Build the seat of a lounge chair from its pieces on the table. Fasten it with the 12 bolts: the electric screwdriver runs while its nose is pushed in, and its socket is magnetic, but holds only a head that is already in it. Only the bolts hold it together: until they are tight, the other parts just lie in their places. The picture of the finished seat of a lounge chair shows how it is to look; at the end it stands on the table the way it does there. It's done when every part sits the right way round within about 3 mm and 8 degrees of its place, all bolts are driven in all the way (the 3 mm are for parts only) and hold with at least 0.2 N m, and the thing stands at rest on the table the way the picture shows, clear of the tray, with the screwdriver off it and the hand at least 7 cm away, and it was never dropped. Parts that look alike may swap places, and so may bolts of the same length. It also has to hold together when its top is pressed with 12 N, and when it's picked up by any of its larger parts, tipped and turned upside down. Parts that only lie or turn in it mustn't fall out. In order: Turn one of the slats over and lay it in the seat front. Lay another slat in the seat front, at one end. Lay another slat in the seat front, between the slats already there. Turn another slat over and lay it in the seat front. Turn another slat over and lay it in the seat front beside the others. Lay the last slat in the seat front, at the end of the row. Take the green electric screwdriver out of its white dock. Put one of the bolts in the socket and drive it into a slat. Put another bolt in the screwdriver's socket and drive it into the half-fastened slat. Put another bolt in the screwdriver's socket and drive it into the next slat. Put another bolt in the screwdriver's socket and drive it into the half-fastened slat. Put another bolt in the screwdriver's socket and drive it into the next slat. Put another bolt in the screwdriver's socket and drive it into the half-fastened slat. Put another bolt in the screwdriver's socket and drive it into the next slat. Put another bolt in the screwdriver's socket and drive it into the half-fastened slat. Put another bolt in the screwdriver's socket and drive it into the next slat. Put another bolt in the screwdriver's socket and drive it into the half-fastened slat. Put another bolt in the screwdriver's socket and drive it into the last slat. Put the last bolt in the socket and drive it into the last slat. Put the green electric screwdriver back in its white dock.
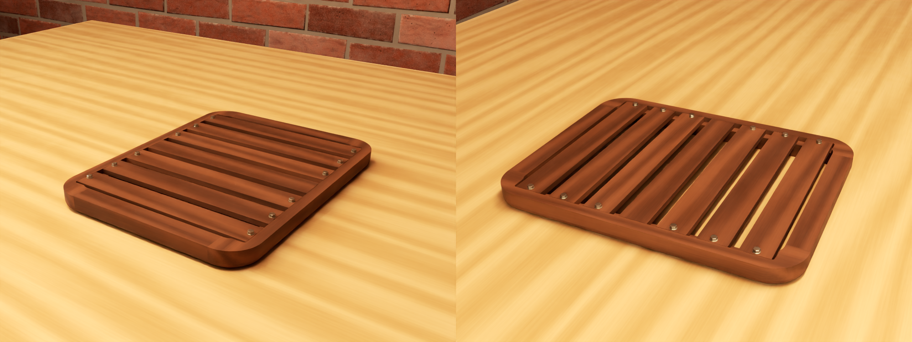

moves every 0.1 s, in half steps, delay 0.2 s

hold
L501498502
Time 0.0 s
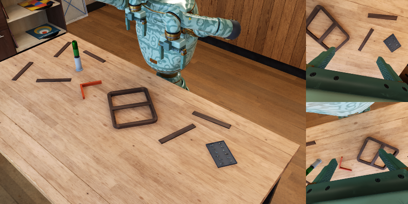C541 R477705639500600499574499433110e412658672 L520697549501600500574499433110e586666568

hold
hold
R501498502 L500500500
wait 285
L501500502
R500502500
hold
Re499490503 L500500500e504488500
hold
Re500480504 L501500502e507478502
Re500482504 Le507478502
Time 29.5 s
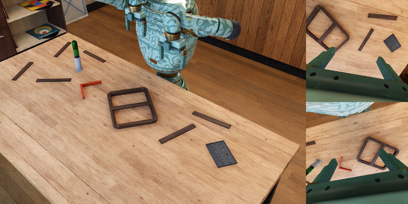C541 R477705639500600499574500433110e412657672 L520698549501600500574500433110e586666568

Re500476504 Le507472502
Re499482503 Le507476502
Re501482504 Le507476502
L500498500e505476502
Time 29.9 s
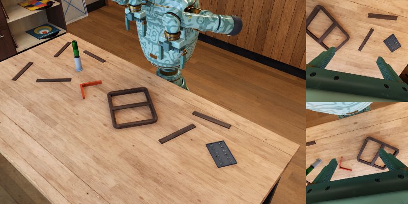C541 R477705639500600499574500433110e413653673 L520698549501600500574499433110e587661568

R501500502 Le505478502
R501498502
Re501486504 L501496502e503484503
hold
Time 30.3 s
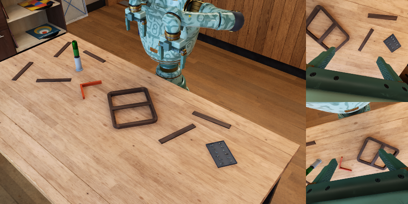C541 R477705639500600499574500433110e413650674 L520698549501600500574499433110e588656569

hold
R501498502
hold
hold
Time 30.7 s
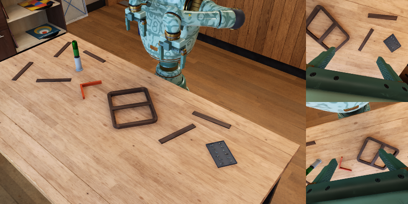C541 R477705639500600499574500433110e413648674 L520698549501600500574499433110e589654569

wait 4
R503500501
R504500500499500496500
R511500500500500494500e496504501
R514502499500500489500e497502503
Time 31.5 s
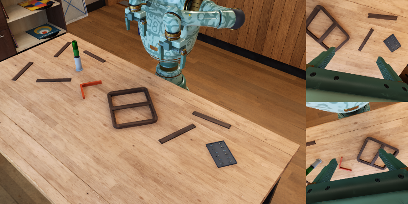C541 R477705639500600499574499433110e413648674 L520697549501600500574500433110e589654569

R520502496499502486500
R526502496497502482500e493510505
R533500496498502477500e493508505 Le500498500
R536498494499504475500e491510505
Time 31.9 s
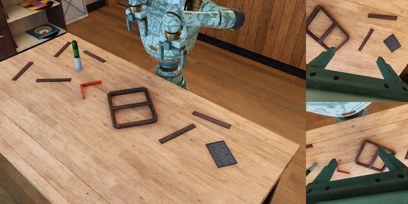C541 R480705639507600498574494433110e412649675 L520697549501600500574500433110e589654569

R543494494497506469500e490512508
R549494494497506465500e488518509
R551486489497508460500e488518509
R555480487499512458500e487522510
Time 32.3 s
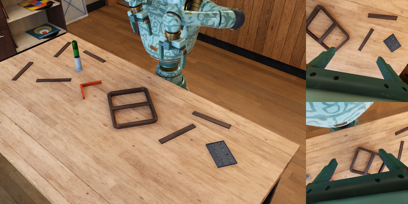C541 R488705638524597497569480431110e411651676 L520697549501600500574500433110e589654569

R557472486499516453500e485524510 Le500504500
R557462482499518449500e484524513
R553454477502520444500e484528513
R550440470501524442500e484526515
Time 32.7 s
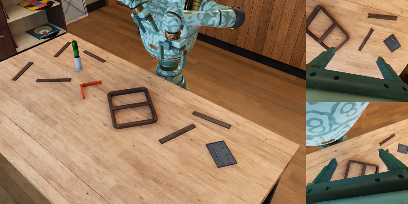C541 R499701635551586492555460426110e409655677 L520697549501600500574500433110e589653569

R545434467502528439500e485530517
R534426461505532436500e486530518
R518422452506536433500e484532519 Le500504500
R498416441507540431500e484536519
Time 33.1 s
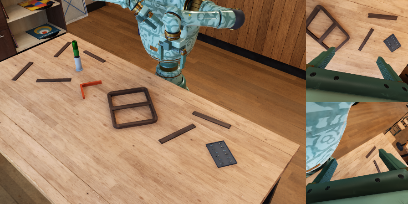C541 R509690629579559482522446419110e406660680 L520697549501600500574500433110e589653569

R478414433509542430500e484536519
R460414430510546427500
R438424428516550425500
R415434426528552418500e488538524
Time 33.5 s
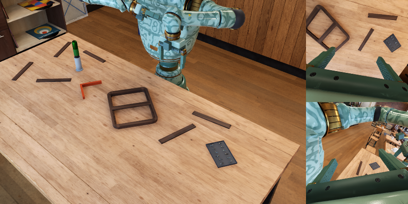C541 R509673617590519461474451417110e403666683 L520697549501600500574500433110e589653569

R398460430544552410500
R392492439559548404500e490550523
R392520450567540403500
R391542457571538401500
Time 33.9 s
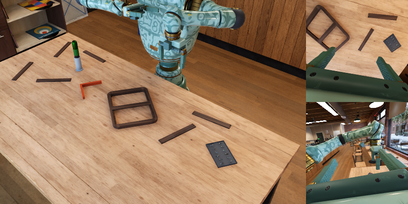C541 R493660602570484431430497429110e400673688 L520697549501600500574500433110e589653569

R389558464572538399500
R387576475572540399500
R391588489570542400500
R397598506568546400500e499542530
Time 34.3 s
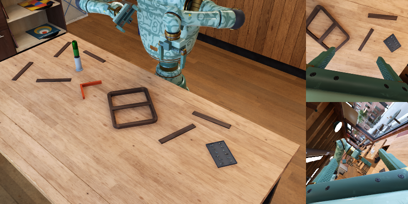C541 R470668593536488407441574468110e399682693 L520697549501600500574500433110e589654569

R405604522566550399500
R412610539564554400500
R422614554563558403500e500532534
R434612568561562410500
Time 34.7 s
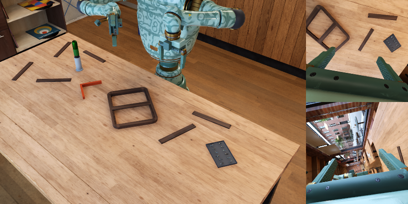C541 R449688593507521403506597522110e398691700 L520697549501600500574500433110e589654569

R448604576555564421500e501524530
R458592581550564431500e502522527
R465584582548564441500e503520525
R471574584544564448500e503514525
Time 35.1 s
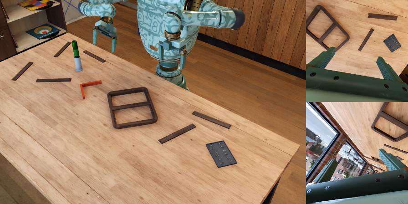C541 R435711606495559420574557537110e398696707 L520697549501600500574500433110e589654569

R477564584541562456500e501512525
R483554582539558461500e501510523
R484546581537554468500e502510521
R487538578535550474500e502510521
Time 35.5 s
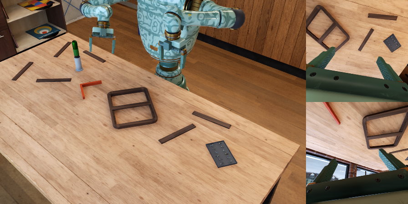C541 R429726623492583445599515509110e399700713 L520697549501600500574500433110e589654569

R492530572533548479500e503508518
R492526568530544482500e503506518
R492520561527540485500e503504518
R494518556524536489500e502506516
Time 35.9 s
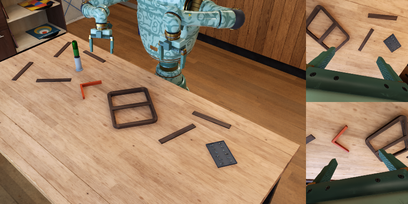C541 R426735639495595469596497473110e399702718 L520697549501600500574500433110e589654569

R495512549520532492500e501504514
R498510544519526493500e501504513
R497508537516524496500e502502510
R497506531514520497500e501502508
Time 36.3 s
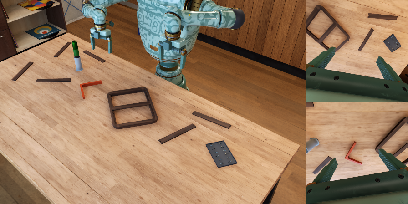C541 R425738650497599486586495449110e400703722 L520697549501600500574500433110e589654569

R497504525512516498500
R497502520508512499500e500502506
R498502516506508500500
R499502509504506499500
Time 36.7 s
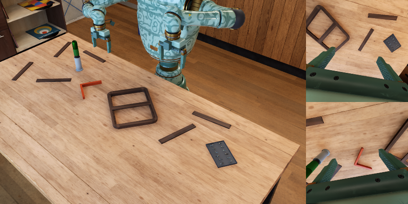C541 R424740657499600496577498436110e400704724 L520697549501600500574500433110e589654569

R500500504
hold
hold
hold
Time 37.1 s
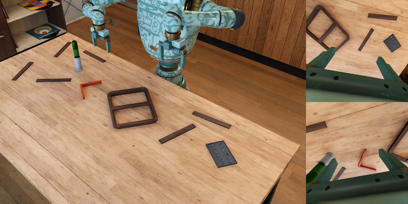C541 R424740659500600499574500432110e400704725 L520697549501600500574500433110e589654569

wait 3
L500504500
L496510501499502498500
L495518504e492512495
L491526505499504496500
L489534504499506496500e487526488
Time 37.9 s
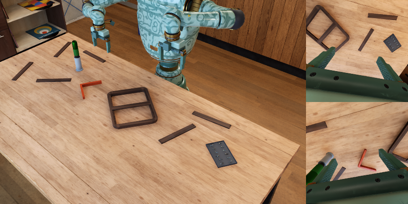C541 R424740659500600499574500433110e400704725 L520699549502600500573499432110e588654569

L486542508498508494500e482532488
Re502504499 L485552512498506494500e482538488
L484558513499506496500e482546488
Re504498500 L481558516497508499500e486546491
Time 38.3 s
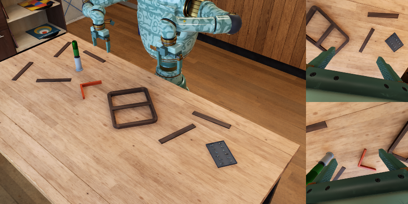C541 R424740659500600499574500433110e400703725 L518707551505600499570495429110e586658567

L485568521499508498500e484556491
L483568524499508498500e485558495
L487576527500506500500e489568498
L487574528499504503500e496570501
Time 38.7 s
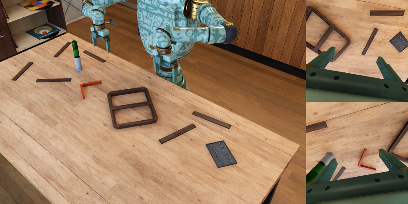C541 R424740659500600499574500433110e400704725 L514720554507600498567493426110e582668564

L491574531501504504500e500572506
L495570532501502504500e502572512
L500568534501498504500e507572517
L504566533501496504500e512570519
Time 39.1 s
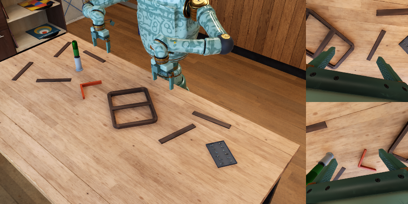C541 R424740659500600499574500432110e400704725 L511736560506600498564495423110e580683564

L508562531502496506500e516564524
L512556530501494504500e519560527
L515550527501492504500e520554529
L516546524501492504500e520548529
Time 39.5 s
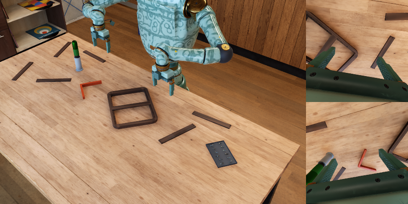C541 R424740659500600499574500433110e400704725 L512749567503600499566497425110e582697568

L517542521501492502500e522542528
L518534519501492502500e519536527
L517528517501492502500
L516522513498494501500e516522519
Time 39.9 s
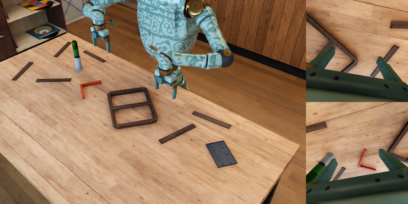C541 R424740659500600499574500432110e400704725 L515759571502600500571499429110e586707574

L512516508498496501500
L508510505500498500500
L505504502500498500500e503506507
hold
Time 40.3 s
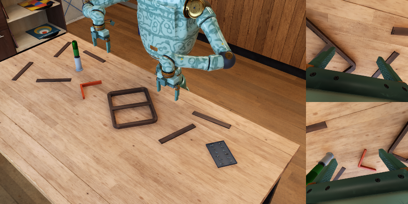C541 R424740659500600499574500432110e400704725 L518763574501600500574500432110e590712578

hold
hold
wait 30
B501495498
B502486495
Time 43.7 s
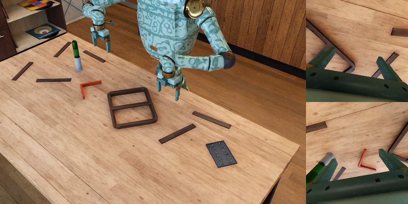C541 R424740659500600499574500433110e400704725 L519763574501600500574499433110e590713579

B504476491
B505467486
B507458483
B508450480
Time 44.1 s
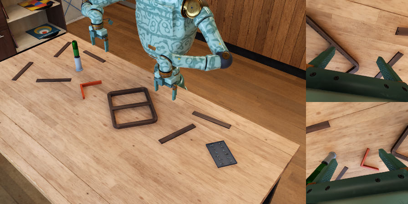C541 R419740663499600499573500432110e396704730 L513763577500600500573500432110e584713582

B509443478
B509438476
B510434474
B510432473
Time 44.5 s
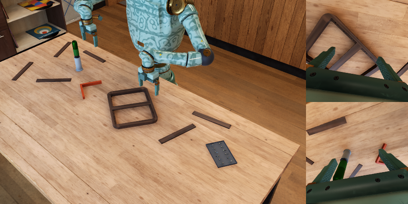C541 R401740680500600499569500428110e381704748 L489763589501600500569500428110e561713590

B510432473
B510434474
B509437475
B509442477
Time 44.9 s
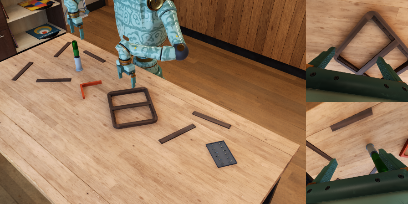C541 R377740706500600499563500423110e363704775 L458763608501600500564499423110e530713603

B508447479
B507455482
B506464486
B505473490
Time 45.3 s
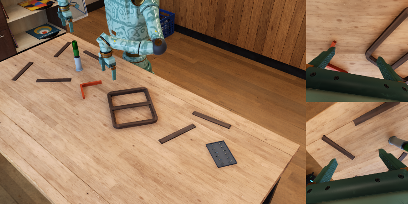C541 R358740730500600499558500418110e349704800 L432763627501600500558499419110e504713617

B503483494
hold
hold
hold
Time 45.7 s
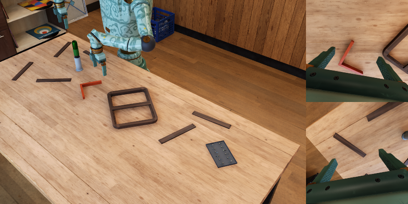C541 R349740742500600499555499417110e342704812 L420763636501600500556499417110e491713624

hold
hold
hold
hold
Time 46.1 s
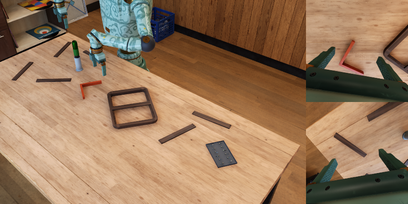C541 R349740742500600499555500417110e342704812 L420763636501600500555500417110e491713625

hold
hold
hold
hold
hold
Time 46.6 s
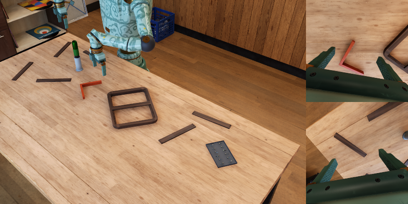C541 R349740742500600499555500417110e342704812 L420763637501600500555499417110e491713624

R497508508500494500460
R488522520500482500460
R482544531500466500460
R478570538500454500500
R477590539501448502500e564570537
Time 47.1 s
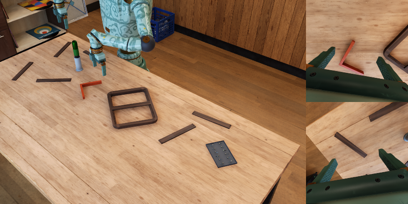C541 R348742744500600499560500420110e343706814 L420763636501600500555500417110e491713624

R478604538501446502466
R483610534501450502500
R484614530501454502500
R486600520501464502500e558552505
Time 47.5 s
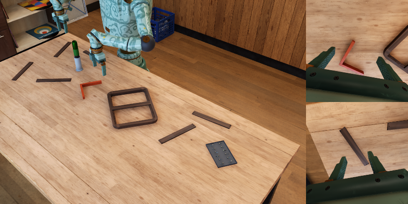C541 R343759752500600500584499446046e355718821 L420763636501600500555500417110e491713625

R492584514501476502500
R497562508499486503500
R499542503
R500526500
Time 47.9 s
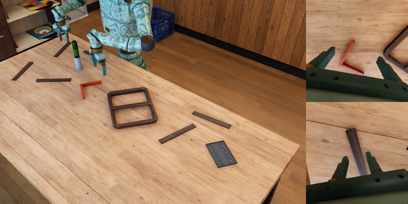C541 R341780757501600501595500470046e367729823 L420763637501600500555500417110e491713624

R502520499
R500514500
hold
hold
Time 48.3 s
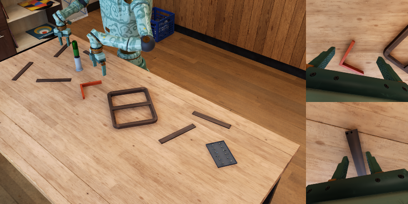C541 R341788757500600500596500472046e370731823 L420763636501600500555500417110e491713624

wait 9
R502502499
R501504497
R501506497
R501504497
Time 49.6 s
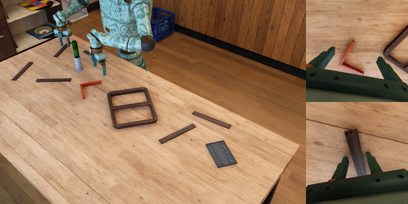C541 R341789757500600500596501472046e370731823 L420763636501600500555500417110e491713624

R502504499
R501506502
R501506502
R500500500
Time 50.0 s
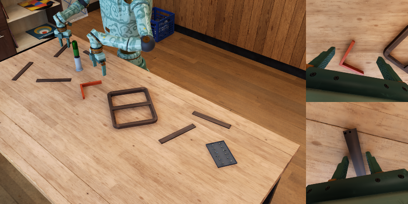C541 R341790757500600500596500472046e370732822 L420763636501600500555500417110e491713624

hold
hold
hold
hold
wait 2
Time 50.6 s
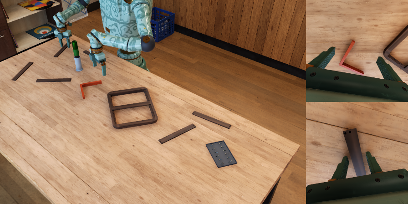C541 R341790757500600500596500472046e370732822 L420763636501600500555500417110e491713624

R501498502
R501496502
R500494500
hold
R500498500
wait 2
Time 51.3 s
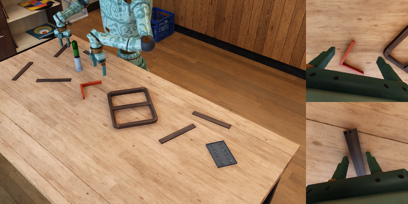C541 R341789757500600500596500472046e370732822 L420763636501600500555500417110e491713624

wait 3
R500500500501500497491
hold
R500498500500500500500
hold
R500498500500500500482
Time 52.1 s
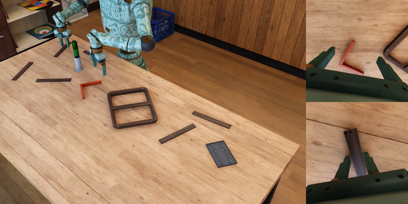C541 R341789757501600501596500472037e370732822 L420763636501600500555500417110e491713624

hold
hold
hold
R503496501
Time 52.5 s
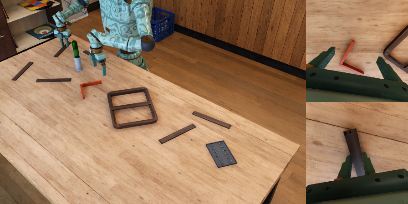C541 R340789757500600501596500472028e370732822 L420763636501600500555500417110e491713624

R503486501
R500468500
R498448501
R498438501
R498440501
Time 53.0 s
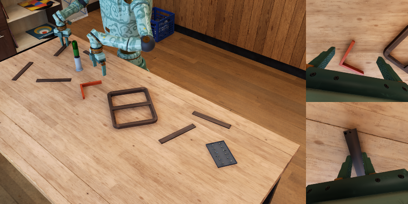C541 R341786757500600500596500472028e369731822 L420763636501600500555500417110e491713624

R498454501
R500476500
hold
hold
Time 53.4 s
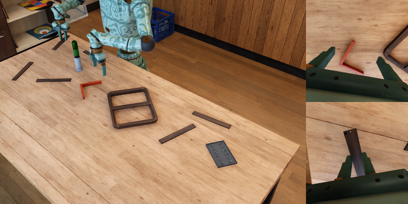C541 R340774757500600500596500472028e363725824 L420763636501600500555500417110e491713624

hold
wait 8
R499490498
R499472492
R499450477e474486482
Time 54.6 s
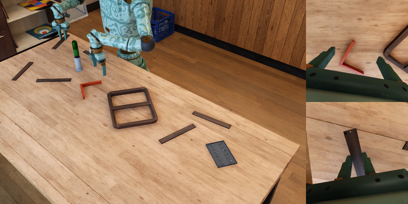C541 R340774757501600501596500472028e363725824 L420763636501600500555500417110e491713624

R499434458
R496424441
R496420429
R497418422
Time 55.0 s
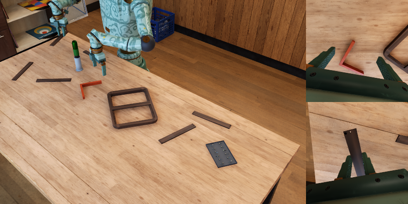C541 R340763750500600501596500472028e358722820 L420763637501600500555499417110e491713624

R497418420
R497420420
R497422420
R499426425
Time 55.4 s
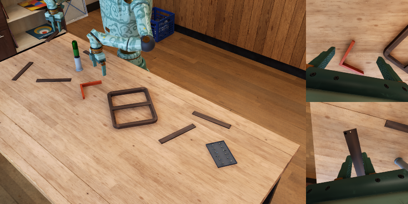C541 R339746734500600501596500472028e344712805 L420763636501600500555499417110e491713624

R499430432498500501500
R500442444e479440446
R501456459
R501472474
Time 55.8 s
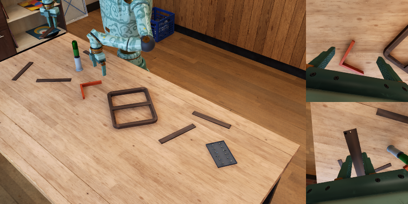C541 R339731719500600501596500472028e337700789 L420763636501600500555499417110e491713624

R500488489
hold
hold
hold
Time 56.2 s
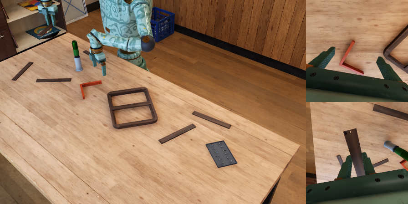C541 R339727714500600500596500472028e335693783 L420763636501600500555500417110e491713624

hold
B500503504
B499511515
B498523530
B497533544
B495541556
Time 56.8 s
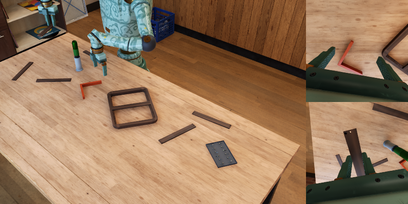C541 R340727711501600500596499474028e335693780 L423763635501600500557499418110e494713624

B494547563
B494549566
B494548565
B495545561
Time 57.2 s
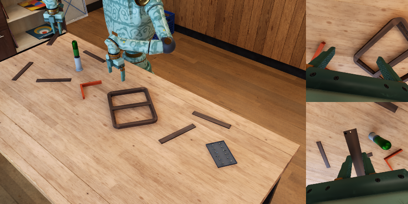C541 R358727682500600500599500488028e343693749 L451763619501600500569499427110e523713619

B496538551
B497529538
B498518523
B500509512
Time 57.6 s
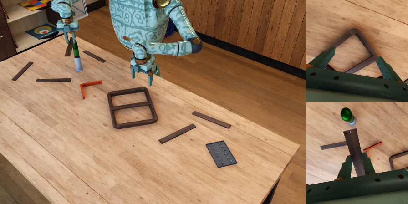C541 R384727652500600501600500506028e357693716 L487764606500600500580500440110e557713619

B503511515
B507522528
B510534545
B512545558
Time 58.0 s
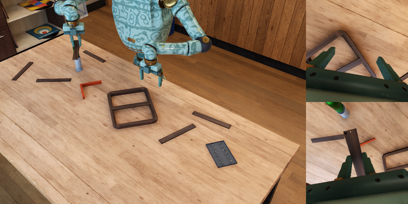C541 R392727644501600500599500511028e362693705 L497763604501600500583499445110e568713619

B512551566
B513553569
B513551567
B512545559
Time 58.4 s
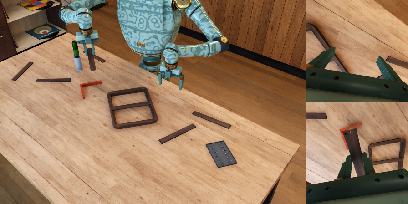C541 R418727616500600500596500526028e379693673 L528763593501600500591499458110e595713620

B509536546
B506523530
B503511513
hold
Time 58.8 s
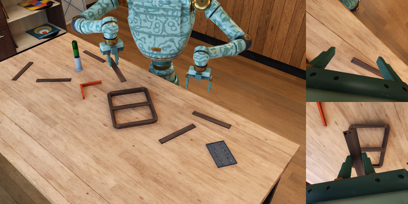C541 R451727592500600501591500542028e401693641 L563764587500600501597500474110e624713626

hold
hold
hold
hold
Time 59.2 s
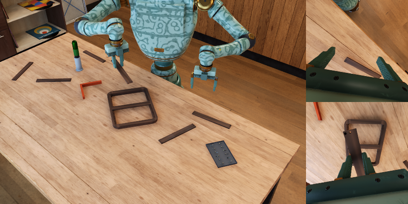C541 R454727590500600500590500544028e405693637 L567763588501600500597499476110e628713627

hold
hold
hold
hold
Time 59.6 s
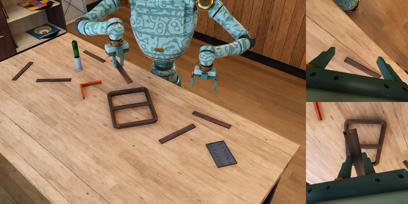C541 R455727590500600500590500544028e405693638 L567763588501600500597500476110e628713627

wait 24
R503498501501500497500 L498498501501500502500
R511498502505504490500 L490490502503496514500
R524498501508506477500 L477482502505492528460
R539500502514510464500 L461472500507488545460
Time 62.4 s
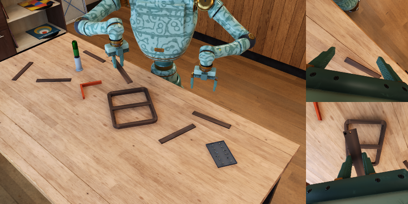C541 R455727590501600501590499544028e405693638 L567763588500600501597500476110e627713627

R553502503517512455500 L448464499507486557460
R563506503520516447500 L437456497510484565472e515512537
R571508500521516443500 L431450495512482568500
R575508499522516440500e533570513 L429446493510480571500
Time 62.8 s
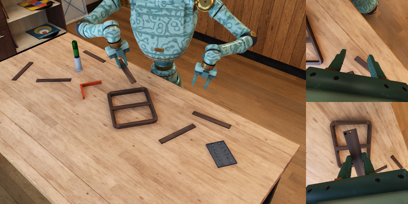C541 R462727590524597509589475537028e407697638 L560758588471596504594529484055e631712631

R577508498522518440500 L429446493510480571500
R577508500522518442500 L427448494510482571500e471562546
R577506500522516442500 L424446493510482571500
R578504497522516440500 L424446493510480571500
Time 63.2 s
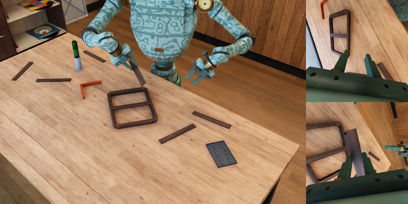C541 R477728590562576518574436520028e413710640 L546748586429571504571571500042e631718639

R576502496522518442500 L426446492510480569500e425580549
R575502499522518442500 L426450492510482565500
R573502500521518444500e572566536 L429456489509484557500
R564500499519514450500 L441472491506490536500
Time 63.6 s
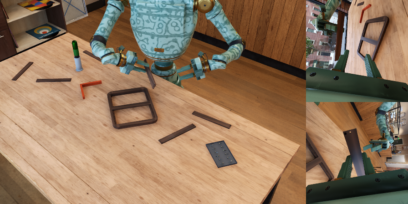C541 R493729589589541519542409500028e423724645 L530737585404528496528595512042e619733648

R556498500514512460500 L453486495502496516500
R542500499508508477500 L467494498
R530502499505504490500 L478498498
L489500500
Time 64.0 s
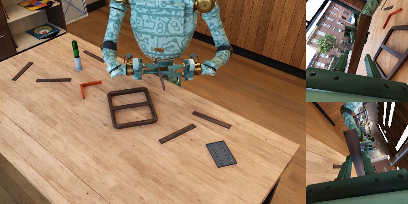C541 R507729588599505513507401484028e436735651 L518731583401501490499598518042e605742651

R505500502
hold
hold
hold
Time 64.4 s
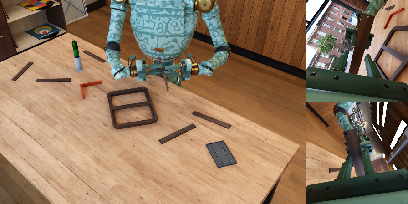C541 R510730588599500511502402482028e440737652 L515731582401501490499598518042e603743650

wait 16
L499500503501498502500
L498502505501492502500
L498504505500490500500
L496502506500494500500
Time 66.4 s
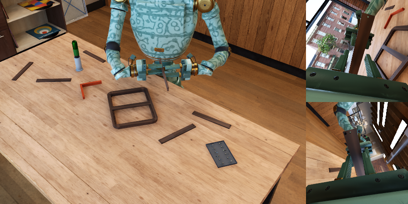C541 R511730588599500511502402482028e440737652 L515731582401501489499598518042e603743651

L493500503
L489500500
L491500499
L494500500
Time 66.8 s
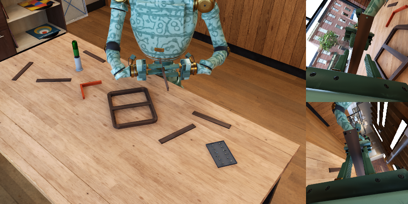C541 R511730588599500511502402482028e440737652 L514732583401501485498598518042e602744654

hold
hold
hold
hold
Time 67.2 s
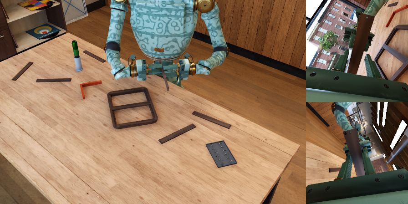C541 R511730588599500511502402482028e440737652 L512732583401501485498598518042e601744653

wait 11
L500500500500500500477
hold
hold
hold
hold
hold
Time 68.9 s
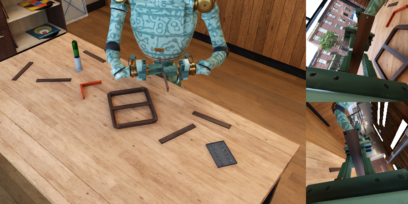C541 R511730588599501511502402482028e439737652 L512732583401501485498598518028e601744653

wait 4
R501498502499500498515
R501498502499500498513
hold
hold
R498500501500500500506
R489500500
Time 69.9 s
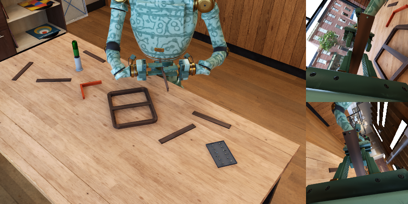C541 R511730588599500511502402482041e440737652 L512732583401501485498598518028e601744653

R476500499
R478500498
hold
hold
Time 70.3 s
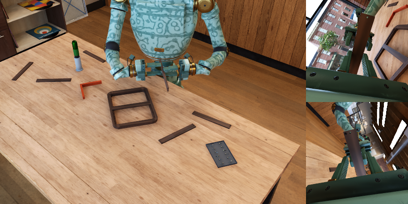C541 R508730588599500511502402482047e438736652 L512732583401501485498598518028e601744653

hold
hold
hold
hold
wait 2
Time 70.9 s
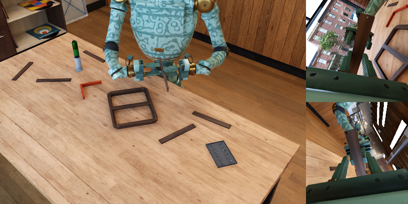C541 R507730588599500511502402482047e437736652 L512732583401501485498598518028e601744653

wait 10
R494500502499500503500 L504498509
R481504505497498508500 L513500529497502499500e512500525
R465510509493494516500 L518504553492510490500
R455516516487490527500 L516514573481524478500
R444524522484488536500 L501524579471536464500
R434530528481486544500 L482534569466544457500e529476448
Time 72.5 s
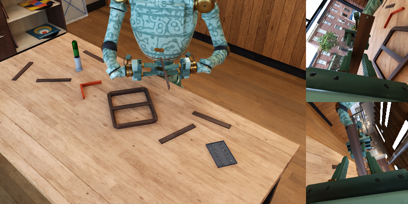C541 R503731589599506512508401485047e434735652 L514732588401503487501599516028e604744657

R427534533480484548500 L467540554463546454500
R424536532478482549500e444470505 L459544538462546452500
R425538533478482549500 L456544526462546452500
R425538533478482549500 L452544514464546452500
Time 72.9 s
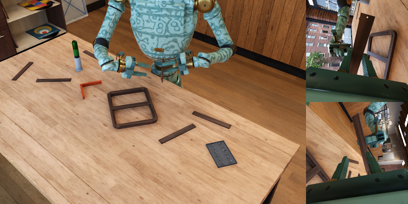C541 R490737594591536519537407500047e421729652 L512739602405530511529595489028e610739649

R423538534480484548500 L445544507464544452500e421480396
R419538534480484548500 L442546499462544452500
R418536536480484547500e457480527 L440548494462546452500
R418534538481484546500 L439548487463544454500
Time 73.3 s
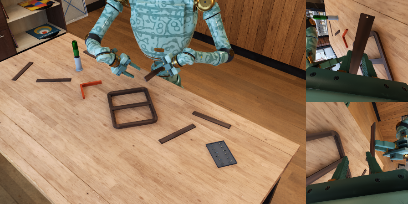C541 R475745601570568520565427519047e411724655 L501748605427564526548574453028e600735627

R418536538481484546500 L435548482463544454500
R419534536483484543500e468490540 L436550478461544455500
R419534536482486541500 L435554470461544455500
R419532536483486539500 L435560461464542456500
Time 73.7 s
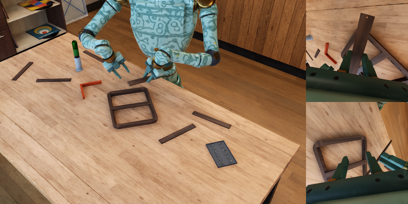C541 R458753608542590515582456535047e402720662 L488759603462589524547541422027e576728611

R421530535484488536500 L442562456468538461500
R423528534487488533500e481498555 L454558458475528473500
R432524531489492528500 L470548467484514487500
R444520526494494517500 L483536479
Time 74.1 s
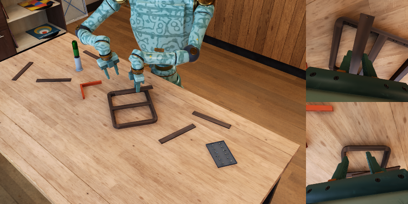C541 R440760616514599505587485548047e396718673 L475771595498600506527507404027e546719609

R459514520 L492526490499502503500
R473508515499500503500 L497522497
R486504508 L500516500
R495502504 L501508502
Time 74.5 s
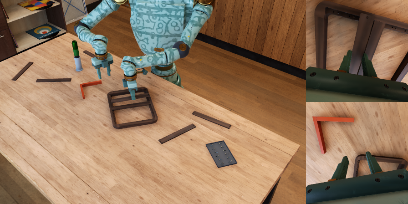C541 R428764621501600500585499552047e392718683 L471779589505600499520498402027e536716612

hold
hold
hold
hold
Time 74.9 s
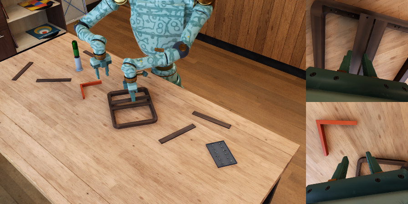C541 R426765622500600500586500552047e392717685 L470781589504600500520499402027e536717613

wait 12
L501504502
L499508503499500498500
L499510503
hold
L500502500
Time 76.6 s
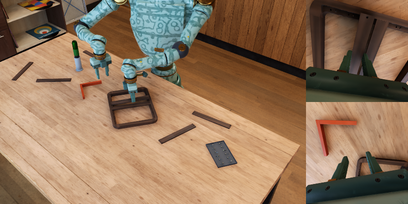C541 R426765622500600500586500552047e392717685 L470782589505600500520499402027e536717613

R500498500 L498500501
L498502501499500503500
L498502501500500504500
L500502500500500504500
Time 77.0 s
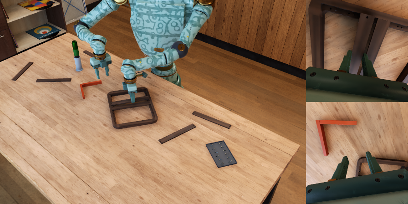C541 R426765622500600500586500552047e392717685 L470783590505600499520499402027e535717614

L500502500500500504500
hold
L500500500
hold
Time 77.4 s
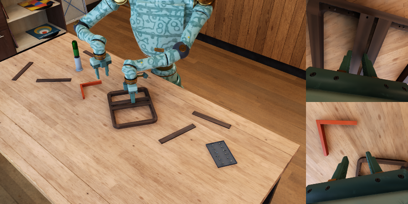C541 R426765622500600500586500552047e392717685 L470784590501600499520499402027e536718614

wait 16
L500498500500500500514
L500498500500500500505
hold
L501490502
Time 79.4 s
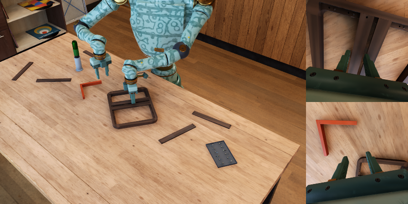C541 R426765622500600500586500552047e392717685 L470784589501600499520499402042e537718614

L501478502
L502480499
L502490499
hold
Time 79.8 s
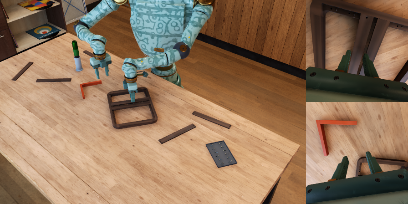C541 R426765622500600500586500552047e392717685 L470781590501600499520499402032e537718613

hold
hold
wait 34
R501482502 L504492500
R499458503 L509484501
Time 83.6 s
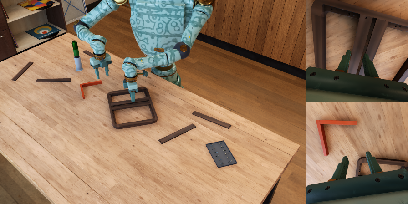C541 R426765622500600500586500552047e392717685 L470780589501600499520499402032e537718613

R493432503500496500500e477462490 L520480501
R485412506500492500500 L530480501
R472402511502486499500 L545482500
R459402516502482499500 L553480499
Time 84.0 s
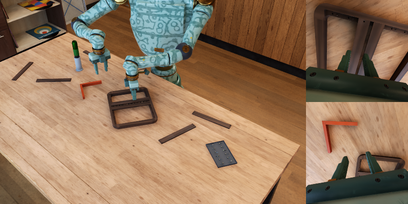C541 R425755623500600500585500553047e389712684 L473777590501600499520499402032e540718611

R445408517500478500500e471434524 L561482498
R434416519500476500500 L565484501
R421428524502472499500 L566486500
R410436529502470499500 L568488499
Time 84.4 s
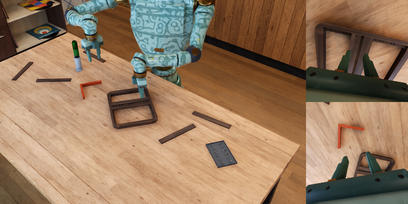C541 R416735626500600500577500564047e382698686 L484774589501600499520498402032e552721608

R404452533500470500500 L568490499
R401464537500470500500 L568490499
R399480537503468501500 L566490498
R393490533501466502500 L568492497e563502503
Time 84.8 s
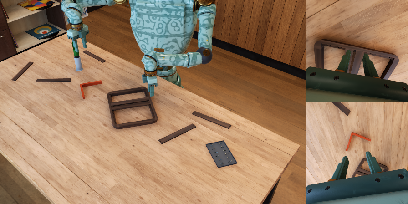C541 R397724632501600500562499579047e378684698 L498771589501600499520498402032e566722605

R388502533499466503500 L568494497
R390510532498468501500 L568496497
R397526534498468501500 L568496497
R402540534498470501500 L566496500
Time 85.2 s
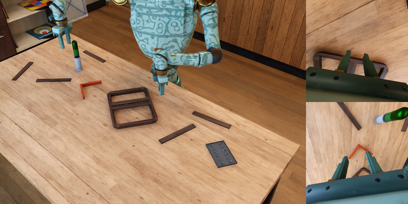C541 R375722639500600501541499591047e379662709 L512769588501600499520499402032e580722605

R411554530501472502500 L566496500503500501500
R417568528501474502500 L566496500
R424580525501476502500 L565494501
R429590521501476502500 L565492501
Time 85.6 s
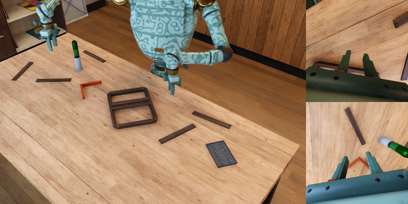C541 R355731645500600501522499598047e380661711 L526769588500600499520499402032e593720607

R440596517501480502500 L566492498e556488521
R450604515500482500500 L568494497
R461608511498486501500 L568494499
R471610507501488502500 L568492499
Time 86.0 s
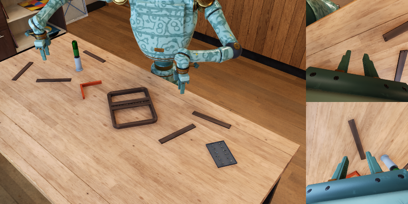C541 R340749650500600502506498600047e378672707 L539767588500600500520500402032e606717611

R480610504501492502500 L568492499
R487606501 L566494498
R494594500 L562494499
R499576498 L556492500
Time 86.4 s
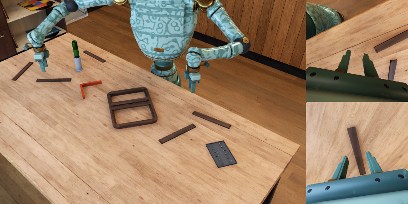C541 R333771651500600502499498600047e379687700 L553766588500600500520500402032e618713616

R503556497 L547494499
R505540496 L537496496
R503528497 L525498497
R502520499 L516500498
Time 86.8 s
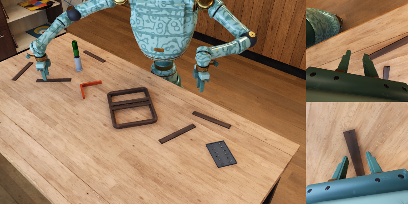C541 R332786652500600502499498600047e382699694 L564764587500600500520500402032e627708621

R504512499 L509500501
R502504499
hold
hold
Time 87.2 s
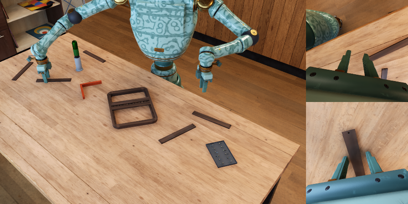C541 R333789651500600502499498600047e383702691 L567764587500600500520500402032e630706623

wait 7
R500498500500500500491
hold
hold
R501500502
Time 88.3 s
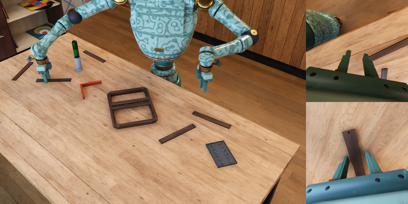C541 R333789651500600502499498600038e383702691 L567764587500600500520500402032e630706623

R501500502500500500482
hold
hold
hold
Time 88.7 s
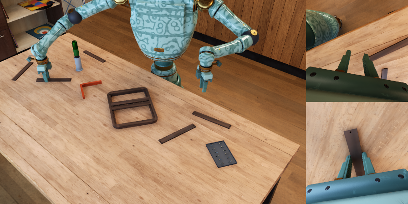C541 R333789651500600502499498600028e383702691 L567764587500600500520500402032e630706623

R500494500
R500484500
R501466502 L502498499
R500446500
R500438500
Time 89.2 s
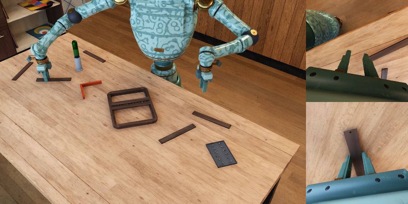C541 R333788651499600502499498600028e383701692 L567764587500600500520500402032e630706623

R500442500
R500456500
hold
R502494499
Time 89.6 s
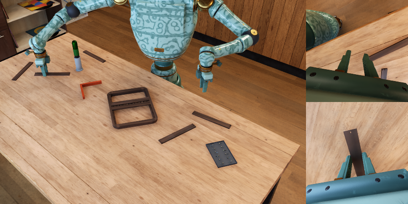C541 R333777651499600502499498600028e380694697 L567764587500600500520500402032e630705623

hold
hold
hold
hold
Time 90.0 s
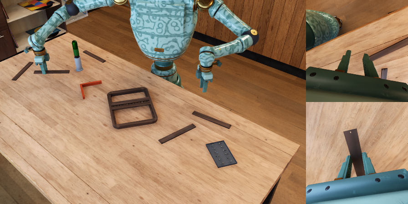C541 R333774651500600502499498600028e380692698 L567764587500600500520500402032e630705623

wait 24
R514498497
R534498489
R559498481500498500500
R580498473500496500500
R592494466497496499500
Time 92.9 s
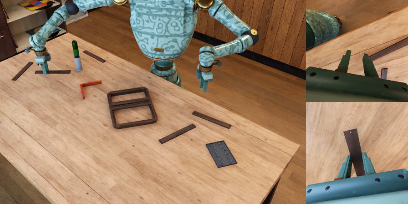C541 R336774650499600502499498600028e379690699 L567764587500600500520500402032e630705623

R599492463497496499500
R605492461499496498500
R604492459499494498500
R606492459499494498500
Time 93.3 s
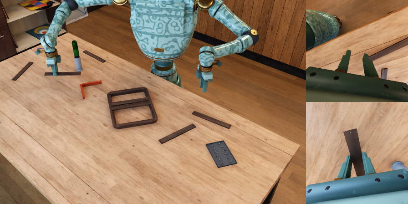C541 R354773643498600500496500600028e379685703 L567764587500600500520500402032e630705623

R605492461498494501500
R605492461498494501500
R605492461e504530473
R606494459497496499500
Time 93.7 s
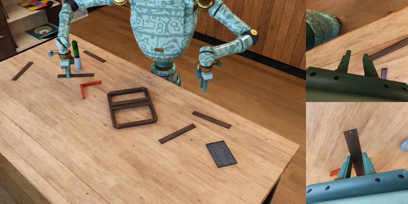C541 R376772635498600500492500600028e379688701 L567764587501600500520500402032e630705623

R604496459498494501500 L500500500
R603498462500494500500
R605500461500494500500
R605500461497494499500
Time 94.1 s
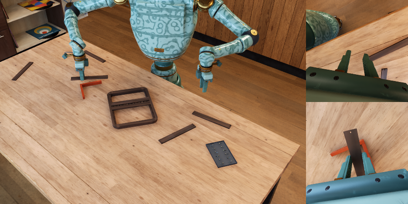C541 R397771627498600498489502599028e381696694 L567764587501600500520500402032e630706623

R603500462497494499500
R603502462498494501500
R602504460498492501500
R604510459498492501500
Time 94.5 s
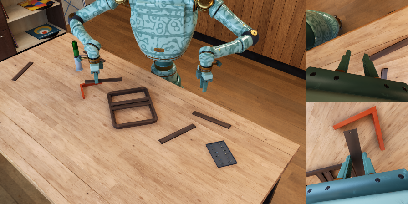C541 R419771618498600497485503599028e386707683 L567764587501600500520500402032e630706623

R602518460497494499500
R590526467497496499500
R572534474498496501500
R547536484498496501500
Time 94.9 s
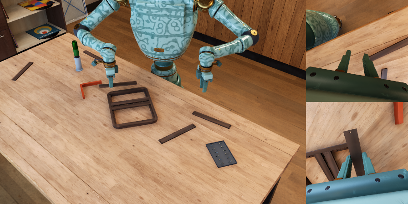C541 R441773610498600496480504598028e396717668 L567764587501600500520500402032e630706623

R523530493
R508524499
R501518502
R498512501
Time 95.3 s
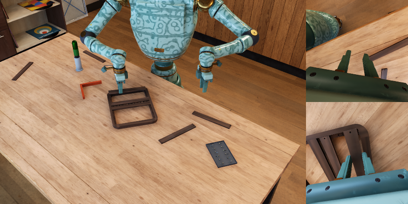C541 R451780606497600495478504597028e404723662 L567764587500600500520500402032e630706623

hold
hold
hold
hold
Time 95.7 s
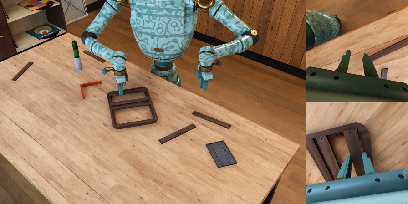C541 R451783606498600495478504597028e405724663 L567764587500600500520500402032e630706623

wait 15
R500502500
R500504500
R501504502
R501502502
R503502501
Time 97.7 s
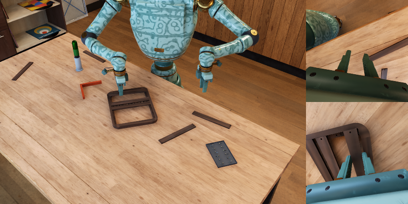C541 R451783606498600495478504597028e405724663 L567764587500600500520500402032e630706623

R503502501
R503502503501500497500
R503502503
R503502501500500496500
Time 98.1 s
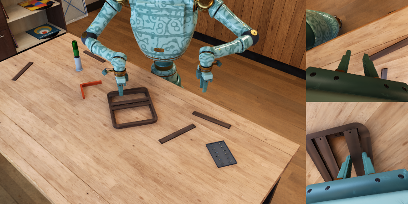C541 R452784606498600495478505597028e406724663 L567764587500600500520500402032e630706623

R501502502500500496500
R500502500
hold
hold
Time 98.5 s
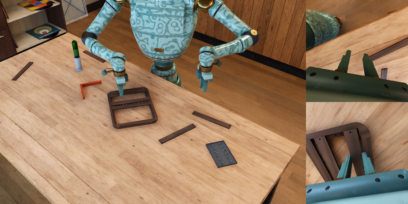C541 R452784606501600495479505598028e405724663 L567764587500600500520500402032e630706623

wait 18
R498500501499500503500
R496498501500500504500
R496496501500502504500
R498498501
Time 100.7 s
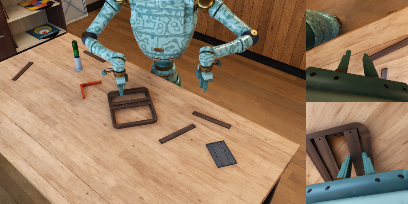C541 R452784606499600495479504598028e405724663 L567764587500600500520500402032e630706623

R503500501
R505502502
hold
R503502501500500496500
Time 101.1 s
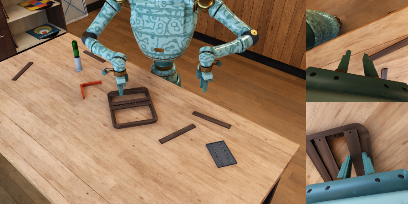C541 R452784606498600495479504598028e406724663 L567764587500600500520500402032e630706623

hold
R503504501500500496500
hold
hold
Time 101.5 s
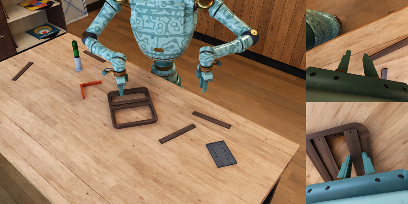C541 R452784606500600496479504598028e405724663 L567764587500600500520500402032e630706623

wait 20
R503502501
R503502501500498500500
hold
R504502500
R504504500499498498500
R503504501500498496500
hold
hold
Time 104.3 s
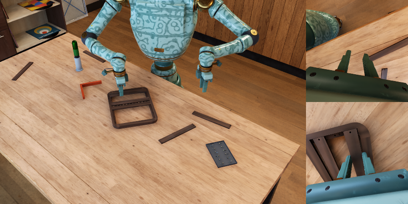C541 R452784606500600496479504598028e406724663 L567764587500600500520500402032e630706623

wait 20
R503504501498500501500e507508506
hold
hold
hold
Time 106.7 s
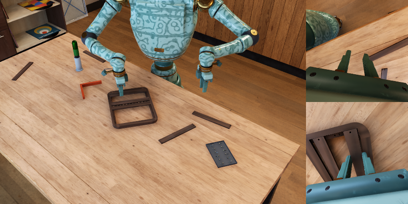C541 R452784606501600497479503598028e406725663 L567764587500600500520500402032e630706623

R502504499499498496500
hold
R502506499
R503506501501500497500
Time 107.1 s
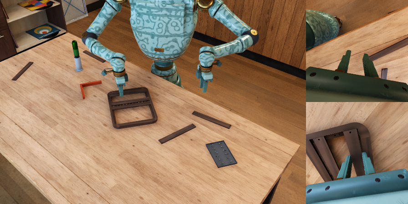C541 R452784606501600496479504598028e406725664 L567764587500600500520500402032e630706623

hold
hold
hold
hold
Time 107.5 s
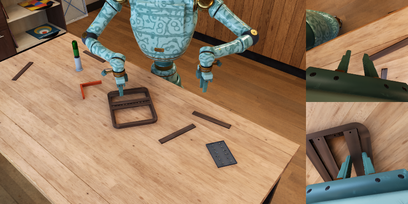C541 R452784606502600497479503598028e406725664 L567764587500600500520500402032e630706623

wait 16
R502504499498500501500
R504504500
hold
R504504500499498496500
hold
hold
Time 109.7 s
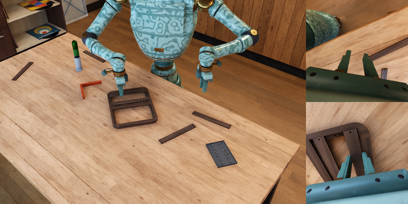C541 R452784606501600497479503598028e406725663 L567764587500600500520500402032e630706623

R504506500500500496500
hold
hold
hold
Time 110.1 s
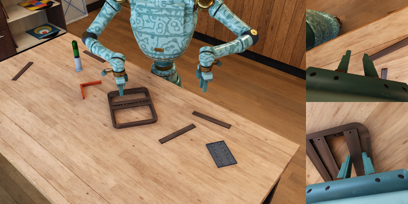C541 R452784606502600497479504598028e406725664 L567764587500600500520500402032e630706623

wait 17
R504504500498500501500
R504502500
hold
hold
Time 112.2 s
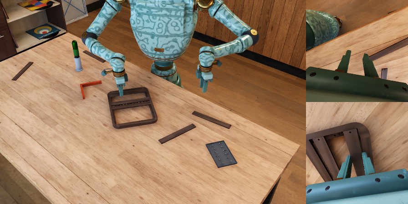C541 R452784606501600497479503598028e406725664 L567764587500600500520500402032e630706623

R504504500500498496500
hold
hold
hold
hold
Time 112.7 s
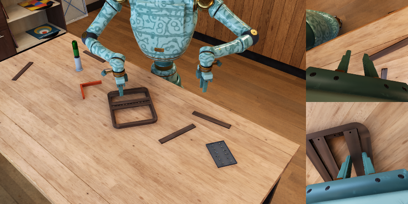C541 R452784606502600497479503598028e406725664 L567764587500600500520500402032e630706623

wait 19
R504502500500500500500
hold
hold
R504504500499498498500
R504504500499498496500
hold
R504506500
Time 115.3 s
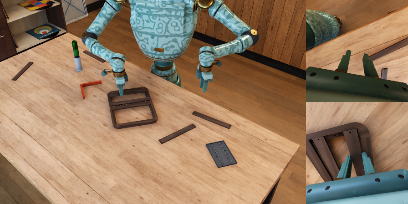C541 R452784606502600498479503598028e406725663 L567764587500600500520500402032e630706623

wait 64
R504502500501498497500
R504500499502498499500
R502496499
R502492499501500502500
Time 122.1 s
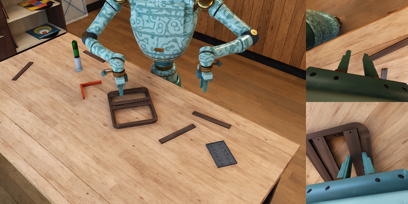C541 R452784606502600498479502598028e406725663 L567764587500600500520500402032e630706623

R501490502503500503500
R498492501503500503500
hold
hold
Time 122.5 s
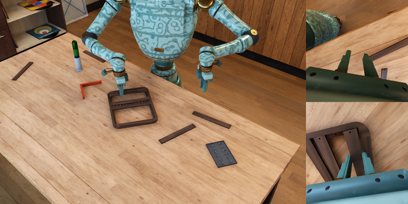C541 R452783606501600500479501598028e406724662 L567764587500600500520500402032e630706623

hold
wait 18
R500502500501500502500
R498504501500502504500
hold
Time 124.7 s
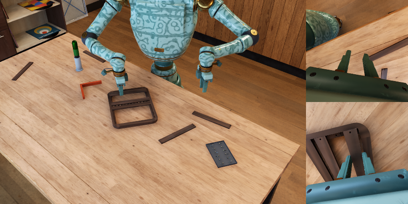C541 R452783606500600500479500598028e406724662 L567764587500600500520500402032e630706623

R501502502
R501502502
R503502503
R503502501501500497500
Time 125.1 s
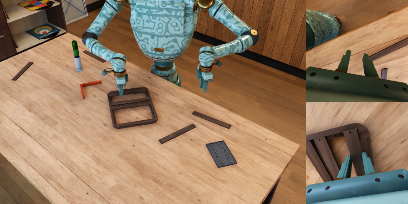C541 R452784606499600500480500598028e407724661 L567764587500600500520500402032e630706623

R503502501500500496500
R503502501500500496500
R501502502500500496500
hold
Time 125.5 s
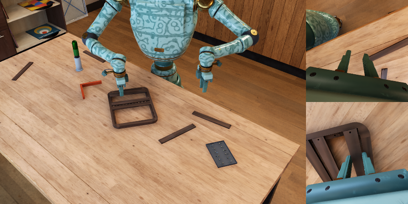C541 R452784606500600500480500598028e407724662 L567764587500600500520500402032e630706623

hold
hold
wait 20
R501500502500500500514
R501500502500500500505
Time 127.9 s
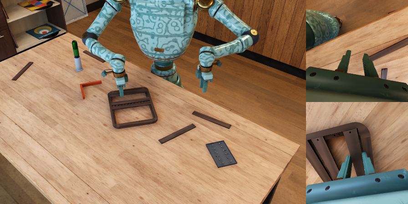C541 R452785606502600501480500598028e406724662 L567764587500600500520500402032e630706623

hold
hold
R500494500
R500484500
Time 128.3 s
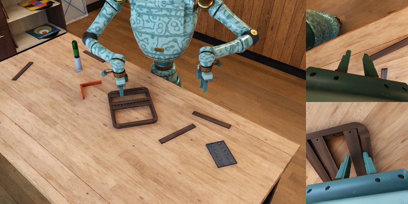C541 R452785607502600501480500598033e406724662 L567764587500600500520500402032e630706623

R498480501
R499488503
hold
hold
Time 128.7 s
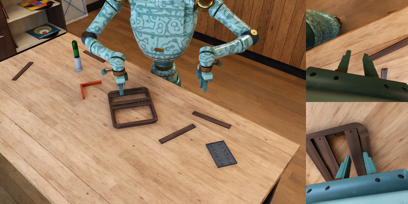C541 R452782607502600500480500598033e406723662 L567764587500600500520500402032e630706623

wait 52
R500496500
R496480501
R489458504
R476434509
R464416512
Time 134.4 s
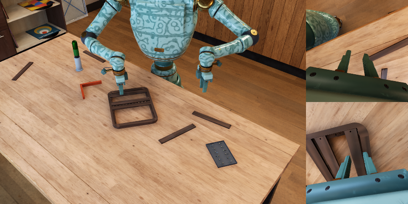C541 R452780607502600501480500598033e405723662 L567764587500600500520500402032e630706623

R451404513
R445404513501500502500
R441404514
R441406514501500502500
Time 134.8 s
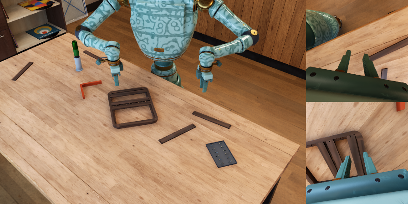C541 R445764609502600500480500598033e396713663 L567764587500600500520500402032e630706623

R440404517e463438525
R441408519
R445414517501500502500
R449424513
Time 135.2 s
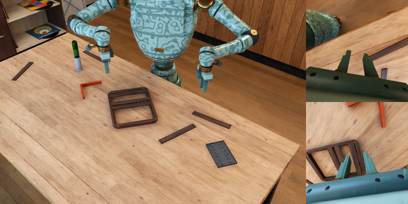C541 R433745612501600499480501598033e387700667 L567764587500600500520500402032e630705623

R462442508
R474460506
R486478503
R494492502
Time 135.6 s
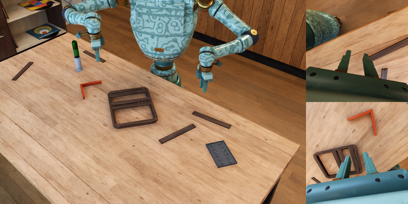C541 R423729614500600499480501598033e382689672 L567764587500600500520500402032e630705623

hold
hold
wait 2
B499496498
B496490495
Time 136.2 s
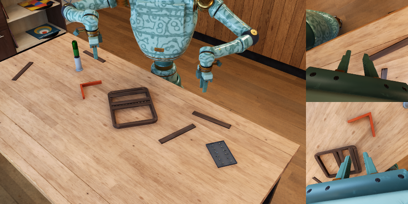C541 R421727615500600500480500598033e382687673 L567764587500600500520500402032e630705623

B493483491
B491476487
B489469484
B486464481
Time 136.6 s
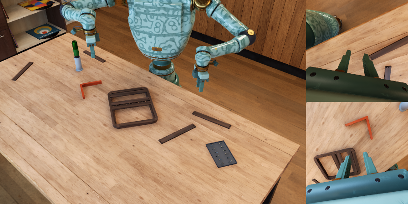C541 R416727620500600500482500598033e378687677 L561765589500600500518500402032e625705624

B484460478
B483456476
B482453475
B481451474
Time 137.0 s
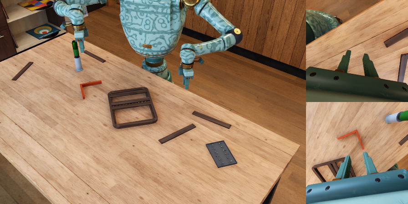C541 R398727635500600500487500599033e365687693 L541764596500600500513500401032e609705627

B481451474
B481451474
B481453475
B482456477
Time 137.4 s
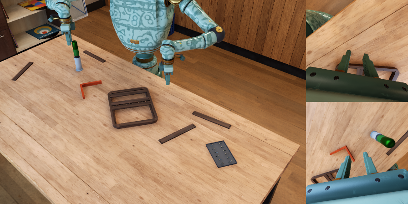C541 R376727657500600500495500600033e348687717 L516764607500600500505500400032e586705633

B484460479
B487465481
B489470484
B491475487
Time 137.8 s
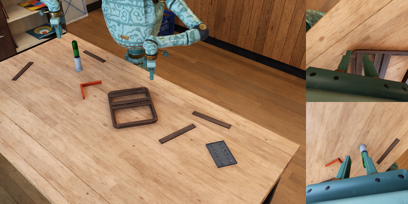C541 R358727678500600500501500600033e334687740 L495764619501600500499500400032e566705640

B493482491
B496490495
hold
hold
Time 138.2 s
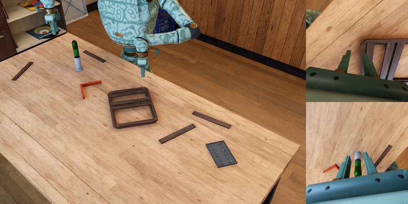C541 R350727689500600500505500600033e326687754 L484764625501600500495500400032e554705644

hold
hold
hold
hold
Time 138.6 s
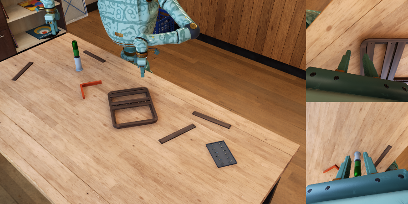C541 R350727689500600500505500600033e326687755 L484764625500600500495500400032e554705645

hold
hold
hold
hold
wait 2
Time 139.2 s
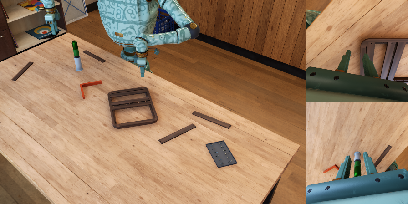C541 R350727689500600500505500600033e326687755 L484764625500600500495500400032e554705645

R492502501500504500513
R472506500500510500500
R451516500500522500500
R430528502500542500500
R416540500500558500500
R411554498500566500500
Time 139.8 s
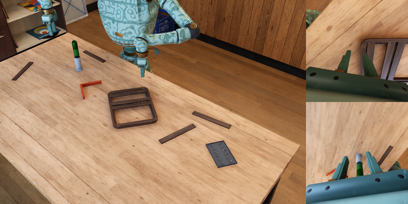C541 R344728689500600500513500599046e326688756 L484764625500600500495500400032e554705645

R411564498500570500500
R414570499499572503500
R416570500499572503500
R418570500499572503500
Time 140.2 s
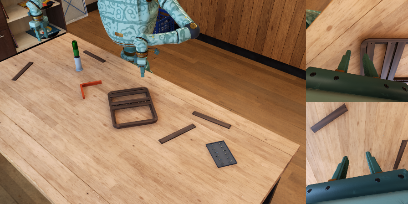C541 R327739688501600501555499584046e326690759 L484764625500600500495500400032e554705645

R420570499500570500500
R424574497500570500500
R429578500499570503500
R434578502499568503500
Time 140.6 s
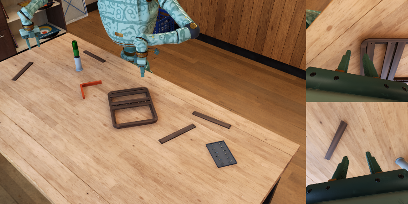C541 R310754688501600501589499546046e328695757 L484764625500600500495500400032e554705645

R439580502499564503500
R446586500499560503500
R457582500499548503500
R472570500499530503500
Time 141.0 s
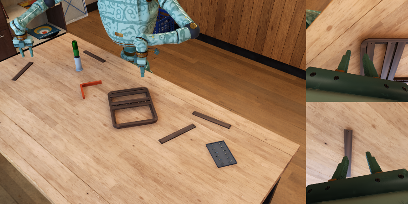C541 R296770688501600500600499500046e330701749 L484764625500600500495500400032e554705645

R485552499499514503500
R493536498
R497524497
R500518496
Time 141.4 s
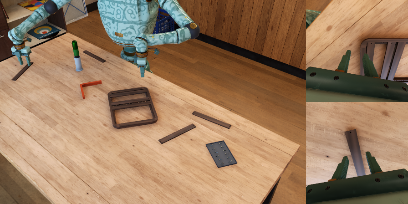C541 R290785688501600500597499476046e335707739 L484764625500600500495500400032e554705645

R501512497
R502506499
hold
hold
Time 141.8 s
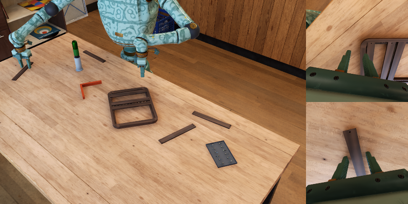C541 R289790688500600500597500476046e337708735 L484764625500600500495500400032e554705645

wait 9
R498496501
hold
R498496501
hold
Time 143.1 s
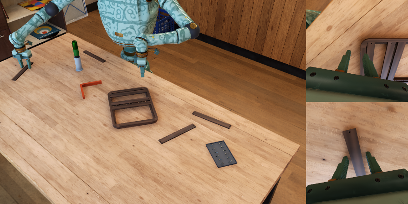C541 R289790688500600500597500476046e337709735 L484764625500600500495500400032e554705645

hold
hold
R500500500500502500491
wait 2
R501498502500500500482
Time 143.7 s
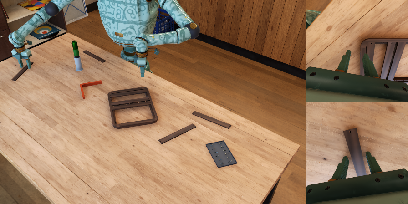C541 R289789688500600500597500475038e337708735 L484764625500600500495500400032e554705645

hold
hold
R500492500
R502480499
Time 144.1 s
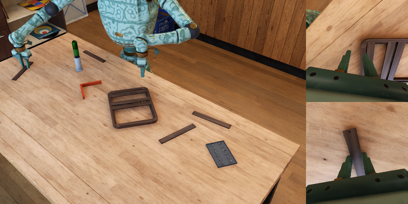C541 R289789688500600500597500475028e337708735 L484764625500600500495500400032e554705645

R502460499
R501442502
R499436503
R501444502
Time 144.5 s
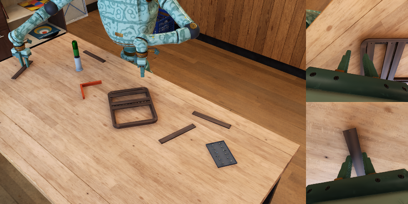C541 R289785688500600500597500475028e335707738 L484764625500600500495500400032e554705645

R500460500
hold
hold
hold
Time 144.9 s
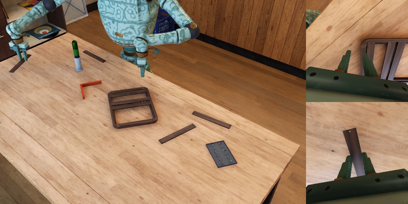C541 R289774688500600500597500475028e332703744 L484764625500600500495500400032e554705645

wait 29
R500498500
R500484500
R502466499
R500440500
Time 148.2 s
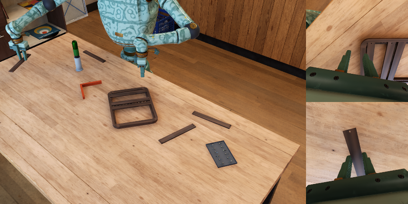C541 R289774688500600500597500475028e332703743 L484764625500600500495500400032e554705645

R496422501
R496406501
R499398503
R503394501
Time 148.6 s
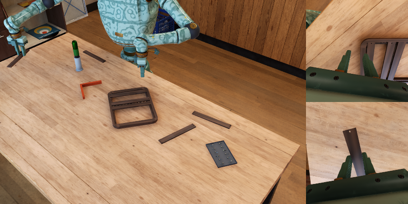C541 R289763688500600499597500475028e330699746 L484764625500600500495500400032e554705645

R503392501
R503400501
R502412499
R502432499
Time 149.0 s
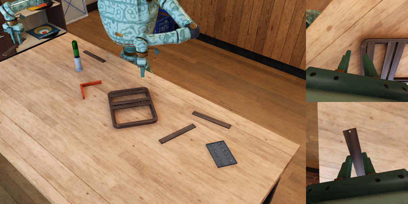C541 R289742688500600499597500475028e327691749 L484764625500600500495500400032e554705645

R501454497
R502476499
hold
hold
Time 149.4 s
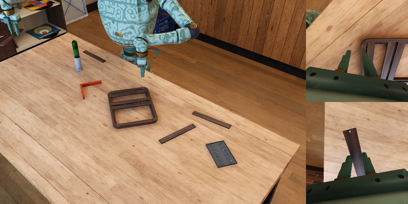C541 R289727688500600499597500475028e326685748 L484764625500600500495500400032e554705645

hold
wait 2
B500503499
B501509497
B502517495
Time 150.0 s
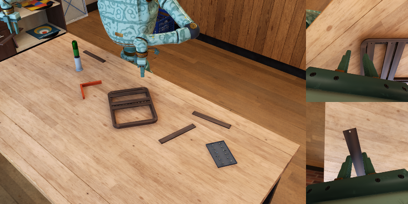C541 R289726688500600500597500475028e326684748 L484764625500600500495500400032e554705645

B503525493
B504532491
B506539489
R500498500 B507545487
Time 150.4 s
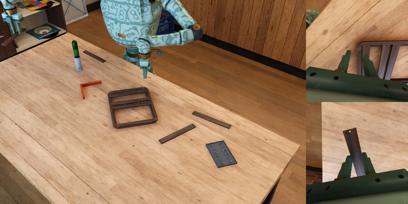C541 R295726686500600500596500473028e331684746 L489764620501600500494500400032e558705640

B507551486
B507557484
B508561483
B509565482
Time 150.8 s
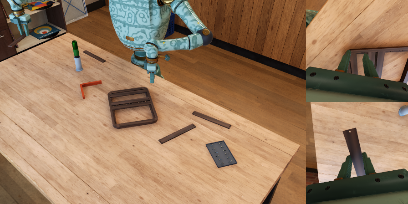C541 R308727680500600500595500469028e346684740 L500764608501600500490500401032e569705626

B510567481
B510569480
B510571480
B510571480
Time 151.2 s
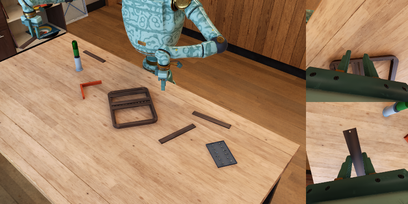C541 R327726673500600500593500464028e368684730 L515764590500600500484500401032e584705605

B510570480
B510569481
B509566481
B509563482
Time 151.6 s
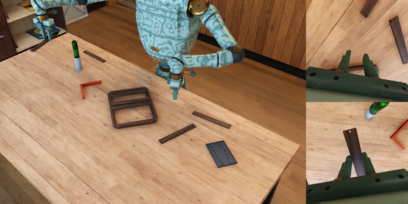C541 R348726663500600500591500459028e391684718 L530764569500600500479500402032e600705580

B508559483
B507554485
B507548486
B506543488
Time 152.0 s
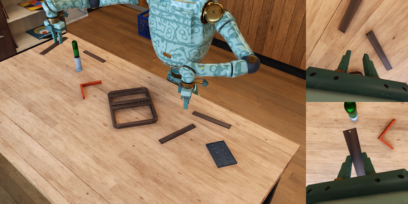C541 R365726654500600500589500454028e411684706 L542765551500600500474500403032e613705557

B505537490
B504529492
B503521494
B501514496
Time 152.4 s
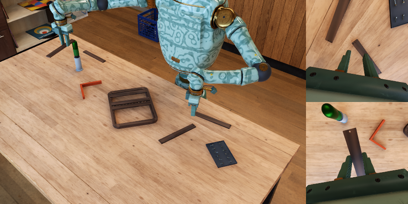C541 R376726646500600500587500451028e425684697 L550765538500600500471500404032e621705541

hold
hold
hold
hold
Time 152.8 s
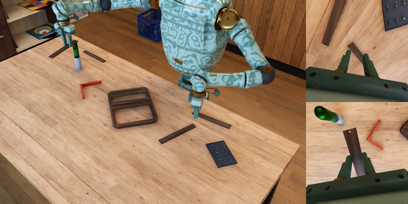C541 R379726645500600500587500451028e430684694 L552765535500600500470500405032e624705536

hold
hold
hold
hold
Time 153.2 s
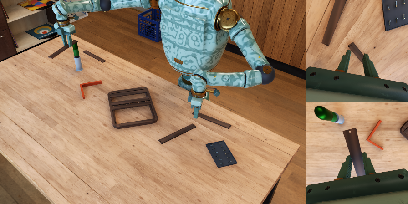C541 R379726645500600500587500451028e430684694 L552764535500600500470500405032e624705536

hold
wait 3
R504500499
R520502490500494500500
R540504476500486500500
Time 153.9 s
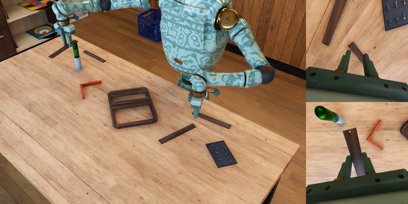C541 R379726645500600500587500451028e430684694 L551764535500600500470500405032e623705536

R563512463500468500500
R580522452500450500500
R588530444502436499500
R591532441502430499500
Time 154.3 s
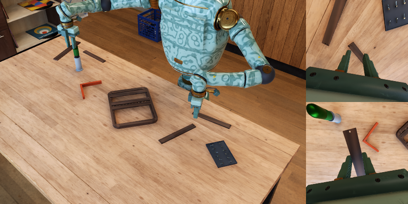C541 R386728640499600500592500461028e430686696 L551764535500600500470500405032e623705536

R592538443502426499500
R590544445500426500500
R589548448500426500500
R587550447500426500500
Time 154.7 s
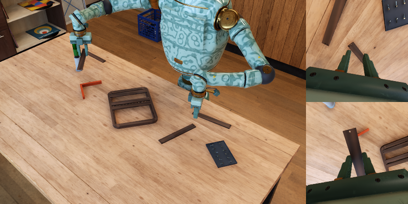C541 R404735629499600501600501508028e431691694 L551764535500600500470500405032e623705536

R583552448502426499500
R580556447502424499500e519556456
R580558447500426500500
R580560447500426500500
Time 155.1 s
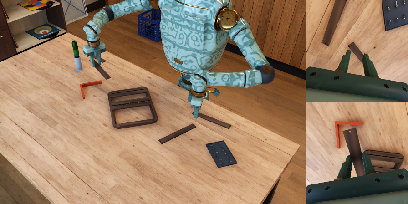C541 R422745618498600501581501558028e433699688 L551764535500600500470500405032e623705536

R577560451501426502500
R574562452501426502500
R571568455498426501500
R566570459498428501500
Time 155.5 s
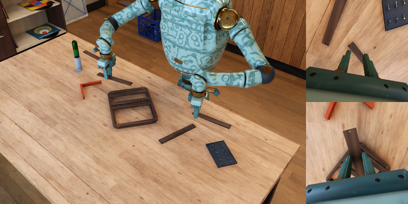C541 R438758607497600502539500592028e439711678 L551764535500600500470500405032e623705536

R554570468500442500500e545552472
R539566478500460500500
R521554488498480501500
R507536497
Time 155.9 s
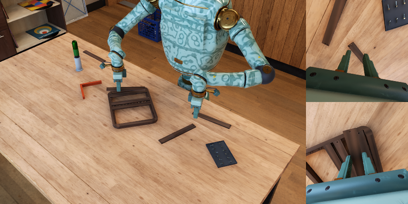C541 R451772599497600501490499600028e447722670 L551764535500600500470500405032e623705536

R503524501
R498518501500500500500
hold
hold
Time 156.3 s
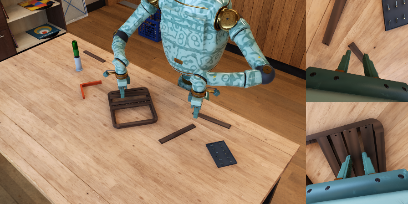C541 R454781597496600500481500598028e451727669 L551764535500600500470500405032e623705536

hold
R501500502
hold
hold
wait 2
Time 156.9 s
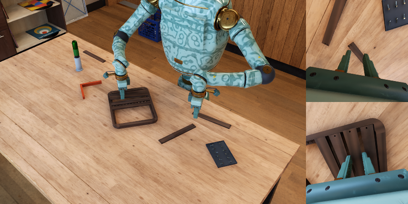C541 R454783597497600500481499598028e452727669 L551764535500600500470500405032e623705536

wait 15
R500502500
R502504499
R502506499
R502504499
R504502500
hold
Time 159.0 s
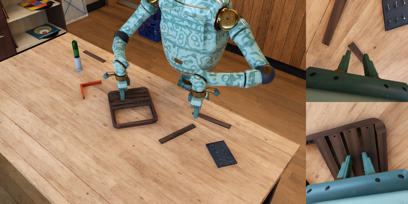C541 R454784597497600500481499598028e452727669 L551764535500600500470500405032e623705536

R504502500499498498500
R503502501500498496500
R503502501500500496500
R502500499500500496500
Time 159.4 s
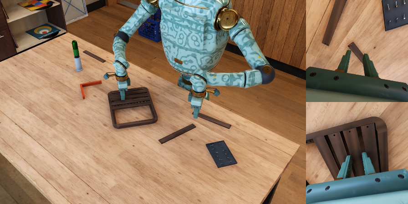C541 R455784597497600500481500598028e452727669 L551764535500600500470500405032e623705536

hold
R500500500
hold
hold
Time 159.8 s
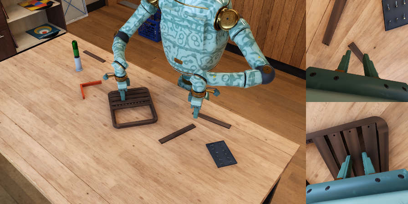C541 R455785597500600500481500598028e452727669 L551764535500600500470500405032e623705536

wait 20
R501498502
R500496504
hold
hold
hold
hold
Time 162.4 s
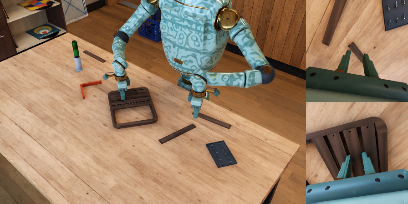C541 R455784597500600500481500598028e452727669 L551764535500600500470500405032e623705536

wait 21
R502498499501502502500
R504498499
hold
hold
R503500501499500498500
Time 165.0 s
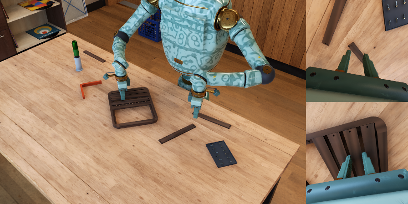C541 R455784597499600501481499598028e452727669 L551764535500600500470500405032e623705536

R503502501501500497500
R501502502501500497500
hold
hold
hold
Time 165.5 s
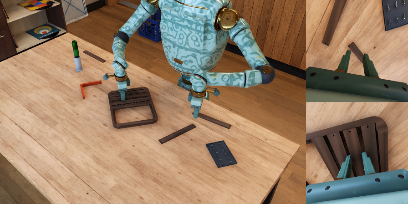C541 R455785597500600501481499598028e452727669 L551764535500600500470500405032e623705536

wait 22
R500498500500500500514
R500498500500500500505
hold
hold
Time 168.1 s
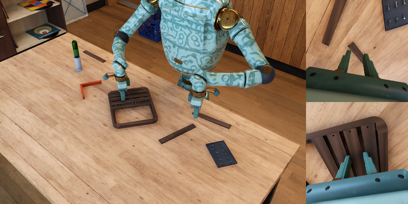C541 R455784597500600501481499598039e452727669 L551764535500600500470500405032e623705536

R500494500
R501484502
R501480502
R499486503
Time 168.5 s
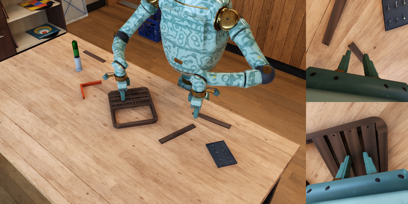C541 R455784597500600501481499598033e452727669 L551764535500600500470500405032e623705536

hold
hold
R500500500
hold
hold
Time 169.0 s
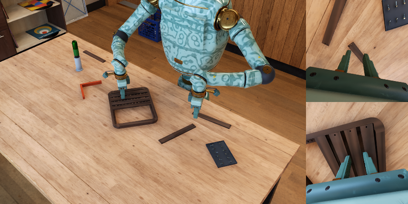C541 R455781597500600501481499598033e451726669 L551764535500600500470500405032e623705536

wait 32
R501490504 L494502500500492500500
R499478509 L484508498500482500514
R493468522 L475516497500466500500
R489464537 L469526497500452500500
R485464555 L466534496500442500500
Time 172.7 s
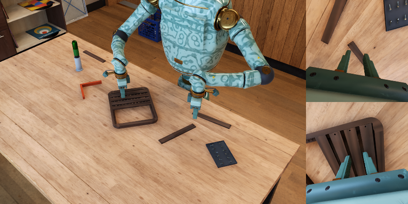C541 R455779598500600501481499598033e450725670 L550765534500600500476500403046e622706536

R482468569500500500500 L464542497498436501500
R481474578 L464546497498436501500
R479478583e485478583 L469550497498436501500
R480482581 L477548496498448501500
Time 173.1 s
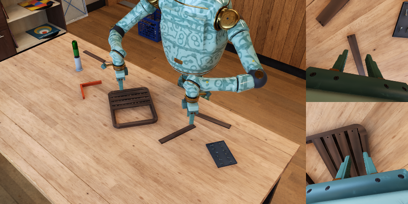C541 R452772608500600500481500598033e445721680 L543772534501600500515500401046e615712536

R479484579 L484546498498464501500
R482486569500500500500 L491536499500480500500
R486488557 L496526501
R490490540 L500520500
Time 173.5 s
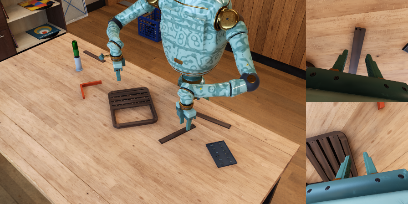C541 R447768625500600500481500598033e442716696 L538782533501600500550499413046e609718539

R494490528 L501516502
R496494517 L503510501
R498496507 L502504499
hold
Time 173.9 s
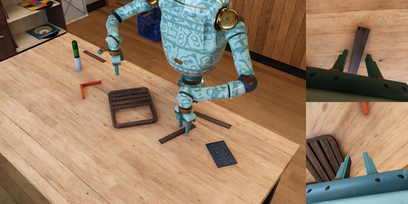C541 R445766634500600500481500598033e442711706 L538787533502600500553499415046e608720540

hold
R500500500
hold
hold
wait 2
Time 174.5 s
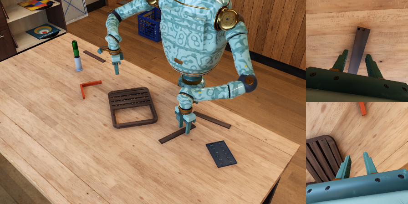C541 R445766635500600500481500598033e442710707 L538788533501600500553499415046e608720540

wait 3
L499502503
L499504503
L500506500
L502504499499500503500
L502504499
L501504502500500500500
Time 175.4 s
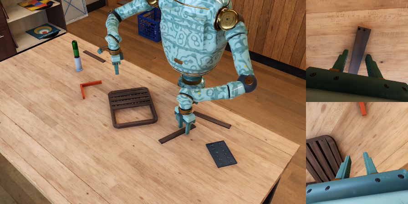C541 R445766635500600500481500598033e442710707 L537789533501600500553499415046e608721540

L501506502
L500500500
hold
hold
hold
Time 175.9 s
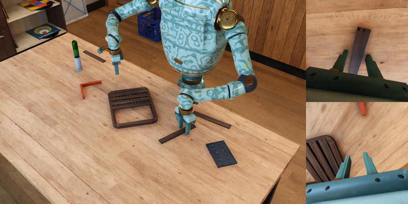C541 R445766635500600500481500598033e442710707 L538789533501600500553499415046e608721541

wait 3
L501498502
L501496502
L500496500
L500496500
hold
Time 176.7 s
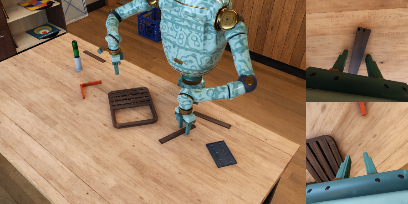C541 R445766635500600500481500598033e442710707 L538789533501600500553499415046e608721541

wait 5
L500500500500500500491
hold
hold
hold
hold
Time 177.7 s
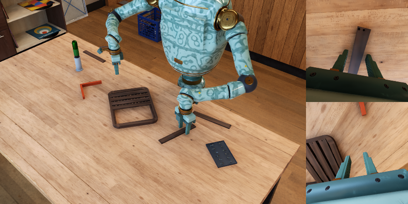C541 R445766635500600500481500598033e442710707 L538789533501600500553499415046e608721541

hold
L500498500500500500482
hold
hold
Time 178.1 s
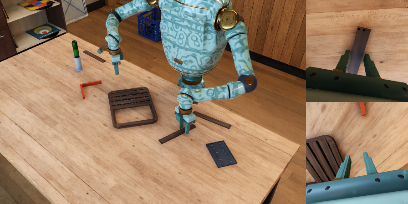C541 R445766635500600500481500598033e442710707 L538789533501600500553499415028e608721541

hold
L501494502
L503484501
L502468499
L501450497
L502440499
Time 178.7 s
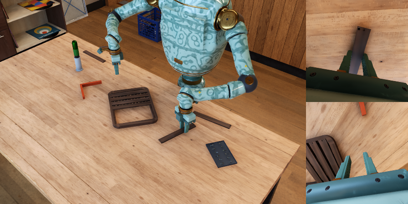C541 R445766635500600500481500598033e442710707 L538787533501600500553499415028e608720540

L502442499
L501454502
L500476500
hold
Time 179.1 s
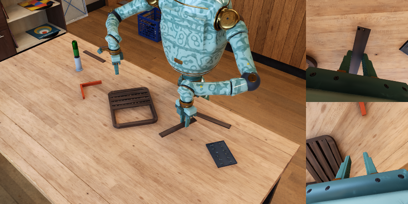C541 R445766635500600500481500598033e442710707 L538776533501600499553499415028e610715537

L500500500
hold
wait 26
R502498499497500499509 L499496503501500502500
R505492492488498496500 L490482508508500505500
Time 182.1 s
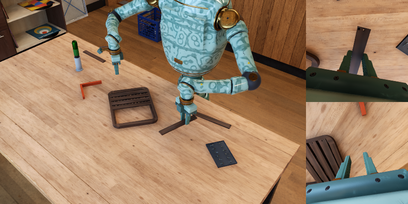C541 R445766635500600500481500598033e442710707 L538773533501600500553499415028e610714536

R511482483477498490500 L478466519519500510500
R518472469461496483500 L457452538534500517500
R526464456447494480500 L438444556548500524500
R530456445439494476500 L425440566554500528500
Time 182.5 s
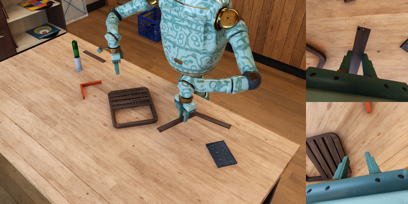C541 R446763632505599489481512597042e442709709 L535769535496600509552510415027e609713535

R532448440434494474500 L418440571557500529500
R534444438432492473500e530510540 L417442573557500529500e458528512
R533444436432492475500 L417444573556500528500
R532442434432494473500 L417444573556500528500
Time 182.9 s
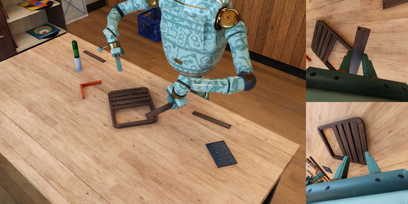C541 R453754621522584450482554582042e446707719 L519757549478587545547550427028e604714535

R532440434432494473500 L418444571554498528500
R533442431432496473500 L419444572552498529500
R536442428434496474500 L418444575552500529500
R536444428439494475500 L419444574553500526500e435548553
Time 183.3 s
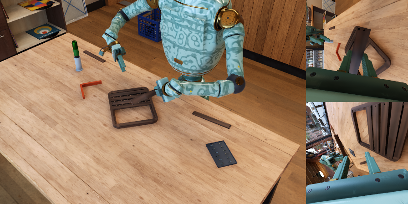C541 R460743607538546420492588547042e454716722 L502746563463557573534582453028e594720539

R536450432444494479500 L422446571553498526500
R529466448464498486500 L431454565548498524500
R523484461484500493500 L441462557540498521500
R516494475 L458474542525498514500
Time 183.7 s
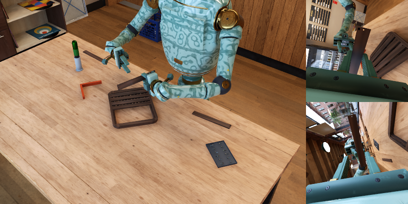C541 R467733592546504411506600508042e467735710 L485735578456518588516598487028e581729549

R511498483 L473486530511500506500
R507500491 L489494515
R503498497
L501500502
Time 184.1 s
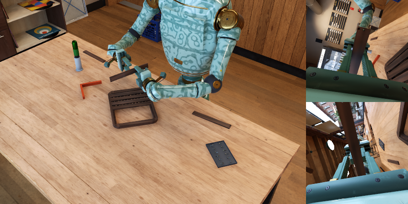C541 R470731587546500411508600504042e470739703 L477730586455501589507600503028e572733557

hold
hold
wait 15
R499500496
R498498490
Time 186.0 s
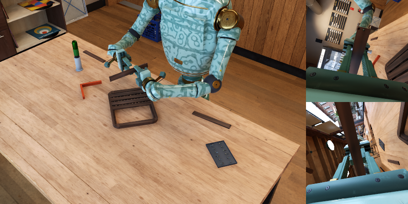C541 R470731587546501411508600505042e470739703 L477730586455501589508600503028e571733557

R500498489
R503500490
R506500493
R506500493
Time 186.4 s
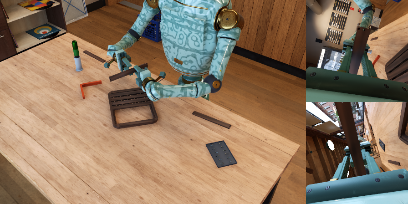C541 R470731585546500411508600505042e470739702 L477730586455501589508600503028e571733557

R504500494
R502500495
hold
hold
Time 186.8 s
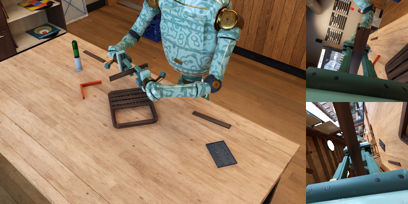C541 R471731584546500411508600505042e470740700 L477730586455501589508600503028e571733557

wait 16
R500496500
R500494500499500498500
hold
hold
R501500502
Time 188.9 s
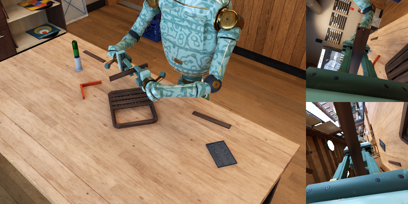C541 R471731584546500411508600504042e470740700 L477730586455501589508600503028e571733557

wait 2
R500498500498500501477
hold
R500500500500500500500
hold
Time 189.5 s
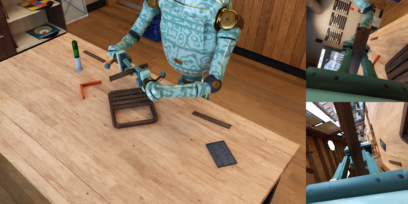C541 R471731584546500411509600504037e470740700 L477730586455501589508600503028e571733557

hold
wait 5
L500498500500500500515
L500498500500500500513
hold
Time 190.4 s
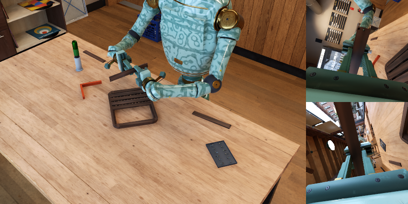C541 R471731584546500411508600504028e470740700 L477730586455501589508600503028e571733557

R503498501 L503500501
L505500496500500500506
L509500484
L511498479
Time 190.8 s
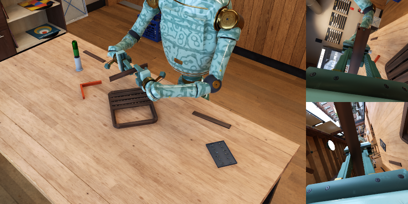C541 R471731584546500411509600504028e470740700 L477730586455501589508600503041e571733557

hold
hold
hold
hold
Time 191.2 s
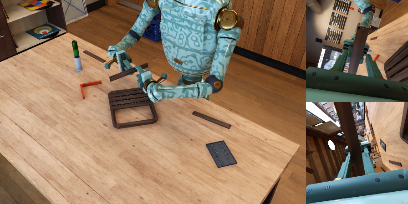C541 R471731584546500411509600504028e470740700 L479730583454501589508600503047e573733556

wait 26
R501500502 L502500499
R511500517501500502500 L510504487493502498500
R524504534505500502500 L522508474482504498500
R540518549523502508500 L542518464466510496500
R553534554540502514500 L557532459454514492500
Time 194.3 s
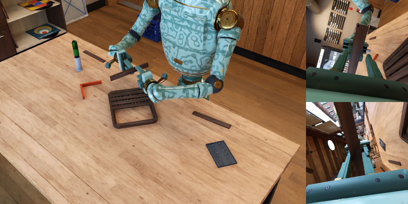C541 R472731586546501411508600505028e471740701 L480731582455504589509600499047e573732555

R552548540556502521500 L571538451444518489500
R539558517563502523500e439460492 L581540449437520488500
R521564494568506525500 L586542445435520489500
R510570481570508526500 L588546444437520488500
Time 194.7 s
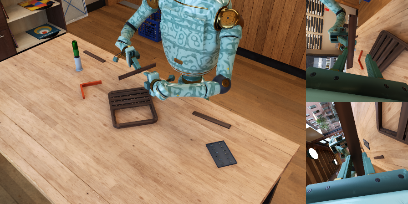C541 R482739595542532415497594534028e464731713 L492737573465537586512593465047e579726545

R501572470570508526500 L590548444437520488500
R496570463568506527500e474504351 L591548441437520488500e553470477
R491570454568506527500 L592546438439520487500
R487572449568506527500 L593544440442520488500
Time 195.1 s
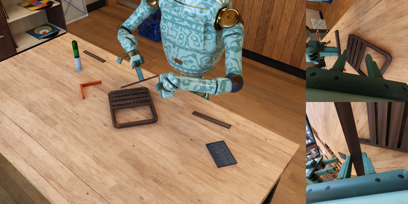C541 R483754590529575440485565574028e455730696 L510746561480574564511567427047e590717537

R479574446568506525500 L591542441443518490500
R472574444561506525500 L590540444444518489500e563488501
R468564452547504520500 L589540446449516490500
R470556462528502513500 L586538450453514490500
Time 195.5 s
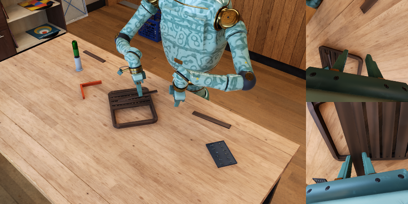C541 R480769580511598482481520596028e454727662 L529755549493595530504531405047e603712534

R478542476513502506500 L577532455465510492500
R486530486 L565524462479508495500
R493520494498500501500 L547516471489504498500
R500516500 L531510481
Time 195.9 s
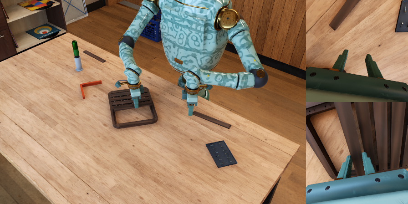C541 R474779572503600502482499598028e462723643 L545762539500600502496502400047e616710536

R501510502 L516504492
hold
hold
hold
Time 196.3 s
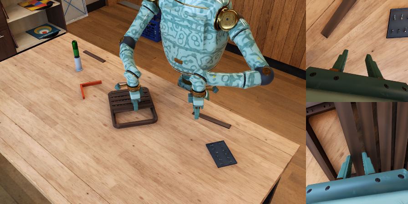C541 R474782572503600501482500598028e463723643 L551765535500600499495499400047e623708537

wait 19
R500500500
R498502501
R498504501
R499504503
R500502500
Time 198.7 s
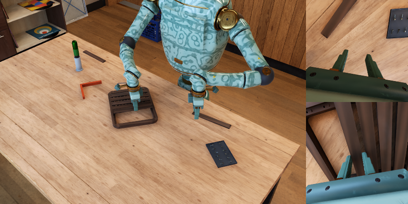C541 R474783572503600501482500598028e463724643 L551765535500600499495499400047e623708537

R498502501
hold
R498502501499498503500
R500502500
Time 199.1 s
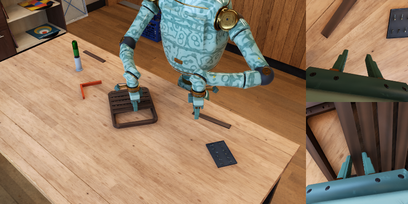C541 R473784572503600501482500598028e463724643 L551765535500600499495499400047e623708537

R500504500500500504500
hold
R501502502499500503500
hold
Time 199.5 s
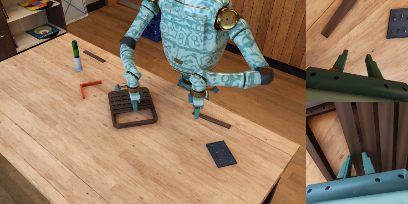C541 R473784572501600500481500598028e463724643 L551765535500600499495499400047e623708537

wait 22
R500498500
R500498500500500500514
R500498500500500500505
hold
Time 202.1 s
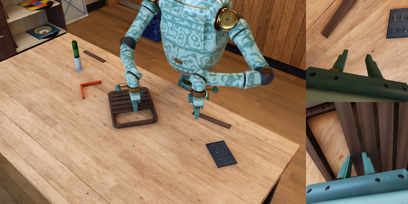C541 R473785572500600500481500598028e463724643 L551765535500600499495499400047e623708537

hold
R500496500
R503486501
R503478501
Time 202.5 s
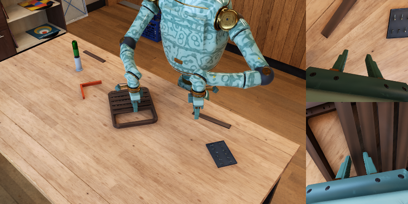C541 R473784572500600500481500598033e463724643 L551765535500600499495499400047e623708537

R501484502
hold
hold
hold
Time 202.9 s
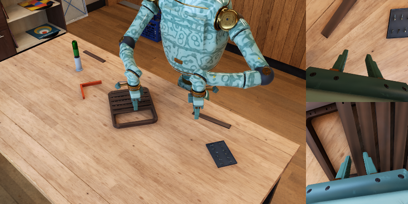C541 R473781572500600500481500598033e462723643 L551764535500600499495499400047e623708537

hold
R500498500
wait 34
R497490508 L508500505500502500500
R493476520 L520504514500508500500
R482464541 L535508523500516500500
R472464565 L545514532500526500500
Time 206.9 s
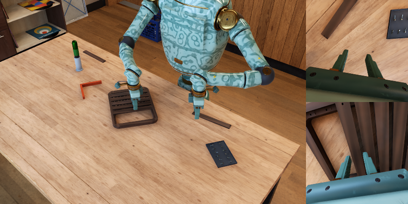C541 R473780573500600500481500598033e462723643 L552765536500600499494499400047e624708537

R462468584e451500577 L555524541500534500500
R457472594 L562532544500540500500
R454476597 L562540544500542500500
R453480600 L560546543500542500500
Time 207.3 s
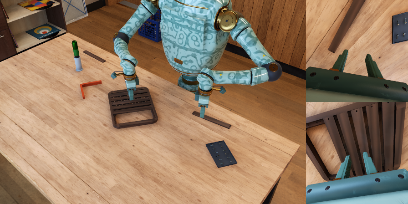C541 R467773586500600499481501598033e453723655 L562769543500600499474499403047e632705540

R455484599 L549550539500536500500
R453486600 L537552529500530500500
R452488598e481476600 L522546517500518500500
R453488595 L511536511500508500500
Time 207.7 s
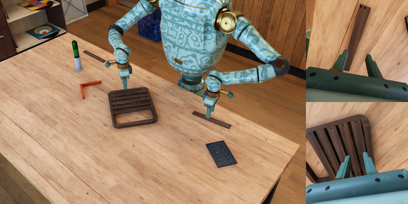C541 R457769607500600499481501598033e444720675 L573779551499600498449498414047e641701544

R458486589 L504526505
R464488583 L503520501
R472490565 L501516497
R481492544 L500512500
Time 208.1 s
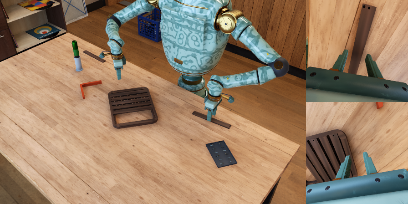C541 R448766626500600499481501598033e441713695 L575786553499600498443498418047e642703546

R490496525 L500508500
R495498510 L500504500
hold
hold
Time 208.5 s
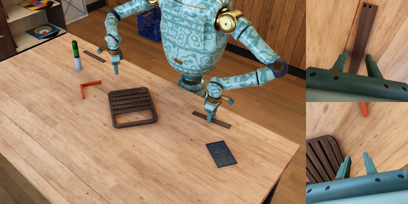C541 R444765634500600500481500598033e440708706 L575788553499600498443498418047e641705547

hold
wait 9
L500500500500500500491
hold
hold
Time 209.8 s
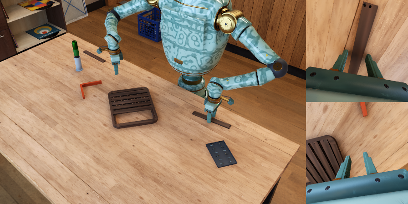C541 R444765634500600500481500598033e440708706 L575789553499600498444498417047e641705547

hold
L500498500500500500482
hold
hold
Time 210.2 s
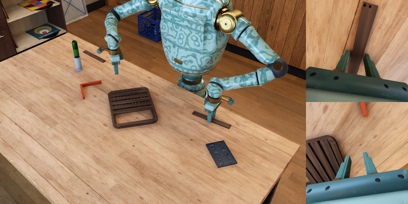C541 R444765634500600500481500598033e440708706 L575789553499600498444498417028e641705547

hold
L502496499
L503486501500500500490
L501468502
L500446500
L498436501
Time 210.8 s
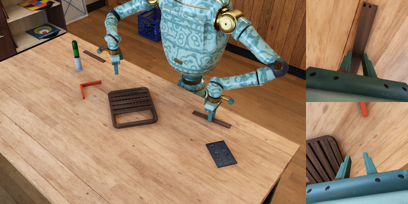C541 R444765634500600500481500598033e440708706 L575787553499600499444498417027e642704546

L499440503
L500456500
L500478500
hold
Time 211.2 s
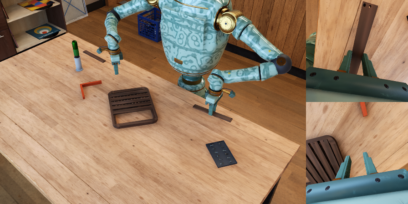C541 R444765634500600500481500598033e440708706 L575776553499600498444498417027e643697544

hold
hold
hold
hold
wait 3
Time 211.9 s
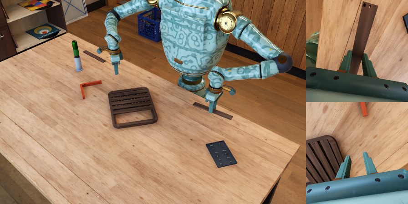C541 R444765634500600500481500598033e440708706 L575773553499600499444498417027e643696544

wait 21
R500498500497500499510 L500498500
R506492493492498495500 L493486503506496500500
R514486486483496489500 L484474508517490500500
R528478472471492481500 L463464515530478501500
R537468458462488474500 L442458521544468502500
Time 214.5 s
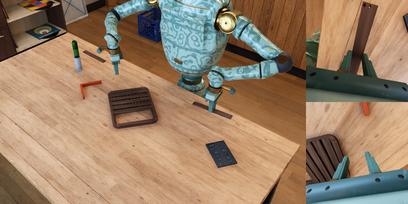C541 R445764633503600496480504598043e440707707 L574771553499600502445501416027e643695543

R545460446453486469500e515504528 L424452525554462500500
R551454439448486465500 L415448529558460501500
R557450437445486463500 L407446530559460503500
R561448436445486463500 L401444532560458505500e447544491
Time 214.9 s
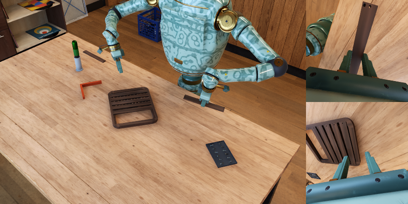C541 R453758624522593470476535590043e442707712 L562762557495594533465529411027e637699540

R559448432445486463500 L398446531559458503500
R559446430445484463500 L398448529559458503500
R560446429445484463500 L395450528559458503500
R563446430445486463500 L392450527559458503500
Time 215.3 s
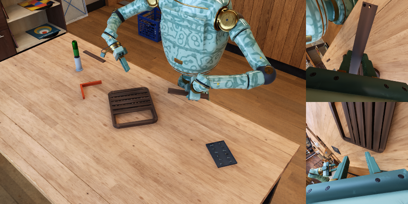C541 R465747610548567443481571567043e446713713 L541752563479573565490564424027e626707538

R567446431445486463500 L390450526559456503500
R566446432446486465500 L389450524557456503500
R561454437453488469500 L390450521557456503500
R556464446463490476500 L393452522557456503500
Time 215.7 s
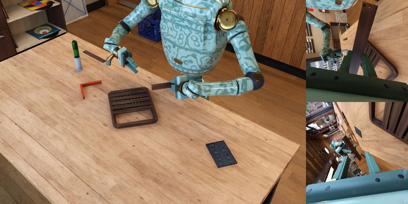C541 R479737595568527431497594533043e455727705 L519741569456541580507590457027e615716539

R544478459477494485500 L400458520555460502500
R532488472 L415468518548464503500
R521496481 L437480516531474503500
R516498487 L461490515513486501500
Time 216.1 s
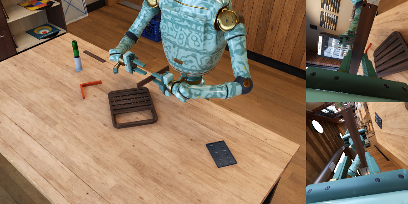C541 R489730585574500433510599512043e466739692 L497732573434509574512599499027e605727545

R510498492 L482498509
L495500504
hold
R501500502
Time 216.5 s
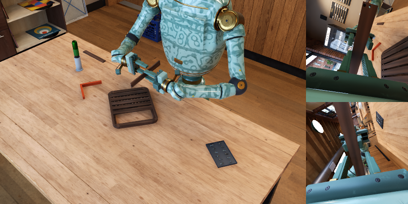C541 R492730582574500433510599512043e467740689 L490730575427501569511599510027e601732550

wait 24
R502498499
R504494494497502499500
R506494493
R509496495
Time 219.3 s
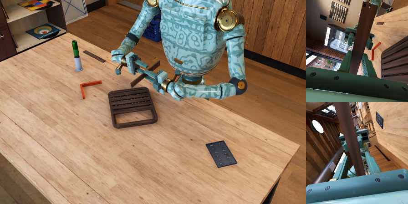C541 R492730582574501433510599512043e467740689 L490730575427502569511599509027e601732550

R507500495
R503500497
R502500499
hold
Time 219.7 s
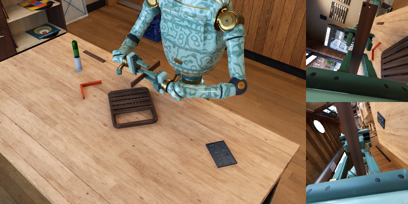C541 R493729581573499432511599511043e468741688 L490730575427502569511599509027e601732550

hold
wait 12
R500498500500500500477
hold
hold
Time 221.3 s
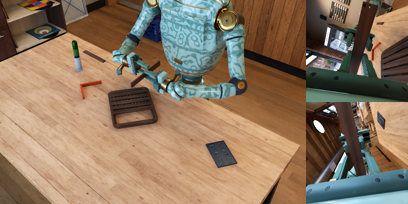C541 R494729580573499432511599511040e469741688 L490730575427502569511599509027e601732550

hold
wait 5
L500500500500500500515
L500500500500500500513
L500498500500500500504
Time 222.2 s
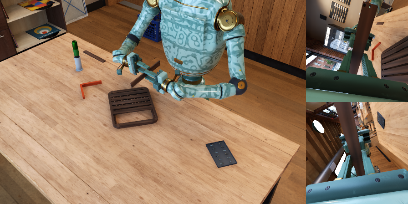C541 R494729580573500432511599511028e468741688 L490730575427502569511599509033e601732550

L507498495
L518498485
L518500485
hold
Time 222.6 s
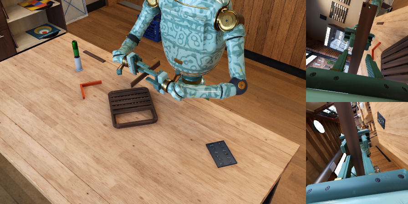C541 R493729580573499432511599511028e468741688 L491730575427502569511599509046e601732550

hold
hold
L500498500
hold
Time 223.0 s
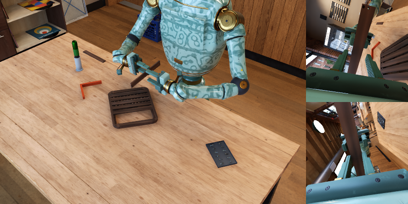C541 R494729580573499432511599511028e468741688 L492730573427502569511599510046e603731550

hold
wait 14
R505500513501500502500 L509502495497502497500
R515502533503500503500 L520506486490504495500
R521514550517504511500 L534514476479508489500
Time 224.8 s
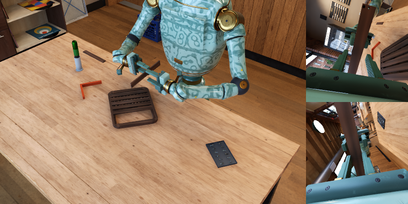C541 R494729580573499432511599511028e468741688 L492730573427502569511599509046e603731550

R527532554537510522500 L546524474467512481500
R522550539551512532500e452460542 L554532468458514474500
R508560516557512536500 L558538462452516471500
R494564490562514538500 L561540459448518471500
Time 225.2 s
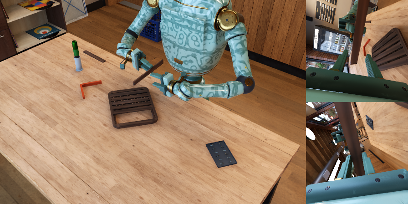C541 R498734590569520430501596528028e466738698 L500734568433522571521597491046e607725544

R482568470563516540500e453478411 L565540462448520471500
R475570458563518540500 L566540461447520469500
R472570451562518538500 L569542458449518468500
R468572446563516540500 L569542456449518468500
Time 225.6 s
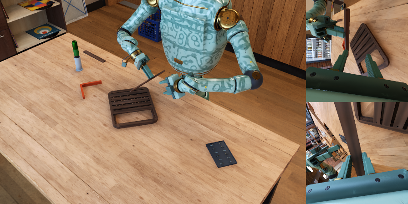C541 R496748587551564442482573566028e455731690 L513742560450559564537581454046e611712535

R462574442561516541500 L569542456448518471500
R457574439558516540500 L569542456448520471500
R453574439554514535500 L574542454447518469500
R457566446543512528500 L575540451450518470500
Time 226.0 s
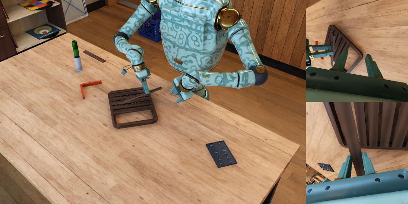C541 R489763576523594474477531592028e452725661 L527751551473587541543549424046e614704531

R463558454527508520500 L577540449452518471500
R474546467513504510500 L570536453460514475500
R484534481 L561530463471510481500
R493526492 L546524476483506489500
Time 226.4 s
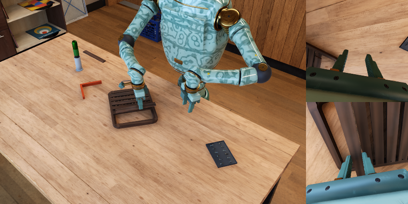C541 R480776565504600500481501598028e462718637 L543759540496599510539511408046e617700531

R499522498 L534518482
R503514501 L518510491
R503506501500500500500 L507502495
hold
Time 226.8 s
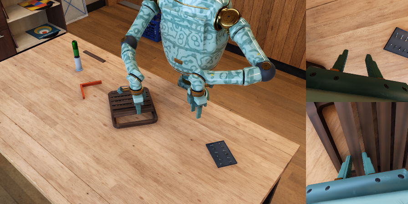C541 R478782563503600501481500598028e466718633 L551764535502600499536498407046e621699532

hold
L501500502
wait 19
R501500502
R501504502
R501508502
hold
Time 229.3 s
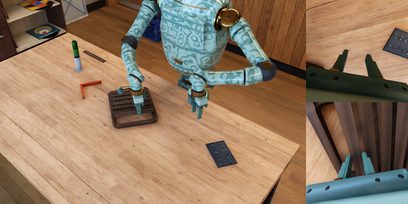C541 R479782563503600501481500598028e466718633 L552764535502600499536498407046e622699532

R500504500
R498502501
R498502501
R498502501499500503500
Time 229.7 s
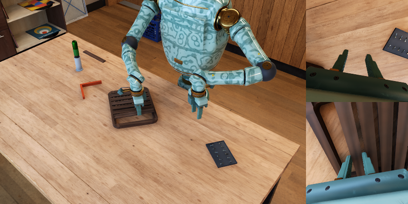C541 R479783563503600501481500598028e467718633 L552764535502600499536498407046e622699532

R500502500
R500502500500500504500
R500502500
R501502502499500503500
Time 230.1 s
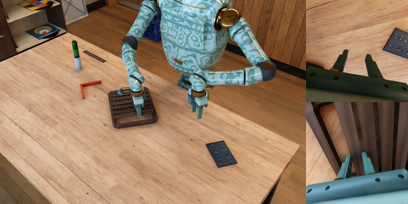C541 R478784563502600500481500598028e467719633 L552764535502600499536498407046e622699532

hold
hold
hold
hold
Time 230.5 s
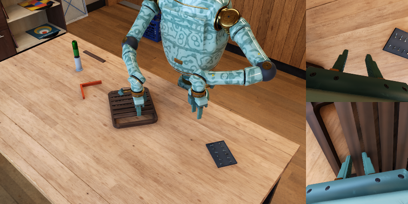C541 R478785563500600500481500598028e467719634 L552764535502600499536498407046e622699532

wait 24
R503498501500500500514
R503498501500500500505
hold
hold
R498496501
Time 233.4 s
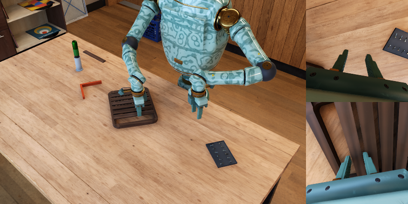C541 R478784563500600500481500598033e467719633 L552764535502600499536498407046e622699532

R498486501
R498480501
R501486502
hold
hold
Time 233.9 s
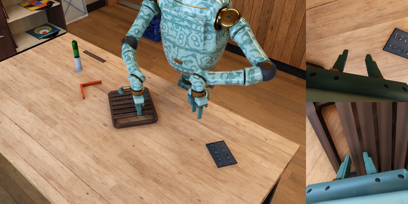C541 R478782563500600500481500598033e466718634 L552764535502600499536498407046e622699532

hold
hold
R500498500
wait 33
R501500502500500500514
R511492506
R525482514500502500500
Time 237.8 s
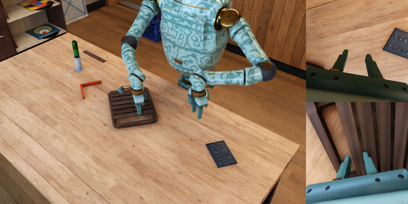C541 R478782563500600500481500598033e466718634 L552764535502600499536498407046e622699532

R530472538500508500500
R522466567500514500500
R506466592500518500500
R491472604502520499500e447510583
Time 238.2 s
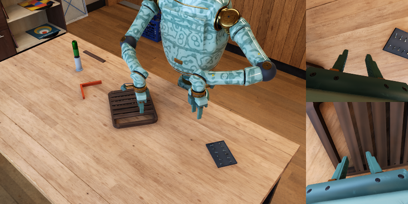C541 R482778567500600500483500599047e464719636 L552764535502600499536499407046e622699532

R476480608502520499500
R465488608502518499500
R459490608504518499500
R455492610504518499500
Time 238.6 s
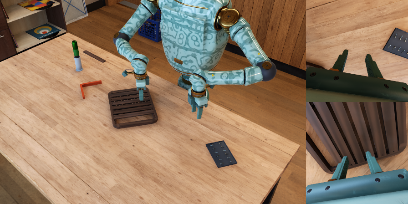C541 R481772587500600498497502600047e452721653 L552764535502600499536499407046e622698532

R451492607502516499500
R446496605502516499500
R444498603502516499500
R445500601502516499500e488468612
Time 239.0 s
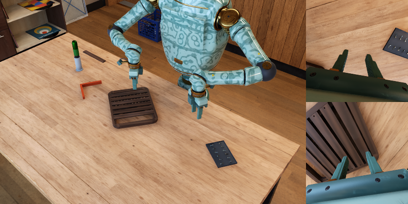C541 R472771609500600499509501600047e443718675 L552764535502600499536499407046e622698532

R447500600502516499500
R448500598503516501500
R445500596501516502500
R443502595500516500500
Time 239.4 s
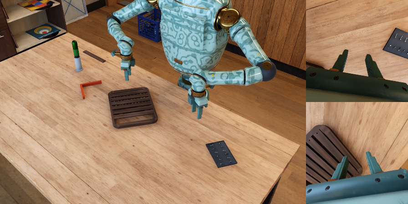C541 R461770630501600499520501598047e440711699 L552764535502600499536499407046e622699532

R440502599502514499500
R440502599502514499500
R440502599500514500500
R440502599500516500500
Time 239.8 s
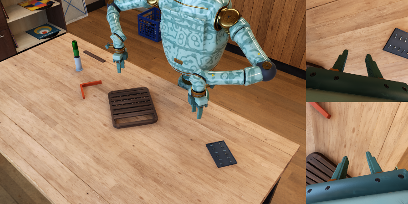C541 R449771650500600499531500595047e441697719 L552764535502600499536498407046e622699532

R439506597500516500500
R439510597500514500500
R440512594500514500500
R439510590500514500500
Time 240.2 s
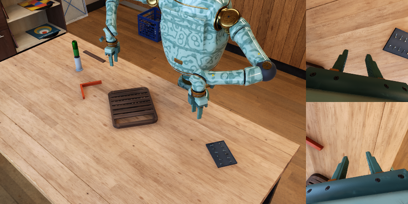C541 R436771670500600499541500591047e445679731 L552764535502600499536498407046e622699532

R439510590500514500500
R437510591501514502500
R436510589501516502500
R435510587500516500500
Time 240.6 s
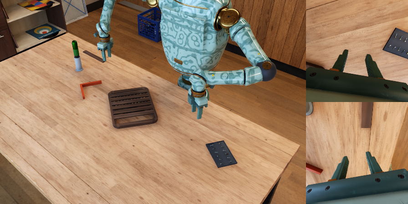C541 R423774689501600499550500587047e447668734 L552764535502600499536498407046e622699532

R435514587500514500500
R433516588500514500500
R432522584501514502500
R429528581501514502500
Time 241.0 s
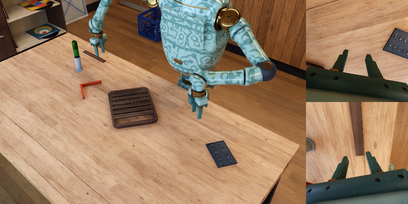C541 R410777708501600499559500581047e448667735 L552764535502600499536498407046e622699532

R434532568502510499500
R444532550
R463530527501502502500
R481524512
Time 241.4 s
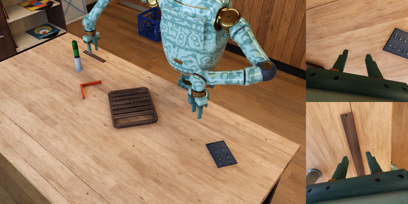C541 R396782724501600499567500575047e446676733 L552764535502600499536498407046e622699532

R493520503
R496518500
R499512498
R500504500
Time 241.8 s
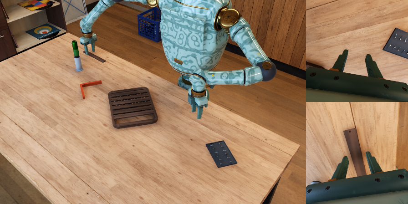C541 R390787728500600499567500574047e445685730 L552764535502600499536498407046e622699532

hold
hold
hold
hold
hold
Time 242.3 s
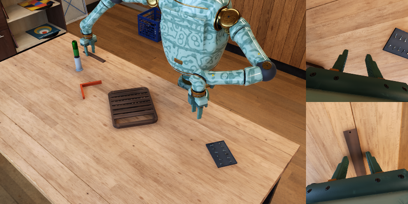C541 R390789728500600500567500574047e445687729 L552764535502600499536498407046e622699532

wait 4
R500500500
hold
R499502498
hold
hold
R502498499
hold
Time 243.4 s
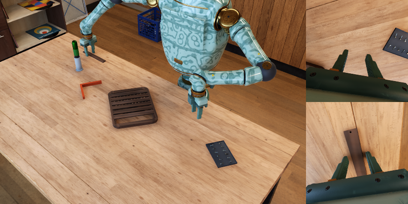C541 R390789728500600500567500574047e445687729 L552764535502600499536498407046e622699532

hold
hold
R500500500500500500491
hold
hold
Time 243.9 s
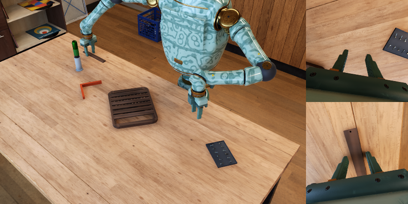C541 R390789728500600500567500574047e445687729 L552764535502600499536498407046e622699532

hold
R501498502500500500482
hold
R500500500
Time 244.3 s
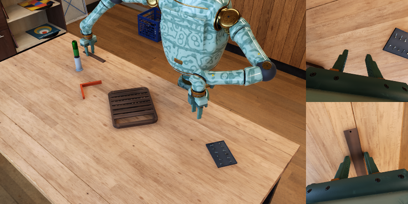C541 R390789728500600500567500574028e445687729 L552764535502600499536498407046e622699532

hold
R500494500
R501482502
R501464502
R503444501
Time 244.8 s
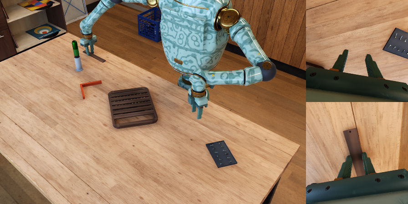C541 R390789728500600500567500574028e445687729 L552764535502600499536498407046e622699532

R502436499
R502440499
R500458500
R500480500
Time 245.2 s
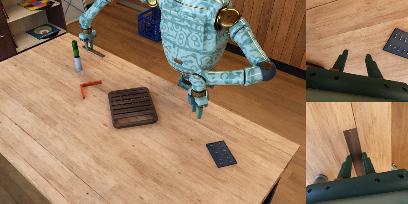C541 R390778728500600500567500574028e446678732 L552764535502600499536498407046e622699532

hold
hold
hold
hold
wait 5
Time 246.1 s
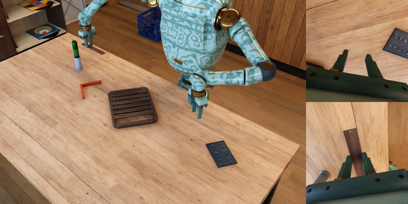C541 R390774728500600500567500574028e446674733 L552764535502600499536498407046e622699532

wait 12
R507498495
R523498482
R543498466500502500500
R563498447500508500500
R576498432499514498500
R582498423499518498500
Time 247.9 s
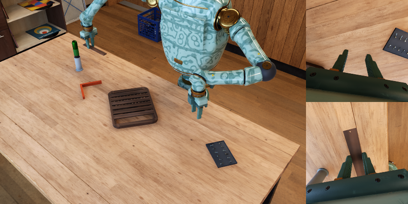C541 R394774724500600500568500574028e447670734 L552764535502600499536498407046e622699532

R579498418499522498500e506480504
R576496415499526498500
R575496411499528498500
R573498412500530500500
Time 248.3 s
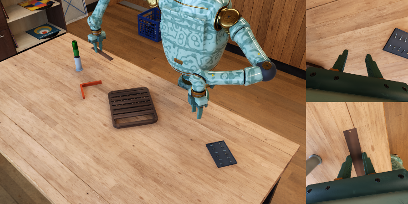C541 R411774709500600500576500565028e449663735 L552764535502600499536498407046e622698532

R570498410500530500500
R568496409500532500500
R563496409499534498500
R562494405499534498500
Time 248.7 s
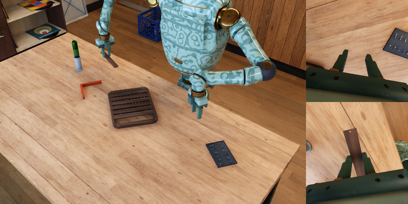C541 R426773690499600500588501548028e448665734 L552764535502600499536498407046e622698532

R559494404500536500500
R558494402500536500500
R558492402500536500500
R560492401500536500500
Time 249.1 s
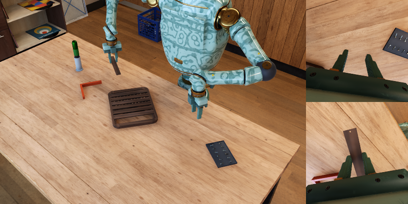C541 R439772671500600500597500525028e445678731 L552764535502600499536498407046e622698532

R558492400500538500500e486596426
R553496400502538499500
R550498401502538499500
R551500399500540500500
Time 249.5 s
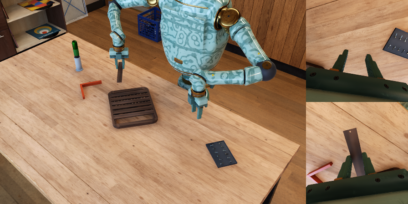C541 R451770650500600500600500499028e442698720 L552764535502600499536498407046e622698532

R551498399500540500500
R548498398500540500500
R546496398500540500500
R546496398500542500500
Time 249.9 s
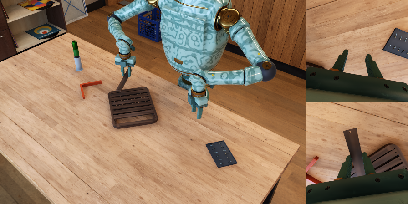C541 R461770629500600501596500471028e441714698 L552764535502600499536498407046e622698532

R546496398500544500500
R546498396498544501500
R545500395497544499500e537512396
R541502392497544499500
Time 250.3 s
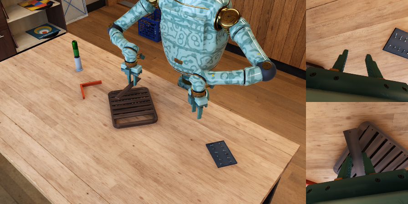C541 R471770607500600502583501444028e444719673 L552764535502600499536498407046e622698532

R538504393500546500500
R534508394500546500500
R531512393498548501500
R525514394498550501500
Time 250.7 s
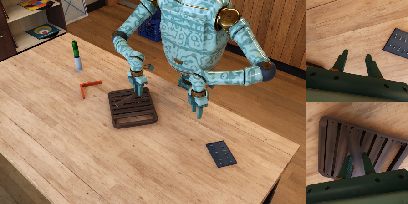C541 R479771585501600502561501421028e452720651 L552764535502600499536498407046e622699532

R519518400497546499500
R506528412496538500500
R496536435496526501500
R491532465
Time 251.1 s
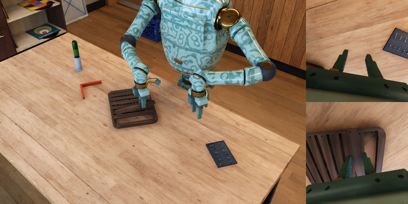C541 R485774563502600503531502405028e466716632 L552764535502600499536498407046e622699532

R490528487
R493524498
R498518501
hold
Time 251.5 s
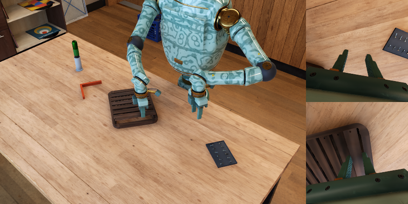C541 R484780554501600502520501402028e475714624 L552764535502600499536498407046e622699532

R500502500500502500500
hold
hold
hold
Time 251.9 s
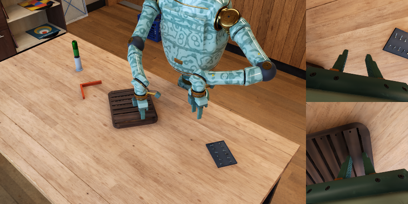C541 R484783554501600501519501402028e476715624 L552764535502600499536498407046e622698532

hold
hold
hold
R501498502
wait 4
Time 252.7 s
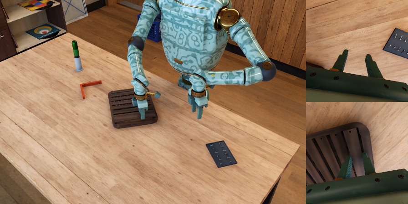C541 R484782554501600501519501402028e476715624 L552764535502600499536498407046e622698532

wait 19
R500500500
R502502499499500498500
R504504499
R502506499
hold
R498502501
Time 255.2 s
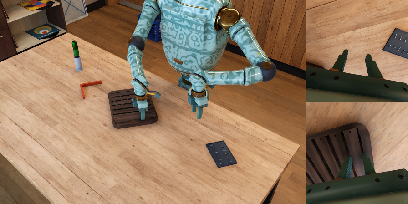C541 R484783553502600501519501402028e476715624 L552764535502600499536498407046e622698532

hold
R498502501499500503500
R498502501
R498504501500500504500
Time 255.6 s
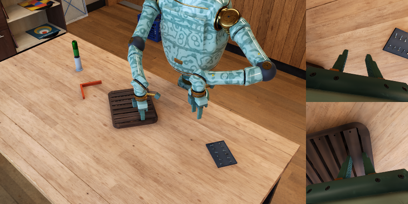C541 R484784553502600501519500402028e477715624 L552764535502600499536498407046e622698532

R498502501500500504500
R500502500
hold
hold
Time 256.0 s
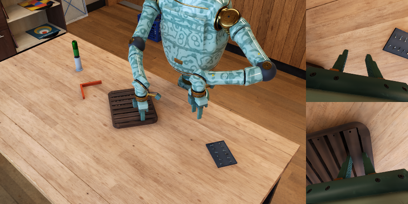C541 R484785553499600500519500402028e477715624 L552764535502600499536498407046e622699532

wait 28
R500498500
R500498500500500500514
R500498500500500500505
hold
hold
R501492502
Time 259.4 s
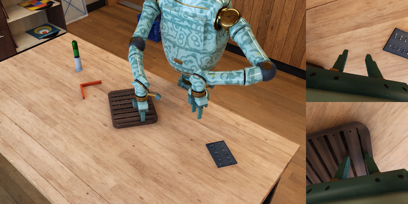C541 R484785553499600500519501402033e477715624 L552764535502600499536498407046e622699532

R500480500
R500478500
hold
hold
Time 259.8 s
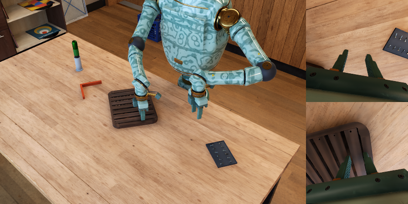C541 R484783553499600500519500402033e476715624 L552764535502600499536498407046e622699532

hold
hold
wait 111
R498496501500498500531
R492482507
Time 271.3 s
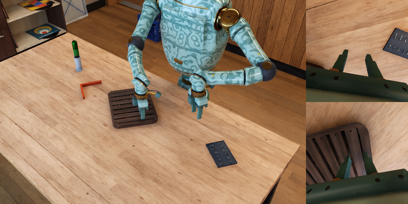C541 R484781553499600500519500402033e476715624 L552764535502600499536498407046e622698532

R486466518500496500500
R470452539500494500500
R457446560500490500500
R447444572500488500500
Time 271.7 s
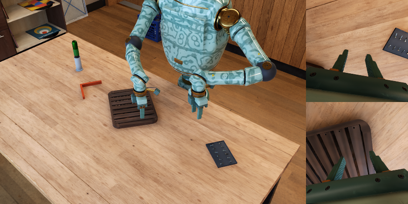C541 R482777555499600500521500402064e473715626 L552764535502600499536499407046e622698532

R442446576502486499500
R440448577502488499500
R439448580502488499500
R437450580502488499500
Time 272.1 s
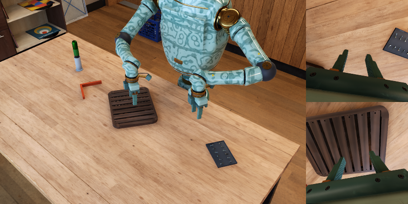C541 R471765570499600499529500404064e457716639 L552764535502600499536499407046e622698532

R435454581502488499500
R432456580502488499500
R432456580502488499500e457474577
R433458582502488499500
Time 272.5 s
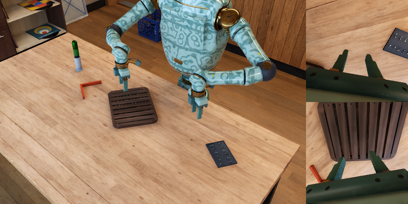C541 R457755586499600499537499407064e444711655 L552764535502600499536499407046e622698532

R434462584504488499500
R432460584502488499500
R431462583502490499500e483472582
R432462584502490499500
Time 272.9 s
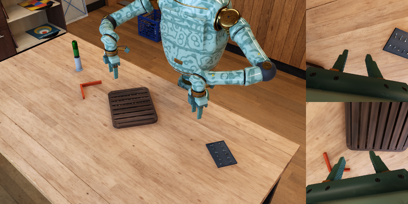C541 R443747603499600499545500411064e436705672 L552764535502600499536498407046e622699532

R430460585502488499500
R428462584502488499500
R428466584502488499500e502470572
R430466585503490501500
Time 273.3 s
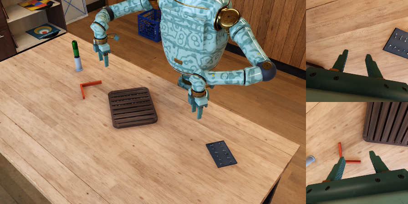C541 R429739620499600499552500415064e433698690 L552764535502600499536499407046e622699532

R430466585501490502500
R429466583500488500500
R429466583502488499500
R431468583502490499500e511476545
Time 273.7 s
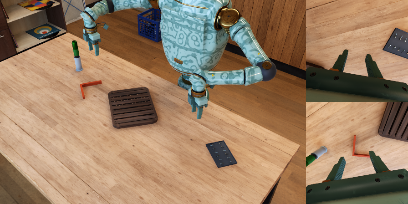C541 R414732638499600500559500419064e434692704 L552764535502600499536498407046e622698532

R431470583501490502500
R430474585501488502500
R431478587500488500500
R431484587500488500500
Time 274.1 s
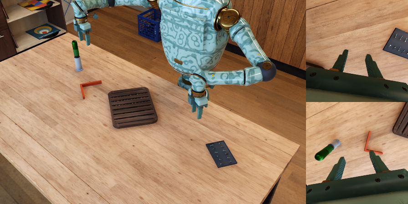C541 R400725655499600500566500425064e436686714 L552764535502600499536498407046e622699532

R429490583501488502500
R432506580503490501500
R442526572503492501500
R464548544501494502500
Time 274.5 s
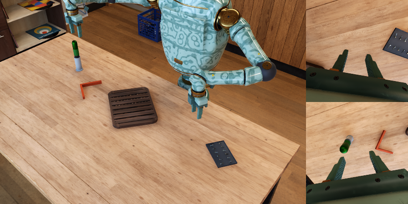C541 R385723673500600500572500431064e438682719 L552764535502600499536498407046e622699532

R488564518
R500558500
R501542497
R499522498
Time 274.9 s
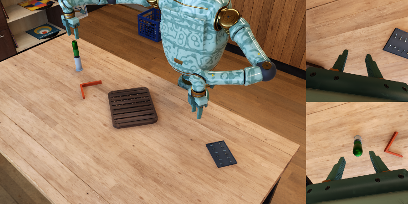C541 R379733681500600501574500433064e438684720 L552764535502600499536498407046e622699532

hold
hold
hold
hold
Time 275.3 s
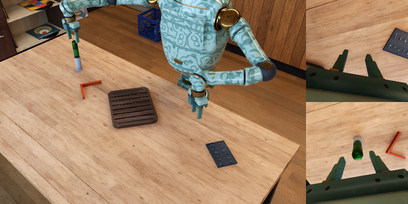C541 R379737681499600501574501433064e439686720 L552764535502600499536498407046e622699532

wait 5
R503504501e501508497
R503518501
R503538501
R500554500
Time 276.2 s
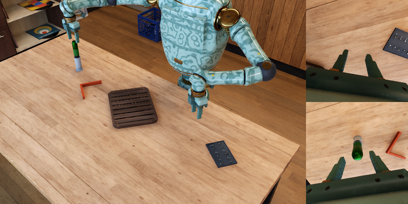C541 R379738681499600501574501433064e439686720 L552764535502600499536498407046e622698532

R500560500
R502564499
R503558501
R501546502
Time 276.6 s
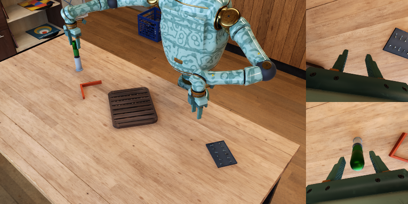C541 R379749681500600501574501433064e439691719 L552764535502600499536498407046e622698532

R500530500
hold
R500504500
hold
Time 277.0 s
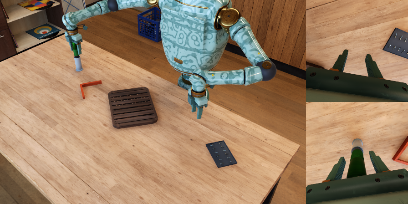C541 R379758681500600501575501433064e440695718 L552764535502600499536498407046e622698532

R500500500500500500482
hold
hold
hold
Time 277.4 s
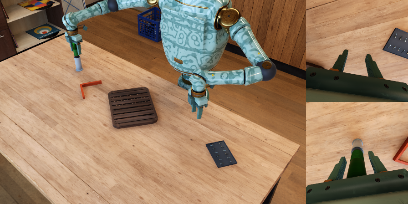C541 R379758681499600501575501433046e440695717 L552764535502600499536498407046e622698532

R502498499500500500460
R502498499500500500460
R501498502500500500490
R501498502500500500490
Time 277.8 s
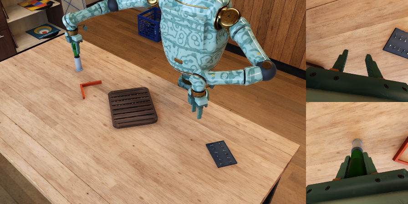C541 R379758681500600501575501433033e440695717 L552764535502600499536498407046e622698532

R501498502500500500490
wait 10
R501494502
R501478502
R499458503
R501432502
R503418501
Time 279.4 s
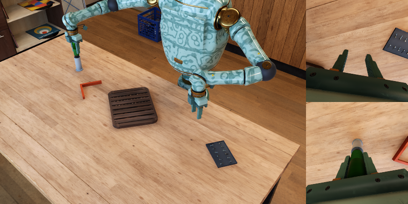C541 R379757681500600501574501433033e440694718 L552764535502600499536498407046e622698532

R503412501
R501414502
R500418500
R501426497
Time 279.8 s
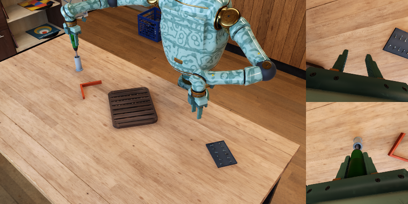C541 R379742681499600501574501433033e439688720 L552764535502600499536498407046e622698532

R499440498
R500456500
R500478500
hold
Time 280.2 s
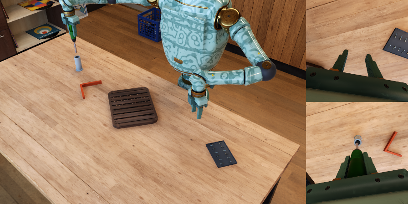C541 R379727681499600501574501433033e438683720 L552764535502600499536498407046e622698532

R502498499
hold
hold
hold
hold
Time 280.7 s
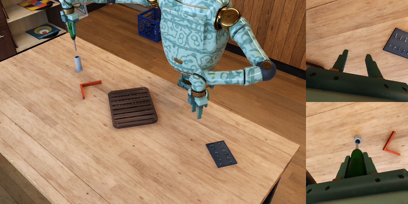C541 R379724681500600501574501433033e438683719 L552764535502600499536498407046e622698532

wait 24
B500503500
B500511500
B499522501
B499534501
B499544502
B499551502
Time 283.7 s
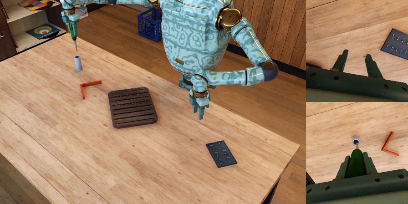C541 R382725678500600501574500433033e441683716 L555764532503600499536498407046e625698529

B498554502
B498556502
B498554502
B499549502
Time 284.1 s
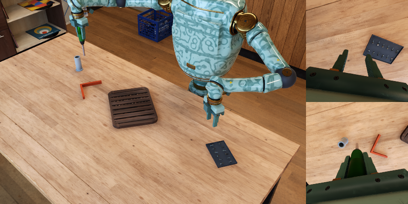C541 R397725664500600501575501434033e456683703 L571764519502600499536498407046e641698517

B499542501
B499531501
B499519501
hold
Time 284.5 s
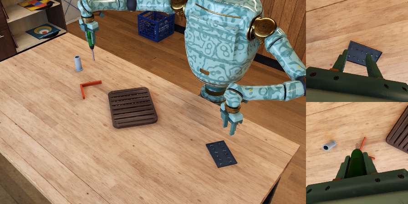C541 R413724649499600501575501434033e471683689 L587764505502600499537499407046e657698504

hold
hold
hold
hold
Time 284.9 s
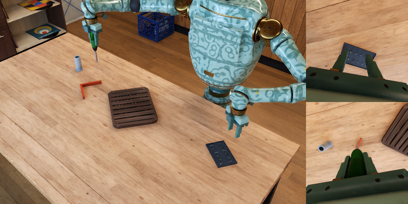C541 R416724646500600501575501434033e475683685 L591764502502600499537498407046e661698501

hold
hold
hold
hold
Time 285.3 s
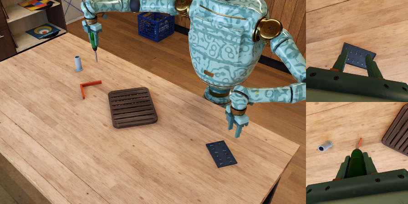C541 R416724646500600501575501434033e475683685 L591764502502600499537498407046e661698501

hold
hold
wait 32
R505496496 L498498501500500500465
R518498480 L490496497500502500500
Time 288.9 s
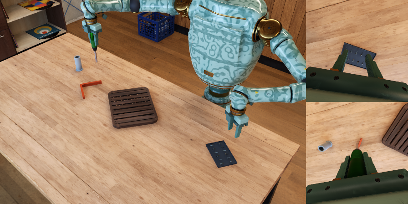C541 R416724646500600501575501434033e475683685 L591764502502600499537498407046e661698501

R534498461 L483498496500504500500
R550500442 L474502495501504502500
R562500429 L467510493501506502500
R573500422 L460518492500506500500
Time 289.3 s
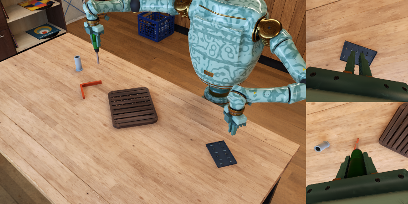C541 R421725641499600501575501434033e475683686 L588764502502600499535498406011e659699500

R578502418 L455526494498506501500
R579504418 L455530494499508503500
R581504417 L455536494501508502500
R578502418 L457540495501506502500
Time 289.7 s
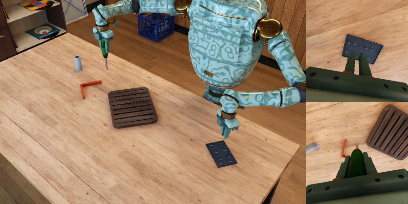C541 R435726625499600501575502434033e474684684 L579768500502600499531499405011e651703499

R575500417 L463540497499506503500
R576500415 L471538496
R578498414e484522431 L478536498498504501500
R576498415 L489532498
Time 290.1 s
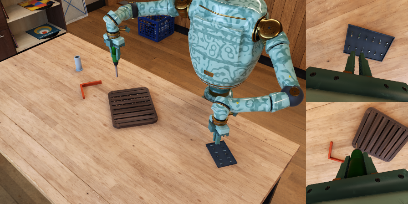C541 R451727607499600501575501434033e471687676 L571776499501600500527499404011e643709501

R574500415 L494526500
R574502413 L498518501
R575502413 L500514500
R576500415e503512409 L500512500
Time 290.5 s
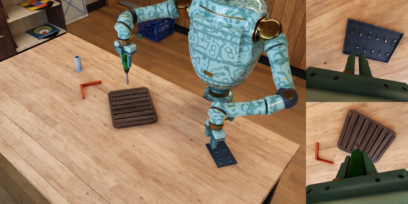C541 R467727589499600501575501434033e468691661 L568783499501600499525499403011e639713502

R577502416 L502510499
R577504416 L502508499
R575504417 L500508500
R573500418e524504407
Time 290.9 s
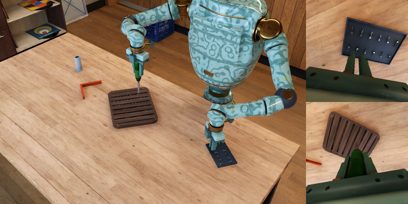C541 R483728572499600501575501434033e469693642 L568785499501600499525499403011e638714503

R571500419
R573502418
R574502415e546504409
R574502415
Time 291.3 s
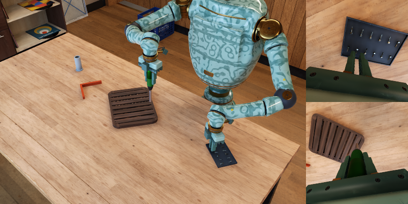C541 R498729554499600501575501434033e473693622 L568786498501600499525499403011e638715504

R574504415
R574504415e566502416
R572502420
R568502426
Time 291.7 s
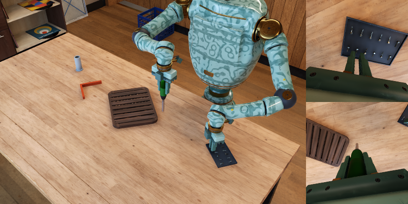C541 R513731537499600501575501434033e484692603 L568786498501600499525499403011e638714503

R557502437
R542504454e556504461
R524504469
R509504486
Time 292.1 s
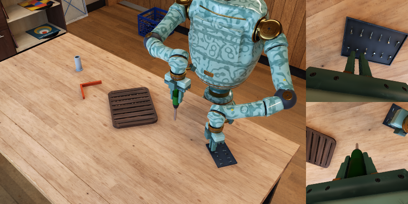C541 R526732522499600501575501434033e499692589 L568786498501600499525499403011e638715503

hold
hold
hold
hold
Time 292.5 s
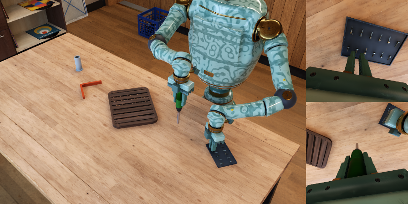C541 R528732519499600500575500434033e504693585 L568786498501600499525499403011e638715503

hold
Re494488500
Re483466500
Re478448500
Re479440502
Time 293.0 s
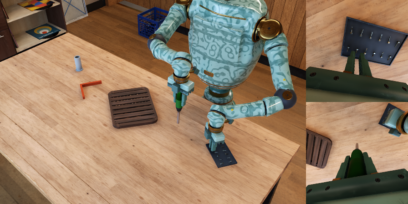C541 R528733519499600500575500434033e503692586 L568786498501600499525499403011e638715503

Re485440499
Re489438500
Re495440498
Re497456499
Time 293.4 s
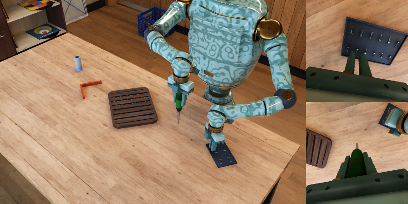C541 R528733519500600500575500434032e500681586 L568786498501600499525499403011e638715503

hold
hold
hold
hold
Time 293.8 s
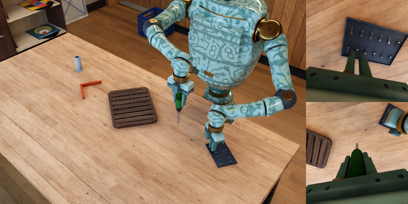C541 R528733519500600500575500434033e499673585 L568786498501600499525499403011e638715503

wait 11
L501500502500502500500
L502502506500506500500
L502502506501508502500
L501502504
L501504502
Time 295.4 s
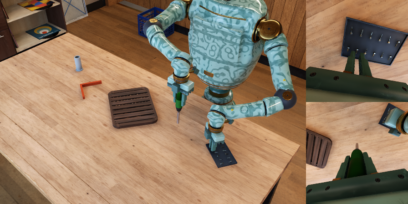C541 R528732519500600500575500434033e499673585 L568786499501600499524499403011e638715503

L501504502
L501504502
L500504500
L500504500
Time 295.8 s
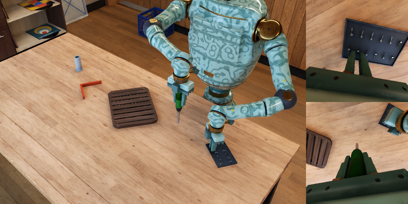C541 R528732519500600500575500434033e499673585 L568787499500600499522499402011e638715504

L501504502
L501504502
L501504502
L500498500
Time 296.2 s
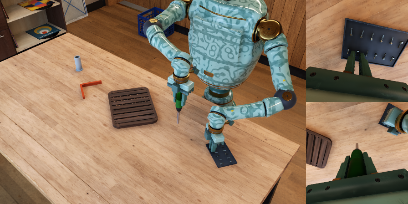C541 R528732519500600500575500434033e499673585 L568788499500600499522499402011e638716504

hold
hold
hold
hold
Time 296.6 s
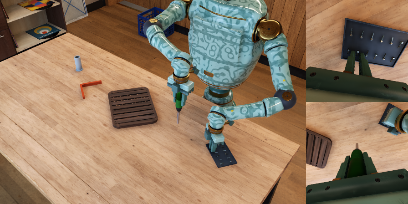C541 R528733519500600500575500434033e499673585 L568789499500600499522499402011e638716504

L501500502
hold
hold
L501498502500500500495
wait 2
L500500500500500500495
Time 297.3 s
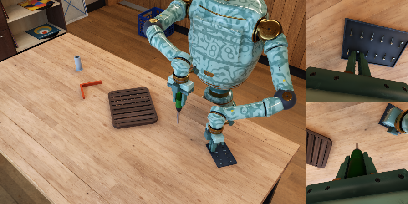C541 R528732519500600500575500434033e499673585 L568789499500600499522499402003e638716504

hold
hold
L500490500
L501480502
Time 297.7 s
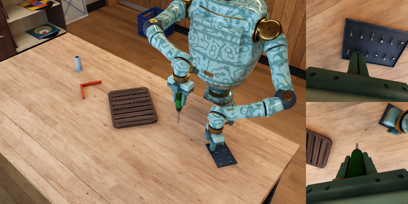C541 R528732519500600500575500434033e499673585 L568789499500600499522499402002e638716504

L501480502
hold
hold
hold
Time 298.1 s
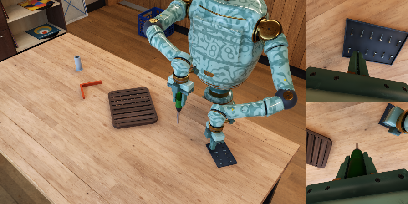C541 R528732519500600500575500434033e499673585 L568786499500600499522499402002e639715503

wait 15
R501496502500496500500 L501492502502498499500
R500496500500484500500 L500478504508490499500
R502496499500468500500 L495464508519478499500
R503494501500454500500 L485462517534464500500
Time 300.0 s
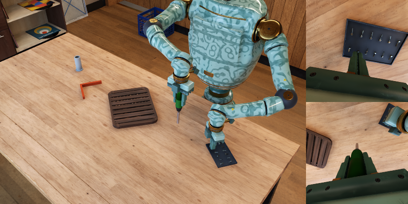C541 R528732519500600500576500435033e499673585 L568785499500600500522500402002e639714503

R503492503500444500500 L479468523545452500500
R501494502500438500500 L474474527549446500500
R501494502500434500500 L470478529550442502500
R501494502500434500500 L469482529550442502500
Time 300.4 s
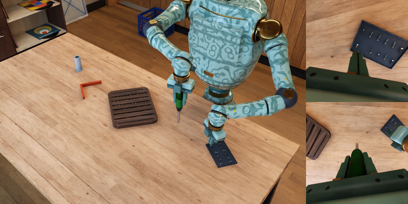C541 R529732519500600500592500461033e499674585 L566779502498598521544520413002e637712501

R501496502500436500500 L468486528552442501500
R500500500500442500500 L463486527552442501500
R500502500500454500500 L463488525551444499500
R501504502498470501500 L461490526551444499500
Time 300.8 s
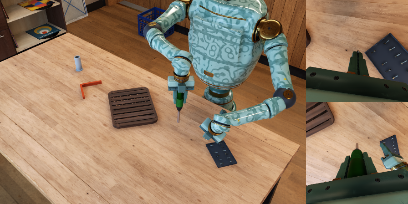C541 R528731520500600500600500507033e499677585 L559775508482584551574546450002e636713502

R501502504498484501500 L462492523550442502500
R501502504500492500500 L461492522550442502500
R503498501 L460494520550442502500
L460496518550442502500
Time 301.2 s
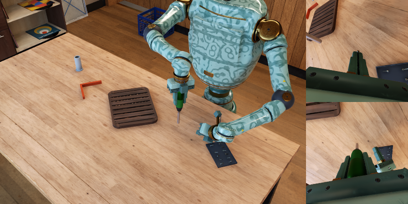C541 R528732520499600499595501531033e499680586 L551773513458562566584554502002e637718506

L459496516550442502500
L458494514549442500500
L458494514551442499500
L459496516552442501500e521550560
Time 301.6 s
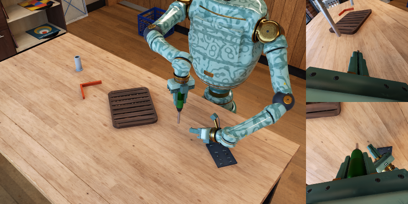C541 R529732520500600500595500532033e499680586 L543772517430537561571544554002e642726512

L458498514548444503500
L462498513543448500500
L468496510534458500500
L474492510520474501500
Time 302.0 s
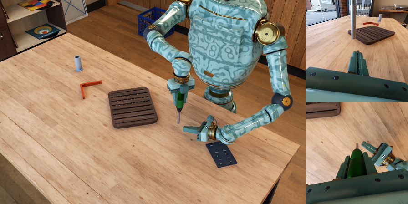C541 R529733520500600500595500532033e499680586 L534771519410519539542516589002e646735523

L480486510507490502500
L490482506
L497482503500500500500
hold
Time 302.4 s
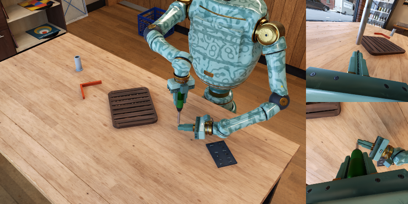C541 R528732520499600500595501532033e499680586 L528770521403514522522500598002e646739529

L501496502
hold
hold
hold
hold
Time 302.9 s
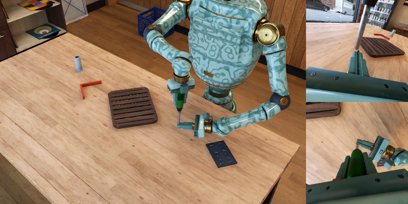C541 R528732520499600500595501532033e499680586 L528768521403514522522500598002e646738528

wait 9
L502498499
L502496495
L503494490
L501492491
L500492496
L502492499
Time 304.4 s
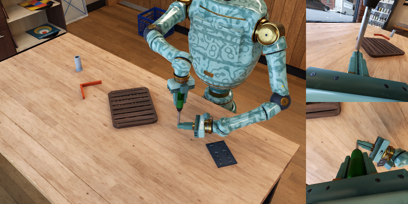C541 R528732520499600500595501532033e499680586 L528767520403514522522500598002e647737527

L502492499
L500492500
L500494500
hold
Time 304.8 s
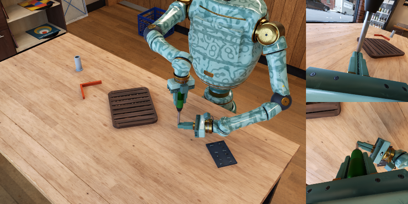C541 R528732520499600500595501532033e499680586 L528766519403514522522500598002e647737526

hold
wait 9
R501500502500496500500
R501500502500482500500
R501500502500468500500
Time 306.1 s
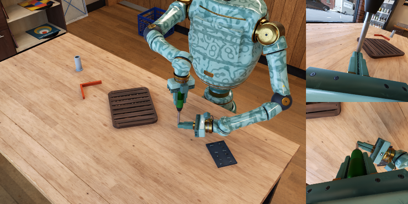C541 R528732520499600500595501532033e499680586 L528766519403514522522500598002e647736526

R500498500502462499500
R500498500502462499500
R503498501500460500500
R501498502500466500500
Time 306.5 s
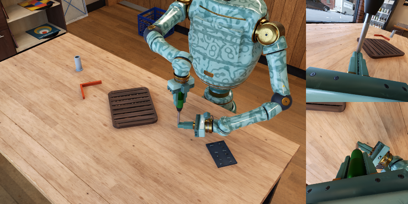C541 R528732520499600500587501549033e499681586 L528766519403514522522500598001e647736526

R501498502500480500500 L501498502
hold
hold
hold
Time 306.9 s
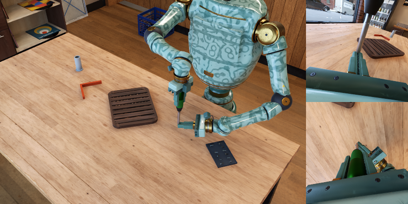C541 R528732520499600500573501568033e500683586 L528766519403514522522500598002e647736526

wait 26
L500500500500500500514
L500500500500500500510
hold
L501500502
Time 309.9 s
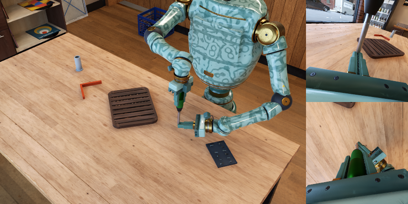C541 R528732520499600500573501568033e500683586 L528766519403514522522500598004e647736526

L503500501
L513500499
L522498496498502501500
L528498495492510501500
R498498507 L532498494481520501500
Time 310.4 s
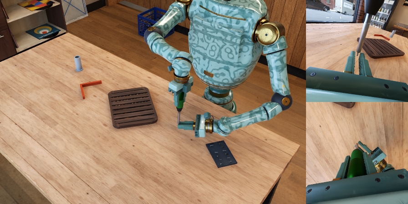C541 R528733520499600500573501568033e500683586 L529766519403514522522500598012e648736526

R490498525 L537500490468534500500
R481500546 L541502488459546499500
R472502571 L544504485452554499500
R466506588 L545506483450558498500
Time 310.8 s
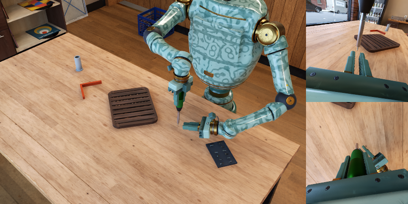C541 R528733522499600500573501568033e498683587 L535766518407517533535512593012e651733523

R461506599 L544508481448558499500
R460506601504500499500e436512583 L541510480448558499500
R459508604 L541512480448560499500
R457512605 L541512478447560497500
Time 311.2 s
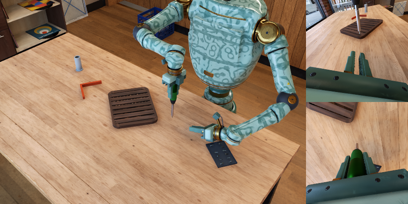C541 R521734538499600499573502568033e484684600 L544767514425534557566540563012e647726513

R457510605 L539512474447558497500
R458508607 L538514470448558499500
R456506607 L539516468448558499500
R454508608502500499500 L539516468448558499500
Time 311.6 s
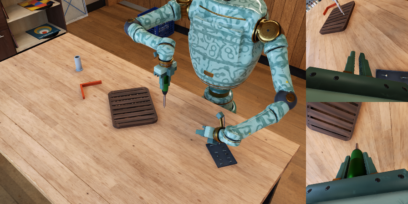C541 R512736559499600500573501568033e473686619 L553770509452558566583554514012e641719507

R456510607 L536516467447558497500
R460510606e493506621 L534516465447558497500
R459510604 L533516464448556499500
R459512604502500499500 L532516462448556499500
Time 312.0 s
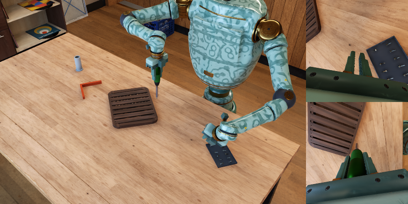C541 R503738581500600500573500568033e467686643 L561773502478581555578549460012e637714503

R459516600 L530516462448558499500
R463518592 L527518464450556498500
R469522574 L524522467454550498500
R477524552 L518526474461542500500
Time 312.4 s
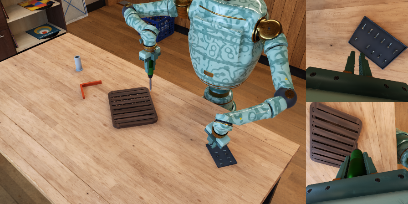C541 R494741602500600500573500568033e469686669 L567777494495596527552525418012e637712502

R489522526 L511530483477526501500
R495518510 L507532491491510499500
R499514503 L503526497
R498512501 L501520502
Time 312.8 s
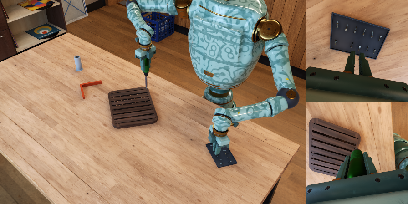C541 R489747613500600500573500568033e473683682 L571782488500600501525501403012e640714503

L501510502
hold
hold
hold
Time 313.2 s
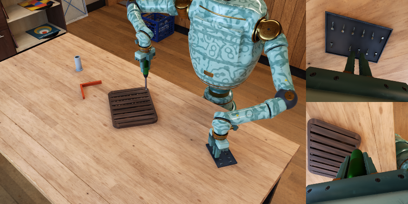C541 R489750614500600501573500568033e473684683 L571786488500600500524500403012e639716504

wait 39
R501498502 L501500502500502500500
R501500502 L500504500
R503502501 L502504499500502500500
R503504501 L502502499
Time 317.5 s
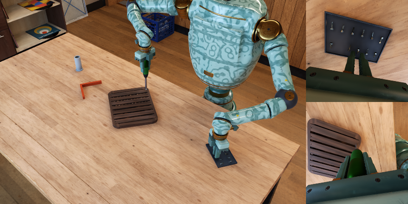C541 R489750614500600501573500568033e473684683 L571786488500600500524500403012e640716504

R501504502
R500502500
R500502500
R503504501
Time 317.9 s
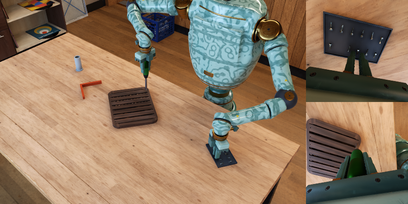C541 R489751614500600501573500568033e473684683 L571787488500600500523500403012e639716504

hold
hold
hold
hold
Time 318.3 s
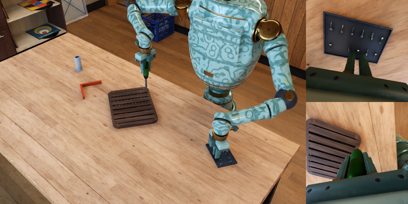C541 R489752614500600500573500568033e473685683 L571787488500600500523500403012e639716504

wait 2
L501500502
L501502502
L501504502
L502506499
L502506499
hold
L501504502
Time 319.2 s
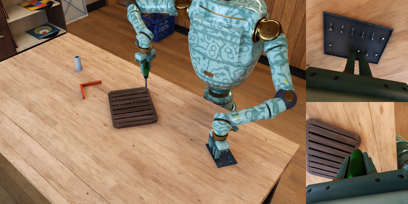C541 R489752614500600500573500568033e473685683 L571788488500600500523500403012e639716504

L501504502
L500500500
hold
hold
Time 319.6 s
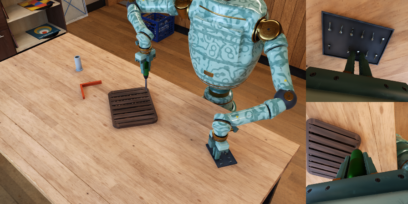C541 R489752614500600500573500568033e473685683 L571789488500600500523500403012e639717505

hold
hold
hold
hold
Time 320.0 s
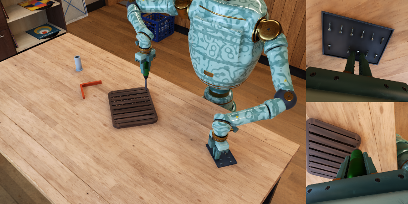C541 R489752614500600500573500568033e473685683 L571789488500600500523500403012e639717505

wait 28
R500498500 L501498502
R500500500 L501498502500502500495
R500504500
R501506502 L500500500498500501493
R503506501
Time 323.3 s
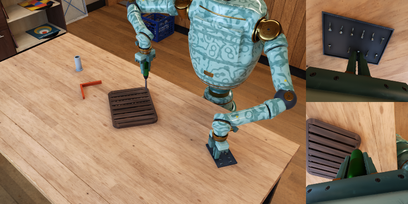C541 R489752614500600501573500568033e473685682 L571788488500600500523500403003e639717505

R503506501 L500500500500500500500
R503508501
R501510502
hold
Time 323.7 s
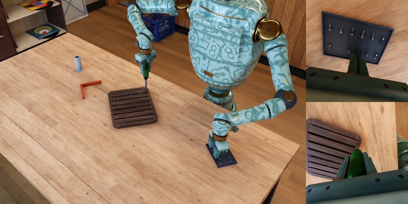C541 R489753614499600500573500568033e473685682 L571788488500600500523500403002e639717505

L500498500
L497490503497506499500
L489476511496518500500
L476466522489536500500
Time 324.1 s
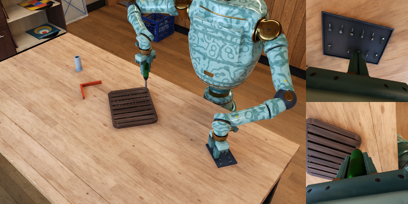C541 R489754614499600500573500568033e473685682 L571788488500600500523500403002e639717505

L464466533484554498500
L452470547480566497500
L444474554479570495500
L440478560479572495500
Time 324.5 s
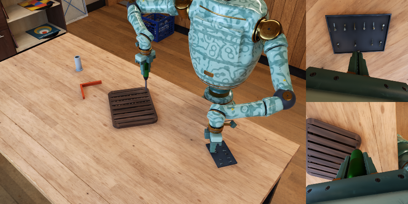C541 R489754614499600500573500568033e473685682 L565782493500600491493491401002e637716504

L439480563480572497500
L437482565480572497500
L436486566478572498500
L434488567478572498500
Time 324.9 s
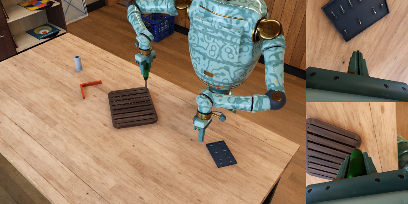C541 R489754614500600500573500568033e473685682 L553778505494597477444477420002e628717505

L433488569478572498500
L433490569480572497500
L431494570480574497500
L431496570480574497500
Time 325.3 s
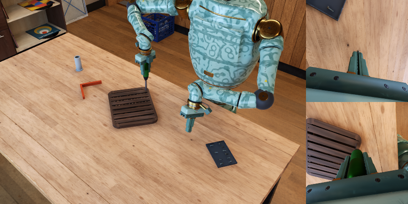C541 R489754614500600500573500568033e473685682 L538775520481593468412469463002e617719508

L430496574480574497500
L431494576480572499500
L430494579478572500500
L430496574478572500500
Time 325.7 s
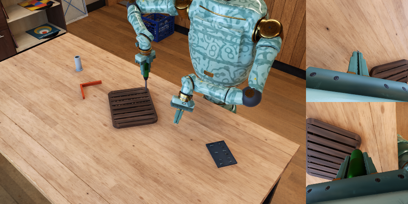C541 R489754614500600500573500568033e473685682 L524774535466589469406471518002e605719513

L433498576480572497500
L433498576480574497500
L433500576480574497500
L435502575480574497500
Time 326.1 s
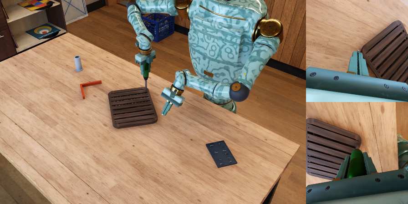C541 R489754614500600500573500568033e473685682 L509774550453585476428479566002e592716519

L437504574481572496500
L441508570482568498500
L449514561484564498500
L464520544489546498500
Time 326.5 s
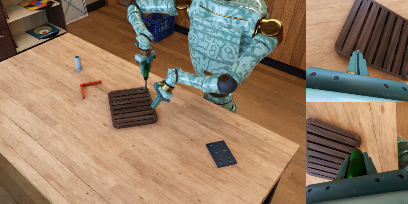C541 R489754614500600500573500568033e473685682 L496775566447584490471493596002e580711526

L477522528496522500500
L489524515
L496522506
L500516500500500500500
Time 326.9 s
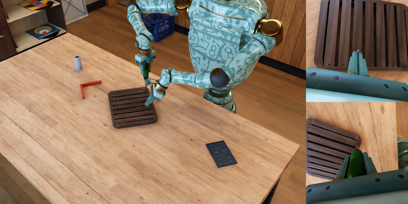C541 R489754614500600500573500568033e473685682 L489779575446584499498500600002e573708534

hold
hold
L500498500
hold
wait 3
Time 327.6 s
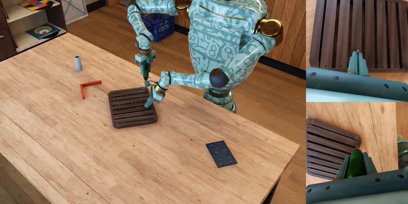C541 R489754614500600500573500568033e473685682 L488782575446584499498500600002e573710536

hold
hold
hold
hold
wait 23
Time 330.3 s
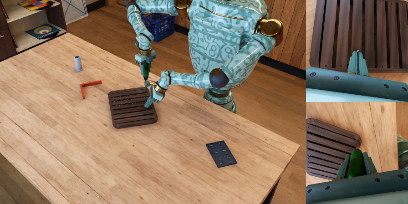C541 R489754614500600500573500568033e473685682 L488782575446584499498500600002e573710536

hold
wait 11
L500502500
R502506499 L501506502
R503506501500500500500 L501506502
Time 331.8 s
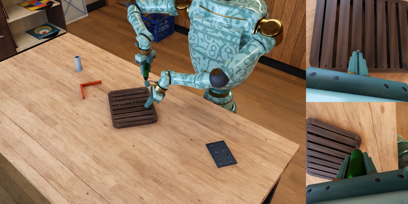C541 R489754614500600500573500568033e473685682 L488782575446584499498500600002e573710536

R501506502 L501506502
hold
R500506500
hold
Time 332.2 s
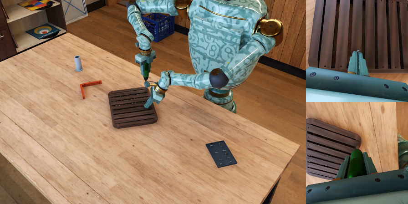C541 R489754614499600500573501568033e474686683 L488783575446584499498500600002e573711537

hold
R501506502
hold
hold
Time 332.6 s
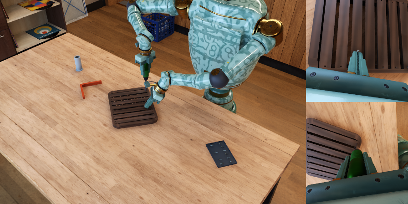C541 R489754614499600500573500568033e473686682 L488783575446584499498500600002e573711537

hold
hold
hold
hold
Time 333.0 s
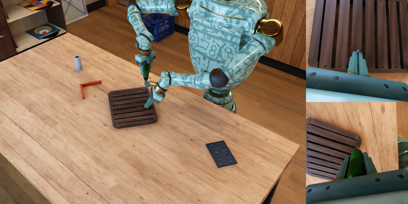C541 R489755614499600500573500568033e474686683 L488783575446584499498500600002e573711537

R500506500
hold
R503506501
R503506501
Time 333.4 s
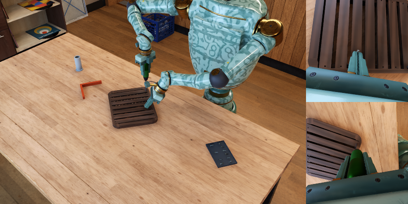C541 R489755614499600500573500568033e474686682 L488783575446584499498500600002e573711537

hold
R500508500
hold
hold
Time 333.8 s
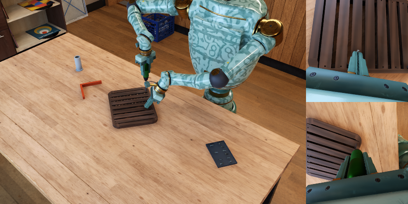C541 R489755614499600500573501568033e473686682 L488783575446584499498500600002e573711537

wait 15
R500504500
R502498499
R502492499
R501488502
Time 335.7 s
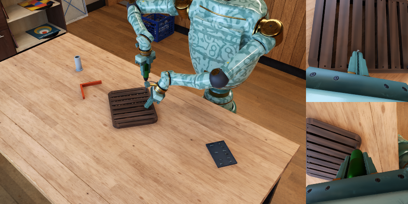C541 R489755614499600500573500568033e473686682 L488783575446584499498500600002e573711537

R500484500
R503472497
R504468494
R504472494
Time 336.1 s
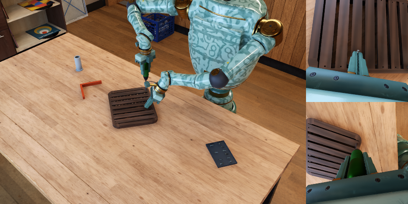C541 R489753614500600500573500568033e473685683 L488783575446584499498500600002e573711537

R502478495
R501488497
R500494500
hold
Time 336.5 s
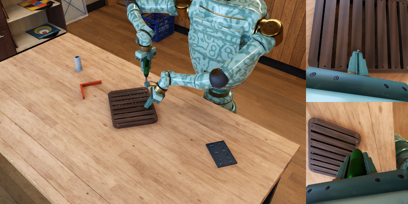C541 R489748613500600500573500568033e473684682 L488783575446584499498500600002e573711537

hold
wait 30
Le492486501
Le485474499
R500496500 Le483472500
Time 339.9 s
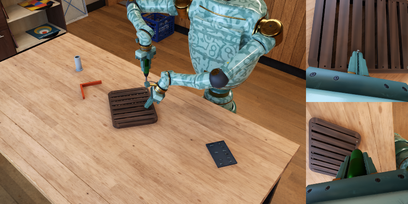C541 R489747613500600500573500568033e473684682 L488783575446584499498500600002e573711537

R502482493500498500500 L503494497497494503500
R505464485500494500500 L508482493493488509500
R516450464500486500500 L515474483488476518500
R525446439500478500500 L523474476482466526500
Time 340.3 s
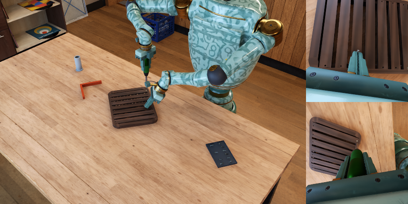C541 R489745612500600500573500569032e473684681 L489782575444583496495501600002e570706536

R534452416500472500500 L529478469479456534500e528550506
R537464406500472500500 L536482465478452537500
R539474401500472500500 L541482462476452537500
R540478399498472501500 L543482462474452538500
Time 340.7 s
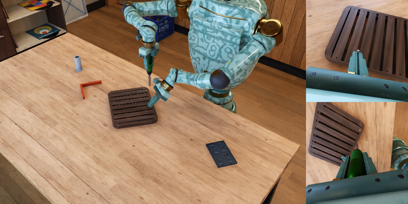C541 R495735598500600500560500580033e468684668 L494777569434569471469510595002e574711535

R541484396498470501500 L544484459474450538500
R538488393498470501500 L548484458474450538500
R537492396498472501500 L548486458476450537500
R537494397498472501500 L544488459475452535500
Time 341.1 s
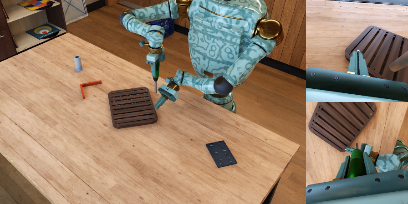C541 R503732577500600501543499590033e467685641 L502774561435544439437512576002e581724542

R536498405498474501500 L536488465477458530500e512526558
R533500414497476499500 L528490468482466524500
R524504435497482499500 L516488475491480514500e498500518
R514506460498488501500 L508486482496492506500
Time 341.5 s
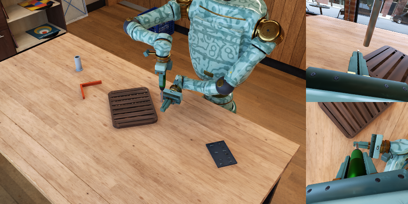C541 R510731556499600501524499597033e473686619 L510772553450519415414505551002e586733553

R507504480 L503482492
L501484497
L500488500
hold
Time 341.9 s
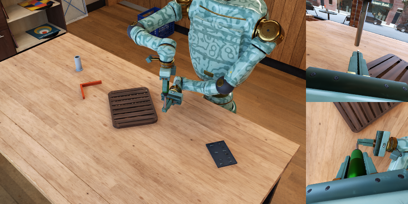C541 R513732549499600501517500599033e478687610 L512769550455514412411502546002e586733554

hold
hold
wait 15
L504498499
L507496495
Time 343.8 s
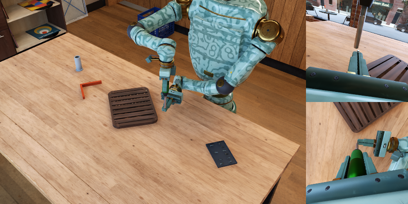C541 R513733549499600500517500599033e478688610 L511768550455514412411503546002e587733554

L509496495
L507494495
L503494497
L501494497
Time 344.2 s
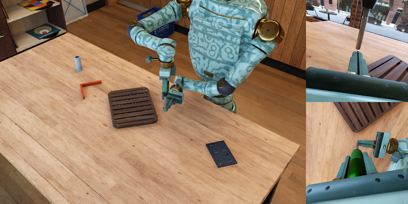C541 R513733549499600500517500599033e478688610 L513767549455514412411503546002e588734552

L502494499
L503492501
L501494502
hold
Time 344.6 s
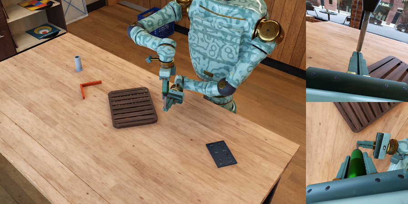C541 R513733549499600500517500599033e478688610 L513766548455514412411503546002e588734551

hold
hold
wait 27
L501500502500502500514
L501500502500502500510
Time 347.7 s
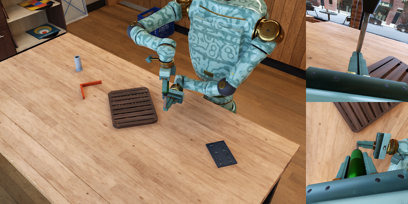C541 R513733549499600501517500599033e478688610 L513766548455514412411503546002e588734551

hold
hold
hold
L505500507
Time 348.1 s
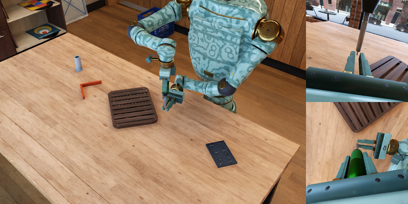C541 R513733549499600500517500599033e478688610 L513766549454514412412503547012e588734551

L508498514500500500497
L520500518504502494506
L531504514509508486500
R489498511 L550510496520516475500
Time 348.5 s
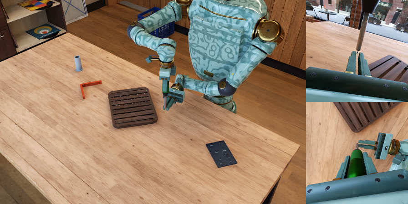C541 R513733549499600500517500599033e478688610 L514766550454514412412503547008e589734552

R471500524 L569512473530522462500e557492394
R445504541e474516555 L583514453536526454500
R429506554 L589516442538528453500
R417504562 L590518439536526454500
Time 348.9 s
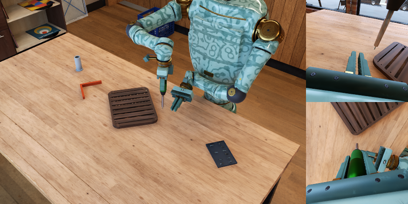C541 R509733552499600500517500599033e476688613 L525768548449539423420512559008e597735539

R410502567500500500500 L592516438534526455500
R409506570 L594516438534526455500
R407508569 L598516436536526454500
R410508567 L596518437536524454500
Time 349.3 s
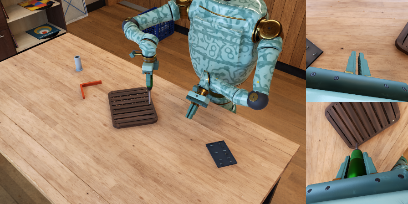C541 R491734565499600500517500599033e470691630 L544771536454572447439518577008e613724513

R410508565500500500500 L593518436536524456500
R410510565 L591522437536526456500
R410512565e504508565 L589524437535526456500
R407514569 L582528440533524459500
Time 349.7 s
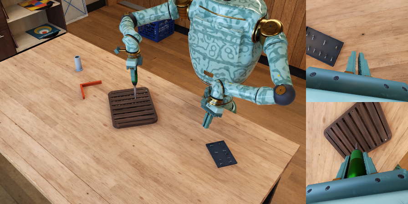C541 R472737579500600500517500599033e467691648 L563775523473593475459513590008e632705497

R408514568 L571528446529520465500
R408516568 L551526461521512477500
R413522564 L530526478
R425524555 L511526489
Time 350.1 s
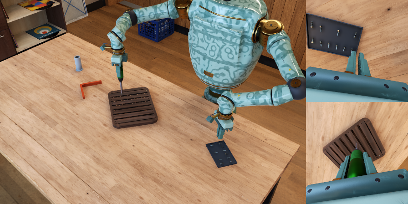C541 R453740592500600500517500599033e468692661 L579781511497600499477501597008e642694494

R441524542 L503522497
R465522526 L500514500
R488520513
R500516504 L502500499
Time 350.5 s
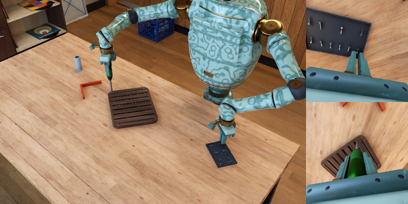C541 R438746603500600500517500599033e470693667 L581786509499600501477499597008e643696495

R502514499
hold
R502502499
R502498499
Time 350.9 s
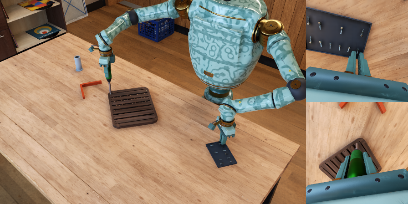C541 R437750604499600501517499599033e470694668 L581787509499600501477499597008e643696495

hold
hold
hold
hold
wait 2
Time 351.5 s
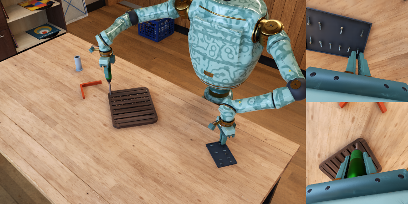C541 R437750604499600500517500599033e470695668 L581786509499600501477499597008e643696495

hold
hold
hold
hold
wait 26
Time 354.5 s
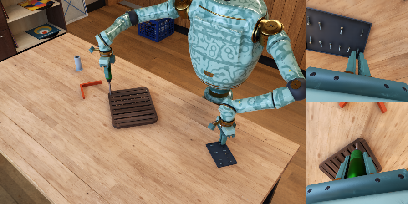C541 R437750604500600500517500599033e470695667 L581786509499600501477499597008e643696495

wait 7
R503498501 L499500498
R504502500 L499502498
R502504499 L499502498498502501500
R500502500
R499502503
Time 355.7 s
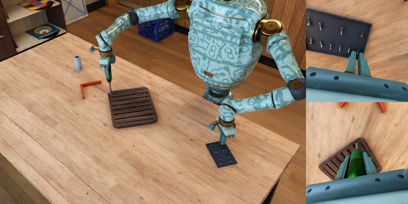C541 R437750604499600500517500599033e470695668 L581787509499600501477499597008e643696495

hold
R501502502
hold
hold
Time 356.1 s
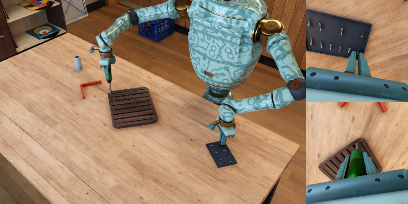C541 R437751604500600500517500599033e470695668 L581787509499600500478500598008e643696495

hold
hold
L502500499500498500500
L502502499502496499500
L503502501502494499500
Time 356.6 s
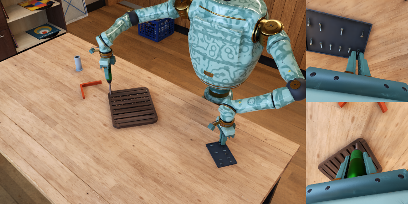C541 R437752604499600501517500599033e471695667 L581787509499600500478500598008e643696495

L501504502
L500504500
L500504500
L500504500
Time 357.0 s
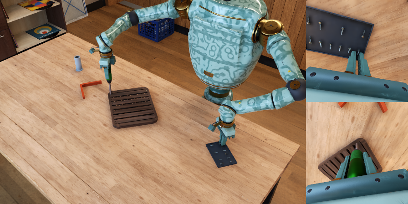C541 R437752604499600500517500599033e471695667 L581788509499600501475499597008e643697495

L503504501
L503504501
L503506501
L500500500
hold
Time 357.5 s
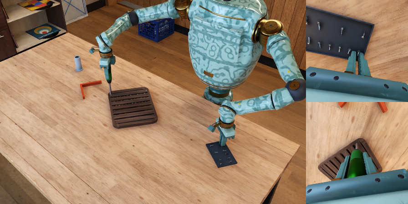C541 R437751604500600500517500599033e471695667 L581789509499600501475499597008e643697495

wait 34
L503500501
R500498500
R500502500 L503498501500500500503
R500504500 L500498500500500500503
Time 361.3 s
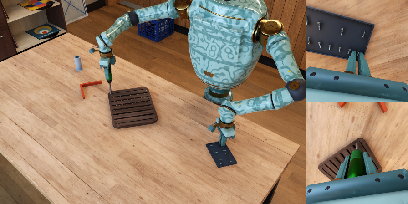C541 R437752604500600500517500599033e471695667 L581789509499600501475499597008e642697495

R503506501 L501498502502500499490
R503506501
R501506502 L501498502500500500500
R501508502 L500500500
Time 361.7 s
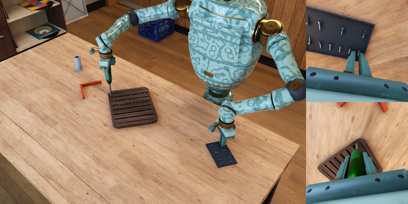C541 R437753604500600501517499599033e471696667 L581789509500600501475499597005e643697495

R500510500
R500510500
hold
L491488505499500503500
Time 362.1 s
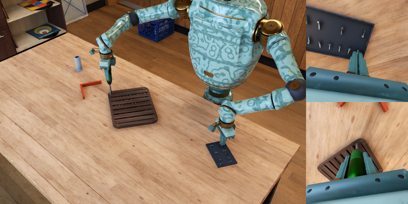C541 R437754604499600500517500599033e471696667 L581789509500600501475499597002e642697495

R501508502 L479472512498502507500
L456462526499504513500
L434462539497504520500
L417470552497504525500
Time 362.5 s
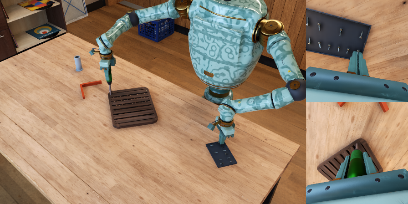C541 R437754604500600500517500599033e471696667 L579786510497600500476499597002e642696495

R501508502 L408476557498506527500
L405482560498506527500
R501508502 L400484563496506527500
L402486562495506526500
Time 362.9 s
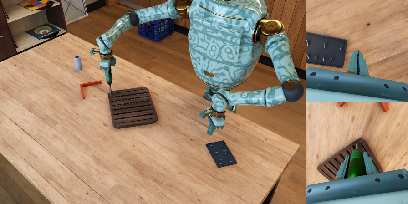C541 R437754604499600500517500599033e471696667 L564780519481598499479497598003e636698495

L402486564497506525500
R501508502 L402488564498504527500
L399490567498504527500
R501508502 L401490564497504525500
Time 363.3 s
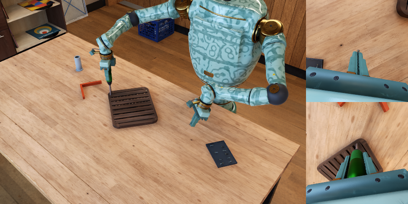C541 R437754604499600500517500599033e471696667 L544777532464593497484497599002e622705498

L401490560495506526500
R499508503 L405492559495506526500
L405494560497506525500
R501508502 L404496561497506525500
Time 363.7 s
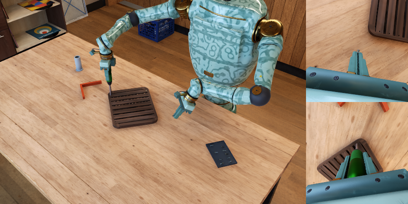C541 R437754604499600500517500599033e471696667 L523775545448586497488497599002e608712506

R501510502 L400498563498506527500
L402500562498504527500
R501508502 L404502561495504526500
L411508558495506526500
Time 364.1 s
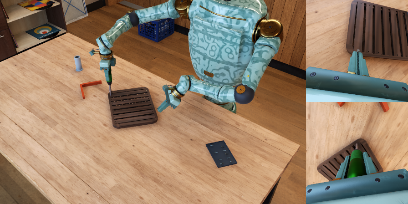C541 R437755604500600500517500599033e471696667 L503774558434575497493497600002e595718517

R503508501 L422514554496506523500
L444520539498504516500
L468526523
R501508502 L487526510
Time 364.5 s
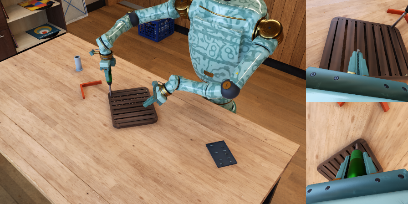C541 R437755604499600500517500599033e471697667 L484775570422563498496499600002e585722532

L496524501
L501516497
hold
hold
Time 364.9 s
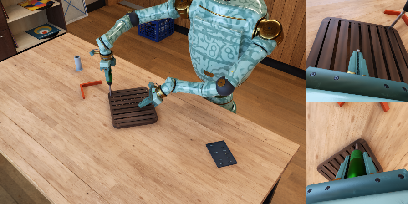C541 R437755604499600500517500599033e471697667 L480780573420560498497499600002e582724539

L500500500
hold
hold
hold
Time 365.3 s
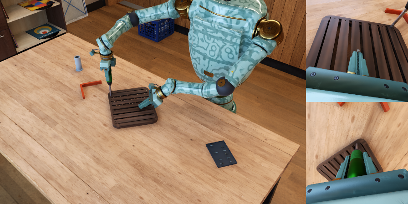C541 R437755604499600500516500599033e471697667 L480781573420560498497499600002e582724539

hold
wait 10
R503502501 L500504500
R503500501 L500506500
R501498502 L501508502
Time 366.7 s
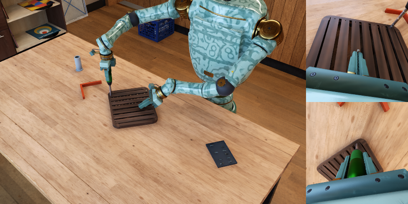C541 R437755604499600500517500599033e471697667 L480781573420560498497499600002e582724539

R501498502 L501506502
R501492502
R500484500
R504474499
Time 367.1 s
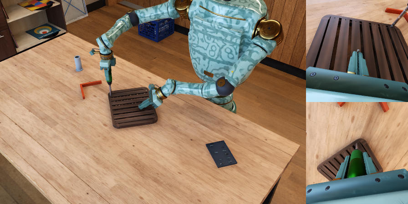C541 R437754604499600500517500599033e471696668 L480782573420560498497499600002e582724540

R507470497
R506470498
R503474501
R503484501
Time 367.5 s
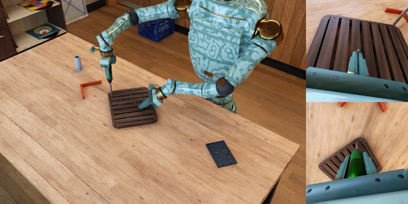C541 R438749604499600500517500599033e470695668 L480782573420560498497499600002e582725540

hold
hold
hold
hold
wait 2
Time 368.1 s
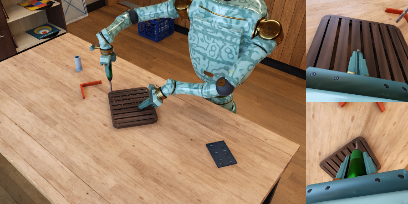C541 R438747604499600500517500599033e470693668 L480782573420560498497499600002e582725540

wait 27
R505488496 L502500499500498500500
R511470489500502500500 L505492496499496503500
R527456475500506500500 L511482489498492507500
R547452456500510500500 L520476479496488512500
R564458439500514500500 L527478470495484519500
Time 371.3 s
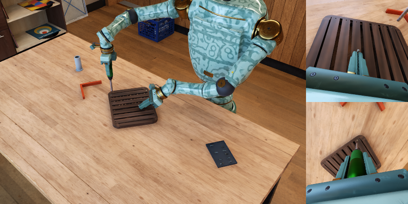C541 R440744602499600500518500598033e470693668 L480781573419559496495500600002e583725540

R573464429500514500500 L534480461492480523500
R576472425500514500500 L539482457490476525500
R576476425500514500500 L544484453491474527500
R578480425499514498500 L545486450491476527500
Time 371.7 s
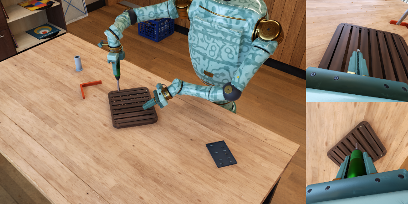C541 R453736589499600500527500596033e468690661 L486777566414548484483503599002e591730537

R578482425499512498500 L545488450491476527500
R580484424500512500500 L543490451491476527500
R582486423500514500500 L542492449490474525500
R582488423500514500500 L539490451490476525500
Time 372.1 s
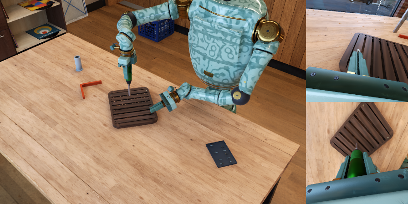C541 R469732573500600500536500593033e467689646 L495775556411530466466504594002e602738538

R583488421499514498500 L535490452492478523500
R581490421497512499500 L526490458495482519500
R581494426498512501500e531500415 L516492464495486515500
R576500432498512501500 L507492474495490510500
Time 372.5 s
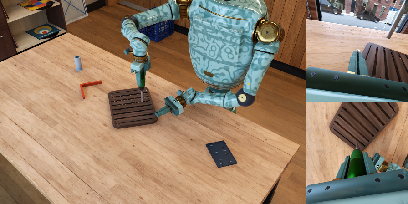C541 R486730557500600501546499589033e469686628 L503773546414514451451502587002e609742540

R566502438500512500500 L501490485
R551502450500510500500 L497488493
R536506467498506501500 L499488496
R522506481 L500486500
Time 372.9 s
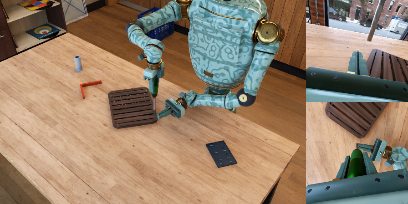C541 R501731543499600501553500585033e476686611 L504771541416507446446500584002e611742541

L501486502
R502498499499500498500
L501496502
hold
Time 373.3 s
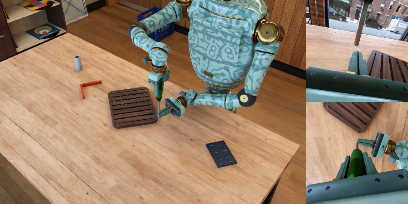C541 R505732539499600500555501584033e480686606 L504769541416507446446501584002e611742540

L500498500
hold
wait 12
L502498499500504500500
L504496494500510500500
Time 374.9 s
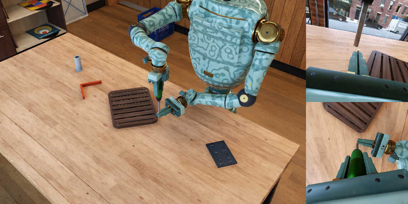C541 R505732539500600500555500584033e480686606 L504769541416507446446501584002e611742540

L506492489500510500500
L506490489500506500500
L504490494
L500492500
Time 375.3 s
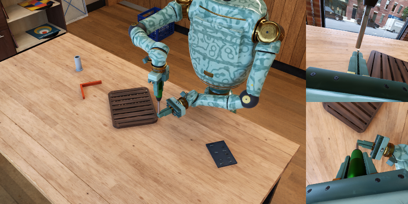C541 R505732539500600500555500584033e480686606 L504768539413508450450501587002e613741536

L500492500
L500492500
hold
hold
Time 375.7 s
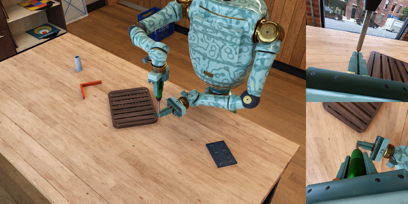C541 R505732539500600500555500584033e480686606 L505766539413508451451500587002e613740535

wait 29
L501500502500500500514
L500500500500500500510
L500502500
hold
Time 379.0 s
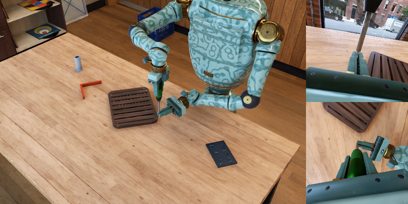C541 R505732539500600500555500584033e480686606 L504766539413508451451500587015e613740535

L503500503
L511498506e504498494
L521500509499500498500
L534502506503502492500
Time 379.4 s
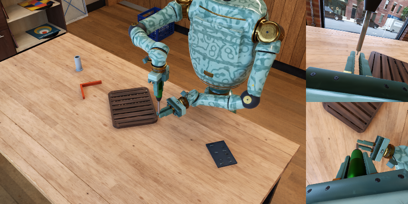C541 R505732539500600500555500584033e480686606 L505766539413508451451500587012e613740535

R500498504 L549508500508504482500
R495500521 L570510486511506468500
R491502542 L587514470514510454500
R485504570 L596516460518512446500e575450422
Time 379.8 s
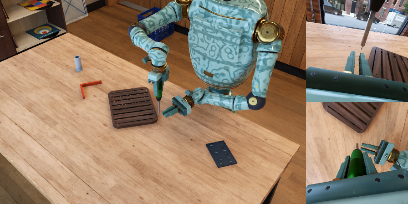C541 R505732540500600500555500584033e479686606 L513767539413517453453502588012e619740531

R480508592 L600518454519512445500
R475512606 L601518450519510443500
R474514609 L602516447519510443500
R476514608 L602516447519510443500
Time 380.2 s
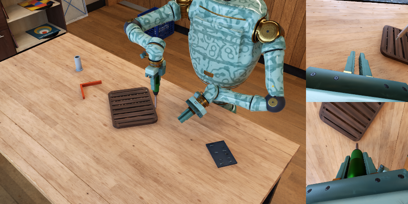C541 R501734555500600499555501584033e473687618 L533771531424554464462506592012e635731517

R477514608e483510605 L604516447521510443500
R476518608 L603516445521510443500
R473522607504500500500 L602514443521512443500
R475524602 L603518440521512443500
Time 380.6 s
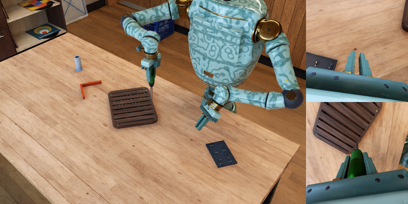C541 R496737577500600499555501584033e467689641 L554774520449583479472507596012e645715504

R479526594 L599522440521510443500
R484528579 L589528448518508448500
R487528561 L573530456516508457500
R493524533 L549530470509504473500
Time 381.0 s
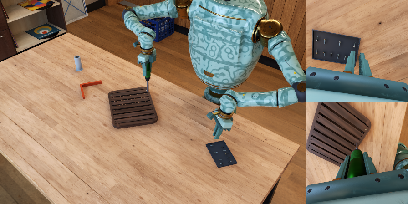C541 R491743598499600501555500584033e468689663 L574778509484599495482502598012e650701498

R498520511 L524528484
R501514502 L509524495
R501512502 L504518499
L500510500
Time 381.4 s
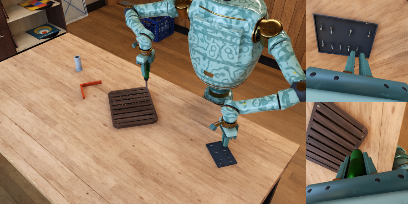C541 R489749604500600501555499584033e470690672 L583784504499600501484499599012e649700497

hold
hold
hold
hold
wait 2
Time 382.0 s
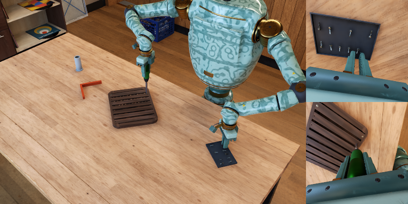C541 R489750604500600501555499584033e470690672 L583786504500600500484500599012e649701498

hold
hold
hold
hold
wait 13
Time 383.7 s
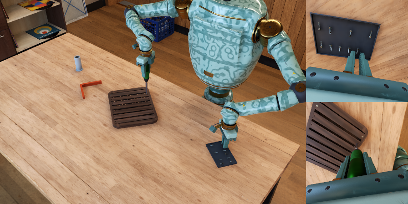C541 R489750604500600501555499584033e470690672 L583786504500600500484500599012e649701498

hold
hold
hold
hold
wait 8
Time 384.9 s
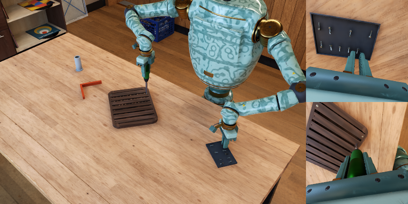C541 R489750604500600501555499584033e470690672 L583786504500600500484500599012e649701498

hold
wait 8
R503498501 L500502500500502500500
R507500502 L500508500498504501500
R507500502 L500510500
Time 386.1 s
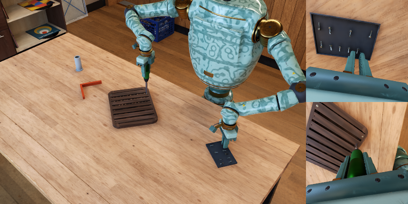C541 R489750604500600501555499584033e470690672 L583786504500600500484500599012e649701498

R505500502 L500508500
R503502501 L500506500
R503504501 L500504500
hold
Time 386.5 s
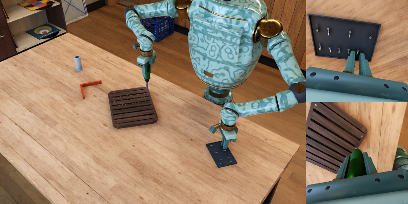C541 R490750604499600501554499584033e471691672 L583788503499600500486500599012e648702498

R501502502
hold
hold
hold
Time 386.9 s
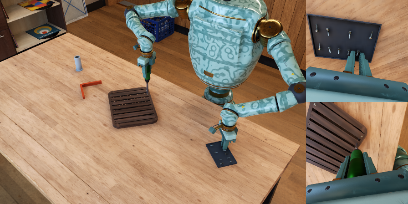C541 R491752604499600501555499584033e471691672 L582789503499600500486500599012e648703498

hold
hold
hold
hold
hold
hold
hold
L501500502
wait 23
L500500500500500500495
R502500499
R502504499 L501500497500500500495
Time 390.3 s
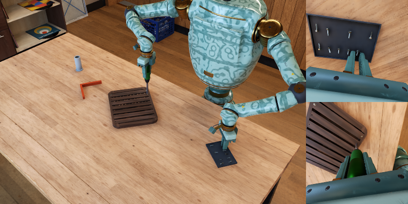C541 R490752604500600501555499584033e471691672 L583789503499600500486500599012e648703498

R500506500
R501506502
R501506502
R501508502
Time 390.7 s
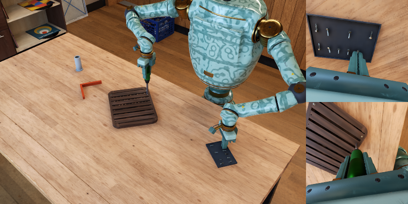C541 R490753604499600501555499584033e471692672 L582789503499600500486500599002e648703498

R501510502
L495492504
L485478512499502503500
R500506500 L466466524498502507500
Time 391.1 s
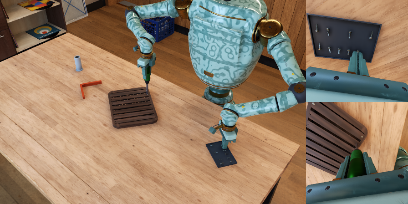C541 R490754604499600501554500584033e471692672 L583789503499600500486500599002e648703498

L444462539499502513500
R501506502 L426464552499502515500
L415470563499504515500
L410476567498504516500e434514502
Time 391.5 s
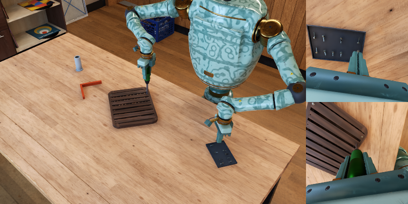C541 R490754604499600501554499584033e471692672 L574782509493600499487500599002e646702497

L407480570498502518500
L407482570500502517500
L411486569499504515500
L412488571498504516500
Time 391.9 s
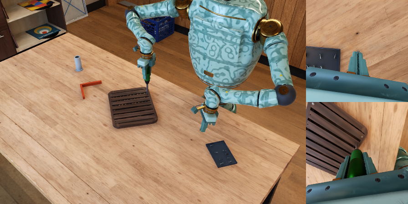C541 R490754604499600501554500584033e471692672 L556777523482598498489500599002e633705498

L410490572498502518500
L410490572500502517500
L411488569499502515500
L411490569498504516500
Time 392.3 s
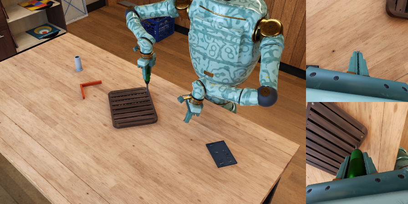C541 R490754604499600501554500584033e471692672 L537775538471596498491500600002e617710502

L413492568498504516500
L413496568500502517500
L411500569500502517500
L411504569498502516500
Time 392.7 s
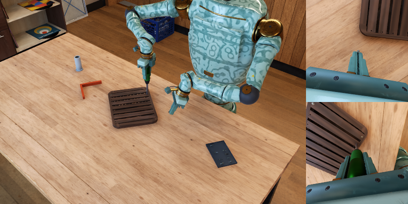C541 R490754604499600501554500584033e471692672 L518773552461592498494500600002e601714511

L410506567498504516500
L415510563498504518500
L424514558498502518500
L440520545499502513500
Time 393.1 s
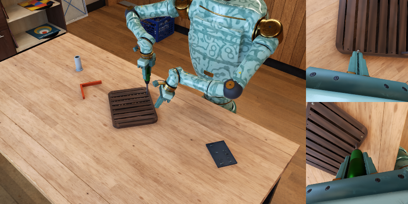C541 R490754604499600501554500584033e471692672 L500774566451587498495500600002e587717525

L461524528
L482526514
L493524503
L499520498
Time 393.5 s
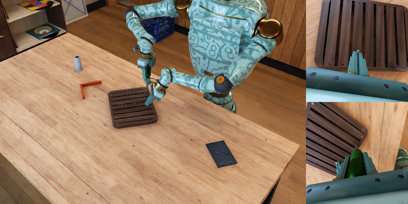C541 R490754604499600501554500584033e471692673 L489778575445584498496500600002e579719537

hold
hold
L500500500
hold
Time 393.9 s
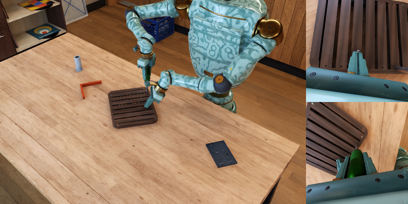C541 R490754604499600501554500584033e471692673 L488782575445583498497500600002e578720539

hold
hold
hold
hold
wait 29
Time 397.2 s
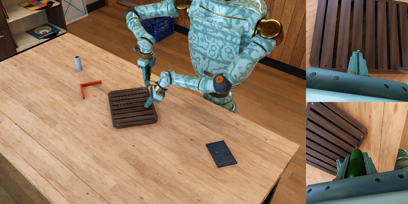C541 R490754604499600501554500584033e471692673 L488782575445584498497500600002e578720539

hold
hold
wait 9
R500504500 L500502500
R502506499 L501506502
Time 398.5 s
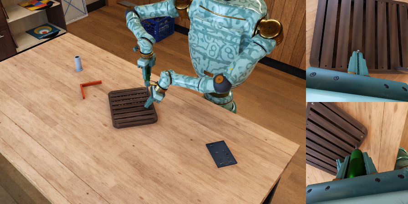C541 R490754604499600501554500584033e471692673 L488782575445584498497500600002e578720539

L501508502
hold
R500506500 L500504500
hold
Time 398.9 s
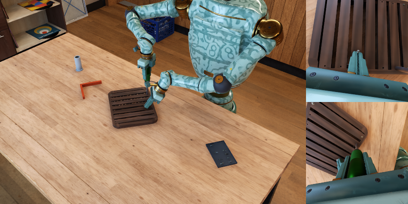C541 R490754604499600501554499584033e471692672 L488783575445583498497500600002e578720540

hold
R503506501
hold
R500506500
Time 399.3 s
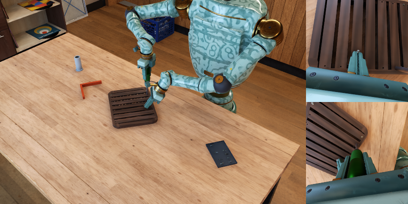C541 R490754604499600501554499584033e471692672 L488783575445583498497501600002e578720540

hold
hold
hold
R503506501
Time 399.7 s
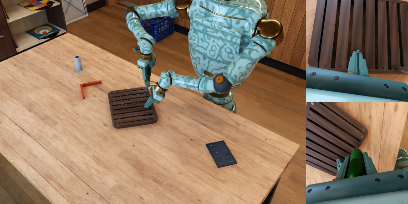C541 R490755604499600501554499584033e471692672 L488783575445583498497501600002e578720540

hold
hold
R500506500
hold
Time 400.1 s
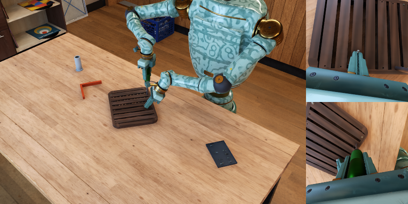C541 R491755604499600501554500584033e471693672 L488783575445583498497501600002e578720540

hold
hold
hold
hold
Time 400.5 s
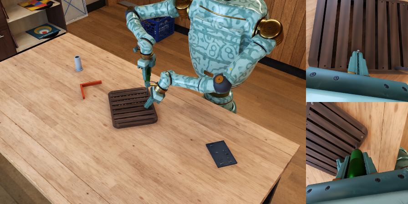C541 R490755604499600501554499584033e471693672 L488783575445583498497501600002e578720540

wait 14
R500502500
R500496500
R500490500
R500486500
R502478499
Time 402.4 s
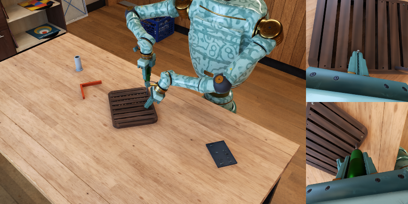C541 R490754604499600501554499584033e471692672 L488783575445583498497501600002e578720540

R503472497
R504472494
R502472495
R503480497
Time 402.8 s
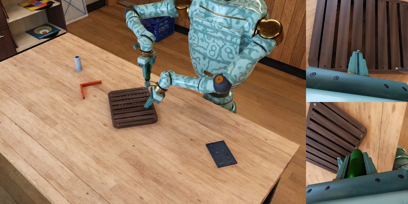C541 R491750604499600501554500584033e471691672 L488783575445583498497501600002e578720540

hold
hold
hold
hold
hold
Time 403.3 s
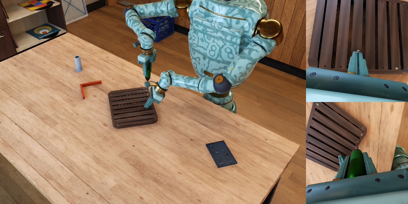C541 R491747603500600501555499584033e470690671 L488783575445583498497501600002e578720540

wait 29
R501488497 L503498497499496503500
R503470490 L505488492497492508500
R506456472 L508478482493484516500
R514450447 L514472471488476524500
R518454424 L521474460484470532500
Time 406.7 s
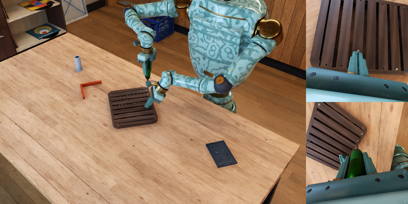C541 R491743602500600501555499584032e470689670 L489781574442581494493502600002e579721539

R522460408 L526476451482464537500
R524470401498498501500 L530480445481460540500
R522476397 L534482444480460542500
R521482395 L535484441480460542500
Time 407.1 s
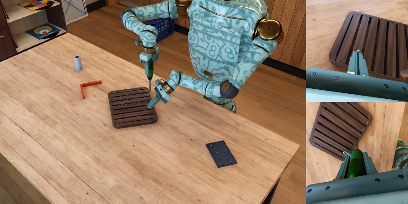C541 R495735585500600501555499584033e466687653 L493776565429565472470508595002e587727537

R521484395 L536488439480460542500
R521488393498498501500e527504397 L534488439479460540500
R521492395 L531488443480464538500
R522496401 L523488448484468532500
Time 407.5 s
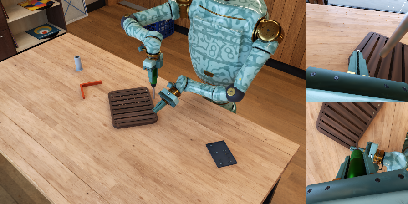C541 R499732564499600501554499584033e469685630 L500773553426538444442507581002e596735541

R520496413498498501500 L513490456488476524500
R515502434 L505490468492486514500
R510506455 L502488482496494506500
R505506474 L499486492
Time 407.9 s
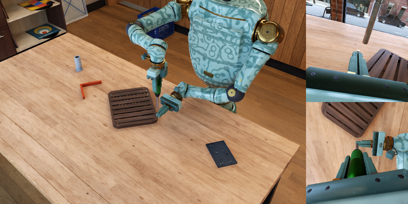C541 R504731544500600502553499585033e476686611 L504771543434517427426501567002e598739546

L499484498
L502486499
hold
hold
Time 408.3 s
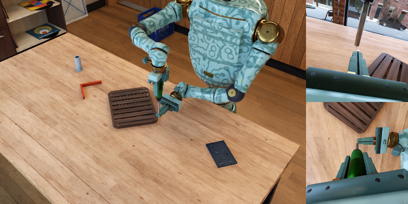C541 R505732539499600501553500585033e480686606 L504769541435515426425501566002e598739546

hold
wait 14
L500498500
L503496497500504500500
L503494492500506500500
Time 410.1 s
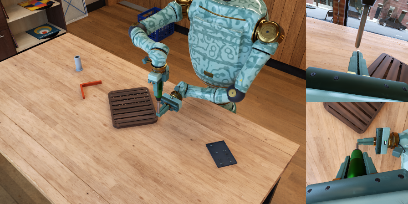C541 R504732539499600501553500585033e480687606 L504768541435515426425501566002e599739545

L503492492
L502492493500502500500
L499492498
L500494500
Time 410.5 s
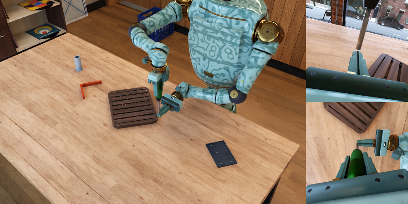C541 R505732539499600501553500585033e480687606 L504767539433515428427501568002e600739542

L501494502
L503494501
hold
hold
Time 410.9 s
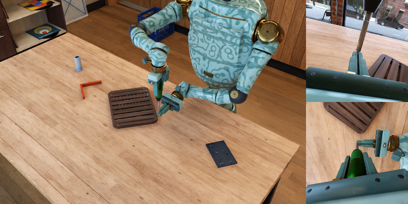C541 R504732540499600501553500585033e480687606 L504766539432516428427501568002e600738542

hold
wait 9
R500498500498492501500 L500498500
R500498500498476501500 L501496502
R500498500500474500500
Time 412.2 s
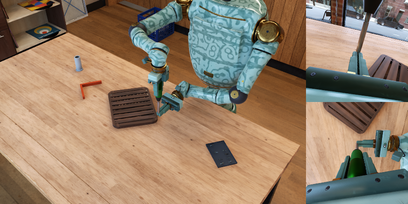C541 R504732540499600501552499585033e480687606 L504766539432516428427501568002e600738541

R500498500500486500500 L501496502
R502498499498496501500
hold
hold
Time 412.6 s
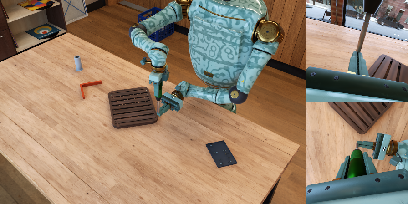C541 R504732539500600501540499591033e480687606 L504766539432516428427501568001e600738541

hold
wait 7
R501498502498508501500
R501498502498522501500
R501498502500534500500
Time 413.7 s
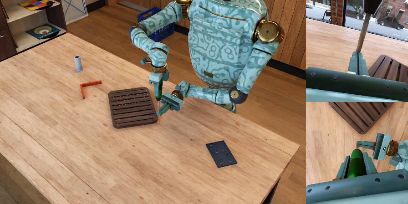C541 R504732539499600501540500592033e480687606 L504766539432516428427501568001e600738541

R500498500500540500500
R502500499498530501500
R500500500498514501500
R501498502
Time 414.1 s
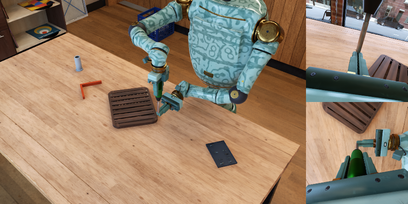C541 R504732540499600501559500581033e480685606 L504766539432516428427501569002e600738541

hold
hold
hold
hold
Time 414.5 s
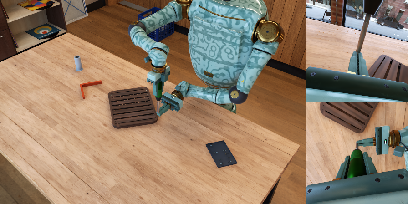C541 R505732540499600500564500577033e479685606 L504766539432516428427501569001e600738541

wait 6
R502498499500508500500e502506499
R502498499500522500500
R502498499499534498500 L500496500
R501498502497538499500
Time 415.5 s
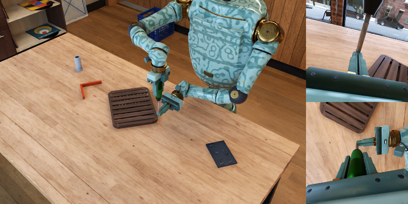C541 R505732540499600501565500576033e479685606 L504766539432516428427501569001e600738541

R501498502498532501500 L501496502
hold
hold
hold
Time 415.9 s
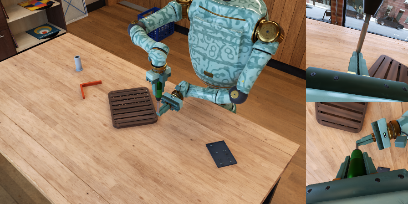C541 R505732540499600500581500558033e479684606 L504765539432516428427501569002e600738541

hold
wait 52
L501498502500500500514
L503500501500500500510
hold
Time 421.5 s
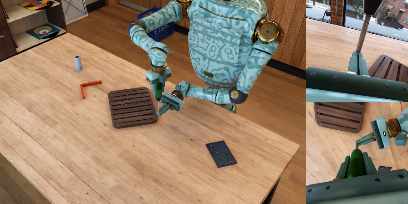C541 R505732540499600500582500557033e479684606 L504765539432516428427501569002e600738541

hold
L503500503
L510498509
L520498514501502497500
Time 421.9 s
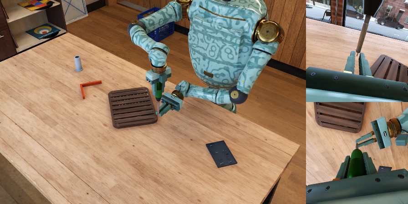C541 R505733540499600500582501557033e479684606 L504765539432516428427501569012e600738541

L535502512506504489500
R496498506 L551508499513510478500e544498459
R483498517 L566512476518516463500
R464500533 L580512456522520453500
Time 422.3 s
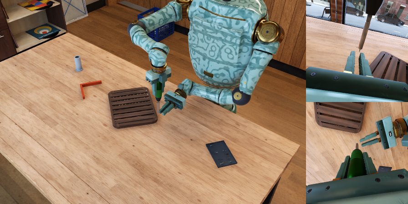C541 R505733540499600500582501557033e479684606 L510766542432522430429502570012e604740540

R445504551501502497500 L588514444525522449500
R430506562 L589514437525522449500e578444403
R423506567 L589516437525520449500
R420508570 L590518435525520449500
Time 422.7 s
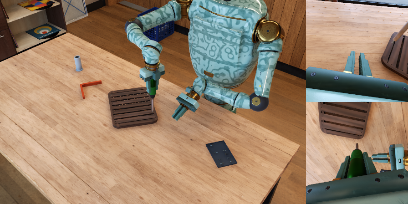C541 R496734548500600500583500556033e475684614 L526769532435554446442511581012e619735524

R421510572 L591518430526520451500
R420510570e483514577 L592518428526520451500
R420510570 L591518430524520452500
R416510571 L591520430525520449500
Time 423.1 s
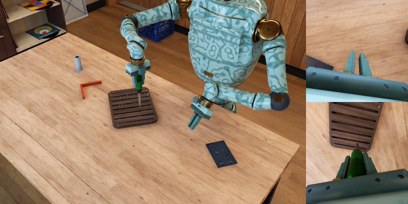C541 R479736562500600500583500556033e469686631 L545772519452581467460513591012e634720507

R416508571 L589522427525520449500
R419510568 L586524428524518452500
R421514567 L577528438523516459500
R422516565 L559530453517514467500
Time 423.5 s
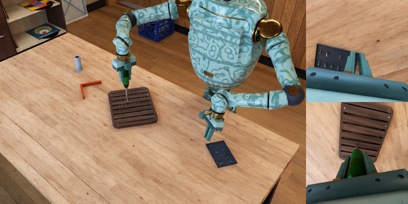C541 R462738576500600500583499556033e467688646 L563777504480597488477508597012e642706498

R424518564 L536530471510508481500
R433520558 L516528485
R449522546 L506524493
R467522530 L501516497
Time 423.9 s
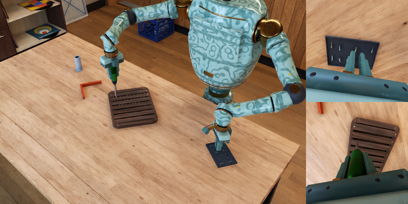C541 R445743590501600501583499556033e467689657 L573783496499600499486501599012e642703497

R484520515 L500508500
R498516505 L501502502
R503514501
R502510499
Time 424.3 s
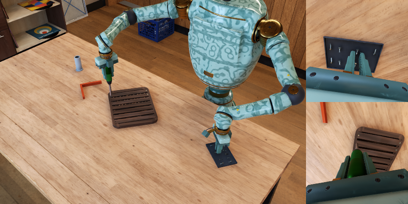C541 R439748595500600501583499556033e468690660 L573786495499600499486501599012e642705498

hold
hold
hold
hold
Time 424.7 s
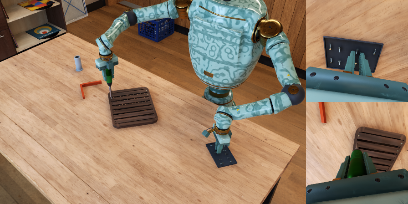C541 R439750595500600501583499556033e468691660 L574786496499600499486501599012e642705498

hold
hold
hold
hold
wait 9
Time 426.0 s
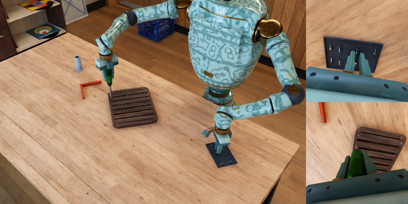C541 R439750595500600501583499556033e468691660 L574786496499600499486501599012e642705498

hold
hold
hold
hold
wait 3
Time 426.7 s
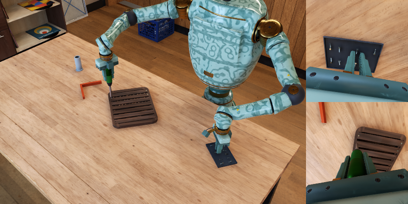C541 R439750595500600501583499556033e468691660 L574786496499600499486501599012e642705498

hold
hold
hold
hold
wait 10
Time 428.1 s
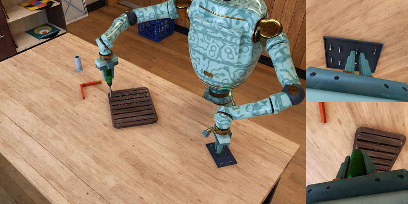C541 R439750595500600501583499556033e468691660 L574786496499600499486501599012e642705498

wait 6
L500500500
R502498499 L502504499502500499500
R503500497 L501508497504500499500
R503502497 L502510499
R504502499 L501508502
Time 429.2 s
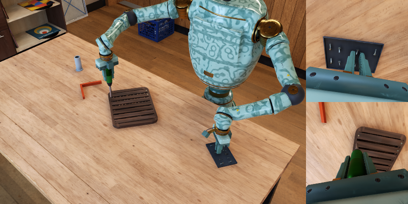C541 R439750595500600501583499556033e468691660 L574787495499600500486500599012e641705498

R503502501
R500502500 L500502500
R500502500
hold
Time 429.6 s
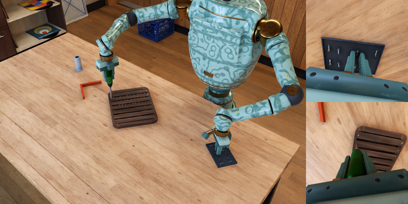C541 R440751595500600501583499556033e468692660 L574788495499600501486499599012e641706498

hold
R500498500
hold
hold
hold
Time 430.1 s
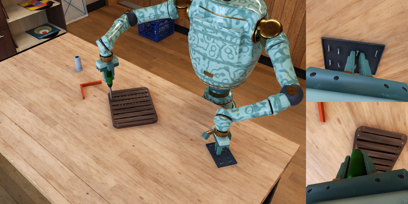C541 R440751594500600501583499556033e468692660 L574789495499600501486499599012e641706498

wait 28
L502500499500502500495
hold
R502500499 L502500499500500500490
R502502499 L501500502
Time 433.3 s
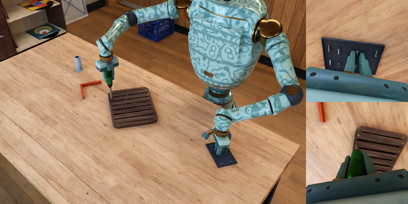C541 R439752594500600501583499556033e468692659 L573789495499600501486499599010e641706498

R501506502
R501506502
R501506502
R501508502
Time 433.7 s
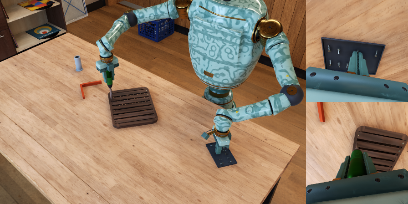C541 R440753594500600501583499556033e468693659 L574789495499600501486499599002e641706498

R501510502
R501510502 L492488507499500503500
R502510499 L481472516498498507500
L460462530497496514500
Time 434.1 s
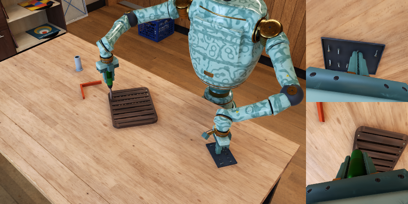C541 R440753594500600501583500556033e468693660 L574789495499600501486499599002e641706498

L437462548495496521500
R501508502 L417468562494496528500
L408474568494496528500
L403478570494496528500
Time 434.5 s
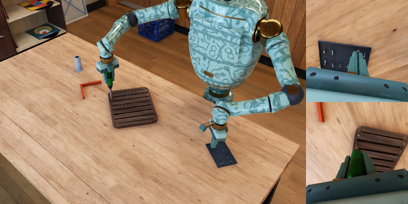C541 R440754594500600501583500556033e468693659 L566782501490599498484500599002e640705498

L403480570494496528500
L401482571494494528500
R501508502 L401486571496494527500
R500510500 L401488571496496527500
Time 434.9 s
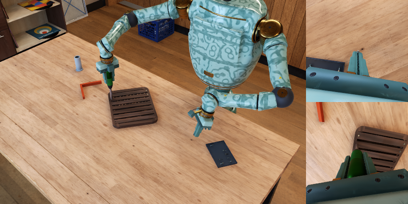C541 R440754594500600501583500556033e468693659 L547777516471595493481501598002e631711500

L401490571494496528500
L405492571493496526500
L405494571493496526500
L405496571493494526500
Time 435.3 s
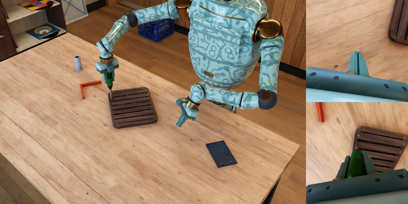C541 R440754594500600501583499556033e468694659 L526775530454588488477501597002e617718507

L405498569494494528500
R501510502 L405502571494496528500
L406504573493496526500
L411508569493496526500
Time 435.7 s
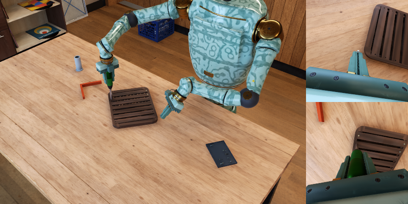C541 R440754594500600501583499556033e468694659 L506774545439577483473501596002e603725519

L419512562493496526500
L439518547495498519500
L460524530497498510500
R502508499 L482526514
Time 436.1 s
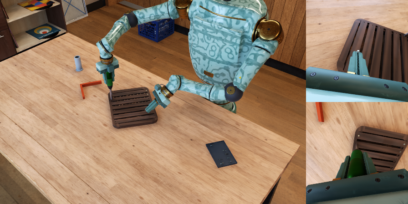C541 R440754594500600501583499556033e468694659 L488776559426564477470500595002e590729536

R502510499 L493526505498500501500
L500518500
hold
hold
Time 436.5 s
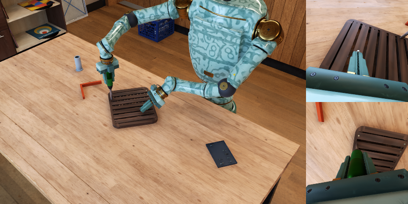C541 R440755594500600501583499556033e468694659 L482780563424560476469500595002e585730544

hold
hold
hold
hold
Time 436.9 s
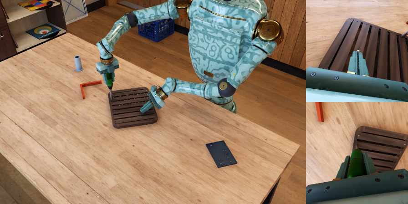C541 R440755594500600501583499556033e468694659 L482781563424560476469500595002e585730544

hold
hold
hold
hold
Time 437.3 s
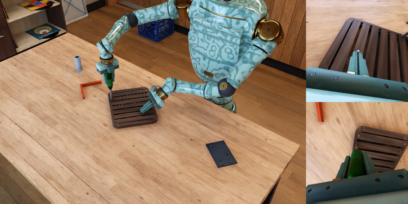C541 R440755594500600501583499556033e468694659 L482781563424560475469500595002e585730544

hold
hold
hold
hold
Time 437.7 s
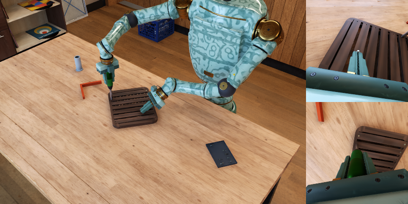C541 R440755594500600501583499556033e468694659 L482781563424560475469500595002e586730544

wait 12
R500504500 L500502500
R500502500 L500506500
R500498500 L500508500
R501498502 L500508500
R501496502 L500506500
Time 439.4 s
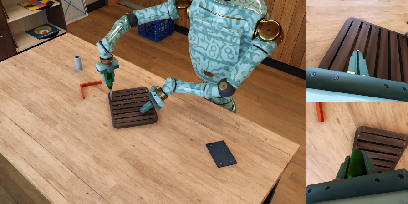C541 R440755594500600501583499556033e468694659 L482782563424560475469500595002e585730544

R501490502
R501480497
R502468495
R504468494
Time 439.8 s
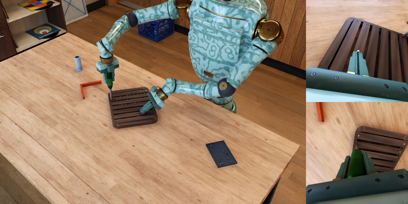C541 R440754595500600501583500556033e468693660 L482782563423559475469500595002e585730544

R502470495
R501480497
R500488500
hold
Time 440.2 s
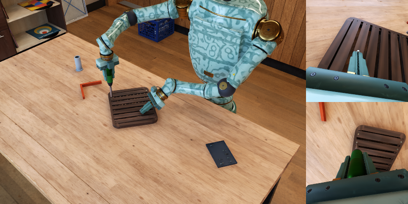C541 R440748594500600501583499556033e468691659 L482782563423559475469500595002e585730545

hold
hold
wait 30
R503490497500498500500 L502502499
R511472489500496500500 L505492496501498502500
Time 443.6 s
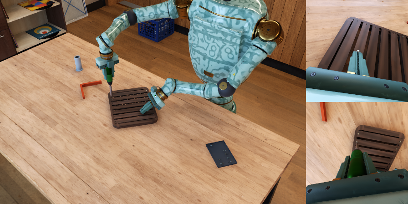C541 R440747594500600501583499556033e468691659 L482782563423559475469500595002e585730545

R527456475500492500500 L508482488496492506500
R548450451500488500500 L513472478492486512500
R562454433500486500500 L520474469489480515500
R570462421500484500500 L526476456488476520500
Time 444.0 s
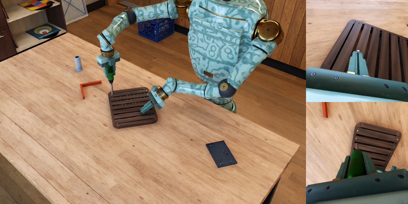C541 R443741590500600501580500559033e467689658 L483780562423557472466501594002e586731544

R572470416500482500500 L531480447485474523500
R574476415499482498500 L532480440483470524500
R574480415499484498500 L532482440483470524500
R576484415500484500500 L532486438483470524500
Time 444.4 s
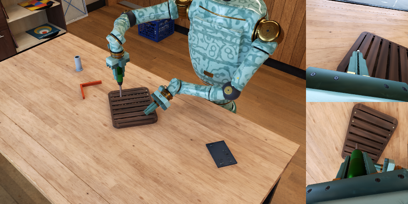C541 R458734574500600501573499569033e466687646 L488775552422543454450503587002e592735544

R579488416498484501500 L528488440483472524500
R579492416498484501500 L524490446486474520500
R579496416498484501500 L517492455489480517500
R579498416500484500500 L509492462492484512500
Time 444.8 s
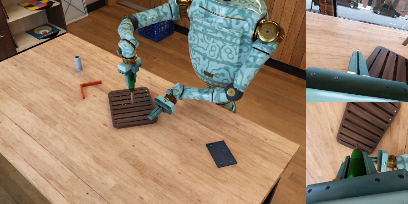C541 R474732556500600501564499577033e469686629 L494773539428525435433503574002e596738546

R576500419500484500500 L504490471494490507500
R569500424498486501500 L500490483497496503500
R555500438497488499500 L499488492
R538500459497492499500e533510459 L499488498
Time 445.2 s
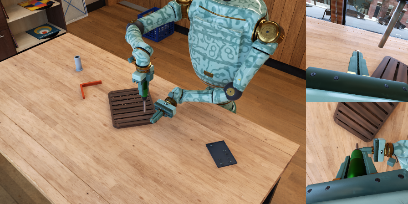C541 R489732539500600502555499583033e477685610 L496771532434516427426501567002e596738548

R521502477498496501500 L500488500
L501490502
L503492501
hold
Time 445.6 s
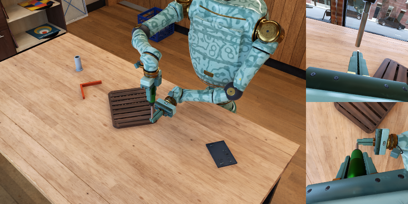C541 R496733530500600501551500586033e484686601 L495769532433516427426501567002e596737547

hold
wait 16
L501496497500496500500
L502494495500492500500
L502494495
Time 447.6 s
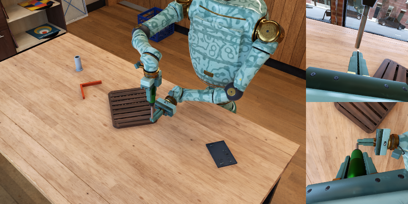C541 R496733531500600500551500586033e484687601 L496768532433516427426501567002e596737547

L503492497
L503492497
L502492499
L502494499
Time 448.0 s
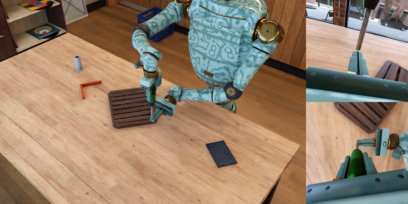C541 R496733531500600500551500586033e484687601 L496767530436516425424501565002e596737548

L502494499
R503498501 L502494499
hold
L501498502
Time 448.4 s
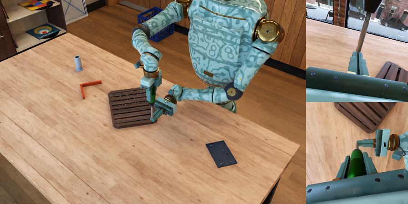C541 R496733531500600500551500586033e484687601 L496766530436516425424501565002e596738547

hold
hold
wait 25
L501498502500500500514
L501500502500500500510
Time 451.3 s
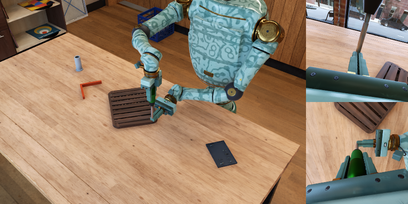C541 R496733531500600501551500586033e484687600 L496766530436516425424501565002e596738547

hold
hold
hold
L504500505
L511498513
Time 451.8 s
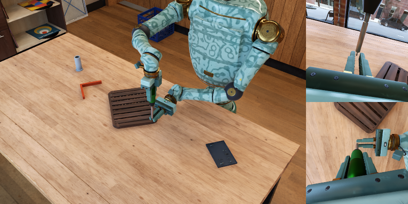C541 R496733531500600500551500586033e484687601 L496766530436516425424501565012e596738547

L525498516503502497500
L540500514506504489500e537514475
R501498514 L559506503513510478500
R499502535 L577510487519516467500
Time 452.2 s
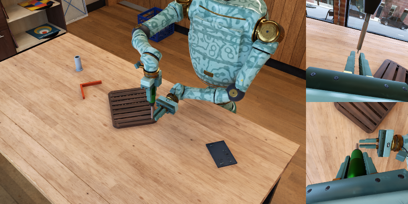C541 R496733531500600500551500586033e484687601 L500766533436518426425501566012e599739547

R496504562 L592512473525518458500
R496508583 L600512465526518456500
R494510599 L600514459526518456500
R495510607 L601514456526520456500
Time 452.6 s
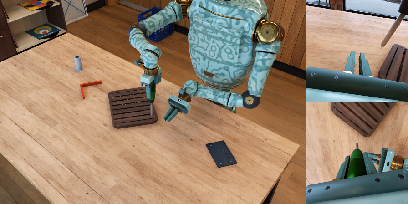C541 R496734539499600500551501586033e480688607 L516768530436544437434509574012e614741535

R493512608 L600514454525520458500e576452425
R495514607 L600516454525518458500
R493518608 L601518452525518458500
R489520609 L604516453525518458500
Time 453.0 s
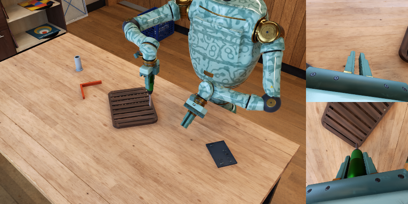C541 R494737561499600499551501586033e471689626 L537771521446572456448512585012e632734520

R490522607 L605514450526518458500
R492522602 L605514450526518456500
R494524584 L604518449526518456500
R497526563 L605522450526518456500
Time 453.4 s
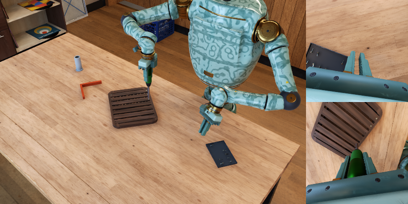C541 R492741583500600500551501586033e467691647 L558775511465591477463510593012e646721508

R500526539 L596526454523516461500
R499522520502500499500 L583530459521514466500
R498516507 L557530471514508475500
R501514502 L530528484506504487500
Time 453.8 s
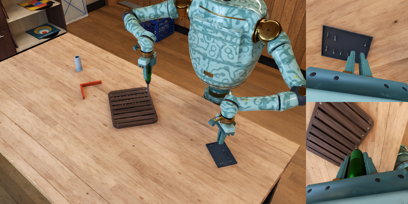C541 R492747594500600500551500586033e468692661 L578780502491600496477502597012e653710503

R501508502 L512524493
R501502502 L503520497500500500500
L502514499
hold
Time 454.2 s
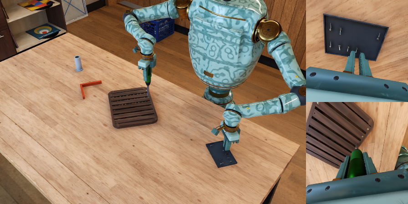C541 R491750595500600501551499586033e469693662 L584785498499600500480499598012e654710503

hold
hold
hold
hold
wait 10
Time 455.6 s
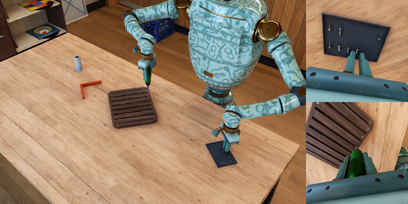C541 R491750595500600501551499586033e469693662 L584787498499600500480499598012e653710503

hold
hold
hold
hold
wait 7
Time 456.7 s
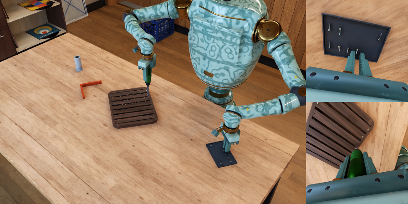C541 R491750595500600501551499586033e469693662 L584787498499600500480499598012e653710503

hold
hold
hold
hold
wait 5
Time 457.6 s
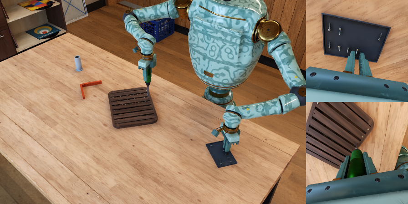C541 R491750595500600501551499586033e469693662 L584787498499600500480499598012e653710503

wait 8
L500500500
R503498501 L499502498500502500500
R505500502 L501506497500504500500
R505502502 L502508499
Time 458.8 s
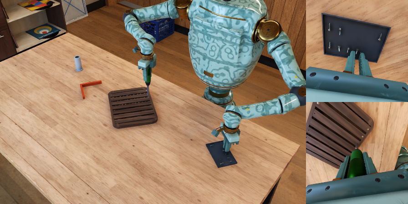C541 R491750595500600501551499586033e469693662 L584787498499600500480499598012e653710503

R503502501 L501508502
R503502501 L500506500
R501502502
R501502502
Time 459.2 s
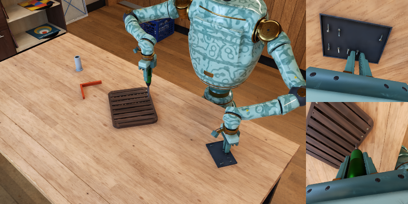C541 R492750595500600501551499586033e469694662 L584788498499600501482499598012e653711503

R500502500
hold
hold
hold
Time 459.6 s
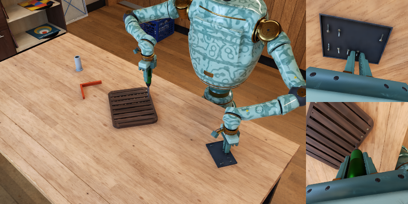C541 R492752595500600501551499586033e469694663 L584789498499600501482499598012e653711504

hold
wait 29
L501500502500500500495
R501500502
R501504502 L500500500500500500495
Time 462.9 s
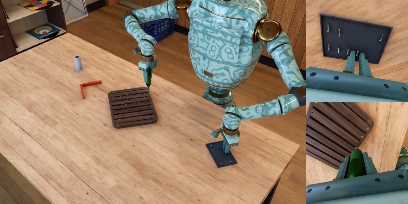C541 R492752595500600501551499586033e469694663 L584789498499600501482499598012e653711504

R501506502
R501506502 L502500499
R500506500
R502508499
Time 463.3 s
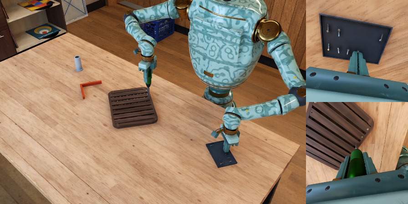C541 R492753595500600501551499586033e469695663 L584789498499600501482499598002e653711504

R500510500
R500510500 L499498503498500501500
L488484509498500505500
L471468520497498510500
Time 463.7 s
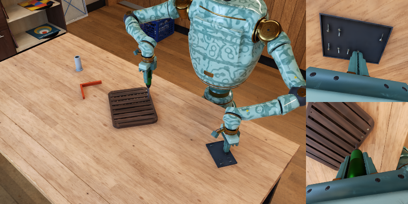C541 R492754595500600501551499586033e469695663 L584789498499600500482499598002e653711504

L444460537496498517500
L420462555494498524500
L406468567494496528500
L403474570494496528500
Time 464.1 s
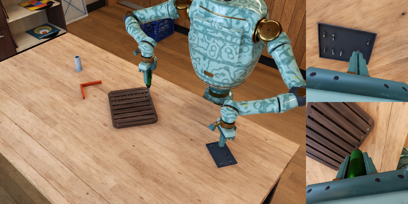C541 R492754595500600501551499586033e469695663 L576782504490599497481501598002e652711503

L401480571494498528500
L400482569494498528500
L403482570493496526500e442548533
L406482573493496526500
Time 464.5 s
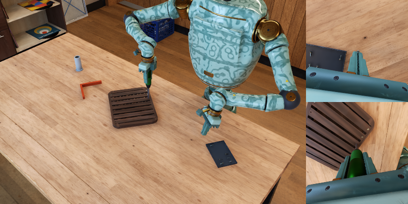C541 R492754595500600501551499586033e470695663 L556777518471595492478501598002e643717505

L404486572493496526500
L401492571493498526500
L398496570491498527500
L400496569491496527500
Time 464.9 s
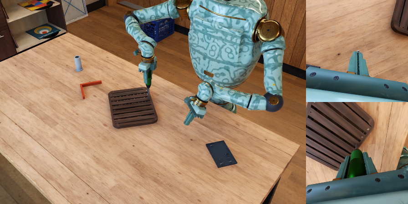C541 R492754595500600501551499586033e470695663 L536774532455588487475501597002e630727513

L402496568494496528500
L403496570494498528500
L407500569493498526500
L411504569493496526500
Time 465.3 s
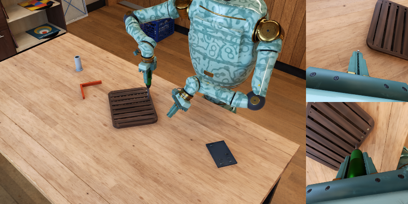C541 R492754595500600501551499586033e470695663 L515774547439577482472501596002e615734524

L415510563493496526500
L424516558492498524500
L445522541495500515500
L471528524498500507500
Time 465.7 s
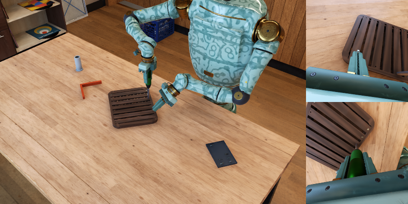C541 R492754595500600501551499586033e470695663 L496775560427564476469501595002e601737538

L488528509
L501524502
L502514499
hold
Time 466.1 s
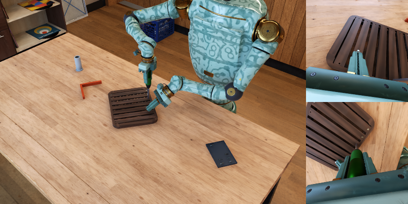C541 R492754595500600501551499586033e470695663 L490780565424560475469500595002e595737545

hold
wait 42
R500506500 L500504500
R500508500 L500508500
L501508502
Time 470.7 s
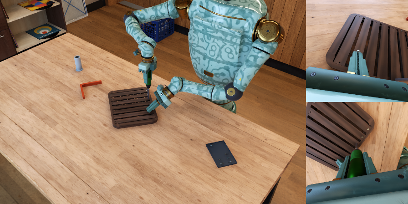C541 R492754595500600501551499586033e470695663 L491781565424560475469501595002e595737545

R502506499
hold
R500508500
hold
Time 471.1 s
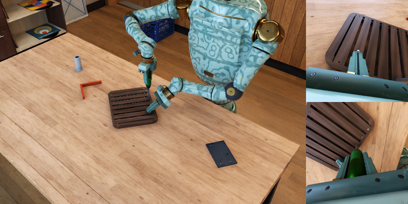C541 R492755595500600501551499586033e470696662 L491782565424559475469500595002e595737546

hold
hold
R501506502
hold
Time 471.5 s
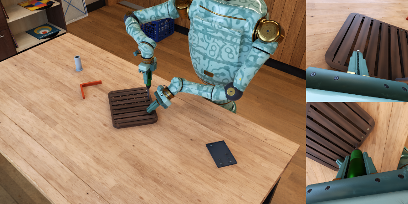C541 R492755595500600501551499586033e470696662 L491782565424559475469500595002e595737546

R500506500
R500508500
hold
hold
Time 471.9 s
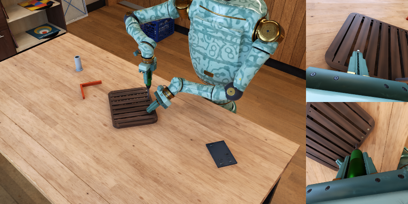C541 R492755595500600501551499586033e470696663 L491782565424559475469500595002e595737546

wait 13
R500502500
R500496500 L500504500
R500490500
R503486501
R504478499
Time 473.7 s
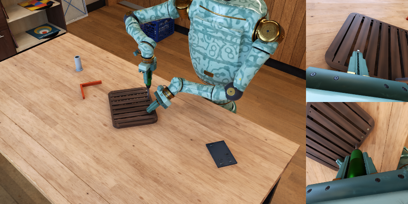C541 R492754595500600501551499586033e470695663 L491782565424559475469500595002e595737546

R505470496
R505472496
R503476497
R502484499
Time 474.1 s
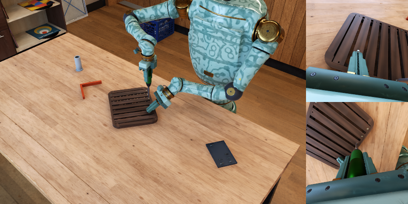C541 R492751595500600501551499586033e469694662 L490782565423559475469500595002e595737546

hold
hold
R500498500
hold
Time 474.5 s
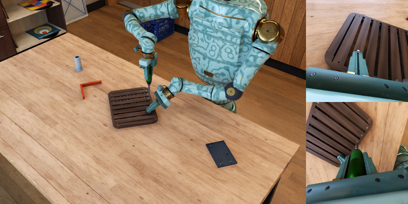C541 R493748594500600501551499586033e469692661 L490782565424559475469500595002e595737546

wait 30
R500486496 L503498497498500501500
R500468489500498500500 L503486492497498503500
R501454470500496500500 L507476478495494508500
R504450445500492500500 L508470467493490516500
R506452422500490500500e493494417 L515474451489488521500
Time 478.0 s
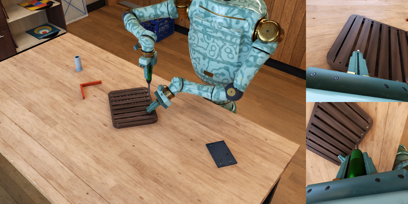C541 R493744593500600501550499587033e468691660 L491780564423558474468501595002e596737545

R507462407498488501500 L518476437489486526500
R508470400498488501500 L518480431487484528500
R507474396498488501500 L515482428486484529500
R506480395498490501500 L514486430485484527500
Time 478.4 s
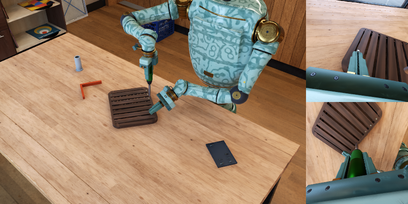C541 R494735576500600501543499590033e467689645 L494775553418543463460502592002e601739542

R505484393498490501500 L512488433487484527500
R508488394498488501500 L507488441490486523500
R508494394498488501500 L504490449490488519500
R507498403498490501500 L498490462494492511500
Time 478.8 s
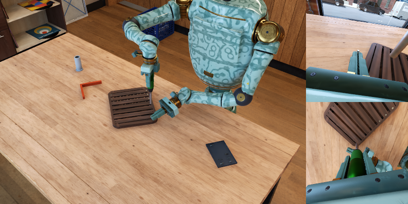C541 R495732554500600501536499593033e471687623 L496773539416523450449502586002e606740540

R503498415499490503500 L493490477496496506500
R501500435496492501500 L493488488
R500504457496496501500 L498488494
R502504478498498501500 L500486500
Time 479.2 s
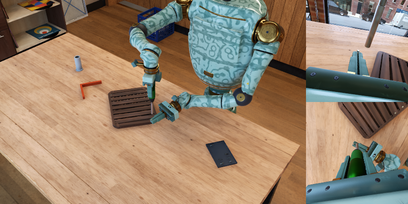C541 R496731535500600502529498596033e480687605 L495771532418515445445502583002e606740540

R501502491 L503486501
L503490501
hold
hold
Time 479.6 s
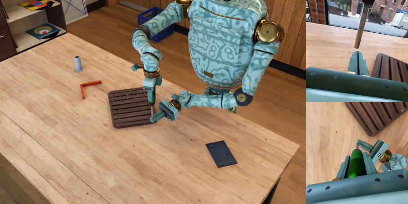C541 R496733530500600501527499596033e485687600 L495768531418515445445502583002e606740539

hold
hold
hold
L500498500
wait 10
L503498501
L506498498500494500500
L507496495500490500500
L507494495500492500500
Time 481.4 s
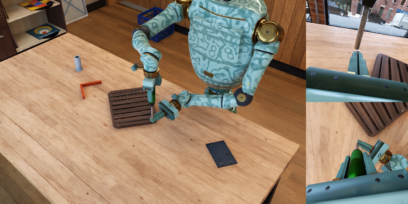C541 R496733530500600501528499596033e484688600 L495768531418515445445502584002e606740538

L505492496
L504492499
L502492499
L500494500
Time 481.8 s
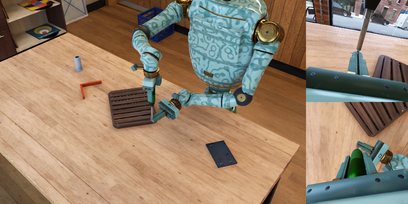C541 R496733530500600501528499596033e484688600 L496767530420515442441502581002e606740540

L500494500
hold
hold
hold
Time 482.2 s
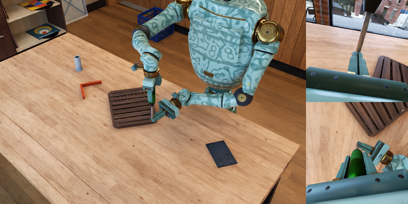C541 R496733530500600501528499596033e484688600 L496766530420515442441502581002e606740539

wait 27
L501498502500500500514
L501500502500500500510
L501502502
hold
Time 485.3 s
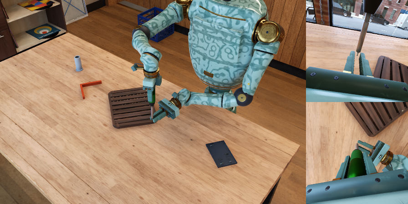C541 R496733530500600501528499596033e484688600 L496766530420515442441502581016e606740539

hold
L506498504
L514498509
L527500509502500495500
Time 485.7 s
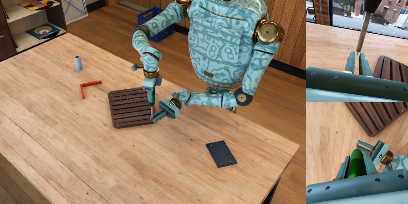C541 R496733530500600501528499596033e484688600 L496766530420515442441502581012e606740540

L539502506506504489500
R494498511 L557504491510506477500
R480500525 L573506474515508466500
R459504544 L587508460517512457500e576474425
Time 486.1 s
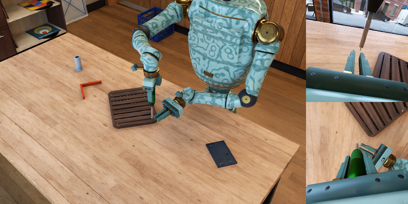C541 R496733530500600501527499596033e484688600 L503767532420522444443502582012e611741538

R442506561 L593510453520512453500
R428506573e460518574 L597512445520512453500
R421506578 L594514444520512453500
R419510579 L595514441520512453500
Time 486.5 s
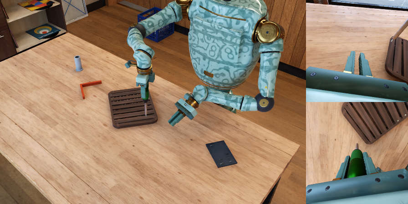C541 R487734540500600500528500596033e479689609 L521769523427551454451507587012e626737525

R420512576 L594514438520512453500
R420514576501500502500 L594516433521512455500
R419512579 L592518432519512456500
R420512581 L592518432519512454500
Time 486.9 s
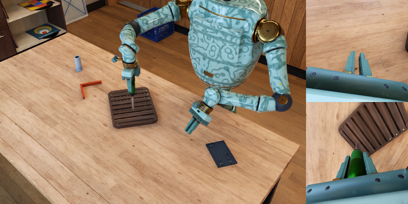C541 R470737556500600500528500596033e472692625 L540772511445578469462509592012e639725511

R421514578 L592518434520512453500
R423516573 L595520435520512453500
R428520569 L592522434520510453500
R439524558 L584524439520510458500
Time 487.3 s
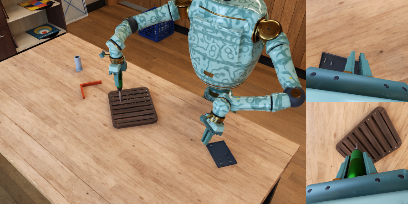C541 R453740572499600501527499596033e468694640 L559776497470594485472506596012e646711502

R455526545 L571524451516508464500
R472524528 L551526465510506475500
R489520515 L529526480
R498514505 L510526492
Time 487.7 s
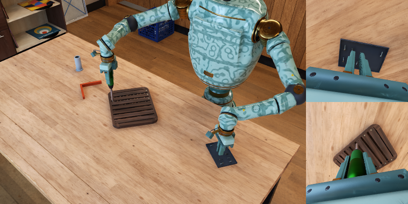C541 R441746583500600501527499596033e468695649 L575781486496600498480501598012e646706499

R501514502 L503522497
R501508502 L502514499
R503502501
L500500500500500500500
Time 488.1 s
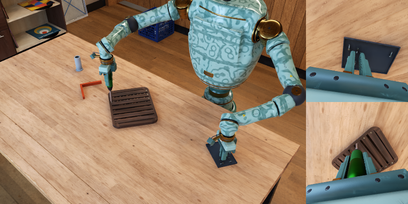C541 R440750584499600501527499596033e469697650 L577786484499600499481500598012e644707499

hold
R500498500
hold
hold
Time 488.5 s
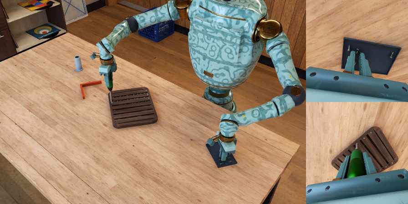C541 R440750584499600501527499596033e469697650 L577786484499600500481500598012e644708500

hold
hold
hold
hold
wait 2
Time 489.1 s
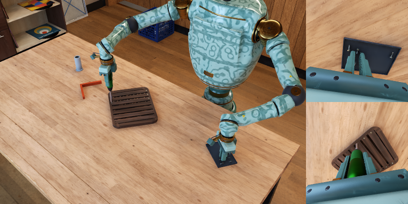C541 R440750584499600501527499596033e469698650 L577786484499600499481500598012e644708500

hold
hold
hold
hold
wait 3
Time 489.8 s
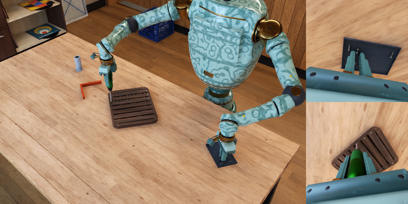C541 R440750584499600501527499596033e469698650 L577786484499600499481500598012e644708500

hold
hold
hold
hold
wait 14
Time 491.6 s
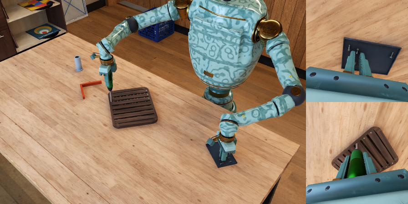C541 R440750584499600501527499596033e469698650 L577786484499600499481500598012e644708500

hold
hold
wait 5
R503498503 L500504500500502500500
R506500504 L500508500
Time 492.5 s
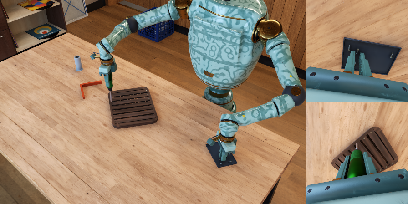C541 R440750584499600501527499596033e469698650 L577786484499600499481500598012e644708500

R506500504 L500510500
R505500502 L500508500
R503502501
L502502499
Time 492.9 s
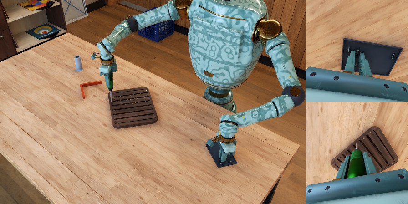C541 R441750585499600501527499596033e469698651 L577788484499600500482500598012e644708500

R500502500
R502502499
R502502499
hold
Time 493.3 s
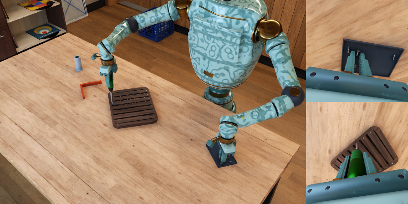C541 R441751585499600501527499596033e469698651 L577789484499600500482500598012e643709500

hold
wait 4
L501500502
hold
hold
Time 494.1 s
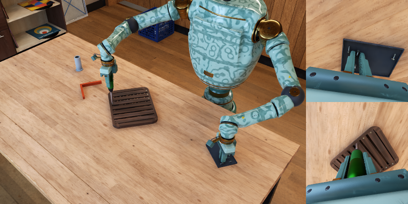C541 R441752585499600501527499596033e469698651 L577789484499600499482500598012e643709500

hold
hold
hold
hold
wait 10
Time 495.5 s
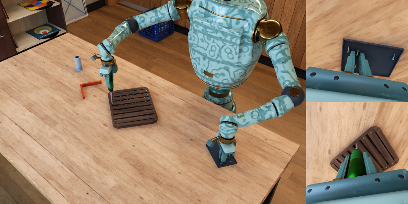C541 R441752585499600501527499596033e469698651 L577789484499600499482500598012e643709500

hold
hold
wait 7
L500500500498500501495
R501498502
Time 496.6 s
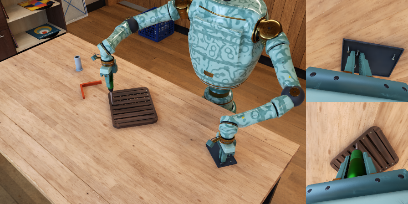C541 R441752585499600501527499596033e469698651 L577789484499600499482500598012e643709500

R500500500 L502500499500500500490
R500502500
R502504499
R503506501
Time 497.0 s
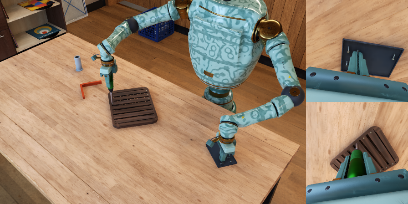C541 R441752585499600501527499596033e469699651 L577789484499600499482501598002e643709500

R503508501
R501510502
R501510502 L493492505499500503500
R501510502 L482476514498500505500
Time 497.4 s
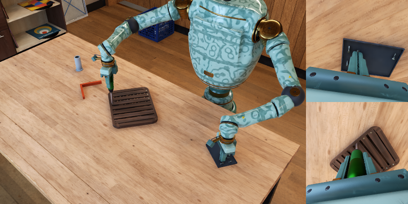C541 R441753585499600501527499596033e470699651 L577789484499600499482501598002e644709500

L461464528496498512500
R500508500 L439462547495498519500
R500508500 L422466565494498524500
L412470573495498526500
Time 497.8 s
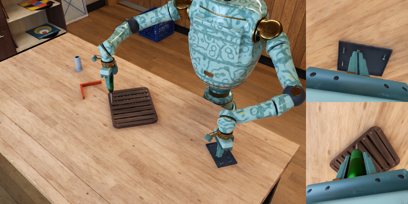C541 R441754585499600501527500596033e470699651 L572783488493600497481502598002e644708500

L411476573495498526500
R501508502 L409482574495496526500
L409486576492496524500
L410486578492498524500
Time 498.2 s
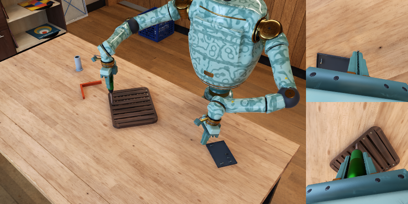C541 R441754585499600501527499596033e470699650 L554778503476597492479502598002e639711501

L412486577494498524500
L412488577495498526500
L410490578494498524500
L408492577494498524500
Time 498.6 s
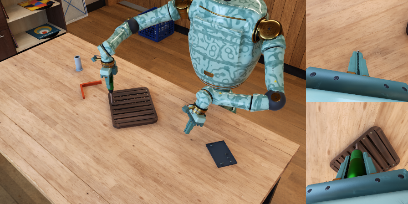C541 R441754585499600501527499596033e470699650 L535775519460591487476503597002e628718505

R501510502 L407492575492496524500
L409494574492496524500
L411496573494498524500
L411500573494498524500
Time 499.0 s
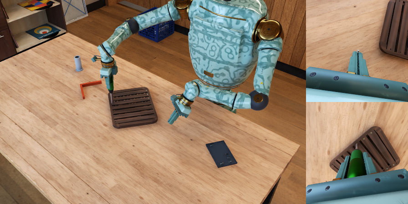C541 R441754585499600501527499596033e470699650 L516774534446582482474503596002e614726514

R501510502 L412502573494498524500
L413504575493496526500
L416508571493496526500
L421514567494498524500
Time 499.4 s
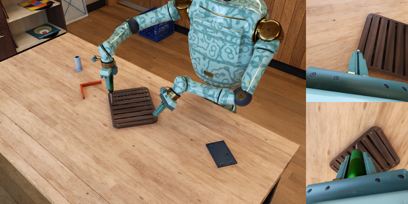C541 R441754585499600501527499596033e470700650 L498774549433571478471502596002e600730527

L438520550496500517500
L461526532497500508500
L482528515
L496526506
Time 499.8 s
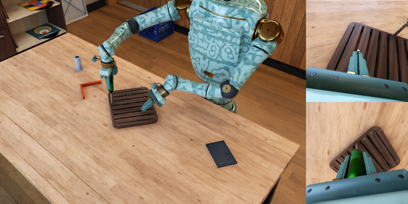C541 R441754585499600501527499596033e470700650 L483777562424560474469502595002e588731543

L502518499500500500500
hold
hold
L500500500
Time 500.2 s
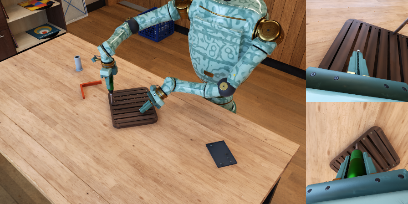C541 R441755585499600501527499596033e470700650 L482781563424560474469502595002e586731547

hold
hold
hold
hold
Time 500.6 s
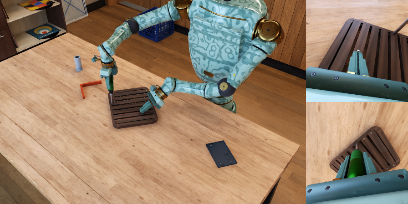C541 R441755585499600501527499596033e470700650 L482781563424560474469502595002e586731547

hold
hold
hold
hold
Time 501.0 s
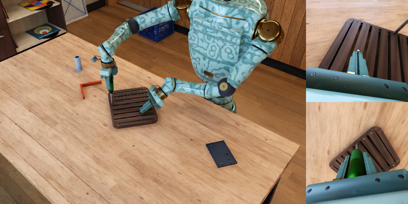C541 R441755585499600501526499596033e470700650 L482781563424560474469502595002e586731547

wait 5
R503508501
hold
hold
hold
hold
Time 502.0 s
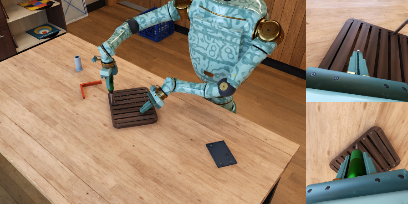C541 R441755585499600501527499596033e470700650 L482781563424560474469502595002e586731547

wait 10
R500504500 L500502500
R500500500 L500506500
R500498500 L500508500
R501498502 L501508502
R501494502 L501506502
R503488501
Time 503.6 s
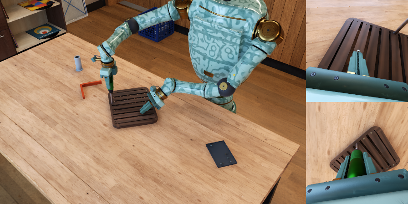C541 R441754585499600501527499596033e470699650 L481782563424559474469502595002e586732547

R504478500
R506470498
R506470498
R503472497
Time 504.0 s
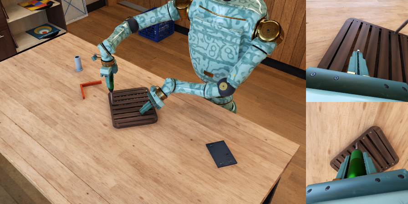C541 R442752585499600501527499596033e469699651 L481782563424559474469502595002e586732548

R502480499
hold
hold
hold
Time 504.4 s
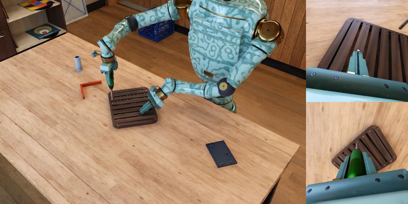C541 R442747585499600501528499596033e469696651 L481782563424559474469502595002e586732548

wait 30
R502496499
R507482495 L504498499500500500500
R513464489 L507488495499498503500
R534454476500498500500 L513478489497496508500
R556454461500496500500 L522474485494494513500
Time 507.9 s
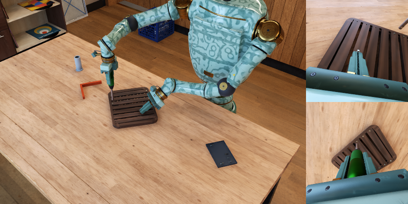C541 R443746584499600501527499596033e469696651 L482782563424559474469502595002e586732547

R572458448500494500500 L534476476492490518500
R580464441 L542478469492488523500
R584472439500496500500 L544480464489488526500
R586478439500496500500 L548484462489486526500
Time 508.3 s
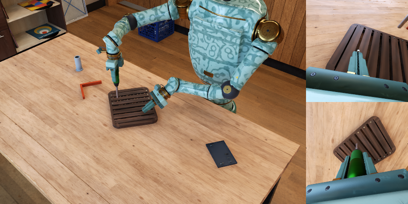C541 R452737577499600501525500597033e468692646 L486778560421552468465503593002e592735545

R587482438499494498500 L549488460489486526500
R589484437e514498432 L547488456489486526500
R589486437500496500500 L543488457490488523500
R589488437500496500500 L539490461491488521500
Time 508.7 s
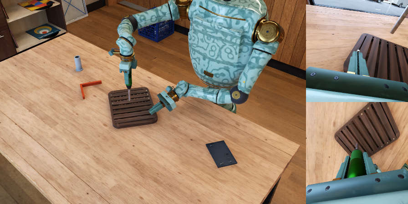C541 R470733564499600501522499598033e468690634 L495774552416535457455502589002e603740542

R589492437500494500500 L527490464492490518500
R587494438 L517492467493492516500
R579498444498496501500 L508490477495496508500
R568498450497496499500 L502490489497498503500
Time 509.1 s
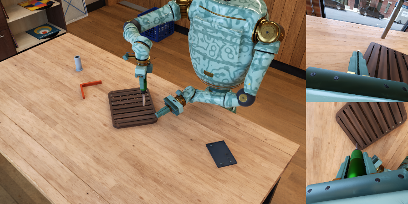C541 R488731551499600501519499598033e473688619 L503772544416519449448501585002e610742540

R550502463 L496488495
R534506476 L497486499
R517504489500498500500 L499486503
L501488502
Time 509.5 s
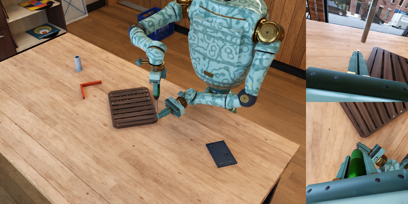C541 R503731540499600501517499599033e479688607 L503770540417515447446501584002e611741539

hold
hold
hold
hold
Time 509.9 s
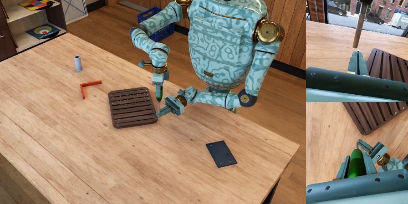C541 R505732539499600501516499599033e481688605 L503768540417515447446501584002e611741538

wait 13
L504498499500504500500
L509496495500510500500
L510494492500510500500
L508492493
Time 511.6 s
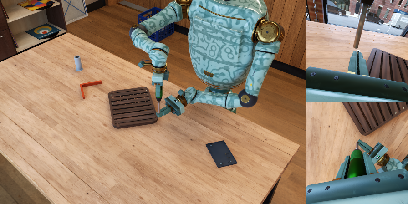C541 R505732539499600501516499599033e481688605 L504768540416515448448501585002e612741538

L505492496
L504490499
L502492499
L502492499
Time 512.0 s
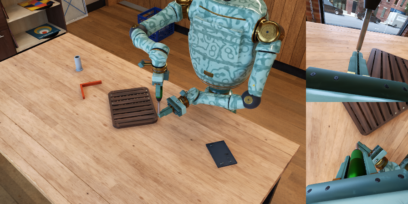C541 R505732539499600501516499599033e481688605 L505767539414515451451501587002e614740534

hold
hold
L501498502
hold
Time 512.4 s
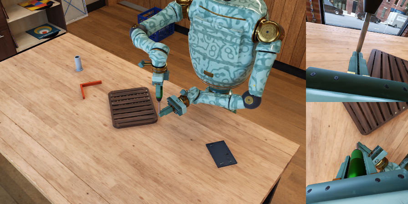C541 R505732539500600501516499599033e481688605 L505766539414515451451501587002e614740533

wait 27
L500500500500500500515
L500500500500500500510
hold
L501500502
L506500504
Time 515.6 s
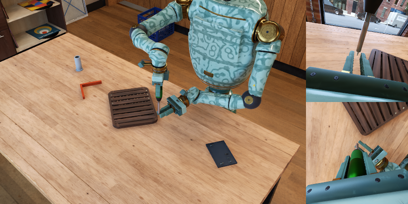C541 R505732539499600501516499599033e481688605 L505766539414515451451501587017e614740533

L514500508
L524500508501502497500
L538502504505504490500
R500500511 L557504491508504477500
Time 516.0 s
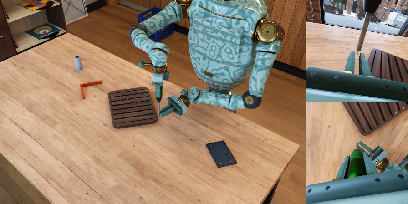C541 R505732539499600501516499599033e481688605 L506766539414515451451501587012e615740534

R494502528e486512525 L574508475512506465500
R487506550 L585512460516508457500
R479512573 L590514450517508455500e566448423
R477518589 L592514445516510453500
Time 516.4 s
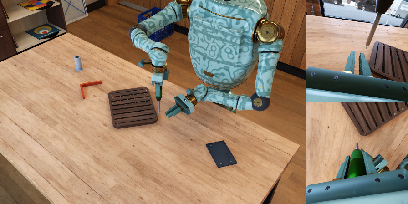C541 R504733541499600500516500599033e479689607 L517767538416531455454503589012e625738527

R476524597 L593514440518510452500
R478528599500500500500 L594514438519508454500
R479532594 L596516437518508452500
R483534577 L594518438516508453500
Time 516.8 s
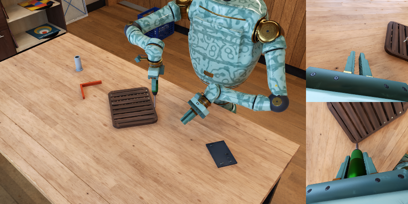C541 R499737558499600500516500599033e472693623 L536770527428561467462505592012e639726512

R487536554 L592514438516508453500
R493534531 L595514435518508452500
R498524511 L595516435519508454500
R501516504 L594520433519508454500
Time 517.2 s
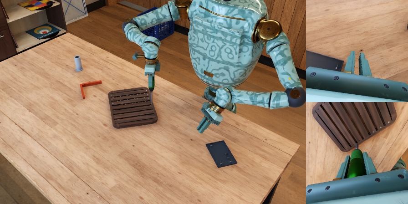C541 R495744574499600499516501599033e469697640 L555773514450584479469506595012e648710502

R502512499 L594522433518508452500
R502510499 L586524439517508455500
L573528450515508462500
L552530463509504473500
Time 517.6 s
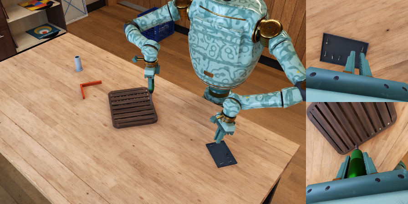C541 R495749575499600500516500599033e470699642 L574777501479598493476502597012e653699498

R501496502 L528528478503502486500
L512524491
L501520497
L499514498
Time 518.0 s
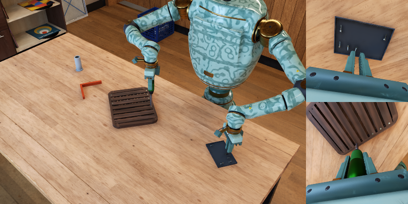C541 R495750575499600500516500599033e470700642 L585783493498600501480499598012e652698497

L500506500
hold
hold
hold
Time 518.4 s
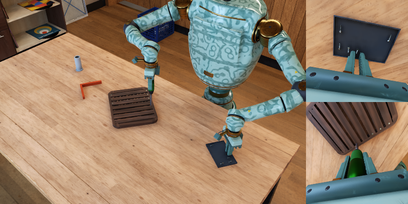C541 R495750575499600500516500599033e470700642 L586786493499600501480499598012e651700498

hold
hold
hold
hold
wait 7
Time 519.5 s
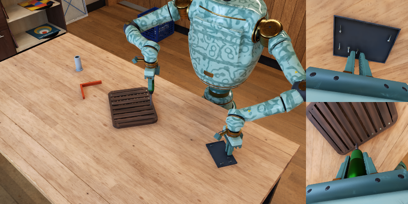C541 R495750575499600500516500599033e470700642 L586786493499600501480499598012e651700498

hold
hold
hold
hold
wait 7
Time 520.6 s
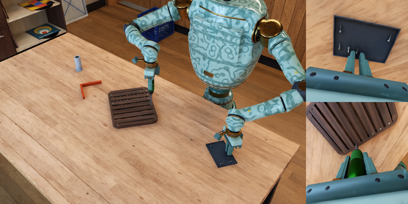C541 R495750575499600500516500599033e470700642 L586786493499600501480499598012e651700498

hold
hold
hold
hold
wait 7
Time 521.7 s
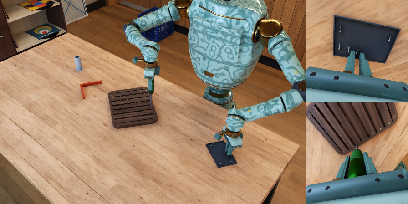C541 R495750575499600500516500599033e470700642 L586786493499600501480499598012e651700498

hold
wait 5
L500500500
R501498504 L500502500500504500500
R500500506 L499506498500508500500
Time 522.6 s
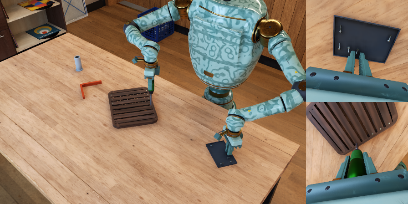C541 R495750575499600500516500599033e470700642 L586786493499600501480499598012e651700498

R500502506 L499508498498508501500
R502502506 L500508500
R501502504 L500506500
R501502502 L498504501
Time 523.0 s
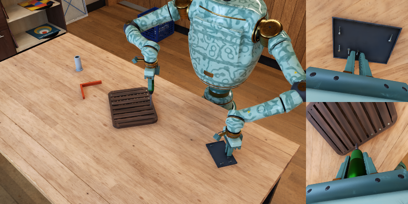C541 R495750576499600500516500599033e470700643 L585788492499600500485500599012e651700498

R500504500 L499502503
R502504499
hold
R501498502
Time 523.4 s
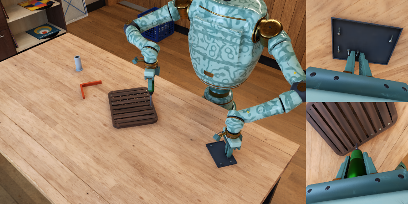C541 R495751576499600500516500599033e471701643 L585789492499600500485500599011e650701498

hold
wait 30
L501502502500500500495
R500498500
R500500500 L502502499500500500495
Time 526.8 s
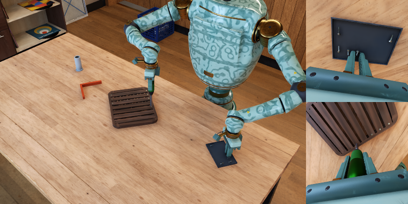C541 R495752576499600500516500599033e471701644 L585789492499600500485500599012e650701498

R501502497
R502504499e504512500
R500506500
R498508501
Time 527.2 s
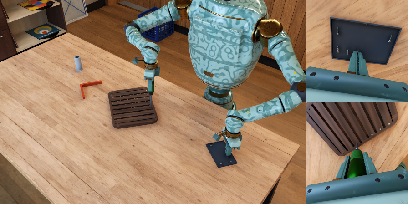C541 R495752576499600500516500599033e471701643 L585789493499600500485500599001e650701498

R498508501
R498510501 L502500499
L493490505499500503500
L480472514498500507500
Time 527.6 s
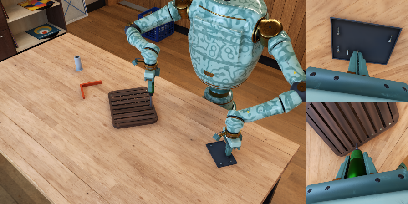C541 R495753576499600500516500599033e471703644 L585789493499600500485500599001e650701498

L456460530499502515500
L432460546499504524500
L415466557498504529500
L404472563498504529500
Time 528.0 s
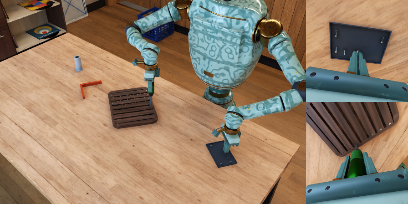C541 R495754576499600500516500599033e471703644 L581784495493600499485500599002e651700498

L402478564498504529500
L401482566498504529500
L399486567496504529500
L398486570496504529500
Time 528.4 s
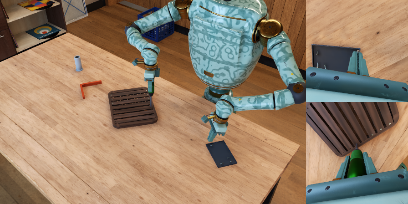C541 R495754576500600500516500599033e471703644 L562778508474596498488499599002e645704498

L401488571498502529500
L403488570498502527500
L405492569498504527500
L404494567496504527500
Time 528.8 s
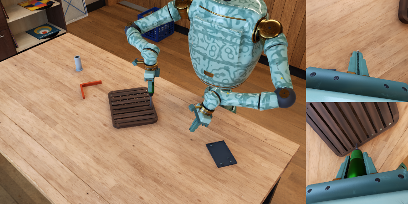C541 R495754576500600500516500599033e471703644 L542775522455589497491498600002e633712501

L406496567496504527500
L404498567498502529500
L402502568498502529500
L402504564496504529500
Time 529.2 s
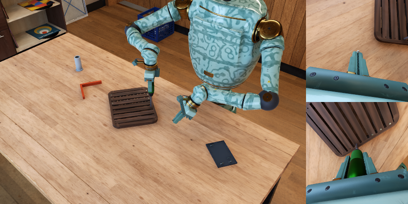C541 R495754576500600500516500599033e471703644 L522774536439579497494499600002e620721508

L408506562496504527500
L419512557497502525500
L440520545498502518500
L465526526499502509500
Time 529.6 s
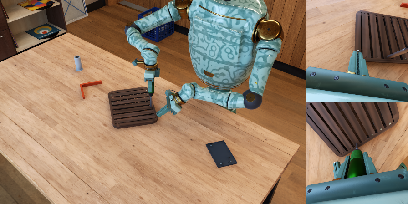C541 R495754576500600500516500599033e472703644 L502775549425566497496500600002e607728520

L485526510
L495524504
L498516501
hold
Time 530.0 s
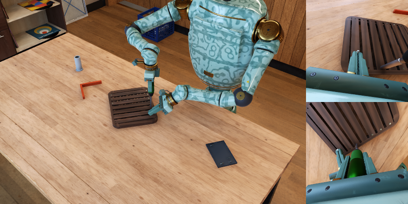C541 R495754576500600500516500599033e472703644 L493779556420560498497500600002e601732529

hold
L502500499
hold
hold
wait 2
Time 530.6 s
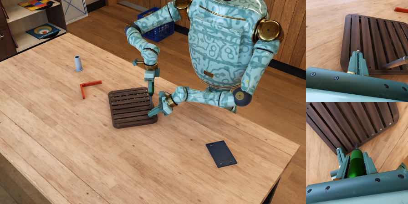C541 R495754576500600500516500599033e472703644 L493781556420560498497500600002e601732530

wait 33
R500506500 L500500500
L500504500
R500506500 L500506500
R501506502
L500502500
hold
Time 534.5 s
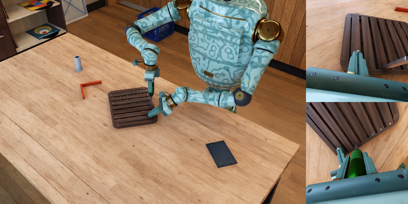C541 R495754576499600500516500599033e472704644 L493782556420560498497500600002e601732530

R500506500
hold
R501506502
R501506502
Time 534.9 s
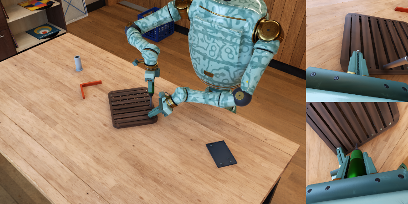C541 R495754576499600500516500599033e472704644 L492782556420560498497500600002e601733530

hold
hold
hold
hold
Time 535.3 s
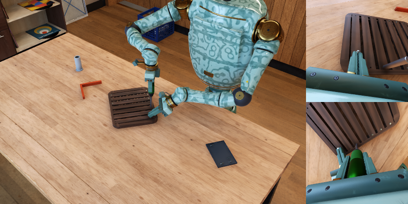C541 R495754576499600500516500599033e472704644 L492782556420560498497500600002e601733530

R500506500
hold
R500506500
hold
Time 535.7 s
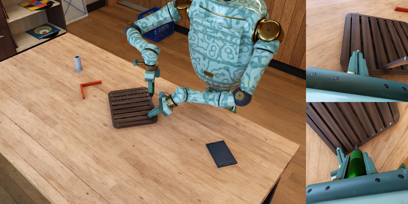C541 R495754576499600500516500599033e472704644 L492782556420560498497500600002e601733530

R500508500
hold
hold
hold
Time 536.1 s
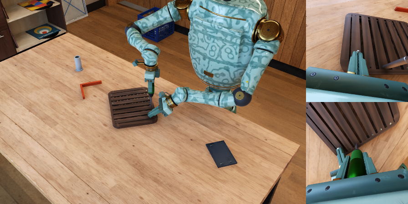C541 R495755576499600500516500599033e472704644 L492782556420560498497500600002e601733530

hold
R501506502
hold
hold
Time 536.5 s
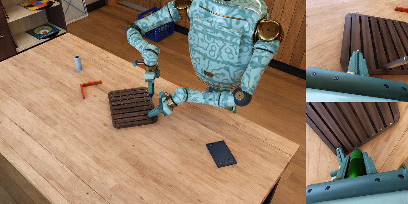C541 R495755576499600500516500599033e472704643 L493782556420560498497500600002e601733530

hold
hold
hold
hold
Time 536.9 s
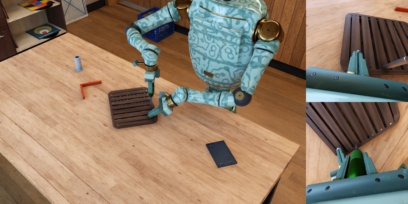C541 R495755576499600500516500599033e472704644 L493782556420560498497500600002e601733530

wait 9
R500502500
R500498500 L500502500
R500492500
R501488502
R503478501
R506470498
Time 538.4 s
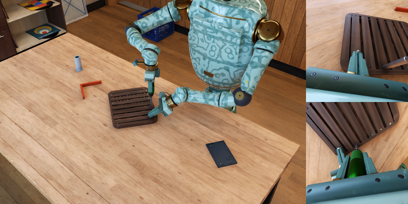C541 R495754576499600500516500599033e472703643 L493782556420560498497500600002e601733530

R507470497
R506472498
R502480499
hold
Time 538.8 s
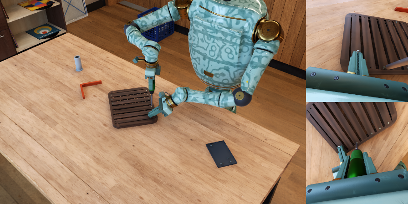C541 R496749576499600500516500599033e470701643 L492782556420559498497500600002e601733530

hold
hold
hold
hold
hold
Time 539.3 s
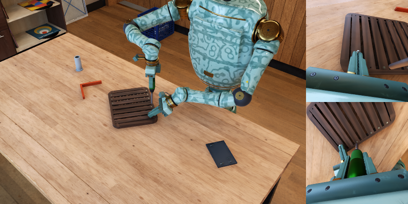C541 R497747576499600500516500599033e470699642 L492782556420560498497500600002e601733530

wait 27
R502494499 L503500501499500503500
R507476495 L514488497498496505500
R516458487500496500500 L531476492499494509500
R538446470500492500500 L554468485498492516500
R559446453500488500500 L576472479495488521500
R577456438500488500500 L590476473495486526500
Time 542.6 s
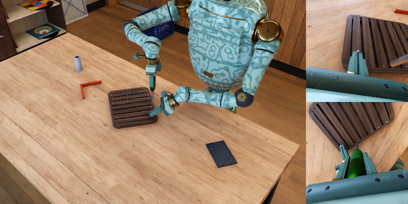C541 R498743575499600500515500599033e469696640 L495780555418557495495501600002e605734529

R585468432500488500500e530484396 L596482471496486527500e625532522
R591476430500486500500 L599488468496486527500
R592480432498486501500 L601490467494484528500
R593486430498486501500 L601488467494484528500
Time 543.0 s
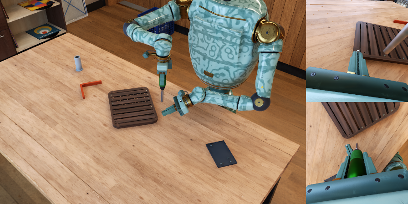C541 R512735563499600500507500600033e472691621 L513775550411543487486502599002e627740530

R593490430497486499500 L597488469493486526500
R584494435499488498500e566504423 L585488469494486524500
R573498444499490498500 L568490469496488523500
R554502457497492499500 L541486478498492516500
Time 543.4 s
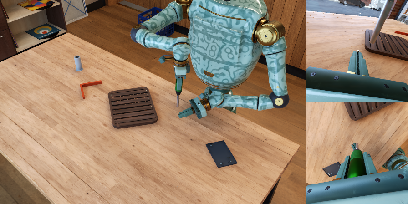C541 R531732548499600500497500600033e484688601 L533773544406526476476503597002e652742537

R535506474 L518484485498496507500
R515504488 L504480494499498503500
R503502497500498500500 L500482500
L501488502
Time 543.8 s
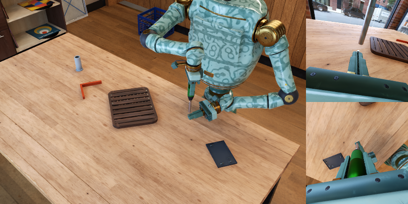C541 R543732539499600500491500600033e495689591 L543771538406515470469501595002e661740540

L500494500
hold
hold
hold
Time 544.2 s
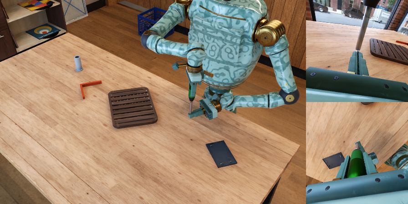C541 R544733538499600500490500599033e495689590 L543768538406514469469502595002e662739540

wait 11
L503498501500498500500
L506496500500494500500
L506494500
L504494499
L504494499
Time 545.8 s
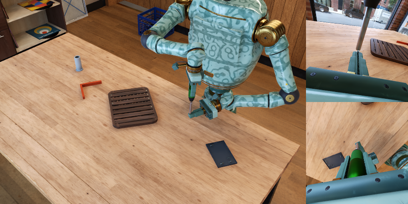C541 R543733538499600500490500599033e495689590 L543768538406515468468501595002e662740541

L503494501
L501494504
L501494502
hold
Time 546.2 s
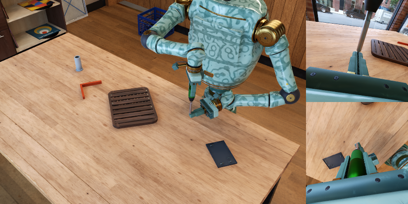C541 R543733538499600500490500599033e495689590 L544767538407515467467502594002e663739541

L500496500
hold
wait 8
R501500502500510500500
R501500502500524500500
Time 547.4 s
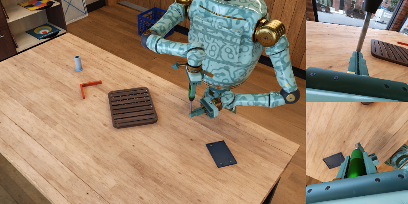C541 R543733538499600500490500599033e495689590 L544766538407515467467502594002e663739541

R501500502500526500500 L501496502
hold
R500500500500504500500
hold
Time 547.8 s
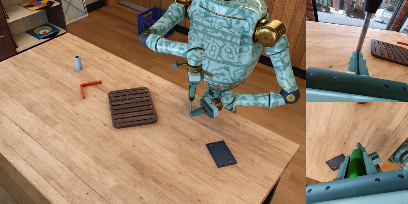C541 R544733539499600500502500600033e495688590 L544766538407515467467502594002e663739541

hold
L501496502499500503500
hold
hold
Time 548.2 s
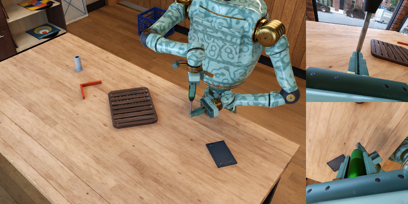C541 R544733538499600500504500600033e495687590 L544766538407515467467502594002e663739541

hold
hold
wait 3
R500498500498490501500 L500500500
R502498499498476501500
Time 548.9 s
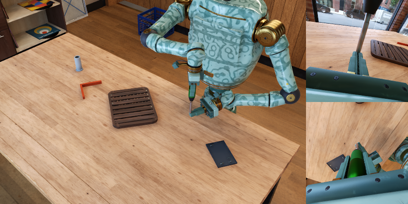C541 R544733538499600500504500600033e495688590 L544766538407514467467502594002e663739541

R502498499500466500500 L501502502
R503498501500462500500e504520500
R503498501497470499500
hold
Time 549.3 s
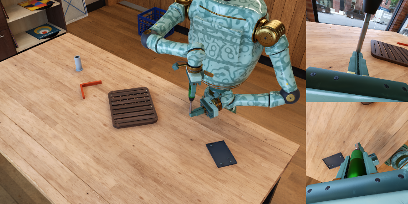C541 R544733538499600500486500599033e495689590 L544766538407514467467502594002e663739541

hold
R500496500
hold
hold
hold
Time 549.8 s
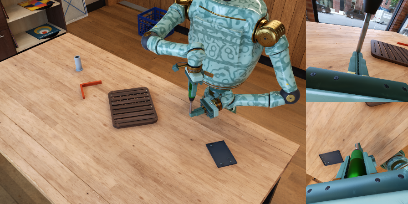C541 R543733538499600500477500597033e496691590 L544766538407514467467502594001e663740541

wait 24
L500500500500500500514
L501500502500500500511
L501500502
hold
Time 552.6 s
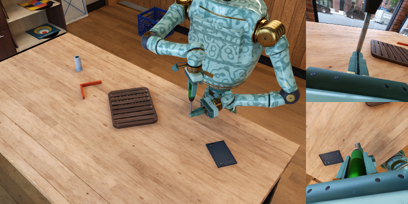C541 R543733538499600499477501597033e496691590 L544766538407514467467501594014e663740541

hold
L509500501
L519498504501500497500
L530500499503500490503
L539504491505500481500
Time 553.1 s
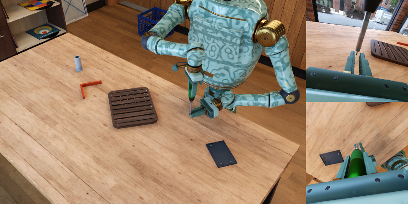C541 R543733538499600499477501597033e495692591 L545767538407514467467501594012e663739541

R483498507 L550510468510500466496e532452445
R459500512 L557512448516500453500
R433500520502500499500 L561514431519502443500
R416502526 L564518421520502436500
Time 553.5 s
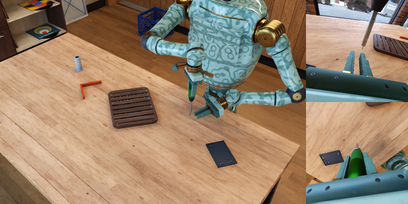C541 R542733539499600499477501597033e495692591 L553768536410528468467502594011e669734536

R401500528 L567520414521502434500
R394504531e451514566 L566520410521502434500
R391506534 L564520406520500436500
R391508534501500502500 L562520405520500436500
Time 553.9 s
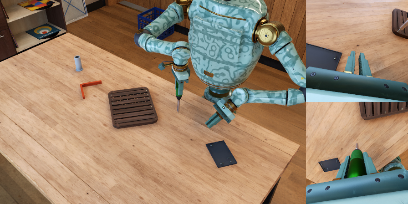C541 R526734543500600500477500597033e485693601 L565771520430567476469502595011e671715515

R389508530 L560522406522502436500
R393508529 L559526408522502436500
R393508529e482516552 L550530420519502443500
R393508529 L540534437514500454500
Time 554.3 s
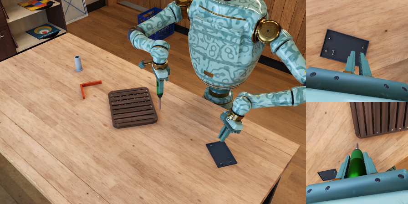C541 R503735550499600500477500597033e477695615 L578776501466593488471501596011e666703504

R391508529 L526532462508500471500
R391508529 L514526480503500486500
R394510531 L506522493
R395512532 L501518497
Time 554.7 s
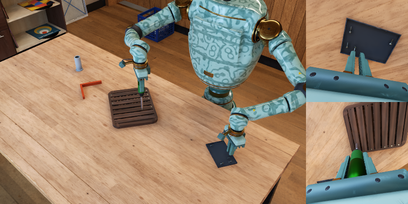C541 R480738556500600500477500597033e473698626 L586783488497600500472500596011e655704501

R396516530 L500512500
R398520529501500502500
R416522522
R436522517 L500498500
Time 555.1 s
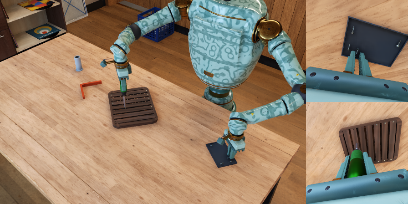C541 R458741562500600500477499597033e472700631 L587787487499600500472500596011e654706501

R465520509
R487518505
R500516500
R504514499
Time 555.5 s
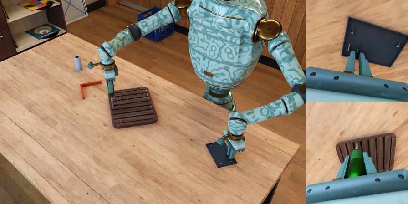C541 R443746566499600501477499597033e473701631 L587787487499600500472500596011e654706501

hold
R502500499
hold
hold
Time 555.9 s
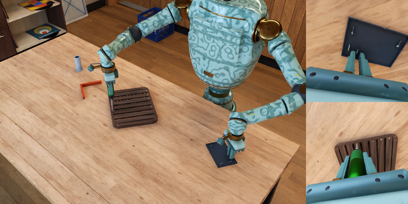C541 R443750566499600501477499597033e473702631 L587787487499600500472500596011e654706501

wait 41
R503498501 L500500500
R504498500 L500504500503496501500
R504500500 L500506500
R504502499 L500506500
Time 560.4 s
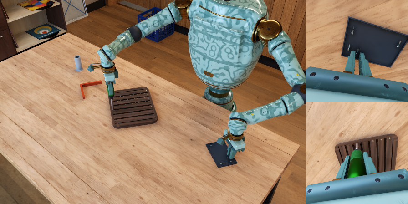C541 R444749566499600501477499597033e473702631 L587787487499600500472500596011e654706501

R504504499 L501506502
R503502501 L503506501
R501502502
R501502502
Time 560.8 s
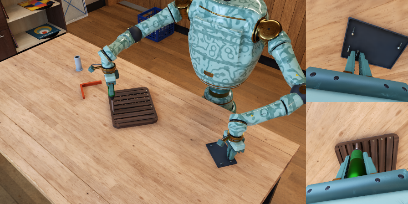C541 R444750566499600501477499597033e474703631 L587788487499600501470499595011e653707501

R503502501 L500500500
R503500501
hold
hold
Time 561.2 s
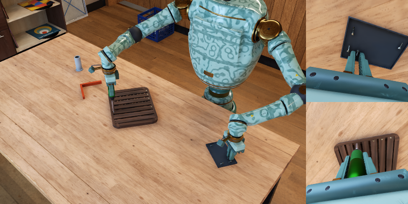C541 R444751566499600501477499597033e474703631 L587789487499600501470499595011e653707501

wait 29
L500500500500500500496
R502498499
R502500499 L501500502500500500489
R502502499 L501500502
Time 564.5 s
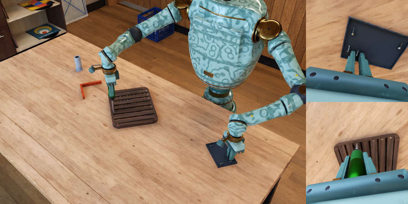C541 R444752566499600501477499597033e474704631 L587789487499600501470499595004e653707501

R501504502
R501506502
R501506502
R503508501
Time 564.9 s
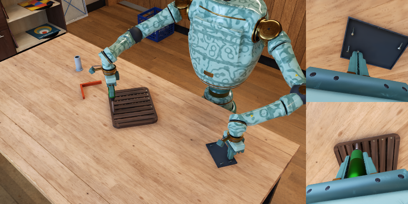C541 R444753566499600501477499597033e474704631 L586789487499600501470499595002e653707501

R501510502
R500510500 L491488505499500503500
L479472512498500507500
L456462524496500512500
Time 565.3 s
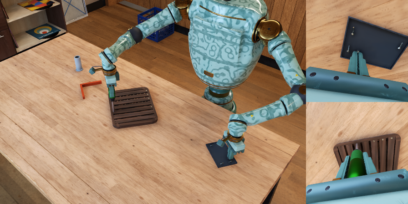C541 R444753566499600501476499597033e474704631 L587788487499600501470499595002e653707501

R501508502 L433464537494500517500
L411470547493500522500
R501508502499500498500 L401476554492500524500
L397480555492500524500
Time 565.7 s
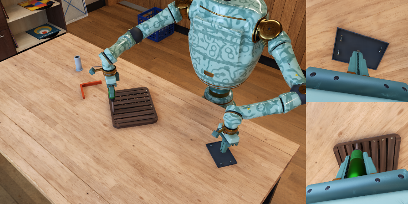C541 R444754566499600501476499597033e474704631 L576782493489599497470499595002e652706501

L399482554493500522500
R501508502 L399484554493500522500
L400488556493500522500
R503508501 L400492558492500523500
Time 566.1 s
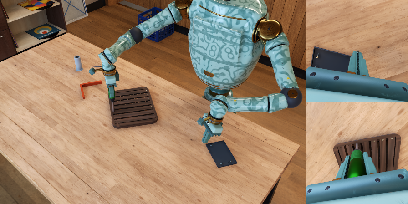C541 R444754566499600501476499597033e474705631 L555777504473596492470499595002e642712502

R503508501 L400492558492500523500
L402490557493500522500
L402490557493500522500
R502508499 L404492557493500522500
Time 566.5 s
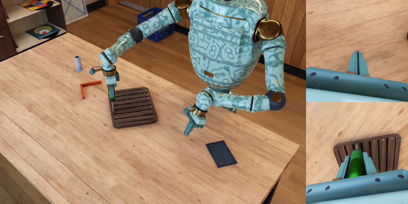C541 R444754566499600501476499597033e474705631 L534776516459590487470500595002e629719506

L402494557493500522500
L401496556493500522500
R501508502 L400498556492500523500
L400500556492500523500e432522563
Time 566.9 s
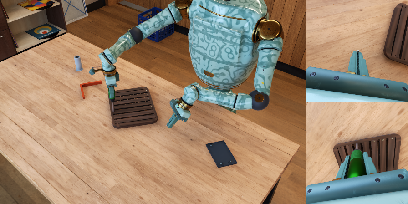C541 R444754566499600501476499597033e474705631 L514774528446583484470499595002e614725513

L403502555493500522500
R503508501 L403504555493500522500
L402508557492500523500
L410510555492500523500
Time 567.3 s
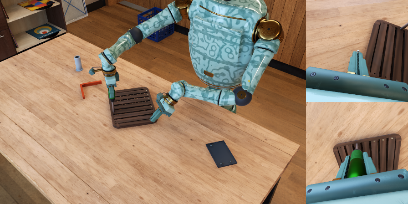C541 R444754566499600501476499597033e474705631 L493774539434573480470499595002e599728526

L420514548493500522500
L444520533497500514500
L467524521
L488524509
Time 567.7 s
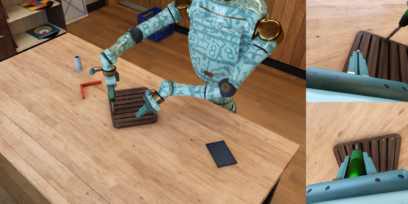C541 R444754566499600501476499597033e474705631 L475776550424561476470499595002e585728540

L497522503
L500514500
hold
L502502499
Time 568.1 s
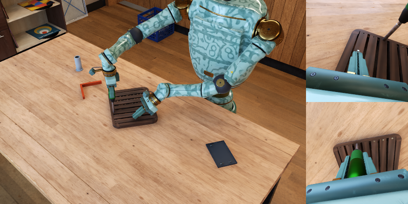C541 R444755566499600501476499597033e474705631 L472781552424560476470499595002e581726547

hold
hold
hold
hold
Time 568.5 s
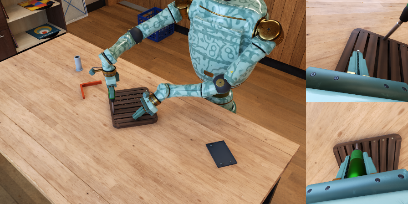C541 R444755566499600501476499597033e475705631 L472781552424560476470499595002e581726547

hold
hold
hold
hold
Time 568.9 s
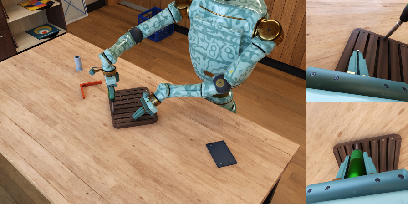C541 R444755566499600501476499597033e475705631 L472781552424560476470499595002e581726547

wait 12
R503502501 L500502500
R503500501 L500504500
R502498499 L501504502
R502496499 L503504501498500501500
R502492499
R500486500
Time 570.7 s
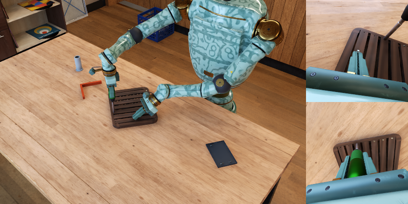C541 R444754566499600501476499597033e474705631 L472782552424560476470499595002e580726548

R504474500
R509466501
R507470502
R504476500e497496499
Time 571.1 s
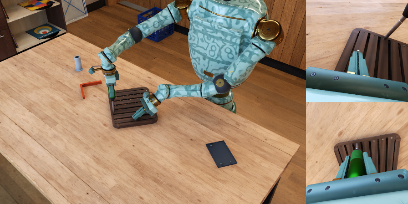C541 R445752566499600501477499597033e474704631 L472782552423559476470500595002e581727548

R503484501
hold
hold
hold
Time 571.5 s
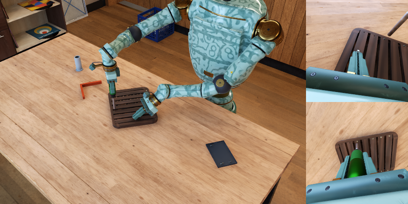C541 R446747566499600501476499597033e473703632 L472782552423559476470500595002e581727548

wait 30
R504490499 L502498499
R509474495500498500500 L505488496499498503500
R520458486500494500500 L513478490497496508500
R540448471500490500500 L524472484494492513500
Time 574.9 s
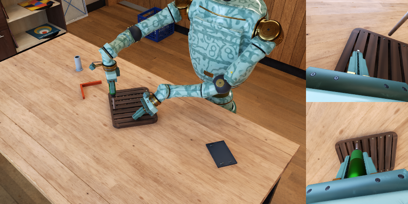C541 R446747566499600501477499597033e473702632 L472782552423559476470500595002e581727548

R559448458501488502500 L536472475490488519500
R573456446500486500500 L545474467488486524500
R580466441500484500500 L553478460487486527500
R584472441500484500500 L557482454487484528500
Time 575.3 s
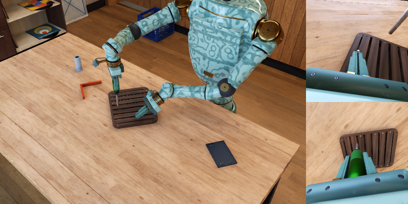C541 R453738561499600501471499596033e472698628 L477777549420552469465501594002e587731544

R585480443500484500500 L557486452487484528500
R585486443499484498500 L551488454487484527500
R586490441499484498500 L543488457486486525500
R586492439500486500500e537500436 L535488463487488522500
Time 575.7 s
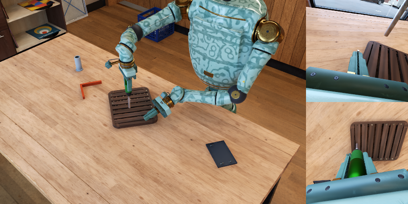C541 R470732548498600501460499592033e475695618 L488774540416534457455501589002e600738541

R581494443500486500500 L523490470492490518500
R571498451500486500500 L508490477495494510500
R554500462498490501500 L499490486
R537504475498494501500 L499488492
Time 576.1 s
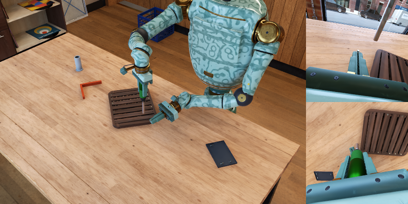C541 R487731536499600501450499587033e482694605 L495772532417517448447501585002e607741540

R522504485 L499486498
R510500494499498498500 L500486500
L499488503
R499498503500500500500 L501494502
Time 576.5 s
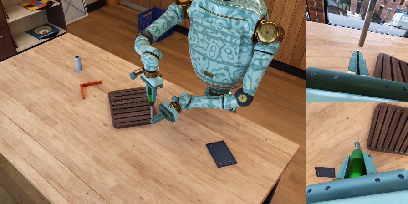C541 R496732530498600500446499584033e488694599 L495770530417515447446501584002e607741539

hold
hold
hold
hold
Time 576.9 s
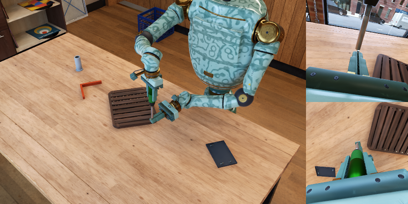C541 R496732529499600500446499584033e488695599 L495768530417515447446501584002e607741539

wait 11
L503498501500496500500
L506494500500490500500
L507492502500490500500
L507492502
L504492500
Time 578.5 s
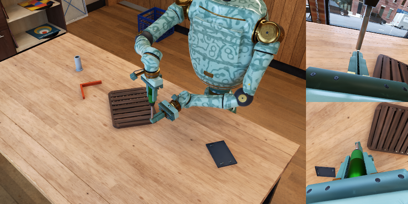C541 R496732529499600500446499584033e488694599 L495768530419515444444501583002e607741540

L504492500500498500500
L503494501
L501496502
L501496502
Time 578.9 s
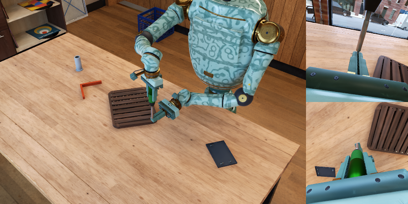C541 R496732529499600500446499584033e488694599 L496766530420516442441501581002e608742541

hold
hold
hold
hold
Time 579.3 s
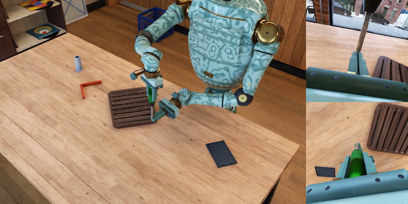C541 R496732529499600501446499584033e488694599 L496766530420516442441501581002e608742542

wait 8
R503498501500506500500
R503498501500520500500 L500496500
R500498500499526498500
R500496500499518498500
hold
L501498502
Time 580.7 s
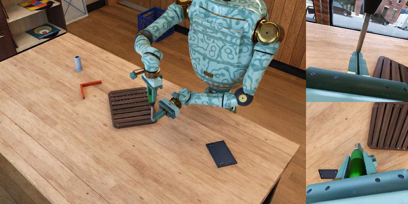C541 R496732529499600501455499589033e487694599 L496766530420516442441501581002e608742541

hold
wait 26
L501500502498500501514
L500500500498500501510
hold
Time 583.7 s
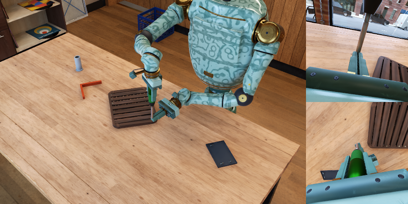C541 R496732529499600501458499591033e487693599 L496766530420516442441501581002e608742541

L500500500
L503500503
L512498508
L520498514503498501497
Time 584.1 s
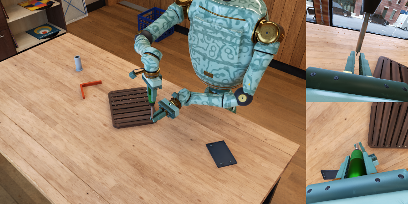C541 R496732529499600501458499591033e487693599 L496766530420515441441501581012e607742542

L527500513511492506500
R503498507 L531500509521488511500
R501502525 L538504504540490519500
R501506547 L540506499554496524500
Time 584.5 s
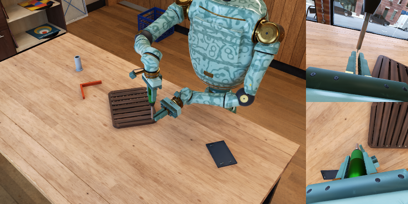C541 R496732529499600501458499591033e487693599 L500766532421516440439498579008e610743543

R501512568 L542510492563506525500e566500470
R501520585 L541512490568514521500
R501526596 L546512486570520514500
R501528596501500497500e469530587 L549512483571520507500
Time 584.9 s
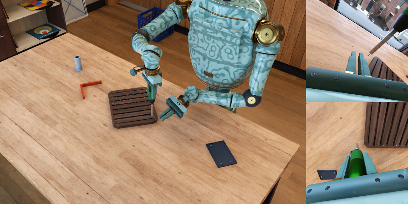C541 R496734538499600500458500591033e482696606 L508767532420525445440462570008e621745542

R501530592 L556512472571516496500
R501534581 L565514464570506486500
R503536557 L572514453565492473500
R503534535500500500500 L576514447559476464500e529438426
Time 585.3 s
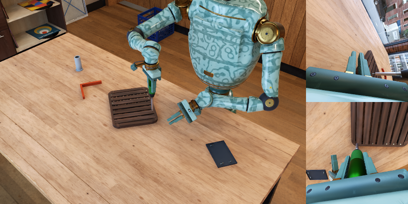C541 R496740557500600499458501591033e475701624 L518770528413541473450427547008e636739528

R502524516 L576516447549462461500
R502518506 L575516449540452461500
R503512501 L571514451532444462500
R503510501 L568512450529440463500
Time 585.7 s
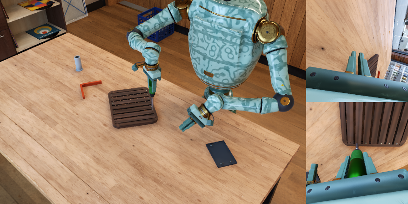C541 R496747565499600499458500591033e475706633 L533773517428567484432427506008e643728514

L565510451526436466500
L561510453523434470500
L558510456520432473500
L561510457520430475500
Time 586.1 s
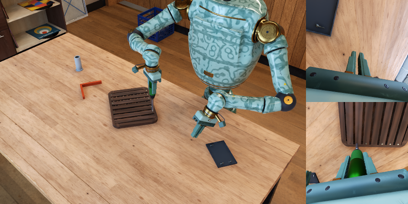C541 R497750565499600499458500591033e475708633 L547775507455586477423449460008e644726512

L561506457519430478500
R500498500 L562506456518430480500
L562506456519428484500
L564508454519428488500
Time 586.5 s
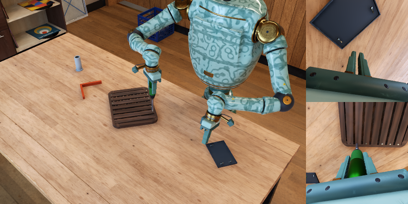C541 R497749565499600499458500591033e475708633 L560777499482595476446470421008e642726512

L565510451520428492500
L565512451522432496500
L562516450524442501500
L554518456521458505500
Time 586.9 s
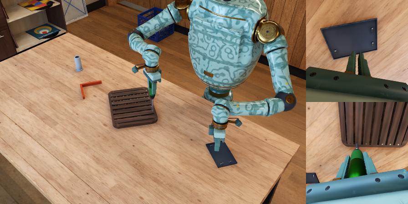C541 R497750565499600499458500591033e475708633 L573779489501599486491486401008e643724510

L537522468512478504500
L521522483
L509522495
L502518499497500499500
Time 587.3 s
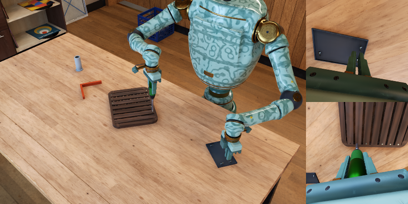C541 R497750565499600499458500591033e475708633 L583783480501600501523501403008e648721509

hold
hold
hold
hold
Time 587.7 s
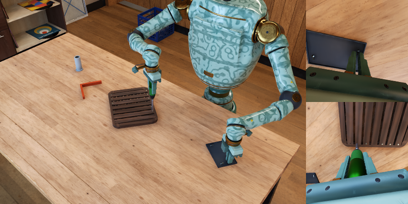C541 R497750565499600499458500591033e475708633 L584787480502600501523500403008e648722510

hold
hold
hold
hold
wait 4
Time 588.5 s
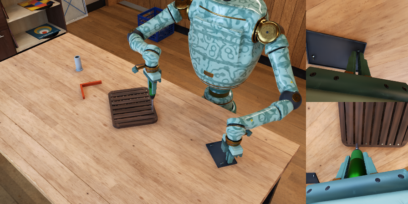C541 R497750565499600499458500591033e475708633 L584787480502600500523500403008e648722510

hold
hold
hold
hold
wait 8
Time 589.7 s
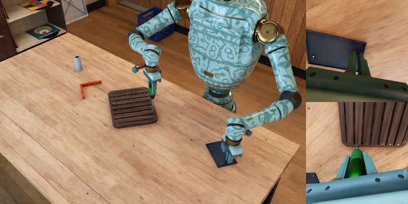C541 R497750565499600499458500591033e475708633 L584787480502600500523500403008e648722510

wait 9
R501496502
R500492506
R501488508
R501496508
R501506504
R501508502
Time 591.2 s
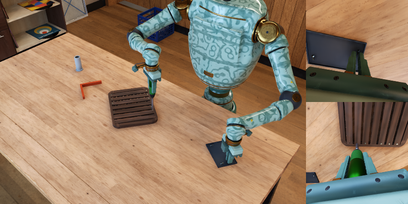C541 R497748566499600499458500591033e475707634 L584787480502600500523500403008e648722510

hold
hold
hold
hold
hold
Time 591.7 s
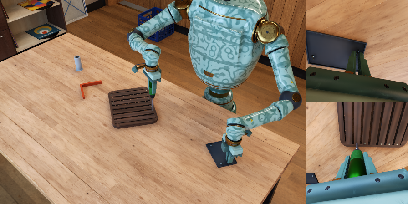C541 R497750567499600499458500591033e475708634 L584787480502600500523500403008e648722510

hold
hold
hold
hold
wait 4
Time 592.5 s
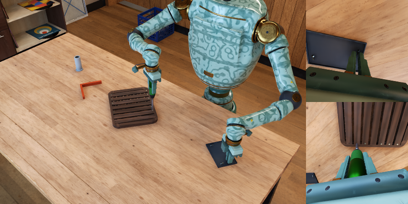C541 R497750567499600499458500591033e475708634 L584787480502600500523500403008e648722510

hold
hold
hold
hold
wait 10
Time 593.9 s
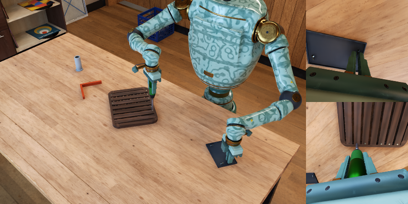C541 R497750567499600499458500591033e475708634 L584787480502600500523500403008e648722510

hold
hold
hold
hold
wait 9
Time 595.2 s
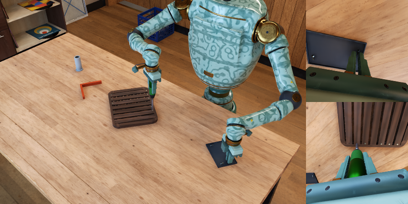C541 R497750567499600499458500591033e475708634 L584787480502600500523500403008e648722510

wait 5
R503500501 L499500503
R503502501 L497502503
R503502501
R500502500
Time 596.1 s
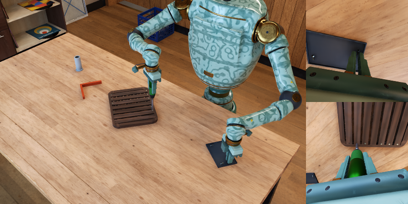C541 R497750567499600499458500591033e475708634 L584787480502600500523500403008e648722510

R500502500
R501502502
hold
hold
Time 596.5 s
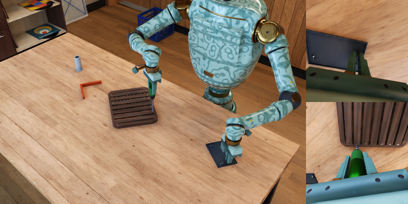C541 R497751567499600500458500591033e476709635 L584787480502600500523500403008e648723510

R500498500
hold
hold
hold
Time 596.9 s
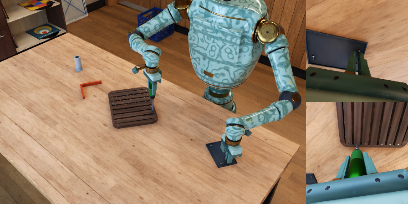C541 R497752567499600499458500591033e476709635 L584787480502600500523500403008e648723510

L500502500
hold
L502504499
L503504501
L501504502
L499504503
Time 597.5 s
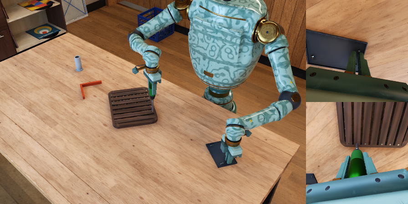C541 R497752567499600499458500591033e476709635 L584788480502600500523500403008e648723510

L501504502
L503506501
L500500500
hold
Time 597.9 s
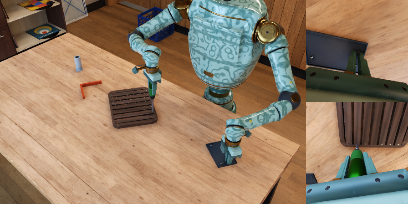C541 R497752567499600499458500591033e476709635 L584789480502600500523500403008e647723511

hold
L503500501
hold
hold
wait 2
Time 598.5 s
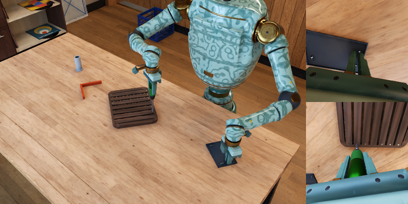C541 R497752567499600499458500591033e476709635 L584789480502600500523500403008e648723511

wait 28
R502502499 L501498502500500500503
R502504499 L501498502500500500503
R501506502 L500500500500500500490
R499506503 L500500500
R499508503
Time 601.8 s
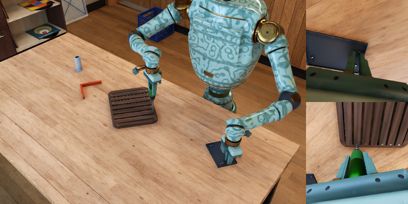C541 R497753566499600500458500591033e476710635 L584788480502600500523500403002e648723511

R500510500
hold
R501506502
L501498502
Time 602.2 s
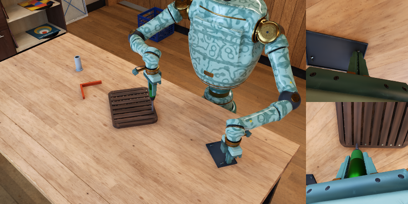C541 R497753567499600500458500591033e476710635 L584789480502600500523500403002e648723511

L499488509496510500500
R500506500 L496478523491524499500
L493478543490542497500
L488484563492558497500
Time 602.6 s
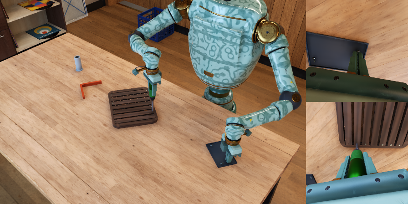C541 R497754567499600499458500591033e476710635 L584787481502600498518498402002e648723511

L481490578497570497500
L472494588503576497500
L467500592509576501500
L465502593512574504500
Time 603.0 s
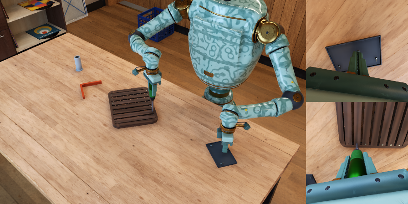C541 R497754567499600500458500591033e476710635 L581784495501600492475493403002e651723512

L462502594514574509500
L453500595516574513500
L445500601514572520500e479528523
L440498600511570528500
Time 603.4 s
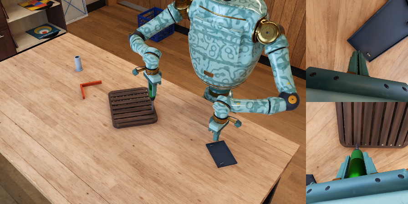C541 R497754567499600500458500591033e476711635 L573784514495600502428498430002e648726513

L437494604505568535500
L435492603500564539500
L428492601491560542500
L422492597486558546500e480536547
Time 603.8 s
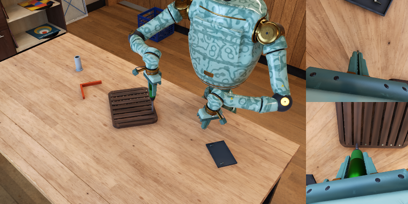C541 R497754567499600500458500591033e476711635 L560784535479597514405483473002e643732519

L418490592478556547500
L418490586471552548500
L417490584465550548500
L417490579460548546500
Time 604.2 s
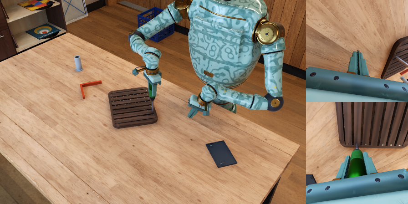C541 R497754567499600500458500591033e476711635 L544782555456588516413454516002e638739527

L417488573457546543500
L415488569453546540500
L417488567450546537500
L417490567449546535500
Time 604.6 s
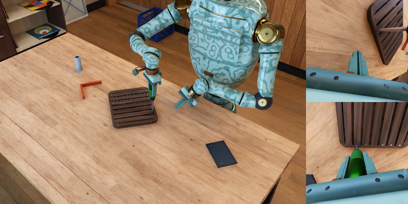C541 R497754567499600500458500591033e476711635 L526780572435575512443442558002e629743535

L416488565448548531500
L415488563446548527500
L414492561446550521500e402470519
L413496562446552517500
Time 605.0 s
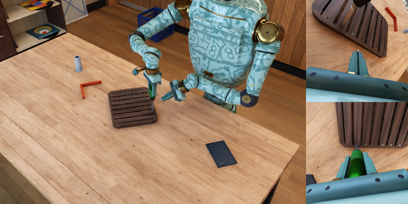C541 R497754567499600500458500591033e476711635 L509778586423563510480461590002e613742539

L414498559455552511500
L420502553464548507500
L438508535478530504500
L458514519
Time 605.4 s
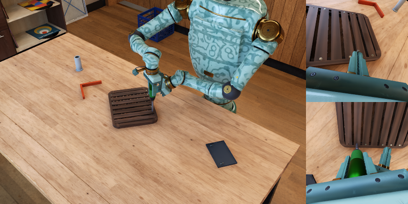C541 R497754567499600500458500591033e477711635 L491777599421558518518494598002e592734543

L481518507
L494518500
L499512496
L499504498
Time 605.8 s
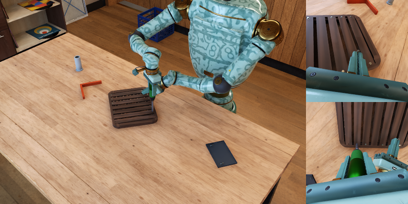C541 R497754567499600500458500591033e477711635 L484780604422559521527501596002e581728549

hold
hold
hold
hold
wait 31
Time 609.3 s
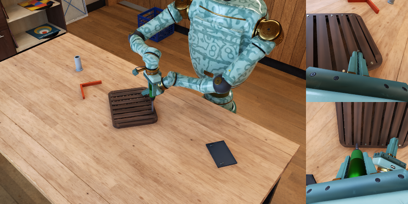C541 R497754567499600500458500591033e477711635 L484781603422559521527501596002e581728550

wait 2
L502502499
R500506500
R500508500 L501504502
L501504502
L500504500
hold
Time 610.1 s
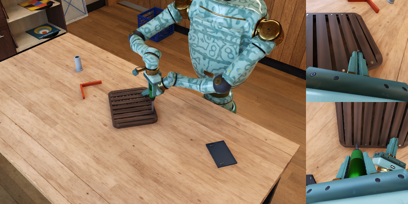C541 R497754567499600500458500591033e477711635 L484782603422559521527501596002e581728550

R501506502
R501508502 L500504500499500498500
hold
hold
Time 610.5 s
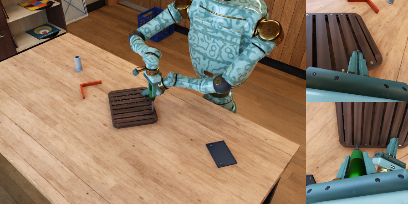C541 R497754567499600499458500591033e477711635 L484782603422558521527501596002e582728550

hold
R500506500
hold
hold
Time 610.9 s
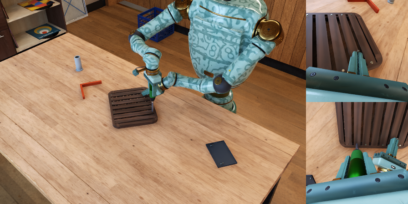C541 R497755567499600499458500591033e477711635 L484782603422559521527501596002e581728550

R498508501
hold
hold
R501506502
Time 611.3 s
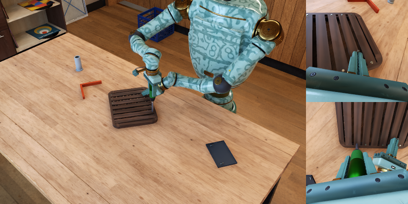C541 R497755567499600500458500591033e477711635 L484782603422559521527501596002e581728550

hold
hold
hold
hold
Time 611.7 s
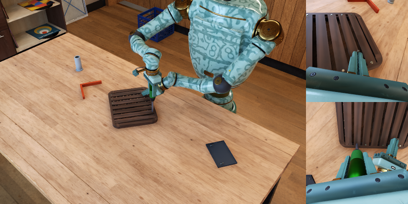C541 R497755567499600499457500591033e477711635 L484782603422559521527501596002e581728550

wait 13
R500500500
R500494500
R502490499
R502484499
R504474500
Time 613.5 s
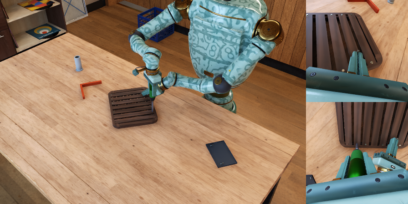C541 R497754567499600500458500591033e477711635 L484782603422559521527501596002e581728550

R505470502
R505472502
R504476500
R503484501
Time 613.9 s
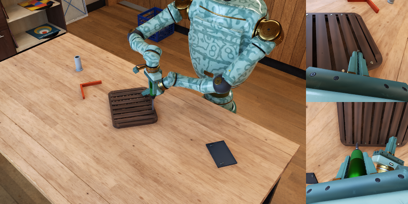C541 R498750567499600499458500591033e475708634 L484782603422559521527501596002e581728550

hold
hold
hold
hold
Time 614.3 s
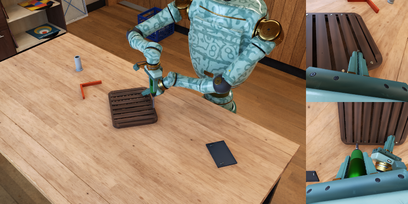C541 R498747567499600499458500591033e474706634 L484782603422559521527501596002e581728550

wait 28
R500496500 L501502497
R501484497500502500500 L506492489499496503500
R502466495500504500500 L513478473499490509500
R511448485500508500500 L530468450500482517500
R522438474500516500500 L544470427499474524500
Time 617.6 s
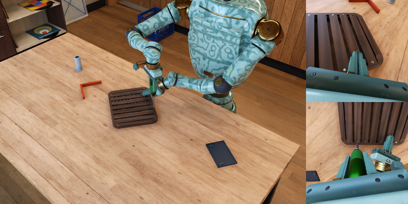C541 R498745567500600499459500591033e474705633 L485781602421558520525501597002e582729549

R538440455500526500500e502454439 L554476408498470529500
R548448441500532500500 L558482402499470530500
R551466439500532500500 L561484399499470530500
R546484448498530501500 L561484399499470530500
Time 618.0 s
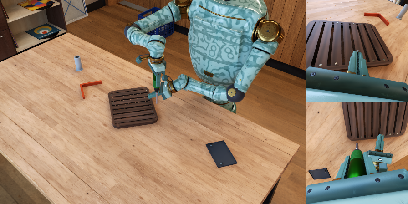C541 R504734560500600499472501596033e473696625 L494776586410544504507505600002e597737543

R533500464498522501500 L559484398499470530500
R522506479500514500500 L555486399498470529500
R512506491 L547488406498470527500
L539490418497474525500
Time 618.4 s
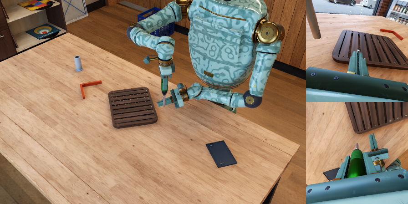C541 R512732550499600499490501600033e477690612 L506773566404525485486504599002e618744540

L522490442498482518500
L505486464499490509500
L498484484
L498482494
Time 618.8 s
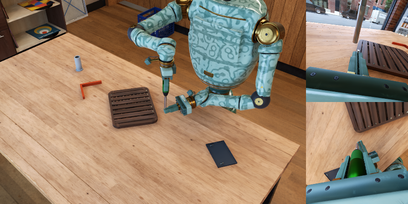C541 R513732549499600499492500600033e478691611 L513771551405511470470502595002e628745540

L500486500
L500492500501500502500
hold
hold
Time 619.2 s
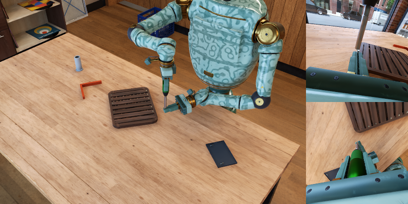C541 R513732549499600499492500600033e478691611 L512768549406511469469502595002e628745539

L503500501
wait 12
L502498499500502500500
L504496499500504500500
L507496497500504500500
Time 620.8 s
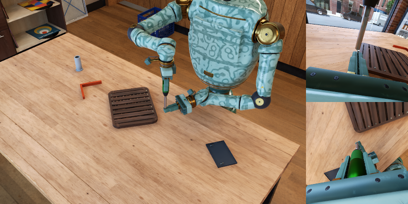C541 R513733549499600500492500600033e478691611 L512768549405511469469502595002e629745539

L507494497
L506494498
L502494499
L501492502
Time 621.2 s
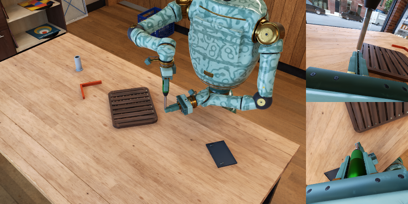C541 R513733549499600500492500600033e478691611 L513767549405511471471501596002e630744537

L501492502
hold
hold
L500498500
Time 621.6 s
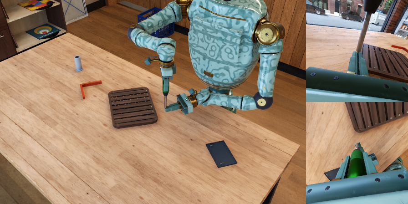C541 R513733549499600500492500600033e478691611 L514766549405511471471501596002e630744537

hold
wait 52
L503500501500500500514
L501500502500500500510
L501502502
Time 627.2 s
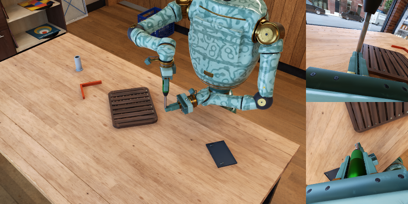C541 R513732549499600499492501600033e478691611 L513766549405511471471502596004e630744537

hold
hold
hold
L505500502
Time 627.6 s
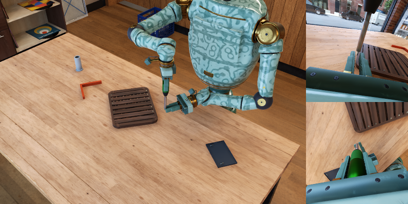C541 R513733549499600500492500600033e478691611 L514766549405511471471501596012e630744537

L513500506
L523500504503498501497
L529498497510490503506
R494498500 L533496485522482507500
R472500505 L539494472541476512500
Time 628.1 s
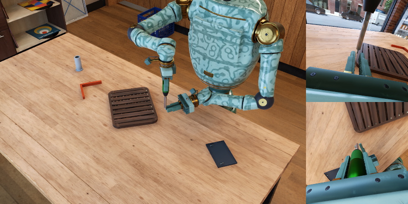C541 R513733549499600500492500600033e478691611 L516766549405511471471501596008e632744537

R445502508 L543494462555474515500
R418504510e485516538 L542496458566478515500
R404506512 L539498457570482514500e542494499
R396510513 L537500458573486510500
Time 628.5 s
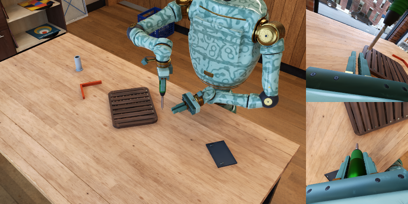C541 R507733550499600500492500600033e476691614 L524765544409514460458474587008e640746542

R392510514 L535500456573488506500
R390512515 L535502456574488501500
R390516515 L536506454574488497500
R389518513 L537508451574488491500
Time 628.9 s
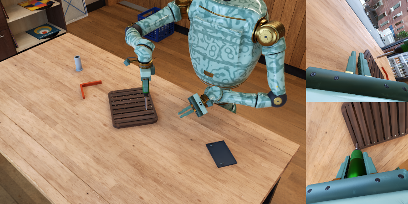C541 R486735552500600500492500600033e474695622 L531765535412528461453432556008e649744540

R391520512501502502500 L538506449571488485500e519448422
R395524511 L541508445569484478500
R406528511 L546510441566478470500
R426530509 L548512441559470464500
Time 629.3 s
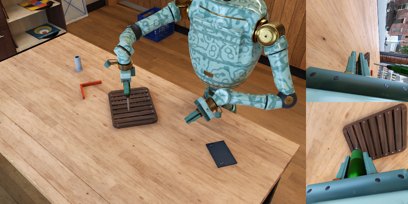C541 R463739555500600500492500600033e473697625 L539767525417550474446416511008e655736528

R451528506 L549514438551462459500
R475522501 L548516436541456456500
R492518501 L548514436533450457500
R500514500 L550514435526442458500
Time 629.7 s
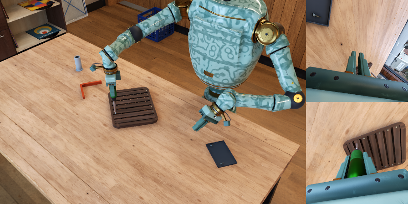C541 R447746557500600501493499600033e474699623 L548769512436576486432436464008e655726516

R503510501 L549514438521438460500
L546514441516434464500
L545516444513432467500
L544516447513430472500
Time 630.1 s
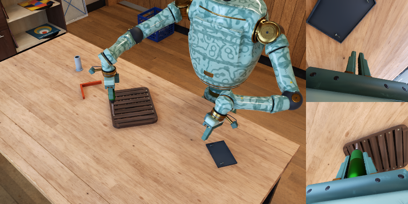C541 R446750557499600501493499600033e475700623 L558772499467593485440466428008e649723511

L540516448513428478500
L536520449515428483500
L533524453517432489500
L530528456522442496500
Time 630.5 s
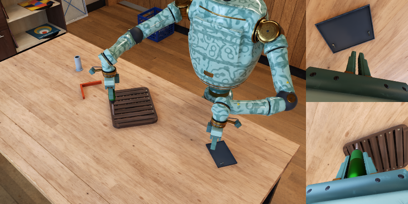C541 R446750557499600501493499600033e475700623 L567775488493599485478484404008e642721508

L525530465522456500500
L517530476511476502500
L508528488
L503524497
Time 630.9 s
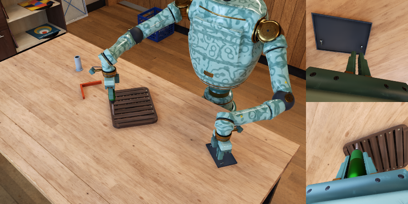C541 R446750557499600501492499600033e475700623 L573781479502600500519499402008e639721507

L502516499
L503508501
L501502502
hold
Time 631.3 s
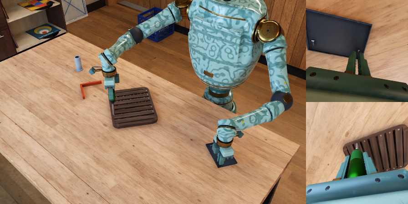C541 R446750557499600501493499600033e475700623 L574786477501600501522501403008e638722508

hold
hold
hold
hold
hold
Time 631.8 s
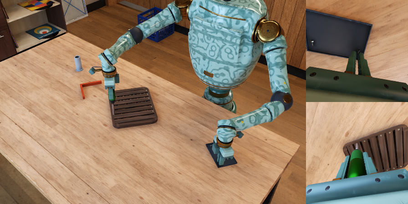C541 R446750557499600501492499600033e475700623 L574787477501600501522500403008e638722508

hold
hold
hold
hold
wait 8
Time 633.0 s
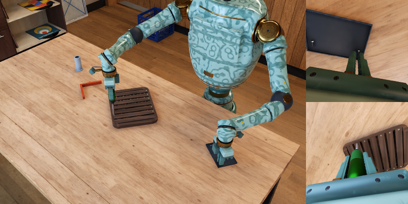C541 R446750557499600501492499600033e475700623 L574787477501600501522500403008e638722508

hold
hold
hold
hold
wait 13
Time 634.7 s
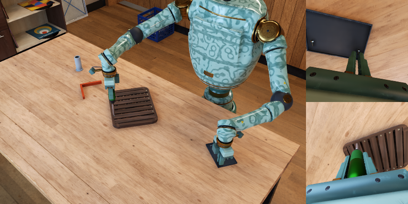C541 R446750557499600501492499600033e475700623 L574787477501600501522500403008e638722508

hold
hold
hold
hold
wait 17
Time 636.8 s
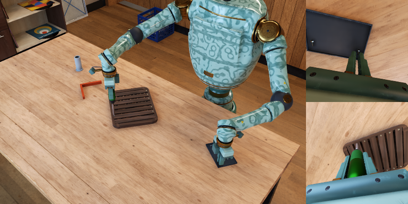C541 R446750557499600501492499600033e475700623 L574787477501600501522500403008e638722508

hold
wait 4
R502498499
R504500499 L500500500
L500502500
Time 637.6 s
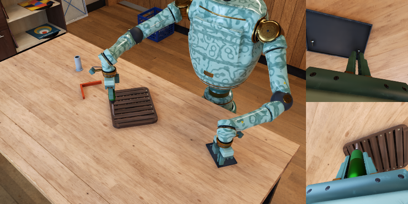C541 R446750557499600501492499600033e475700623 L574787477501600501522500403008e638722508

R504500500
hold
R501500502
R501500502
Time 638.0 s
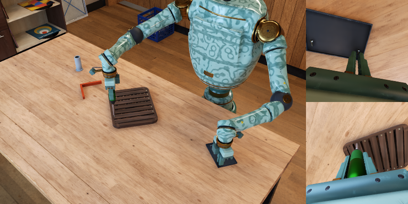C541 R446750557499600501492499600033e475701623 L574787477501600501522500403008e638722508

R502502499
R502502499
hold
hold
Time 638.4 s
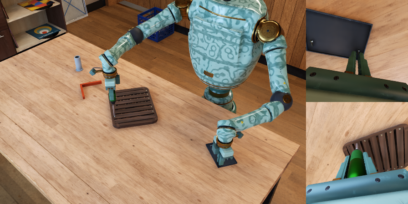C541 R446751557499600501492499600033e475701623 L574787477501600501522500403008e638722508

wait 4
L500500500499498503500
L500502500497496503500
L501504502
L501504502
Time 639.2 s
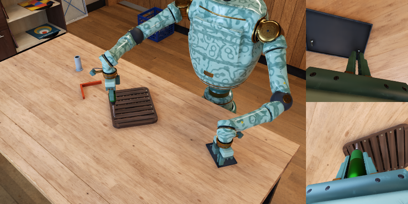C541 R446752557499600501492499600033e476701623 L574787477501600500523500403008e638722508

L500504500
L500504500
L500504500
L500504500
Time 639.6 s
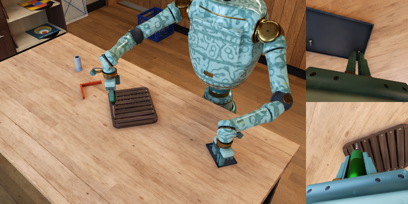C541 R446752557499600501492499600033e476701623 L574788477500600499524499403008e638723509

L501498502
hold
hold
hold
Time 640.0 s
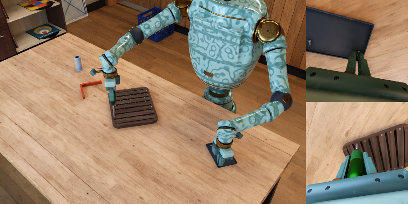C541 R446752557499600501492499600033e476701623 L574789477500600499524499403008e638723509

hold
hold
hold
hold
hold
hold
hold
L500500500
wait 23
R501498502
R501500502 L502498499500498500503
R503502501 L502498499500498500503
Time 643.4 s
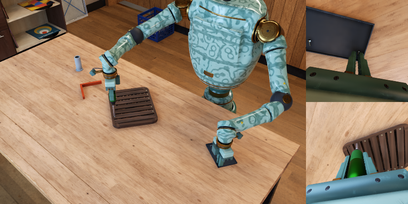C541 R446752557499600501492499600033e476701623 L574789477500600499524499403008e638723509

R502504499 L502498499500500500489
R502506499
R501506502 L501500502
R501508502
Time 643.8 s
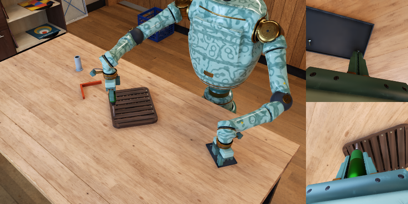C541 R446753557499600501493499600033e476702623 L574788477500600499524499403002e638723509

R501512502
hold
R501508502
L494490502497506499500
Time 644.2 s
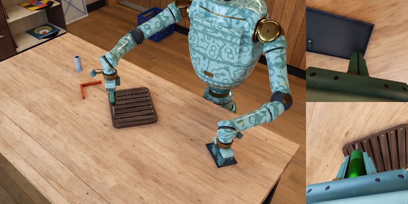C541 R446754557498600501493499600033e476702622 L574789477500600499524499403002e638723509

R501508502 L488478507493516498500
L474470516484532498500
R501508502 L460468529475548497500
L444470537471560496500
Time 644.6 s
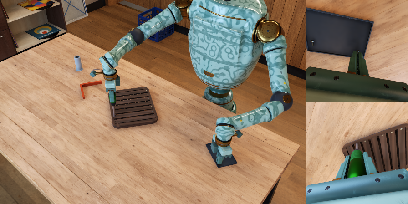C541 R446754557499600501492499600033e476702622 L572786478500600496517496402002e638723509

L434474541468564495500
R501508502 L429478543466566494500
L423480549466568496500
R501508502 L422482552466568496500
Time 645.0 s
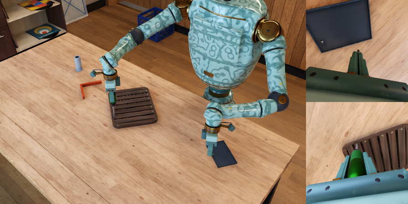C541 R446754557499600501492499600033e476702622 L560780486497597475474475407002e634723509

L418484553466568496500
R501508502 L419484555466568496500
L416484559466568496500
R501508502 L417486558466566496500
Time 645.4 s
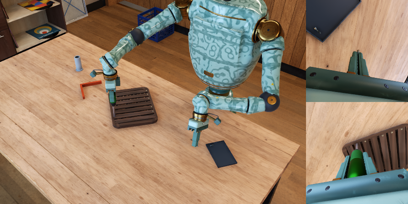C541 R446754557498600501492499600033e476702622 L543776496483588456434457439002e626725511

L417492562466568496500
L417496562468568495500
R501508502 L415496563468568495500
R501510502 L414494566469568497500e444476500
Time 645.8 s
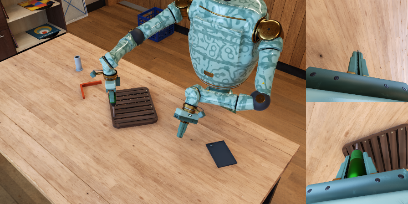C541 R446754557499600501492499600033e476702622 L526774509463578449414451489002e616725514

L413494568467570498500
L413496568466568496500
L415498568468568495500
R501510502 L417500569468568495500
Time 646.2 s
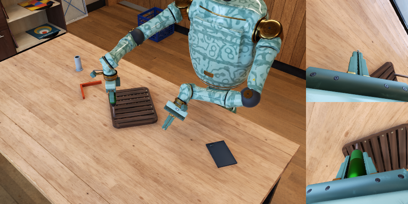C541 R446754557498600501492499600033e476702622 L508773523441567455420457542002e604721514

L417502569468568495500
R500510500 L418504566468568495500
L420506564468568495500
L426508559470566495500
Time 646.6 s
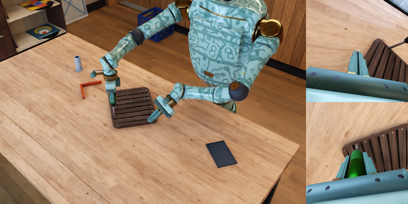C541 R446755557498600501492499600033e476703622 L490773537425561473450476583002e591715518

L436512555472560494500
L452516542481544496500
L468522528491522499500
L484524513
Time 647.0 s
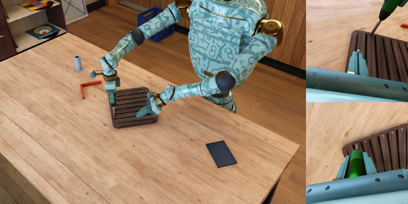C541 R446755557499600501492499600033e476702622 L476776550420560495492497600002e577707526

L493524505
L498516501
L499508498
hold
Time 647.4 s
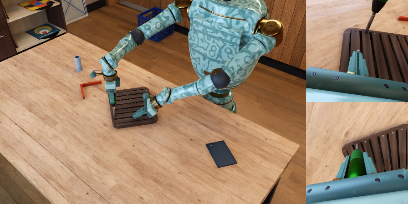C541 R446755557499600501491499600033e476702622 L473781552420560498497499600002e573708533

hold
L500498500499500498500
hold
L500500500
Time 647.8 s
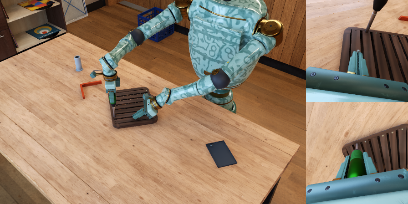C541 R446755557499600501492499600033e476702622 L473781552420560498497499600002e573709533

hold
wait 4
R501506502
R501502502 L500504500
R501500502 L500508500
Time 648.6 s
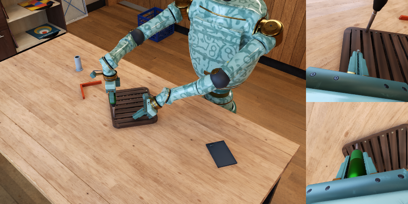C541 R446755557499600501492499600033e476702622 L473781552420560498497500600002e573708533

R501498502 L501508502
R501498502
R501494502
R501486502
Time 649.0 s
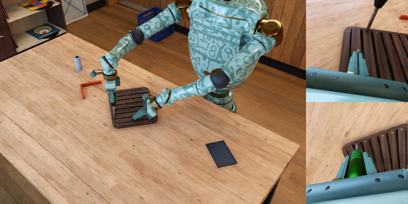C541 R446754557499600501492499600033e476702622 L473782552420560498497500600002e573709534

R504474500
R509466501
R506470500
R502474499
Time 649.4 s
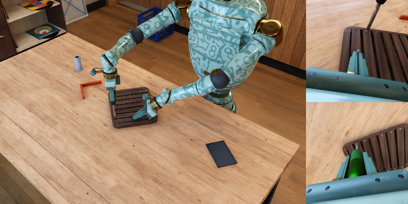C541 R447751557499600500493500600033e475702623 L473782552420560498497500600002e573709534

R502484499
hold
R501498502
hold
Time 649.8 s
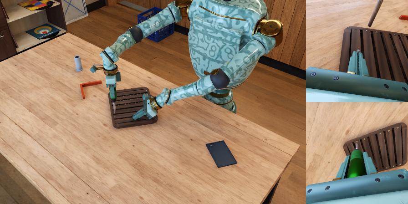C541 R448747557499600500492499600033e475700623 L473782552420560498497500600002e573709534

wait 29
R502494499
R507478497 L508494499499494503500
R519458495500502500500 L516482496497488508500
R544446487500506500500 L529472491493476516500
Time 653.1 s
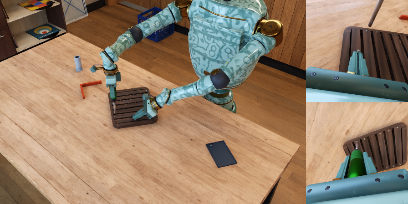C541 R448747557499600501493499600033e475700623 L473782552420560497497500600002e573709534

R573444478500508500500 L544472485491466521500e545542483
R595454469500510500500 L559474481487458527500
R605462468502510499500 L567474480486452531500
R612472467502510499500 L574478480485450534500
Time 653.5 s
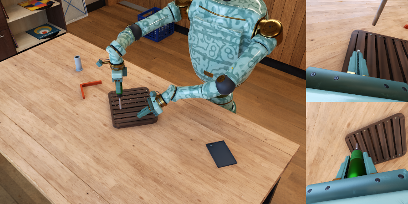C541 R458737554498600500497500600033e473696623 L480777550416551479478503598002e580715530

R610476468499510498500 L575482477484450532500
R612484467499510498500 L573486478484450530500
R610488468499510498500 L566488476486454529500
R604494470500510500500 L549490477488464524500
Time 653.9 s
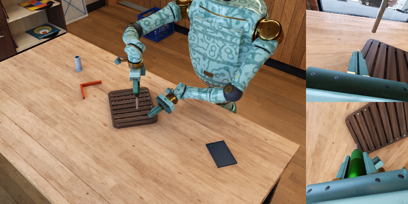C541 R480732547498600500504500600033e474692618 L494774546421530447446504584002e591729534

R595496474500508500500 L532490477489472517500
R570502481501506497500 L517486483495484508500
R544506487e517508478 L505484492
R520504492 L500484496
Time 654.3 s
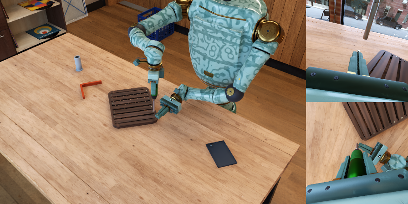C541 R501731541498600500511500599033e479689609 L503772541432514428427501568002e596737544

L501484497
hold
L501494502499498503500
hold
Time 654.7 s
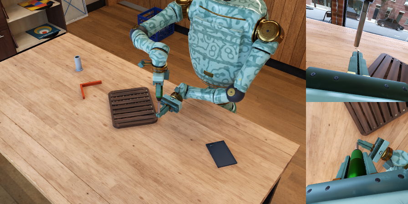C541 R505732539499600501512500599033e481690605 L504769540433514427427501568002e597737543

L501498502500500500500
hold
hold
L500500500
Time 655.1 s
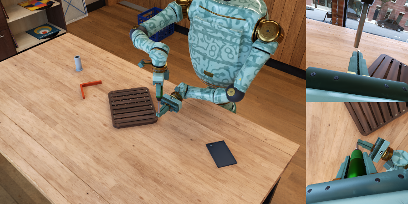C541 R505732539499600501512500599033e481690606 L503768540433513427426501567002e597737543

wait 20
L504496499
L509494495
L510492492
L508492493
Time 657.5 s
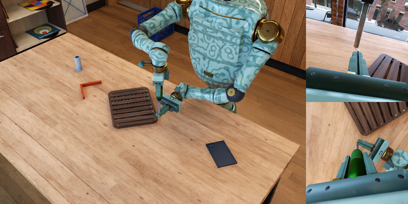C541 R505732539499600501512500599033e481690606 L504768540433513427426501568002e597737543

L503492497
L500492500e495496493
L501492502
L503494501
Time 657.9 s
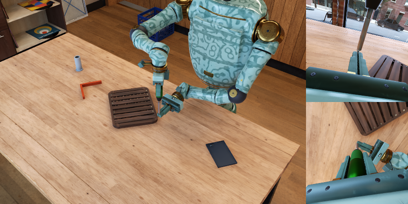C541 R505732539499600501512500599033e481690606 L505767539433513427426501568002e599737541

R503498501 L503494501
hold
hold
hold
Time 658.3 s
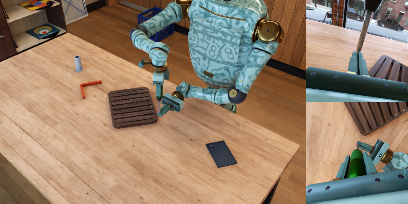C541 R505732539500600500512500599033e481690605 L505766539433514427426501568002e598736540

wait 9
L500500500
hold
L501500502
hold
hold
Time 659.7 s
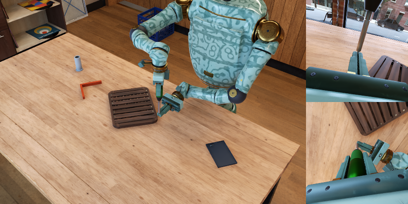C541 R505732539499600500512500599033e481690605 L505766539433513427426501567002e598737540

L503496501
hold
hold
L500496500
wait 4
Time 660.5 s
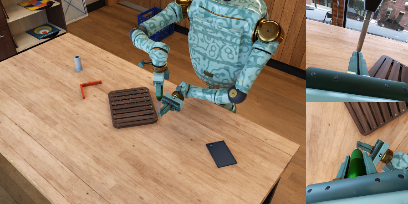C541 R505732539499600501512499599033e481690605 L505766539433514427426501567002e598737540

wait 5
L501498502
hold
L501500504
hold
hold
L501498502
L501496502
R500496500498500501500
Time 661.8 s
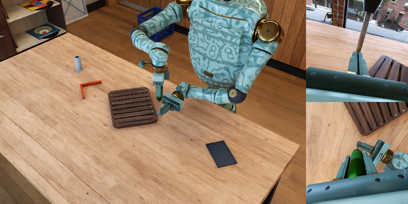C541 R505732539499600501512499599033e481690605 L505766539433513427426501567002e598737540

hold
hold
hold
hold
hold
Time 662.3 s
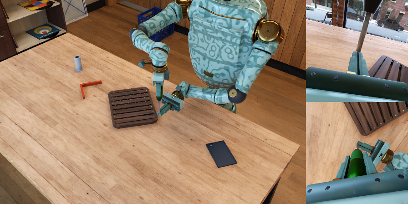C541 R505732539499600501512499599033e481690605 L505766539433513427426501567002e598737540

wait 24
L503498501500500500515
L503500501500500500510
R503498501 L502502499
hold
L501498504
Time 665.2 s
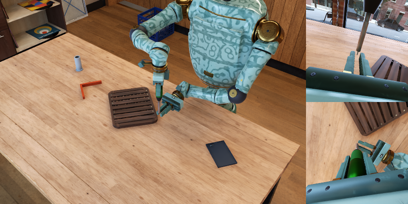C541 R505732539499600500512500599033e481690606 L505766539433513427426501567012e598737540

L509498512
L516496513503496503497
L523494504510490509506
R491498504 L525490488524486517500
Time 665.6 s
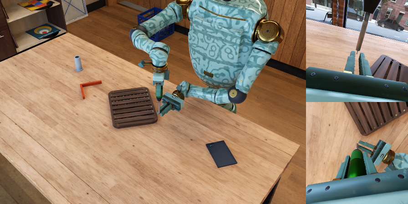C541 R505732539499600500512500599033e481690606 L506766541433514427426500567008e599737540

R468500506 L529488469539488528500
R442504510 L529486454551494536500
R418510515 L529486448558502538500e564490432
R400514518 L529488448563510535500
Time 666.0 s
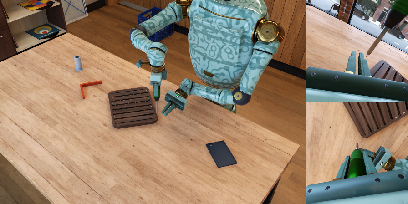C541 R501733540499600500512500599033e480690607 L512764537437520425423476559008e604740540

R391516519 L531492447565514530500
R391516517 L534498450568512521500
R388518516 L539500451571506511500e574452426
R386522516 L546504452572496502500
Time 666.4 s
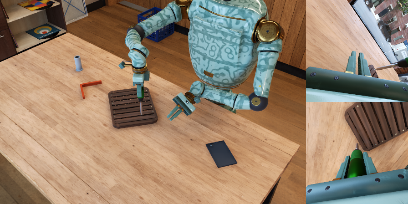C541 R480736543500600500512500599033e477693613 L518762526426534442437435542008e619736525

R390526515 L550508453567482491500
R404528514 L554514457562470482500
R425530510 L556516463555460476500e510482481
R451528506 L557520469549452472500
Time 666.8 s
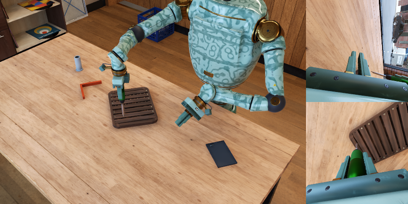C541 R457742547500600501512499599032e477695615 L528763515430559460435424501008e633727513

R477522501 L553520471542446471500
R492518501 L553520475538442470500
R500516500 L552520480534438472500
R502510499 L551520482531434475500
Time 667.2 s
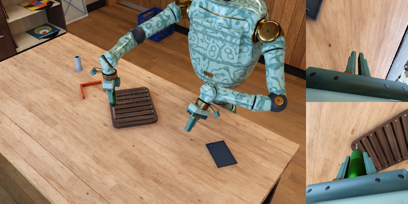C541 R447748548499600501511499599033e478696613 L539767509456582465432443453008e634725511

L550520485528434478500
R502498499 L551520489527432481500
L553522492528432483500
L552524495527432487500
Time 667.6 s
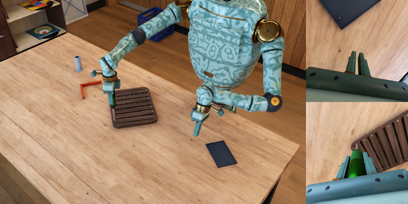C541 R447750548499600501512499599033e479697613 L549770505484595471456468416008e629727513

L552528497527430492500
L553532499526434496500
L550536502527446502500
L541538506521462505500
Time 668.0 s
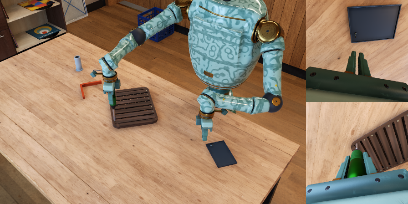C541 R447750548499600501512500599033e479697613 L560776504502599488501488401008e630728513

L525534503510482503500
L513530501503494501500
L504524500
L503516501
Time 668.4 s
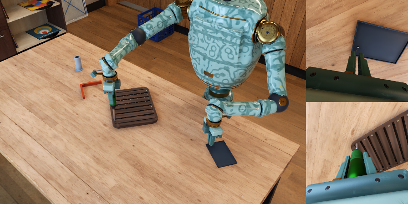C541 R448750548499600501512500599033e479697613 L567783504501600500524500403008e637729515

L502508499
hold
hold
hold
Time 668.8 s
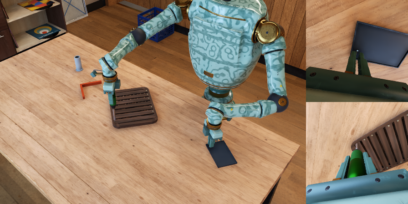C541 R448750548499600501512500599033e479697613 L567787504501600501524500403008e638731516

hold
hold
hold
hold
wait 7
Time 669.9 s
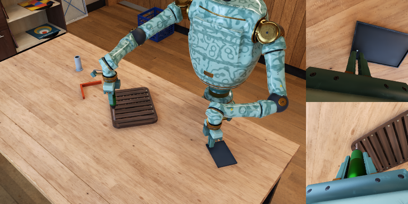C541 R448750548499600501512500599033e479697613 L567786504501600500524500403008e638731516

hold
hold
hold
hold
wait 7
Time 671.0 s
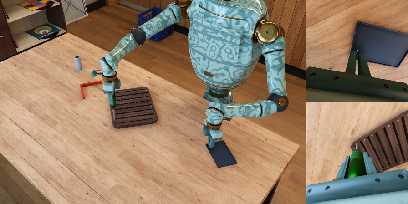C541 R447750548499600501512500599033e479697613 L567786504501600500524500403008e638731516

hold
hold
hold
hold
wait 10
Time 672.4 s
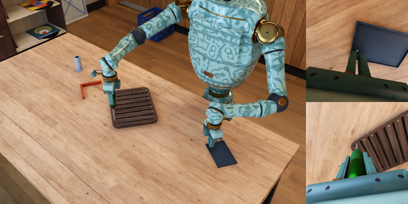C541 R448750548499600501512500599033e479697613 L567786504501600500524500403008e638731516

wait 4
L501500502
R503498501 L499502503
R504498500
R504500500
R503500501
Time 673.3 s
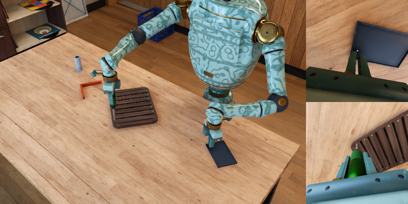C541 R448750548499600501511500599033e479697613 L567787504501600500524500403008e638731516

R501502502
R501502502
R503502501
R502502499
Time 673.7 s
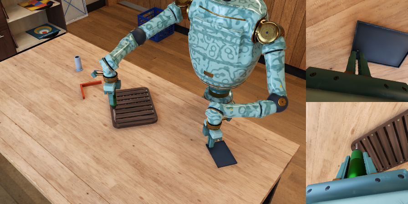C541 R448751548499600501511500599033e479697613 L567787505501600500524500403008e638731516

hold
hold
hold
hold
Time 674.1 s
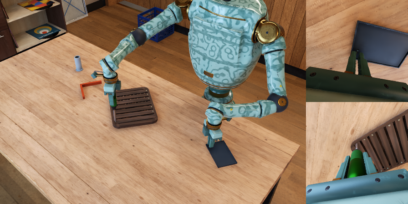C541 R448752548499600501512499599033e479698612 L567787504501600500524500403008e638731516

hold
L500502500
L500504500
L500504500
L500504500
L501504502
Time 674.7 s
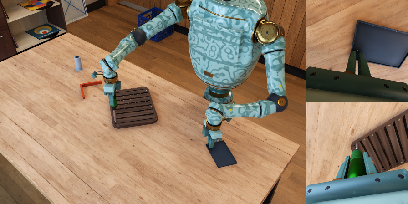C541 R448752547499600501512499599033e479698612 L567788504501600500524500403008e638731516

L501506502
hold
L500504500
L500506500
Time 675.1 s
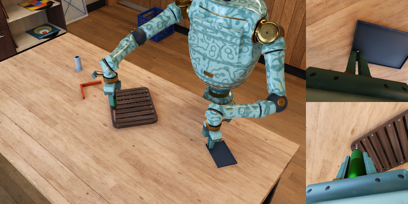C541 R448752547499600501512499599033e479698612 L567789504501600500524500403008e638731517

L500500500
hold
hold
hold
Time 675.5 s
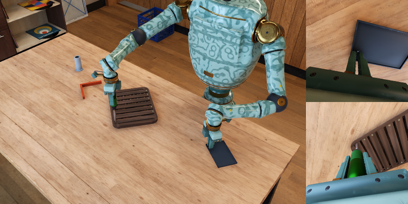C541 R448752548499600501511499599033e479698613 L567789504501600500524500403008e637731517

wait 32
R501500502
R501502502 L500498500500500500503
R501504502 L500498500500500500503
R501504502 L500498500500500500490
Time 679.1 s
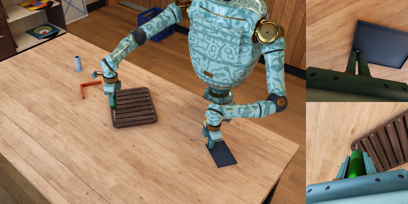C541 R448752548499600501511499599033e479698613 L567789504501600500524500403008e637731517

R501506502
R500506500
R500510500
hold
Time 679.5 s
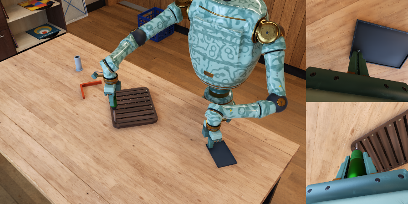C541 R448753548499600500511500599033e479698613 L567788504501600500524500403002e637731517

R501508502
L499494503500504500500
L493482503495512498500
L481472507487526499500
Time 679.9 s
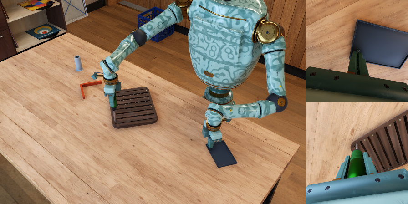C541 R448753548499600501511499599033e479698612 L567788504501600500524500403002e637731517

L465468514478544498500
L450470521473558496500
L441472525467564493500
L435476527466566496500
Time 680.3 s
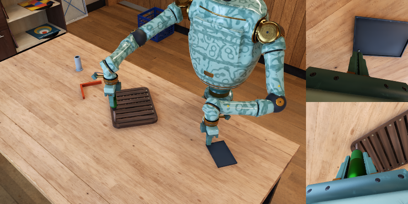C541 R448754548499600501511500599033e479698612 L563784506501600491505491401002e634730516

L431478527466568496500
L429480528466568496500
L425482529466568496500
L424484532466568496500
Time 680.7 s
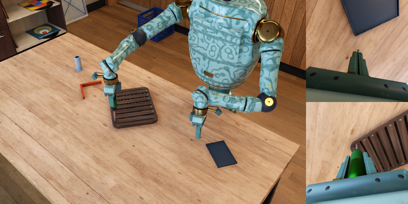C541 R448754548499600501511500599033e479698612 L550779511495595469459470414002e624731517

L423486534466568496500
L420486538466568496500
L418488538467566498500
L419490540469568497500
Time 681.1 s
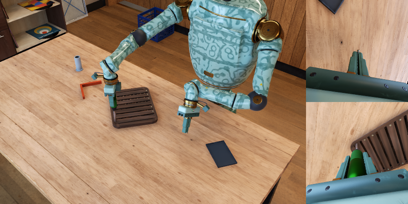C541 R448754548499600501511500599033e479698613 L534775517479585452424455453002e613729518

L419494540468568495500
L420496542468568495500e448462494
L420496544469568497500
L422496543469568497500
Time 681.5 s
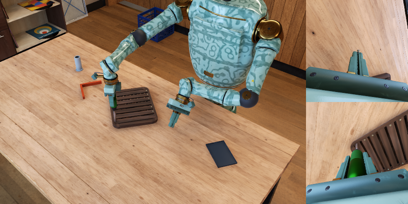C541 R448754548499600501512500599033e479698613 L517773526457574449412453505002e602724518

L421498546468568495500
L422500548468568495500
L422504548468570495500
L424508547468568495500e445452517
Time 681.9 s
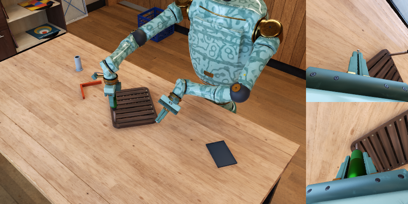C541 R448754548499600501512500599033e479698613 L500773535436565458426463556002e591716518

L424508547468568495500
L430510547470566495500
L439512543473562496500
L453514533479550495500
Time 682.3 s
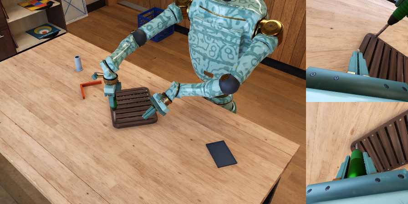C541 R448754548499600501512500599033e479699613 L484774545422559478462484591002e580707523

L466518522488530496500e480504536
L481522512496512500500
L493524505
L501518502
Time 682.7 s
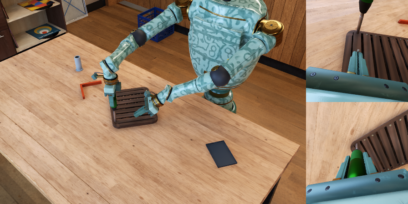C541 R448754548499600501512500599033e479699613 L473778552420559496496501600002e572704531

L502510499
hold
hold
hold
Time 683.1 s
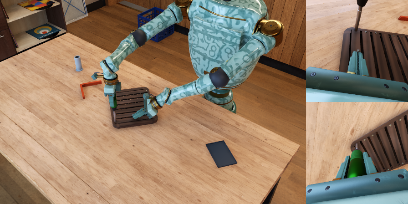C541 R448754548499600501512500599033e479699613 L473781552419559497497501600002e572708534

hold
hold
hold
hold
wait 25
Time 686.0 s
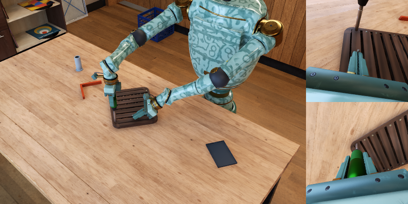C541 R448754548499600500512500599033e479699613 L473781552419559497497501600002e572708534

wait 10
R500506500 L500502500
R500508500 L500504500
L501504502
L500504500
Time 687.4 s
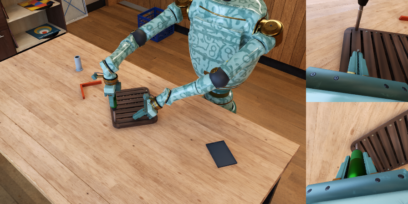C541 R448754548499600501511499599033e479699612 L473782552419559497497501600002e572708534

hold
hold
R500508500
hold
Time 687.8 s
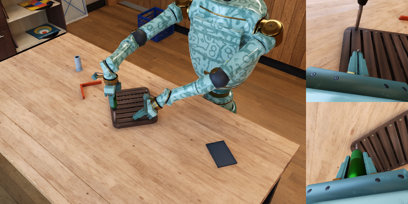C541 R448754548499600501511499599033e480699612 L473782552419559497497501600002e572708534

hold
hold
R500508500
hold
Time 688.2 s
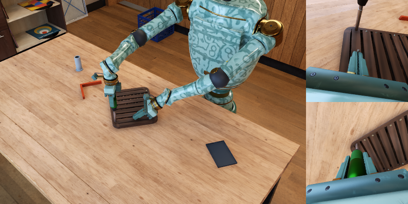C541 R448754548499600501511499599033e480699612 L473782552419559497497501600002e572708534

hold
hold
R500508500
hold
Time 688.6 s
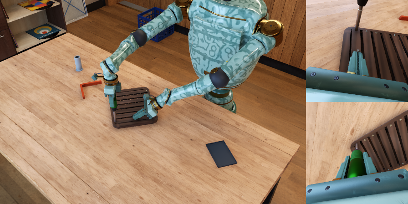C541 R448755548499600501511499599033e480699612 L473782552419559497497501600002e572708534

hold
hold
R503508501
hold
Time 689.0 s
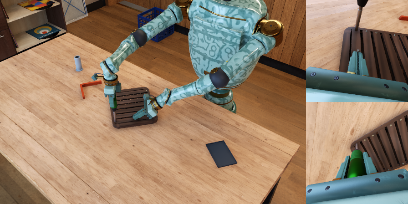C541 R448755548499600501511499599033e480699612 L473782552419558497497501600002e572708534

R501508502
hold
hold
hold
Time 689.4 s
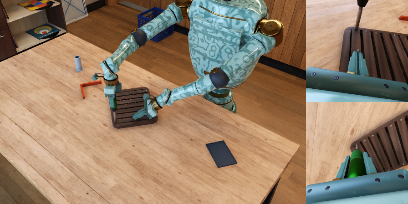C541 R448755548498600501511500599033e480699612 L473782552419559497497501600002e572708534

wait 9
R500504500
R500498500
R501494502
R501490502
R502482499
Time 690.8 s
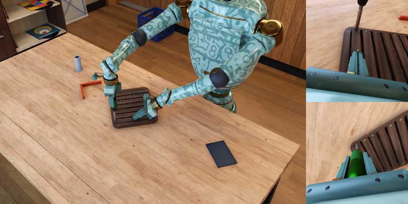C541 R448754548499600501511499599033e479699612 L473782552419559497497501600002e572708534

R506472498
R508468499
R506472500
R502478499
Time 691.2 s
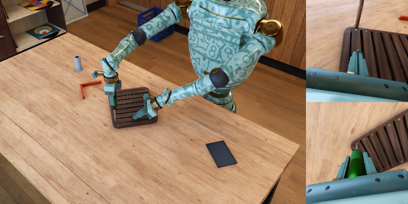C541 R449751547499600500511500599033e479698613 L473782552419559497497501600002e572708534

R500488500
hold
hold
hold
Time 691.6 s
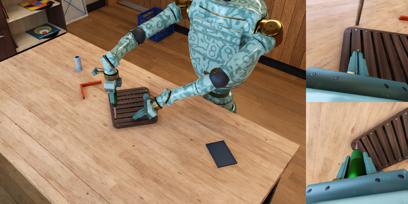C541 R449747547499600501512500599033e478696613 L473782552419559497497501600002e572708534

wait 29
R502494499 L502502499
R508480499 L506492500499494503500
R516462498 L516480496497486508500
R541446495 L529472493491476516500
R565442492 L545472489488466524500
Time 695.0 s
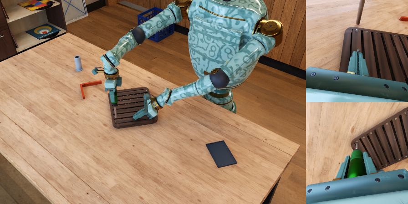C541 R450745547499600500512500599033e478696613 L473781552418558495494501600002e573709534

R588452489 L556474485486458531500
R598460488 L566476481484454536500
R607470484 L571482479482452537500
R612478484 L573484478482452537500
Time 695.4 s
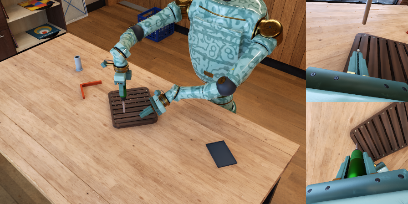C541 R464735545498600500512500599033e476693615 L483776549415542470469506595002e581717530

R612486484 L570488477483452534500
R610490485 L568488476483454533500
R602494486 L553488477485462527500
R590500489 L537488479489472521500
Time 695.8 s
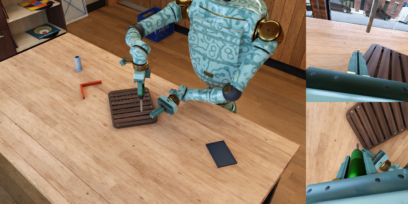C541 R486731542498600500512500599033e477691612 L497774544423517439438505579002e591732538

R570504492 L518486485494484513500
R545506493 L507484491
R523504498 L500482496
L499484498
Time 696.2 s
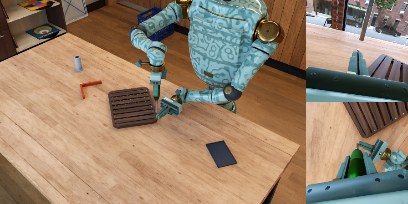C541 R503732540499600500512500599033e480690607 L504771541433504426426501567002e595737546

L500490500
hold
hold
hold
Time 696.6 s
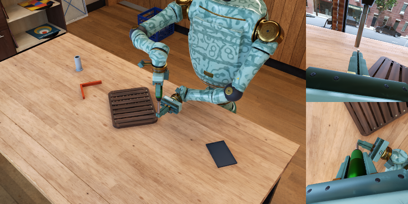C541 R504733539499600500512500599033e481690606 L503769540433504426426501567002e595737544

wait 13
L503496497500502500500
L505494496500504500500
L506492493500504500500
L504494494
L503492497
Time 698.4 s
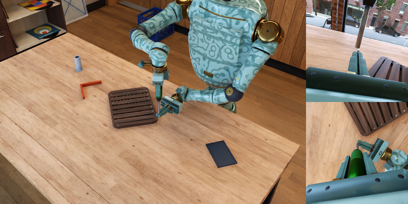C541 R504733539499600500512500599033e481690606 L504768540432504427427501568002e596737543

L502492499
L500494500
L500494500
hold
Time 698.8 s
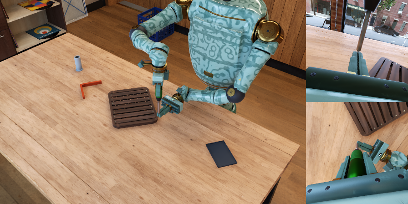C541 R504733539499600500512500599033e481690606 L504767539431504427427501569002e597736541

hold
hold
hold
hold
L501498502
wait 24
L500498500500500500514
L500500500500500500510
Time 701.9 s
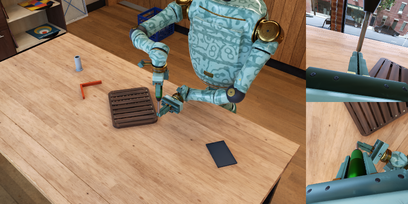C541 R504732539499600500512500599033e481690606 L504766539431504427427501569002e597736541

hold
L501502502
hold
L507500506
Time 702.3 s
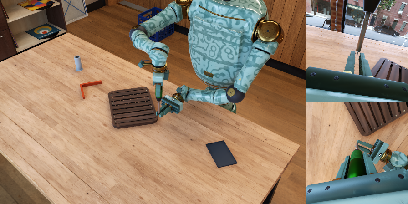C541 R504733539499600500512500599033e481690606 L504766539432504427427501569012e597736541

L513500510
L521502522503500497500e511504500
L529504536509500490500
R496502512 L532504543521500481500
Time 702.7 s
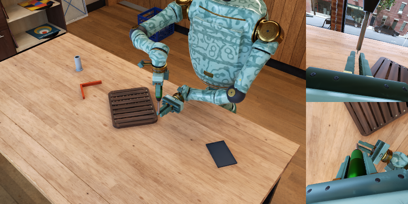C541 R504733539499600500512500599033e481690606 L506767540431504427427501569012e597737541

R492510533 L529502542531500471500
R484524558 L522500530531500469500
R478536575 L520498512523500476500
R478546571501498497500e479540568 L513500501513500489500
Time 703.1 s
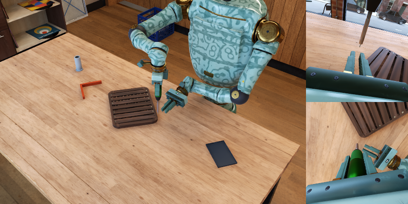C541 R503734544499600500512500599033e479691609 L512767549434527430428501569012e602739541

R484550551 L508500499
R490546530502500499500 L502498499
R495532510
R499520503
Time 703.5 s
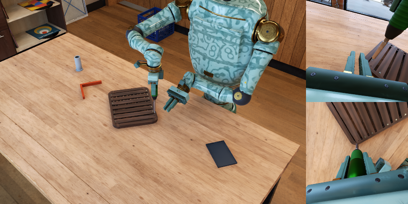C541 R499744556500600500511500599033e475699622 L514767549436538433428501569012e604740540

R501516497
R500510500
hold
hold
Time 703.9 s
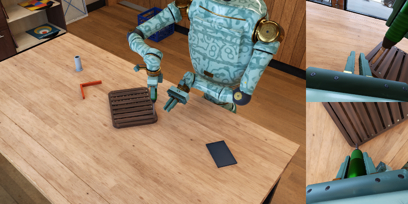C541 R499749557500600500511500599033e476703624 L514767549436538433428501569012e604740540

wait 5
R502498499
hold
hold
hold
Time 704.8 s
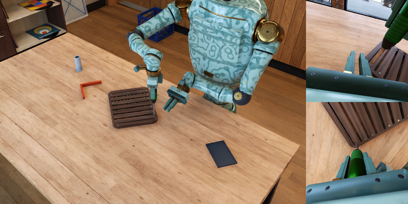C541 R498750557500600500511500599033e476703624 L514767549436537433428501569012e604740540

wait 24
R501498504
R502498506
R502500506
R501502504
R501502502
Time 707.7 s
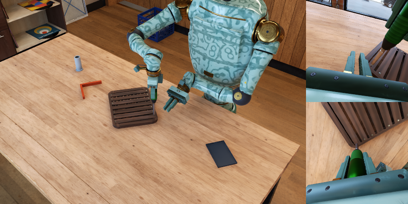C541 R499750557500600500511500599033e476703624 L514767549436537433428501569012e604740540

R503502501
R503502501
R503502501
R500500500
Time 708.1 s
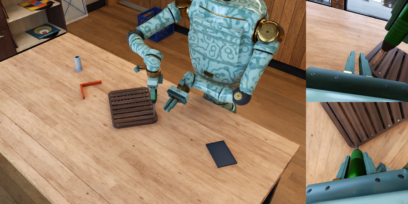C541 R499751557500600500511500599033e476704625 L514767549436537433428501569012e604740540

hold
hold
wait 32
L501502508498504494488
R502500499 L502504523493514488500
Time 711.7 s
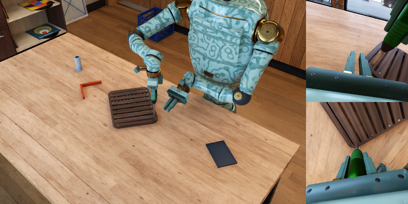C541 R499751557500600500511500599033e476704625 L514767549436537433428501569012e604740540

R500504500 L500508539484524476500
R500506500 L499512548473528463500
R501506502 L495514553467528453500e462490517
R501506502 L490514557466528445500
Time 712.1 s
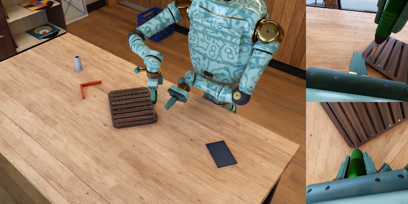C541 R499752557500600501511499599033e476704625 L514769555433540437438515577000e603739540

R501508502 L480518566474532444500
R501510502 L466522578489538444500
R501510502 L451520583513542461500
L441516585539546485500
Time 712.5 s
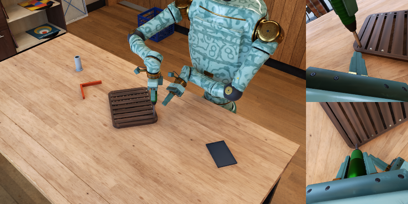C541 R499753557500600500511500599033e476705625 L511773567437552442469551580000e595737545

R500508500 L437510576554546507500
L437502565559544520500
L436500557556544521500
R501508502 L437502553548544518500
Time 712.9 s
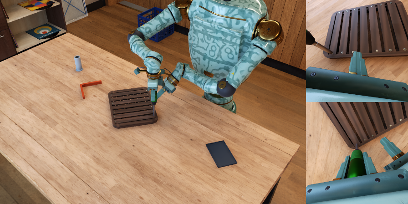C541 R499754557500600500511500599033e476706625 L499776584429567479500530595000e585729543

L445508541534536515500
L464516523518522508500
R501508502 L482522509
L493520503503504501500
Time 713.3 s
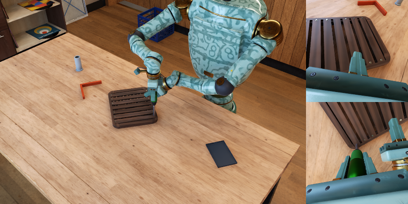C541 R499754557500600500511500599033e477706625 L487777593421559517524504597000e581722538

L500516500
R501508502
hold
R503508501
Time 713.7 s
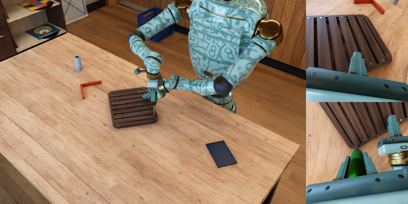C541 R499754557500600500511500599033e477706625 L485781594421558520527502596000e580723540

R501510502
L500500500
hold
hold
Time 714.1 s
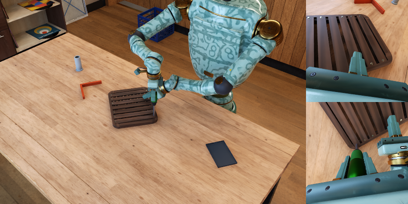C541 R499754557500600500511500599033e477706625 L485781594421558520527502596000e580723540

hold
R500508500
hold
hold
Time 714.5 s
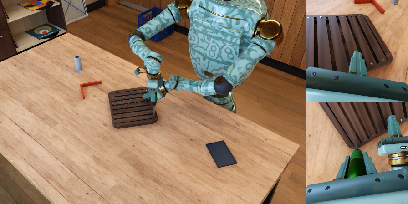C541 R499754557500600500511500599033e477706625 L485781594421558520527502596000e580723540

R501508502
hold
R503510501
hold
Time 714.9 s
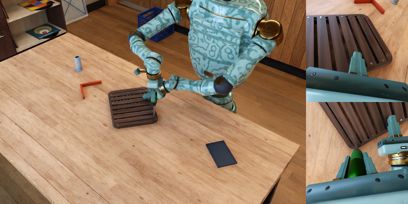C541 R499755557500600500511500599033e477706625 L485781594421558520527502596000e580723540

hold
hold
hold
hold
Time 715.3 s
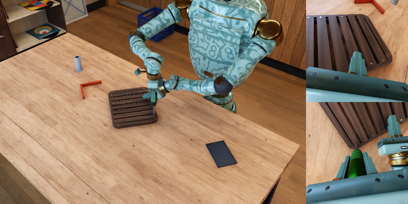C541 R499755557499600501511500599033e477706625 L485781594421558520527502596000e580723540

hold
hold
hold
hold
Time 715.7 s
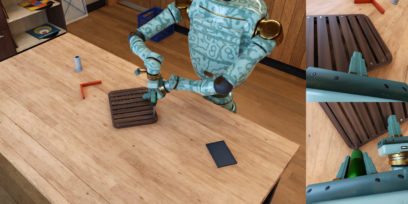C541 R499755557499600501511500599033e477706625 L485781594421558520527502596000e580723540

hold
hold
hold
hold
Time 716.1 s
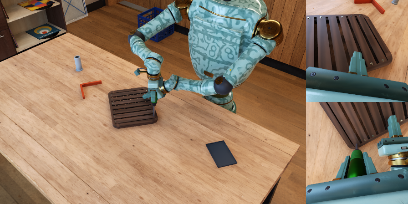C541 R499755557499600500510500599033e477706625 L485781594421558520527502596000e580723540

R500502500 L500502500
R500498500 L500506500
R502498499 L500508500
R503498501 L500506500
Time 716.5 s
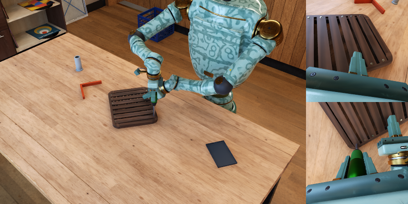C541 R499754557500600501511499599033e477706625 L485781594421558520527502596000e580723540

R501494502 L500504500
R500490500
R502478499
R506470498
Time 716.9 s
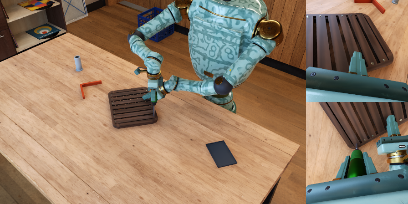C541 R499754557500600500511500599033e476706625 L485782594421558521527502596000e580723541

R506468500
R506472500
R502480499
R503492501
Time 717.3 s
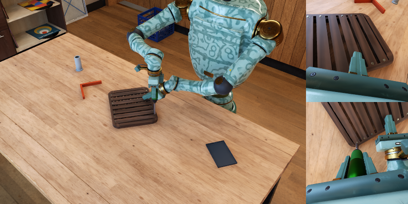C541 R500749557500600500511500599033e475703624 L485782594421558521527502596000e580723541

hold
hold
hold
hold
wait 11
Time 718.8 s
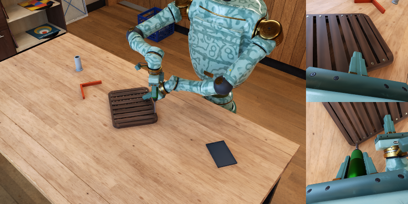C541 R500747557500600500511500599033e475701624 L485782594421558521527502596000e580723541

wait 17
R498486501 L502494499501500497500
R496466500 L506478498504500494500
R494444500e490468495 L521466488497490493500
R494430502 L549466472485476489500
R496434501 L568474459469466486500
R498448501 L570486449454460481500
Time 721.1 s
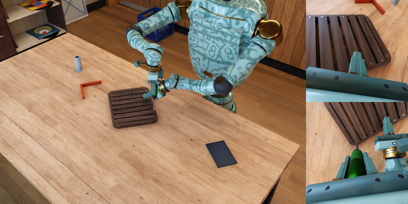C541 R499741557500600500511500599032e474697623 L487778593423561519524501597000e580721537

R499468503 L567494442447456480500
R501484502 L563492437442454484500
L562486427450452498500
L557480415467450519500
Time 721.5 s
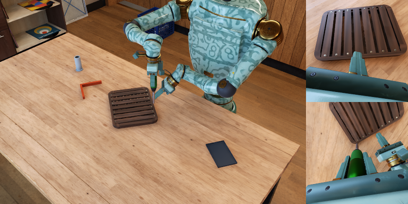C541 R498731557500600500511500599033e472690623 L500775583430569481501527596000e584726538

L548480413489452539500
L532482423510458552500
L518484437523466553500
L510484449528472549500
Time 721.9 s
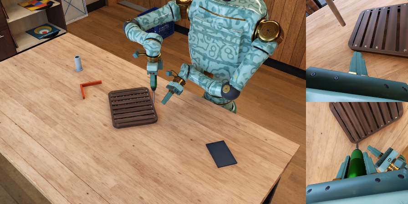C541 R498730557500600500511500599033e472689622 L512772567438555444466545583000e593735543

L504486460524478540500
L502490471517484528500
L502494482510490515500
hold
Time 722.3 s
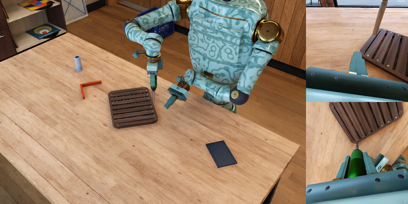C541 R498730557500600500511500599033e472689622 L514769556433543439439515578000e601737538

L502498499501500502500
L501498502
hold
hold
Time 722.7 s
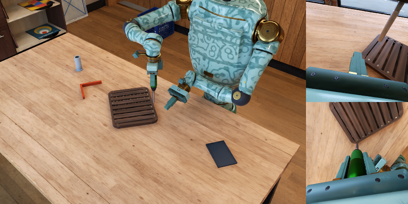C541 R498730557500600500511500599033e472689622 L514768553433542439435506576000e603738537

hold
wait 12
L507494495503500497500
L518484486509500490500
L540480471520500479500
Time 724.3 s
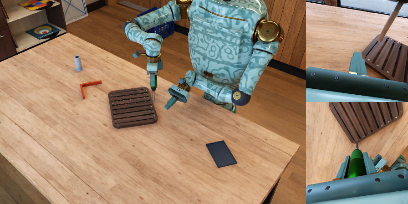C541 R498731557500600500511500599033e472689622 L514768553433542439435506576000e603738537

L567484457529500469500e554492451
L588490444533500464500
L598494438534500461500
L600498437536498460500
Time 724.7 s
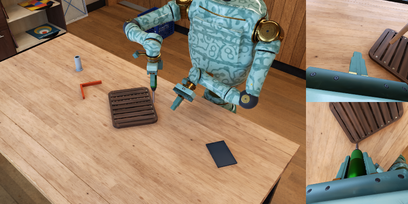C541 R498730557500600500511500599033e472689622 L524765547441561447436505577000e610737530

L602498437535498463500e575470445
L603500434533500464500
L605502433531500464500
L604502436530498467500
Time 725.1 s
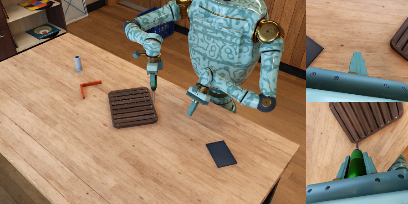C541 R498731557500600500511500599033e472689622 L545764534460585466437502578000e626733519

L601500435528498468500
L599498436528500468500
L598500436527500470500
L595500440523498476500e567450485
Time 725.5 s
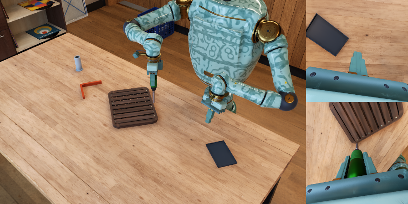C541 R498730557500600500511500599033e472689622 L566764520481597485438501578000e643721508

L588500444518498480500
L575498451512500487500
L552496463506500493500
L530498478
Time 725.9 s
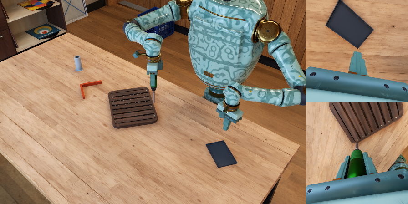C541 R498730557500600500511500599033e472689622 L584764508497600500437498578000e657710504

L513500489
hold
hold
hold
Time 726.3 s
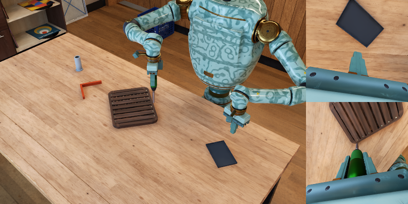C541 R498730557500600500511500599033e472689622 L590764504499600501438498578000e663706504

hold
B500497500
B500490500
L499498503 B500479500
B500468500
B500459500
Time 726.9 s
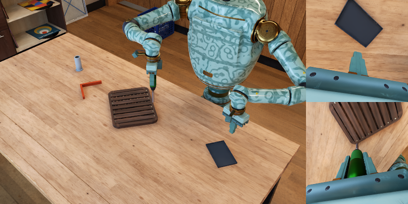C541 R497730559499600501511500599033e470689623 L588764505499600502437498578000e661706505

B500452500
B500445500
B500441499
B500439499
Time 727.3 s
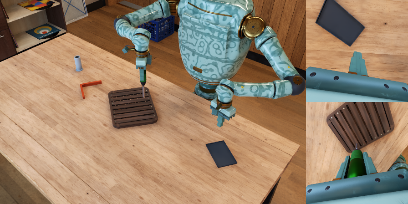C541 R483730571500600500511500599033e459689634 L574764517499600501438498578000e649706516

B500438500
B500440500
B500445500
B500451499
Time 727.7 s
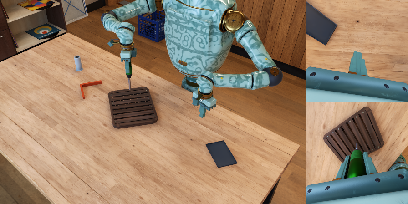C541 R464730588500600500511500599033e440689651 L555764534499600501438498578000e631706533

B500459500
B500469500
R504496499 B500478500
B500489500
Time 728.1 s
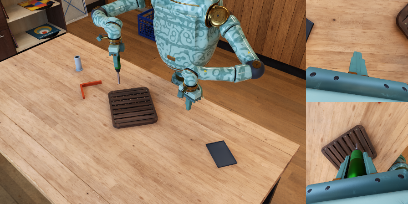C541 R450731601500600500511500599033e425689665 L541764547499600501438498578000e615706546

hold
hold
hold
hold
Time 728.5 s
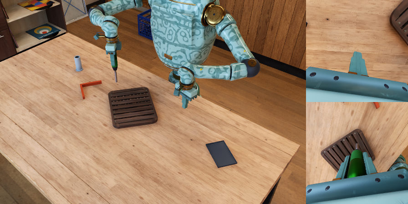C541 R447730604500600500511500599033e420689669 L538764550499600501438498578000e611706550

hold
hold
hold
hold
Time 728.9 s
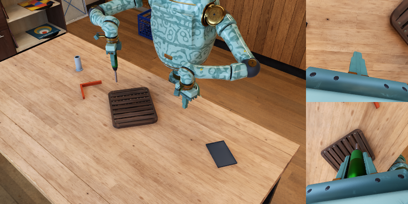C541 R447730604500600500511500599033e420689669 L538764550499600501438498578000e611706550

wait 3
R499496503
R486496518
R467494536
R449490556500502500500
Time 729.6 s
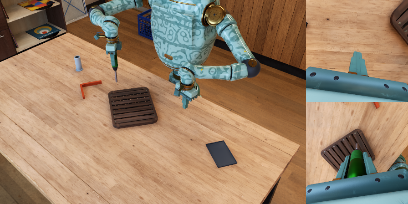C541 R447730604500600500511500599032e420689669 L538764550499600501438498578000e611706550

R436486572
R427482582500502500500
R425482587500502500500
R425480589500504500500e495490598
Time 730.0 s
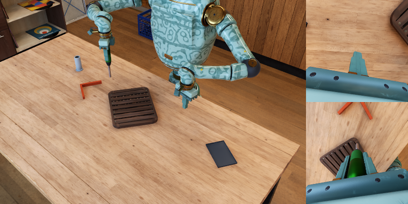C541 R435729616500600500512500599033e417688681 L538764550499600501438498578000e611706550

R425480589
R425478587502504499500
R424478585
R424480585501504502500
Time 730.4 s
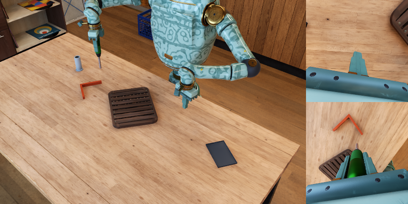C541 R420725634500600500514500599032e415686702 L538764550499600501438498578000e611706550

R424480585501504502500
R424480585
R424482585500504500500
R425488587
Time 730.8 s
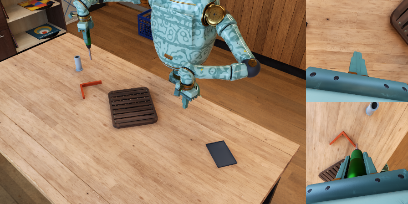C541 R404721652500600500517500599033e418682719 L538764550499600501438498578000e611706550

R425492587501504502500
R426502585503504501500
R428512580
R446530560500504500500
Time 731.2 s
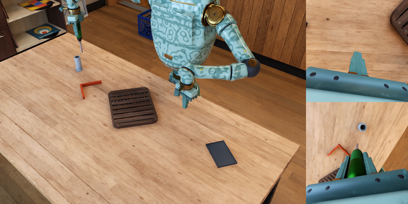C541 R388720670500600500519499598033e422678730 L538764550499600501438498578000e611706550

R466540539
R485542517
R496532506
R502518499
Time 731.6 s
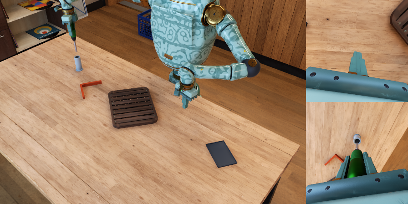C541 R378726681501600501521499598033e424678735 L538764550499600501438498578000e611706550

hold
hold
hold
hold
hold
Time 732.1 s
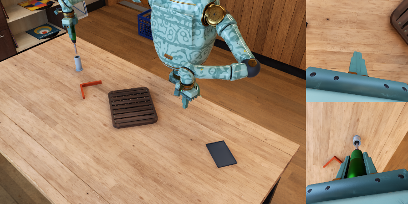C541 R378730681500600501521499598033e425678735 L538764550499600501438498578000e611706550

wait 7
R502508499
R502528499
R500548500501500502500
R499560503
R501566502
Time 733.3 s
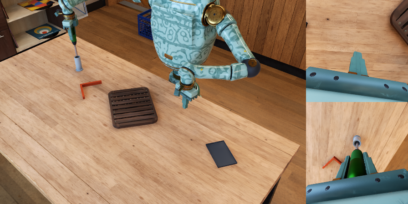C541 R378734681500600501521499598032e425679735 L538764550499600501438498578000e611706550

R503566501
R503558501
R503542501
R503524501
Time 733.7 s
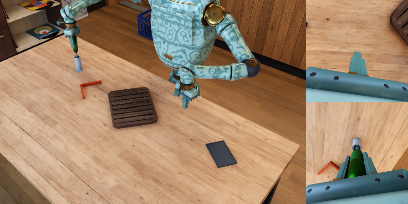C541 R377748681500600501521499598033e425682734 L538764550499600501438498578000e611706550

R502508499
hold
hold
hold
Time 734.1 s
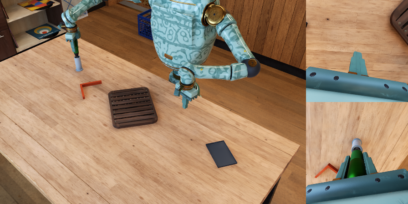C541 R378753681499600501521499598033e425684734 L538764550499600501438498578000e611706550

hold
R501500502
R500502500
R500506500
R500506500
R500506500
R500506500
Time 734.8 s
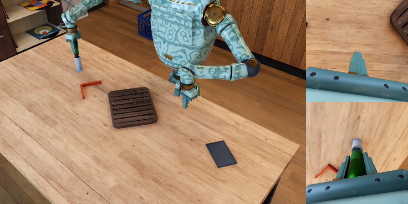C541 R378754681500600501521499598033e425684733 L538764550499600501438498578000e611706550

R500506500
R500504500
R503504501
R503504501
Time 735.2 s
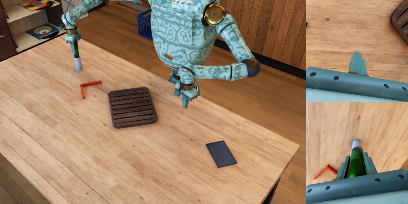C541 R377756681499600501521499598033e424685733 L538764550499600501438498578000e611706550

R501506502
R500506500
R498508501
R500498500
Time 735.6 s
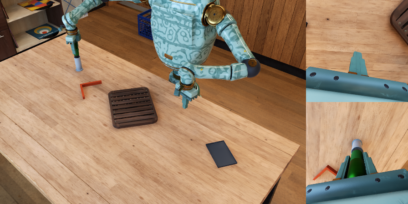C541 R378758681499600501521499598033e424686733 L538764550499600501438498578000e611706550

hold
hold
hold
hold
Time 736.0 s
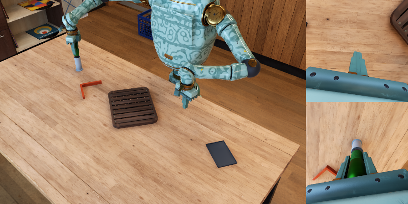C541 R378758681500600501521499598033e424686733 L538764550499600501438498578000e611706550

hold
hold
R498500501498500501532
hold
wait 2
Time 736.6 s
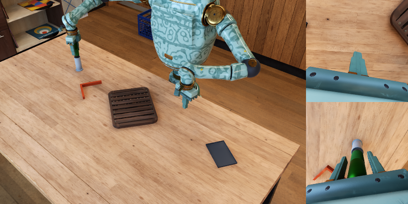C541 R377758681500600501521500598064e424686733 L538764550499600501438498578000e611706550

R503490501
R503472501
R500450500
R499434498
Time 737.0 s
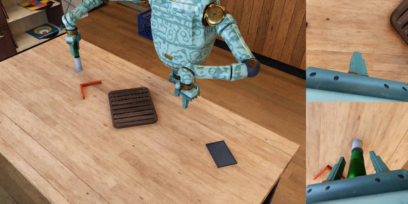C541 R377757682499600501521500598065e425685733 L538764550499600501438498578000e611706550

R499422498
R499416498
R499418498
R502428499
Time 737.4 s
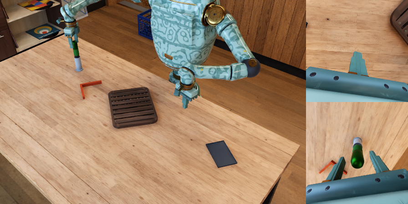C541 R377743681499600500521500598065e425681735 L538764550499600501438498578000e611706550

R502442499
R501460502
R500474500
hold
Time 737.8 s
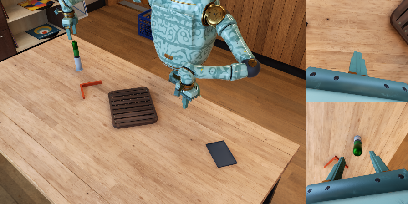C541 R377729681499600500521500598065e425678735 L538764550499600501438498578000e611706550

hold
hold
hold
hold
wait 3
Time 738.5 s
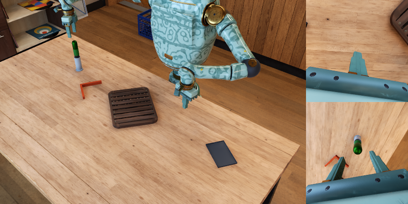C541 R377727681499600500521500598065e425678735 L538764550499600501438498578000e611706550

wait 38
L500500500500500500540
L500500500500500500540
L500498500500500500540
L501498502500500500529
hold
hold
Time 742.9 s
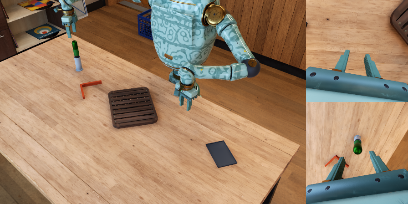C541 R377727681499600500521500598065e425678735 L538764550499600501438498578040e611706550

L502500499
hold
hold
hold
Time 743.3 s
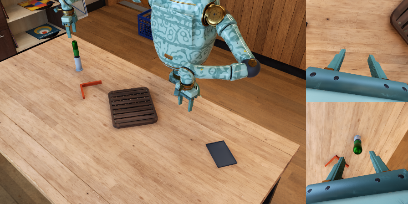C541 R377727681499600500521500598065e425678735 L538764550499600501438498578060e611706550

hold
hold
hold
hold
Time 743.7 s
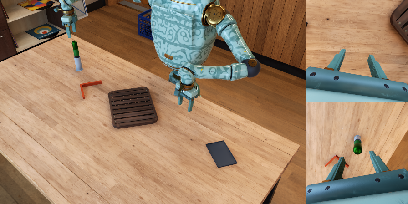C541 R377727681499600500521500598065e425678735 L538764550499600501438498578060e611706550

hold
hold
hold
hold
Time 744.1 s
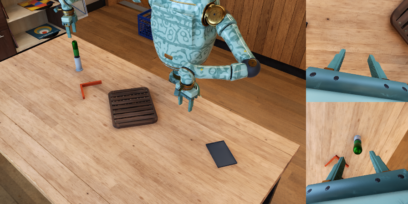C541 R377727681499600500521500598065e425678735 L538764550499600501438498578060e611706550

done
